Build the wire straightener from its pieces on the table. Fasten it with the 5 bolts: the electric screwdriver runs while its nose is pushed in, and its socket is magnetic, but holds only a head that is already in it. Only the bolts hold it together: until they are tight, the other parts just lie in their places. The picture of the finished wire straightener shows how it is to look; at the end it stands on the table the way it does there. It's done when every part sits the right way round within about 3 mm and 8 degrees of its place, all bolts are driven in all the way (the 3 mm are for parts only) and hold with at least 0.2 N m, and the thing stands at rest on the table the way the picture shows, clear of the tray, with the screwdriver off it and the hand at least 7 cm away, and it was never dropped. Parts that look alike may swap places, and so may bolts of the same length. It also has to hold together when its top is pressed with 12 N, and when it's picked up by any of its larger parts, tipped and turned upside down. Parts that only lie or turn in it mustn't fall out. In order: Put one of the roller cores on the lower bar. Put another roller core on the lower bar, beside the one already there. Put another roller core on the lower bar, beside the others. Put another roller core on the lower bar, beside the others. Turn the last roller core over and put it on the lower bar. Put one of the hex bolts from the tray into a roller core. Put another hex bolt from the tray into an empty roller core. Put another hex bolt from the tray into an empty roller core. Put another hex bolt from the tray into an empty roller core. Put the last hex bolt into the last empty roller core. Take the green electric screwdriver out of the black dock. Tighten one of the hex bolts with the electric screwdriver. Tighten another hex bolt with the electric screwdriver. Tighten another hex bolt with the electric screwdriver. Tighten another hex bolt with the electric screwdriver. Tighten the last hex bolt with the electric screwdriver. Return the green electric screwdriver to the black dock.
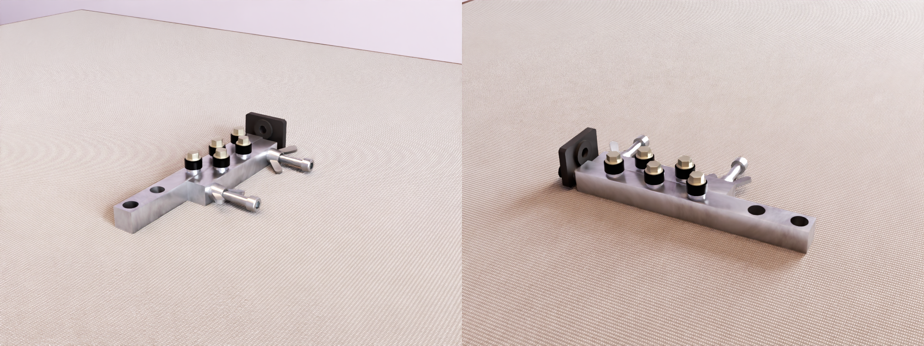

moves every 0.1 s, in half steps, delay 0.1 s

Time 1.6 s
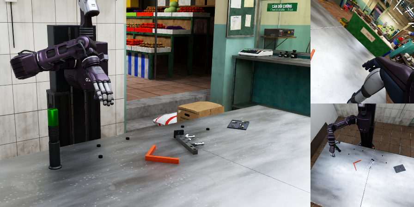C512 R453563555500600500563499422081t513490603i518589604m503590605r489590602l476588586e375541588

R501498503
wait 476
Ri499500500m500490501r500495501l500499500
Ri497500500m500463490r500472498l501485506
Ri496500500m501450470r501448478l504459500
Ri496500500m502462461r502452460l506447479
Rm502482470r501473458l504462462
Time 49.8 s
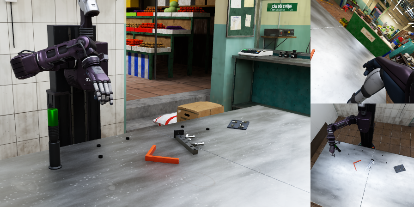C512 R453563555500600500563499422069t513490603i515589604m504554596r491561599l478571591e375541588

Rr501493476l501484465
Rm500498494l500500483
Rm500500496r500500495l501500494
Rm500500497r500500496l501500497
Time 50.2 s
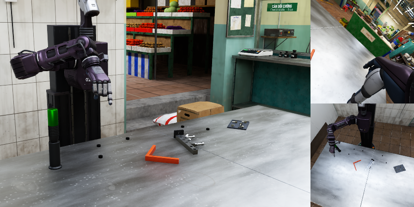C512 R453563555500600500563499422060t513489603i513588604m505537566r492534559l481532553e375541588

hold
hold
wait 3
R500500506t500504501i500496501
R494504521500498500500t500512501i500488501e484496502
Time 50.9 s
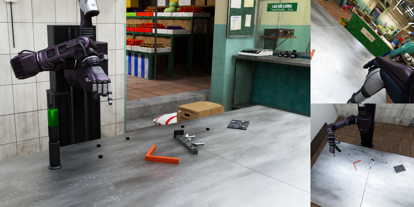C512 R453563555500600500563499422060t513489603i513588604m505537563r492533556l482532550e375541588

R488512541500494500500t500512501i500488501e470490505
R481526559498492499500t500513500i500491499e454484508
R479542571500490500500t500511500i500492499e449484510
R483548560500490500500t500512500i500490500e457486511
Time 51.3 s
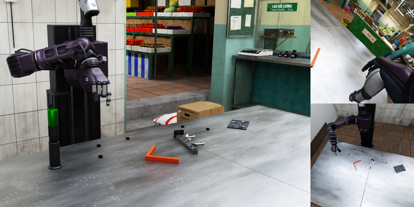C512 R451566561501600499565499424041t513502605i513574606m505537563r492533556l482532550e370539589

R488546541502492501500t500513500i500488500
R496530520t500511500i500488500e485498505
Rt500508500i500495500
Rt500502500i500496500
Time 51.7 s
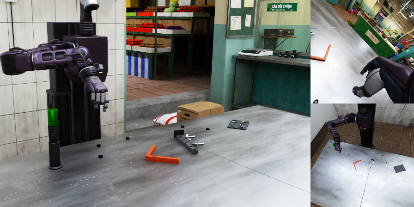C512 R448575570500600499569499428020t513516605i513562605m505537563r492533556l482532550e364538590

Ri500499500
Rt500504499i500492499m500500499
Rt501513497i502485496m500500497r500500498l500500498
R501500503t501517495i502483494l501500498
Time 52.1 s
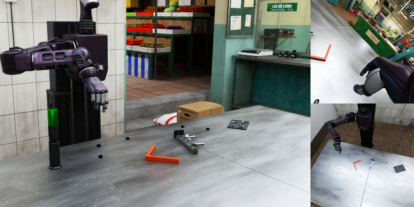C512 R448575570501600500569499428015t513519604i513557605m505537563r492533556l482532550e364537590

R501508503t499498501i499505501m500500501r500500501l500500501
R499520502t499492502i498512503r500500501l500500501e497522501
R499532502e497538501
R499544502e497548501
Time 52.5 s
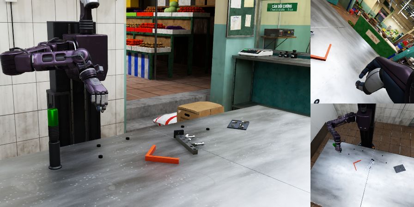C512 R448577570500600500569499428006t513526604i513553604m505536562r492533555l482532550e364539590

R501552503e498554499
R501562503e498564499
R502568501e498572499
R501574503e498576499
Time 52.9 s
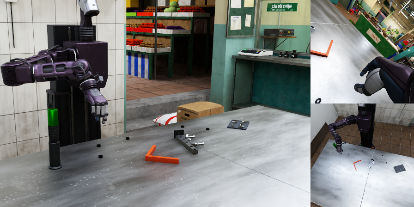C512 R448588570500600500569499428013t513521604i513557605m505537563r492533555l482532550e364550590

R501576503e496578499
R501574503e497576497
R499572502e497574497
R499568502e496570494
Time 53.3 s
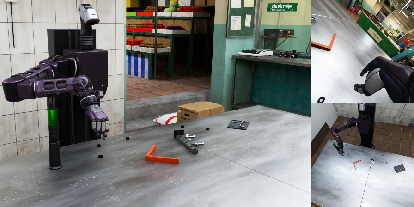C512 R448603570500600500569499428013t513521604i513557605m505537563r492533555l482532550e364565591

R502558501e497562492
R502548501e497552490
R501538503e497542490
R499526502e495528492
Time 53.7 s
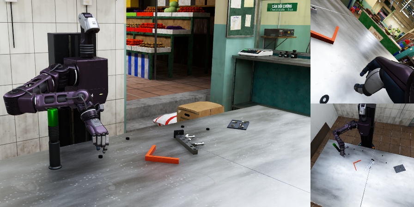C512 R448615570500600500569499428013t513521604i513557605m505537563r492533555l482532550e364577592

R499512502
hold
hold
hold
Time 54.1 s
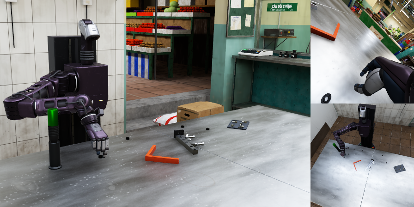C512 R448619570501600500569499428013t513521604i513557605m505537563r492533555l482532550e364581591

hold
hold
R501500503
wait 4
R498494510498498499500
R493486523498494499500
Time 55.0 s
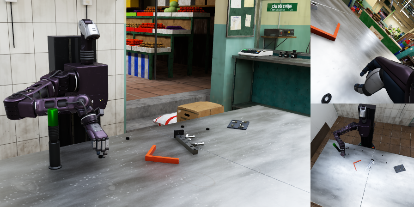C512 R448619570500600500569499428013t513521604i513557605m505537563r492533555l482532550e364581591

R487484544500492500500
R483486564500490500500
R482496568500490500500e474484505
R485506556500490500500
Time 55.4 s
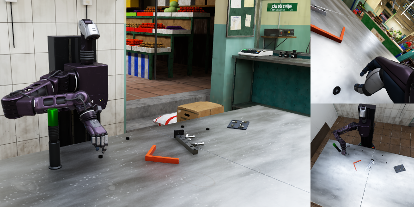C512 R446616578501600499573499431013t513521604i513557605m505537563r492533555l482532550e360580592

R489512534
R496512516
R499510504
hold
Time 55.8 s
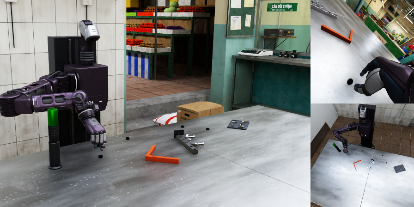C512 R443618585501600499576498435013t513521604i513557605m505537563r492533555l482532550e357579593

hold
R502500501
hold
hold
hold
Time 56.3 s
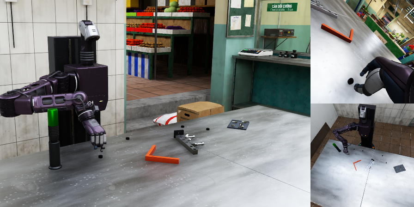C512 R443619585501600499576499435013t513521604i513557605m505537563r492533555l482532550e357579593

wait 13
R501500503
R504508506
R508516512
R510522513
R507522509501500503500
R502516505
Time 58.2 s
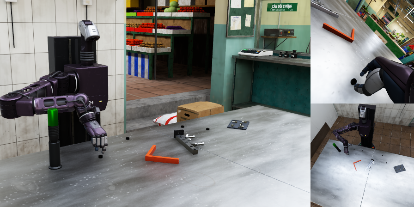C512 R444622587501600499576499435013t513521604i513557605m505537563r492533555l482532550e359581592

R501506503500500500500
hold
hold
hold
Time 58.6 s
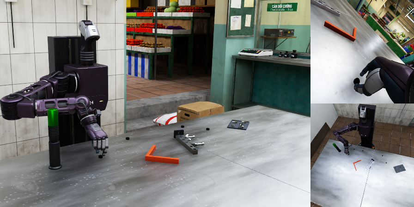C512 R445624587501600500576499435013t513521604i513557605m505537563r492533555l482532550e359582592

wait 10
R499502502
hold
R499504502
R501506503
R502508501
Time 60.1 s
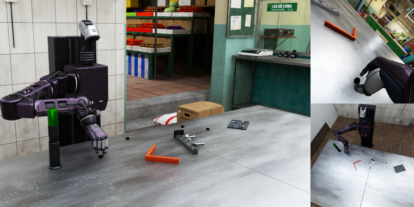C512 R445624587501600500576499435013t513521604i513557605m505537563r492533555l482532550e359582592

R502508501
hold
R501504503
hold
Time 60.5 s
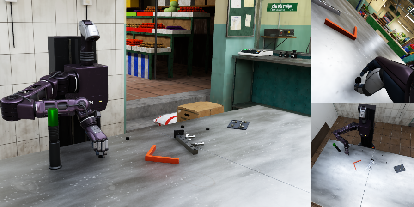C512 R445626587500600500576499435013t513521604i513557605m505537563r492533555l482532550e359582593

R501502503
R501502503
R501504503
hold
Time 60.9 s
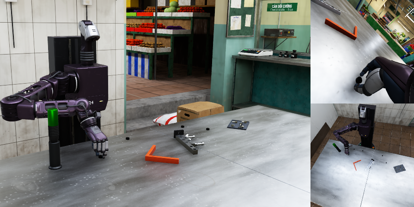C512 R445627587500600500576499435013t513521604i513557605m505537563r492533555l482532550e359583593

R502500501
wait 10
R499500502
R499502502
R499504502
R501500503
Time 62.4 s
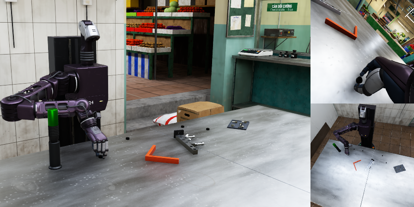C512 R445627587501600499576499435013t513521604i513558605m505537563r492533555l482532550e359583593

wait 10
Ri500500501
hold
hold
hold
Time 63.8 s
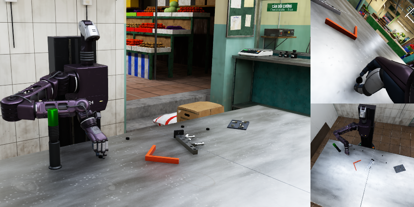C512 R445627587501600499576499435013t513521604i512557606m505537563r492533555l482532550e359583593

hold
hold
hold
Ri501501499
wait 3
Rt500501500
Rt501506499i500495499m500500499
Rt501511498i501491498m500500497r500500498l501500498
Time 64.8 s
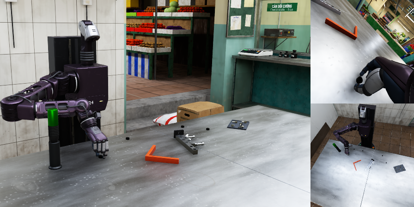C512 R445627587501600500576499435013t512521604i513558605m505537563r492533555l482532550e359583593

R500498500t501511497i501490497
R500496500t500495501i499504501m500500501r500500501l500500501
Rt499492502i498506502l500500501
R500498500t499491502i498506502r500500501
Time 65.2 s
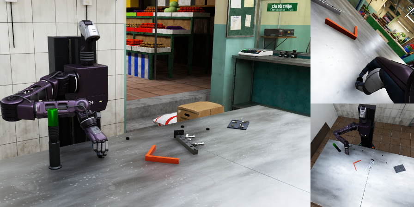C512 R445627587501600500576499435007t513526604i513554604m506536561r492533555l482532549e359583593

R501502498t499496501i499502501r500501500l500500501
Rt500500499
R502502501
R501500503i500499499
hold
Ri501499499
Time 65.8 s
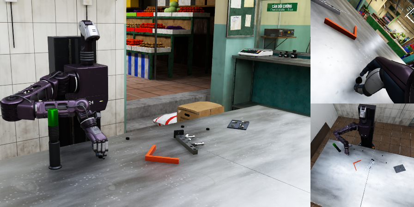C512 R445627587501600500576499435014t512521604i512558605m506537562r492534555l482532550e359583593

hold
hold
Ri500501501
hold
hold
hold
Ri499500500
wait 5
Rt500503501i501494500
hold
Rt500504501i501493500
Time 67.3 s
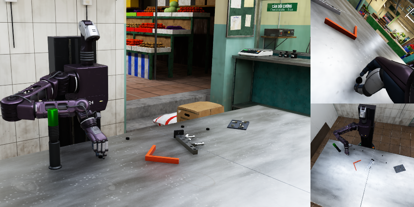C512 R445627587501600500576499435013t513521604i512557606m506537562r492534555l482532550e359583593

Rt500505500i500493500
Rt500506500i500494500
Rt500503499i500496499
Rt500505499i501494498m500500499r500500499l500501499
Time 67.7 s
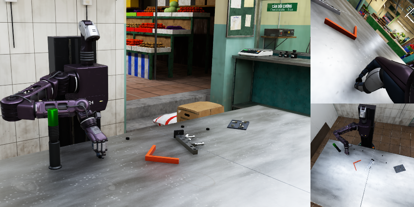C512 R445627587501600499576499435006t513525605i513551607m506537562r492534555l482532550e359583593

Rt500505498m500500498r500500498l500500498
Rm500500497
Rr500500498l501500498
Rm500500498
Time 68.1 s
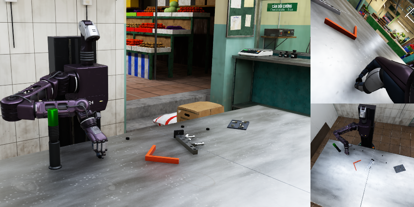C512 R445627587501600500576499435006t512525605i513551606m506537561r492534554l482533549e359583593

hold
hold
hold
Rr500500499
hold
hold
Rl500501499
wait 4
Rt501504499
hold
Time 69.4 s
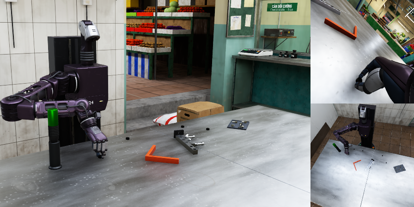C512 R445627587501600500576499435006t512525605i513551606m506537559r492534552l482534547e359583593

hold
hold
R499498502
R499494502
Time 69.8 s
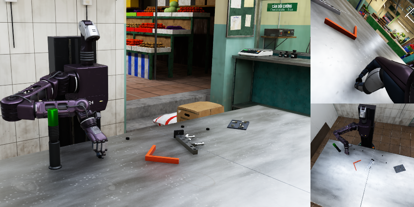C512 R445627587501600500576499435006t513525605i513550606m506537559r492534552l482534547e359583593

R502490501
R502492501
R504490501500498500500
R509476505500490500500
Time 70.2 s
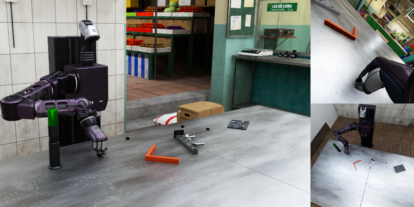C512 R445625587500600500576499435006t513525605i513550606m506537559r492534552l482534547e359582593

R519456512500482500500
R540442524499472502500
R562436535499464502500
R578442541500460500500e570468480
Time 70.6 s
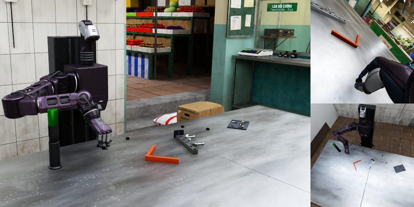C512 R450617590500600499584500446006t513525605i513550606m506537559r492534552l482534547e362580591

R580454542501462498500e570464485
R567470537498468499500
R549482528500474500500
R524496516500486500500
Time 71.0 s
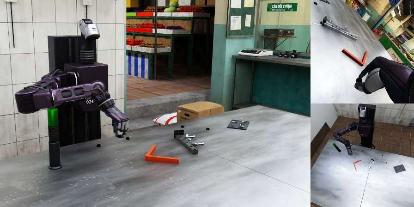C512 R465608597500600499595500469006t513525605i513550606m506537559r492534552l482534547e376574588

hold
hold
hold
R502498501
hold
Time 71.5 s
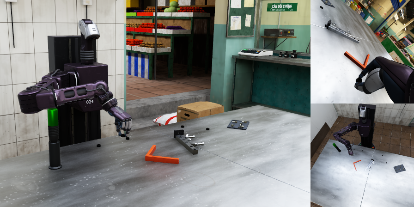C512 R466608598500600499596500473006t513525605i513550606m506537559r492534552l482534547e379574588

B500503500
B500512500
B500526500
B500541500
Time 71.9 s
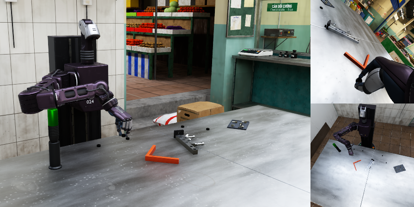C512 R467608599501600500596499473006t513525605i513550606m506537559r492534552l482534547e381574589

B500552500
B500559499
B500562499
R497500501 B500560500
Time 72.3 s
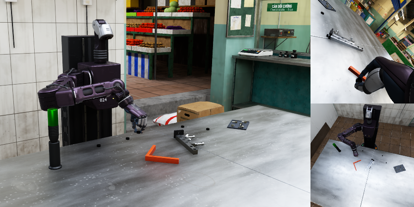C512 R484608612500600499596500472006t513525605i513550606m506537559r492534552l482534547e397574601

B499555500
B499546500
B500535499
B500521500
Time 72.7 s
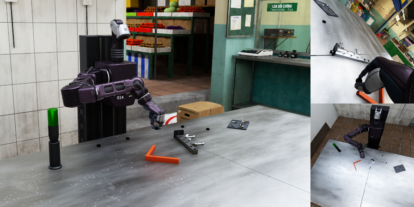C512 R502608627500600499596500472006t513525605i513550606m506537559r492534552l482534547e414574616

hold
Rt500505499
hold
hold
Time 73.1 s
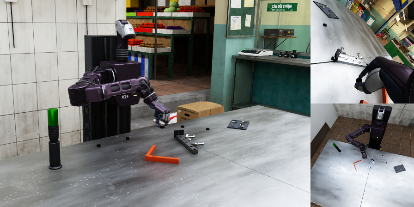C512 R506608630500600499596500472006t513525605i513550606m506537559r492534552l482534547e418574619

hold
hold
hold
hold
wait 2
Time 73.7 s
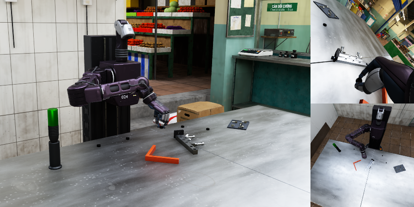C512 R505608630500600499596500472006t512525605i513550606m506537559r492534552l482534547e418574619

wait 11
R510498506500494500500
R526494515498486499500
R546496526499476497500
R563504537500466496500
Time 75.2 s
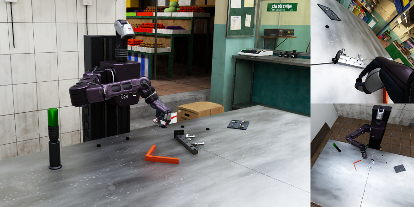C512 R509607631501600499598499478006t512525605i513550606m506537559r492534552l482534547e420574619

R572516541500462496500
R574526542500462496500
R563534535499466497500
R545534528499470497500
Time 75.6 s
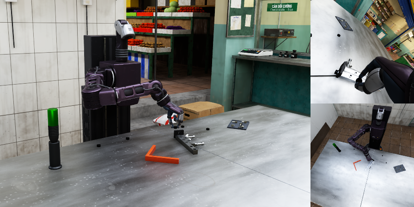C512 R523611639503600500600497504006t512525605i513550606m506537559r492534552l482534547e432577620

R524530516501480498500
R508522507
R500512504
hold
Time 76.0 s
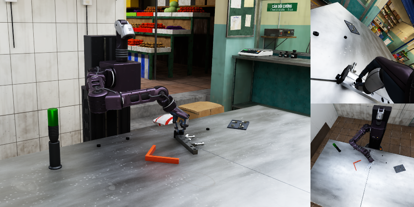C512 R527617642504600501599496516006t512525605i513550606m506537559r492534552l482534547e438581621

R501500503
hold
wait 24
Rt501505499
hold
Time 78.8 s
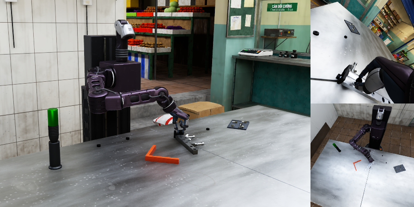C512 R527617642504600500599496515006t512525605i513550606m506537559r492534552l482534547e438581621

R499502502
R501504503
R502506501
R502508501
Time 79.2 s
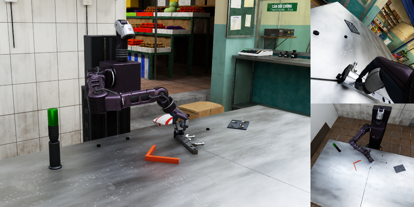C512 R527618642504600500599496515006t513525605i513550606m506537559r492534552l482534547e438581621

R501508503
R500508504
R500508504
R501510503
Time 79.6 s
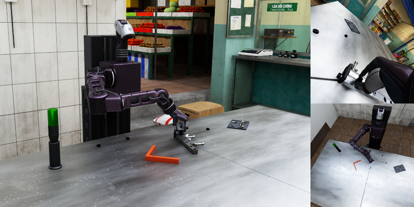C512 R527619642504600500599496515006t513525605i513550606m506537559r492534552l482534547e438582622

R499508502
R499506502
hold
R501502503
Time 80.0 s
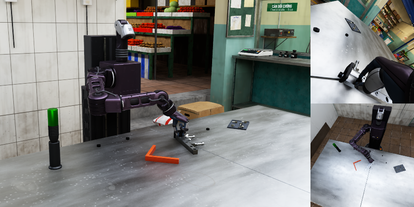C512 R527621642504600500599496515006t513525605i513550606m506537559r492534552l482534547e438583622

R501498503
hold
R499498502
hold
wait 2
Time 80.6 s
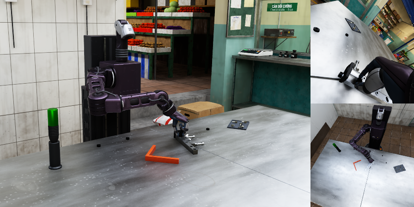C512 R527621642504600500599496515006t513525605i513550606m506537559r492534552l482534547e438583622

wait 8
Rt500504499
hold
hold
hold
Rt500505499
hold
hold
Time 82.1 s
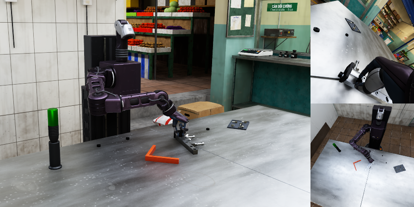C512 R527621642504600500599496515006t513525605i513550606m506537559r492534552l482534547e438583622

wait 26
Rt501505499
hold
hold
hold
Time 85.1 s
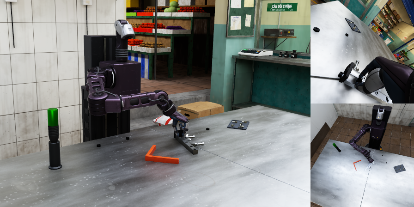C512 R527621642504600500599496515006t513525605i513550606m506537559r492534552l482534547e438583622

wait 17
Rt500504499
Rt500502500i500498500
Rt500499500i500501500
Rt500497500i500503500
Rt500495500i499505500
hold
Rt500500499i499504500m500500501r500500501l500500501
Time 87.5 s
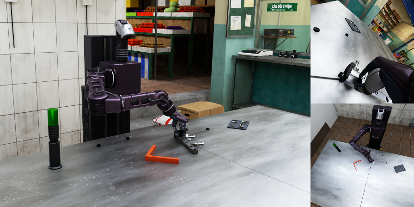C512 R527621642504600500599496515011t512521605i513554606m506537559r492534552l482534547e438583622

Ri500502499m500500502r500500502
Rt500502500i500501499
Rt500501500i500500499m500500502r500500502l500500501
Rr500500502l500500501
R501496503t500501500m500500501l500500501
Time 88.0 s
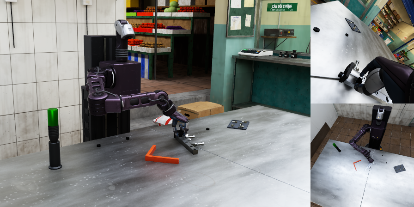C512 R527621642504600500599496515011t513522604i512556605m506537561r492534554l482534548e438583622

R501490503l500500501
R501484503
R500482504l500499501
R500474511500496500500
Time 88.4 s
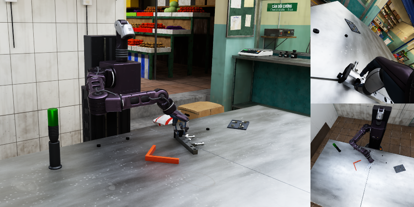C512 R527619642504600500599496515011t513523604i512556605m506537562r492534555l482534549e438582622

R503466520500490500500t500498500i500502500
R507460543500484500500
R509460570499480502500
R511464592499476502500
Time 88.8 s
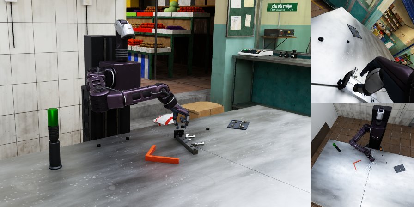C512 R528613648504600501597496523013t513521604i513557605m506537562r492534555l482533550e440580622

R513474604499474502500
R514488608499474502500
R513502610499474502500
R511516609499476502500
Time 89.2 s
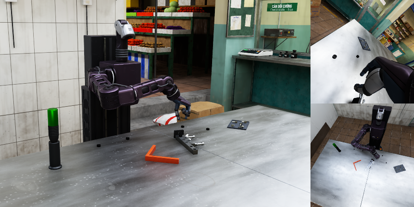C512 R530608668503600500592497540014t513521604i513558605m506537562r492534555l482533550e450577624

R512526608499474502500e559510530
R511536599500474500500
R510548585500476500500
R505552564499480502500
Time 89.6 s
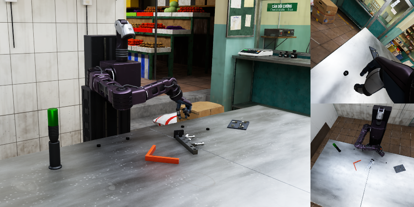C512 R532614688502600500583498555014t513521604i513558605m506537562r492534555l482533550e462579630

R504546540499484502500
R502532518
R500522506
R499512502
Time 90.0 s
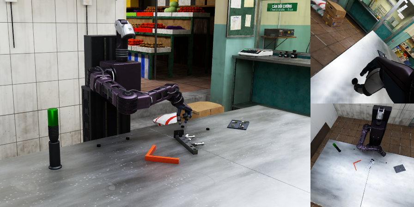C512 R533622695501600500578500563014t513521604i513558605m506537562r492534555l482533550e467585634

hold
hold
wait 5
R502500501500498500500
hold
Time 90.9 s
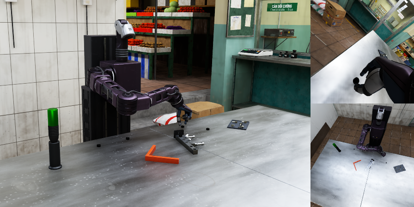C512 R533624695501600500578499563014t513521604i513558605m506537562r492534555l482533550e467586634

R499500502
hold
hold
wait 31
R501504503
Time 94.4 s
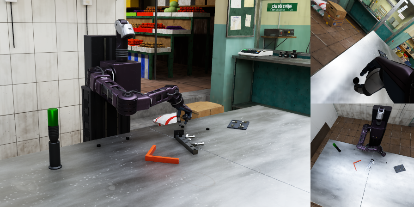C512 R533624695501600500577499563014t513521604i513558605m506537562r492534555l482533550e467586634

R500508504
R500508504
R499508502
R499508502
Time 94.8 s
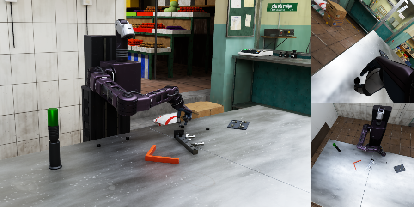C512 R533625696501600500577499563014t513521604i513558605m506537562r492534555l482533550e467587635

R499508502
hold
R499504502
hold
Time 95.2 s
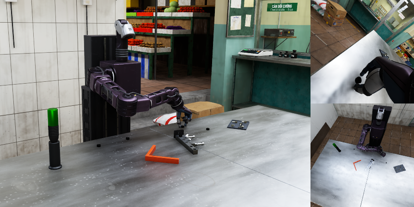C512 R533626696501600500577499563014t513521604i513558605m506537562r492534555l482533550e467587635

R499504502
hold
hold
R499502502
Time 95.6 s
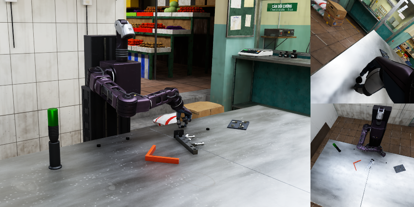C512 R533627696501600500577499563014t512521604i513558605m506537562r492534555l482533550e466588635

hold
R499500502
hold
hold
hold
hold
Ri500500501
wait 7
Ri500500499
hold
hold
hold
hold
Rt500505500i500497500
hold
Ri500497500
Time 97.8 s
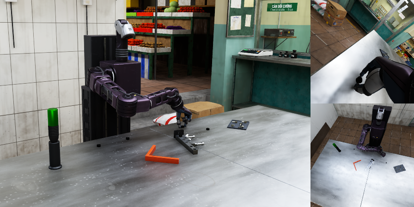C512 R533627696501600500577499563011t513522605i513556605m506537562r492534555l482533550e466588635

Rt500505500i500497500
Rt500504500i500497500
Rt500505500i500497500
Rt500501499i500501500
Rt500504498i500497499m500500499r500500499
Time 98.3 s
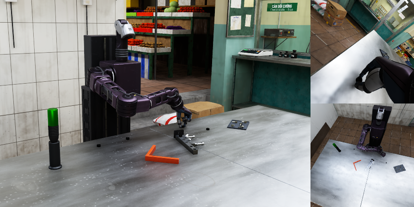C512 R533627696501600500577499563006t513526605i513553605m506537562r492534555l482533550e466588635

Rt500504499m500500498r500500498l501500499
Ri500496499l501500498
Rm500500498r500500498
Ri501496499
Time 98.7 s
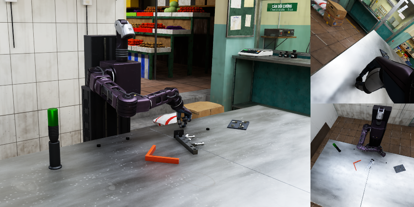C512 R533627696501600500577499563005t512527604i513553605m506537560r492534554l482533549e466588635

hold
Rl500501499
Rm500500499
hold
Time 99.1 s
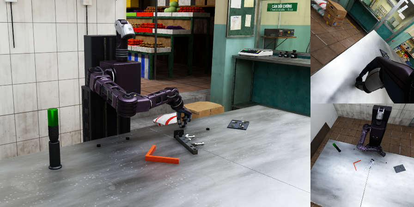C512 R533627696501600500577499563005t512527605i513553605m506537559r492534552l482533548e466588635

hold
hold
Rt501503499
hold
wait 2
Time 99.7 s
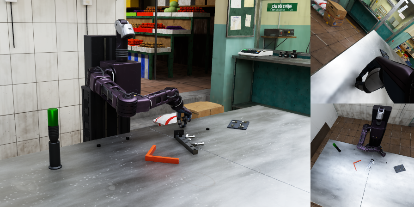C512 R533627696501600500577499563005t513527604i513553605m506537558r492534552l482534547e466588635

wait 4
R502496501
R502492501
R501490503
R499492502
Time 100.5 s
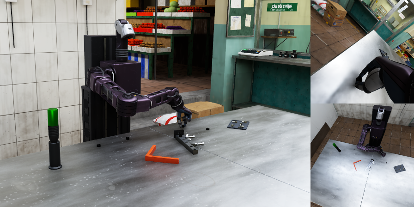C512 R533626696501600500577499563005t513527604i513553605m506537558r492534552l482534547e467587635

R500482496500502500500
R499466487500506500500
R500450466501510498500
R500440440500514500500
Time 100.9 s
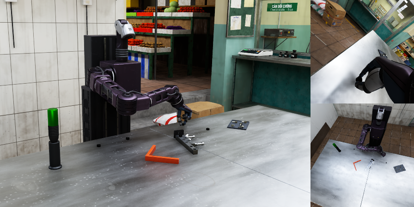C512 R533622694501600500578499562005t513527604i513553605m506537558r492534552l482534547e466585634

R499442414500516500500
R500452401500518500500
R499468392500518500500
R500476390500516500500
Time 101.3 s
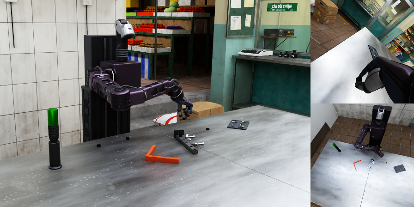C512 R533612679501600500585499553005t513527604i513553605m506537558r492534552l482534547e459579628

R501486389500516500500
R501498387500516500500
R500514390500518500500
R498526396498518499500
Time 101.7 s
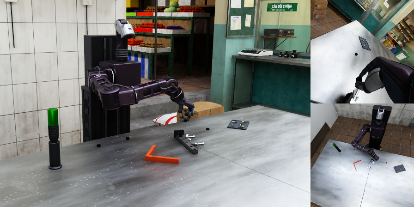C512 R533609656502600501590498543005t513527604i513553605m506537558r492534552l482534547e450578624

R496534421497514501500
R497536452498510499500e486510497
R500532478498506499500
R500524494
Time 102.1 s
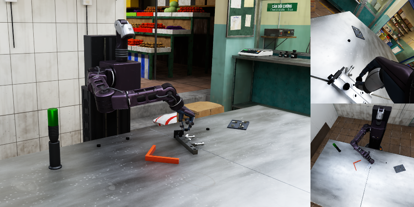C512 R532615639501600501594498534005t513527604i513553605m506537558r492534552l482534547e445580623

R501512503
R500504504
hold
hold
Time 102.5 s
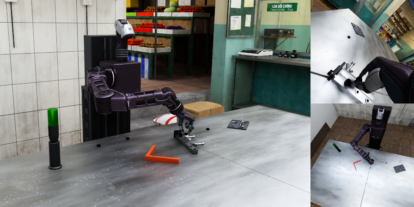C512 R532618638502600500594498533005t513527604i513553605m506537558r492534552l482534547e445582623

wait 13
Ri500496499
hold
hold
hold
hold
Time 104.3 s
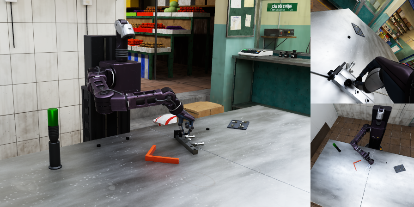C512 R532618638502600500594498533005t513527604i513553605m506537558r492534552l482534547e445582623

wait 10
R501502503
R501506503
R500508504
R500510504
R501510503
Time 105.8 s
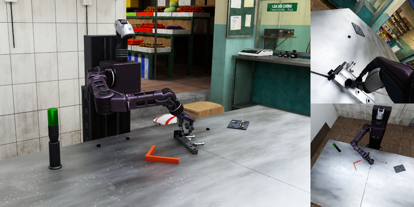C512 R533619638502600500594498533005t513527604i513553605m506537558r492534552l482534547e445582623

R499508502
R499506502
hold
R500502504
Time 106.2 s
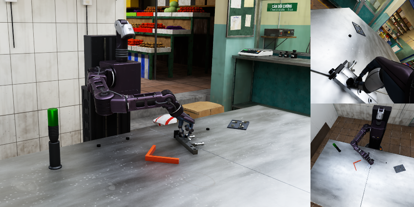C512 R532621638502600500594498533005t513527604i513553605m506537558r492534552l482534547e445583623

hold
Rt500504499
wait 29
Rt500503499
hold
hold
hold
hold
hold
hold
hold
hold
hold
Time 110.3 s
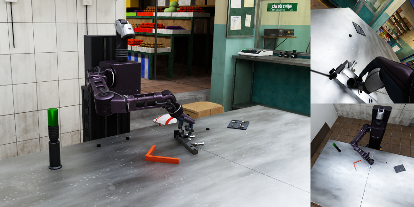C512 R532621639502600500594498533005t513527604i513553605m506537558r492534552l482534547e445583623

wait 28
R499498502t500502500i501498500
Rt500501500i500499500
Rt500498500i500502500
hold
hold
Rt500498500
R501498503m500500502r500500502l500500501
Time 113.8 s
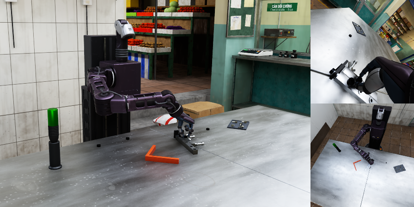C512 R532621638502600500594498533008t513525604i513555605m506537558r492534552l482534547e445583623

R501494503m500499503l500499502
R501488503t500499500
R500482504m499500502r500500502l500499502
R494478504500498500500i500501500
R481472503500492500500
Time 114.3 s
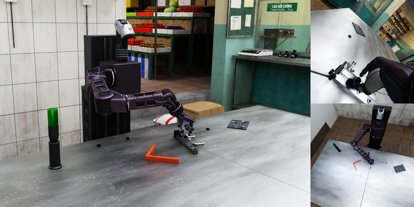C512 R532619639502600500594498533009t513524604i513555605m506536561r492534554l482533549e445582623

R462470504500486500500t500498500i500502500m500500501
R437472508500480500500
R417478510499474502500t500498500
R405482512499472502500
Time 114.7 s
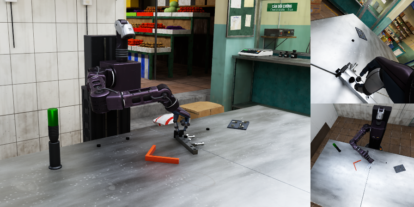C512 R525614639502600500591498541012t512522604i513557605m505536562r492534556l482533550e439581621

R401488513501470503500
R397494511502470501500
R393500510501470503500
R392504512501472503500
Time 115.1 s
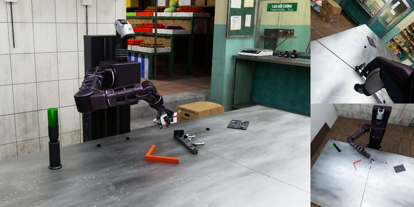C512 R505611641502600500581498558013t512521604i513557605m505536562r492534556l482533550e423581620

R392510512501472503500
R392516512499470502500e409494518
R399522512499470502500
R408530511501470503500
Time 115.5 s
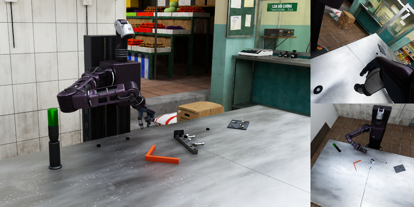C512 R484613643501600500568499573013t512521604i513557605m505536562r492534556l482533550e405581622

R424534509501474503500
R446536507502480501500
R468532505502486501500
R488526504
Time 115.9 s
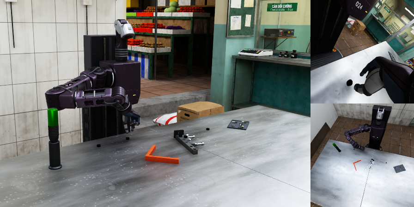C512 R468619644501600501554499584013t512521604i513557605m505536562r492534556l482533550e392581627

R499516502499498502500
hold
R502502501
hold
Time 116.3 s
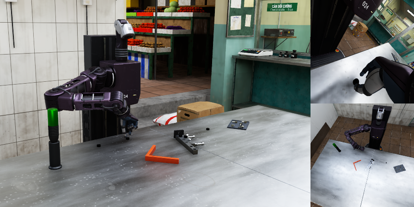C512 R466623645500600501552499586013t512521604i513557605m505536562r492534556l482533550e391582627

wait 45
R502504501
R502506501
R502508501
R501506503
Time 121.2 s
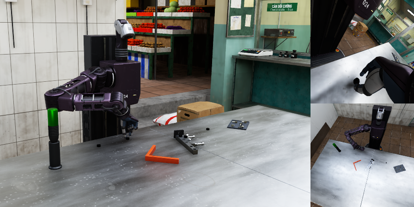C512 R466624645500600501552499586013t512521604i513557605m505536562r492534556l482533550e391582627

R501506503
R501506503
R502508501
R502508501
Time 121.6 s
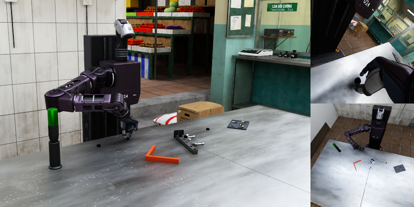C512 R466626645500600501552499586013t512521604i513557605m505536562r492534556l482533550e391583627

hold
R501504503
hold
R501504503
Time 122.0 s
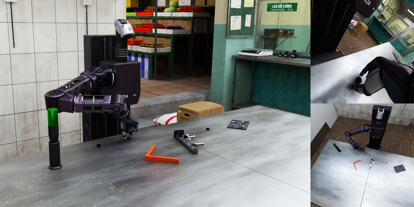C512 R467627645500600501552499586013t512521604i513557605m505536562r492534556l482533550e391583627

hold
R501500503
R502500501i499501500
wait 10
Rt500505500i500496500
hold
hold
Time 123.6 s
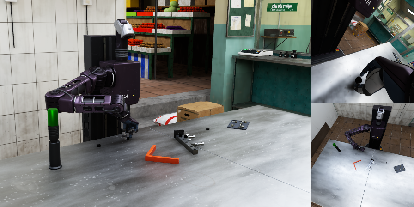C512 R467627645500600501552499586013t513521604i512557605m505536562r492534556l482533550e392583627

R499500502500498500500t500504500i501496500
Rt500504500i501496500
Rt500505500i500496500
R502500501t500502500i500499500
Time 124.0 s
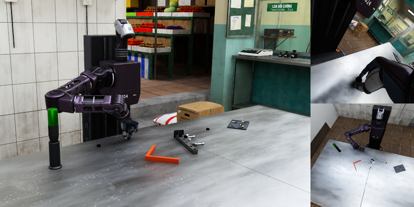C512 R466627645500600501551499586006t512526605i513553605m505536562r492534556l482533550e392583627

Rt501504499i500497499m500500498r500500499l500500499
Rt501506499i501495499r500500498l500501498
Rm500500497
Rt500506499r500500498
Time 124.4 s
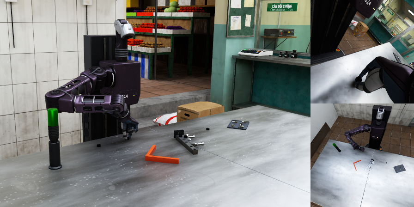C512 R467627645500600501551499586005t513526605i513552606m505536561r492534554l482533548e392583627

Rm500500498l500500499
Rr499501498
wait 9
R501496503
R501492503
R501492503t500505498
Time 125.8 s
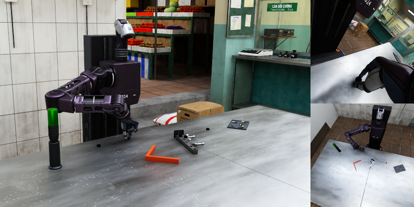C512 R467627645500600501551499586005t513527605i513552606m505537559r491535552l482533547e392583627

R502492501500502500500
R510482497500506500500
R523468496500512500500
R546458492500518500500
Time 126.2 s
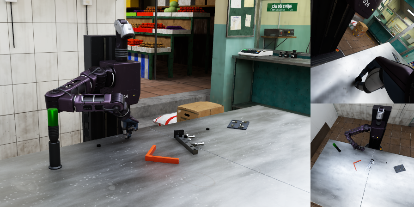C512 R467624644500600501552499585005t512527605i513552606m505537559r491535552l482533547e392583627

R567456488500524500500
R585458486500528500500e563480475
R596464484498530499500
R601472484498530499500t501505499
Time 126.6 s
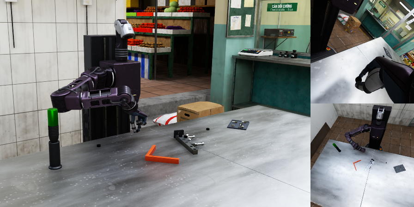C512 R479616642500600501565499576005t512527604i513552606m505537559r491535552l482533547e401581623

R603482482498530499500
R602490482498528499500
R602494482498528499500e580492493
R603498484499530497500
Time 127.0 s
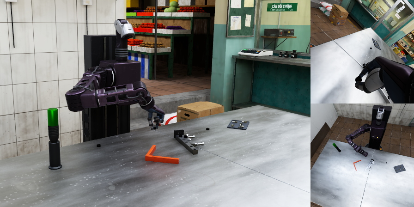C512 R500612638500600500579500562005t513527605i513552606m505537559r491535552l482533547e418579620

R603502484499530497500
R596508484499528497500
R590516484498528499500
R568522486498524499500
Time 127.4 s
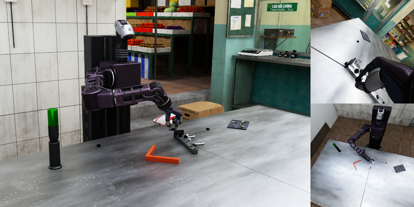C512 R520612635501600501589499545005t513527605i513552606m505537559r491535552l482533547e435578620

R546524492498518499500
R520522497
R506516500
R501508503
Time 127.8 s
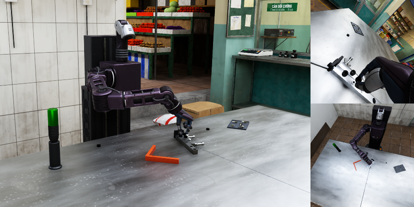C512 R530617632500600500594500533005t513527605i513552606m505537559r491535552l482533547e443580622

hold
hold
hold
R499500502
hold
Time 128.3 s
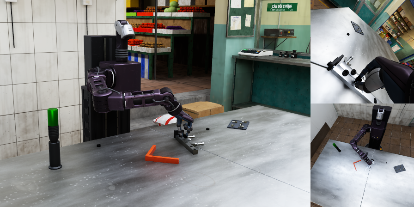C512 R530618632501600500594499533005t513527605i513552606m505537559r491535552l482533547e443580622

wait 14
Rt501504499
hold
hold
hold
hold
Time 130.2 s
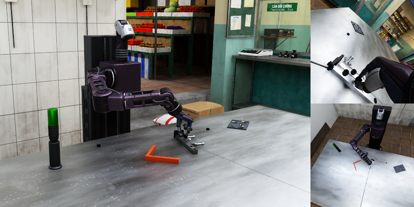C512 R530618632501600500594499533005t513527605i513552606m505537559r491535552l482533547e443580622

hold
hold
hold
Rt500505499
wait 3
R499500502501500498500
R497504501505500493500
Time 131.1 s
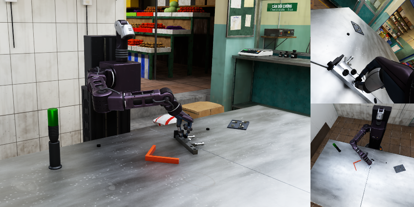C512 R530618632501600500594499533005t513527605i513552606m505537559r491535552l482533547e443580622

R497506501506500490500
R497508501
R499508502
R499508502
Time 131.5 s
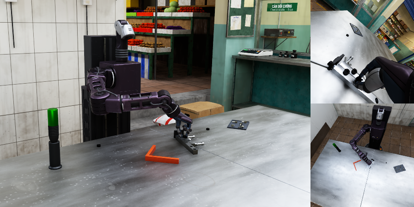C512 R530619632506600503594494533005t513527605i513552606m505537559r491535552l482533547e440583622

R499508502
R499506502
R500504504
R501502503
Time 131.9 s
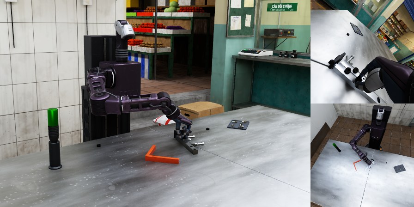C512 R530621632506600503594494533005t513527605i513552606m505537559r491535552l482533547e440584622

R501502503
hold
hold
R501498503
hold
hold
R499500502
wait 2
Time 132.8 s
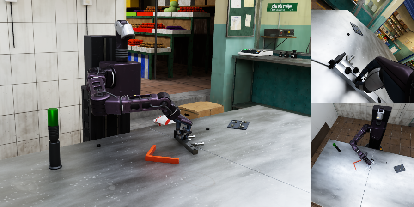C512 R530621632506600503594494533005t513527605i513552606m505537559r491535552l482533547e440584622

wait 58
Rt500504499
Rt500502500i500498500
Rt500499500i500501500
Rt500497500i500503500
Rt500496500i500504500
hold
Rm500500501r500500501l500500501
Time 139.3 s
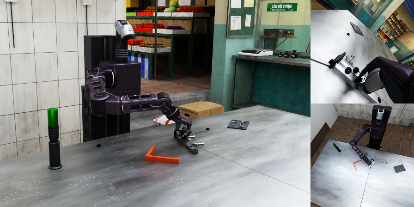C512 R530621632506600503594494533010t512524605i513555606m505536559r491535552l482533547e440584622

Ri499500499m500500502r500500502
Rr500499503l501499502
Rm500500502
Rm500500502l500500501
R501494503r500500501l500500501
R501490503
R500484504
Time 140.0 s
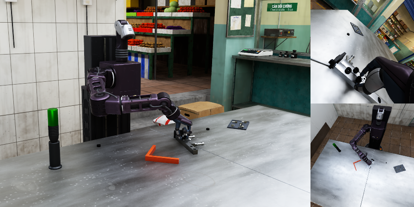C512 R530621632506600503594494533011t512523605i512556605m505536562r491534555l482533549e440584622

R500482504
R489476500
R474474496t500498499i500501500
R447474492
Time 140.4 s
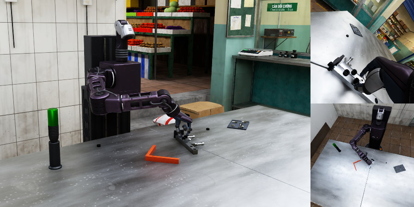C512 R529618632506600503594494533011t512523605i512556605m505536562r491534555l482533550e440582622

R420476490499500502500i500501500
R399478489
R391484488499500502500
R387488486499500504500
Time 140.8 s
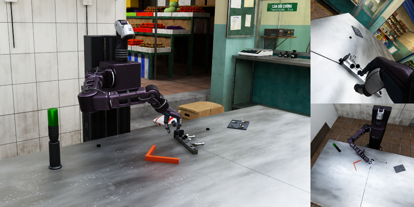C512 R515613630505600502594494533013t512521604i513557605m505536562r491534555l482533550e426580620

R389492487e394486512
R393496488
R395500489
R393504488500500504500
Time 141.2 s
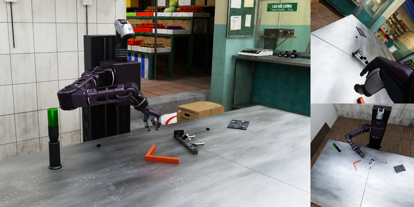C512 R493611627505600501594495533014t512521604i513557605m505536562r491534555l482533550e405578622

R394504486
R394506486
R394508486499500502500
R394514486499500504500
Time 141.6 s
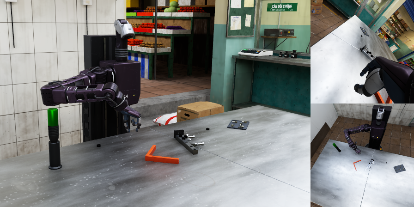C512 R471612624503600501594497533014t512521604i513557605m505536562r491534555l482533550e385576629

R394520486
R397524488
R400528487499500502500
R423532489e460486542
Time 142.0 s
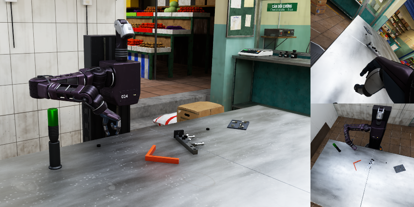C512 R450615621502600501595498533014t512521604i513557605m505536562r491534555l482533550e369570641

R450534491
R474530494501500503500
R491520496
R500512500499500502500
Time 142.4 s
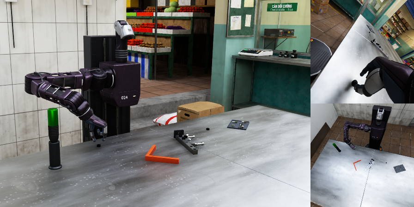C512 R438622619502600500595498533014t512521604i513557605m505536562r491534555l482533550e364568647

hold
hold
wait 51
R502502501
R502506501
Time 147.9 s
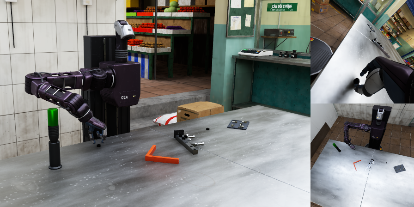C512 R437623619501600500595499533014t512521604i513557605m505536562r491534555l482533550e364568647

R502508501
R502508501
R502508501
R502508501
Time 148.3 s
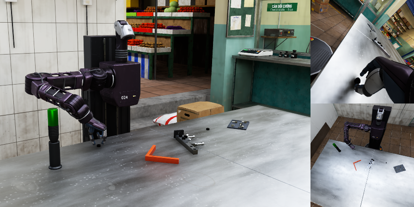C512 R438625619501600500595499533014t512521604i513557605m505536562r491534555l482533550e364568647

R504506501
R504504501
hold
R502502501
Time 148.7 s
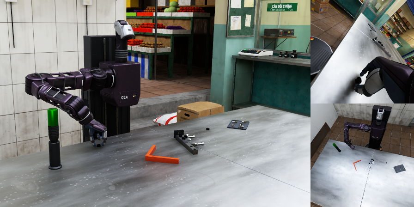C512 R438626619501600500595499533014t512521604i513557605m505536562r491534555l482533550e364569646

R502502501
R502504501
hold
hold
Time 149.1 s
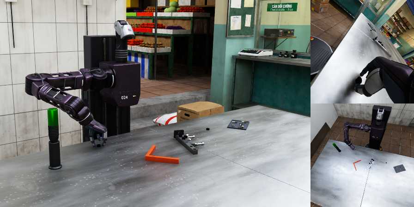C512 R438627619501600500595499533014t512521604i513557605m505536562r491534555l482533550e365569646

hold
Ri500501500
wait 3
Ri500501501
hold
hold
R502500501
hold
hold
Rt500504501i500494500
hold
Rt500504500i500493499
Rt500506500i501492500
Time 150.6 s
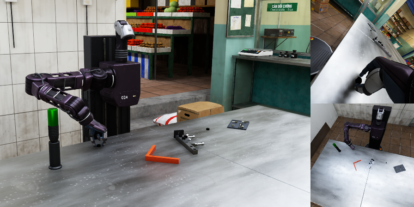C512 R438627619501600500595499533010t512523605i513555606m505536562r491534555l482533550e365569646

Rt500506500i501494500
Rt500502499i500497499
Rt501504499i501496498m500500499r500500499l500500499
Rm500500498r500500498l501501498
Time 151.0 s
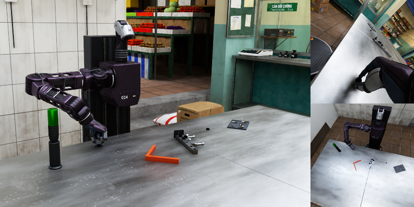C512 R438627619501600500595499533006t512525605i513551607m505536562r491534555l482533550e365569646

Rm500500497
Rr500500498l501501498
Rt500503499m500500498l500500499
hold
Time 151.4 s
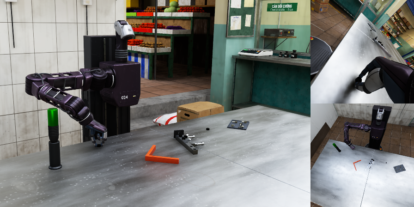C512 R438627619501600500595499533006t513525605i513551606m505537560r491534553l482533548e365569646

Rr500501499
hold
hold
Rt501504499
hold
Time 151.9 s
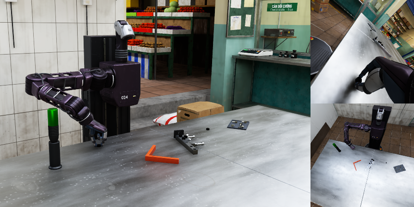C512 R438627619501600500595499533006t512525605i513551606m505537559r491535552l482533547e365569646

hold
hold
hold
R499500502
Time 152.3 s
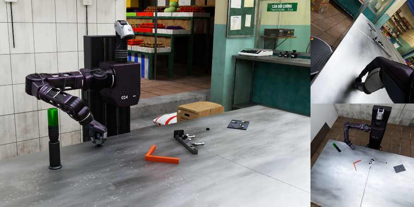C512 R438627619501600500595499533006t513525605i513551606m505537559r491535552l482533547e365569646

R500494500
R502492501t500503499
R502492501
R506490502
R518478503
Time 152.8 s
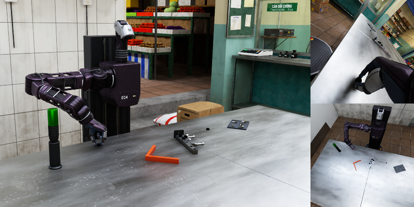C512 R438626619501600500595499533006t513525604i513551606m505537559r491535552l482533547e364569646

R539466505
R570460508i500497499
R593460510
R607466512
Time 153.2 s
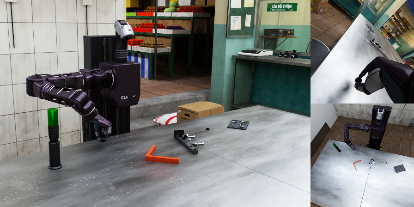C512 R445620619501600500595499533006t513525604i513551606m505537559r491535552l482533547e367571643

R611472513
R613480514500500500500
R613484512
R615486513e601516451
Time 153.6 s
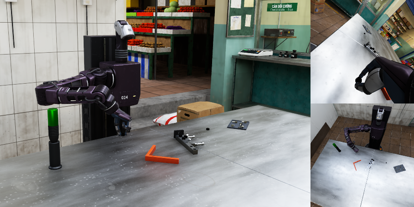C512 R467614622500600500595500533006t513525604i513551606m505537559r491535552l482533547e383577631

R615488515
R616488515
R615492515
R615496515
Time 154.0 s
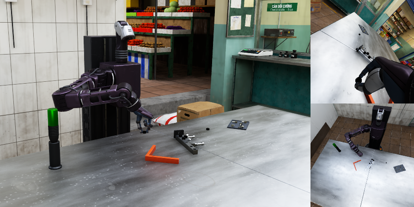C512 R490612624500600501595500533006t513525604i513551606m505537559r491535552l482533547e404580622

R614502517
R616506517
R616508517
R613514514
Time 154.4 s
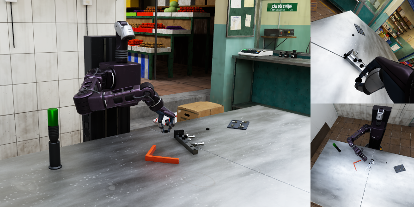C512 R513612627500600501594500533006t513525604i513551606m505537559r491535552l482533547e427582620

R603520512
R576524508
R550522504498500499500e547500516
R523518502
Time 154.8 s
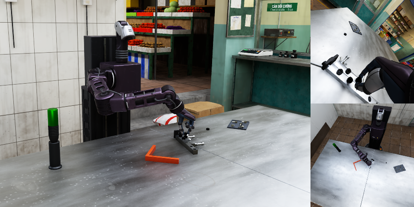C512 R533615629500600501594500533006t513525604i513551606m505537559r491535552l482533547e447583624

R508512501
R499510502
R499502502
hold
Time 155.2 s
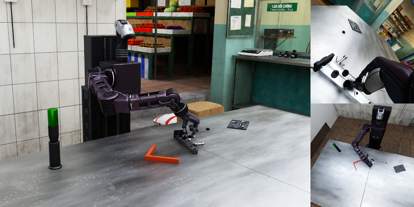C512 R536618629500600500594500533006t513525604i513551606m505537559r491535552l482533547e450583625

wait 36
R499502504
R499504504
R499506504
R499506502
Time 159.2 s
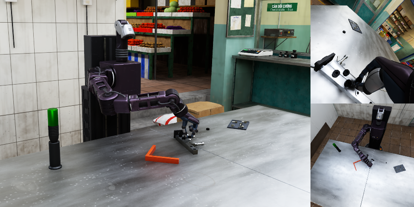C512 R536619630500600500594500533006t513525604i513551606m505537559r491535552l482533547e449584625

R501508503
R502508501
R501506503
hold
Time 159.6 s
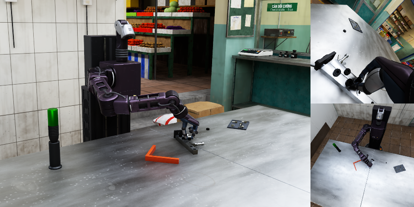C512 R536621629500600500594500533006t513525604i513551606m505537559r491535552l482533547e449585625

R500502504
hold
hold
hold
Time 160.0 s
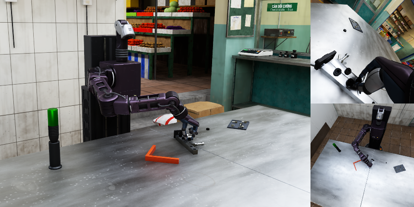C512 R536621630500600500594500533006t513525604i513551605m505537559r491535552l482533547e449585625

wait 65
Rt500501500i500499500
Rt500499500i500501500
Rt500497500i500503500
Rt500497500
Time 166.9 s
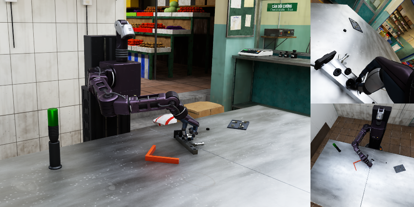C512 R536621630500600500594500533008t512524605i513551606m505537559r491535552l482533547e449585625

hold
Rt500501500i499503500m500500501r500500501l500500501
R499494502m500500502r500500502
R499490502r500499503
R499484502i500501500m500500502l500500501
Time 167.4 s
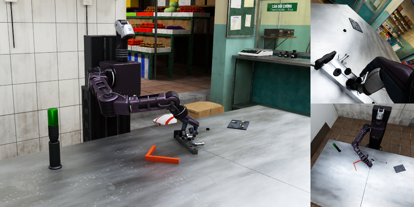C512 R536621630500600500594500533010t513523604i512555606m506537560r492535553l482533548e449585625

R500482504t500498500i500502500m500500502l500500501
R505476515494496498500
R511472532485488494500
R520470553478482491500l501500501
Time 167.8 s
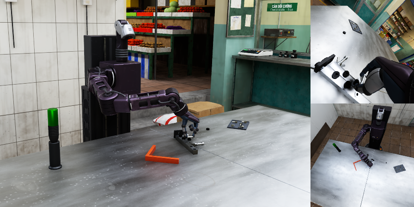C512 R537617631501600498594500534013t512522604i513557606m506537562r492534555l482533549e449583625

R528476567472478489500
R533482575471476487500
R533488580472476485500
R533492580472476483500
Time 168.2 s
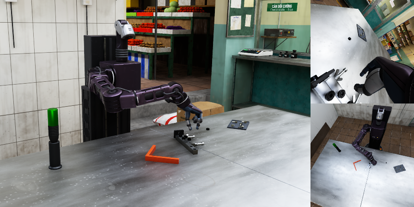C512 R542613643511597480588500548013t512521604i513557606m506537562r492534555l482533550e453581626

R533496581472476483500
R533502581475476482500
R531506581475476482500
R533510581476476480500e534508522
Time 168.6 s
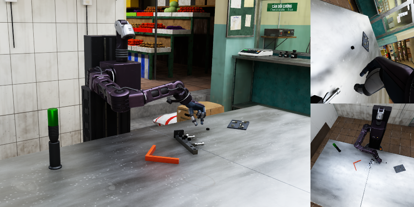C512 R549612659527590466578500562013t512521604i513557606m506537562r492534555l482533550e460581629

R533512580476476478500
R532516577477476476500
R530518576477476476500
R529524574480476475500
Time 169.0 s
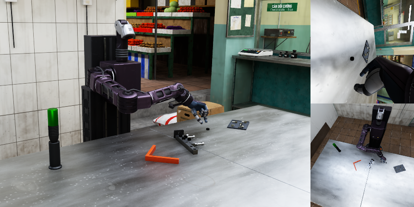C512 R556615674546578458567500574013t512521604i513557606m506537562r492534555l482533550e467584634

R528530571480476475500
R523536556483478476500
R516536541486482480500
R508532523491488486500
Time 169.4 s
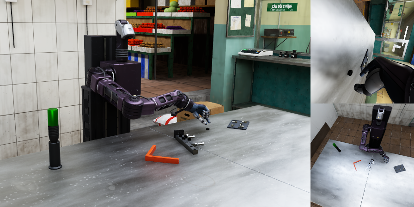C512 R562621686565563457555501584013t512521604i513557606m506537562r492534555l482533550e472592641

R501522509
R499512502499498497500
hold
hold
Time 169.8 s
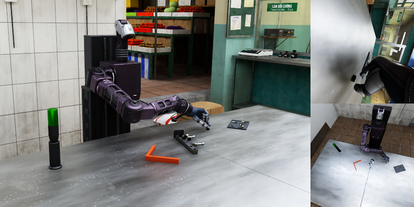C512 R563624688569559458551500586013t512521604i513557606m506537562r492534555l482533550e472597642

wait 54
R500502500
R500506500
R500510500
R500510500
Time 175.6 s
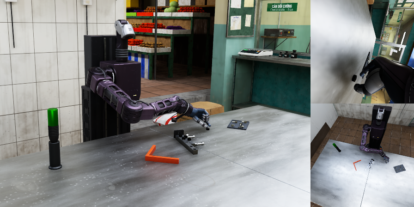C512 R563625688569559458551500586013t512521604i513557606m506537562r492534555l482533550e471597642

R500510500
R500508500
R497506501
R497504501
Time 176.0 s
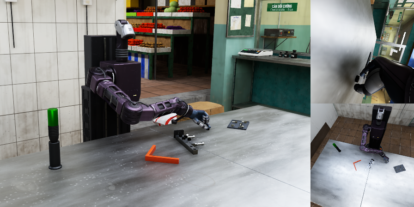C512 R563627688569559458551500586013t512521604i513557606m506537562r492534555l482533550e471598643

hold
R500502500
R500502500
R499504502
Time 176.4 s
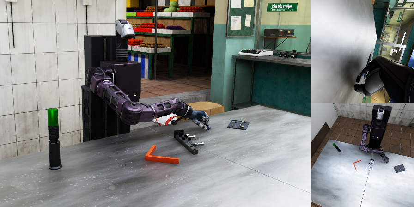C512 R563628688569559458551500586013t512521604i513557606m506537562r492534555l482533550e471599643

R501504503
hold
R499500502i500501500
hold
Rt501500500
hold
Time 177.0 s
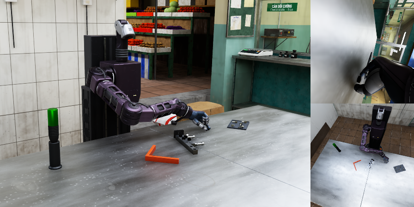C512 R563628688569559458551500586013t512521604i513557605m506537562r492534555l482533550e471599643

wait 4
Rt502500500i501501500
hold
hold
Rt501501500
Rt500505500i500496500
hold
Rt500505500i500495500
R502500501t500504500i500494500
Rt500504500i500494500
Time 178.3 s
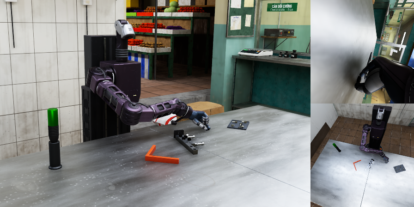C512 R563628688569559458551500586008t512525604i513555606m506537562r492534555l482533550e471599643

Rt501505500i501493500
Rt501503499i501495499
Rt501503499m500500498r500500498l500500499
Ri501496498l500500498
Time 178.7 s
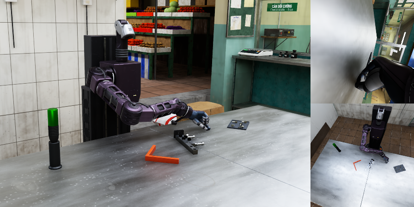C512 R563628688569559458551500586005t512527605i513552607m506537562r492534555l482533550e471599643

Rm500500497r500500498
Rt500503499r500501498l500500498
hold
hold
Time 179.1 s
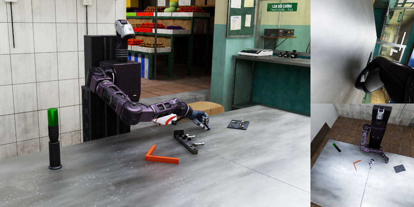C512 R563628688569559458551500586005t513527605i513552606m506537559r492534553l482533548e471599643

Rt500504499m500500499
hold
hold
hold
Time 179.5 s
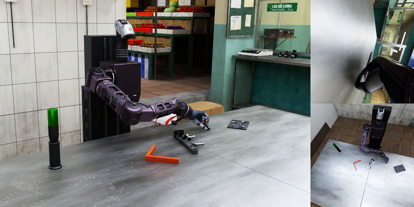C512 R563628688569559458551500586006t512526604i513552606m506537558r492535552l482533547e471599643

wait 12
Rt501504499
hold
hold
Rt500503499
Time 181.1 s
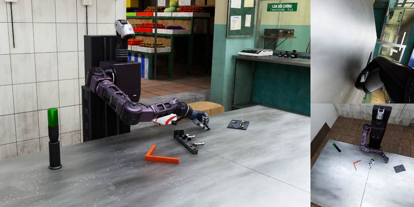C512 R563628688569559458551500586005t513527604i513553606m506537558r492535552l482533547e471599643

hold
hold
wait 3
Rt501504499
hold
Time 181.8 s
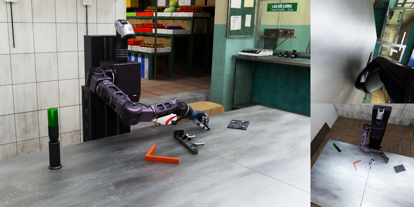C512 R563628688569559458551500586006t513526604i513552606m506537558r492535552l482533547e471599643

hold
Rt500503499
hold
hold
hold
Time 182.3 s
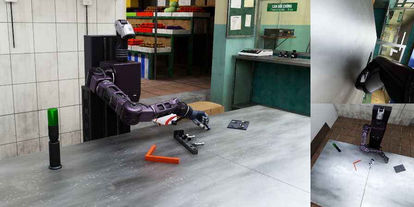C512 R563628688569559458551500586006t513526604i513552606m506537558r492535552l482533547e471599643

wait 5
R500494500
R500492500
R499490502
R497492503503500503500
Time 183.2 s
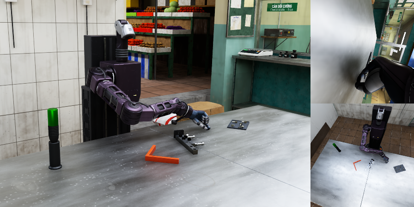C512 R563627687569559458551500586006t513526604i513552606m506537558r492535552l482533547e471598643

R494488504511502517500
R492484503517504528500
R488482504521504534500
R483484504521504534500
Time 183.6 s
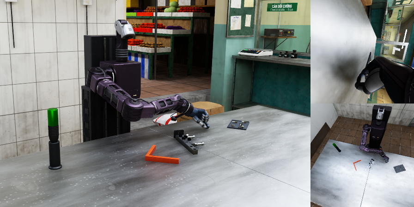C512 R562625688562568462552500585006t513526604i513552606m506537558r492535552l482533547e473593642

R481486503523504535500
R483488506523504535500t501504500
R483490506523506535500
R482492508524506533500
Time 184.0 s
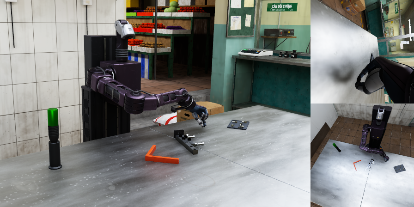C512 R558623689543586472555500584006t513526604i513552606m506537558r492535552l482533547e475585641

R481494505524504533500
R481496503524504533500
R481498503523504535500
R481500505524504533500
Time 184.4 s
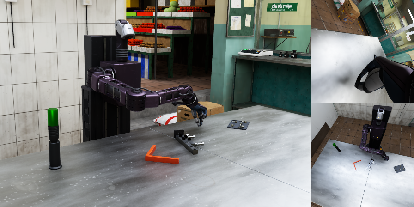C512 R553622690521597486558499582005t513526605i513552606m506537558r492535552l482533547e476583641

R481500505526504534500
R481500503526506534500
R483502504524504533500e509490505
R483502506524504531500e509478504
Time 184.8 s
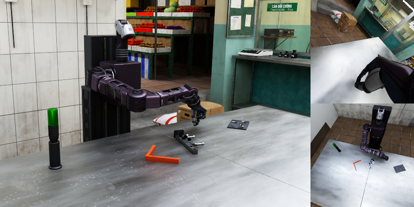C512 R549622691498600503560499580005t513526605i513552606m506537558r492535552l482533547e477585643

R483502504524504531500e507478503
R481504503526506532500e507490505
R482508502526506532500
R482508502526504532500e506508511
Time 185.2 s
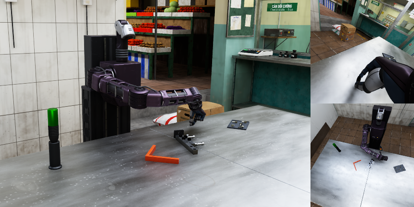C512 R545623692477595520563499578005t513526605i513552606m506537558r492535552l482533547e479581644

R484512502526504532500
R488512504523504528500
R492514503
R497510501504500506500
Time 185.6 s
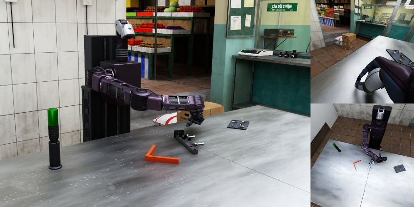C512 R541624693458583537566499575005t513526605i513552606m506537558r492535552l482533547e481585647

R499506502t500504499
Re501494498
hold
hold
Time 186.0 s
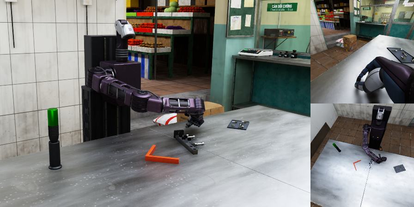C512 R541626693456581539566499575005t513527605i513552606m506537558r492535552l482533547e481586648

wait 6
R499500502
R499502502
R499504502
R499506502500502500500
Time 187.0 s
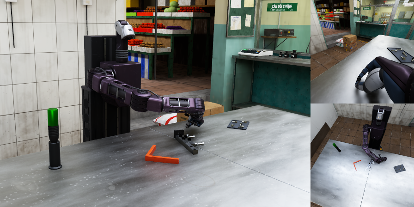C512 R541626693456581539566499575005t513527605i513552606m506537558r492535552l482533547e481585647

hold
R497502501i500497499
R497502501
hold
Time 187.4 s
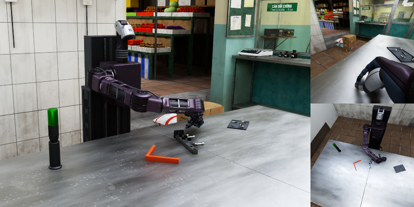C512 R541627693457581539566499575005t513527605i513552606m506537558r492535552l482533547e481586647

R499500502
hold
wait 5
Rt500502499i501498499
Rt500501500i500499500
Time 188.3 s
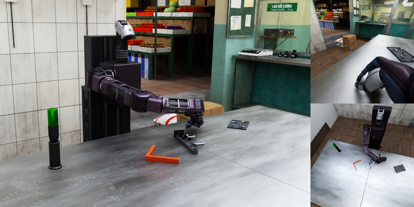C512 R541627693457581539566499575005t513527605i513553605m506537558r492535552l482533547e481586647

Rt500498500i500502500
Rt500496500i499504500
Rt500495500i500505500
Ri500503500
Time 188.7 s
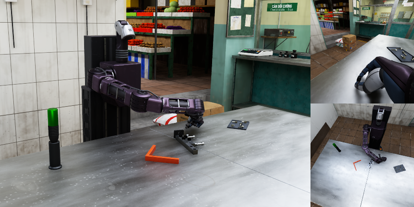C512 R541627693457581539566499575007t513526605i513555605m506537558r492535552l482533547e481586647

Rt500496500i500502500
hold
R497498503496500494500
R493494506485500483500
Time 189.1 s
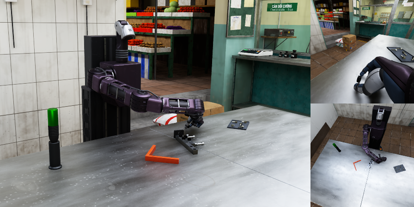C512 R541627693457581539566499575013t513521605i513558605m506537558r492535552l482533547e481586647

R491494507476500473500t500501500
R492494505473500470500t499500500m500500501r500500501l500500501
R493496506474500468500m500500502r500500502
R496496505473500470500
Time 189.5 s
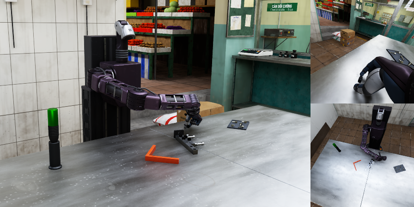C512 R540626694470591528566499575014t513521605i513558605m506537558r492535552l482533547e477582642

R495496507473500470500m500500502r500500502l500500501e484456481
R495496507473500470500m500500502l500500501
R493496506474500468500i500499500l500500501
R494500504473500470500r500499501
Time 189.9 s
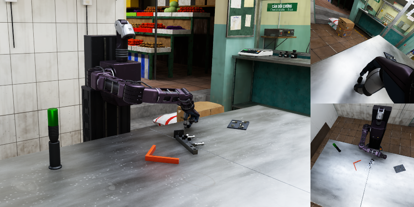C512 R539626694490599510566499575014t512521604i513558605m506537561r492534554l482533549e474574638

R494498504473500470500m499500501l501500501
R495500507473500470500
R493500506471500469500
R493502506471498469500
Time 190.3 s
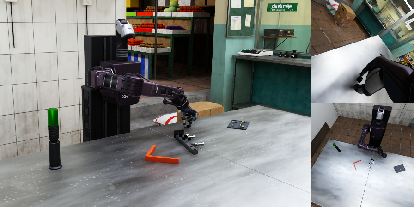C512 R539626694511599491566500575014t512521604i513558605m505536562r492534556l482533550e472566636

R496502505473500470500
R498502506474500468500
R498502506472500468500
R496502505472500468500
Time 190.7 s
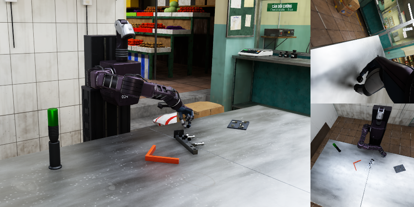C512 R538627694531591473566500575014t512521604i513557605m505536562r492534556l482533550e472568636

R496504505471500469500e508530507
R496504505473500470500
R498504506471500469500
R498504506472500468500
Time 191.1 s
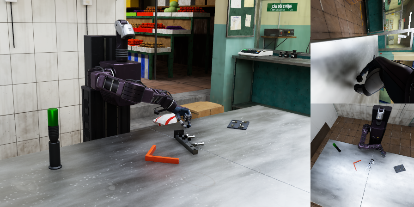C512 R538627695549576457566500576014t512521604i513557605m505536562r492534556l482533550e473575637

R498504506478500474500
R499502504488500487500
R499500502495500496500
hold
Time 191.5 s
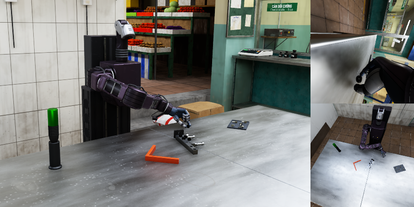C512 R538627695561559447566500575014t512521604i513557605m505536562r492534556l482533550e475581639

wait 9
R499502502
R499504502
hold
hold
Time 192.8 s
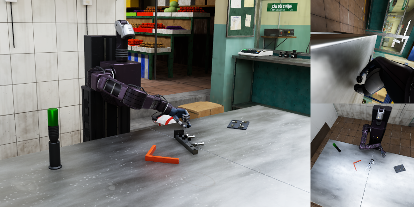C512 R538627695561559447566500575014t512521604i513557605m505536562r492534556l482533550e475581640

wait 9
Rt500505500i500495500
hold
Rt500505500i500495500
Rt500505500i500494500
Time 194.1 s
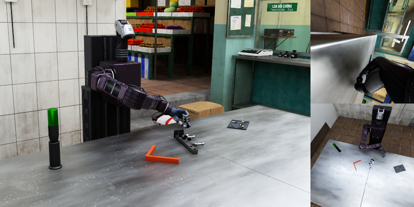C512 R538628695561559447566500575008t512524605i513554606m505536562r492534556l482533550e475581640

Rt500504500i500494500
Rt500502499i500497499
Rt501503498i501496498m500500499r500500498l500500499
Rm500500498l500500498
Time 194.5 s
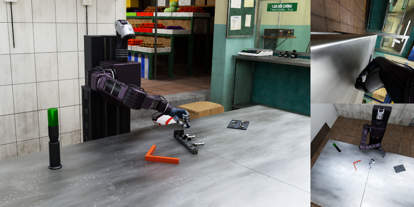C512 R538628695561559447566500575006t512525605i513551606m505537562r492534556l482533550e475581640

Rt501504499i501498499m500500497r500500498
Ri500498499r500501498
Rm500500498l500500499
Rt500504499
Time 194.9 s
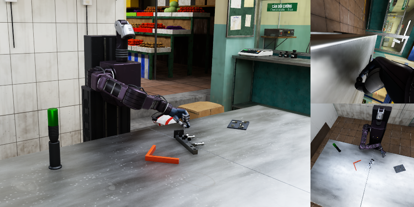C512 R538628695561559447566500575006t513526604i513552605m505537560r492534553l482533548e475581640

Rr500500499
hold
hold
hold
hold
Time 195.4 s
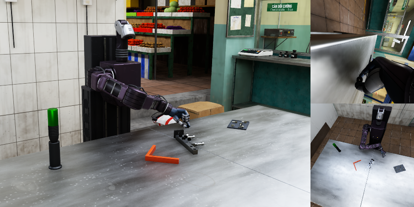C512 R538628695561559447566500575006t513526604i513552605m505537559r492534552l482533547e475581640

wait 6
R500496500
R502492501t499503499
R502492501
R499494502
R500486494504506506500t500503500
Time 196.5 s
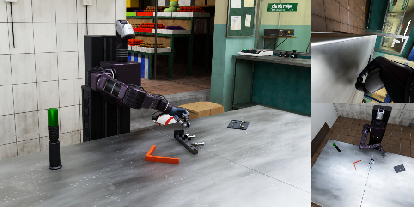C512 R538626695561559447566500576006t512526604i513552605m505537559r492534552l482533547e475580639

R502472484512516513500e498466493
R503464471521522519500
R499464463524524522500
R500466455526526521500
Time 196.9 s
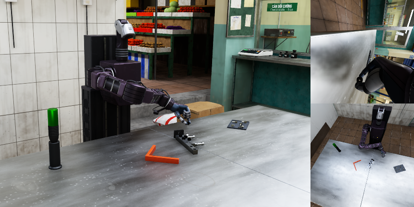C512 R538621691549569447573500568006t512526605i513552605m505537559r492534552l482533547e474575638

R502468451524526520500
R503476449525526518500
R501480447526526516500t501503499
R500484444528524515500
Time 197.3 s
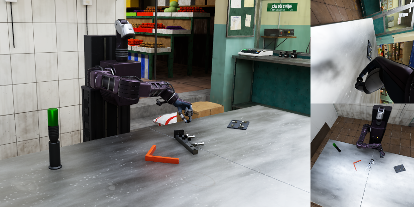C512 R538616681530584454584500554006t512526605i513552605m505537559r492534552l482533547e469569634

R499484442528524515500
R497486443529526513500
R497486441530526512500
R497488441530526512500
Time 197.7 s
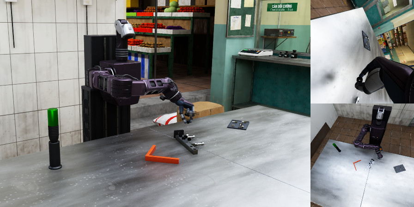C512 R537614669514594468593499538006t512526604i513552605m505537559r492534552l482533547e461567629

R497490441529524509500
R495492440529526507500
R495494440530526505500
R495498440532526506500
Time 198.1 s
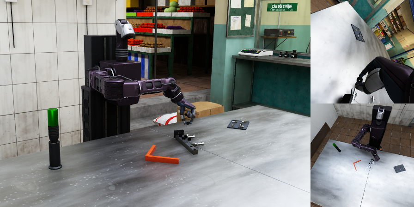C512 R536612658504599487598499521006t512526604i513552605m505537559r492534552l482533547e454568625

R495500440533524504500e470508488
R495500440531524503500
R495500440530526501500
R495502440530526499500
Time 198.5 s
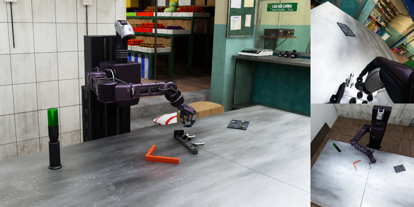C512 R535612646500600510600499504006t512526604i513552605m505537559r492534552l482533547e448570623

R494506440531526497500
R493508441531524497500
R492510443532524495500
R493512446532526495500
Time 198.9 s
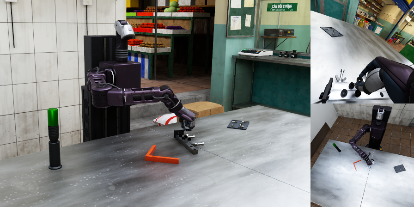C512 R534613634505595531599499486006t512526604i513552605m505537559r492534552l482533547e442575622

R494514448531526493500
R496520455529524492500
R495524464525522491500
R497524480517516494500
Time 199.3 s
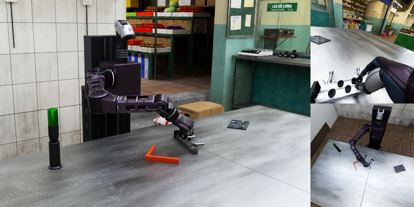C512 R533616624517586549595499469006t512526604i513552605m505537559r492534552l482533547e438581621

R498518495
R501510503
hold
Rt500504499
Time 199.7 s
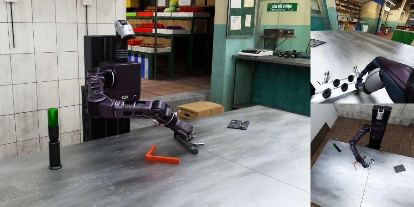C512 R533619622521582552593499464006t512526604i513552605m505537559r492534552l482533547e437585622

hold
hold
hold
hold
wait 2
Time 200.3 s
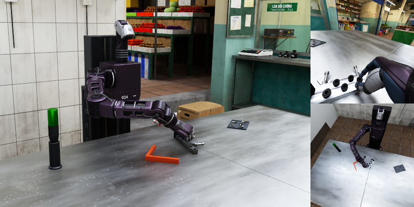C512 R533619622521583552593499464006t512526604i513552605m505537559r492534552l482533547e437585622

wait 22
R499500504
R496502505
R497504503
R499506502
R499506502
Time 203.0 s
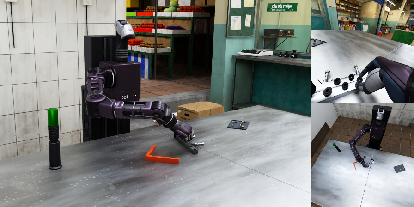C512 R532620622521583552593499464006t512526604i513552605m505537559r492534552l482533547e436586622

R499506502
R499504502
R501502503
R503502503
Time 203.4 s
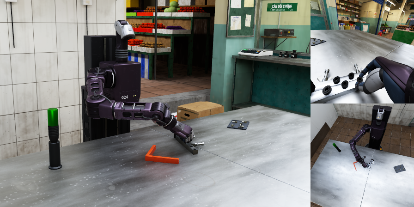C512 R532621622521583552593499464006t512526604i513552605m505537559r492534552l482533547e436586622

hold
R501502503
hold
hold
hold
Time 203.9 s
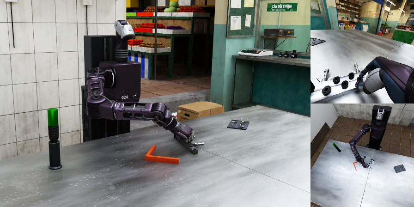C512 R533622622521583552593499464006t512526604i513552605m505537559r492534552l482533547e436587622

hold
hold
hold
Rt501503499
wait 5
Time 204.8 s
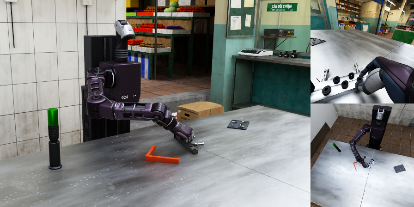C512 R533622622521583552593499464006t513526604i513552605m505537559r492534552l482533547e436587622

R499502502
hold
Rt499504500
R501498503
hold
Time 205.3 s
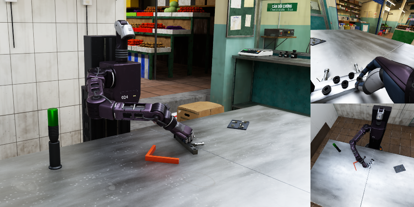C512 R533622622521583552593499464006t513526604i513552605m505537559r492534552l482533547e436587622

R501500503t500503499
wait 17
Rt499504499
hold
hold
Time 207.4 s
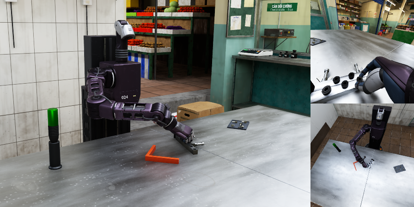C512 R533622622521583552593499464006t513526604i513552605m505537559r492534552l482533547e436587622

hold
Rt500503499
hold
hold
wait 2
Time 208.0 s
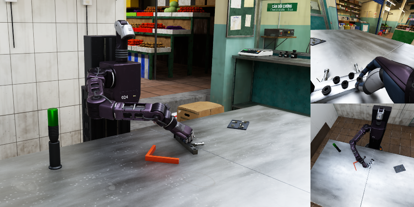C512 R533622622521583552593499464006t512526604i513552605m505537559r492534552l482533547e436587622

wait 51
Rt500502500i500499500
Rt501500500i500499500
Rt500498500i500502500
hold
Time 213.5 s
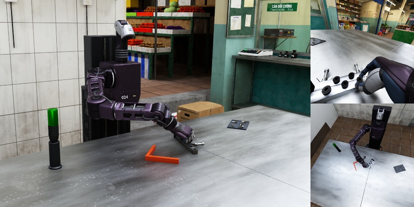C512 R533622622521583552593499464006t512525604i513552605m505537559r492534552l482533547e436587622

hold
hold
R499496502
R499492502
R501486503i500501500m500500501r500500501
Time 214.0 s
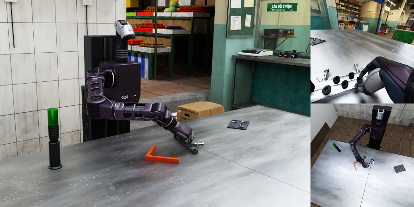C512 R533622622521583552593499464009t513524604i513553605m505537559r492534552l482533547e436587622

R501482503i500502500m500500502r500500502l500500501
R497474503498502499500t500502500i500499500m500500503r500500503l500499503
R487466506495506502500t500503500i500497500m500500501r500500501l500500501
R472460511492510503500m500500499r500500499
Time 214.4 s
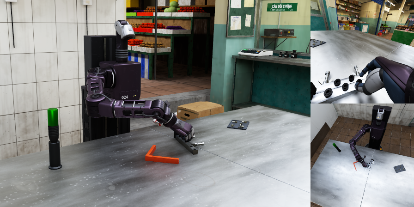C512 R532618622522583552593499463008t513525604i513554605m505537561r492534554l482533549e436585622

R456460515490514505500t500502500m500500498l500501498
R449468516490514505500t500502499i500498499r500500498
R453476516490512505500t500499500i499502500m500500502r500500502l500500501
R467486513494508504500m500500502r500500502l501499502
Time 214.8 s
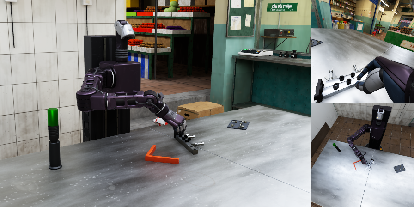C512 R524611625524587543589499455003t513528604i513550604m505537559r492534552l482534547e426579620

Rt500498501
Rm500500501r500500501l500500501
Rm500500501l500500501
hold
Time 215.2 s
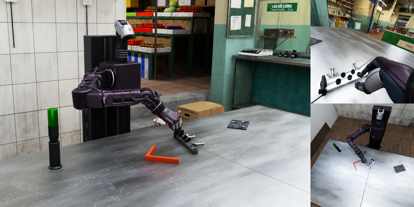C512 R521610625524588541588499452007t513525604i513553605m505537562r492534555l482533550e422577619

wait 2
B500503500
B500511500
B500521500
B500530500
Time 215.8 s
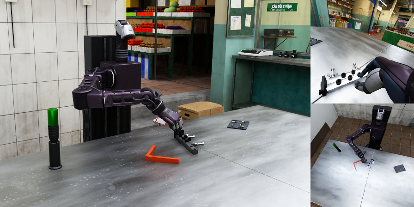C512 R521610626524588542588499452007t513525605i513553605m505537562r492534555l482533550e424577620

B500538500
B500546500
B500553500
B500560500
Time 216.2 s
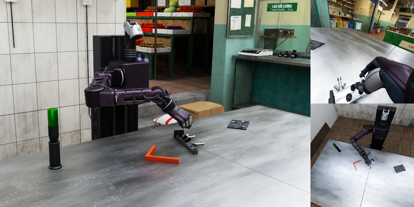C512 R534610636523588542588499452007t513525605i513553605m505537562r492534555l482533550e436577630

B500565500
B500568500
B500571500
B500573500
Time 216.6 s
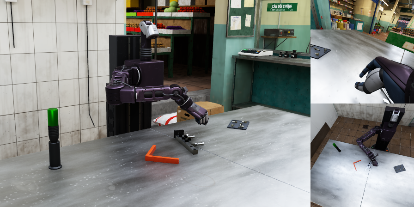C512 R555610652523588541588499452007t513525605i513553605m505537562r492534555l482533550e456577646

B500573500
B500570500
B500568500
B500565500
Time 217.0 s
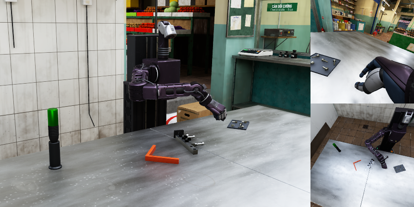C512 R578610671523588541588499452007t513525605i513553605m505537562r492534555l482533550e480577665

B500559500
B500553500
B500546500
B500538500
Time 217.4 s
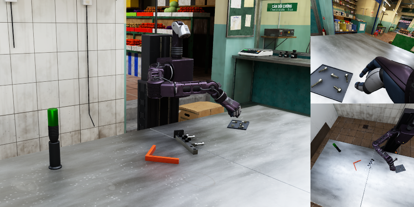C512 R598610687523588541588499452007t513525605i513553605m505537562r492534555l482533550e500577681

B500530500
B500521500
B500511500
hold
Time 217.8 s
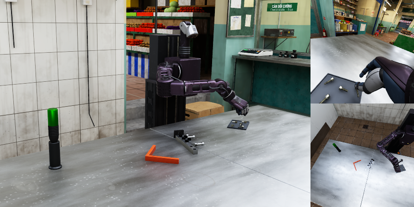C512 R609610695523588541588499452007t513525605i513553605m505537562r492534555l482533550e510577689

hold
hold
hold
hold
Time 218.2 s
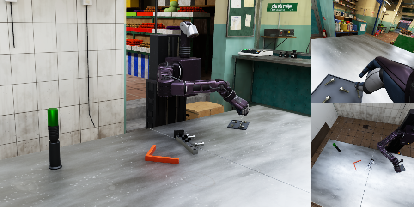C512 R609610696524588542588499452007t513525605i513553605m505537562r492534555l482533550e511577690

hold
hold
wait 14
R487504506497504501500
R470510512494508504500
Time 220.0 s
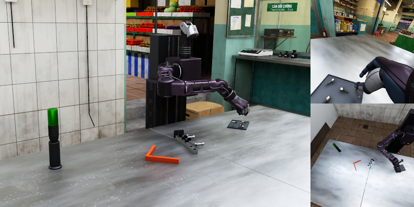C512 R609610696523588541588499452007t513525605i513553605m505537562r492534555l482533550e511577690

R453524516490512505500
R447536516489514506500
R456544515489512506500
R472542511491510507500
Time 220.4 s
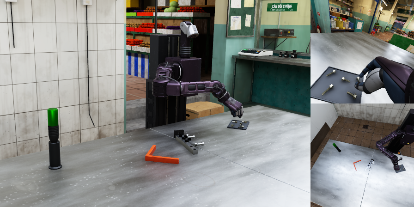C512 R601614698524591535584498446007t513525605i513553605m505537562r492534555l482533550e503578690

R489532506
R497520503
R499510502
hold
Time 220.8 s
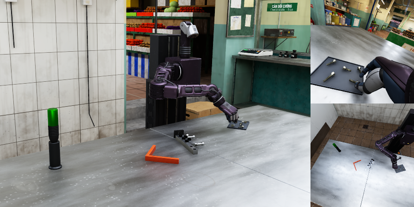C512 R597621699523593530582499442007t513525605i513553605m505537562r492534555l482533550e501580691

hold
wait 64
R499500502500502500500
R499502502
R499506502
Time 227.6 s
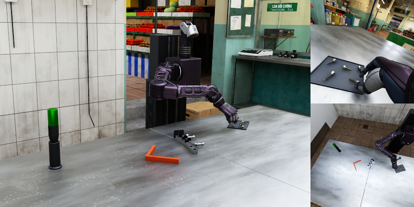C512 R597622699523593530582499442007t513525605i513553605m505537562r492534555l482533550e500581691

R502508501
R502510501
R499508502
R499508502
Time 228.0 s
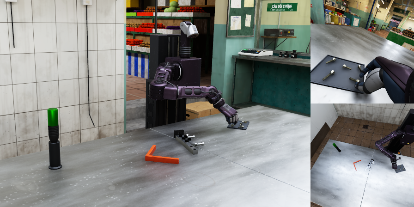C512 R597623698523593530581499442007t513525605i513553605m505537562r492534555l482533550e501582691

R499506502
R501506503
R501506503
R503506503
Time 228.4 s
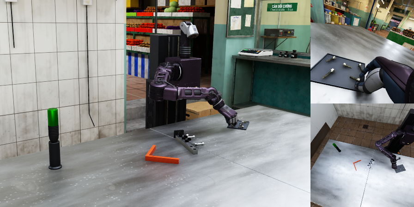C512 R597625698523593530581499442007t513525605i513553605m505537562r492534555l482533550e500582691

R502504501
R502504501
hold
R501500503
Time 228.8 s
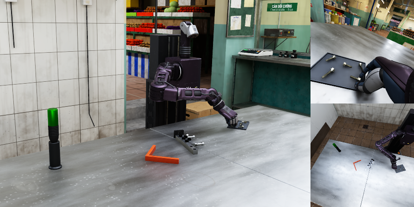C512 R597626698523593530581499442007t513525605i513553605m505537562r492534555l482533550e501583691

hold
hold
hold
hold
Rt499501500
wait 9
Rt500504499i500499500
Rt500506500i500496501
hold
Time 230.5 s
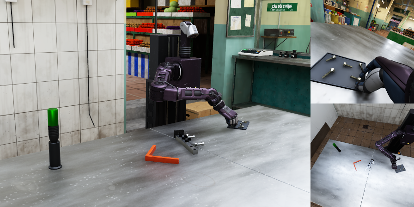C512 R597626699523593530581499442005t513527604i513553605m505537562r492534555l482533550e501583691

Rt500504500i501495500
Rt500502499
Rt500503498i501495498m500500499r500500499l500500499
Rm500500498r500500498l500500498
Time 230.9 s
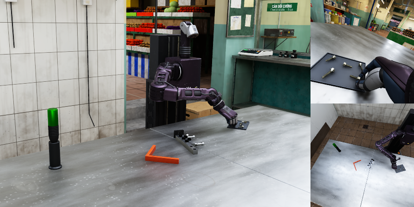C512 R597626699523593530581499442002t513529605i513551606m505537562r492534555l482533550e501583691

Rt500503499
Ri500497499m500500498
Rr500500499
Rl500501499
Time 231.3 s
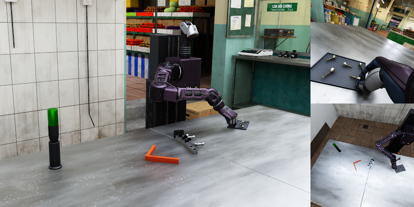C512 R597626699523593530581499442002t513529604i513550605m505537560r492534553l482533548e501583691

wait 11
R499498502
R499494502
R501488503
R501488503t501504499
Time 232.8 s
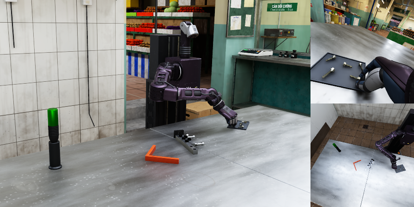C512 R597626699523593530581499442002t513529604i513550605m505537560r492534553l482534547e501583691

R497488501497500501500
R491478495491500507500
R483464489485500511500
R468454477478500517500
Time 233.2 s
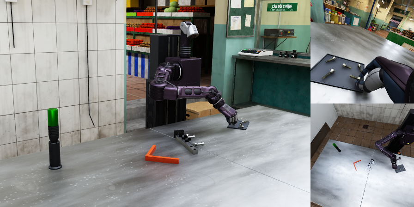C512 R596623698521594528581499442002t513529604i513550605m505537560r492534553l482534547e500581691

R452452464472498521500
R441458453468498522500
R434466449468498522500
R432472448468498522500
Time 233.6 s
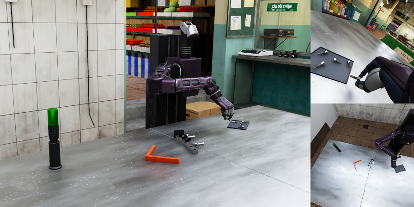C512 R587614691509599510582499442002t513529604i513550605m505537560r492534553l482534547e497574691

R431476445469498524500
R429478445469498524500e459478512
R427480444468498522500
R427486444468498522500
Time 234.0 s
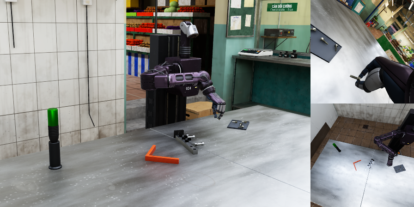C512 R573609679493599489583499444002t513529604i513550605m505537560r492534553l482534547e489570693

R429490446468498522500
R429492445468498522500
R429494446466498521500
R429498446466498521500
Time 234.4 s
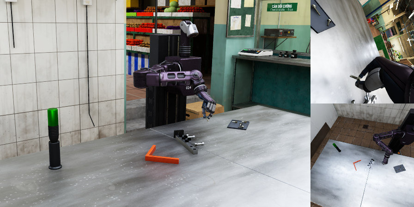C512 R558607666480592467584499445002t513529604i513550605m505537560r492534553l482534547e479568696

R430500447468498522500
R433502446469498520500
R433506446469498520500
R431512445466498521500
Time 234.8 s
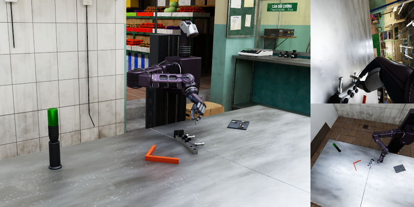C512 R543607655468579448585499447002t513529604i513550605m505537560r492534553l482534547e471569701

R436518449469498520500
R453520462473498515500
R469522475478498513500
R485520490
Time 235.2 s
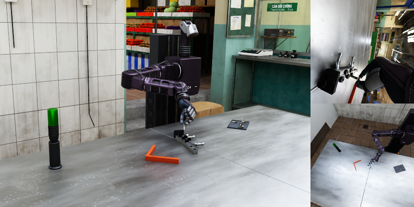C512 R530610644460561432586499448002t513529604i513550605m505537560r492534553l482534547e465571705

R494520498
hold
hold
hold
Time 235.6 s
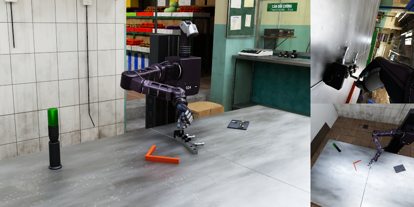C512 R528613642458556429586499449002t513529604i513550605m505537560r492534553l482534547e464572706

hold
hold
hold
hold
hold
hold
Rt500504499
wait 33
R497502501
R496504500
R497504501
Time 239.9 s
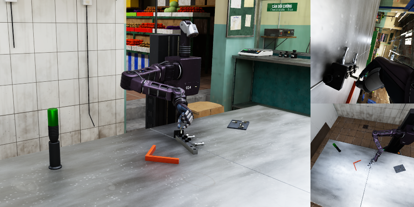C512 R528613642458556429586499449002t513529604i513550605m505537560r492534553l482534547e464572706

R500504500
hold
hold
R501502503
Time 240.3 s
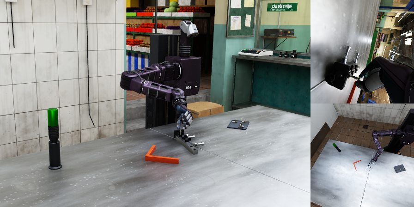C512 R527614642458556429586499449002t513529604i513550605m505537560r492534553l482534547e464572706

hold
R501502503
R501502503
R501506503
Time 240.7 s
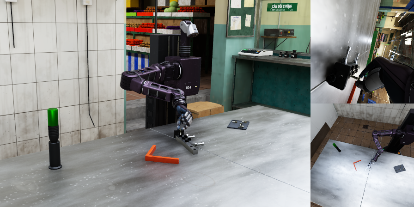C512 R527615642458556429586499449002t513529604i513550605m505537560r492534553l482534547e464573706

R502508501
R502510501
R502510501
R501510503
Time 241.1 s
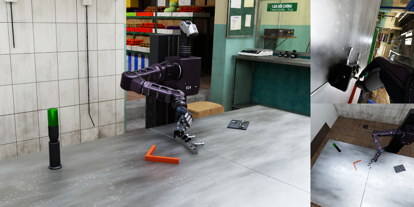C512 R527616642458556429586499449002t513529604i513550605m505537560r492534553l482534547e464573706

R501508503
R501506503
R500504500
R500502500
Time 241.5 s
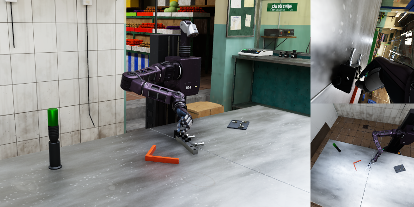C512 R527618642458556429586499449002t513529604i513550605m505537560r492534553l482534547e465574705

R501502503
R501502503
R501502503
R502498501
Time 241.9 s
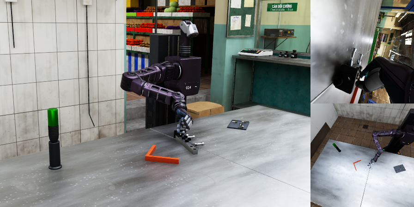C512 R527619642458556429586499449002t513529604i513550605m505537560r492534553l482534547e465574705

hold
hold
hold
hold
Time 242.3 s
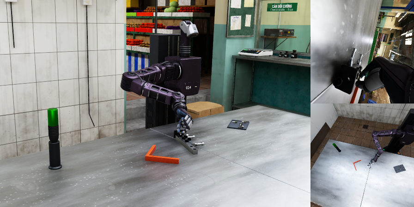C512 R528619642458556429586499449001t513529604i513550605m505537560r492534553l482534547e465574705

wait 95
Rt501503499
hold
hold
Ri500498499
Rt500501500i500499500
Rt500499500i500501500
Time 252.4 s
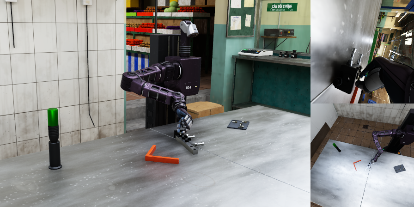C512 R528619642458556429586499449002t513529604i513550605m505537560r492534553l482534547e465574705

Rt500497500i500503500
Rt500497500
hold
Rm500500501r500500501l500500501
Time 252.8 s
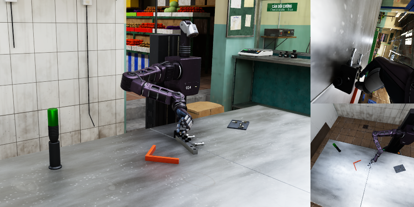C512 R528619642458556429586499449006t513527604i513553605m505537560r492534553l482534547e465574705

R499496502t500499500m500500502r500500502
R501490503
R501484503r500500502l500499502
R502478501t500498500i500501500m500500501
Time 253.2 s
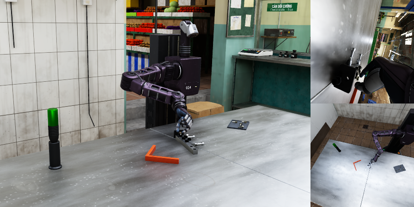C512 R528618642458556429586499449007t513526604i513553605m505537561r492534554l482534548e464573706

R509470504
R523460507502498501500
R551454511504496501500
R578448515504496501500l501500500
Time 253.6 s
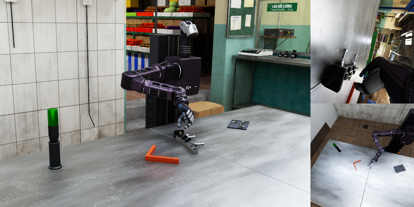C512 R530611643459557429586500449009t513524604i513554605m505537562r492534555l482533550e465572705

R596450518504494501500
R605456524504494501500
R608466531504496501500e588492457
R609476540504496500500e594472462
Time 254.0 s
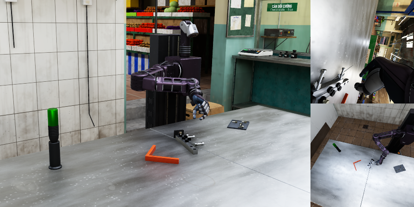C512 R549602647461559429588502453009t513524604i513554605m505537562r492534555l482533550e477572698

R610482547504494500500e600434468
R606490552504494501500e607408479
R601494561504496501500e611404492
R595498565504496501500e611416507
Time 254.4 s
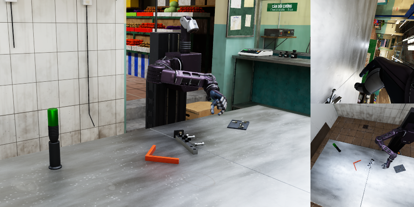C512 R571599656463561430590504456009t513524604i513554605m505537562r492534555l482533550e497561691

R588500571504496501500e608430521
R586500577506496502500e607436529
R581508585506496500500e609446534
R577518590506496500500e608458538
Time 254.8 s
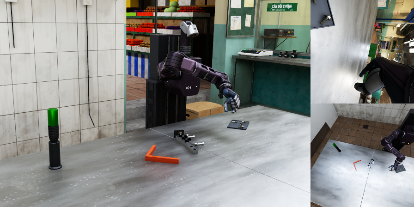C512 R589600670464562430591506458009t513524604i513554605m505537562r492534555l482533550e520546693

R571528594504496501500e606470541
R564534594504496501500e604474551
R555538595506494500500e602470563
R550542597506494500500e600474573
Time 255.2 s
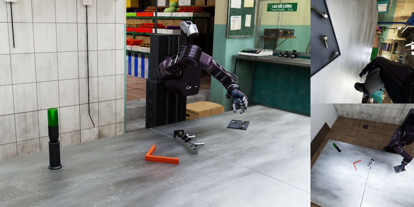C512 R602606689466564431592507461009t513524604i513554605m505537562r492534555l482533550e542539702

R541548593506496502500e590496565
R535556587504496501500
R526556566504496501500
R517548543e533546509
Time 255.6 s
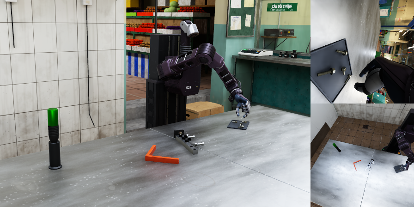C512 R611616706467566432593509464009t513524604i513554605m505537562r492534555l482533550e560538715

R508534523502498501500
R501522509
R499510504
hold
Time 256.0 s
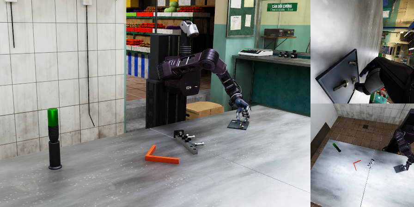C512 R612623710467566432593510465009t513524604i513554605m505537562r492534555l482533550e565545716

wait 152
R500500500
R500502500
R498506499503502499500
R498508499
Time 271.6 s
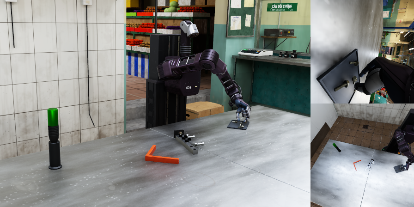C512 R612623710468566432593510465009t513524604i513554605m505537562r492534555l482533550e565545716

R498506499
R499506502
R499506502
R499508502
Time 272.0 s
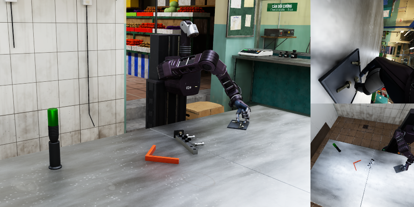C512 R612625710467567433593510465009t513524604i513554605m505537562r492534555l482533550e565546715

R499508502
R499506502
R499504502
R499504502
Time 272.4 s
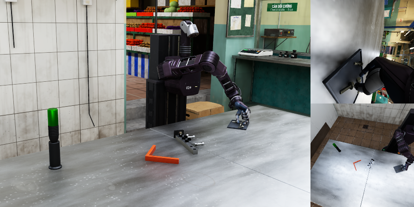C512 R612626710467567433593510465009t513524604i513554605m505537562r492534555l482533550e565547715

hold
R499498502
Ri500501500
hold
hold
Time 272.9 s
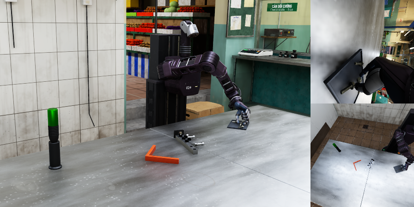C512 R612627710467567433593510465009t513524604i513555605m505537562r492534555l482533550e565548715

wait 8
Rt500504500i500495500
hold
Rt500504500i500495500
Rt500504500i501495500
Rt500504500i501495500
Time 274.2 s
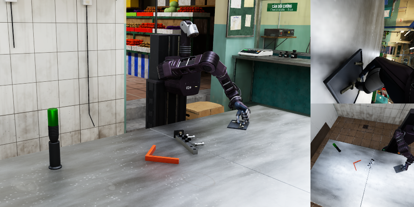C512 R612626710467567433593510465004t513527604i513551606m505537562r492534555l482533550e565548715

Rt500501499i500498499
Rt500502499i500497499m500500499r500500499l500500499
Rm500500498r500500498l500500498
Rt500505499i500496499
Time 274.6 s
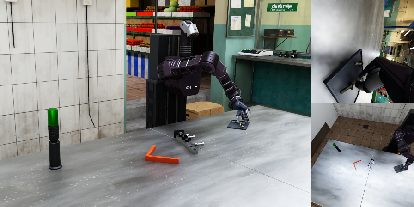C512 R612626710467567433593510465003t513527604i513549606m505537562r492534555l482533550e565548715

Rm500500498r500500498
Ri501496499
hold
hold
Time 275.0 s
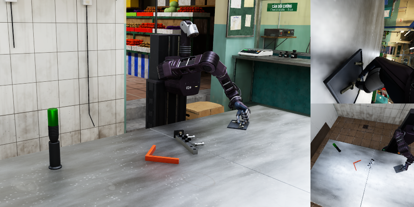C512 R612626710467567433593510465002t513528604i513549606m505537560r492534553l482533548e565548715

hold
Rt501504499
hold
Ri500496499l500501499
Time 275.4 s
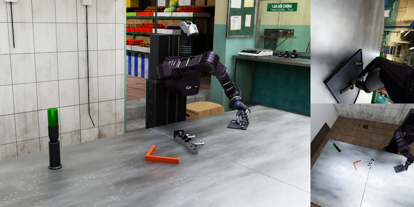C512 R612626710467567433593510465002t513528604i514549606m505537559r492534553l482533548e565548715

hold
hold
hold
hold
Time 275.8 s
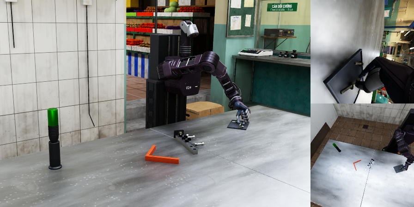C512 R612626710467567433593510465002t513528604i513549606m505537559r492534553l482534547e565548715

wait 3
R499496502
R501492503
R501490503
R499490502
R493480495505506498500
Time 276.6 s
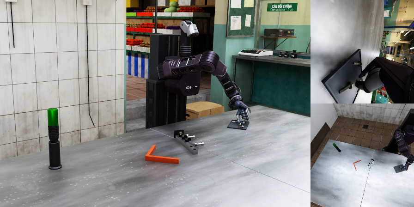C512 R612625710467567433593510465002t513528604i513549606m505537559r492534553l482534547e565547715

R484468485511512494500e470464488
R469458469520518488500e452444481
R453456456525522486500
R441458447525524484500
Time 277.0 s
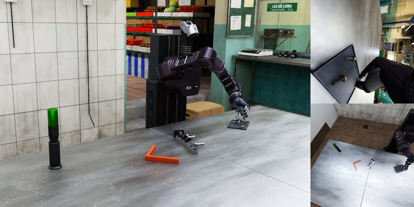C512 R609620707466573441591509459002t513528604i513549606m505537559r492534553l482534547e560541713

R436466443526526482500e395474450
R436470439525526480500
R434472438525526480500
R433476435522526481500
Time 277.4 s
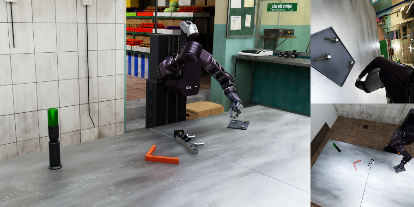C512 R597613696468586461583507445002t513528604i513549606m505537559r492534553l482534547e539535703

R434480433522526481500
R432482433521526478500e376532471
R431484434519526478500e373552474
R427490435518526475500
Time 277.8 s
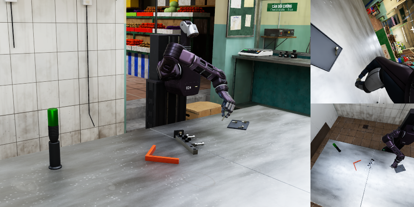C512 R583609683476595481573506432002t513528604i513549606m505537559r492534553l482534547e515537696

R427492435518526475500
R428492437516526476500
R430492438516526474500e402550513
R427494439515526474500
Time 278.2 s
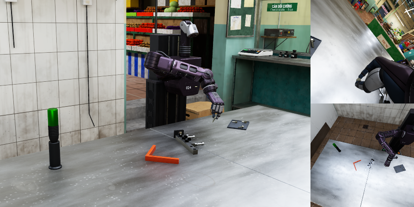C512 R569608670491600497561504421002t513528604i513548606m505537559r492534553l482534547e493547695

R424498436515526474500
R426498437513526473500
R427498439511526472500
R430498443509526471500
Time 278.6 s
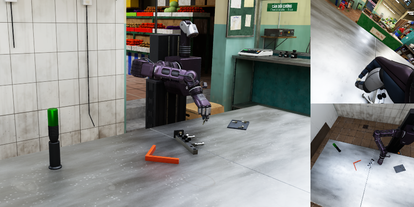C512 R555607657510599508546502411002t513528604i513548606m505537559r492534553l482534547e476556699

R431500445509526471500
R433508446509526471500
R433514446507526471500
R441518453506524472500
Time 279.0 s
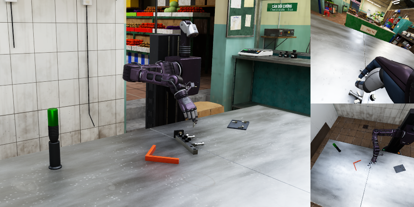C512 R541607646531594511530501405002t513528604i513548606m505537559r492534553l482534547e466562704

R454518465503522475500
R474518479502514484500
R490520492
R500514500
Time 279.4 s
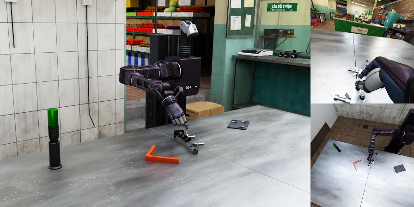C512 R532611638548587509516501401002t513528604i513548606m505537559r492534553l482534547e462566707

hold
hold
hold
hold
Rt500503500
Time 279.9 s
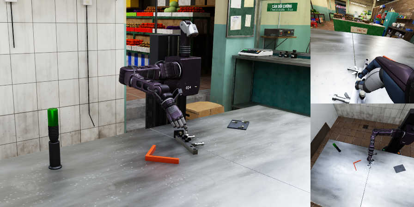C512 R531613637549587509516501401002t513528604i513548606m505537559r492534553l482534547e462566707

hold
Rt500503499
Rt500504499
hold
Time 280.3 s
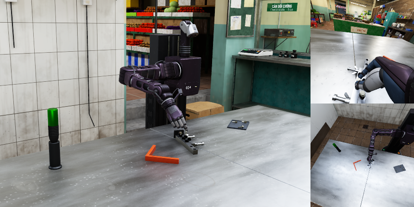C512 R531613637549587509516501401002t513528605i513548606m505537559r492534553l482534547e462566707

hold
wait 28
R502500501
R501504498
hold
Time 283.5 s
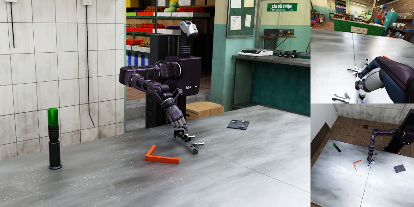C512 R532613637549587509516501401002t513528605i513548606m505537559r492534553l482534547e462566707

R502504501
R501502503
R501502503
R499502502
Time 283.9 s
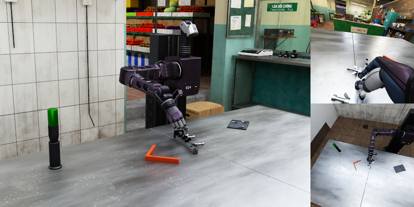C512 R532614637549587509516501401002t513528605i513548606m505537559r492534553l482534547e463566707

hold
R501502503
R502502501
R502504501
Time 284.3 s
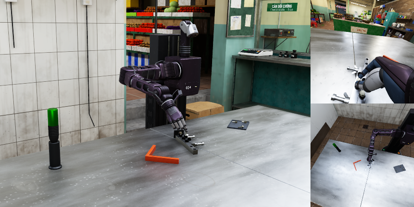C512 R531614637549587509516501401002t513528605i513548606m505537559r492534553l482534547e462567707

R502506501
R501508503
R501510503
R501510503
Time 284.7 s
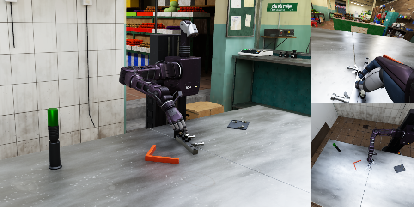C512 R531616637549587509516501401002t513528605i513548606m505537559r492534553l482534547e463567707

R501510503
R501508503
hold
R501502503t499504499
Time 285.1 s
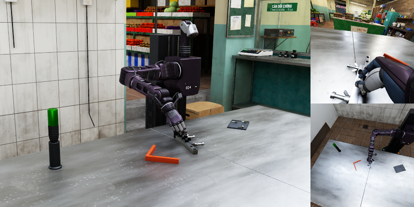C512 R531618637549587509516501401002t513528605i513548606m505537559r492534553l482534547e463567707

R501504503
hold
R502498501
hold
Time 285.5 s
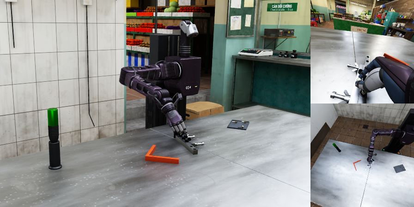C512 R531618637549587508516501401001t513529605i513548606m505537559r492534553l482534547e463567707

hold
hold
hold
hold
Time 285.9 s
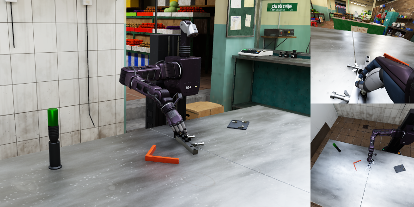C512 R532618637549587509516501401001t513529605i513548606m505537559r492534553l482534547e463567706

hold
hold
hold
hold
Rt500503499
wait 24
R501498503t501504499
R501496503
R501494503
Rt500504499
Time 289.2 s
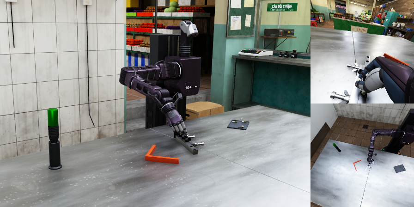C512 R531618637549587509516501401002t513528605i513548606m505537559r492534553l482534547e463567707

R501498503
R501502503
R501504503
hold
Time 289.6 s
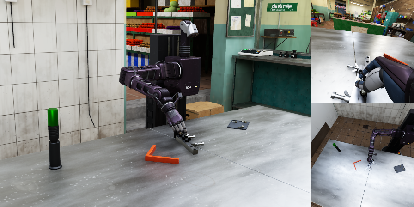C512 R532617637549587509516501401001t513529605i513548606m505537559r492534553l482534547e463567707

R502502501
R502504501
hold
R501498503
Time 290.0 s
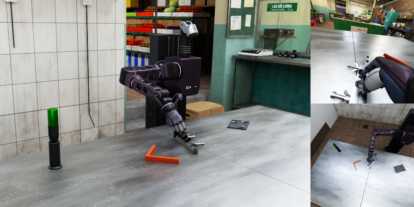C512 R532618637549587509516501401001t513529605i513548606m505537559r492534553l482534547e463567706

hold
hold
hold
hold
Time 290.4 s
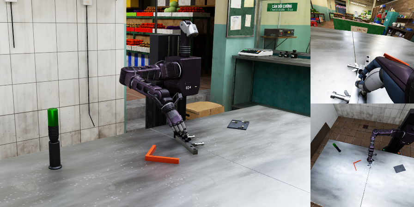C512 R532618637549587509516501401001t513529605i513548606m505537559r492534553l482534547e463567707

hold
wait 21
Rt499503499
hold
hold
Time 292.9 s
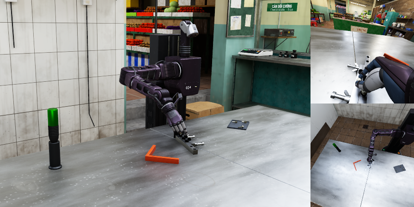C512 R532618637549587509516501401001t513529605i513548606m505537559r492534553l482534547e463567707

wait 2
Rt500504499
hold
R500498500
R500496500
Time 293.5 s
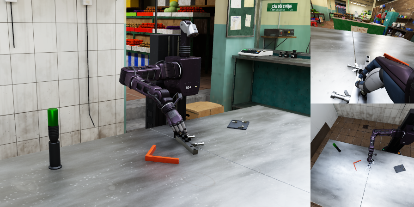C512 R532618637549587509516501401001t513529604i513548606m505537559r492534553l482534547e463567707

R501494503
R503494503
hold
hold
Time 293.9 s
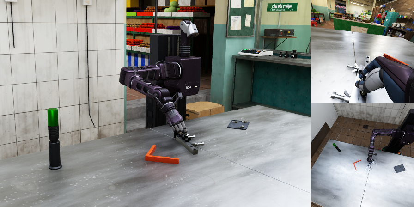C512 R532617637549587509516501401001t513529604i513548606m505537559r492534553l482534547e463567707

R501502503
hold
R501504503t501504499
R501504503
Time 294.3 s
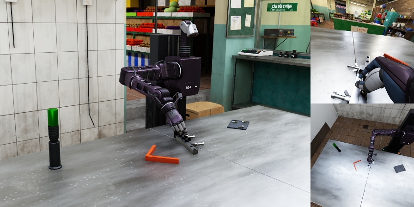C512 R532617637549587509516501401001t513529604i513548606m505537559r492534553l482534547e463567707

R501504503
R501504503
R501498503
Rt500503499
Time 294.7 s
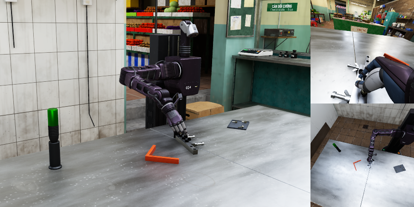C512 R532618637549587508516501401001t514529604i513548606m505537559r492534553l482534547e463567707

hold
hold
Rt500504499
hold
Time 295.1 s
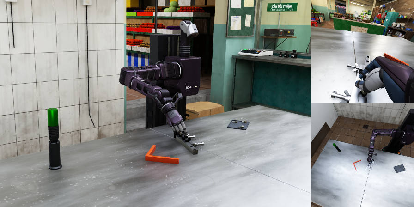C512 R532618637549587509516501401001t513528604i513548606m505537559r492534553l482534547e463567707

hold
hold
Rt500503499
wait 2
Rt500504499
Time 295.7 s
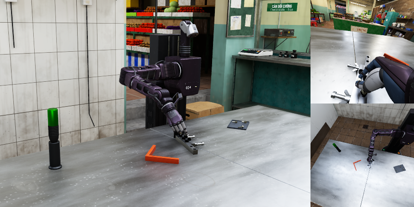C512 R532618637549587509516501401001t513529604i513548606m505537559r492534553l482534547e463567707

hold
hold
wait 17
Rt501503500
hold
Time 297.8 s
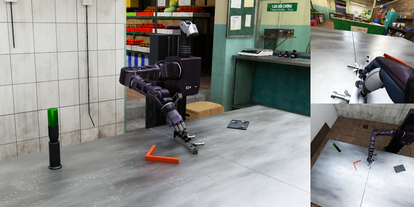C512 R532618637549587509516501401001t513529604i513548606m505537559r492534553l482534547e463567707

hold
Rt500504499
hold
hold
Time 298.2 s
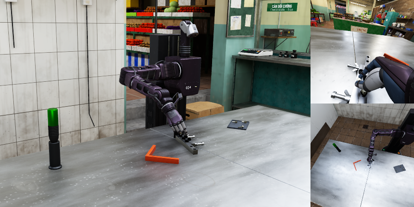C512 R532618637549587509516501401001t514529605i513548606m505537559r492534553l482534547e463567707

Rt500503499
hold
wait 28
Rt499503499
hold
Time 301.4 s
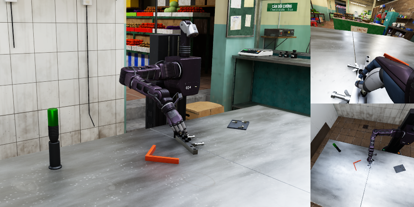C512 R532618637549587509516501401001t513529605i513548606m505537559r492534553l482534547e463567707

hold
hold
Rt501504499
hold
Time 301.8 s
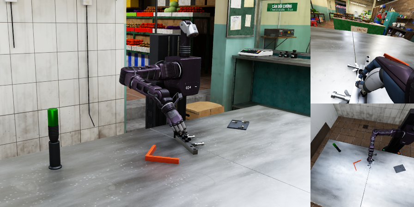C512 R532618637549587509516501401001t513528605i513548606m505537559r492534553l482534547e463567707

hold
hold
hold
Rt500503499
hold
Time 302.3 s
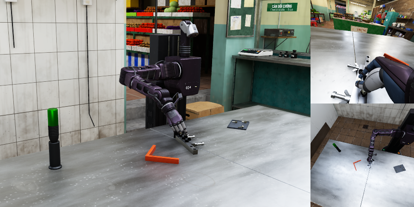C512 R532618637549587509516501401001t513529605i513548606m505537559r492534553l482534547e463567707

hold
Rt500504499
Rt500503499i500497499
Rt500501500i500499500
Rt500499500i500501500
Rt500497500i500503500
Rt500495500i499504500
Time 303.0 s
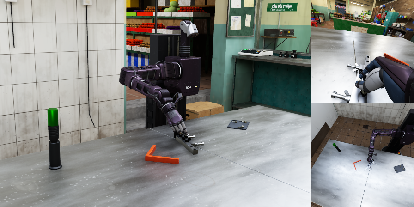C512 R532618637549587509516501401003t513528605i513549606m505537559r492534553l482534547e463567707

Rt500496500
Rt500499500i499504500
Rm500500501r500500502l500500501
Ri500501500m500500502l500499502
R502496501
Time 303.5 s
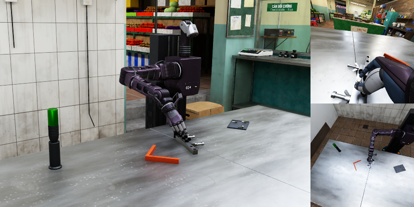C512 R532618637549587509516501401008t513525605i513554606m505537560r492534554l482534548e463567707

R500490500r500500501
R500482500m500500501l500500501
R501478503t500501500i500499499
R513474511500490500500
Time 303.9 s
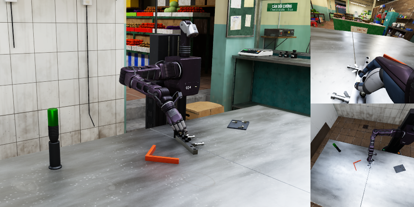C512 R531616637549587509516501401008t513525605i513554606m505537562r492534555l482533549e463567707

R527474524499478502500
R542478536499468502500
R553482544499464502500
R559486551499462502500
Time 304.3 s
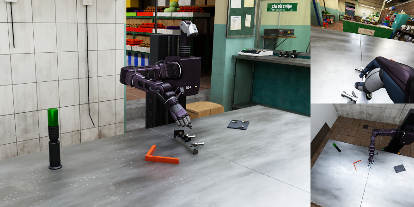C512 R537611642546587516531501405006t513526605i513553605m505537562r492534555l482533550e463566706

R562488554499462504500
R566490556499462504500
R566494556499462502500
R567494558498460499500e531488480
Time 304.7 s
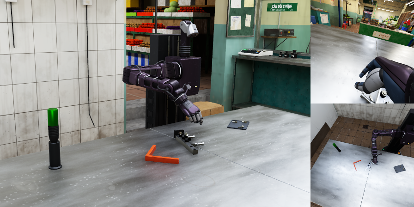C512 R550609653539589526555501416006t513526605i513553605m505537562r492534555l482533550e467565704

R565496560497460501500
R565496558497462501500
R565498558499462502500
R567500558499462502500
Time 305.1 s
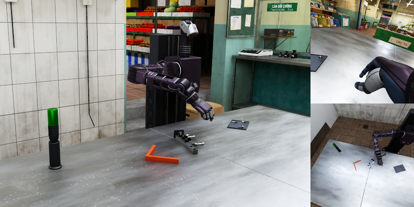C512 R563609665530589534575500434006t513526605i513553605m505537562r492534555l482533550e474563699

R567502558497462501500
R569500559497460501500
R567500558498462499500e558494478
R569500559498462499500
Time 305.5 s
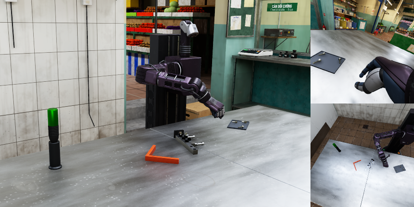C512 R576609677518590539590500457006t513526605i513553605m505537562r492534555l482533550e484563695

R569502559498462499500
R567506560497462501500
R565506560496462500500e572504487
R565508560496462499500
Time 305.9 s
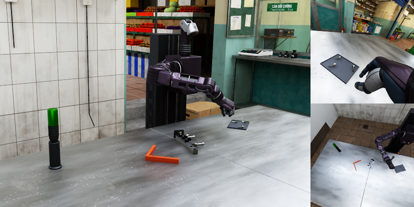C512 R589610689507591542598500482006t513526605i513553605m505537562r492534555l482533550e497563691

R567510560498462499500
R567512558498462499500
R565512558496462499500e587512504
R564514557496462499500
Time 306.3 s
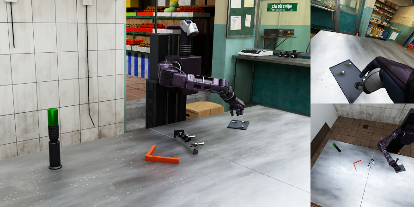C512 R602612700496591540600500509006t513526605i513553605m505537562r492534555l482533550e513565689

R562516556496462499500
R560520556498462499500
R554528553498462499500e586522523
R543530545499466497500
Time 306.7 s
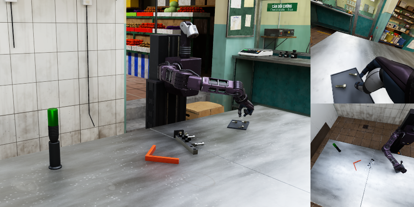C512 R614616711486592537593500536006t513526605i513553605m505537562r492534555l482533550e531569692

R530530533499472497500
R516524519498484499500
R508518507
hold
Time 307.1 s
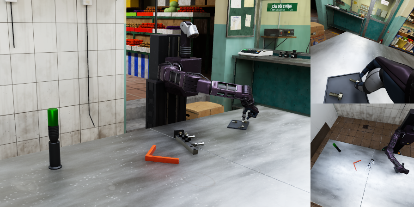C512 R619622716481592533586499551006t513526605i513553605m505537562r492534555l482533550e543573696

R499504502
R499500502
hold
hold
hold
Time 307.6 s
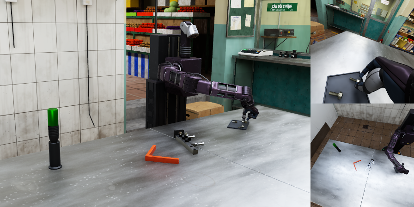C512 R619623716482593533586499550006t513526605i513553605m505537562r492534555l482533550e543574696

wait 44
R501502503
R501508503
R501510503
R499508502
R499504502
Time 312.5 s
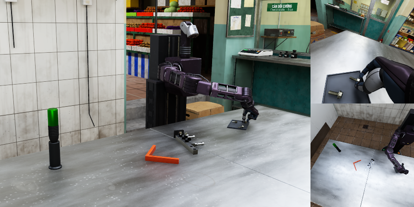C512 R619624716482593533586499550006t513526605i513553605m505537562r492534555l482533550e543575696

R501504503
R501506503
R501506503
R501504503
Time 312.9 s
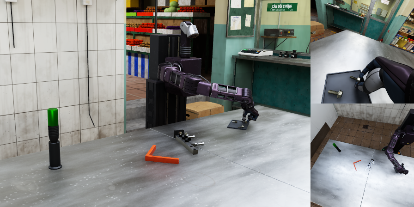C512 R619625716481593533586499550006t513526605i513553605m505537562r492534555l482533550e544575696

R501504503
hold
hold
hold
Rt499500500i500501501
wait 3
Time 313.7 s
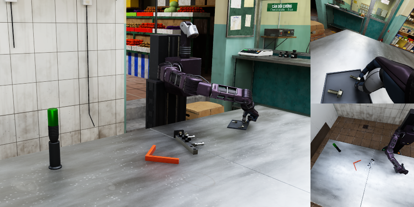C512 R619626716482593533586499550006t513526604i513552606m505537562r492534555l482533550e544576697

hold
Ri499501500
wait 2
Rt499499500
hold
Rt499501500i500499500
Rt500505500i501495500
hold
Rt500505500i501494500
Rt500503499i500497499
Ri500496498m500500499r500500499l500500499
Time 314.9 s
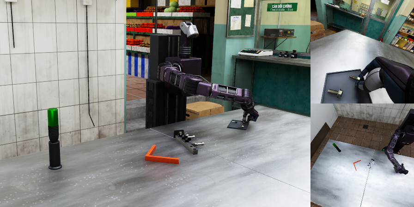C512 R619626716482593533586499550003t513528605i513550606m505537562r492534555l482533550e544576697

Rm500500498
Ri501497499r500500498l500500498
Rm500500498
Ri500498500
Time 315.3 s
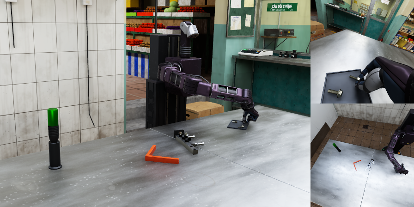C512 R619626716482593533586499550003t513527605i513549605m505537560r492534554l482533549e544576697

hold
hold
hold
hold
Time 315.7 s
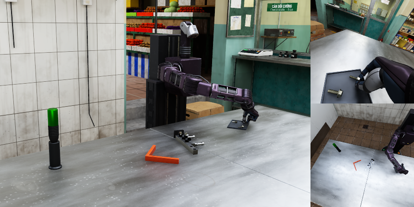C512 R619626716482593533586499550003t513528605i513549606m505537559r491534552l482533548e544576697

hold
Rr499501499
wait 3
R500496504
R500492504
R499488502t500504499
R499488502
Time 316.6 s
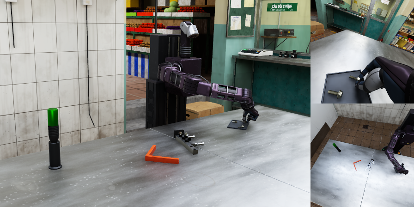C512 R619625716481593533586499550003t513528605i513549606m505537559r491534552l482533548e544576696

R493478497495504496500
R484466492490508494500
R466452476480514490500
R449444461475518488500
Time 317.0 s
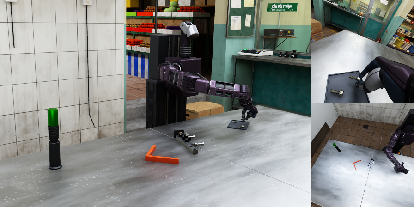C512 R617620715485595529588499547002t513528605i513549606m505537559r491534552l482533548e540573695

R437446447473520487500e401440479
R430452443470522488500
R426460437469522490500
R424466436469520490500
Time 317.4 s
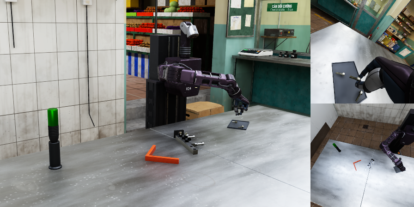C512 R605610703497599511594499534002t513528605i513549606m505537559r491534552l482533548e522561690

R423474433469520492500
R422478431469522492500e408478511
R422482431468522494500
R419486432467520496500
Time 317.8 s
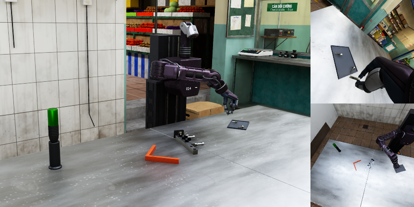C512 R589605688504599489598499520002t513528605i513549606m505537559r491534552l482533548e502556691

R421488433468520498500
R421488428468522498500
R421490428468522498500i501497499
R423494429468520500500e436512527
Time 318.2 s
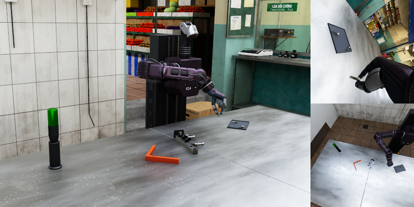C512 R573603673503594467600499505002t513528605i513549606m505537559r491534552l482533548e485557695

R423496429467520502500
R424498430467522502500i500497499
R423504429466522504500t501503499
R424510430468522505500
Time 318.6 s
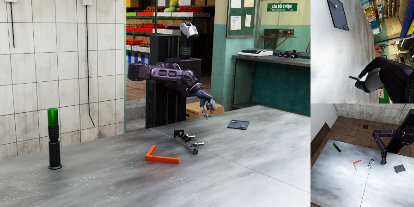C512 R557602658496585447600499491002t513528605i513549606m505537559r491534552l482533548e473560700

R424514430467522507500
R424514430467522507500e471518519
R429520436467522508500
R434524444469520509500
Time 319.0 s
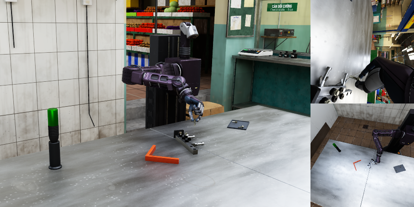C512 R541605643484571431597499476002t513528604i513549606m505537559r491534552l482533548e466565704

R450532457473518509500t500503499
R469532471480514507500
R487528484487508506500
R495522496
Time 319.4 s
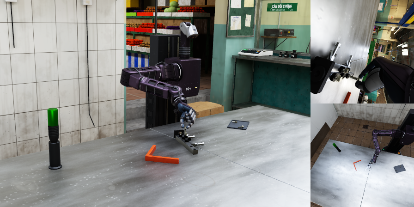C512 R532611634472558423594499465002t513528604i513549606m505537559r491534552l482533548e464568705

R499514502
hold
hold
hold
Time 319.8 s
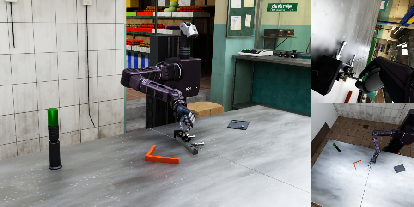C512 R531613634471556422594499465002t513528604i513549606m505537559r491534552l482533548e465569705

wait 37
R499500502496500499500
R497500501494500498500
R498502499495500496500
hold
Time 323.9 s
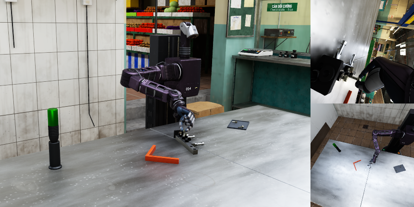C512 R531613634472555421594498465002t513528604i513549606m505537559r491534552l482533548e464569705

R500502500498500499500
R499502502
Rt499503500
R501502503
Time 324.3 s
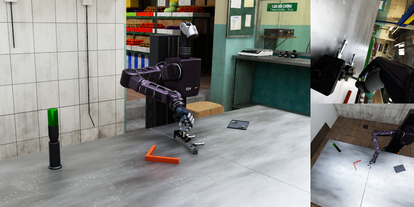C512 R530614633473554421594497465002t513528604i513549606m505537559r491534552l482533548e464570705

R502502501
R502504501t501503499
R502504501
R501508503
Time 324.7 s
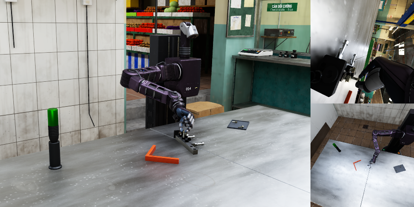C512 R531615633473554421594496465002t512528605i513549606m505537559r491534552l482533548e464570705

R500498500
hold
R500498500
hold
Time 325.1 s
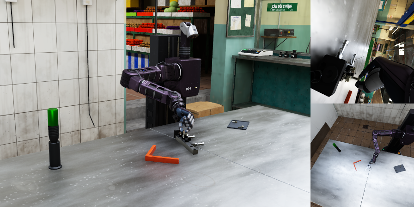C512 R530615633473554421594496465002t512528604i513549606m505537559r491534552l482533548e464570705

hold
hold
hold
hold
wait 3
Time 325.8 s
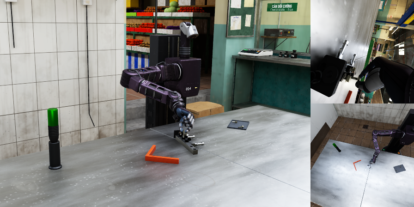C512 R531615633473554421594496465002t512528604i513549606m505537559r491534552l482533548e464570705

hold
R501498503
R501494503
R499492502
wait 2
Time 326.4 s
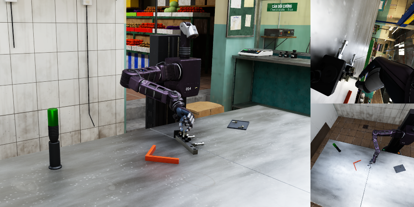C512 R530614633473554421594497465002t513528604i513549605m505537559r491534552l482533548e464570706

R502498501
Rt501503499
hold
hold
hold
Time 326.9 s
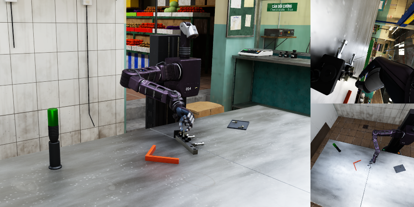C512 R530614633473554421594496465002t513528604i513549605m505537559r491534552l482533548e464570706

hold
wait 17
Rt500502500
hold
hold
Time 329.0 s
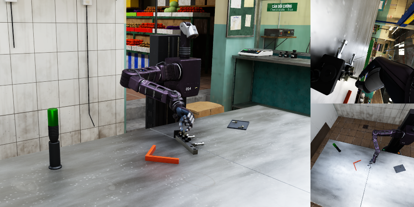C512 R530614633473554421594496465002t513528604i513549605m505537559r491534552l482533548e464570706

Rt500503499
hold
hold
hold
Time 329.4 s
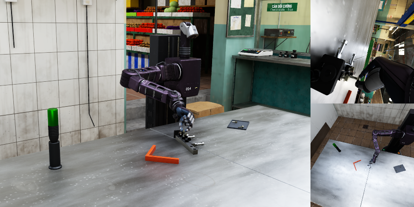C512 R530614633473554421594496465002t513528604i513549605m505537559r491534552l482533548e464570706

hold
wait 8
R500500500503500499500
R498500499508500495500
hold
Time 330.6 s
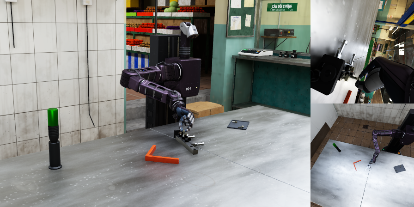C512 R530614633473555421594496465002t513528604i513549605m505537559r491534552l482533548e464570706

R500500500503500497500
hold
R502502501
hold
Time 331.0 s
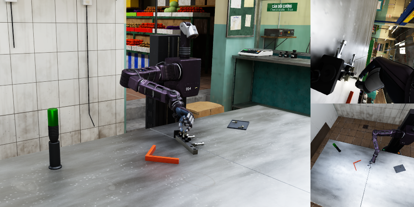C512 R530614633474558423594495465002t513528604i513549605m505537559r491534552l482533548e464570706

R499502502
R499504502
R499508502
R502498501
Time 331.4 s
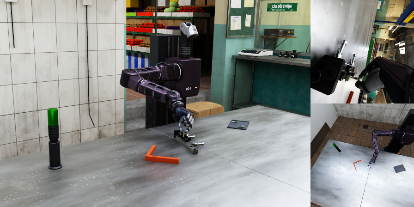C512 R530615633474558423594495465002t512528604i513549605m505537559r491534552l482533548e464570706

hold
hold
hold
hold
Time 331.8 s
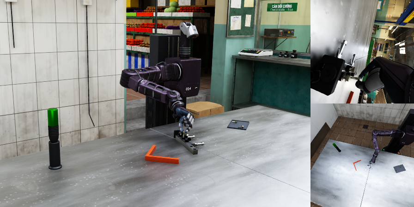C512 R530615633474558423594495465002t512529604i513549606m505537559r491534552l482533548e464570706

hold
hold
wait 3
Rt501502500
hold
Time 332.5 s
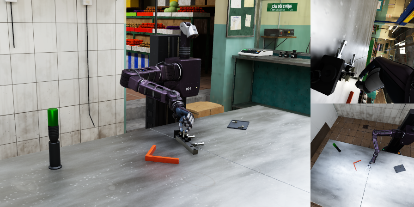C512 R530615633474558423594495465002t512529604i513549606m505537559r491534552l482533548e464570706

hold
R499496502
R499494502
hold
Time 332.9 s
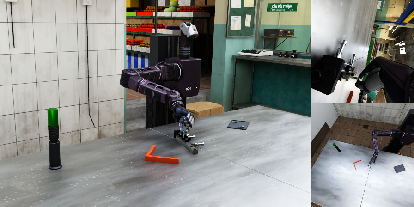C512 R530614633474558423594495465002t513528605i513549605m505537559r491534552l482533548e464570706

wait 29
Rt500503499
hold
hold
hold
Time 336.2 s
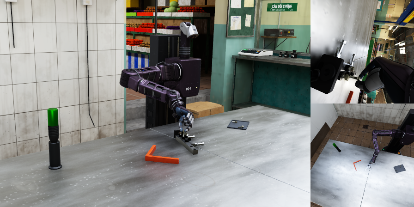C512 R530614633474558423594495465002t513529604i513549605m505537559r491534552l482533548e464570706

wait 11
R503498503
hold
hold
R501500503
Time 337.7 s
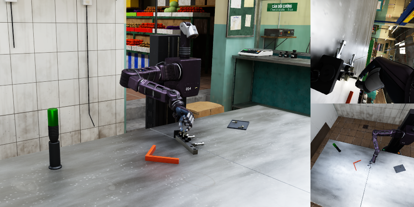C512 R530614633474558423594495465001t513529604i513549605m505537559r491534552l482533548e464570706

hold
R501502503
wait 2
R500500500
R499502502
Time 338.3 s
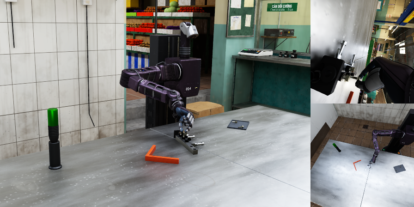C512 R530614633474558423594495465001t513529604i513549605m505537559r491534552l482533548e464570706

R501506503
R501508503
R502510501
R502510501
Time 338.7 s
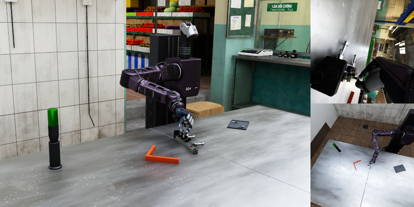C512 R530616633474558423594495465001t513529604i513549605m505537559r491534552l482533548e464570706

R502510501
R501508503
R501506503
hold
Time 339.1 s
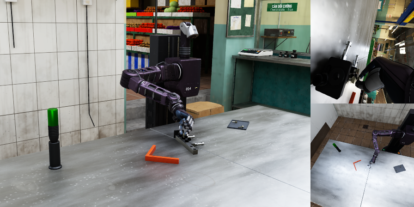C512 R530618633474558423594495465001t513529604i513549605m505537559r491534552l482533548e464570705

R502502501
R500502500
R500504500
hold
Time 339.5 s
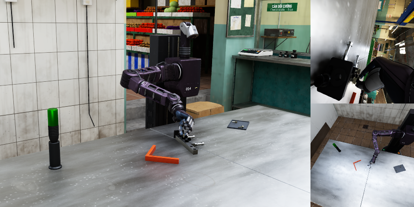C512 R530619633474558423594495465001t513529604i513549605m505537559r491534552l482533548e464571705

hold
R501500503
hold
hold
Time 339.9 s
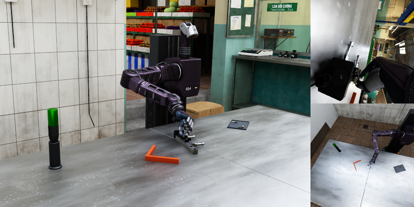C512 R530619633474558423594495465001t513529604i513549605m505537559r491534552l482533548e465571705

hold
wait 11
Rt501502500
hold
hold
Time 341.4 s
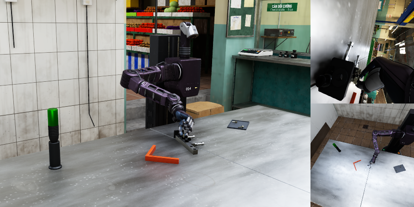C512 R530619633474558423594495465001t513529604i513549606m505537559r491534552l482533548e465571705

hold
hold
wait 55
Ri500498499
Rt500501500i500499500
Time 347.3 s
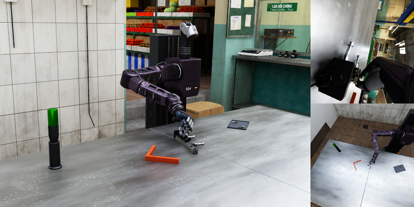C512 R530619633474558423594495465002t513529605i513549605m505537559r491534552l482533548e464571705

Rt500498500i500502500
Rt500496500i499504500
Rt500496500
hold
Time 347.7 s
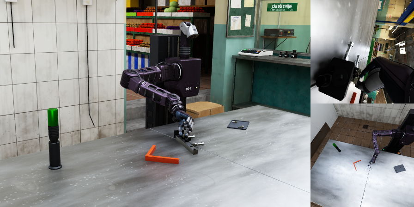C512 R530619633474558423594495465005t513526605i513551605m505537559r491534552l482533548e464571705

Ri500502500m500500501r500500501
Rr500500502l500500501
Rm500500502
R501492503r500500502l500500501
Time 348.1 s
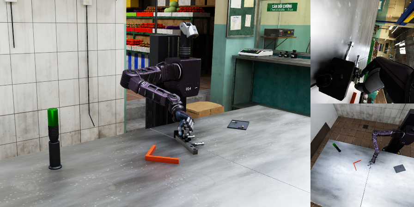C512 R530619633474558423594495465008t512524605i513553605m505537560r491534553l482533548e465571705

R501486503l501500501
R501482503t500501500m500500501
R505478504503498499500t500499500i500501500l501500501
R514474514510492497500l500500501
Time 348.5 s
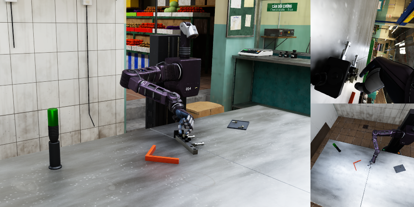C512 R530617634474558423594495465008t512525605i513554605m506537562r491534555l482533549e464570706

R525470529517486494500t500499500r500499501
R539472548524480492500
R552476559529476492500
R559480564530474495500
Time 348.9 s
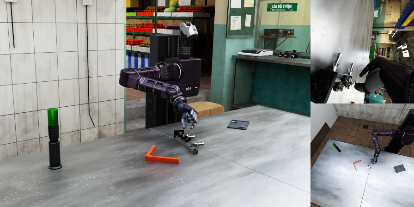C512 R536611640485569429597495475009t512524605i513554605m506537562r491534556l482533550e463569707

R563482565532474495500
R564486568531474497500
R566490569533474498500e526478482
R567494571532474500500
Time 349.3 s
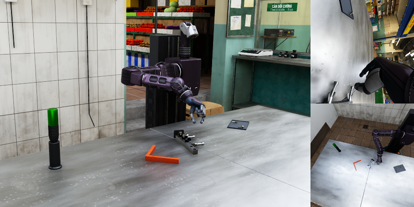C512 R549609654498583444600496492009t512524605i513554605m506537562r491533556l482533550e465567705

R567496571532474502500
R568502574532474502500
R569504572531474503500e551478475
R570506573533474504500
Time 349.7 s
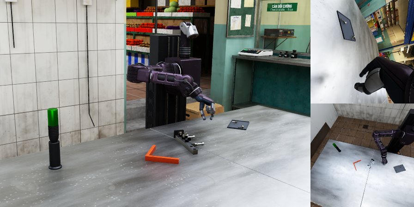C512 R562609669506593464600497509009t512524605i513554605m506537562r491533556l482533550e472562700

R569504572532476506500
R569506572531476508500
R570506568529474507500
R573508567529474509500
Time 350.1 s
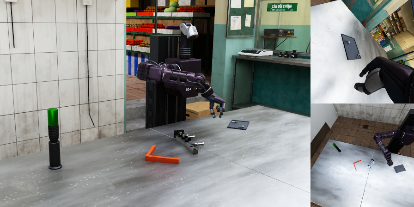C512 R576610684505599485597499525009t512524605i513554605m506537562r491533556l482533550e485559695

R571510566531474510500e588500478
R570512568530474512500
R568514567527474513500
R566520567526474515500
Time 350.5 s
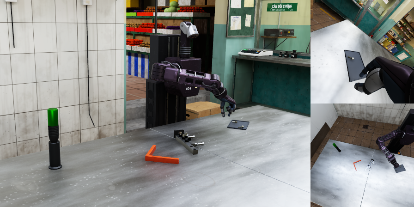C512 R590612697499600506590499543009t512524605i513554605m506537562r491533556l482533550e503559691

R565524564526476515500
R561528563526476516500e600530507
R555530558524476516500
R542530546520478514500
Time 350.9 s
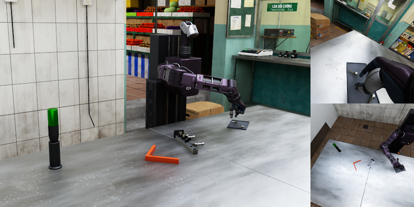C512 R602617710485596523582499558009t512524605i513554605m506537562r491533556l482533550e524565690

R528530532515484510500
R513520516507492505500
R504514506
hold
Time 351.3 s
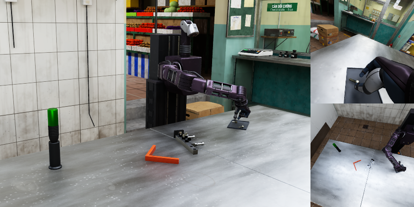C512 R607622716476593530576499565009t512524605i513554605m506537562r491533556l482533550e536571693

hold
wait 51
R501500503
R500502504
R500504504
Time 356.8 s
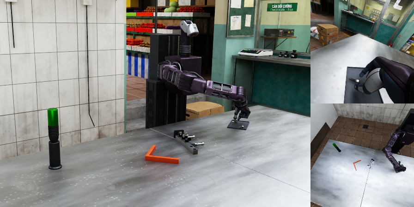C512 R607622716477593529576499565009t512524605i513554605m506537562r491533556l482533550e537571693

R499506504
R499506502
R501506503
R501506503
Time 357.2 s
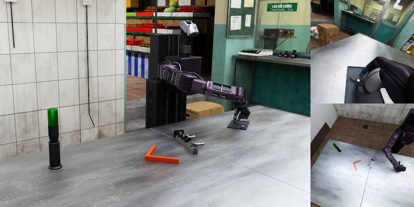C512 R607624716477593529576499565009t512524605i513554605m506537562r491533556l482533550e536572693

R501506503
R499506502
R500504500
R500504500
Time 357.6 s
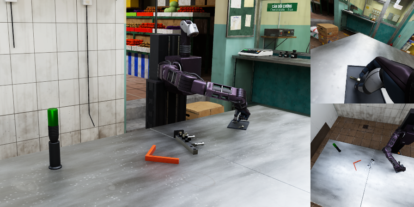C512 R607625716477593529576499565009t512524605i513554605m506537562r491533556l482533550e537573694

R499504502
hold
R501502503
R501498503
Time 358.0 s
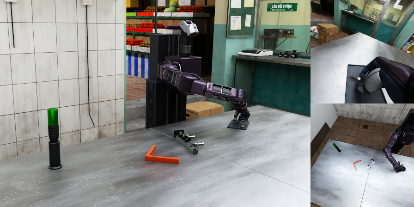C512 R607626716477593529576499565009t512524605i513554605m506537562r491533556l482533550e537573694

hold
hold
R499500502
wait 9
Rt500506500i500495500
hold
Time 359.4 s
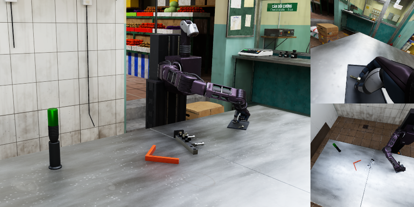C512 R607626716477593529576499565009t513524605i513554605m506537562r491533556l482533550e537573694

Rt500506500i500495500
Rt500506500i501494500
Rt500504499i501496499r500500499
Rm500499499r500501498l500500499
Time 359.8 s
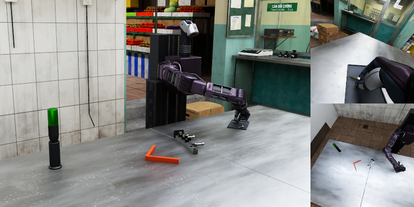C512 R607626716477593529576499565002t513529605i513550606m506537562r491533556l482533550e537573694

Rm500499498l500500498
Rr500500498
Rm500500498
Ri500497499r500500499
hold
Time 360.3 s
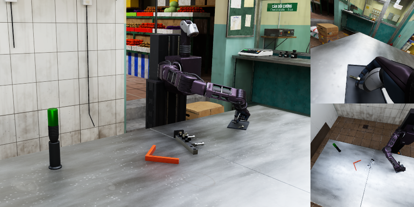C512 R607626716477593529576499565002t513529605i514550606m506536560r491534553l482533548e537573694

Rl501500499
hold
hold
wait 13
R501496503
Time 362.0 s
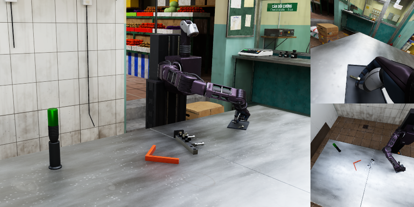C512 R607626716477593529576499565002t513529605i513550605m506537559r492534553l482533547e537573694

R501490503
R501488503
R499490502t501504499
R497482497496506499500
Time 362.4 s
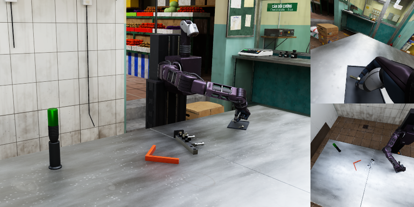C512 R607624716477593529576499565002t513529605i513550605m506537559r492534553l482533547e537573694

R495468492490514494500
R490456481483524489500
R488454472482528486500
R483454461480532486500
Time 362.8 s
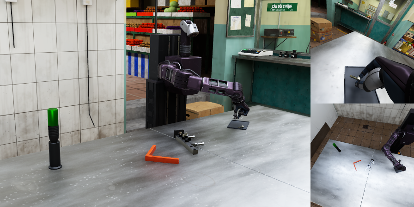C512 R606618713484596524583500556002t513529605i513550606m506537559r492534553l482533547e531568692

R481460454479532488500e440452494
R480466452476532491500
R483470450476530491500
R483472450475530492500
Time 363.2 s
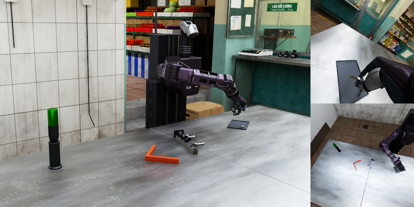C512 R602611703496599511593499536002t513529605i513550605m506537559r492534553l482533547e519559690

R482478448474532494500
R481480445474532494500
R480484447475530497500
R480488447475530499500
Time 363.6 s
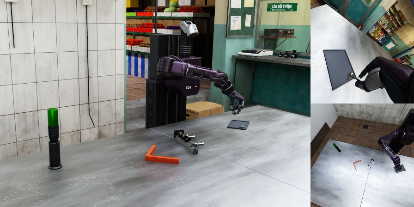C512 R599607691502600494599499515002t513529605i513550605m506537559r492534553l482533547e511551691

R482492448475532499500
R484498453474532501500
R486504458476528501500
R491506473482520502500e504488501
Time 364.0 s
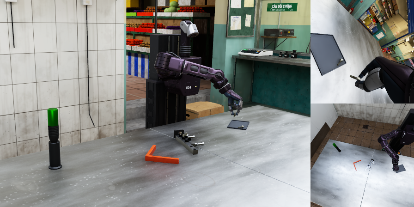C512 R595606680499597477600500494002t513529605i513550605m506537559r492534553l482533547e508547692

R496502488491510501500t500504499
hold
hold
hold
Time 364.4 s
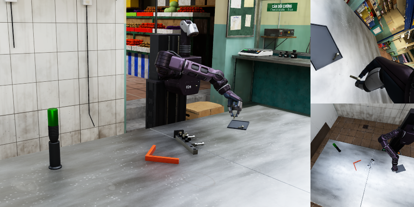C512 R594606677497596471599500487002t513529605i513550605m506537559r492534553l482533547e508545693

hold
B500500499
B500500491
B500499475
B500498456
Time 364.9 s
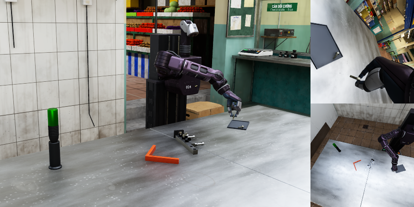C512 R592606676496596471599500486002t513529605i513550605m506537559r492534553l482533547e507545693

B500497443
B500497438
B500498441
B500498450
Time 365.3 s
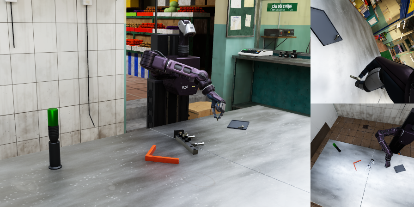C512 R569606667492596473595500470002t513529605i513550605m506537559r492534553l482533547e490545697

B500499467
B500500486
hold
hold
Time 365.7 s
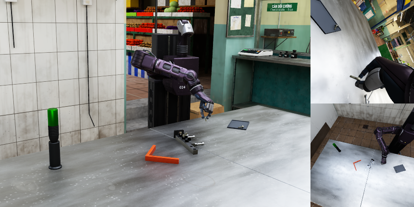C512 R558606665490596473593499462002t513529605i513550605m506537559r492534553l482533547e479545702

hold
hold
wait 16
R499496497497504503500
R492488486489516506500
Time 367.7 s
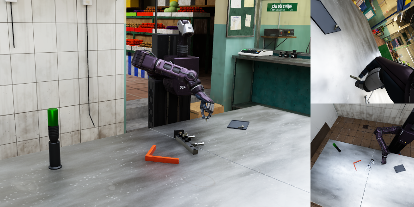C512 R558606665489596473593500462002t513529605i513550605m506537559r492534553l482533547e479545702

R486482475482524508500
R480484464479530511500
R474490458478532513500
R473494453477532515500
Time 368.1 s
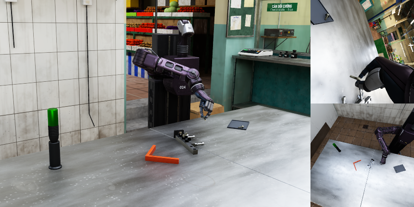C512 R555604659480592466586500449002t513529605i513550605m506537559r492534553l482533547e481544702

R473498453479530515500
R473500453481530516500
R473502453480532518500e542498493
R476504452482532519500
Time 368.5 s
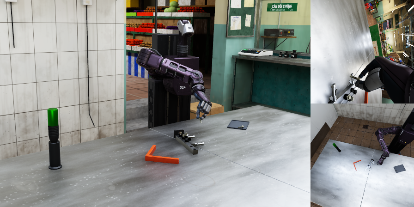C512 R549603649463584460573500432002t513529605i513550605m506537559r492534553l482533547e486544700

R476506452483532521500
R473512453483532521500
R474516456485530522500
R474520456487530523500
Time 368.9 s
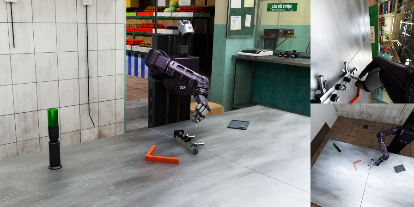C512 R543605639443573461556500417002t513529605i513550605m506537559r492534553l482533547e496545699

R479526460487530523500
R483530466489528522500
R491528479492522516500
R497522492
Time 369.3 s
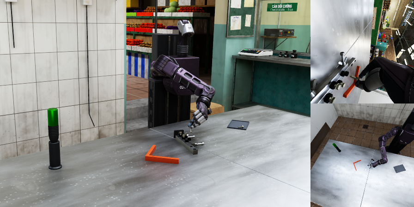C512 R538609630426560469538499408002t513529605i513550605m506537559r492534553l482533547e508552697

R502516501
hold
R501502503
hold
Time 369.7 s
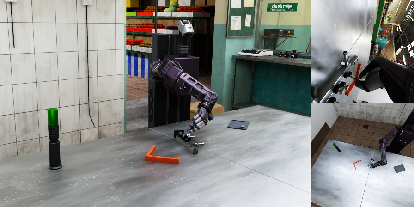C512 R537613629423557472534499406002t513529605i513550605m506537559r492534553l482533547e512556697

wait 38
R501498503499500502500
R501502503500500504500
R502504501500500506500
R502506501500500504500
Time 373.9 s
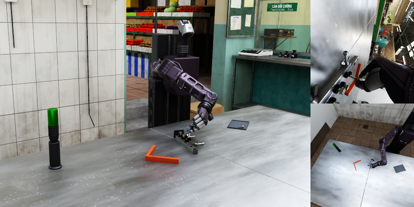C512 R537613629422556471534499406002t513529605i513550605m506537559r492534553l482533547e512557697

hold
R501502503
R499502502
hold
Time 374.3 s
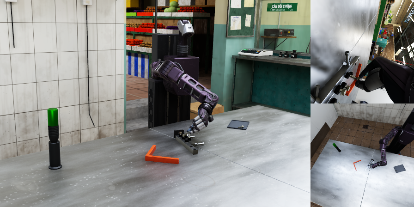C512 R537614629421554472534500406002t513529605i513550605m506537559r492534553l482533547e513558697

R499502502e506496502
hold
R503500503
R503502503
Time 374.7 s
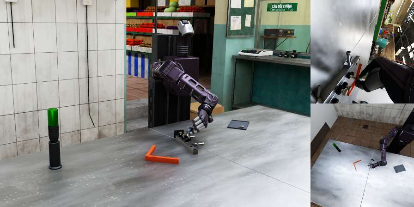C512 R537615629421554472534500406002t513529605i513550605m506537559r492534553l482533547e514557697

R500506504
R501508503
R501508503
R501508503
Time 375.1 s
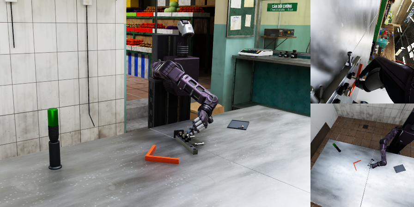C512 R537616629421554472534500406002t513529605i513550605m506537559r492534553l482533547e514558697

R499508502
R499506502
R501504503
R501502503
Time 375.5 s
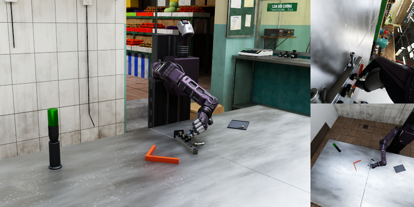C512 R537618629421554472534500406002t513529605i513550605m506537559r492534553l482533547e515559697

R501502503
R499502502
R499502502
hold
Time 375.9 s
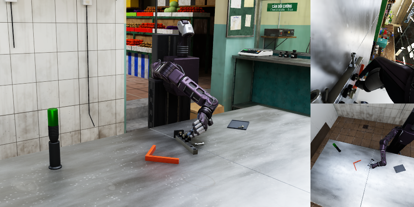C512 R537619629421554472534500406002t513529605i513550605m506537559r492534553l482533547e515560697

hold
R501498503
hold
hold
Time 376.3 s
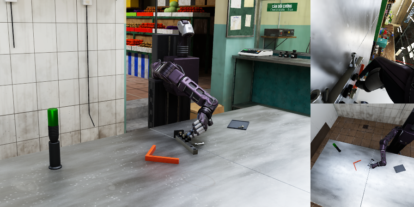C512 R537619629421554472534500406002t512529605i513550606m506537559r492534553l482533547e515560697

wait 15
Rt501503499
hold
hold
hold
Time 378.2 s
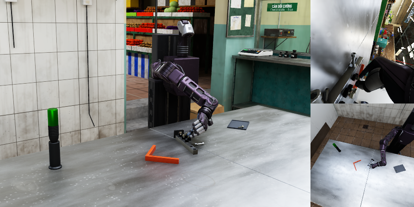C512 R537619629421554472534500406002t513529605i513550606m506537559r492534553l482533547e515560697

hold
hold
hold
hold
Rt501504499
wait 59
Rt501503499
hold
hold
hold
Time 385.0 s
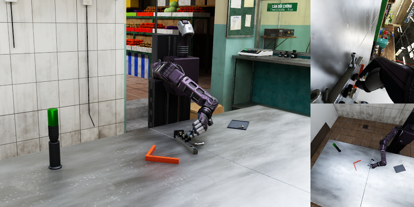C512 R537619629421554472534500406002t513529605i513550605m506537559r492534553l482533547e515560697

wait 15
Rt500501500i500499500
Rt500499500i500501500
Rt500497500i500503500
Rt500497500i500503500
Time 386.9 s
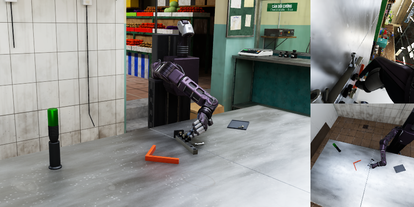C512 R537619629421554472534500406003t513528605i513550606m506537559r492534553l482533547e515560697

Rt500497500
Rm500500501r500500501l500500501
R501498503m500500502r500500502
hold
R501494503m500500502l500500501
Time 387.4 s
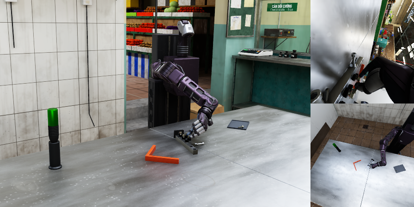C512 R537619629421554472534500406007t513525605i513553606m506537561r492534554l482533548e515560697

R501490503r500500501l500500502
R501482503
R501478503t500503500i500498500
R511474511501500496500t500504499i500495499m500500499r500500499l500500499
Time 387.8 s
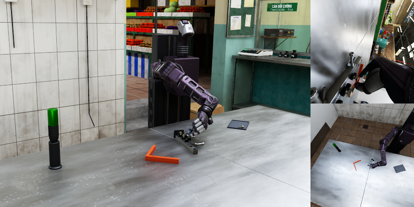C512 R537617629421554472534500406007t513525605i513553606m506536562r492534555l482533550e514559697

R523470524504502489500m500500498
R545468543505504481500t500501500i500499500m499500500r500500501l501500500e504464506
R564470561508504473500r500500501e518454514
R581476572510504469500l500500501e535446520
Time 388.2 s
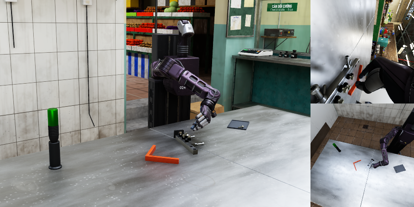C512 R543611635426562474533500405002t513528604i513550605m505536561r492534555l482533549e514554697

R584482576512506470500i500501500m500500501e544448526
R584486576510506469500e541456522
R582494577510506469500
R579496574509506471500
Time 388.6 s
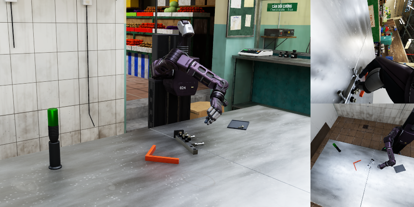C512 R560609650440578481529499404003t513528604i513551605m505536562r492534556l482533550e521544702

R580496576509504471500e527490513
R581500579507504471500e535480520
R582504581508504469500e541480522
R581508579510506469500
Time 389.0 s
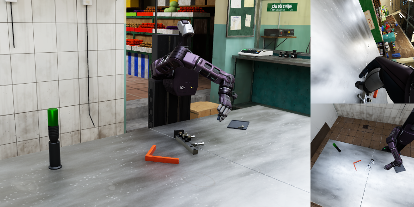C512 R577609666457590487526499404003t513528604i513551605m505536563r492534556l482533550e527541705

R581512579510506469500
R579518578508504469500
R575522577506504468500e535514514
R572526573506504468500
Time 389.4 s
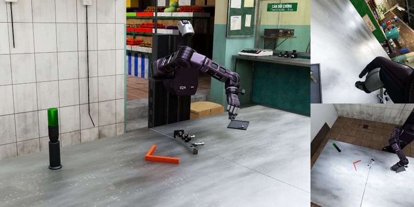C512 R593612681477597494523500403003t513528604i513551605m505536563r492534556l482533550e534542708

R569530570507504471500e527546498
R555534556506504474500e514564486
R535534537504504480500e504564484
R516526519503502488500
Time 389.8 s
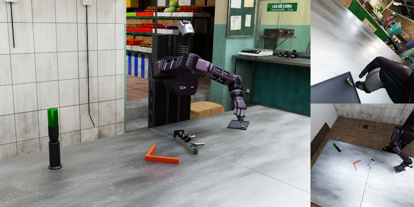C512 R606619694496600499519499402003t513528604i513551605m505536563r492534556l482533550e540549708

R505518508500500494500
hold
hold
R500500500
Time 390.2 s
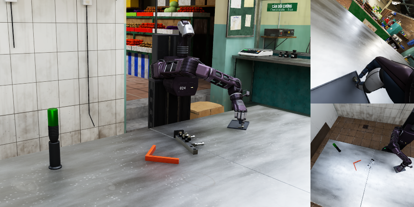C512 R608622695500600499519499402003t513528604i513551605m505536563r492534556l482533550e540555707

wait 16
R499500502
R497504501500502500500
R498508499
R498510499500502500500
R500510500500502500500
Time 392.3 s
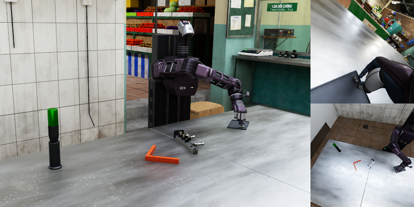C512 R608623695500600499518499402003t513528604i513551605m505536563r492534556l482533550e540555707

R500508500
R499506502
R499506502
R499506502
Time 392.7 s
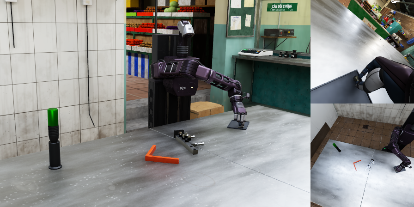C512 R607625694500600499517499402003t513528604i513551605m505536563r492534556l482533550e540557707

R499506502
R499504502
R499504502
R499498502
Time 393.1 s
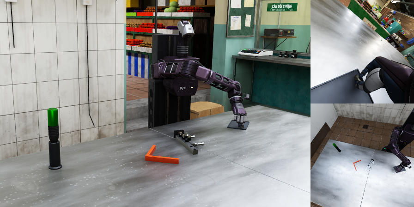C512 R607626694500600499518499402003t513528604i513550605m505536563r492534556l482533550e540558706

hold
Ri499502500
hold
Ri500501500
hold
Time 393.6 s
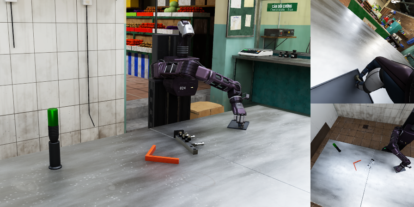C512 R607626695500600499518499402003t513528604i513551605m505537563r492534556l482533550e540557706

hold
Rt500502500i500499500
Rt500505500i500496500
hold
Rt500505500i500496500
Rt500505500i501496500
Rt500502500i500498500
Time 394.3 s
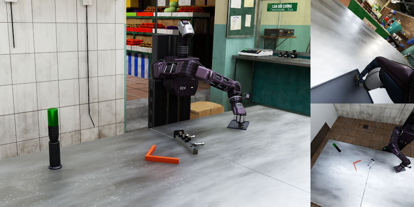C512 R607626694500600499517499402000t513532605i513547605m505537563r492534556l482533550e540557706

Rt501504498i501496498m500500499r500500499l501500499
Rm500500497r500500497l501500498
Rt500506498i501494498
Rm500500497l500500498
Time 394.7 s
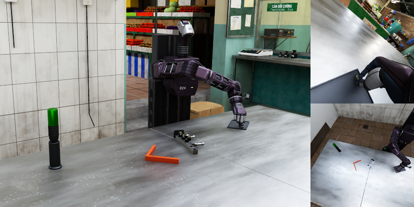C512 R607626694500600499518499402000t513533604i514546605m505537561r492534554l482533549e540557706

Rm500500497r500501498
Rl500501498
hold
R499500504500496500500r500500499
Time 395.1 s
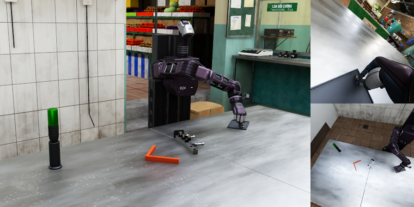C512 R607626695500600499518499402000t513533605i514546605m505537558r492535552l482533547e540557706

R495500509500484500500e489486496
R491500512500472500500
R490500515500466500500t501506499
R490502515500466500500
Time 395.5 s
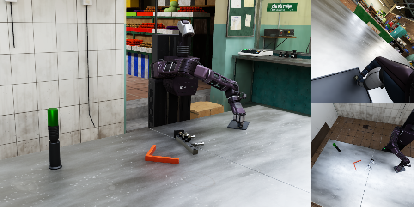C512 R606625696500600499530499405000t512534604i514546605m505537557r492535551l482534546e538555706

R490502515500468500500
R490502513500472500500
R495502509500484500500t502505498e486494497
hold
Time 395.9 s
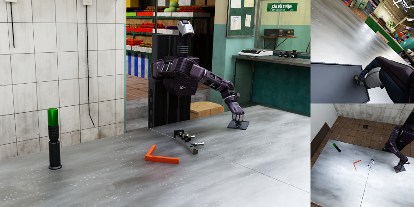C512 R604625699500600499549499413000t512534605i514546605m505537557r492535551l482534546e532554703

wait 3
Rt501504499i500496499
Rt500502500i500498500
Rt500499500i500501500
Rt500497500i500503500
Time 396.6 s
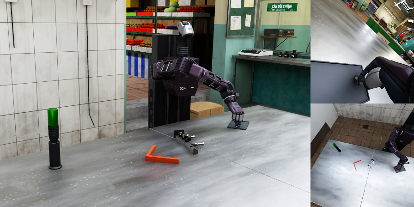C512 R604625699501600499550499413000t512534605i514546606m505537557r492535551l482534546e532554703

Rt501495499i500505499
Rt500496500
hold
Rt500498500i500501500m500500502r500500502l500500501
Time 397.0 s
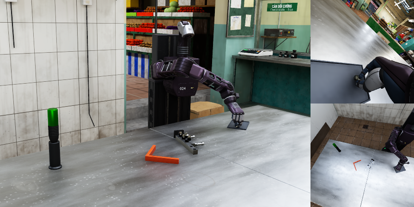C512 R604626699500600499550499413002t513529604i514550605m505537557r492535551l482534546e532554703

Ri499500501r500499502l500499502
R500494500m500501503r500499503
R500488500m500500502l500499502
R500468500m500500502r500500502
R500450500l500500501
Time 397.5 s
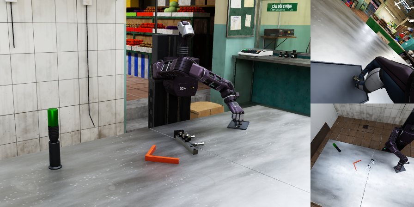C512 R604624699500600499550499413003t513528604i513551606m505537560r492533554l482533548e532553703

R499456502m500500502r500500501l500500501
R501478503
hold
hold
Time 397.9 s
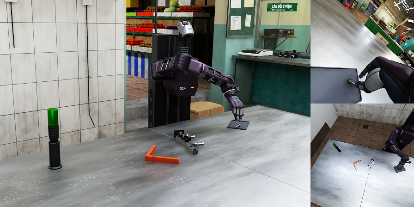C512 R604618698500600499550499413003t513528604i513551606m505537562r492534555l482533550e530549703

hold
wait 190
R499494497499500504500t500496500i500504500
R495480490495498509500
R491468475489498517500e508468512
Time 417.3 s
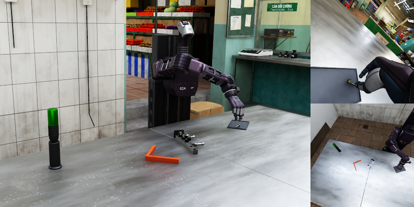C512 R604617698499600499550499413006t513526604i513552606m505537563r492534555l482533550e530549704

R482462452485500526500
R474466434481500531500
R467476420481500533500
R468486423481498531500
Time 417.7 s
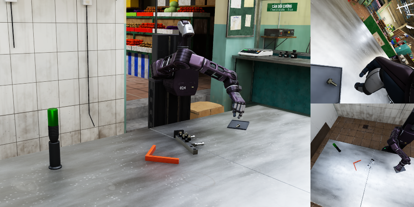C512 R599610687481597488551499414009t513524604i513554606m505537563r492534555l482533550e532543706

R475498437485498526500
R484504459488500519500
R492504482492500510500
R498500495
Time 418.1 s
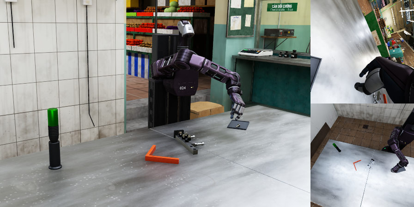C512 R594610675466592480551500414009t513524604i513554606m505537563r492534555l482533550e533544706

hold
R499498502500500500500
hold
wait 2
B496504500
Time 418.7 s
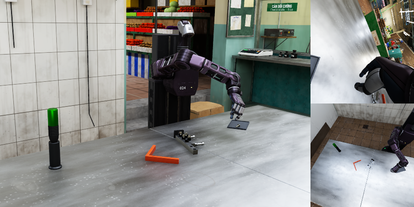C512 R594610675465591479551500414009t513524604i513554606m505537563r492534555l482533550e533544706

B489513500
B479524500
B471533501
B464540501
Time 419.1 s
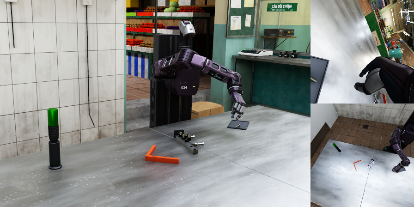C512 R598610682465591479551500414009t513524604i513554606m505537563r492534555l482533550e536544712

B460545501
B458548500
B459547500
B461544500
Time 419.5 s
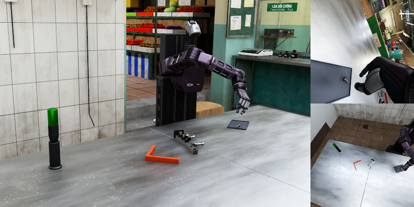C512 R609610706465591479552500414009t513524604i513554606m505537563r492534555l482533550e547544734

B467537501
B474530501
B483520500
B492509500
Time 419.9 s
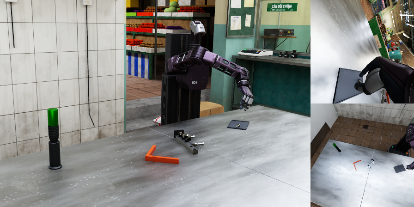C512 R617610724465591478552499414009t513524604i513554606m505537563r492534555l482533550e556544754

hold
hold
hold
hold
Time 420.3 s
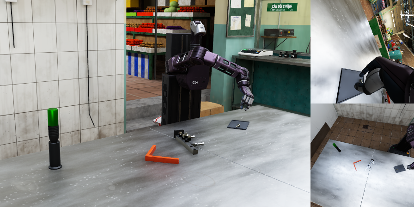C512 R618610725465591479552500414009t513524604i513554606m505537563r492534555l482533550e557544757

hold
hold
hold
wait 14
R498498495499500504500
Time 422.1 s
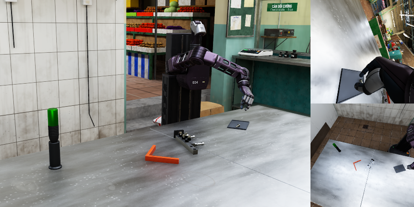C512 R618610725465591479552500414009t513524604i513554606m505537563r492534555l482533550e557544757

R492498477495498513500
R484504453493498523500
R478514431490496531500
R473526421489496534500
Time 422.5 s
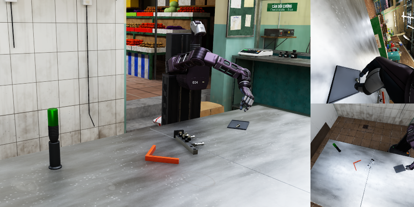C512 R615610718456586475552503415009t513524604i513554606m505537563r492534555l482533550e558545757

R472536418488496536500e527562498
R475542432489498534500e527578498
R484544453489498528500e523578501
R491540475492498520500
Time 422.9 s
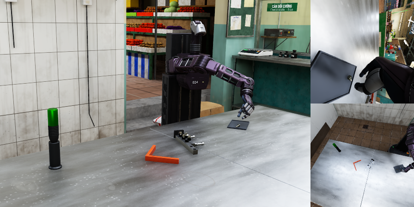C512 R609617703437572469552509415009t513524604i513554606m505537563r492534555l482533550e563557757

R495528492e508540501
R498516499
hold
hold
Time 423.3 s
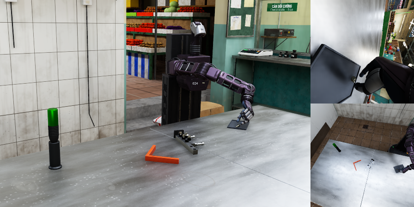C512 R608622701433567467552511416009t513524604i513554606m505537563r492534555l482533550e565566757

hold
R501500503
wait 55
R499500504500498500500
R499502508500488500500
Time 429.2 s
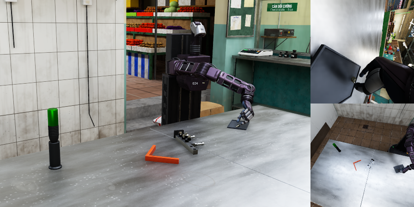C512 R608623701433567467553511416009t513524604i513554606m505537563r492534555l482533550e566566757

R498504510498478499500
R497504507
hold
hold
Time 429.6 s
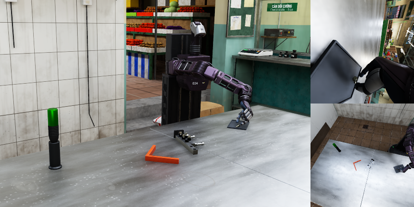C512 R608624702437567460561510421009t513524604i513554606m505537563r492534555l482533550e561564755

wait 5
R499498502500498500500
hold
hold
hold
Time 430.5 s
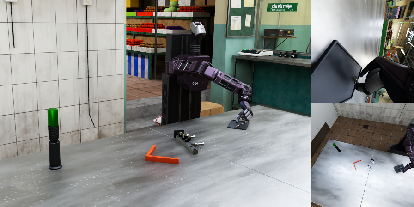C512 R608624702438567459562510422009t513524604i513554606m505537563r492534555l482533550e561564754

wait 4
R500500504500496500500
R500502506500486500500
R500504506500484500500
R499506504
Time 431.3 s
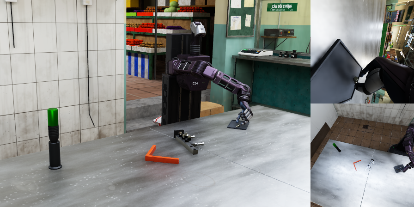C512 R608624702440567456566510426009t513524604i513554606m505537563r492534555l482533550e560563754

R501506503
R502506501
R501506503
R501506503
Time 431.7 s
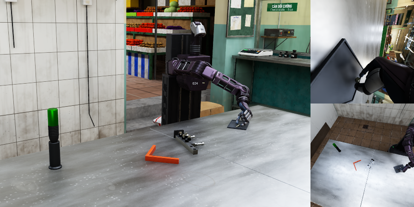C512 R608625702441567455568510427009t513524604i513554606m505537563r492534555l482533550e559563753

R501506503
R501506503
hold
R499498502
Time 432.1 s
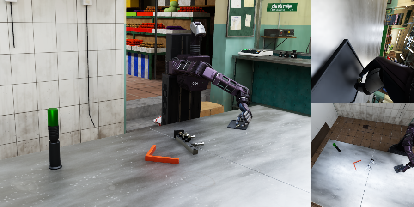C512 R608627702441567455567510427009t513524604i513554606m505537563r492534555l482533550e559564753

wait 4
Ri499500499
hold
hold
Ri500501500
hold
hold
hold
Rt500505500i500497500
hold
hold
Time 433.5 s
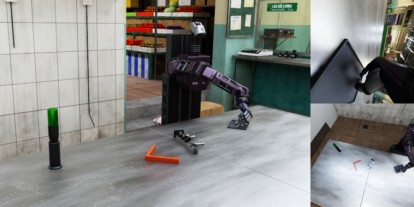C512 R608627702441567455567510427008t513525604i513554605m505537563r492534555l482533550e559564753

Rt500504500i500497500
Rt500504500i500497500
Rt500504500
Rt500501500i500501500
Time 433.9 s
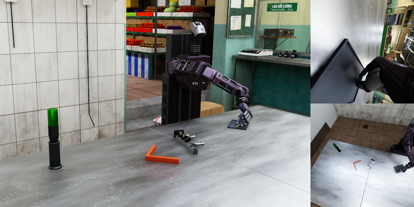C512 R608627702441567455567510427001t513530605i513551605m505537563r492534555l482533550e559564753

Rt500502499i500498499m500500499r500500499
Rm500500498l501501499
Rt500503499i500496499m500500497r500501498l501501498
hold
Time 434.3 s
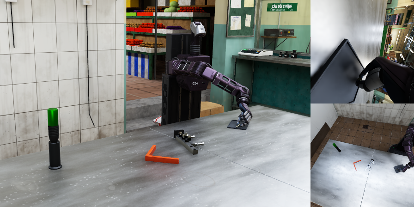C512 R608627702441567455567510427001t513531604i513551605m505537562r492534555l482533549e559564753

Rl500500499
Rr500500499
Rm500500499
Ri500498500
hold
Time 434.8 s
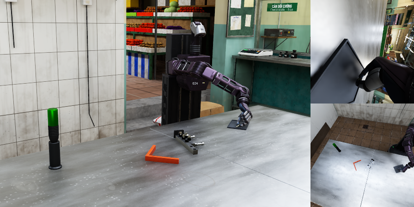C512 R608627702441567455567510427000t512530604i513550605m505537560r492534553l482533548e559564753

hold
Rt501503499
Ri501497499
hold
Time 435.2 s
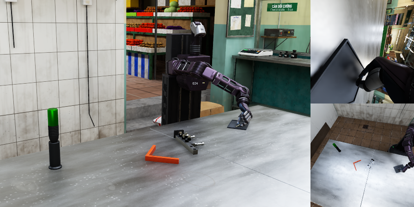C512 R608626702441567455567510427000t513531604i513550606m505537559r492534553l482533548e559564753

hold
Rt500501500i500499500
hold
hold
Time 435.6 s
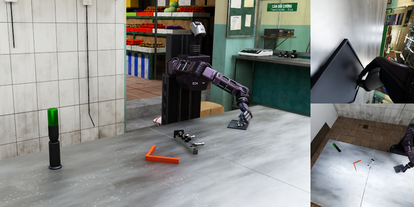C512 R608627702441567455567510427000t513533604i514547605m505537559r492534553l482533548e559564753

hold
Rt500501500
hold
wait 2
Ri500499500
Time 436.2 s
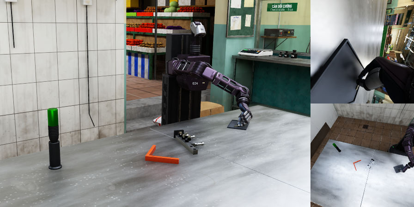C512 R608627702441567455567510427000t513534604i514547605m505537559r492534553l482533548e559564753

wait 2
Rt500501500
R501494503
R501498503
hold
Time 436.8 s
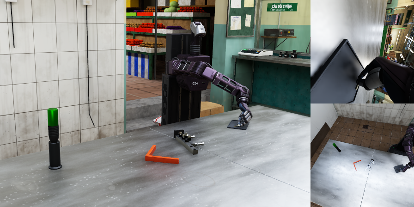C512 R608626702441567455567510427000t513535604i514547605m505537559r492534553l482533548e559564753

R499502502i500499500
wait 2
Rt500501500
hold
Rt499496500i499503500m500500501r500500501l500500501
Rt499491500i499507500m500500503r500500502
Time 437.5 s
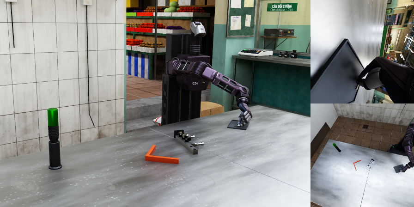C512 R608626702441567455567510427000t513535604i514546605m505537559r492534553l482533548e559564753

Rt499489500i499508500m500499503
Rm500500502r500500502l500500501
Rm500500501l500500501
hold
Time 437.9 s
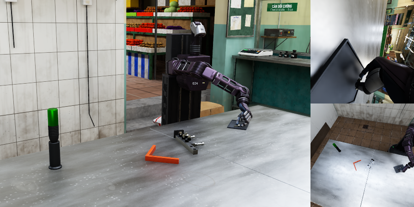C512 R608626702441567455567510427007t512525604i513553605m505536562r492534555l482533549e559564753

hold
R501496503
R501492503
R501476503
R499450502
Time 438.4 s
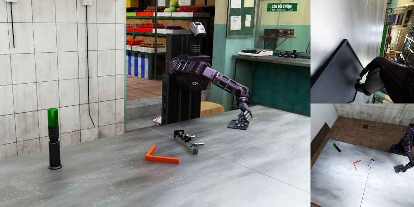C512 R608626702441567455567510427009t512524604i513554605m505537562r492534555l482533550e559564753

R499442502
R497462501
hold
hold
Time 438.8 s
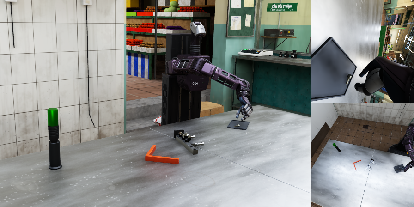C512 R608617702441567455568510427009t512524604i513554605m505537562r492534555l482533550e557559753

hold
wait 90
R499498502502504494500t500502500i500498500
R498498499510512487500t502513497i502488497m500500498r500500499l500500499
R497498497513518477500t503525491i504476490m500500497r500500497l500500498
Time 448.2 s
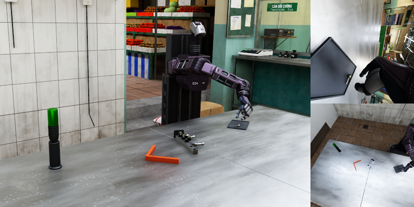C512 R608617702441568456567510426009t512524604i513554605m505537562r492534555l482533550e556559753

R496498494515522474500t504532484i506470483l501500498
R495498496515522474500t503522488i504480488m500500497l501500498
R493498495515522474500t502517492i502484491m500500497r500500498l501501498e485500494
R493500495513524473500t504513495i502487494r500500498l500500498
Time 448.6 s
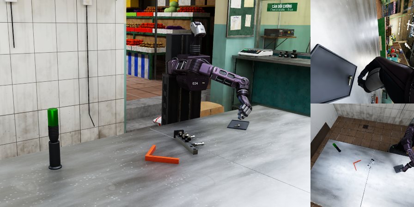C512 R607618702449581471558507419000t511537601i515542602m505537559r492534553l482533547e554560751

R491500495510524474500t502491504i498509504m500499503r500500502l500499502
R491500495509522471500r499501503
R491502496509522471500
R491504496507524471500m500500502r500500502l500500502
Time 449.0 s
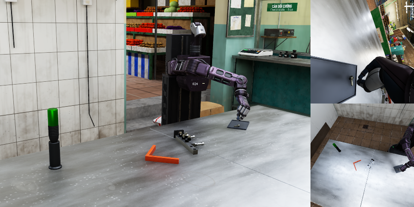C512 R606618701462591485545504411000t512532603i514548605m505536560r492534553l482533548e550560750

R492506499506524472500t500498500i500501500
R492508499505524470500m500501501
R492506499505522470500
R492506499505522472500
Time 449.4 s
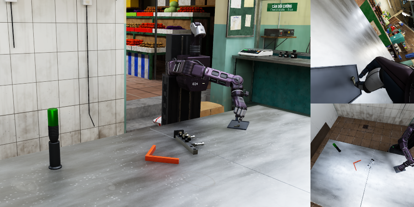C512 R605620700479598495530501405003t513528604i513551606m505536562r492534555l482533550e544562748

R494506500503522471500
R496510500502520477500e478504496
R497510501501510487500
R501508503
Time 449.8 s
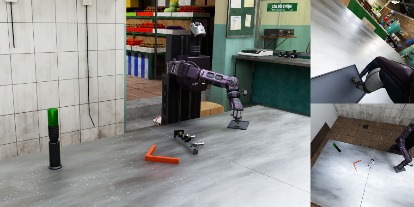C512 R604621699498600499515499401004t513527604i513551606m505537562r492534555l482533550e538564747

hold
R501500503500500500500
hold
hold
hold
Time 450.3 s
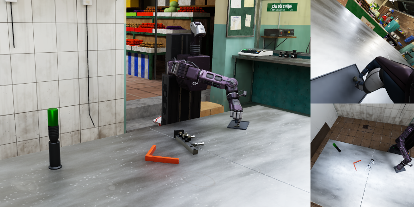C512 R604622700500600499514499401004t513527604i513551606m505537562r492534555l482533550e537564746

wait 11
R499502502500502500500
R499504502
R500504500500504500500
R500504500
R500506500
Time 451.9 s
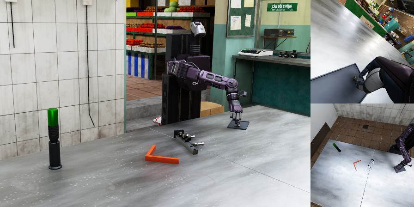C512 R604623699500600499512499401004t513527604i513551606m505537562r492534555l482533550e537565746

R499506502
R499506502
R501506503
R502506501
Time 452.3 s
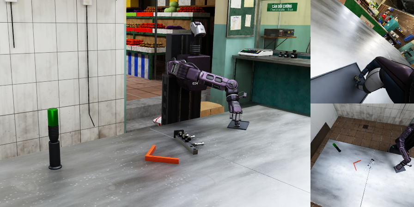C512 R603625699500600499512499401004t513527604i513551606m505537562r492534555l482533550e538566746

R502504501
R501502503
R500502504
R501504503
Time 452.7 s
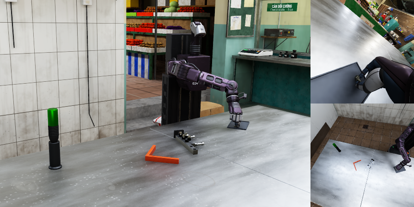C512 R604626699500600499512499401004t513527604i513551606m505537562r492534555l482533550e538567746

R499504502
R501498503
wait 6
Rt500505500i500495500
hold
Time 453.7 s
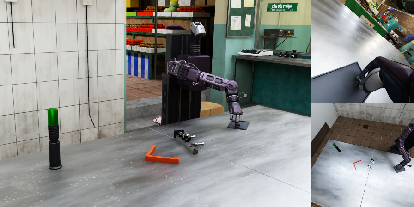C512 R604626699500600499512499401004t513527604i513551606m505537562r492534555l482533550e538567746

Ri501494500
Rt500504500i501494499
Rt500502499i501496498
R499500502t501505498i501495498m500500498r500500498l500500499
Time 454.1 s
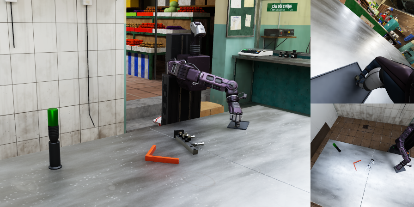C512 R604626699500600499512499401000t513531605i514546606m505537562r492534555l482533550e538567746

Rt501507498i501495498m500500497l500500498
Rr500500497
Rt500505499m500500497l500500498
Rr500500498l500501498
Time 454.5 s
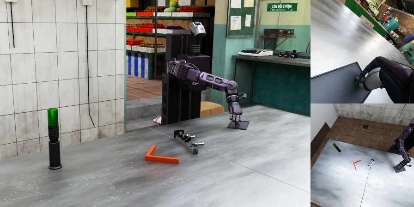C512 R603626699500600499512499401000t513532605i514546606m505537560r492534553l482533548e538567746

hold
R501498503500492500500
R501498503500480500500
R501498503500470500500
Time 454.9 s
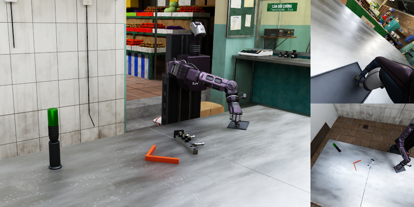C512 R603626699500600499516499401000t513532605i514546605m505537558r492534551l482534546e537567746

R499498502498466499500
R499498502498466499500
R501498503500466500500
R502498501500476500500
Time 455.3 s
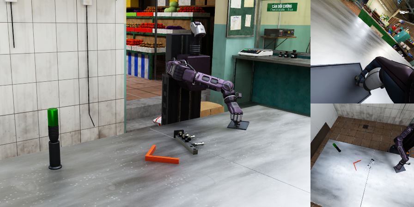C512 R603626699500600499538499407000t513532605i514546605m505537558r492534551l482534546e532567746

Rt501506498
hold
hold
hold
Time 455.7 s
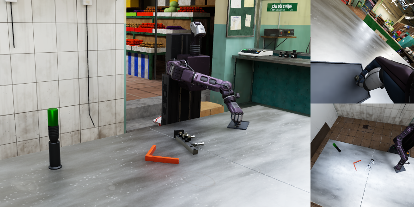C512 R604626699501600499545499411000t513532604i514546606m505537558r492534551l482534546e531568745

hold
Rt501503499i500497499
Rt500501500i500499500
Rt500498500i500502500
Rt500496500i500504500
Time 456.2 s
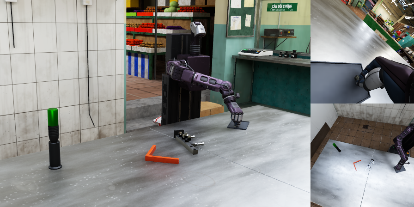C512 R603626699501600499545499411000t513531605i514547606m505537558r492534551l482534546e531568745

hold
Ri500503500
Rm500500502r500500502l500500501
Ri499501500
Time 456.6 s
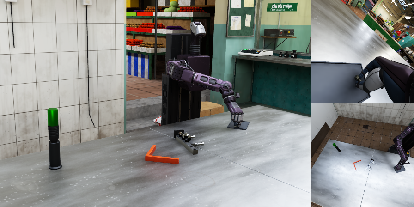C512 R603626699501600499545499410003t513528605i514550606m505537558r492534551l482534546e531568745

R501498503r500499502
R501492503m500500502r500500503l501499503
R501480503
R502458501m500500502
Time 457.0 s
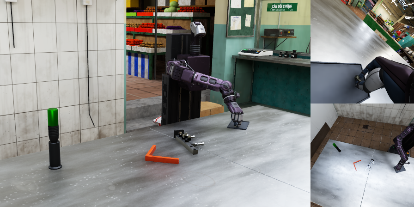C512 R603625699501600499545499410003t513528605i513551606m506537560r492534554l482533549e531567745

R502448501l500500501e499468502
R501464503
hold
Rm500500501
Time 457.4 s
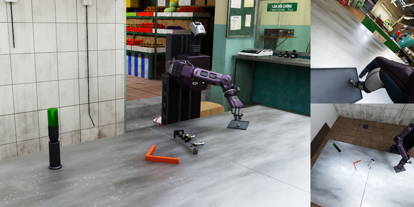C512 R604618699501600499545499410003t513528605i513551606m506537562r492534556l482533550e530563746

hold
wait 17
R504498501498498506500t500496500i500504500
R505500504493496519500
R509500505488496532500
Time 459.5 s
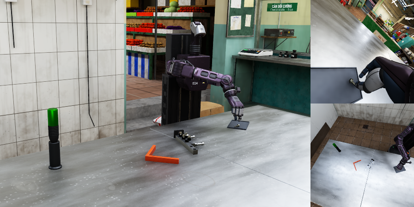C512 R604618699498600498545499411006t513526605i513553606m506537563r492534556l482533550e531563746

R510502508485496537500
R512502509485496539500
R512504509485496537500
R512504509485496537500
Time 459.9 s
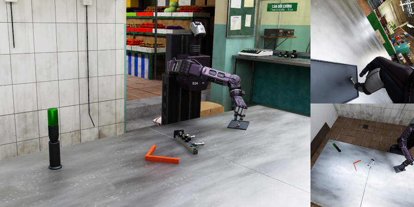C512 R605619700473596488548503412009t513524604i513555606m506537563r492534556l482533550e541561747

R513506510485496539500
R514508508485496539500
R513510510485496537500
R512510509485498537500e566514530
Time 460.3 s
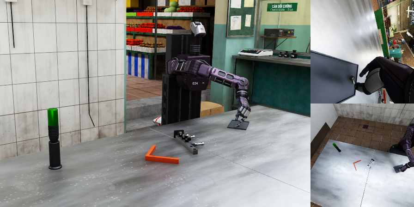C512 R606620701450584478549507413009t513524604i513555606m506537563r492534556l482533550e553562751

R510510508485498539500
R508510507487498534500
R504512506493498519500
R499514502
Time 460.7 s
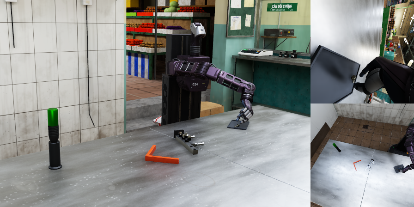C512 R608622702432567471548510413009t513524604i513555606m506537563r492534556l482533550e565565757

Re499514497
hold
hold
hold
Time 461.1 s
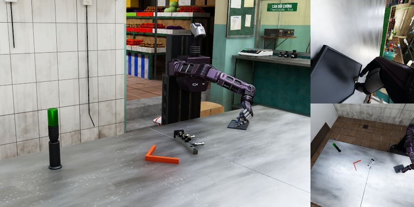C512 R607623702432567470548511413009t513524604i513555606m506537563r492534556l482533550e566568757

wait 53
R500502500
R501504498
R501506498
R500506500
R500506500
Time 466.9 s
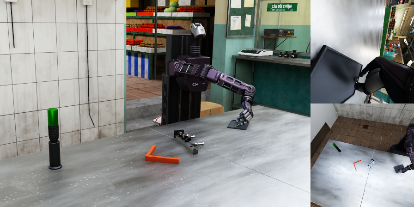C512 R608624701432567470548511413009t513524604i513555606m506537563r492534556l482533550e566569757

R500506500
R499504502e498514499
R501504503
R499504502
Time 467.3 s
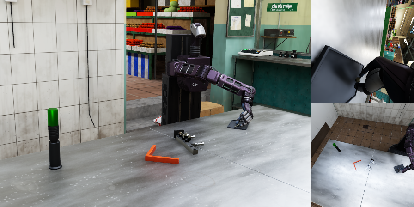C512 R607626701432567470548511413009t513524604i513555606m506537563r492534556l482533550e566570757

R499502502
hold
hold
hold
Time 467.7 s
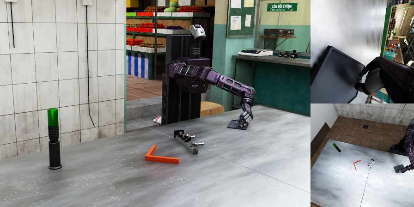C512 R607627701432567470548510413009t513524604i513555606m506537563r492534556l482533550e566571757

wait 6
Ri499500499
Rt500505500i500494500
Ri501495500
Rt500505500
Rt500505500i501494500
Rt500504500
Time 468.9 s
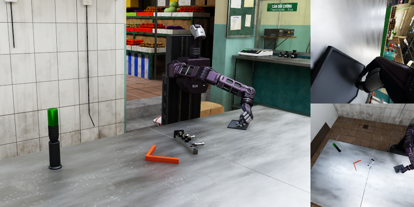C512 R607627701432567470548510413003t513528605i513551606m506537563r492534556l482533550e566571757

Rt500502500i500496500
Rt500503498i500496498m500500499r500500499l500500499
Rm500500498r500500498l500500498
Rm500500497
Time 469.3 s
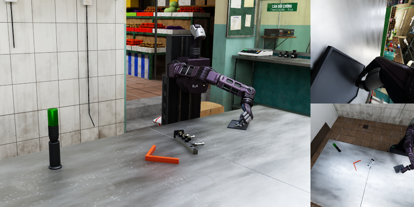C512 R607627701432567470548510413001t513529605i513549606m506537563r492534556l482533550e566571757

Rt500503499i500498499r500500498
Rl500501499
hold
Rm500500499
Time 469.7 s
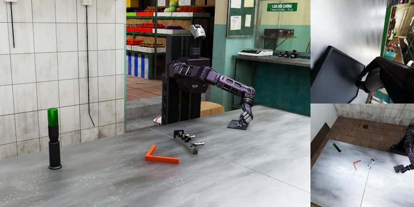C512 R607627701432567470548511413001t513529604i513549605m506537560r492534553l482533548e566571757

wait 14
R501496503
R501492503
R499488502
R499490502t501503500
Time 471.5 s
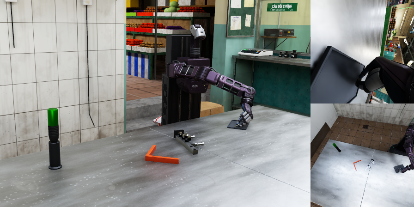C512 R608626701432567470548511413001t513529604i513549605m506537559r492534553l482534548e566571757

R501484503
R503468503498500499500e501476503
R507446509497500497500e500454504
R514424518499500491500t500503499e500434511
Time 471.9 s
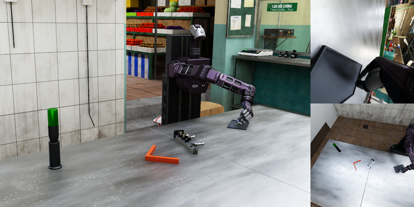C512 R608623701432567470548510413001t513529605i513549605m506537559r492534553l482534548e565569757

R524412531501502486500i501497499
R533408543504500478500e492426514
R537416549509500471500
R535432544512500468500i500497499
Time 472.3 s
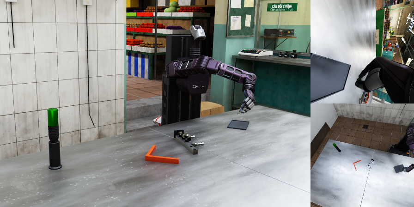C512 R612607706439573470549506413001t513529605i514549605m506537559r492534553l482534548e564555759

R532448538515502467500e481460505
R529458535516502465500e480456507
R527464536516502465500
R523470535516502465500e472472500
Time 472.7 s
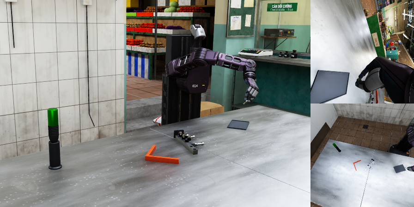C512 R619596714457588478550503413001t513529604i513549605m506537559r492534553l482534548e561545761

R522476532516502465500
R519484529516502465500
R515490523513502471500
R508496514
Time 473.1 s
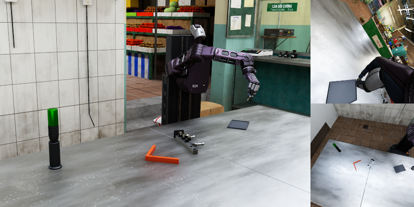C512 R625591721479597488549500413001t513529604i513549605m506537559r492534553l482534548e555541760

hold
hold
hold
hold
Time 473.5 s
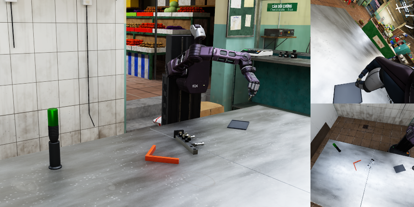C512 R626591723486599492548500412001t513529604i513549605m506537559r492534553l482534548e553541759

hold
B501498500
B503493500
B506486500
B509480500
B512473501
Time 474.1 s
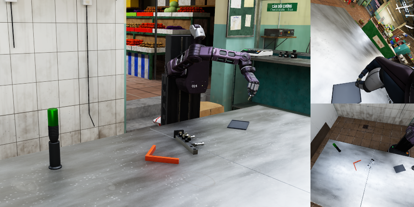C512 R624591721485599492548500412001t513529604i513549605m506537559r492534553l482534548e551541757

B514467501
B517462501
B519456500
B522451500
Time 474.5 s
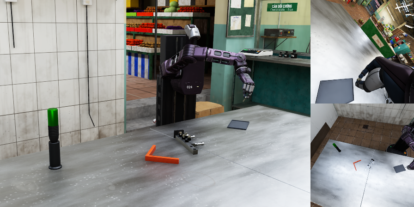C512 R615591710485599491548500413001t513529604i513549605m506537559r492534553l482534548e542541746

B524446501
B525443501
B526440501
B528436501
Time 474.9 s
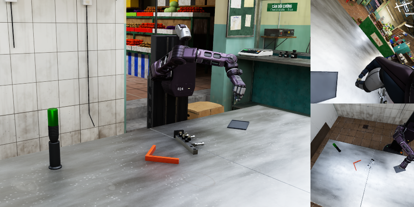C512 R599591692486599492549500413001t513529604i513549605m506537559r492534553l482534548e526541728

Rt499503499 B529434501
B530432501
B531431501
Rt500503499 B531430501
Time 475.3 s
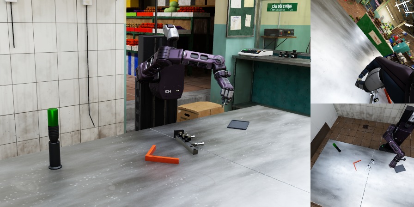C512 R579591671486599492549500413001t512529604i513549605m506537559r492534553l482534548e506541706

Rt501503499 B530432501
B530432501
B530433501
B528436501
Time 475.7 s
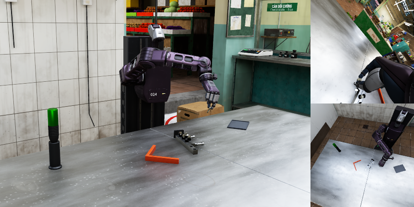C512 R558591647486599491549500413001t512529604i513549605m506537559r492534553l482534548e485541683

B527438501
B525442501
B524446500
B522450500
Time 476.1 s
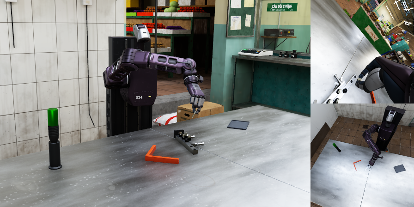C512 R540591626486599492549500413001t513529604i513549605m506537559r492534553l482534548e467541662

B520455501
B517461501
B515466501
B512472500
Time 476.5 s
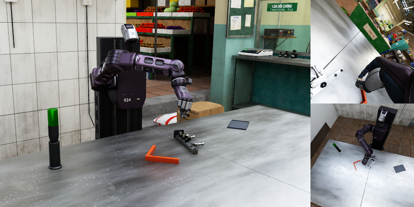C512 R526591611486599492550500413001t513529604i513549605m506537559r492534553l482534548e453541646

B510478500
B507485500
B504492500
hold
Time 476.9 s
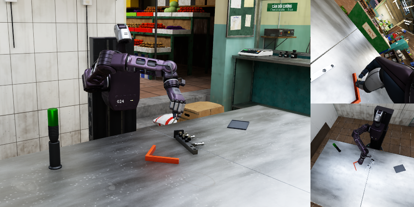C512 R519591603486599492550500413001t513529604i513549605m506537559r492534553l482534548e446541638

hold
hold
hold
hold
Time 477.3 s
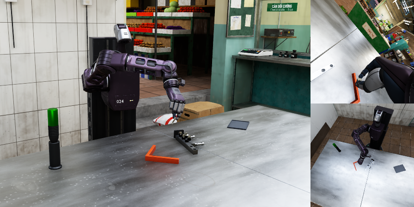C512 R519591603486599491550500413001t513529604i513549605m506537559r492534553l482534548e446541637

hold
hold
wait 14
R502500505501500496500
R509502516507500488500
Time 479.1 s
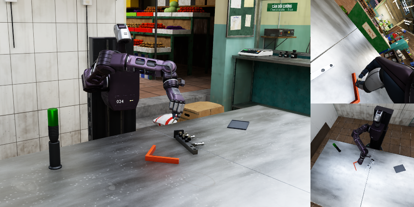C512 R519591602486599492550500413001t513529604i513549605m506537559r492534553l482534548e446541637

R517506528511500478500
R523514539513500473500
R526522544514500469500
R527528547517498468500
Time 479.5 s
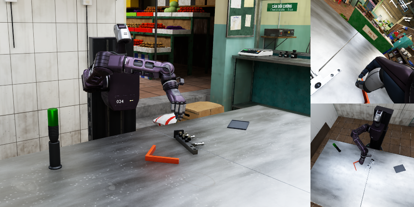C512 R523593608501600499549498413001t513529604i513549605m506537559r492534553l482534548e443542636

R527532547517498468500
R526534544517500468500
R525538540517500468500e487530484
R523544535517500468500
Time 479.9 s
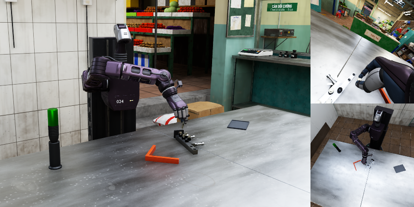C512 R529599617523597510549497413001t513529604i513549605m506537559r492534553l482534548e439548632

R518548531514500469500
R510546523513500473500
R505540515510500480500
R502530505504500489500
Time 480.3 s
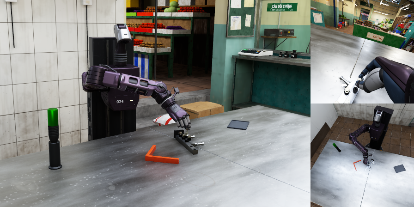C512 R532608622541589519549496413001t513529604i513549605m506537559r492534553l482534548e436556628

R501522503
R499510502501500498500
hold
R499498502500500500500
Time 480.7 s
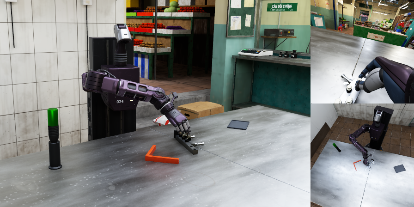C512 R532612623545587521548496413001t513529604i513549605m506537559r492534553l482534548e435561627

hold
hold
Rt501504499
hold
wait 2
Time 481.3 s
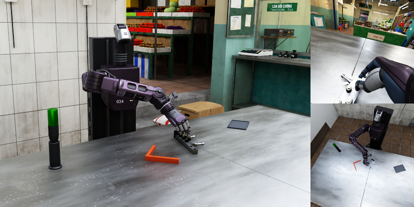C512 R532612623545587521549496413001t513530604i513549605m506537559r492534553l482534548e435561627

Rt500503499
hold
hold
hold
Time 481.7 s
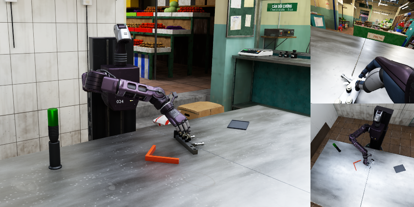C512 R532612623545587521549496413001t513530604i513549605m506537559r492534553l482534548e435561627

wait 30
R501500503
R499502502
R499504502
R499506502
hold
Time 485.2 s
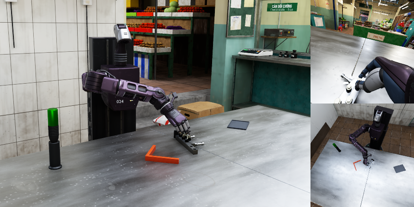C512 R532612623545587521549496413001t513530604i513549605m506537559r492534553l482534548e435562627

R501502503
R501502503
hold
R499502502
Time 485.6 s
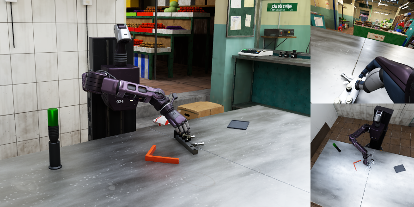C512 R532613623545587521549496413001t513530604i513549605m506537559r492534553l482534548e435562627

hold
R499502502
R501506503i500498500
R501508503
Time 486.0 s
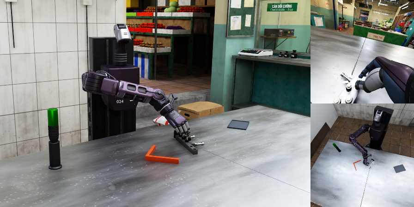C512 R532614623545587521549496413001t513530604i513549605m506537559r492534553l482534548e435563627

R501498503
hold
hold
Ri501496499
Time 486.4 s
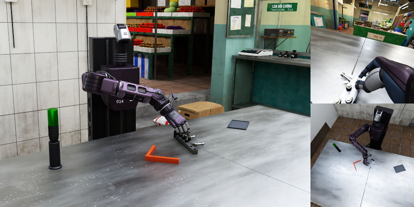C512 R532614623545587521549496413001t513530604i513550606m506537559r492534553l482534548e435563627

hold
hold
Ri500497499
hold
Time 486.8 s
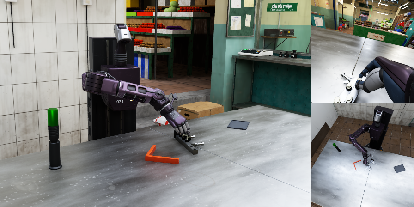C512 R532614623545587521549496413001t513530604i514549606m506537559r492534553l482534548e435563627

hold
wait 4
R501498503
R501496503
R499494502
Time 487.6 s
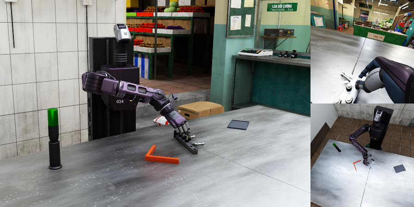C512 R532614623545587521549496413001t513530604i513549606m506537559r492534553l482534548e435563627

R499494502
hold
hold
R501498503
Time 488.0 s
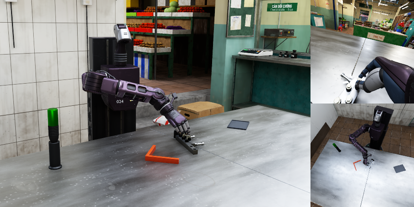C512 R532613623545587521549496413001t513530604i513549606m506537559r492534553l482534548e435562627

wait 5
Ri501496499
hold
hold
hold
Rt500502500
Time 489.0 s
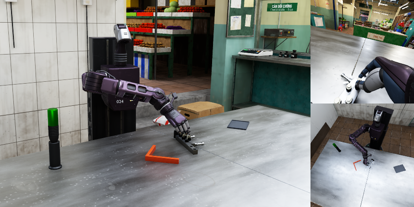C512 R532613623545587521549496413001t513530604i514549606m506537559r492534553l482534548e435562627

hold
Ri500497499
Rt500503499
hold
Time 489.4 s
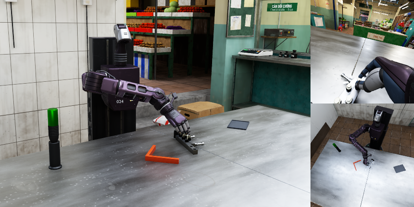C512 R532613623545587521549496413001t513529605i514549606m506537559r492534553l482534548e435562627

hold
hold
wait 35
R501502503
hold
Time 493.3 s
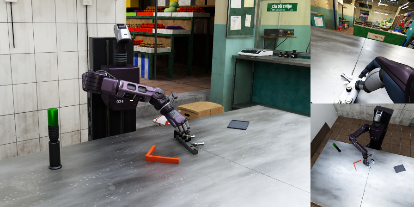C512 R532613623545587521549496413001t513529604i513549606m506537559r492534553l482534548e435562627

R499502504
R499504502
R501506503
R504508501
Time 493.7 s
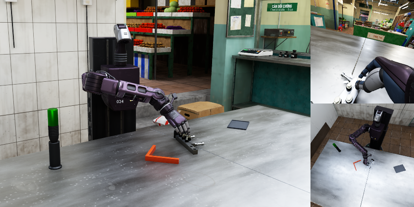C512 R532613623545587521549496413001t513529604i513549606m506537559r492534553l482534548e435563627

R501508503
R499508502
R499510502
R501508503
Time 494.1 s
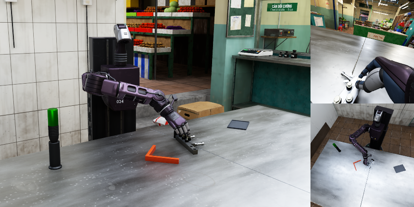C512 R532615623545587521549496413001t513529604i513549606m506537559r492534553l482534548e435564626

R501506503
R501504503
hold
R501502503
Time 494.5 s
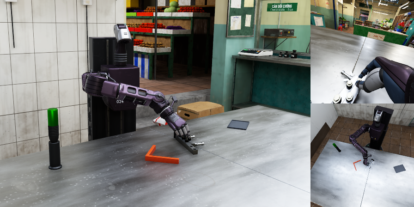C512 R532617623545587521549496413001t513529604i513549606m506537559r492534553l482534548e435565626

R501504503
hold
hold
hold
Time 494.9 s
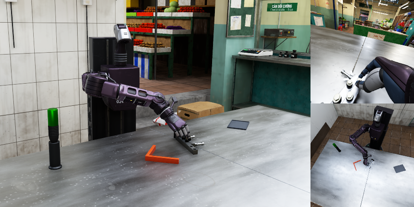C512 R532618623545587521549496413001t513529604i513549606m506537559r492534553l482534548e435566626

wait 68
Rt500502499i500498499
Rt500501500i500499500
Rt500498500i500502500
Rt500496500i500504500
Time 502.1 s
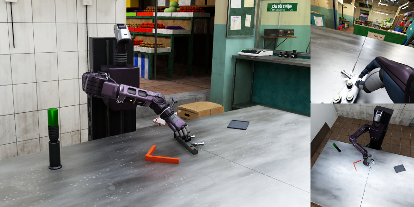C512 R532618623545587521549496413002t513529604i513549606m506537559r492534553l482534548e435566626

Rt500496500
Rt500498500i499504500m500500501
Rm500500502r500500501l500500501
Rr500500502
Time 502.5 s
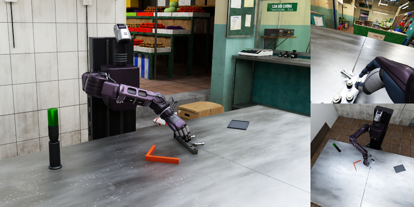C512 R532618623545587521549496413007t513525604i513554606m506537560r492534553l482534548e435566626

R499498502
R499494502m500500501l500499502
R499488502
R502482501i500499500m500500501
R500474500499498504500t500495500i500503500
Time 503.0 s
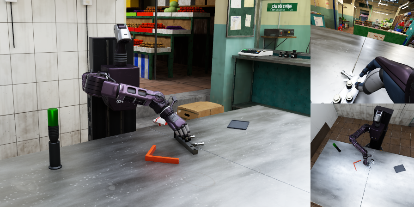C512 R532616623545587521549496413007t513525604i513554606m506537561r492534555l482533550e435565626

R493464497494496510500
R483454495489492517500t500496500e496442511
R466446487484486524500
R453442482482484529500
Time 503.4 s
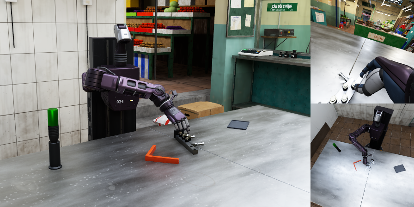C512 R529609621537591518552496415013t512521604i513557606m506537562r492534555l482533550e435558627

R440444477479484531500
R433452474479484532500
R427458472479484532500
R427462472479484531500e459458512
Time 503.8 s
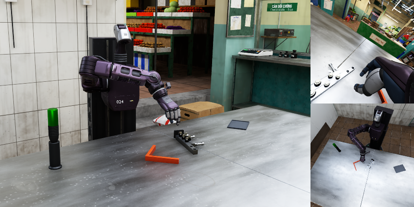C512 R516599616515599507562496422013t512521604i513557606m506537562r492534555l482533550e429547630

R426466469478482530500
R424470468478482530500
R422474469476484529500
R419476471476484529500
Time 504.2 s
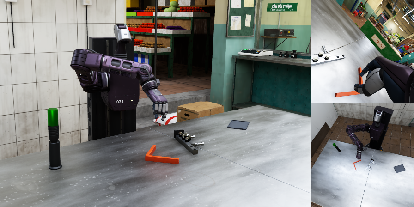C512 R501593609495600493572499430013t512521604i513557606m506537562r492534555l482533550e420540632

R420478469476484529500e452476513
R420480469476484529500
R418482468474484528500
R416484467475486527500
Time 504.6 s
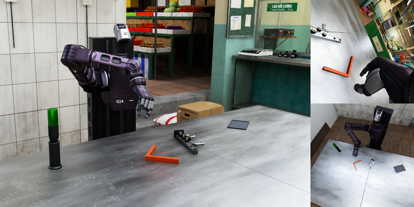C512 R484588602478594474579502439013t512521604i513557606m506537562r492534555l482533550e409536634

R415486465475486527500
R417490465475484527500e442498516
R416492467472484528500
R415492469471486525500
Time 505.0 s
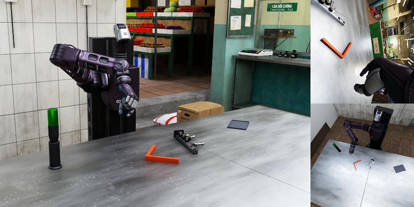C512 R466586594466583455585506447013t512521604i513557606m506537562r492534555l482533550e397535637

R412494468471486525500
R412494468471486525500e423540515
R410496467471486525500
R412500468470486523500e419560520
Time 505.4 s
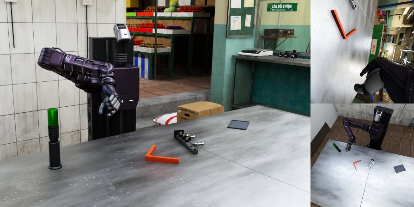C512 R448584587459565436588511454013t512521604i513557606m506537562r492534555l482533550e383540640

R416504467470486523500e422570523
R416508467470486523500
R415510465468486522500e426582536
R414510467467486519500
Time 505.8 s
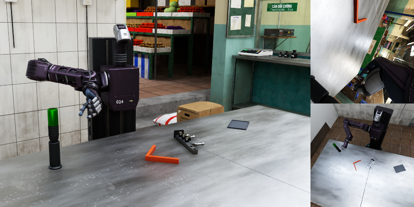C512 R430585579458543421590516460013t512521604i513557606m506537562r492534555l482533550e368553645

R414516467467488519500
R424520470467488519500
R442526477472490517500
R462526487478492513500
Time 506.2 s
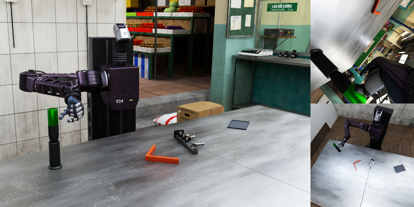C512 R414588572461519410591519464013t512521604i513557606m506537562r492534555l482533550e355567654

R481516495
hold
hold
R504500501500500500500
hold
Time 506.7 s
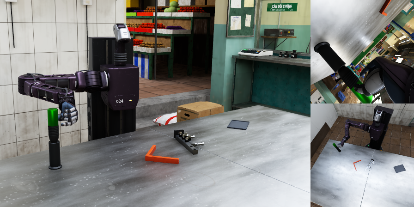C512 R410590571463511408592521465013t512521604i513557606m506537562r492534555l482533550e352571657

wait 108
Rt500498501i500503501m499499502r500500501
Rt500491501i500512501m499500512r499499507l501499502
Rt500480501i501522500m498515532r499501525l501499516
Rt500473499i503524499m498542540r497529544l499513535
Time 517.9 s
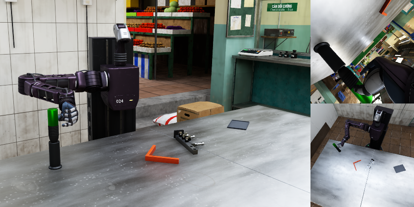C512 R410591571463511408592521465021t512516605i513564607m505536569r492533559l482532552e352571657

Rt500477498i503519498m498550530r498551540l493541537
Ri504512498m500534512r499550522l493553521
Rm500518500r500528505l494541503
Rm501508499r500513498l500519495
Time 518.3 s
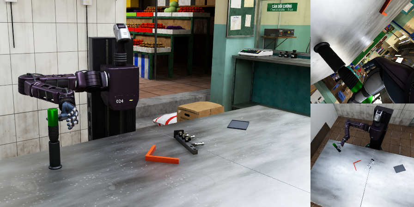C512 R410591571463511408592521465081t512491604i517588605m503583606r490580604l476575591e352571657

Rm500506500r500507498l501508496
hold
hold
Rr500501500
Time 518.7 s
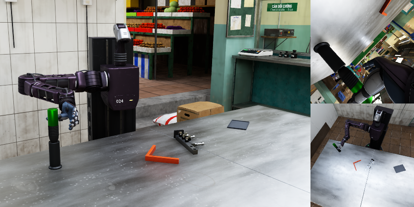C512 R410591571463511408592521465081t512490603i518589604m503590605r490589602l477587586e352571657

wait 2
R500498496
R494500476
R490502460
R485500449
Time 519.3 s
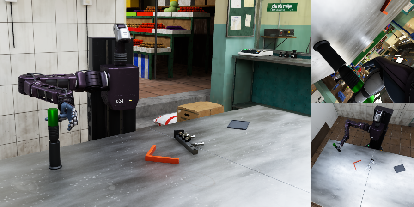C512 R409591568463511408592521465081t512490603i518589604m503590606r490590602l477588586e353571657

R482498448
R480498447
R480498453
R485498466
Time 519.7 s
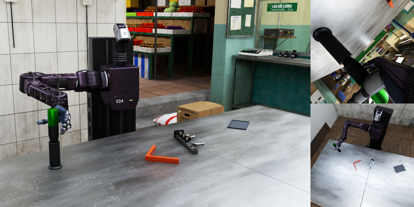C512 R406591557463511408592521465081t512490603i518589604m503590606r490590602l477588586e356569653

R491498479
R496498483
R497498486
hold
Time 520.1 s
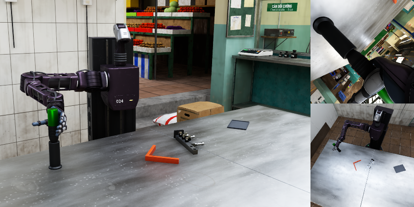C512 R403591552463511408592521466081t512490603i518589604m503590606r490590602l477588586e357568651

hold
hold
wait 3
Rt502503501i500491502m500497500
Rt507517503i500463498m500480498r500488502l500497502
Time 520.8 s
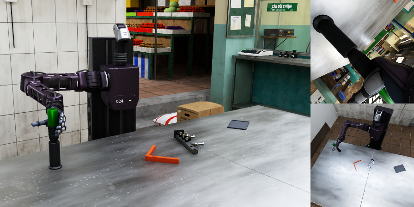C512 R403591551463511408592521466081t512490603i518589604m503590606r490590602l477588586e358568650

Rt512546497i500445476m501450478r501456492l501478506
Rt513556486i500457454m501449459r502442468l505449494
Ri500482455m501467453r502456448l506446468
R502500501i501501471r501482458l505468457
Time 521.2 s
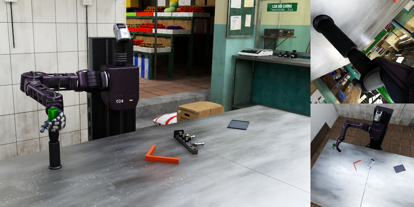C512 R403590551463511408592521465000t525536600i518533574m504537577r491538585l478550589e358568650

Rt503514489i500501482l501492467
Rt502511490i500502482m500498483r500501482l500500479
Rt501512490i500503481m500499482r500502480l500501478
Rt500511491i500503479m500500480r500502479l499503477
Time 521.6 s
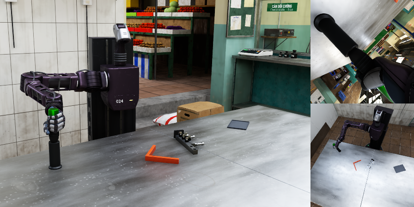C512 R403591551463510408591521465000t530547590i517534571m504534571r491530568l482530567e358568650

Rt498512491i500504478m500501479r500503478l499504475
Rm501501478r500505476l499505474
Rt498512492i500505477m501502477r500505476l499506474
R507498505i500505477m501503476r500505475l500506474
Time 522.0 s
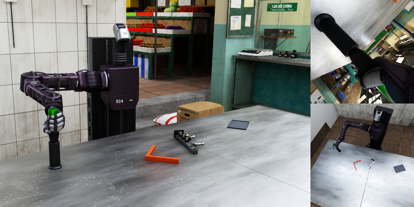C512 R403590551463510408591521466000t528549587i517533570m505533570r492529567l482528566e358568650

R507492505t499512492i500504476r500506474
R507476505t500513492i500505476m500503475r500506474
R507450505t500514492i500506476m500503474r500506473l499507473
R504432506r500508474
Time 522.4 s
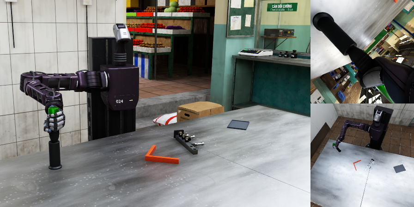C512 R403588551463510408592521466000t528549587i517532570m505532569r492528567l483528566e358567651

R503428503m500503473r499508473l499508472
R501430503i500506475m500506473l499507472
R502432501t499514492l499507471
R501432503i500506474r499509473l498509471
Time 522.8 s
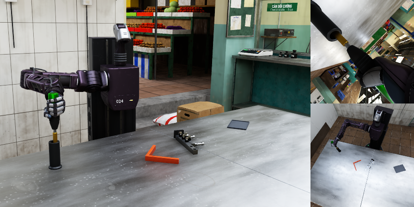C512 R403575551463510408592521466000t529549588i517532569m505531569r492527566l483526565e358564651

R501430503r499509471l498509472
R509440510501496498500m499506474l498510471
R524458520503490499500t499514491m499505474r499510473l498510472
R549474534502484501500m499505473r499510472l498510471
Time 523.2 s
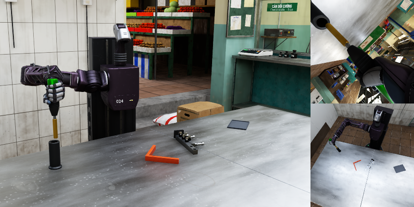C512 R404563552465511407592521467000t529550589i517531569m505530569r493525566l483525565e358560651

R570480547500478500500m499505474r499510473l498510472
R586484555500476500500m499505473r499510472l498510471
R593486558502474501500m500505474r499510473l498510472
R599490560502474501500m500505473r499510472l498510471
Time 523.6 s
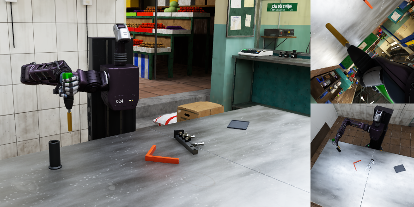C512 R419559561479511403596521481000t529550589i517531569m504530569r493525566l483525565e358559652

R601494561502476501500m500505474r499510473l498510472e514480491
R600496563501476498500t499514490m500505473r499510472l498510471
R598496562500476500500m500505474r498510473l498510472
R597500564502474501500r498510472
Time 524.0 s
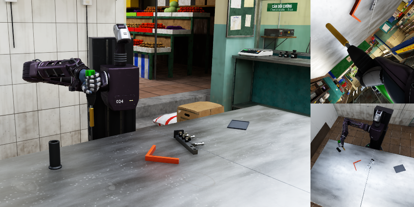C512 R439558573495511401598521497000t529550588i517531569m505530569r493525566l483525565e361555650

R597502566502474501500r498511473e528474483
R595502565502474501500m499505473r499510472
R597504566502476501500t499513492m499505474r499511473
R596504561502476501500m499505473r499510472
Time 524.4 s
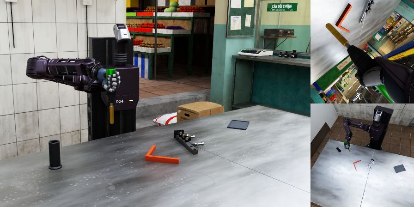C512 R458559586512511401597522515000t529550588i517531569m504530568r492525566l483525565e367551646

R595504559500476500500m500505474r499511473
R595506559500474500500r499510472e553478474
R594506562500474500500r499511473
R595508565502474501500r498511472
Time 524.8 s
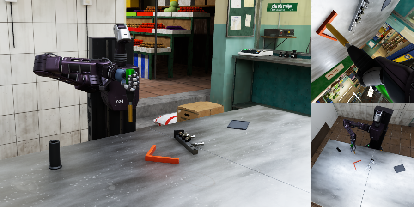C512 R478560597528511405593522530000t529550588i517531569m505530568r493525566l483525565e377547640

R593510564502476501500r498511473
R594512562502476501500r498511472
R594514560500476500500r499511473
R597514559500474500500r499511472e579494479
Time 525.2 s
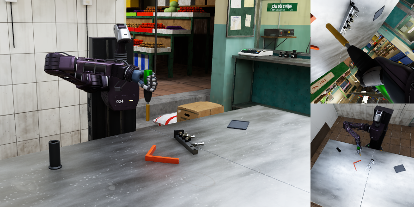C512 R497563610544512411586522545000t529550588i517531569m505530568r492525566l483524565e391544634

R595514559499474502500r499511473l497510472
R594516560499474502500r499511472
R594522562500474500500t499513492r498511473
R593530560500474500500r498511472l498510472
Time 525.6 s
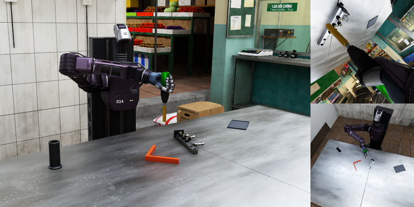C512 R517566622558511420577523559000t529550588i517531569m505530568r493525566l483524565e407544630

R588534556499474502500r498511473
R571536545499476502500r499511472
R547536533500480500500r499511473
R525534518500488500500r499511472
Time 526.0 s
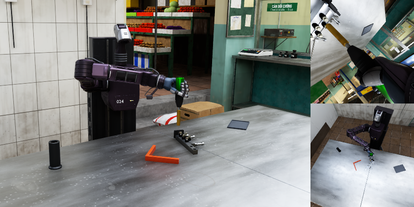C512 R533573632571511430566523571000t529550588i517531569m505530568r493525566l483524565e423549628

R510530508m499506474r499511473
R502522505r499511472
Rr498511473
Rr498511472
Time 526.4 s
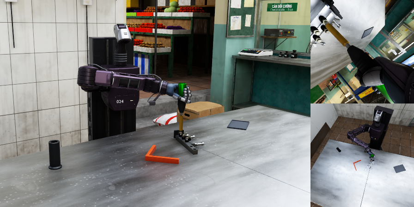C512 R535579634573511433564523574000t529550588i517531569m504530568r493525566l483524565e427556626

R499496502501500503500r498511473
Rr499511472
Rr499511473
Rt499513492r499511472
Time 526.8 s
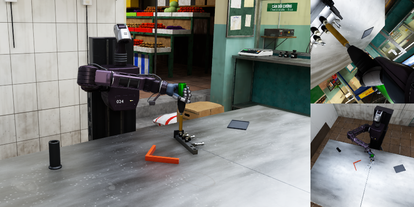C512 R535579633573512433564523574000t529550589i517531569m504530568r493525566l483524565e426556626

Rr499511473
Rr499511472l498510473
Rm500506474r499511473
Rr498511472
Rr498511473
Rr498511472
hold
Rr499511473
hold
Ri499507475r499511472
hold
Rr499511473
hold
Rr499511472
Rr498511473l497510473
hold
Rr498511472
Ri500507475r499511473
hold
Rr499511472
Rr499511473
Rl498510473
Rr499511472
Rt498513492r498511473
hold
Rr498511472
Rr499511473
hold
Rt499513492r499511472
Ri501507475r499511473
hold
Rr499511472
Rr499511473
hold
Rr498511472
Rr498511473
Ri500507475l497510473
Rr499511472
Rr499511473
hold
Rr498511472
Rt498513491r498511473
hold
Rr499511472l498510473
Ri499507475r499511473
hold
Rr499511472
R501500503r499511473
R500504504t499513493
R502506505r499511472
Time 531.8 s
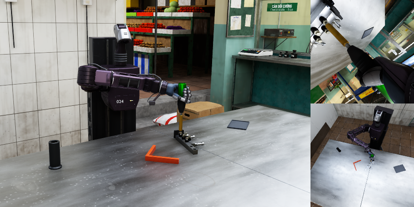C512 R535579633573512433564523574000t529551588i516531569m505530568r493524565l483524565e427556626

R502506505i500507475r498511473
R503504503
R501502503r498511472
R501500503r499511473
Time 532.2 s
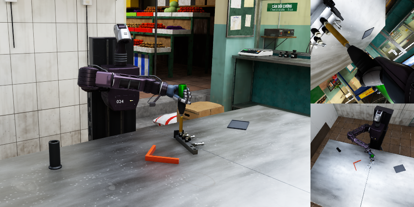C512 R536581634573512433564523574000t529550589i516531569m505530568r492524565l483524565e427557626

R501500503
Rr499511472
Rt499514491r499511473
hold
Rr499511472
Rr499511473l497510473
Ri501507475
Rt499514490r498511472
Rr498511473
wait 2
Rt498513491l498510473
Ri500507475
Rr499511472
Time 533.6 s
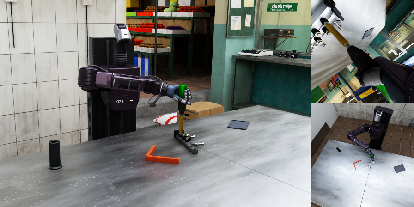C512 R536581634573512433564523574000t529550588i517531569m505530568r493524565l483524565e427557626

Rt498513492r499511473
hold
hold
Rt498513492
Rr499511472
Rr499511473
hold
Rt498513492
Ri499507475
Rr498511472
Rr498511473
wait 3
Ri500507475r499511472
Rr499511473
Rt499513492
hold
Rl497510473
hold
Rr499511472
Rr499511473
R500496504i501507475r499511472
R500492504r499511473l498510473
R500490504
R501492503
R501496503
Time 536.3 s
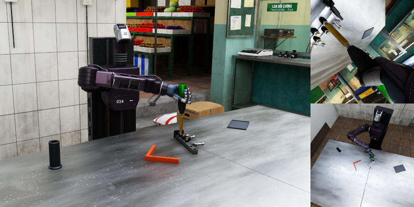C512 R536580634573512433564523574000t529550589i517531569m505530568r493524565l483524565e427556626

hold
hold
Ri500507475
Rr498511473
hold
hold
hold
hold
hold
hold
hold
Ri499507475
hold
hold
hold
hold
hold
Rt498514491
Ri500507475r499511473
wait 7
Ri501507475
hold
hold
Rl497510473
hold
hold
hold
Rt499514491
Ri500507475
Rl498510473
Rt498512492
hold
hold
hold
hold
hold
R500500504
R500502504t498511493
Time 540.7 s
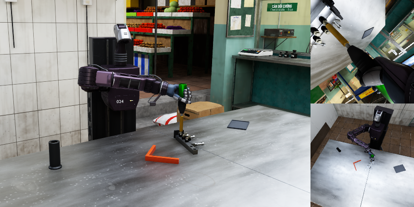C512 R536580634573512433564523574000t529551588i517531569m505529568r493524565l483524565e427556626

R500502504
R499502504
R499502504i499507475
hold
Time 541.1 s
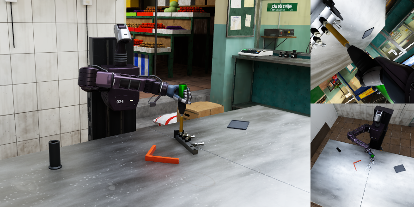C512 R536581634573512433564523574000t529551588i517531569m505529568r493524565l483524565e427557626

hold
hold
R501498503
Rt499511494
Ri500507475
hold
hold
hold
hold
hold
hold
Ri501507475l497510473
hold
hold
hold
Rt499512492
Rl498510473
hold
hold
Rt498511493i500507475
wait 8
Rt498511494
Ri499507475
hold
hold
hold
R501500503
R501504503500500500500
R501506503i500507475
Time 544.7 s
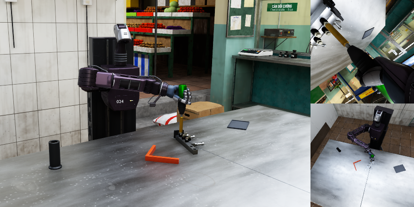C512 R536581634573512433564523574000t529550589i516531569m505529568r493524565l483524565e427557626

R499510502498500499500
R499512502
R500512500
R502512501
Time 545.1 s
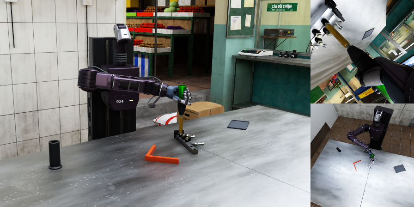C512 R535582634573511433564523574000t529550589i516531569m504529568r493524565l483524565e427559626

hold
Ri501507475
hold
hold
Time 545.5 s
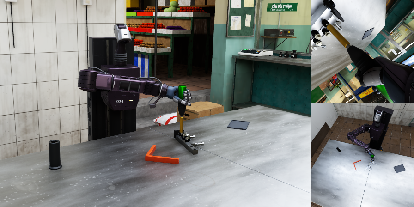C512 R536582634573512433564522574000t529550589i517531569m504529568r493524565l483524565e427559626

Rt499512493
hold
hold
Rt499512492l497510473
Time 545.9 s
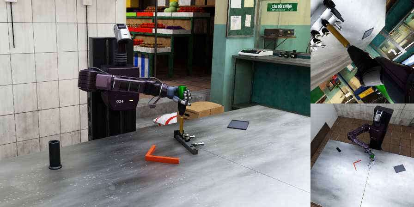C512 R536582634573512433564522574000t529550589i517531569m504529568r493524565l483524564e427560626

hold
Rm500506474
Ri500507475l498510473
Rt498512493
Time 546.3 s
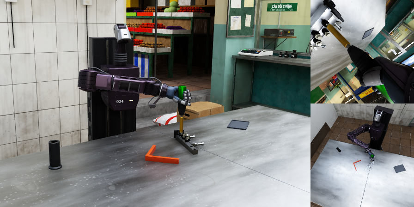C512 R536582634573512433564522574000t530550588i517531569m505529568r493524565l483524564e427560626

hold
hold
hold
hold
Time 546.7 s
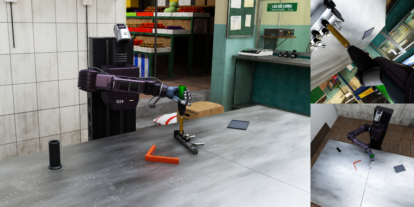C512 R536582634573511433564522574000t529550589i517531569m505529568r493524565l483524564e427560626

hold
hold
hold
Rt498512492
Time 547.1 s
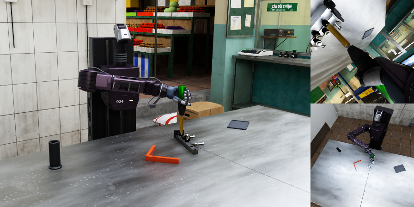C512 R536582634573512433564522574000t529550589i517531569m505529568r493524565l483523564e427560626

hold
hold
hold
hold
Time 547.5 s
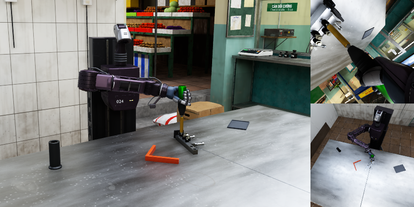C512 R536582634573511433564522574000t529551588i517531569m505529568r493524565l483523564e427560626

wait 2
Ri499507475
Rl499511473
hold
Rt498511493
hold
Rt498511494i500507475
R501504498l498511473
R501500498499498504500
R501496498
R500494500
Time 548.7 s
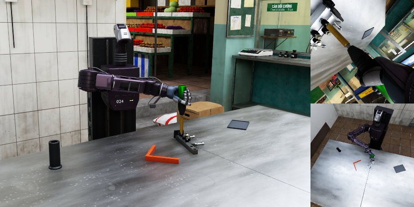C512 R536582634573512433564522574000t529550589i516531569m505529568r493524565l483523564e427559626

R497492501
R499490502
R499486504
R500488504i501507475
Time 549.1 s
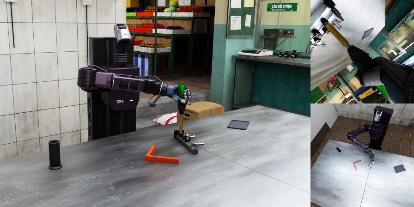C512 R535581634574512433563523574000t529550589i516531569m505529568r493524565l483523564e427557626

R500490504
R501494503
hold
hold
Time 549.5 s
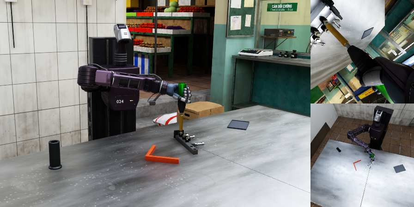C512 R536579634574512434563523574000t529550589i517531569m505529568r493524565l483523564e427556626

hold
hold
hold
hold
Rt498512493
Ri500507475
hold
Rt498512492m499506474
hold
hold
hold
hold
hold
Rm500506474l497511473
hold
hold
hold
Rl498511473
Rt499511493
hold
hold
hold
Rt498511494
hold
hold
hold
hold
hold
Rl498511473
hold
hold
Rt499511493r499512473
hold
hold
Rm500506474
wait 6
R500500504r498512473
R502504507
R505506510
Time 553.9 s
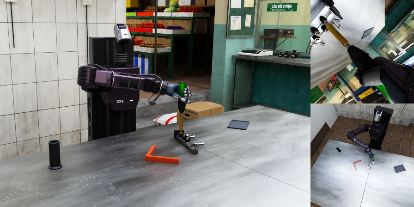C512 R536579634574512434563523574000t530550588i517531569m505529568r493524565l483523564e427556626

R503506508i499507475
hold
R501502503
hold
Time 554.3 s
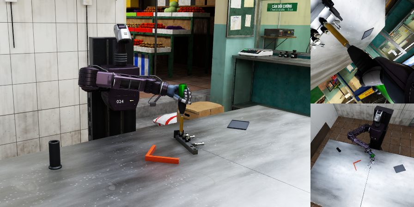C512 R536581635574512434563523574000t530550588i516531569m505529568r492524565l483523564e428557626

R501502503
Ri500507475r499512473
hold
hold
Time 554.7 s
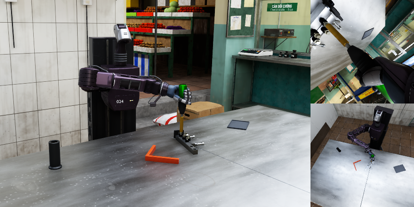C512 R536581635574512434563523574000t530550588i516531569m505529568r493524565l483523564e428557626

hold
hold
hold
hold
Ri501507475
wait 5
Rt498511494
hold
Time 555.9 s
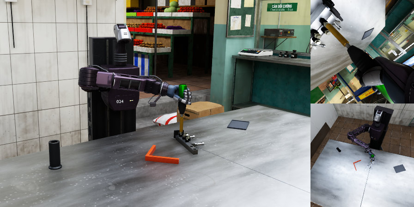C512 R536581635574512434563524574000t530550589i517531569m505529568r493524565l483523564e428557626

hold
Ri500507475
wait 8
Rt498511493
hold
Rl499511472
hold
hold
hold
Rl498511472
hold
hold
Rl498511473
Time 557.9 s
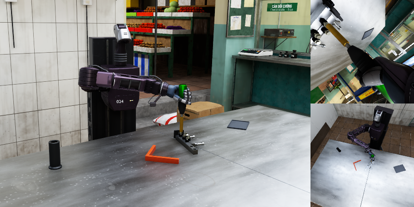C512 R536581635574512434563524574000t530550588i517531569m505528568r493524565l483523564e428557626

hold
R501496503
R501492503
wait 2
Ri499507475
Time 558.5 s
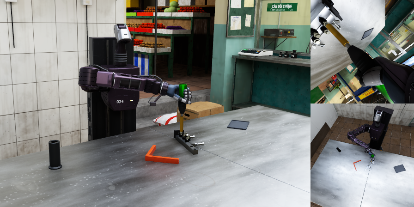C512 R536580635574512434563523574000t530550588i517531569m505528568r493524565l483523564e428557626

hold
hold
hold
hold
Ri500507475
hold
Rt499510494r498512473
hold
hold
hold
hold
Ri501507475
Rr499512473
hold
hold
hold
hold
hold
hold
Ri500507475
hold
hold
hold
hold
hold
hold
Rm499507474
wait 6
Ri499507475m500507474
hold
hold
hold
hold
hold
Ri500507475
hold
hold
hold
hold
R500500504
R500502504r498512473
R500502504i501507475
R501502503
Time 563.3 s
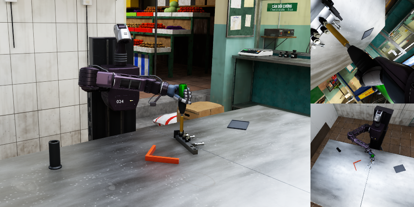C512 R536581635574512434563523574000t530550588i516531569m504528568r493523565l483523564e428557626

hold
hold
hold
hold
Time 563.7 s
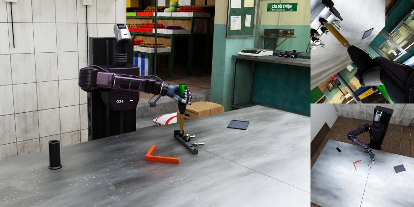C512 R536581635574512434563523574000t530550588i517531569m504528568r492523565l483523564e428557626

Rr499512473
hold
Ri500507475
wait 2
Rt498511494
hold
Rm500507474
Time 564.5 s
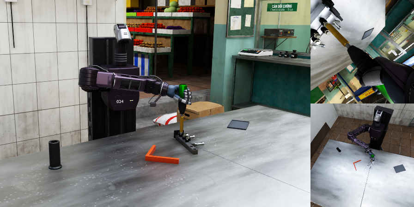C512 R536581635574512434563523574000t530550588i517531569m504528568r493523565l483523564e428557626

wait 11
Rt498511493
Ri499507475
hold
hold
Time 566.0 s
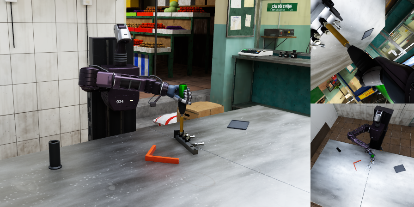C512 R536581635574512434563523574000t530550588i516531569m505528568r493523565l483523564e428557626

hold
hold
Ri500507475
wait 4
R501496503
R501492503i501507475
hold
hold
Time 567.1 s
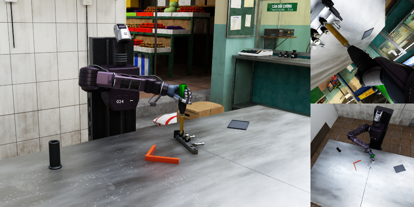C512 R536580635574512434563523574000t530550588i517531569m505528568r493523565l483523564e428557626

hold
Rt499510494
hold
hold
hold
hold
Ri500507475
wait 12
Rt498510494i499507475
hold
hold
hold
hold
Ri500507475
Rr498512473
hold
hold
hold
hold
hold
Ri501507475
Rr499512473
hold
hold
hold
hold
Rm499507474
hold
Ri500507475
R499498504
hold
R499500504
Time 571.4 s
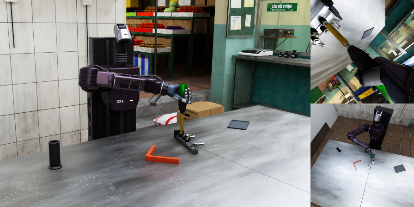C512 R536580635574512434563523574000t530550588i517531569m504528568r493523565l483523564e428557626

R499502502m500507474
R499502502
R501502503
hold
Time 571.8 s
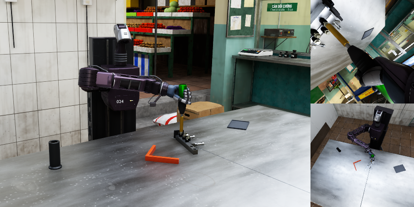C512 R536581635574512434563523574000t530550588i517531569m504528568r493523565l483523564e428557626

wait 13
Ri499507475
Rl499511472
hold
hold
hold
Ri500507475l498511472
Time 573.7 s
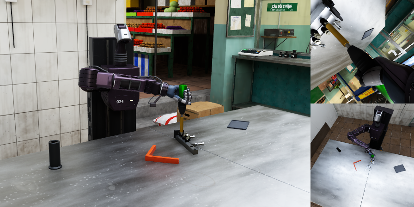C512 R536581635574512434563523574000t530550588i517531569m504528568r493523565l483523564e428558626

hold
hold
Rl498511473
hold
hold
hold
Ri501507475
hold
Rm500507474
Rr498512473
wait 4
Ri500507475
R499494502t499510494
R499490502r499512473
hold
hold
hold
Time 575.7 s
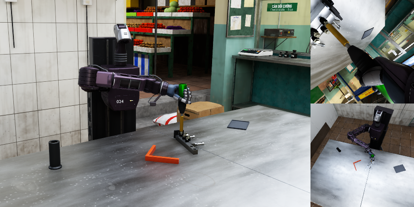C512 R536580634574512434563523574000t530550588i517531569m505528568r493523565l483523564e428557626

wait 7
Rt498510494
hold
hold
hold
hold
Ri499507475
hold
hold
hold
hold
Ri500507475
hold
hold
hold
hold
Rr498512473
hold
Ri501507475
hold
hold
hold
hold
Rr499512473
hold
hold
Ri500507475
hold
hold
hold
hold
Rm499507474
hold
hold
hold
hold
R500496504
R505496508m500507474
R509498514
R513498516
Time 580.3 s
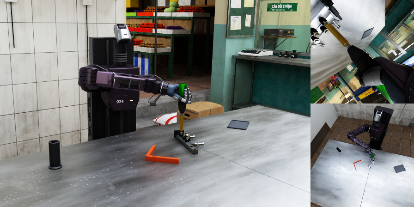C512 R536580635574512434563523574000t530551588i517531569m504528568r493523565l483523564e428557626

R511498515
R510500513
R506504511
R503506508
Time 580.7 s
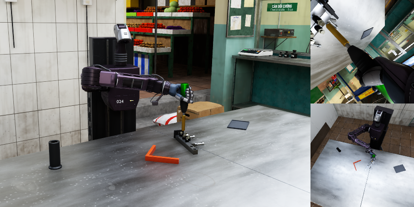C512 R539580637574512433563523574000t530551588i517531569m504528568r493523565l483523564e431557627

R500506504i499507475
R500504504
R499504502
R497502501
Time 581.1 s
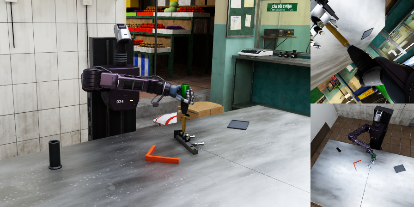C512 R539582638574511433563523574000t530550588i516531569m504528568r493523565l483523564e431558627

R494500498
R494498498i500507475
R495496496
R497496497
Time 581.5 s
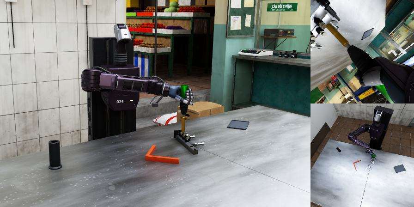C512 R538582637574512434563523574000t530550588i516531569m504528568r493523565l483523564e431559626

R496496499
R498498499
R498498499r498512473
R498498499
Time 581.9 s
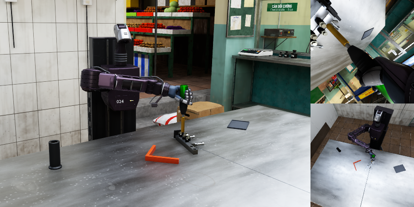C512 R538582636574512433563523574000t530551588i516531569m504528568r493523565l483523564e430559626

Ri501507475
R499494504
R500492504
R502490505
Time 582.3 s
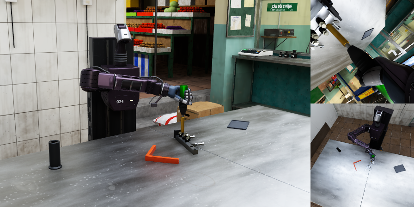C512 R537582636574512434563523574000t530551588i517531569m504528568r492523565l483523564e429558626

R502490505
R497490501
R491494495
R488496491r499512473
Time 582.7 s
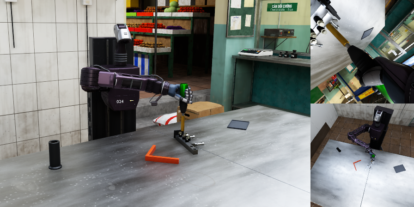C512 R537580636574512434563523574000t530551588i517531569m504528568r492523565l483523564e429557627

R488496491i500507475
hold
hold
hold
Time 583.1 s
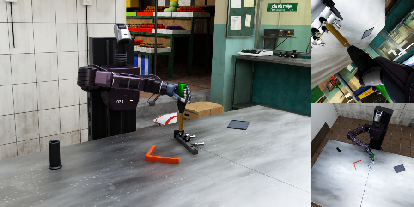C512 R535580634574511434563523574000t530551588i517531569m504528568r493523565l483523564e426556626

hold
hold
Rm500507474
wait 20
Ri499507475
hold
hold
hold
hold
Ri500507475
hold
hold
hold
hold
hold
Ri501507475
hold
hold
hold
hold
hold
hold
R499498502
R500500500i500507475e499494502
R498502499
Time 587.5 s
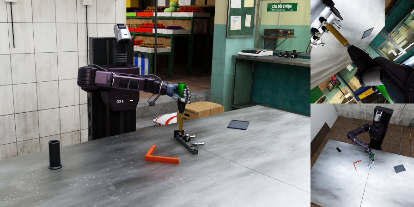C512 R535580634574512434563523574000t530551588i517531569m505528568r493523565l483523564e427556626

R499502502
R499502502
R501502503
R501502503
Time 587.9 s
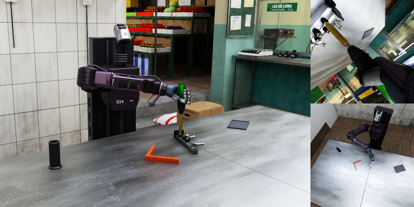C512 R535581633574512434563523574000t530551588i517531569m505528568r493523565l483523564e426557626

hold
R499500502
hold
hold
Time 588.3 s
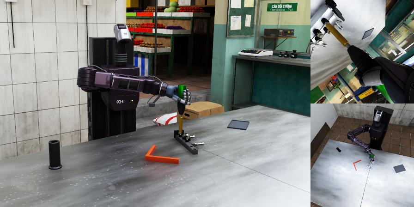C512 R535581633574512434563523574000t530551588i517531569m505528568r493523565l483523564e426557626

hold
R500498504
hold
Rr498512473
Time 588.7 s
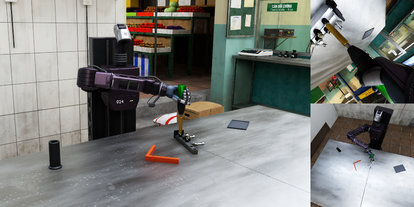C512 R535581633574512434563523574000t530551588i517531569m505528568r493523565l483523564e426557626

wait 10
Rt499510494
Rr499512473
Ri499507475
hold
hold
hold
hold
Ri500507475m499507474
hold
hold
hold
hold
hold
Ri501507475m500507474
hold
hold
Rl499512472
Rt498510494
R501500503i500507474
R500502504
R500504504500500500500
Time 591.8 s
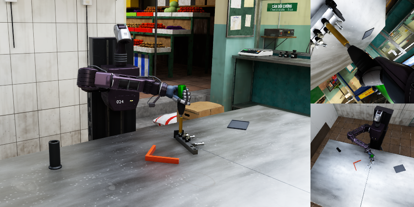C512 R535581633574512434563523574000t530551588i517531569m504528568r493523565l483523564e426557626

R500506504i500507473
R501510503i500508475
R503512503i500507474l498511473
R503512503i500508475
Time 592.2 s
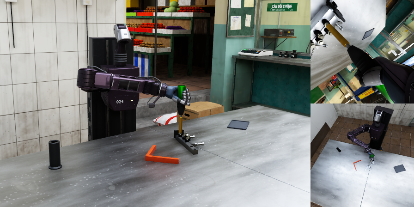C512 R535582633574511433563524574000t530550588i517531569m504528568r493523565l483523564e426558626

Ri500507474
Ri500508475l498511473
Ri500507474
Ri500508475
Ri500507474
Ri500508475
Ri500507474
Ri500507475
Ri500507474
Ri500507475
Ri500507474
Ri500507475
Ri500507474
Ri500507475
Ri500507474
Ri500507475m500507474
Ri500507474
Ri500507475
Ri500507474
Ri500507475
Ri500507474
Ri501507475
Ri500507474
Ri500507475
Ri500507474
Ri500507475
Ri500507474
Ri500507475
Rt498511494i500507474
Ri500507475
Ri500507474
R501508503498500499500i500507475
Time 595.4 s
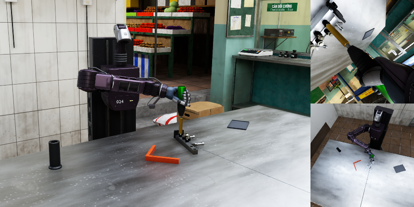C512 R535583634574512433563523574000t530550588i517531569m505528568r493523565l483523564e427559626

R501514503497500497500t498511494i500507474
R501518503497500497500i500507475l499512472
R502520501497500497500i500507474
R503522499i500508475
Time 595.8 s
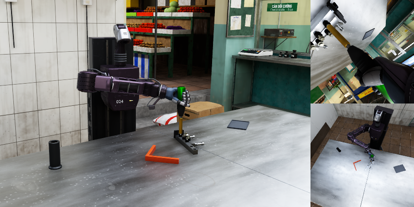C512 R535583634574510433563523574000t530550589i517531569m504528567r493523565l483523564e427561625

Ri500507474
R505522498i501507475
R504522500i500507474
Ri501507475m501507474
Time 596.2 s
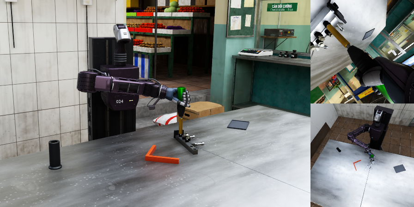C512 R535584634574511433563523574000t530550589i517531569m504528567r493523565l483523564e427561625

R504522500i500507474l498511473
Ri500508475
R504522500i500507474
R504524500i500508475
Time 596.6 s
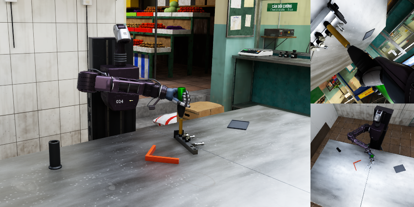C512 R535584634574511433563523574000t530550589i516531569m505528567r493523565l482523564e427561625

Ri500507474
Ri501507475
Ri501507474
R502522501i501507475
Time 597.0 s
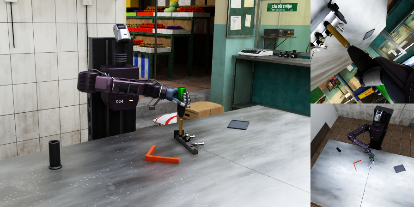C512 R535584634574511433563523574000t530550589i517531569m505528567r493523565l482523564e427562625

Rt498512493i500507474m500507474
R502522501i500508475
Ri500507474
Ri500508475
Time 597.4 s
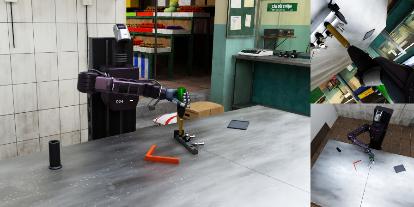C512 R535585634574511433563523574000t530550589i517531569m505528567r493523565l482523564e427562625

Ri500507474
Rt499512492i501507475
Ri501507474
Ri501507475
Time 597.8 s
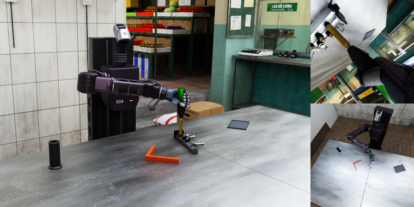C512 R535585634574511434563523574000t530550588i517531569m505528567r493523565l482523564e427562625

Ri500507474
Ri500508475
Ri500507474
R504518501i500508475
R502510501498500499500i500507474l499512473
R502502501500500500500t498511494i500508475
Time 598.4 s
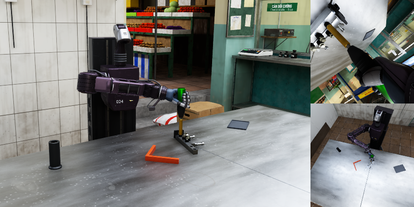C512 R535585634574510433563523574000t530550588i517531569m505528567r493523565l482523564e427562625

R502494501502500501500i500507474r499513473
R499488502i500507475
R500490504i500507474
R500488504500500500500i500507475
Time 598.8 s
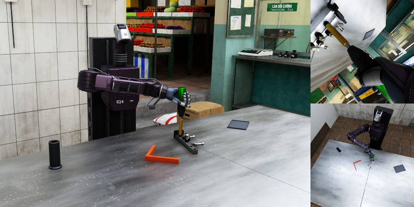C512 R535584633574512434563523574000t530550588i517531569m505528567r493523565l483523564e427560626

R500484504i500507474m499507474
R500486504i501507475
Ri500507474l498511473
Ri500507475
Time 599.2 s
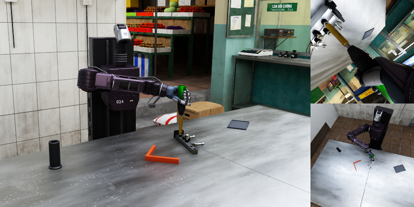C512 R535582634574512433563523574000t530550588i517531569m504528567r493523565l483523564e427558626

Ri500507474
Ri500507475
Ri500507474
Ri500507475
Ri500507474
Rt499511493i500507475m500507474
Ri500507474
Ri500507475
Ri500507474
Ri500507475
Ri500507474
Ri500508475
Ri500507474
Ri500507475
Ri500507474
Ri500507475
Ri500507474
Rt498511494i500508475
Ri500507474r498513473
Ri500507475
Ri500507474
Ri500507475
Ri500507474
Ri500507475
Ri500507474
Ri500507475
Ri500507474
Ri500507475
Ri500507474
Ri500507475
Ri500507474
Ri500507475
Ri500507474
Ri500507475
Ri500507474m500507474
Ri500507475r499513473
Ri500507474
Ri500507475
Ri500507474
Ri501507475
Ri500507474
Ri500507475
Ri500507474
Ri500508475
Ri500507474
Ri500508475
Ri500507474
Ri500508475
Ri500507474
Rt497511494i500508475r498513473
Ri500507474
Ri500508475
Rt498511493i500507474
Ri500507475
Ri500507474
Ri500507475
Ri500507474
R501494503i501507475
R502488501i500507474
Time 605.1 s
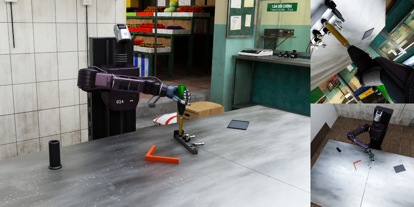C512 R535582634574512433563523574000t530550588i517531569m505528567r493523565l483523564e427558626

R507482498i500507475
R517482496501500503500i500507474
R526488493500500504500i500508475
R530496488i500507474
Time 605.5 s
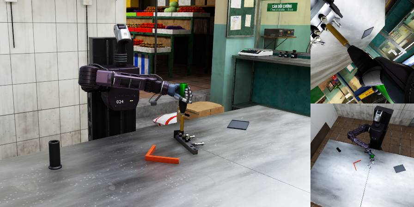C512 R538579633574512434563523574000t530550588i517531569m505528567r493523565l483523564e428556627

R527502491i500508475
R515502495i500507474r499513473
Ri500507475l499512472
Rt499511494i500507474
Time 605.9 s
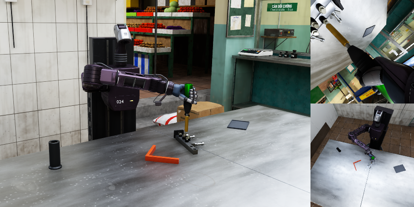C512 R542579631574513433563524574000t530550588i517531569m505528567r493523565l483523564e432554628

Ri501507475
Ri500507474
Rt498511494i500508475
Ri500507474l498512473
Ri500508475
Ri500507474
Ri500508475
Rt498511493i500507474
Ri500508475r498513473
Ri500507474
Ri500508475
Ri500507474
Ri500508475l498512473
Ri500507474
Ri500508475
Ri500507474
Ri500508475l497511473
Ri500507474
Ri500508475
Ri500507474l498512473
Ri501508475
Ri500507474
Ri500508475
Ri500507474
Ri500508475r499513473
Ri500507474
Ri500508475l498512473
Ri500507474
Ri500508475
Ri500507474
Ri500508475
Ri500507474
Ri500508475
Ri500507474r498513473
Ri500508475
Ri500507474m499507474
Ri501508475
Ri500507474
Ri500508475
Ri500507474
Ri500508475
Ri500507474
R500498504i500508475
R500502506i500507474
R499506508i500508475m500507474
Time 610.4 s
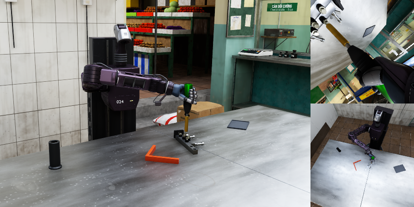C512 R542579631574513433563524574000t530550588i517531569m504528567r493523564l483522564e432555628

Ri500507474
R499502504i500508475
Ri500507474r499513473
R499502502i501508475
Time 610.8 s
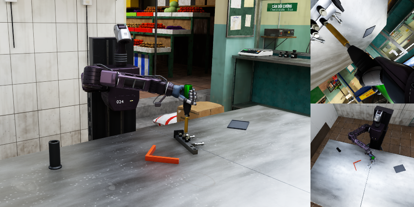C512 R542581631574513433563524574000t530550588i517531569m504528567r493523564l483522564e432556627

Ri500507474
Ri500508475
R500500504i500507474
Ri500508475
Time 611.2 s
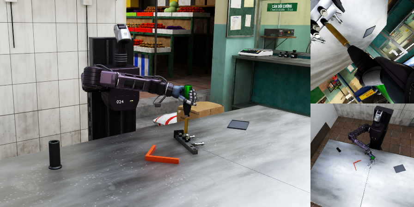C512 R541581631574513433563524574000t530550588i517531569m504528567r493523564l483522564e432556627

Ri500507474
Ri500508475
Ri500507474
Ri500508475
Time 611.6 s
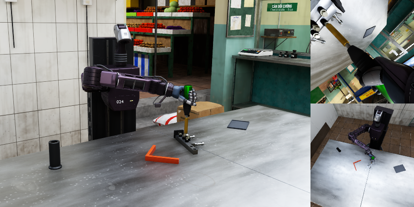C512 R542581631574513433563524574000t530550588i517531569m504528567r493523564l483522564e432557627

Ri500507474r498513473
Ri500508475
Ri500507474
Ri501508475
Ri500507474
Ri500508475
Ri500507474
Ri500508475
Ri500507474
Ri500508475
Ri500507474
Ri500508475l499512473
Ri500507474
Ri501508475
Ri500507474
Ri500508475r499513473l498512473
Ri500507474
Ri500508475
Ri500507474
Ri500508475
Ri500507474
Ri500508475
Ri500507474
Ri501508475
Ri500507474
Ri500508475r498513473l497512473
Ri500507474
Ri500508475
Ri500507474m500507474
Ri500508475l498512473
Ri500507474
Ri500508475
R499498502500500500500i500507474
R499502502i501508475
R500504500498500499500i500507474
R500506500i500508475
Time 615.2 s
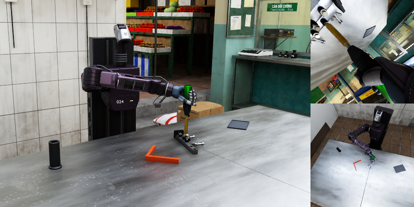C512 R541581631574512433563524574000t530550588i517531569m505528567r493523564l483522564e432557627

R500504500i500507474l498512473
R499504502i500508475
R502506501i500507474
R502508501i500508475r499513473
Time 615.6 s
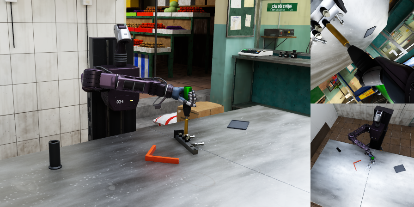C512 R541582631574512433563524574000t530550588i517531569m505528567r493523564l483522564e432558627

Ri500507474
Ri500508475
Ri500507474
R502504501i501508475
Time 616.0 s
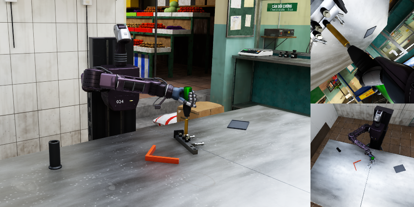C512 R541583631574512433563524574000t530550588i517531569m505527567r493523564l483522564e432559627

Ri500507474
Ri500508475
Ri500507474
Ri500508475
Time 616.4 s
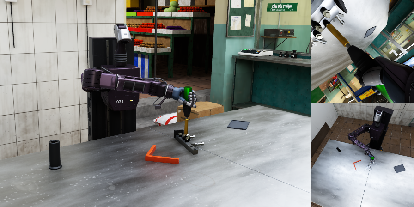C512 R541583631574512433563524574000t530550588i517531569m505527567r493523564l483522564e432559627

Ri500507474
Ri500508475
Ri500507474
Ri501508475
Ri500507474r498513473
Ri500508475
Ri500507474
Ri500508475
Ri500507474
Ri500508475
Ri500507474
Ri500508475
Ri500507474
Ri501508475
Ri500507474
Ri501508475r499513473
Ri500507474
Ri500508475
Ri500507474
Ri500508475l499512473
Ri500507474
Ri500508475
Ri500507474
Ri500508475l498512473
Ri500507474
Ri500508475
Ri500507474
R501508503498500499500i500508475
R501512503497500497500i500507474
R502516501i500508475
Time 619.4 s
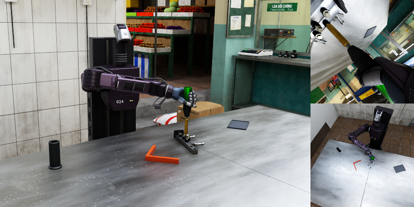C512 R541583631574512433563524574000t530550588i517531569m505527567r493523564l483522564e432559627

R502520501497500497500i500507474r498513473
R503520499i501508475
R504522500i501507474
R504520500497500497500i501508475l498512473
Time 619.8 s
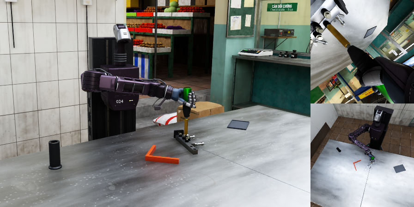C512 R541584631574511433563524574000t530550588i517531569m504527567r493522564l483522564e432561626

R504520500i500507474
R504520500i500508475
Ri500507474r499513473
R504520500i500508475
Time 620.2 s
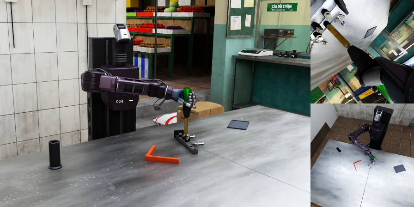C512 R541584631574511433563524574000t530550588i517530569m504527567r493522564l482522564e432561626

R504520500i500507474
R504520500i500508475
R504520500i500507474
R504520500i501508475
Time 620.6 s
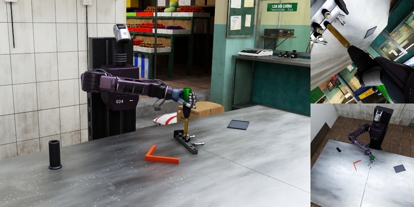C512 R541584631574511433563524574000t530550588i516531569m504527567r493522564l482522564e432561626

R504520500i501507474
Ri501508475
R504520500i500507474
R504520500i500508475
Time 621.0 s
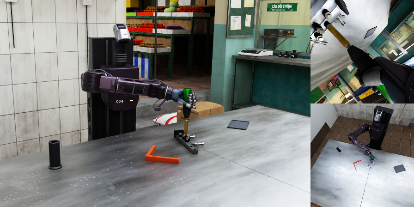C512 R541585631574511433563524574000t530550588i517530569m504527567r493522564l482522564e432561626

Ri500507474
Ri500508475
Ri500507474
Rt498511494i500508475
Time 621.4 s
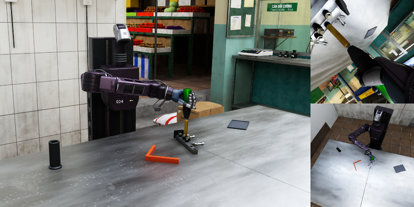C512 R541585631574511433563524574000t530550588i517531569m504527567r493523564l482522564e432562626

Ri500507474
Ri501508475
Ri501507474
Ri501508475
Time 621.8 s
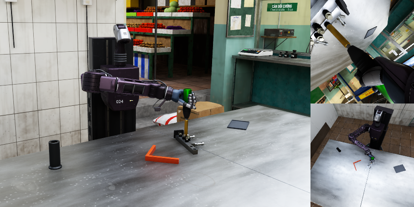C512 R541585631574511433563524574000t530550589i517530569m504527567r493522564l482522564e432562626

Ri500507474
Ri500508475
R504512500496500499500i500507474
R504504500498500499500i500508475
R504498500500500500500i500507474
R502492501502500501500i500508475r499513473
R501490503i500507474
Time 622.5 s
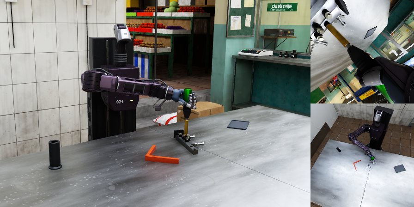C512 R542585631574513433563524574000t530550588i517531569m505527567r493522564l482522564e432560627

R501490503i501508475
R499486504i500507474
R499484504i500508475
R500490504i500507474
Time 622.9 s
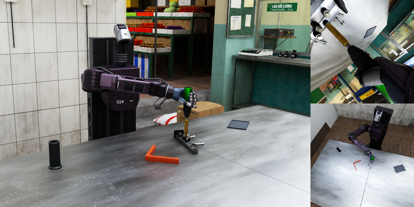C512 R542583630574513434563523574000t530550588i517531569m505527567r493522564l483522564e432558627

Ri500508475
Ri500507474
Ri500508475l499512473
Ri500507474
Ri500508475
Ri500507474
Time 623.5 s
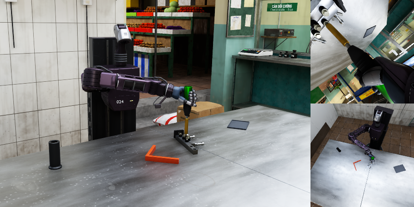C512 R542582631574512433563523574000t531550589i517531569m505527567r493522564l483522564e432558627

Ri501508475l498512473
Ri500507474
Ri500508475
Ri500507474r498513473
Ri500508475
Ri500507474
Ri500508475
Ri500507474
Ri501508475
Ri500507474
Rt499511494i500508475
Ri500507474
Ri500508475l498512473
Rt498511493i500507474
Ri500508475
Ri500507474
Ri501508475
Ri500507474
Ri500508475r499513473
Ri500507474
Ri500508475
Ri500507474
Ri500508475
Ri500507474
Ri500508475
Ri500507474
Ri500508475
Ri500507474
Ri500508475
Ri500507474r498513473
Rt497511494i501508475
Ri500507474
Ri500508475
Ri500507474
Ri500508475
Ri500507474
Ri500508475
Rt498511494i500507474
Ri501508475
Ri500507474
Ri501508475
Ri500507474m499508474
Ri500508475r499513473
Ri500507474
Ri500508475
Ri500507474
Ri500508475
Ri500507474
Ri500508475m500508474
Ri500507474
Ri500508475
Ri500507474
Ri501508475
Ri500507474
R501496503t499511493i500508475
R499488502i500507474r498513473
R498482499i500508475
R493482491i500507474
R489488483i500508475
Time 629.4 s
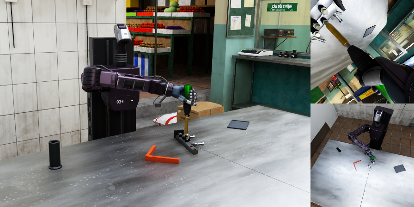C512 R542580630574512434563524574000t531550588i517531569m504527567r493522564l483522564e432556627

R485494477i500507474
R487500478t498511494i500508475
R492502486i500507474
Ri501508475
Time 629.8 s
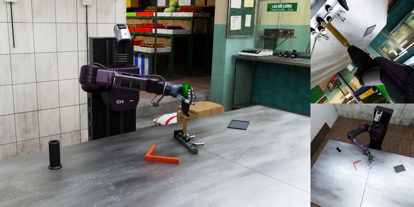C512 R539579626574512434563523574000t531550588i517531569m504527567r493522564l483522564e428555627

Ri500507474
Ri500508475
Ri500507474
Ri500508475
Ri500507474
Ri500508475r499513473
Rt497511494i500507474
Ri500508475
Ri500507474
Ri501508475m500508474
Ri500507474
Ri500508475
Ri500507474
Ri500508475
Ri500507474
Ri500508475
Ri500507474
Ri501508475r498513473
Ri500507474
Ri501508475
Rt498511493i500507474
Ri500508475
Ri500507474
Ri500508475
Ri500507474
Ri500508475
Ri500507474
Ri500508475
Ri500507474
Ri500508475r499513473
Ri500507474
Ri501508475
Ri500507474
Ri500508475
Ri500507474
Ri500508475
Ri500507474
Ri500508475
Ri500507474
Ri501508475
Ri500507474
Ri501508475
Ri500507474
Ri500508475r498513473
Ri500507474
Ri500508475
Ri500507474
R503500503i500508475
R506504502t499510494i500507474
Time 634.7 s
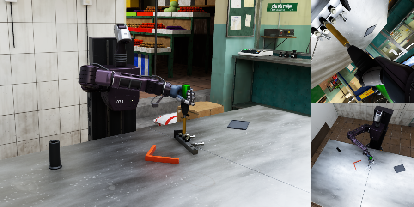C512 R539580625574512433563523574000t530550588i517531569m505527567r493522564l483522564e428555627

R506504502i500508475
R503502503i500507474
R500500504i500508475
Ri500507474
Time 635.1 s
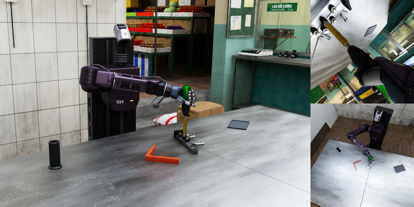C512 R540581625574512433563523574000t531550588i517531569m505527567r493522564l483522564e429556627

R501500503i500508475
R499500502i500507474
Ri501508475
Ri500507474
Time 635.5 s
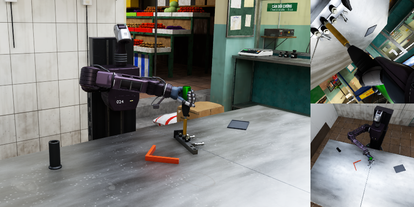C512 R540581625574512433563524574000t531550588i517531569m505527567r493522564l483522564e429557627

Ri500508475
Rt498511494i500507474r499513473
Ri500508475
Ri500507474
Ri500508475
Rt497511494i500507474
Ri500508475
Ri500507474
Ri501508475
Ri500507474
Ri500508475
Ri500507474
Ri500508475
Ri500507474
Ri500508475
Ri500507474r498513473
Ri501508475
Ri500507474
Ri501508475
Ri500507474
Ri500508475
Ri500507474
Rt498511494i500508475
Ri500507474
Ri500508475
Ri500507474
Ri500508475
Ri500507474
Ri500508475
Ri500507474
Rt498511493i501508475
Ri500507474
Ri500508475r499513473
Ri500507474
Ri500508475
Ri500507474
Ri500508475
Ri500507474
R501502503i501508475
R499504504498500499500i500507474
R497506503i500508475
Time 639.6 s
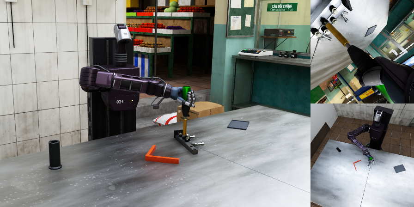C512 R540581625574512433563523574000t531550588i517531569m505527567r493522564l483522564e429557627

R497508501i500507474m499508474
R498510499i500508475
R498510499i500507474
R496510499i500508475
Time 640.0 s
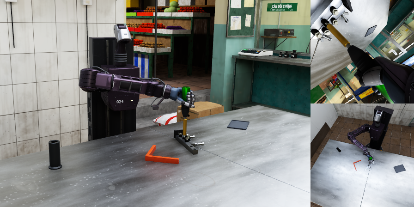C512 R539582625574511433563523574000t531550588i517531569m504527567r493522564l483522564e428559626

R496512499i500507474
Ri500508475
Ri500507474m500508474l498512473
Ri501508475
Ri500507474
Ri500508475
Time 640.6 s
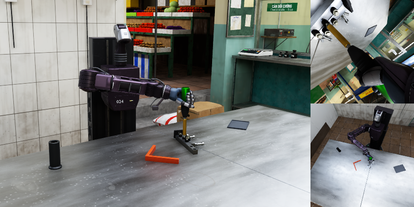C512 R539582625574511433563523574000t531550588i517531569m504527567r493522564l482522564e428559626

Ri500507474
Ri500508475
Ri500507474r498513473
Ri500508475
Ri500507474
Ri500508475
Ri500507474
Ri501508475
Ri500507474
Ri500508475m501508474
Ri500507474
Ri500508475
Ri500507474
Ri500508475m500508474
Ri500507474
Ri500508475
Ri500507474r499514473
Ri501508475
Ri500507474
Ri500508475
Ri500507474
Ri500508475l499512473
Ri500507474
Ri500508475m499508474
Ri500507474
Ri500508475
Ri500507474
Ri500508475
Ri500507474m500508474l498512473
Ri500508475
Ri500507474
Ri501508475
Ri500507474
R500506500i500508475
R500502500499500504500i500507474
R500498500i500508475
R497496501499500504500i500507474
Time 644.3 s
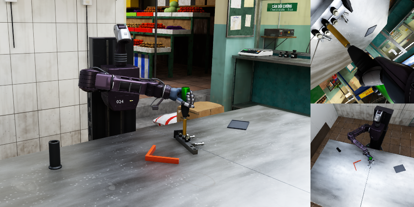C512 R539582625574512433563523574000t531550588i517531569m504527567r493522564l482522564e428559626

R499488502499500502500i500508475m500508474
R499482504i500507474
R500484504i500508475
R501488503i500507474
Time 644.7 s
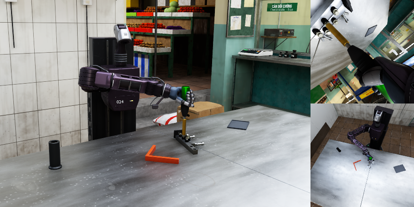C512 R538581625573512433563524574000t531550588i517531569m505527567r493522564l483522564e428557626

R502492501i501508475
Ri500507474
Ri500508475
Ri500507474
Ri500508475
Ri500507474r498513473l499512473
Ri500508475
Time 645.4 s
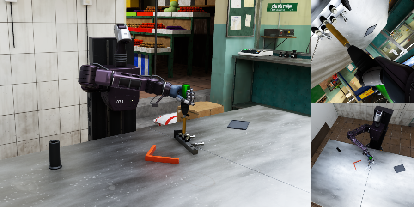C512 R539579625573512433563524574000t531550588i517530569m505527567r493522564l483522564e428555627

Ri500507474
Ri501508475
Ri500507474
Ri500508475l498512473
Ri500507474
Ri500508475
Ri500507474
Ri500508475
Ri500507474
Ri501508475
Ri500507474
Ri501508475
Ri500507474
Ri500508475
Ri500507474
Ri500508475
Ri500507474
Ri500508475
Ri500507474
Ri500508475
Ri500507474
Ri500508475
Ri500507474
Ri500508475
Ri500507474
Ri501508475
Ri500507474
Ri501508475
Ri500507474
Ri500508475l498512473
Ri500507474r499514473
Ri500508475
Ri500507474
Ri500508475
Ri500507474
Ri500508475
Ri500507474
Ri500508475
Ri500507474
Ri500508475
Ri500507474
Ri501508475
Ri500507474
Ri500508475
Ri500507474
Ri500508475
R500502504i500507474r498513473
R502506507i500508475
R500506504i500507474
R500504504i501508475
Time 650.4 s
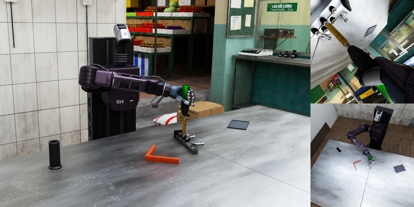C512 R539580625573512433563524574000t531550588i517531569m505527567r493522564l483522564e428556627

R499502502i500507474
Ri500508475
Ri500507474
Ri500508475
Ri500507474
Ri500508475
Ri500507474
Ri501508475
Ri500507474
Ri501508475
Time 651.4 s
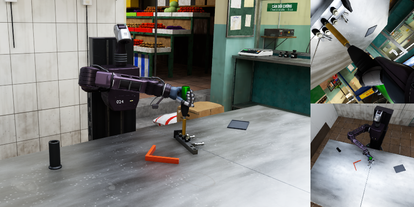C512 R539581625573512433563524574000t531550588i517530569m505527567r493522564l483522564e428557626

Ri500507474
Ri500508475
Ri500507474
Ri500508475
Ri500507474l499512473
Ri500508475
Ri500507474
Ri500508475
Ri500507474l498512473
Ri500508475
Ri500507474
Ri500508475
Ri500507474
Ri501508475
Ri500507474
Ri501508475
Ri500507474
Ri500508475
Ri500507474
Ri500508475
Ri500507474
Ri500508475
Ri500507474
Ri500508475
Ri500507474
Ri500508475
Ri500507474
Ri501508475
Ri500507474r499514473
Ri500508475
Ri500507474
Ri500508475
R501500503i500507474
R500502504500500500500i500508475e500500500
R499504504i500507474
R499506502500500500500i501508475
R499506502i500507474
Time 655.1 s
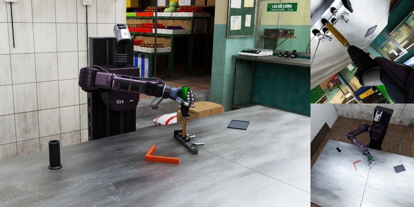C512 R539582625573512433563524574000t531550588i517530569m505527567r493522564l483522564e428557626

R499506504i500508475
R499506504i500507474
R501506503i500508475
Ri500507474
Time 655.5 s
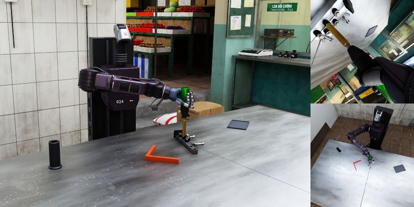C512 R538583625573511433563524574000t531550588i517530569m505527567r493522564l483522564e428559626

Ri500508475
Ri500507474
Ri501508475
Rt497511494i500507474r498513473
Ri501508475
Ri500507474
Ri500508475
Ri500507474l498512473
Ri500508475
Ri500507474
Rt498511494i500508475
Ri500507474
Ri501508475
Ri500507474
Ri501508475
Ri500507474
Ri500508475
Ri500507474
Ri500508475
Ri500507474
Ri500508475
Ri500507474
Ri501508475
Ri500507474
Ri501508475
Ri500507474
Ri500508475
Ri500507474
Ri500508475l499512473
Ri500507474
Ri500508475r499514473
Ri500507474
Rt499511493i500508475
Ri500507474
Ri501508475
Ri501507474l498512473
Ri501508475
Ri500507474
Ri500508475
Ri500507474
Ri500508475
Ri500507474
R501506503i500508475
R501512503498500499500t497511494i500507474
R501518503i500508475
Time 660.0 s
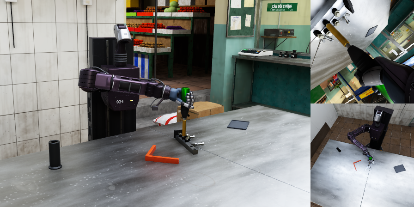C512 R538583625573511433563524574000t531550588i517530569m505527567r493522564l483522564e428559626

R501520503497500497500i500507474
R502522501i500508475
Ri500507474
R505522498i500508475
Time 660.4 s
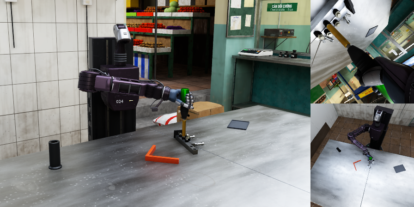C512 R538583625574510433564524573000t530550588i516530569m504527567r493522564l482522564e428561625

Ri500507474
R503522499i500508475
Ri500507474
Ri501508475
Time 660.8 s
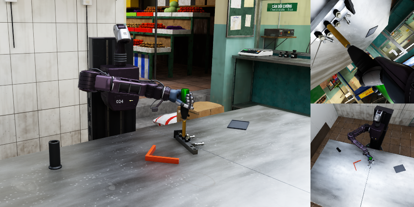C512 R538584625574511433563524574000t530550588i516530569m504527567r493522564l482522563e428561626

R504520500i501507474
R504520500i501508475
R504520500i500507474
Ri500508475
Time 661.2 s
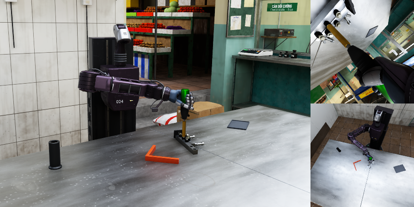C512 R538584625574511433564524574000t530550588i517530569m504527567r493522564l482522563e428561626

R503520499i500507474r498514473
Ri500508475
Ri500507474
R503520499i500508475l499512473
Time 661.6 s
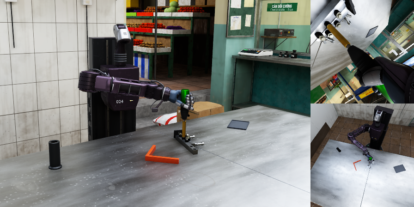C512 R538585625574511433563524574000t530550588i517530569m504527567r493522564l482522563e428561626

Ri500507474
R502520501i501508475
Ri501507474
Ri501508475
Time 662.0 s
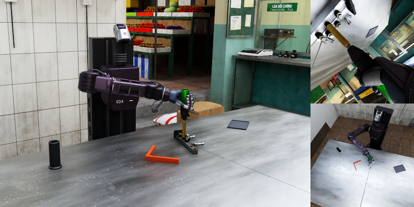C512 R538585625573511433564524574000t530550588i516530569m504527567r493522564l482522564e428562625

Ri500507474
Ri500508475
R504520501i500507474
Ri500508475
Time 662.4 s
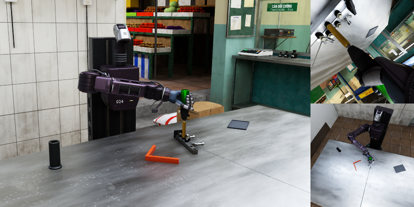C512 R538585625574511433563523574000t530550588i517530569m504527567r493522564l482522564e428562625

Ri500507474
Ri500508475
R502514501498500499500i500507474
R502506501500500500500i501508475
R504500501499500502500i501507474m501508474r499514473
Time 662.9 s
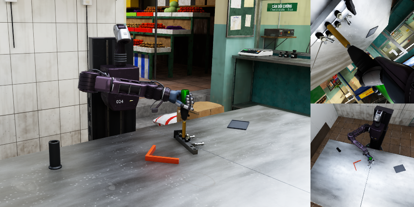C512 R538585625573511433563524574000t530550588i516530569m504527567r493522564l483522563e428561625

R502492501501500503500i501508475
R501490503i500507474l498512473
R501490503t498511494i500508475
R499486504i500507474
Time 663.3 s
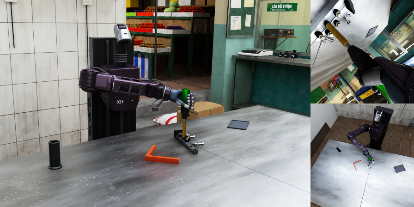C512 R539584624573513433563524574000t531550588i517530569m505527567r493522564l483522564e428559626

R499484504i500508475
R500490504i500507474m500508474
Ri500508475
Ri500507474m499508474
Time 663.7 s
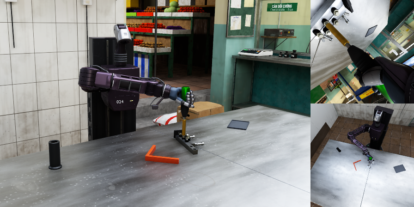C512 R539582625573512433563524574000t531550588i517530569m505527567r493522564l483522564e428557626

Ri500508475
Ri500507474
Ri500508475
Ri500507474l499512473
Ri500508475
Ri500507474
Ri500508475
Ri500507474
Ri500508475l498512473
Ri500507474
Ri500508475
Ri500507474
Ri500508475
Ri500507474r498514473
Ri500508475
Ri500507474
Ri500508475
Ri500507474
Rt498511493i500508475
Ri500507474m500508474
Ri500508475
Ri500507474
Ri500508475
Ri500507474
Ri501508475
Ri500507474
Ri500508475
Ri500507474
Ri500508475
Ri500507474
Ri500508475
Ri500507474
Ri501508475
Ri500507474
Ri500508475
Ri500507474
Ri500508475
Ri500507474
Ri500508475
Ri500507474
Ri500508475
Ri500507474
Ri501508475
Ri500507474
Ri500508475
Ri500507474
Ri500508475
Ri500507474
Ri500508475
Ri500507474
Ri500508475
Ri500507474
Rt497511494i501508475
Ri500507474
Ri500508475
Ri500507474
Ri500508475
Ri500507474
R499496502i500508475
R499488502i500507474
R502482501i501508475
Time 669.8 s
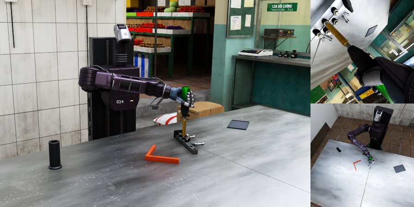C512 R539582625573512433563524574000t531550588i517530569m505527567r493522564l483522564e428557626

R514482497i500507474
R524486494i500508475
R529496492i500507474
R527502491t498511494i500508475
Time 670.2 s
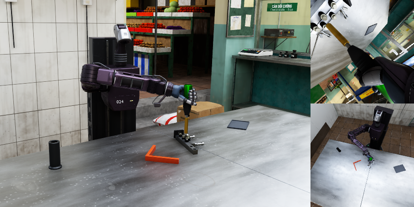C512 R542579623573512433563524574000t531550588i517530569m505527567r493522564l483522564e430554627

R517502496i500507474
Ri500508475
Ri500507474
Ri501508475
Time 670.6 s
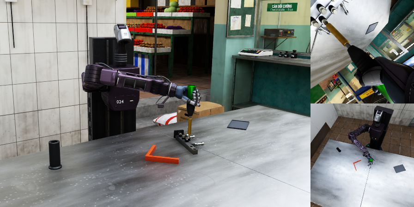C512 R544579622573512433563524574000t531550588i517530569m505527567r493522564l483522564e433554628

Ri500507474
Ri500508475
Ri500507474
Ri500508475
Ri500507474
Ri500508475
Ri500507474
Ri501508475
Ri500507474
Ri500508475
Ri500507474
Ri500508475
Ri500507474
Ri500508475
Ri500507474
Ri500508475
Ri500507474
Ri501508475
Ri500507474
Ri501508475
Ri500507474
Ri500508475
Ri500507474
Ri500508475
Ri500507474
Ri500508475
Ri500507474
Ri500508475
Ri500507474
Ri500508475r499514474
Ri500507474
Ri500508475
Ri500507474
Ri500508475
Ri500507474
Ri501508475
Ri500507474
Ri500508475
Ri500507474
Ri500508475
Ri500507474
Ri500508475
Ri500507474
Ri500508475r498514473
Ri500507474
Ri501508475
Ri500507474
Ri500508475
Ri500507474
Ri500508475
Ri500507474
Ri500508475
Ri500507474
Ri500508475
Ri500507474
Ri501508475
Ri500507474
R499500502i500508475
R496504500i500507474
R493506502i500508475
R495504502i500507474
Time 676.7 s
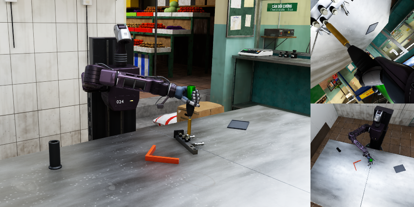C512 R544580622573512433563524574000t531550588i517530569m505527567r493522564l483522564e433555628

R497502501i500508475
Ri500507474
R501500503i501508475
R501500503i500507474
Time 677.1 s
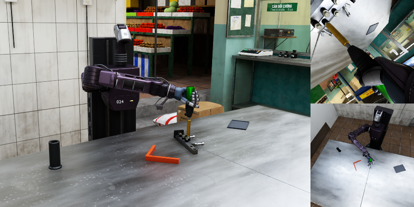C512 R543581621573512433563524574000t531550588i517530569m505527567r493522564l483522564e432556627

Ri500508475
Ri500507474
Ri500508475
Ri500507474
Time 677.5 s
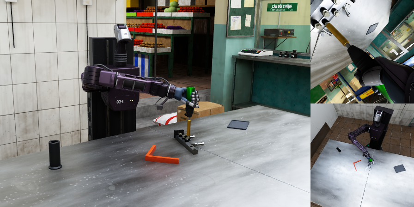C512 R543581621573512433563524574000t531550588i517530569m505527567r493522564l483522563e432556627

Ri500508475
Ri500507474
Ri501508475
Ri500507474
Ri500508475
Ri500507474
Ri500508475
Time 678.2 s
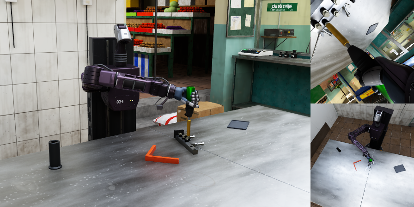C512 R543581621573512433563524574000t531550588i517530569m505527567r493522564l483522563e432556628

Ri500507474
Ri500508475
Ri500507474
Ri501508475
Ri500507474
Ri500508475
Ri500507474
Ri500508475
Ri500507474
Ri500508475
Ri500507474
Ri501508475
Ri500507474
Ri500508475
Ri500507474
Ri500508475
Ri500507474
Ri500508475
Ri500507474
Ri501508475
Ri500507474
Ri500508475
Ri500507474
Ri500508475
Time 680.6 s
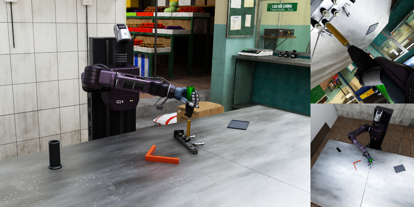C512 R543581621573513433563524574000t531550588i517530569m505527567r493522564l483522563e432556628

Ri500507474
Ri500508475
Ri500507474
Ri501508475
Ri500507474
Ri501508475
Ri500507474
Ri500508475
Ri500507474
Ri500508475
Ri500507474
Ri500508475
Ri500507474
Ri500508475
Ri500507474
Ri500508475
Ri500507474
Ri500508475
Ri500507474
Ri501508475
Ri500507474
Ri500508475
R501496503i500507474
R501492503i500508475
Ri500507474
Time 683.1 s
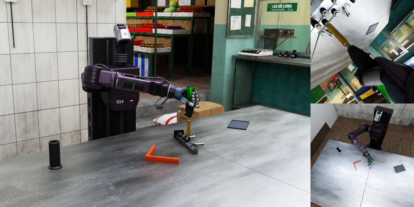C512 R543581621573513433563524574000t531550588i517530569m505527567r493522564l483522563e433556628

Ri500508475
Ri500507474
Ri501508475
Ri500507474
Ri500508475
Ri500507474
Ri500508475
Ri500507474
Ri500508475
Ri500507474
Ri501508475
Ri500507474
Ri500508475
Ri500507474
Ri500508475
Ri500507474
Ri500508475
Ri500507474
Ri500508475
Ri500507474
Ri501508475
Ri500507474
Ri501508475
Ri500507474
Ri500508475
Ri500507474
Ri500508475
Ri500507474
Ri500508475
Ri500507474
Ri500508475
Ri500507474
Ri500508475
Ri500507474
Ri500508475
Ri500507474
Ri500508475
Ri500507474
Ri501508475
Ri500507474
Ri500508475
Ri500507474
Ri500508475
Ri500507474
Ri500508475
Ri500507474
Ri501508475
Ri500507474
Ri500508475
Ri500507474
Ri500508475
Ri500507474
Ri500508475
Ri500507474
Ri501508475
Ri500507474
Ri500508475
Ri500507474
Ri500508475
Ri500507474
Ri500508475
R500500504i500507474
R500502504i500508475
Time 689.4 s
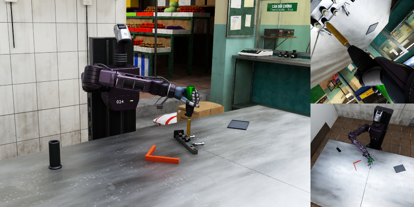C512 R544580621573512433563524574000t531550588i517530569m505526567r493522564l483522563e432555628

R500504504i500507474
R499502502i501508475
R499502502i500507474
Ri500508475
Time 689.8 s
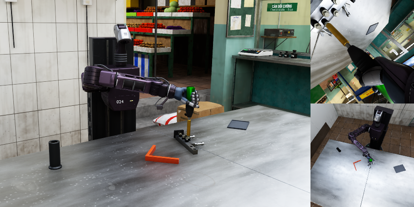C512 R543581622573512433563524574000t531550588i517530569m505526567r493522564l483522563e432556627

Ri500507474
Ri500508475
Ri500507474
Ri500508475
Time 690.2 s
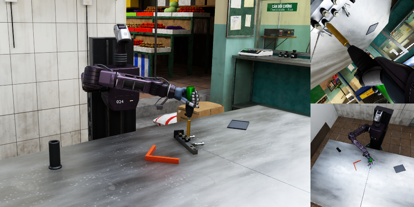C512 R543581622573513433563524574000t531550588i517530569m505526567r493522564l483522563e432556627

Ri500507474
Ri501508475
Ri500507474
Ri500508475
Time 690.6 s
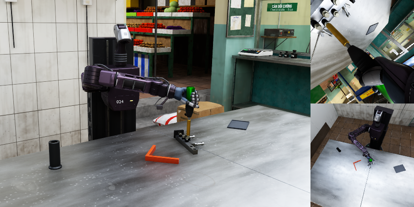C512 R543581622573513433563524574000t531550588i517530569m505526566r493522564l483522563e433556628

Rt498511494i500507474
Ri500508475
Ri500507474
Ri500508475
Ri500507474
Ri501508475
Rt498511493i500507474
Ri501508475r499514474
Ri500507474
Ri500508475
Ri500507474
Ri500508475
Ri500507474
Ri500508475
Ri500507474
Ri500508475
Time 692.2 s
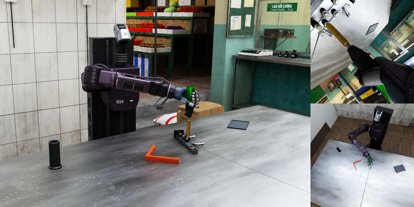C512 R543581622573513433563524574000t531550588i517530569m505526566r493522564l483522563e433556628

Ri500507474r498514474
Ri500508475
Ri500507474
Ri500508475
Ri500507474
Ri500508475
Rt497511494i500507474
Ri500508475
Ri500507474l499512473
Ri501508475
Ri500507474
Ri501508475
Ri500507474
Ri500508475
Ri500507474
Ri500508475
Ri500507474
Ri500508475l498512473
Ri500507474
Ri500508475
Ri500507474
Ri500508475
Ri500507474
Ri500508475
Ri500507474
Ri501508475
Ri500507474
Ri501508475
Ri500507474
Ri500508475
R501502503498500499500i500507474
R503506503i500508475
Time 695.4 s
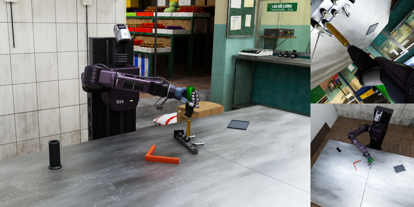C512 R543581622573513433563524574000t531550588i517530569m505526566r493522564l482522563e433556628

R504508501i500507474
R504508501498500499500i500508475
R504508501i500507474
R504508501t498511494i500508475
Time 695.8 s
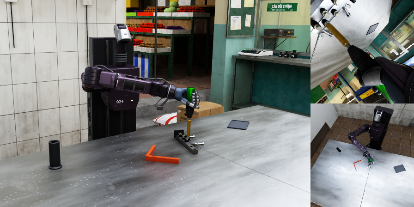C512 R544582622573513433563524574000t531550588i516530568m505526566r493522564l482522563e433557627

R506508500i500507474
R506508500i501508475
R506506500497500497500i500507474
Ri500508475
Ri500508474
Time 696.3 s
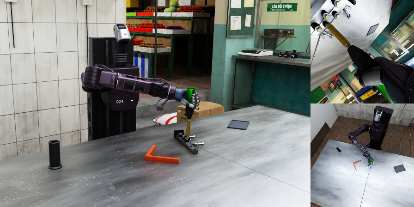C512 R544583622573514433563525574000t531550588i516530568m505526566r493522564l482522563e433556628

Ri500508475
Ri500508474
Ri501508475
Ri501507474
Ri501508475
Ri500508474
Ri500508475
Ri500508474
Ri500508475
Ri500508474r499514474l499512473
Ri500508475
Ri500508474
Ri500508475
Ri500508474
Ri501508475
Ri501508474
Ri501508475
Ri500508474
Ri500508475
Ri500508474
Ri500508475r498514474l498512473
Ri500508474
Ri500508475
Ri500508474
Ri500508475
Ri500508474
Ri501508475
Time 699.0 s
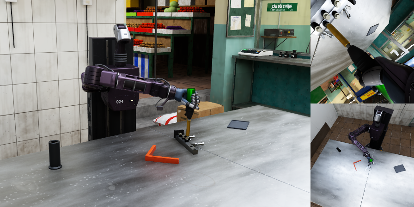C512 R544583622573514433563525574000t531550588i517530568m505526566r493522564l483522563e434556628

Rt497511494i501508474
Ri501508475
Ri500508474
Ri500508475
Ri500508474
Ri500508475
Ri500508474
Ri500508475
Ri500508474
Ri500508475
Ri500508474
Ri501508475
Ri501508474
Ri501508475l499512473
Ri500508474
Ri500508475
Ri500508474
Ri500508475
R504502500i500508474
R504496500t498511493i500508475
R504492500499500497500i500508474r499514474
R506490500i501508475
R506490502t498511494i500508474
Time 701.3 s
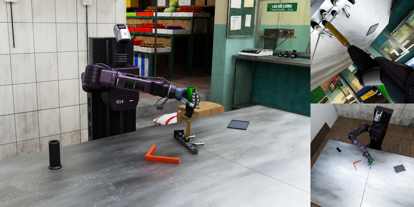C512 R544582622573514433563525574000t531550588i516530568m505526566r493522564l483522563e433555628

R501488503i501508475
R499486504i500508474
R499486504i500508475l498512473
R501490503i500508474
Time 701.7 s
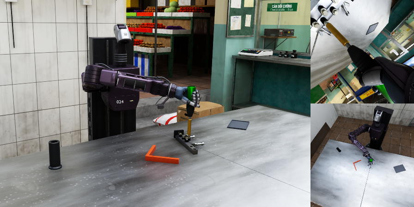C512 R544580622573512433563524574000t531550588i517530568m505526566r493522564l483522563e433555628

Ri500508475
Ri500508474
Ri500508475r498514474
Ri500508474
Ri500508475
Ri500508474
Ri500508475
Ri500508474
Ri501508475
Ri500507474
Ri501508475
Ri500508474
Ri500508475
Ri500508474
Ri500508475
Ri500508474
Ri500508475
Ri500508474
Rt497511494i500508475
Ri500508474l499512473
Ri500508475
Ri500508474
Ri500508475
Ri500507474
Ri501508475
Ri500507474
Ri500508475
Ri500508474
Ri500508475
Ri500508474l498512473
Ri500508475
Ri500508474
Ri501508475
Ri500507474
Ri501508475
Ri500508474
Ri500508475
Ri500508474
Ri500508475
Ri500508474
Ri500508475
Ri500508474
Ri500508475
Rt498511494i500508474
Ri500508475
Ri500508474
Ri501508475
Ri501507474
Ri501508475
Ri500508474
Ri500508475
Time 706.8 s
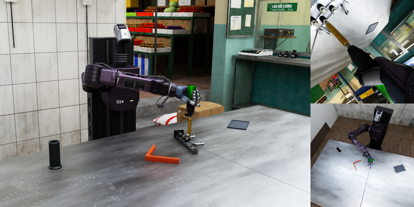C512 R544579622573512433563524574000t531550588i516530568m505526566r493521564l483522563e433554628

Ri500508474
Ri500508475
Ri500508474
Ri500508475
Ri500508474
Ri500508475l499513473
Ri500508474
Ri500508475
Ri500508474
Ri500508475
Ri500508474l498512473
Rt497512493i500508475
R500502506i500508474
R500504506i500508475
R498504506i500508474
R499502504i500508475
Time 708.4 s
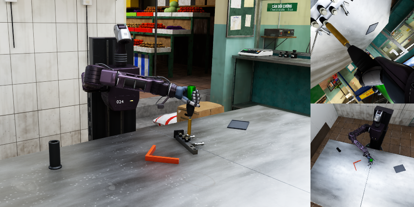C512 R544580622573512433563524574000t531550588i516530568m505526566r493521564l483522563e433555628

R500502504i500508474
R501502503i501508475
Ri500508474
R501500503i501508475
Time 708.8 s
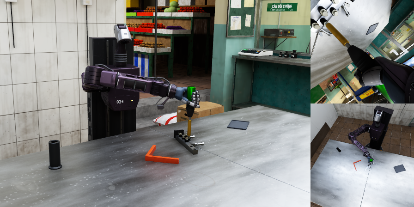C512 R544581622573512433563524574000t531550588i517530568m505526566r493521564l483522563e433556628

Ri500508474
Ri500508475
Ri500508474
Ri500508475
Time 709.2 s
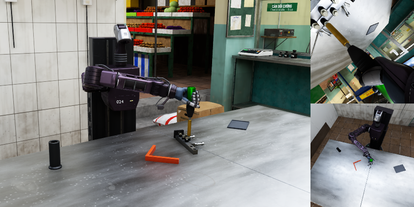C512 R544581622573512433563524574000t531550588i517530568m505526566r493521564l483522563e433556628

Ri500508474
Ri500508475
Ri500508474
Ri500508475
Ri500507474
Ri501508475
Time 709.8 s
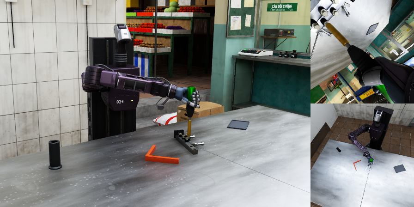C512 R544581622573512433563524574000t531550588i516530568m505526566r493520562l483522563e434556628

Ri501507474
Ri501508475
Ri500508474
Ri500508475
Ri500508474r498515476
Ri500508475r498515477
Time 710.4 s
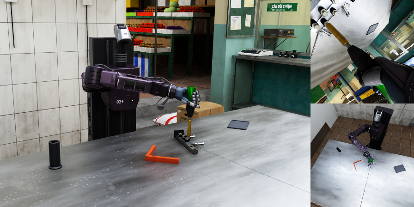C512 R544581622573512433563524574000t531550588i517530568m505526566r493520562l483522563e434556628

Ri500508474
Ri500508475
Ri500508474
Ri500508475
Ri500508474r498516478
Ri500508475
Ri500507474
Ri500508475
Ri500507474
Ri501508475
Ri501507474
Ri501508475r498516478
Ri500508474
Ri500508475r498516479
Ri500508474
Ri500508475
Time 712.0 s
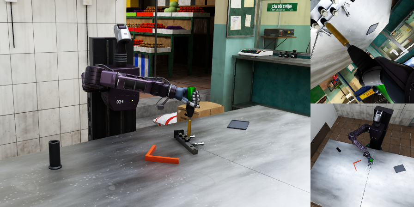C512 R544581622573512433563524574000t531550588i517530568m505526566r493521563l483522563e433556628

Rt497511494i500508474
Ri500508475
Ri500507474
Ri500508475
Ri500507474
Ri500508475
Ri500507474
Ri501508475
Ri500507474
Ri500508475
Ri500507474
Ri500508475
R499496502i500507474r498516479
R499492502i501508475
R499490502i501507474
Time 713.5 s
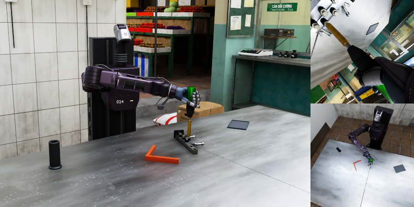C512 R544581622573512433563524574000t531550589i516530568m505526566r493521563l483522563e433556628

Rt498511493i501508475
Ri500507474
Ri500508475
Ri500508474
Ri500508475
Ri500508474
Ri500508475
Ri500507474
Ri500508475r497516480
Ri500507474
Ri500508475
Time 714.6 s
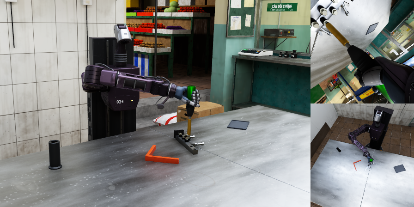C512 R544580622573512433563524574000t531550588i516530568m505526566r493521563l483522563e433555628

Ri500507474r498515479
Ri500508475
Ri500507474
Ri501508475r499514478
Ri501507474
Ri501508475
Ri500508474r498514477
Ri500508475
Ri500508474
Ri500508475
Ri500508474
Ri500508475
Ri500508474
Ri500508475r499514476
Ri500508474
Ri500508475
Ri500507474
Ri501508475
Ri500507474
Ri500508475
Ri500508474
Ri500508475r498514475
Ri500507474
Ri501508475
Ri500508474
Ri500508475
Ri500508474
Ri500508475
Ri500508474
Ri501508475
Ri500507474
Rt497511495i501508475m500509475
Ri500508474
Ri500508475
Ri500508474
Ri500508475
Rt497512493i500508474
Ri500508475
Ri500508474
Ri500508475
Rt497512493i500507474
Ri501508475
Ri501507474
Ri501508475r499514475
Ri500508474
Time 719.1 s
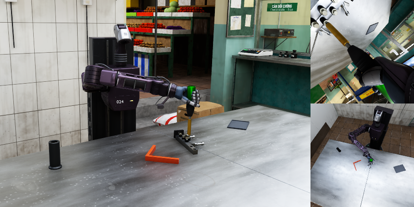C512 R544580622573512433563524574000t531550589i517530568m505526566r493522564l483522563e433555628

Ri500508475
Ri500508474r498515476
Ri500508475l498512474
Ri500508474
Rt498512493i500508475
R500498504i500508474
R500500506i500508475r498515477
R500502506i500508474
R499504504i500508475
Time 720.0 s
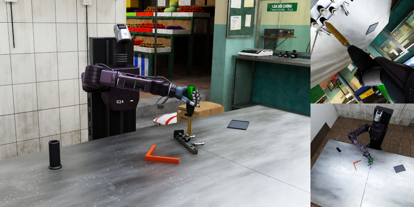C512 R544580622573512433563524574000t531550589i516530568m505526566r493520562l482522563e433555628

Ri500507474
R501500503i500508475r498516478
Ri500507474l498512473
Ri501508475
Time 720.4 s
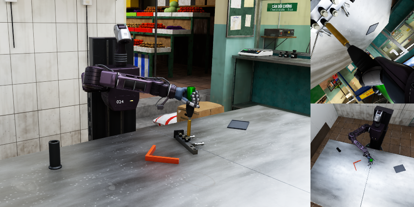C512 R544581622573512433563524574000t531550589i516530568m505526566r493520562l482522563e433556628

Rt497512492i500507474
Ri500508475
Ri500508474r497516479
Ri500508475
Ri500507474
Rt498511494i501508475l499512473
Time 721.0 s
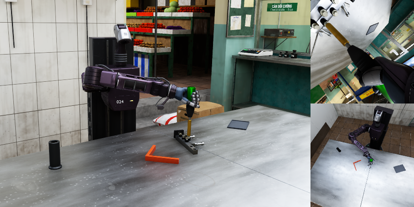C512 R544581622573512433563524574000t531550588i516530568m505526566r493521563l482522563e433556628

Ri501507474
Ri501508475
Ri500508474r498516479
Rt497511494i500508475
Ri500508474
Ri500508475
Ri500508474
Ri500508475
Ri500507474l498512473
Ri500508475
Ri500507474r498516480
Ri500508475
Ri500507474
Rt498511494i501508475
Ri501507474m499509475
Ri501508475
Ri500507474
Ri500508475
Ri500508474m500509475
Ri500508475
Ri500507474
Ri500508475
Ri500507474
Ri500508475l499512473
Ri500507474
Ri500508475
Ri500507474
Ri501508475m500509475
Ri501507474
Ri501508475
Ri500507474
Ri500508475
Ri500508474
Ri500508475
R499500502i500508474l498512473
R499502502500500500500i500508475
R499504502i500507474
R502506501i500508475
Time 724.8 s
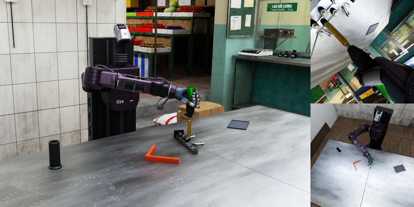C512 R544582622573512433563524574000t531550588i516530568m504526566r493521563l482522563e433557627

R502506501i500507474
R504508501i500508475
R504508501498500499500i500507474m501509475
R504510500i501508475r499516480
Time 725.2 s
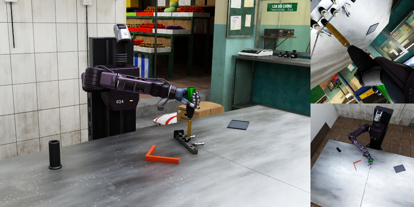C512 R544582622573512433563524574000t531550588i516530568m504526566r493521563l482522563e434557627

Ri501507474
Ri501508475
Ri500507474m500509475
Ri500508475r498516480
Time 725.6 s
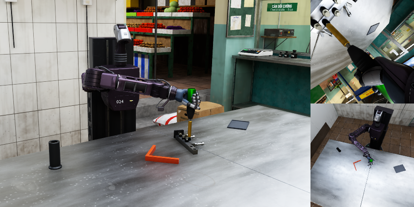C512 R545583622573511433563524574000t531550588i517530568m505526566r494521563l483522563e434558627

Ri500508474
Ri500508475
Ri500507474
Ri500508475r497516480
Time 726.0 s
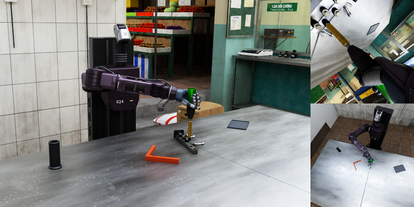C512 R545583622573511433563524574000t531550588i517530568m505526566r494521563l482522563e434558627

Ri500507474
Ri500508475
Ri500507474m500509475l499512473
Ri500508475
Ri500507474
Rt497511494i501508475
Ri501507474
Ri501508475
Ri500507474
Ri500508475
Ri500508474r498516480
Ri500508475
Ri500507474
Ri500508475m499509475
Ri500507474
Ri501508475
Ri501507474m500509475l498512473
Ri501508475
Ri500507474l499512473
Ri500508475l499512473
Ri500508474
Ri500508475r499516480
Rt498511493i500507474
Ri500508475
Ri500507474
Ri500508475l498512473
Ri500507474
Ri501508475m501509475r498515480
Ri501507474
Ri501508475
Ri500507474
Ri500508475m500509475
R501506503i500508474r497515480
R499512502498500499500i500508475
R499516502497500497500i500507474
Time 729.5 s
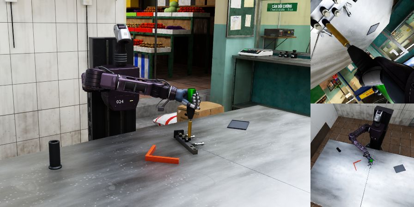C512 R545583622573511433563524574000t531550588i517530568m505526566r493521563l482522563e434558627

R500520500i500508475
R502522501497500497500i500507474l499512473
Ri501508475
R504522500i501507474
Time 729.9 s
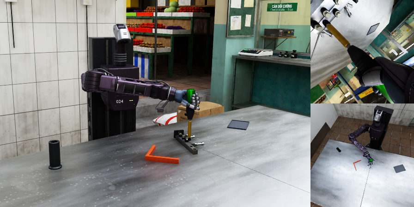C512 R544584622574510433564524573000t531550588i516530568m505526566r492521563l482522563e433561627

R504522500t498511494i501508475r499516480
Ri500508474
R503522499i500508475
Ri500508474
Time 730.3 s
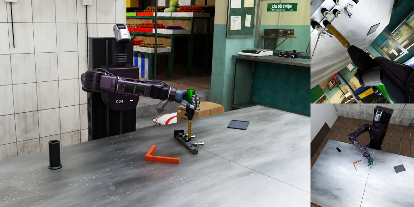C512 R544584622574510433563524574000t531550588i517530568m505526566r493521563l482522563e434561627

Ri500508475
R504522500i500507474
Ri501508475
Ri501507474
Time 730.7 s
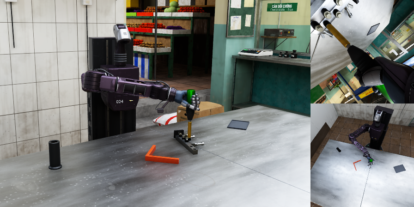C512 R544584622574510433563524574000t531550588i516530568m505526566r493521563l482522563e434561627

R504522500i501508475m500509475
Ri500508474
Ri500508475
R504522500i500508474
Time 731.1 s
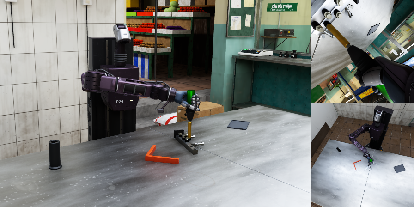C512 R544585622574510433563524574000t531550588i517530568m504526566r493521563l482522563e434561627

Ri500508475
Ri500507474
R504522501i501508475
Ri501507474
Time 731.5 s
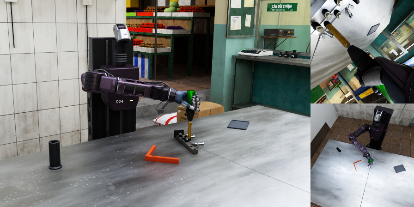C512 R544585622574511433563524574000t531550588i516530568m504526566r493521563l482522563e434561627

Ri501508475
Ri500507474
Ri500508475r498515480
Ri500508474
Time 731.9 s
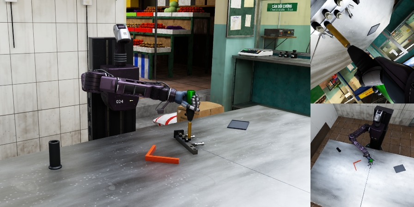C512 R544585622574510433563524574000t531550588i517530568m504526566r493521563l482522563e434562627

Ri501508475
Ri501507474
R504514500498500499500i501508475
R503508499500500500500i500508474
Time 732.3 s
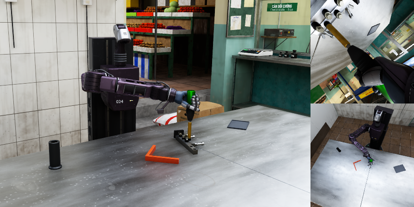C512 R544585622574510433563524574000t531550588i517530568m504526566r493521563l482522563e434562627

R502500501500500500500i500508475
R501492503501500503500i500508474
R501490503i500508475
R500492504i500507474
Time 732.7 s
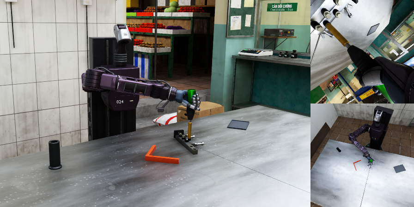C512 R545584622573513433563524574000t531550588i517530569m505526566r493521563l483522563e434559627

R498486506i500508475
R498484506i500507474l498512473
R500488504i501508475
R501496503i501507474
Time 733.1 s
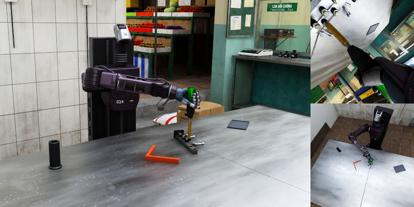C512 R545582622574512433563524574000t531550588i516530568m505526566r493521563l482522563e434557627

Ri501508475
Ri500507474
Ri500508475
Ri500508474
Ri500508475
Ri500507474
Ri500508475
Ri500507474
Ri500508475l499512473
Ri500507474
Ri500508475
Ri500507474r497515479
Ri501508475
Ri501507474
Ri501508475
Ri500507474
Ri500508475r498516480
Ri500508474
Ri500508475
Ri500507474
Ri500508475l498512473
Ri500507474r498516480
Ri500508475
Ri500507474
Ri500508475
Ri500507474
Ri501508475
Ri501507474
Ri501508475
Ri500507474r499516480
Ri500508475l499512473
Ri500508474
Ri500508475
Ri500507474
Ri500508475
Ri500507474r497516480
Ri500508475
Ri500507474
Ri500508475
Ri500507474
Ri501508475
Ri500507474
Ri501508475
Ri500507474
Ri500508475l498512473
Ri500507474
Ri500508475
Ri500507474
Ri500508475r498516480
Ri500507474
Ri501508475
Ri501507474
Ri501508475
Ri500507474
Ri500508475
Ri500508474
Ri500508475l499512473
Ri500508474
Ri500508475
Ri500507474
Ri500508475
Ri500507474
R499490502i500508475
R500482500i500507474
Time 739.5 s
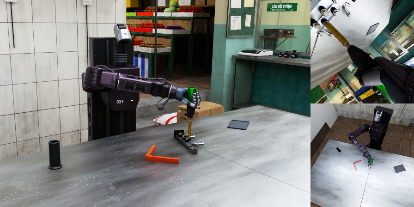C512 R545582622573512433563524574000t531550588i516530568m505526566r493521563l483522563e434557628

R494480493i501508475
R489484485501500498500i501507474
R485494477i501508475
R485500473i500507474
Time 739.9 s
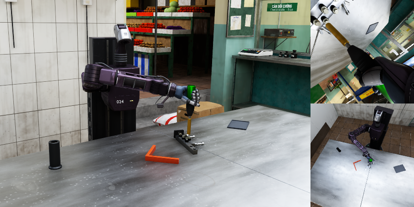C512 R544579620574512433563524574000t531550588i517530568m505526566r493521563l483522563e432554628

R489504483i500508475
Ri500508474
Ri500508475l498512473
Ri500507474
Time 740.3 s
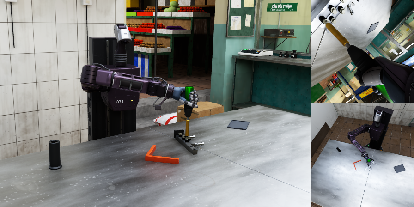C512 R542580616574511433563523574000t531550588i517530568m505526566r493521563l483522563e430555627

Ri500508475
Ri500507474
Ri500508475
Ri500507474
Ri500508475
Ri500507474
Ri501508475
Ri501507474
Ri501508475
Ri500507474
Ri500508475
Ri500508474r499516480l499512473
Ri500508475
Ri500507474
Ri500508475r498516480
Ri500507474
Ri500508475
Ri500507474
Ri500508475
Ri500507474
Ri500508475r497516480
Ri500507474
Ri501508475
Ri501507474
Ri501508475
Ri500507474l498512473
Ri500508475
Ri500508474
Ri500508475
Ri500508474
Ri500508475
Ri500507474
Ri500508475
Ri500507474
Ri501508475
Ri501507474r498516481
Ri501508475
Ri500508474l499512473
Ri500508475
Ri500508474
Ri500508475
Ri500507474r499515480
Ri500508475
Ri500507474
Ri500508475
Ri500507474
Ri500508475r498515479
Ri500507474
Ri501508475
Ri501507474
Ri501508475
Ri500507474
Ri500508475
Ri500508474l498512473
Ri500508475r497516480
Ri500508474
Ri500508475
Ri500508474
R500500504i500508475
R499502508i500507474
R499504508i501508475
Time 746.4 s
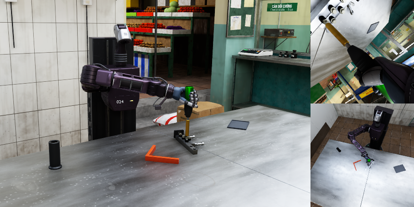C512 R542580616574511433563523574000t531550588i516530568m505526566r493521563l482522563e430555627

Ri500507474
R501502503i501508475
R501502503i500507474r498516480
R501502503i500508475
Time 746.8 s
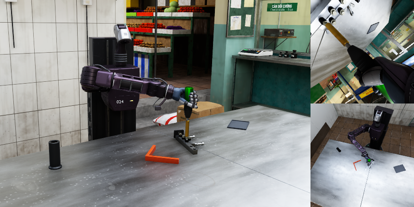C512 R541581617574511433563523574000t531550588i517530568m505526566r493521563l482522563e430556627

Ri500508474
R499500504t497511494i500508475
Ri500507474
Ri500508475l499512473
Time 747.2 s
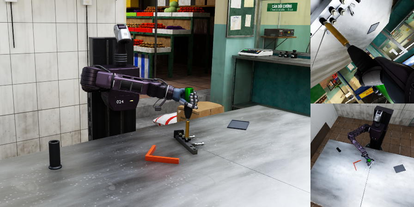C512 R542581617574511433563523574000t531550588i516530568m505526566r493521563l482522563e430557627

R501498503i500507474
Ri501508475
Ri501507474
Ri501508475
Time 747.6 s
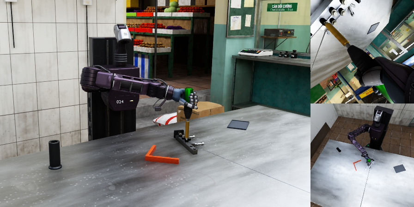C512 R541581617574511433563523574000t531550588i516530568m505526566r493521563l483522563e430557627

Ri500507474
Ri500508475
Ri500508474r499516480
Rt498511494i500508475
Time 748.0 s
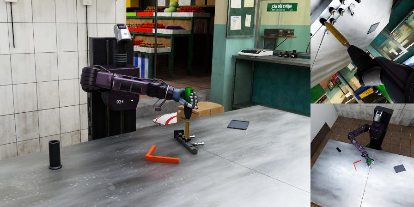C512 R541581617574511433563523574000t531550588i517530568m505526566r493521563l483522563e430557627

Ri500507474
Ri500508475
Ri500507474
Ri500508475r498516480
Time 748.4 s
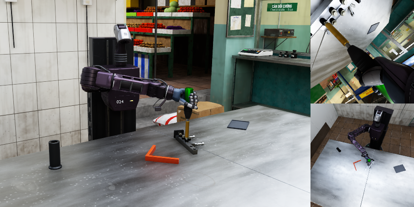C512 R541581617574511433563523574000t531549589i516530568m505526566r494521563l483522563e430557627

Ri500507474
Ri500508475
Ri500507474r497516480
Ri501508475
Ri501507474l498512473
Ri501508475
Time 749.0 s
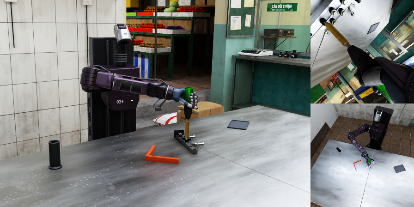C512 R541581617574511433563523574000t531549589i517530568m505526566r493521563l483522563e430557627

Ri500507474
Ri500508475
Ri500508474
Ri500508475
Ri500508474
Ri500508475
Ri500507474
Ri500508475
Ri500507474
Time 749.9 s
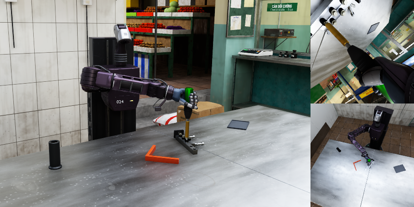C512 R541581617574511433563523574000t531549589i516530568m505526566r493521563l482522563e430557627

Ri501508475
Ri501507474r498516480
Ri501508475l499512473
Ri500508474
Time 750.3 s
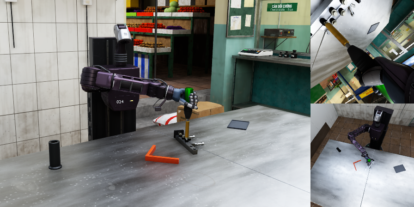C512 R541581617574511433563523574000t531549589i517530568m505526566r493521563l482522563e430557627

Ri500508475
Ri500508474
Ri500508475
Ri500508474
Ri500508475
Ri500507474
Ri500508475
Ri500507474
Ri501508475
Ri501507474
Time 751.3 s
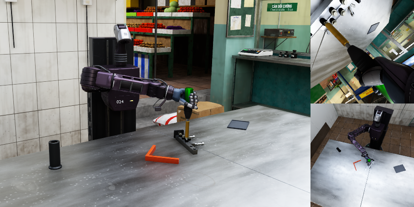C512 R541581617574511433563523574000t531549589i516530568m505526566r493521563l483522563e430557627

Rt498512493i501508475
Ri500508474
Ri500508475
Ri500508474
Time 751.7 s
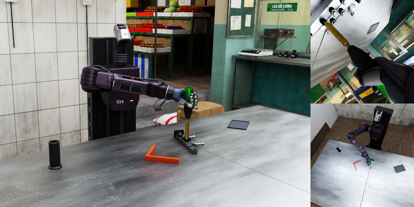C512 R541581617574511433563523574000t531550588i517530568m505526566r493521563l483522563e430557627

Ri500508475
Ri500508474
Ri500508475l498512473
Ri500507474
Ri500508475
Ri500507474
Ri500508475l499512473
Ri500507474
Ri501508475
R501494503i501507474
R501490503i501508475
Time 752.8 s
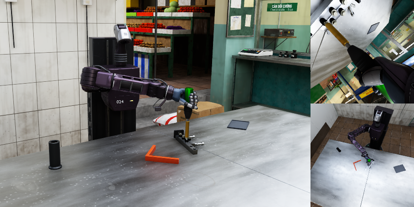C512 R541581617574511433563523574000t531550588i517530568m505526566r493521563l483522563e430557627

Rt497512493i500507474l498512473
R499494504i500508475
Ri500508474
Ri500508475
Ri500508474
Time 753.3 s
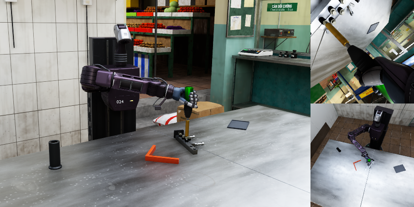C512 R541580617574511433563523574000t531550588i516530568m505526566r493521563l482522563e430556627

R501498503i500508475
Ri500507474
Ri500508475m499509475r499516480
Ri500507474
Ri500508475
Ri500507474m500509475
Ri501508475
Ri501507474r498516480
Ri501508475l499512473
Ri500507474
Ri500508475r497516480
Ri500508474
Ri500508475
Ri500508474
Ri500508475
Ri500507474
Ri500508475
Rt498511494i500507474
Ri500508475
Ri500507474
Ri501508475
Ri501507474
Ri501508475l498512473
Ri500508474
Ri500508475m501509475
Ri500508474
Ri500508475
Ri500508474m500509475
Rt497512493i500508475
Ri500507474r498516481
Ri500508475
Ri500507474
Ri501508475l499512473
Ri501507474
Ri501508475
Ri500507474
Ri500508475
Ri500508474r498516480
Ri500508475
Ri500508474
Ri500508475
Ri500507474
Ri500508475
Ri500507474
Ri500508475
Rt498511493i500507474
Ri501508475m499509475
Ri501507474l498512473
Ri501508475
Ri500508474m500509475
Ri500508475
Ri500508474
Ri500508475
Ri500508474
Ri500508475
Ri500507474
Ri500508475
R499498508i500507474l499512473
R496498516i501508475
R495498519i501507474
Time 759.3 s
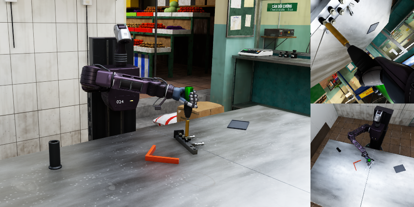C512 R541580618574511433563523574000t531550588i516530568m504526566r493521563l483522563e430556627

R495498517i501508475
R497500514i500508474
R497502512i500508475
R499504508i500508474
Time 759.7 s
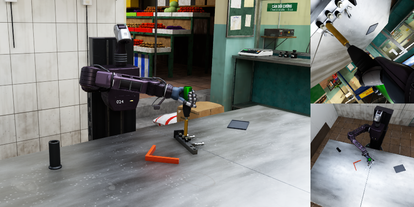C512 R540580620574511433563523574000t531550588i517530568m504526566r493521563l483522563e429556627

R500504506i500508475
R500506504i500508474
R501506503i500508475
R503504499i500507474m501509475r498515479
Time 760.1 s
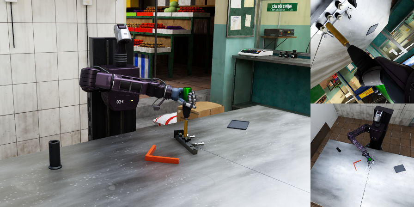C512 R540582621574511433563523574000t531550588i516530568m504526566r493521563l483522563e429558626

R503498497i500508475
R503498497i500507474
R501496498t497511495i501508475m500509475l498512473
R501498498i500507474
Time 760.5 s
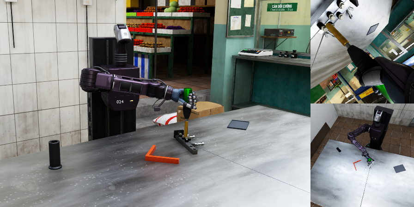C512 R541582620574511433563523574000t531550588i516530568m505526566r493521563l483522563e429558626

R501496498i501508475
Ri500507474r498516480
Ri500508475
R502498501t497512493i500508474
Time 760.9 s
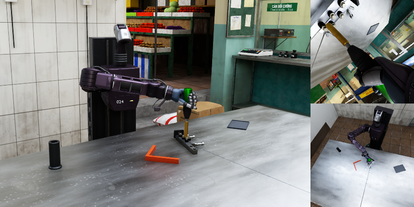C512 R541582619574511433563523574000t531549589i517530568m505526566r493521563l482522563e429558626

Ri500508475
R501494503i500507474
R500490504i500508475
R500488504i500507474
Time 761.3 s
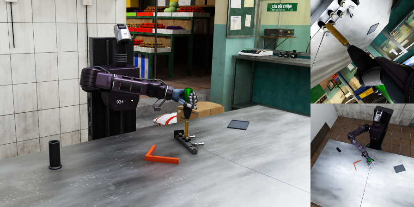C512 R541581619574511433563523574000t531549589i516530568m505526566r493521563l482522563e429558626

R500490504i501508475
R501492498t498512493i501507474
R503494493i501508475
R503496488i500508474l499512473
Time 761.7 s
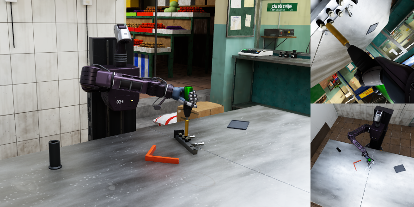C512 R541580618574511433563523574000t531549589i517530568m505526566r493521563l482522563e430556627

R505496487i500508475
R503496493i500508474
Ri500508475
Ri500508474m499509475
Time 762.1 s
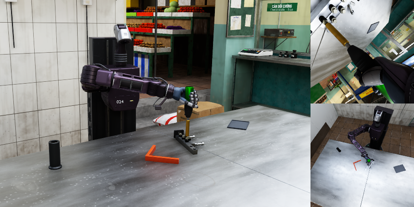C512 R542580616574511433563523574000t531549589i517530568m505526566r493521563l483522563e430555627

Ri500508475
Rt497512492i500508474
Ri500508475m500509475
Ri500507474
Ri500508475r498516481
Rt498511494i500507474
Ri501508475
Ri501507474
Ri501508475
Ri500507474
Ri500508475l498512473
Ri500508474
Rt497511494i500508475
Ri500508474
Ri500508475
Ri500507474r497516480
Ri500508475l499512473
Ri500507474
Ri501508475
Ri501507474
Rt498511494i501508475
Ri500508474m501509475r498516480
Ri500508475
Ri500508474
Ri500508475m500509475
Ri500508474
Ri500508475
Ri500507474
Ri500508475r498516480l498512473
Ri500507474
Ri501508475
Ri501507474
Ri501508475
Ri500508474
Ri500508475
Ri500508474
Ri500508475
Ri500508474
Ri500508475
Ri500507474l499512473
Ri500508475
Ri500507474
Ri501508475
Ri501507474
Ri501508475
Ri500508474m499509475
Ri500508475
Ri500508474
Ri500508475m500509475r499516480
Ri500508474
Ri500508475
Ri500507474
Ri500508475
Ri500507474r498516480
Ri500508475
Ri500507474l498512473
Ri501508475r497516480
Ri501507474
Ri501508475
R501502503i500508474
R501504503i500508475
R501506503i500508474
Ri500508475
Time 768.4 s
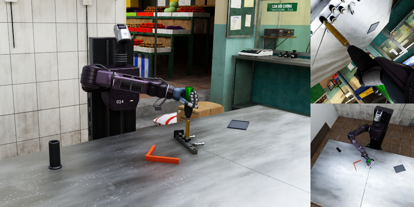C512 R542580616574511433563523574000t531550588i517530568m504526566r493521563l482522563e430556627

R501502503i500508474
Ri500508475
Ri500507474
Ri501508475
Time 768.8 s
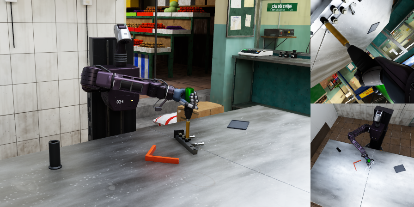C512 R542581616574511433563523574000t531550588i516530568m504526566r493521563l482522563e430557627

Ri500507474m501509475l499512473
Ri501508475
Ri500508474
Ri500508475m500509475
Ri500508474
Ri500508475r498516480
Ri500507474
Ri501508475
Ri500507474
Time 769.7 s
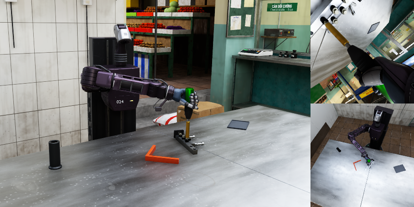C512 R542581616574511433563523574000t531550588i517530568m505526566r493521563l483522563e430557627

Ri501508475
Ri500507474
Ri500508475
Ri500508474
Ri500508475
Ri500507474
Ri500508475
Ri500507474
Ri501508475
Ri500507474
Ri501508475
Ri500507474
Ri500508475
Ri500508474m499509475
Ri500508475
Ri500507474
Ri500508475m500509475l498512473
Ri500507474
Ri501508475
Ri501507474
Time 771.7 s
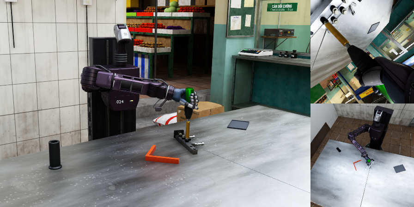C512 R542581616574511433563523574000t531550588i516530568m504526566r493521563l482522563e430557627

Ri501508475
Ri500508474
Ri500508475
Ri500508474
Ri500508475
Ri500508474
Ri500508475l499512473
Ri500507474
Ri500508475r499516480
Ri500507474
Ri501508475
Ri501507474
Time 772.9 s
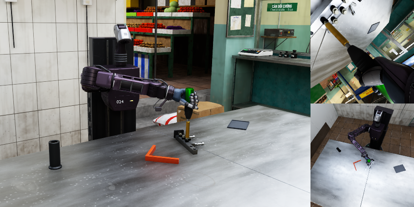C512 R542581616574511433563523574000t531550588i516530568m504526566r494521563l483522563e430557627

Ri501508475m501509475
Ri500508474r498516480
Ri500508475
Ri500508474m500509475
Ri500508475r497515480
Ri500508474
Ri500508475
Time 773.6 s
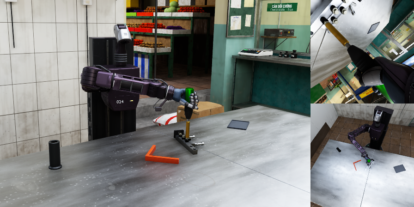C512 R542581616574511433563523574000t531550588i517530568m505526566r493521563l483522563e430557627

Ri500508474
Ri500508475
Ri500507474
Ri500508475
Ri500507474
R499500504i501508475
R499502504i501507474
R499504504500500500500i501508475
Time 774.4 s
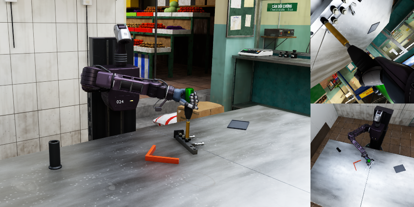C512 R542581616574511433563523574000t531550588i517530568m505526566r493521563l483522563e430557627

R499506502i500508474l498512473
R499508502i500508475
R499508502i500508474m499509475
Ri500508475r498516480
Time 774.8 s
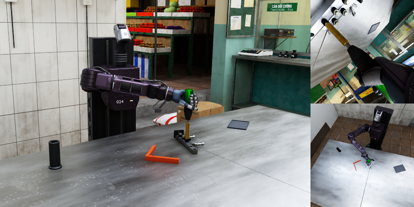C512 R541582616574511433563523574000t531550588i517530568m505526566r493521563l482522563e430558626

R502508501i500508474
Ri500508475m500509475
Ri500507474
Ri501508475
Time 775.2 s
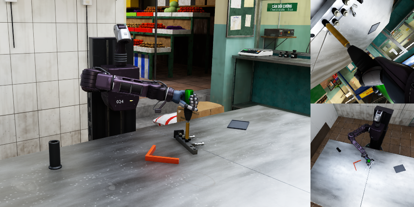C512 R542583616574511433563523574000t531550588i516530568m504526566r493521563l482522563e430559626

Ri500507474
R499504502i501508475
Ri500508474
Ri500508475
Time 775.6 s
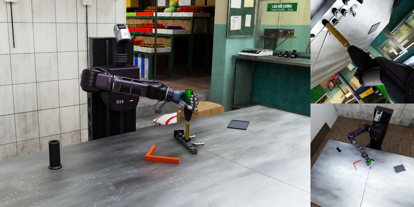C512 R541583616574511433563523574000t531550588i517530568m504526566r493521563l482522563e430559626

Ri500508474
Ri500508475
Ri500507474l499512473
Ri501508475
Ri501507474m501509475
Ri501508475
Ri500508474
Ri500508475r499516480
Ri500508474
Ri500508475m500509475
Ri500508474
Ri500508475r498516480
Ri500507474
Ri500508475
Ri500507474
Ri500508475
Ri500507474r497516480
Ri501508475
Rt497512493i501507474
Ri501508475
Ri500508474
Ri500508475
Ri500508474
Ri500508475
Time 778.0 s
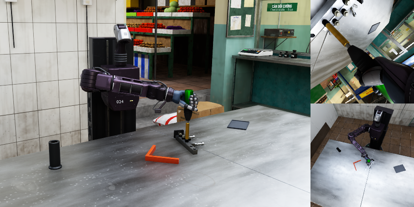C512 R541583616574511433564523574000t531550588i517530568m505526566r493521563l482522563e430559626

Ri500508474
Ri500508475
Ri500507474
Ri500508475m500509475
Rt498511493i500507474
Ri501508475
Ri501507474r498516480
Rt498511494i501508475
Ri500508474
Ri500508475
Ri500508474
Ri500508475
Ri500508474r499516481
Ri500508475
Ri500507474
Ri500508475
Ri500507474
Ri501508475r498516480
Ri501507474
Ri501508475
Ri500508474
Ri500508475r497516480
Ri500508474
R501508503498500499500i500508475
R501514503496500499500i500508474
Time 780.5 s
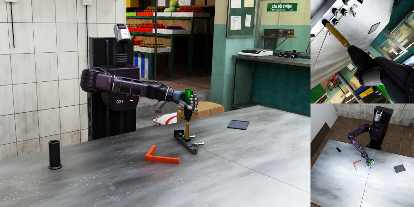C512 R541583616574511433564523574000t531550588i517530568m505526566r493521563l482522563e430559626

R502518501494500498500i500508475
R502520501i500508474
R503520499496500499500i500508475
Ri500507474
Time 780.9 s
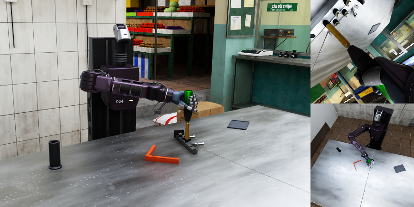C512 R541584616574510433564523573000t531550588i516530568m505526566r493521563l482522563e430561626

Ri501508475
Ri501507474
R503520499t497511494i501508475
Ri500508474r499516480
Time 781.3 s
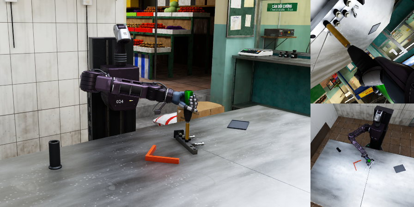C512 R541584616574510433564523574000t531550588i517530568m505526566r493521563l482522563e430561626

R504520500i500508475
Ri500508474
Ri501508475
R503520499i500507474
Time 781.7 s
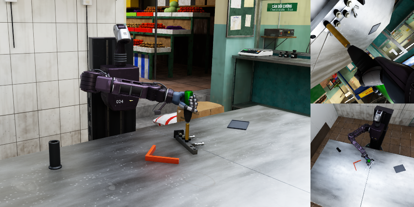C512 R541584616574510433564523574000t530550588i516530568m505526566r493521563l482522563e430561626

Ri501508475
Ri500508474
R503520499i500508475
Ri500508474
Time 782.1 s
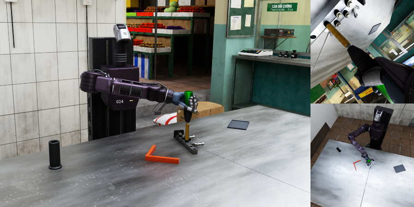C512 R541585616574510433563523574000t530550588i517530568m505526566r493521563l482522563e430562626

R503520499i501508475r498516481l498512473
Ri501507474
R503520499t498511494i501508475
Ri500507474
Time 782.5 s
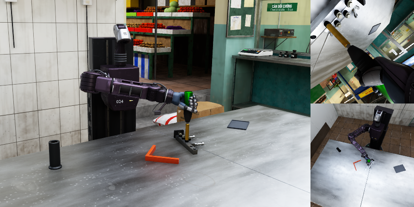C512 R541585616574510433563523574000t530550588i517530568m504526566r493521563l482522563e430562626

Ri500508475
Ri500508474l499512473
Ri500508475
Ri500507474
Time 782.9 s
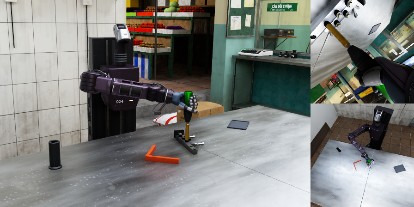C512 R541585616574510433564523574000t530549589i516530568m504526566r493521563l482522563e430562626

Ri501508475r497516480
Ri501507474
R503518499i501508475
R503510499498500499500t498511493i500508474
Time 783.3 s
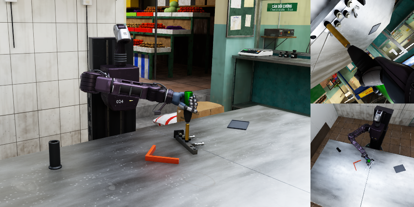C512 R541585616574510433564523574000t530549589i517530568m504526566r493521563l482522563e430562626

R503502499499500502500i500508475r498516480
R503494499501500503500i500508474
R500490500i500508475
R499492502499500502500i500507474
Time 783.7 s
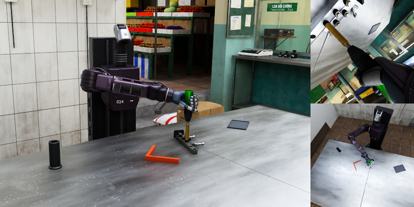C512 R542584616573512433563523574000t531550588i516530568m505526566r493521563l482522563e430559626

R499488504t498511494i500508475r498516480
R500484504i500507474
R500486504i501508475
Ri501507474
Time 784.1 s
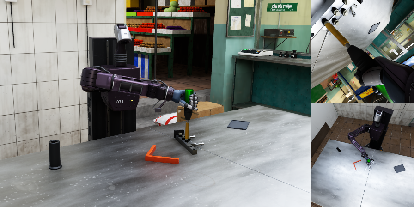C512 R541582616573511433563524574000t531550588i516530568m505526566r493521563l482522563e430558627

Rt498511494i501508475
Ri500508474
Ri500508475
Ri500508474
Ri500508475r499516480
Ri500508474
Ri500508475
Ri500507474
Ri500508475
Ri500507474r498516480
Ri501508475
Ri501507474
Ri501508475r497516480
Ri500508474
Ri500508475
Ri500508474
Ri500508475
Ri500508474
Ri500508475
Ri500508474
Ri500508475
Ri500507474
Ri501508475
Ri501507474
Ri501508475
Ri500508474l499513473
Ri500508475
Ri500508474
Ri500508475
Ri500508474r498516481
Ri500508475
Ri500507474
Ri500508475l499512473
Ri500507474l498512473
Ri500508475
Ri500507474
Ri501508475
Ri501507474
Ri501508475
Ri500508474
Ri500508475
Ri500508474
Ri500508475r499516480
Ri500508474
Ri500508475
Ri500507474
Ri500508475r498516480
Rt497511494i500507474
Ri501508475
Ri500507474
Ri500508475r497516480
Ri500507474
Ri500508475
Ri500507474
Ri501508475
Ri501507474
Ri501508475
Ri500508474
Ri500508475
Ri500508474
Ri500508475
Ri500508474
Ri500508475
Ri500507474r498516480
Ri501508475
Ri500507474
Ri500508475l499512473
Ri500508474
Ri500508475
Ri500507474
Ri501508475
Ri501507474
Rt498511493i501508475
Ri500508474
Ri500508475
Ri500508474
Ri500508475
Ri500508474
Ri500508475
Ri500507474
Ri501508475
Ri500507474
Ri500508475
Ri500508474m499509475
Ri500508475
Ri500507474
Ri501508475m500509475
Ri501507474
Ri501508475
Ri500508474l498512473
Ri500508475
Ri500508474
Ri500508475
Ri500508474
Ri500508475
Ri500507474r499516480
Ri501508475
Ri500507474
Ri501508475
Ri500508474
Ri500508475m501509475r498516481l499512473
Rt497511495i500508474
Ri500508475
Ri500507474m500509475r497516480
Ri500508475
Ri500507474
Rt497512493i501508475
Ri501507474
Ri501508475
Ri500508474
Ri500508475
Ri500508474
Ri500508475
Ri500508474
Rt498512493i500508475
Ri500507474
Ri500508475
Ri500507474
Ri501508475
Ri501507474
Rt497512492i501508475
Ri500508474
Ri500508475
Ri500508474m499509475r498516480l498512473
Rt498511494i500508475
Ri500508474
Ri500508475m500509475
Ri500508474
Ri500508475
Ri500507474
Ri501508475
Ri501507474
Rt497511494i501508475
Ri500508474l499512473
Ri500508475
Ri500508474
Ri500508475
Ri500508474
Ri500508475
Rt498511494i500507474
Ri501508475m501509475
Ri500507474
Ri501508475
Ri500508474
Ri500508475m500509475
Ri500508474
Ri500508475
Ri500507474
Ri500508475
Ri500507474
Ri501508475
Ri501507474
Ri501508475
Ri500508474
Ri500508475
Ri500508474
Ri500508475
Ri500508474
Ri500508475
Ri500508474m499509475
Ri500508475
Ri500507474r499516481
Ri501508475m500509475
Ri501507474
Ri501508475
Ri500508474
Ri500508475r498516480
Ri500508474
Ri500508475r497516480
Ri500508474
Ri500508475
Ri500508474
Ri500508475l498512473
Ri500507474
Ri501508475
R500492504i501507474
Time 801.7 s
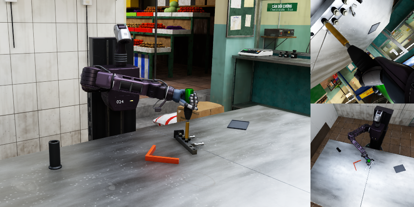C512 R542582616573512433563524574000t531550588i516530568m504526566r493521563l482522563e430557627

R500488504i501508475
R500486504i500508474
R497484501i500508475
R488474497502506501500i500508474m501509475
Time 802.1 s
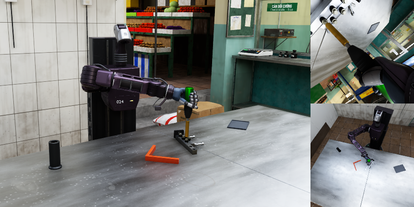C512 R542580616574512433563524574000t531550588i517530568m504526566r493521563l482522563e430555627

R471464491502512501500i500508475
R448456480500518500500i500508474l499512473
R426456469499522502500i500508475m500509475
R411458459499526502500i500508474e425460510
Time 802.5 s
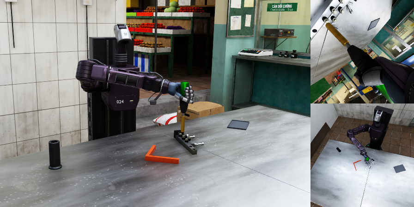C512 R534573612567511427570524568000t531550588i516530568m505526566r493521563l482522563e425551628

R403464456502526501500i500508475
R402470455502526501500i500507474e420474514
R400476453502526501500i501508475e420478518
R403478456499526502500i501507474
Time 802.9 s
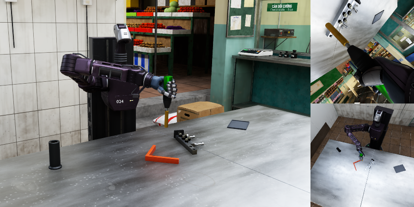C512 R514567603553511416580523555000t531550588i516530568m505526566r493521563l483522563e409545630

R403480458501526503500i501508475
R402478460502526501500i500508474
R404480460502524501500i500508475e431490529
R403482458499524502500i500508474
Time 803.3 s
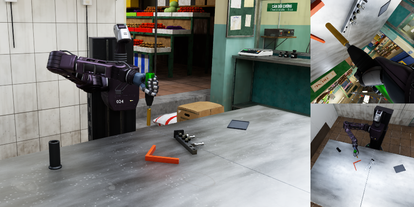C512 R494563594538512408589523540000t531550588i517530568m505526566r493521563l483522563e394542634

R403484456499524502500i500508475
R400484454502526501500i500508474r498516481e440500532
R398484454502526501500i500508475
R399484456500526500500i500508474
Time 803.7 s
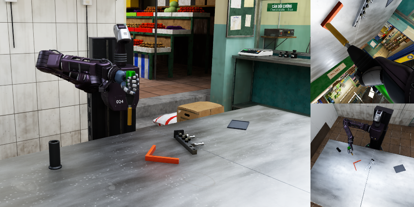C512 R473560584523512403594524525000t531550588i516530568m505526566r493521563l483522563e381542640

R402488455500526500500i500508475
R403494456502524501500i500507474e452534520
R401496457502524501500i501508475
R399496456502526501500i501507474
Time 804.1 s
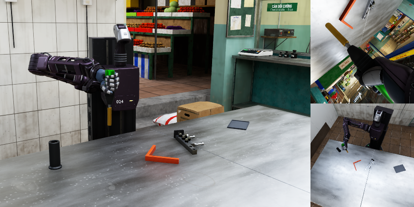C512 R453558574506512401597524509000t531550588i516530568m505526566r493521563l483522563e371546645

R397494456500526500500i501508475
R399496456500526500500i500508474e468536515
R402496455500526500500i500508475
R402496453502526501500i500508474m499509475
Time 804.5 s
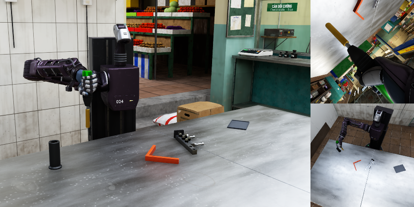C512 R431558565489511401597524492000t531550588i517530568m505526566r493521563l483522563e363553649

R402496453502526501500i500508475
R405500452500526500500i500508474
R410506454500526500500i500508475m500509475
R432510465500522500500i500508474
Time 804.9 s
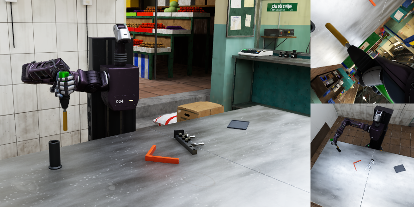C512 R411559555472511405594524475000t531550588i516530568m504526566r493521563l482522563e360557651

R453512477500516500500i500508475
R480516492500508500500i500507474
R494516500i501508475
R503510503i501507474
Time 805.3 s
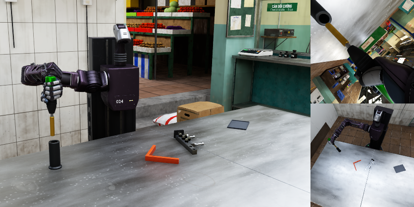C512 R402562550463511408591524466000t531550588i516530568m504526566r493521563l482522563e359559651

Ri501508475
R503498503i500508474
Ri500508475
Ri500508474
Ri500508475
Ri500508474
Ri500508475
Ri500507474
Ri501508475
Ri500507474
Ri501508475
Ri500508474m501509475
Ri500508475
Ri500508474
Ri500508475
Ri500507474m500509475
Ri501508475
Ri500507474
Ri500508475
Ri500508474r498516480
Ri500508475
Ri500507474l498512473
Ri501508475
Rt497511494i501507474
Ri501508475
Ri500508474
Ri500508475
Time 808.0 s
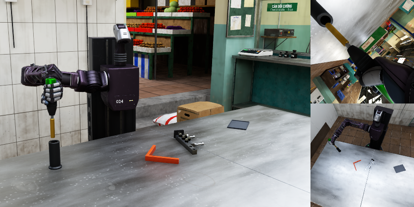C512 R402563550463511408591524466000t531550588i517530568m505526566r493521563l482522563e359560651

R503500503501500498500i500508474
R504504506i500508475m499509475
R503508508501500498500i500508474
R503510508i500508475
R504514506499500497500i500508474r498516481l499513473
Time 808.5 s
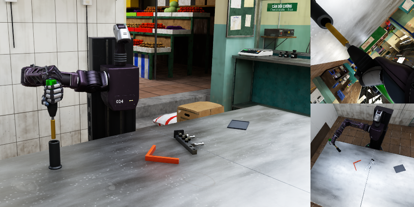C512 R402565551463511408591523466000t531550588i516530568m504526566r493521563l482522563e359561651

R505518504i500508475m500509475
R503520503i500507474
R501518503502500501500i501508475
R500526504i501507474
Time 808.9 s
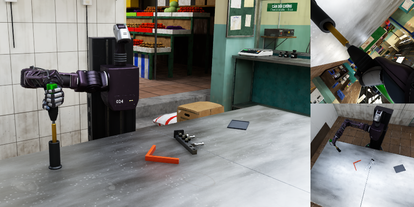C512 R403569551463511408591522466000t531550588i516530568m504526566r493521563l483522563e358563651

R501536503i501508475
R501544503i500508474l499512473
R502546501i500508475l498512473
R503546503i500508474
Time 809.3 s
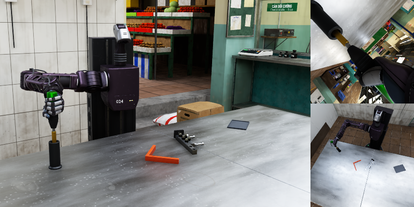C512 R402576551463511408591522466000t531550588i517530568m504526566r493521563l483522563e358565651

R505548504t498511493i500508475
R503538503i500508474e500506500
R503524503i500508475
R503514503i500507474
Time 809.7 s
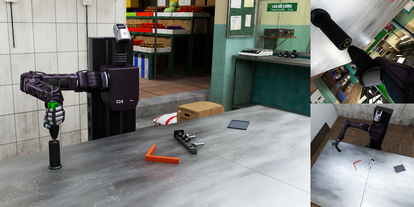C512 R403585551463511408591522466000t531550588i516530568m504526566r493521563l482522563e357568651

R503512503i501508475m501509475
R501508503i500507474
Ri501508475
Ri500508474
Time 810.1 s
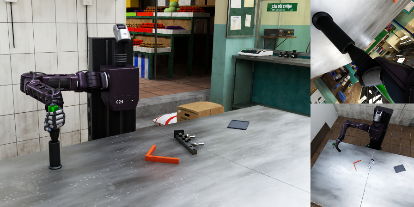C512 R403588551463511408591522466000t531550588i517530568m505526566r493521563l482522563e358568651

R501496503i500508475
Ri500508474m500509475
Ri500508475
R501498503i500507474
R501502503i500508475
R501504503i500507474
R501506503i501508475
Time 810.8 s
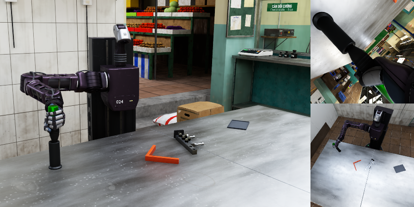C512 R403588551463511408591522466000t531550588i516530568m505526566r493521563l482522563e357568651

R501506503i501507474l499512473
R501508503i501508475
R501508503i500508474
R503508503i500508475
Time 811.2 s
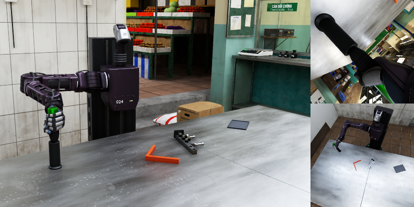C512 R402590551463511408591522466000t531550588i517530568m505526566r493521563l483522563e357569651

R505508504i500508474m499509475
R501496503i500508475
R503496503i500508474
Rt497511495i500508475
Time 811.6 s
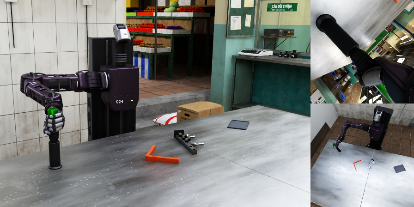C512 R402591551463511408591522466000t531550588i517530568m504526566r493521563l483522563e358569651

Ri500508474
Ri500508475m500509475
Ri500507474
Ri501508475
R503498503500500500500t498506497i501503490m500506490r499507489l500507485
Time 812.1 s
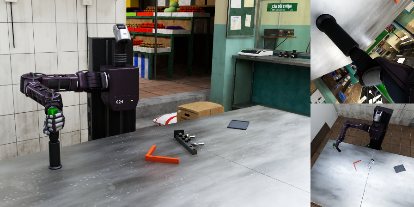C512 R402591551463511408591523466000t531549589i516530568m504526566r493521563l483522563e357569651

Rt498504498i500501494
Rt499492508i500502512m500506500r499507493l500506486
Rt492468517i501519532m500517523r498509514l500502497
Rt488452515i502546535m499544536r497530534l497515519
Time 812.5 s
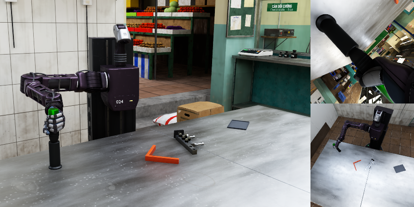C512 R403591551463511408591523466000t530543594i517533576m504530570r492524566l481526565e358569651

Rt486454506i501552521m499550533r497555537l496543526
Rt491472499i500534504m499545515r498558523l495558516
Rt493483496i499517497
Rt496492498m500512499l500522495
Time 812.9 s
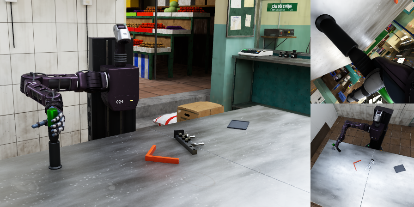C512 R403590551463511408591523466074t516496605i518583606m503582606r489579604l475573591e358569651

Rr500506499l502506497
Rl501503499
R503500508
R509500516l500502499
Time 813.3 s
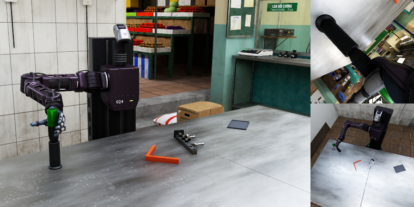C512 R403591551463511408591523466081t513489603i518589604m503589605r489590602l476587586e358569651

R517498534
R526496555
R529496569
R529498574
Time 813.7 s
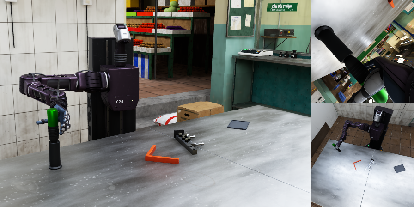C512 R406590559463511408591522466081t513489603i518589604m503589605r489590602l476588586e356570653

R527500564
R522502549
R512502528
R506500513
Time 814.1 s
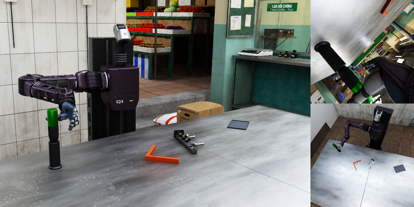C512 R411591571463511408591522466081t513489603i518589604m503589605r489590602l476588586e353572657

hold
hold
hold
hold
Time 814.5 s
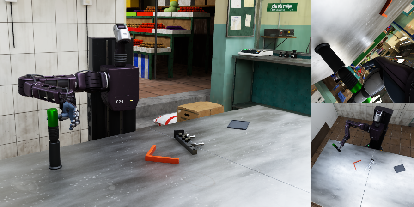C512 R411591571463511408591523466081t513489603i518589604m503589605r489590602l476588586e352572657

hold
hold
hold
hold
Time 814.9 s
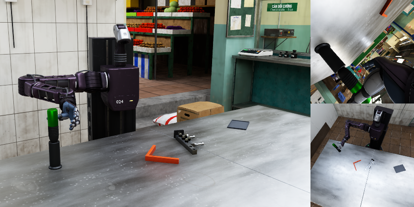C512 R411591571463511408591523466081t513489603i518589604m503589605r489590602l476588586e352572657

done
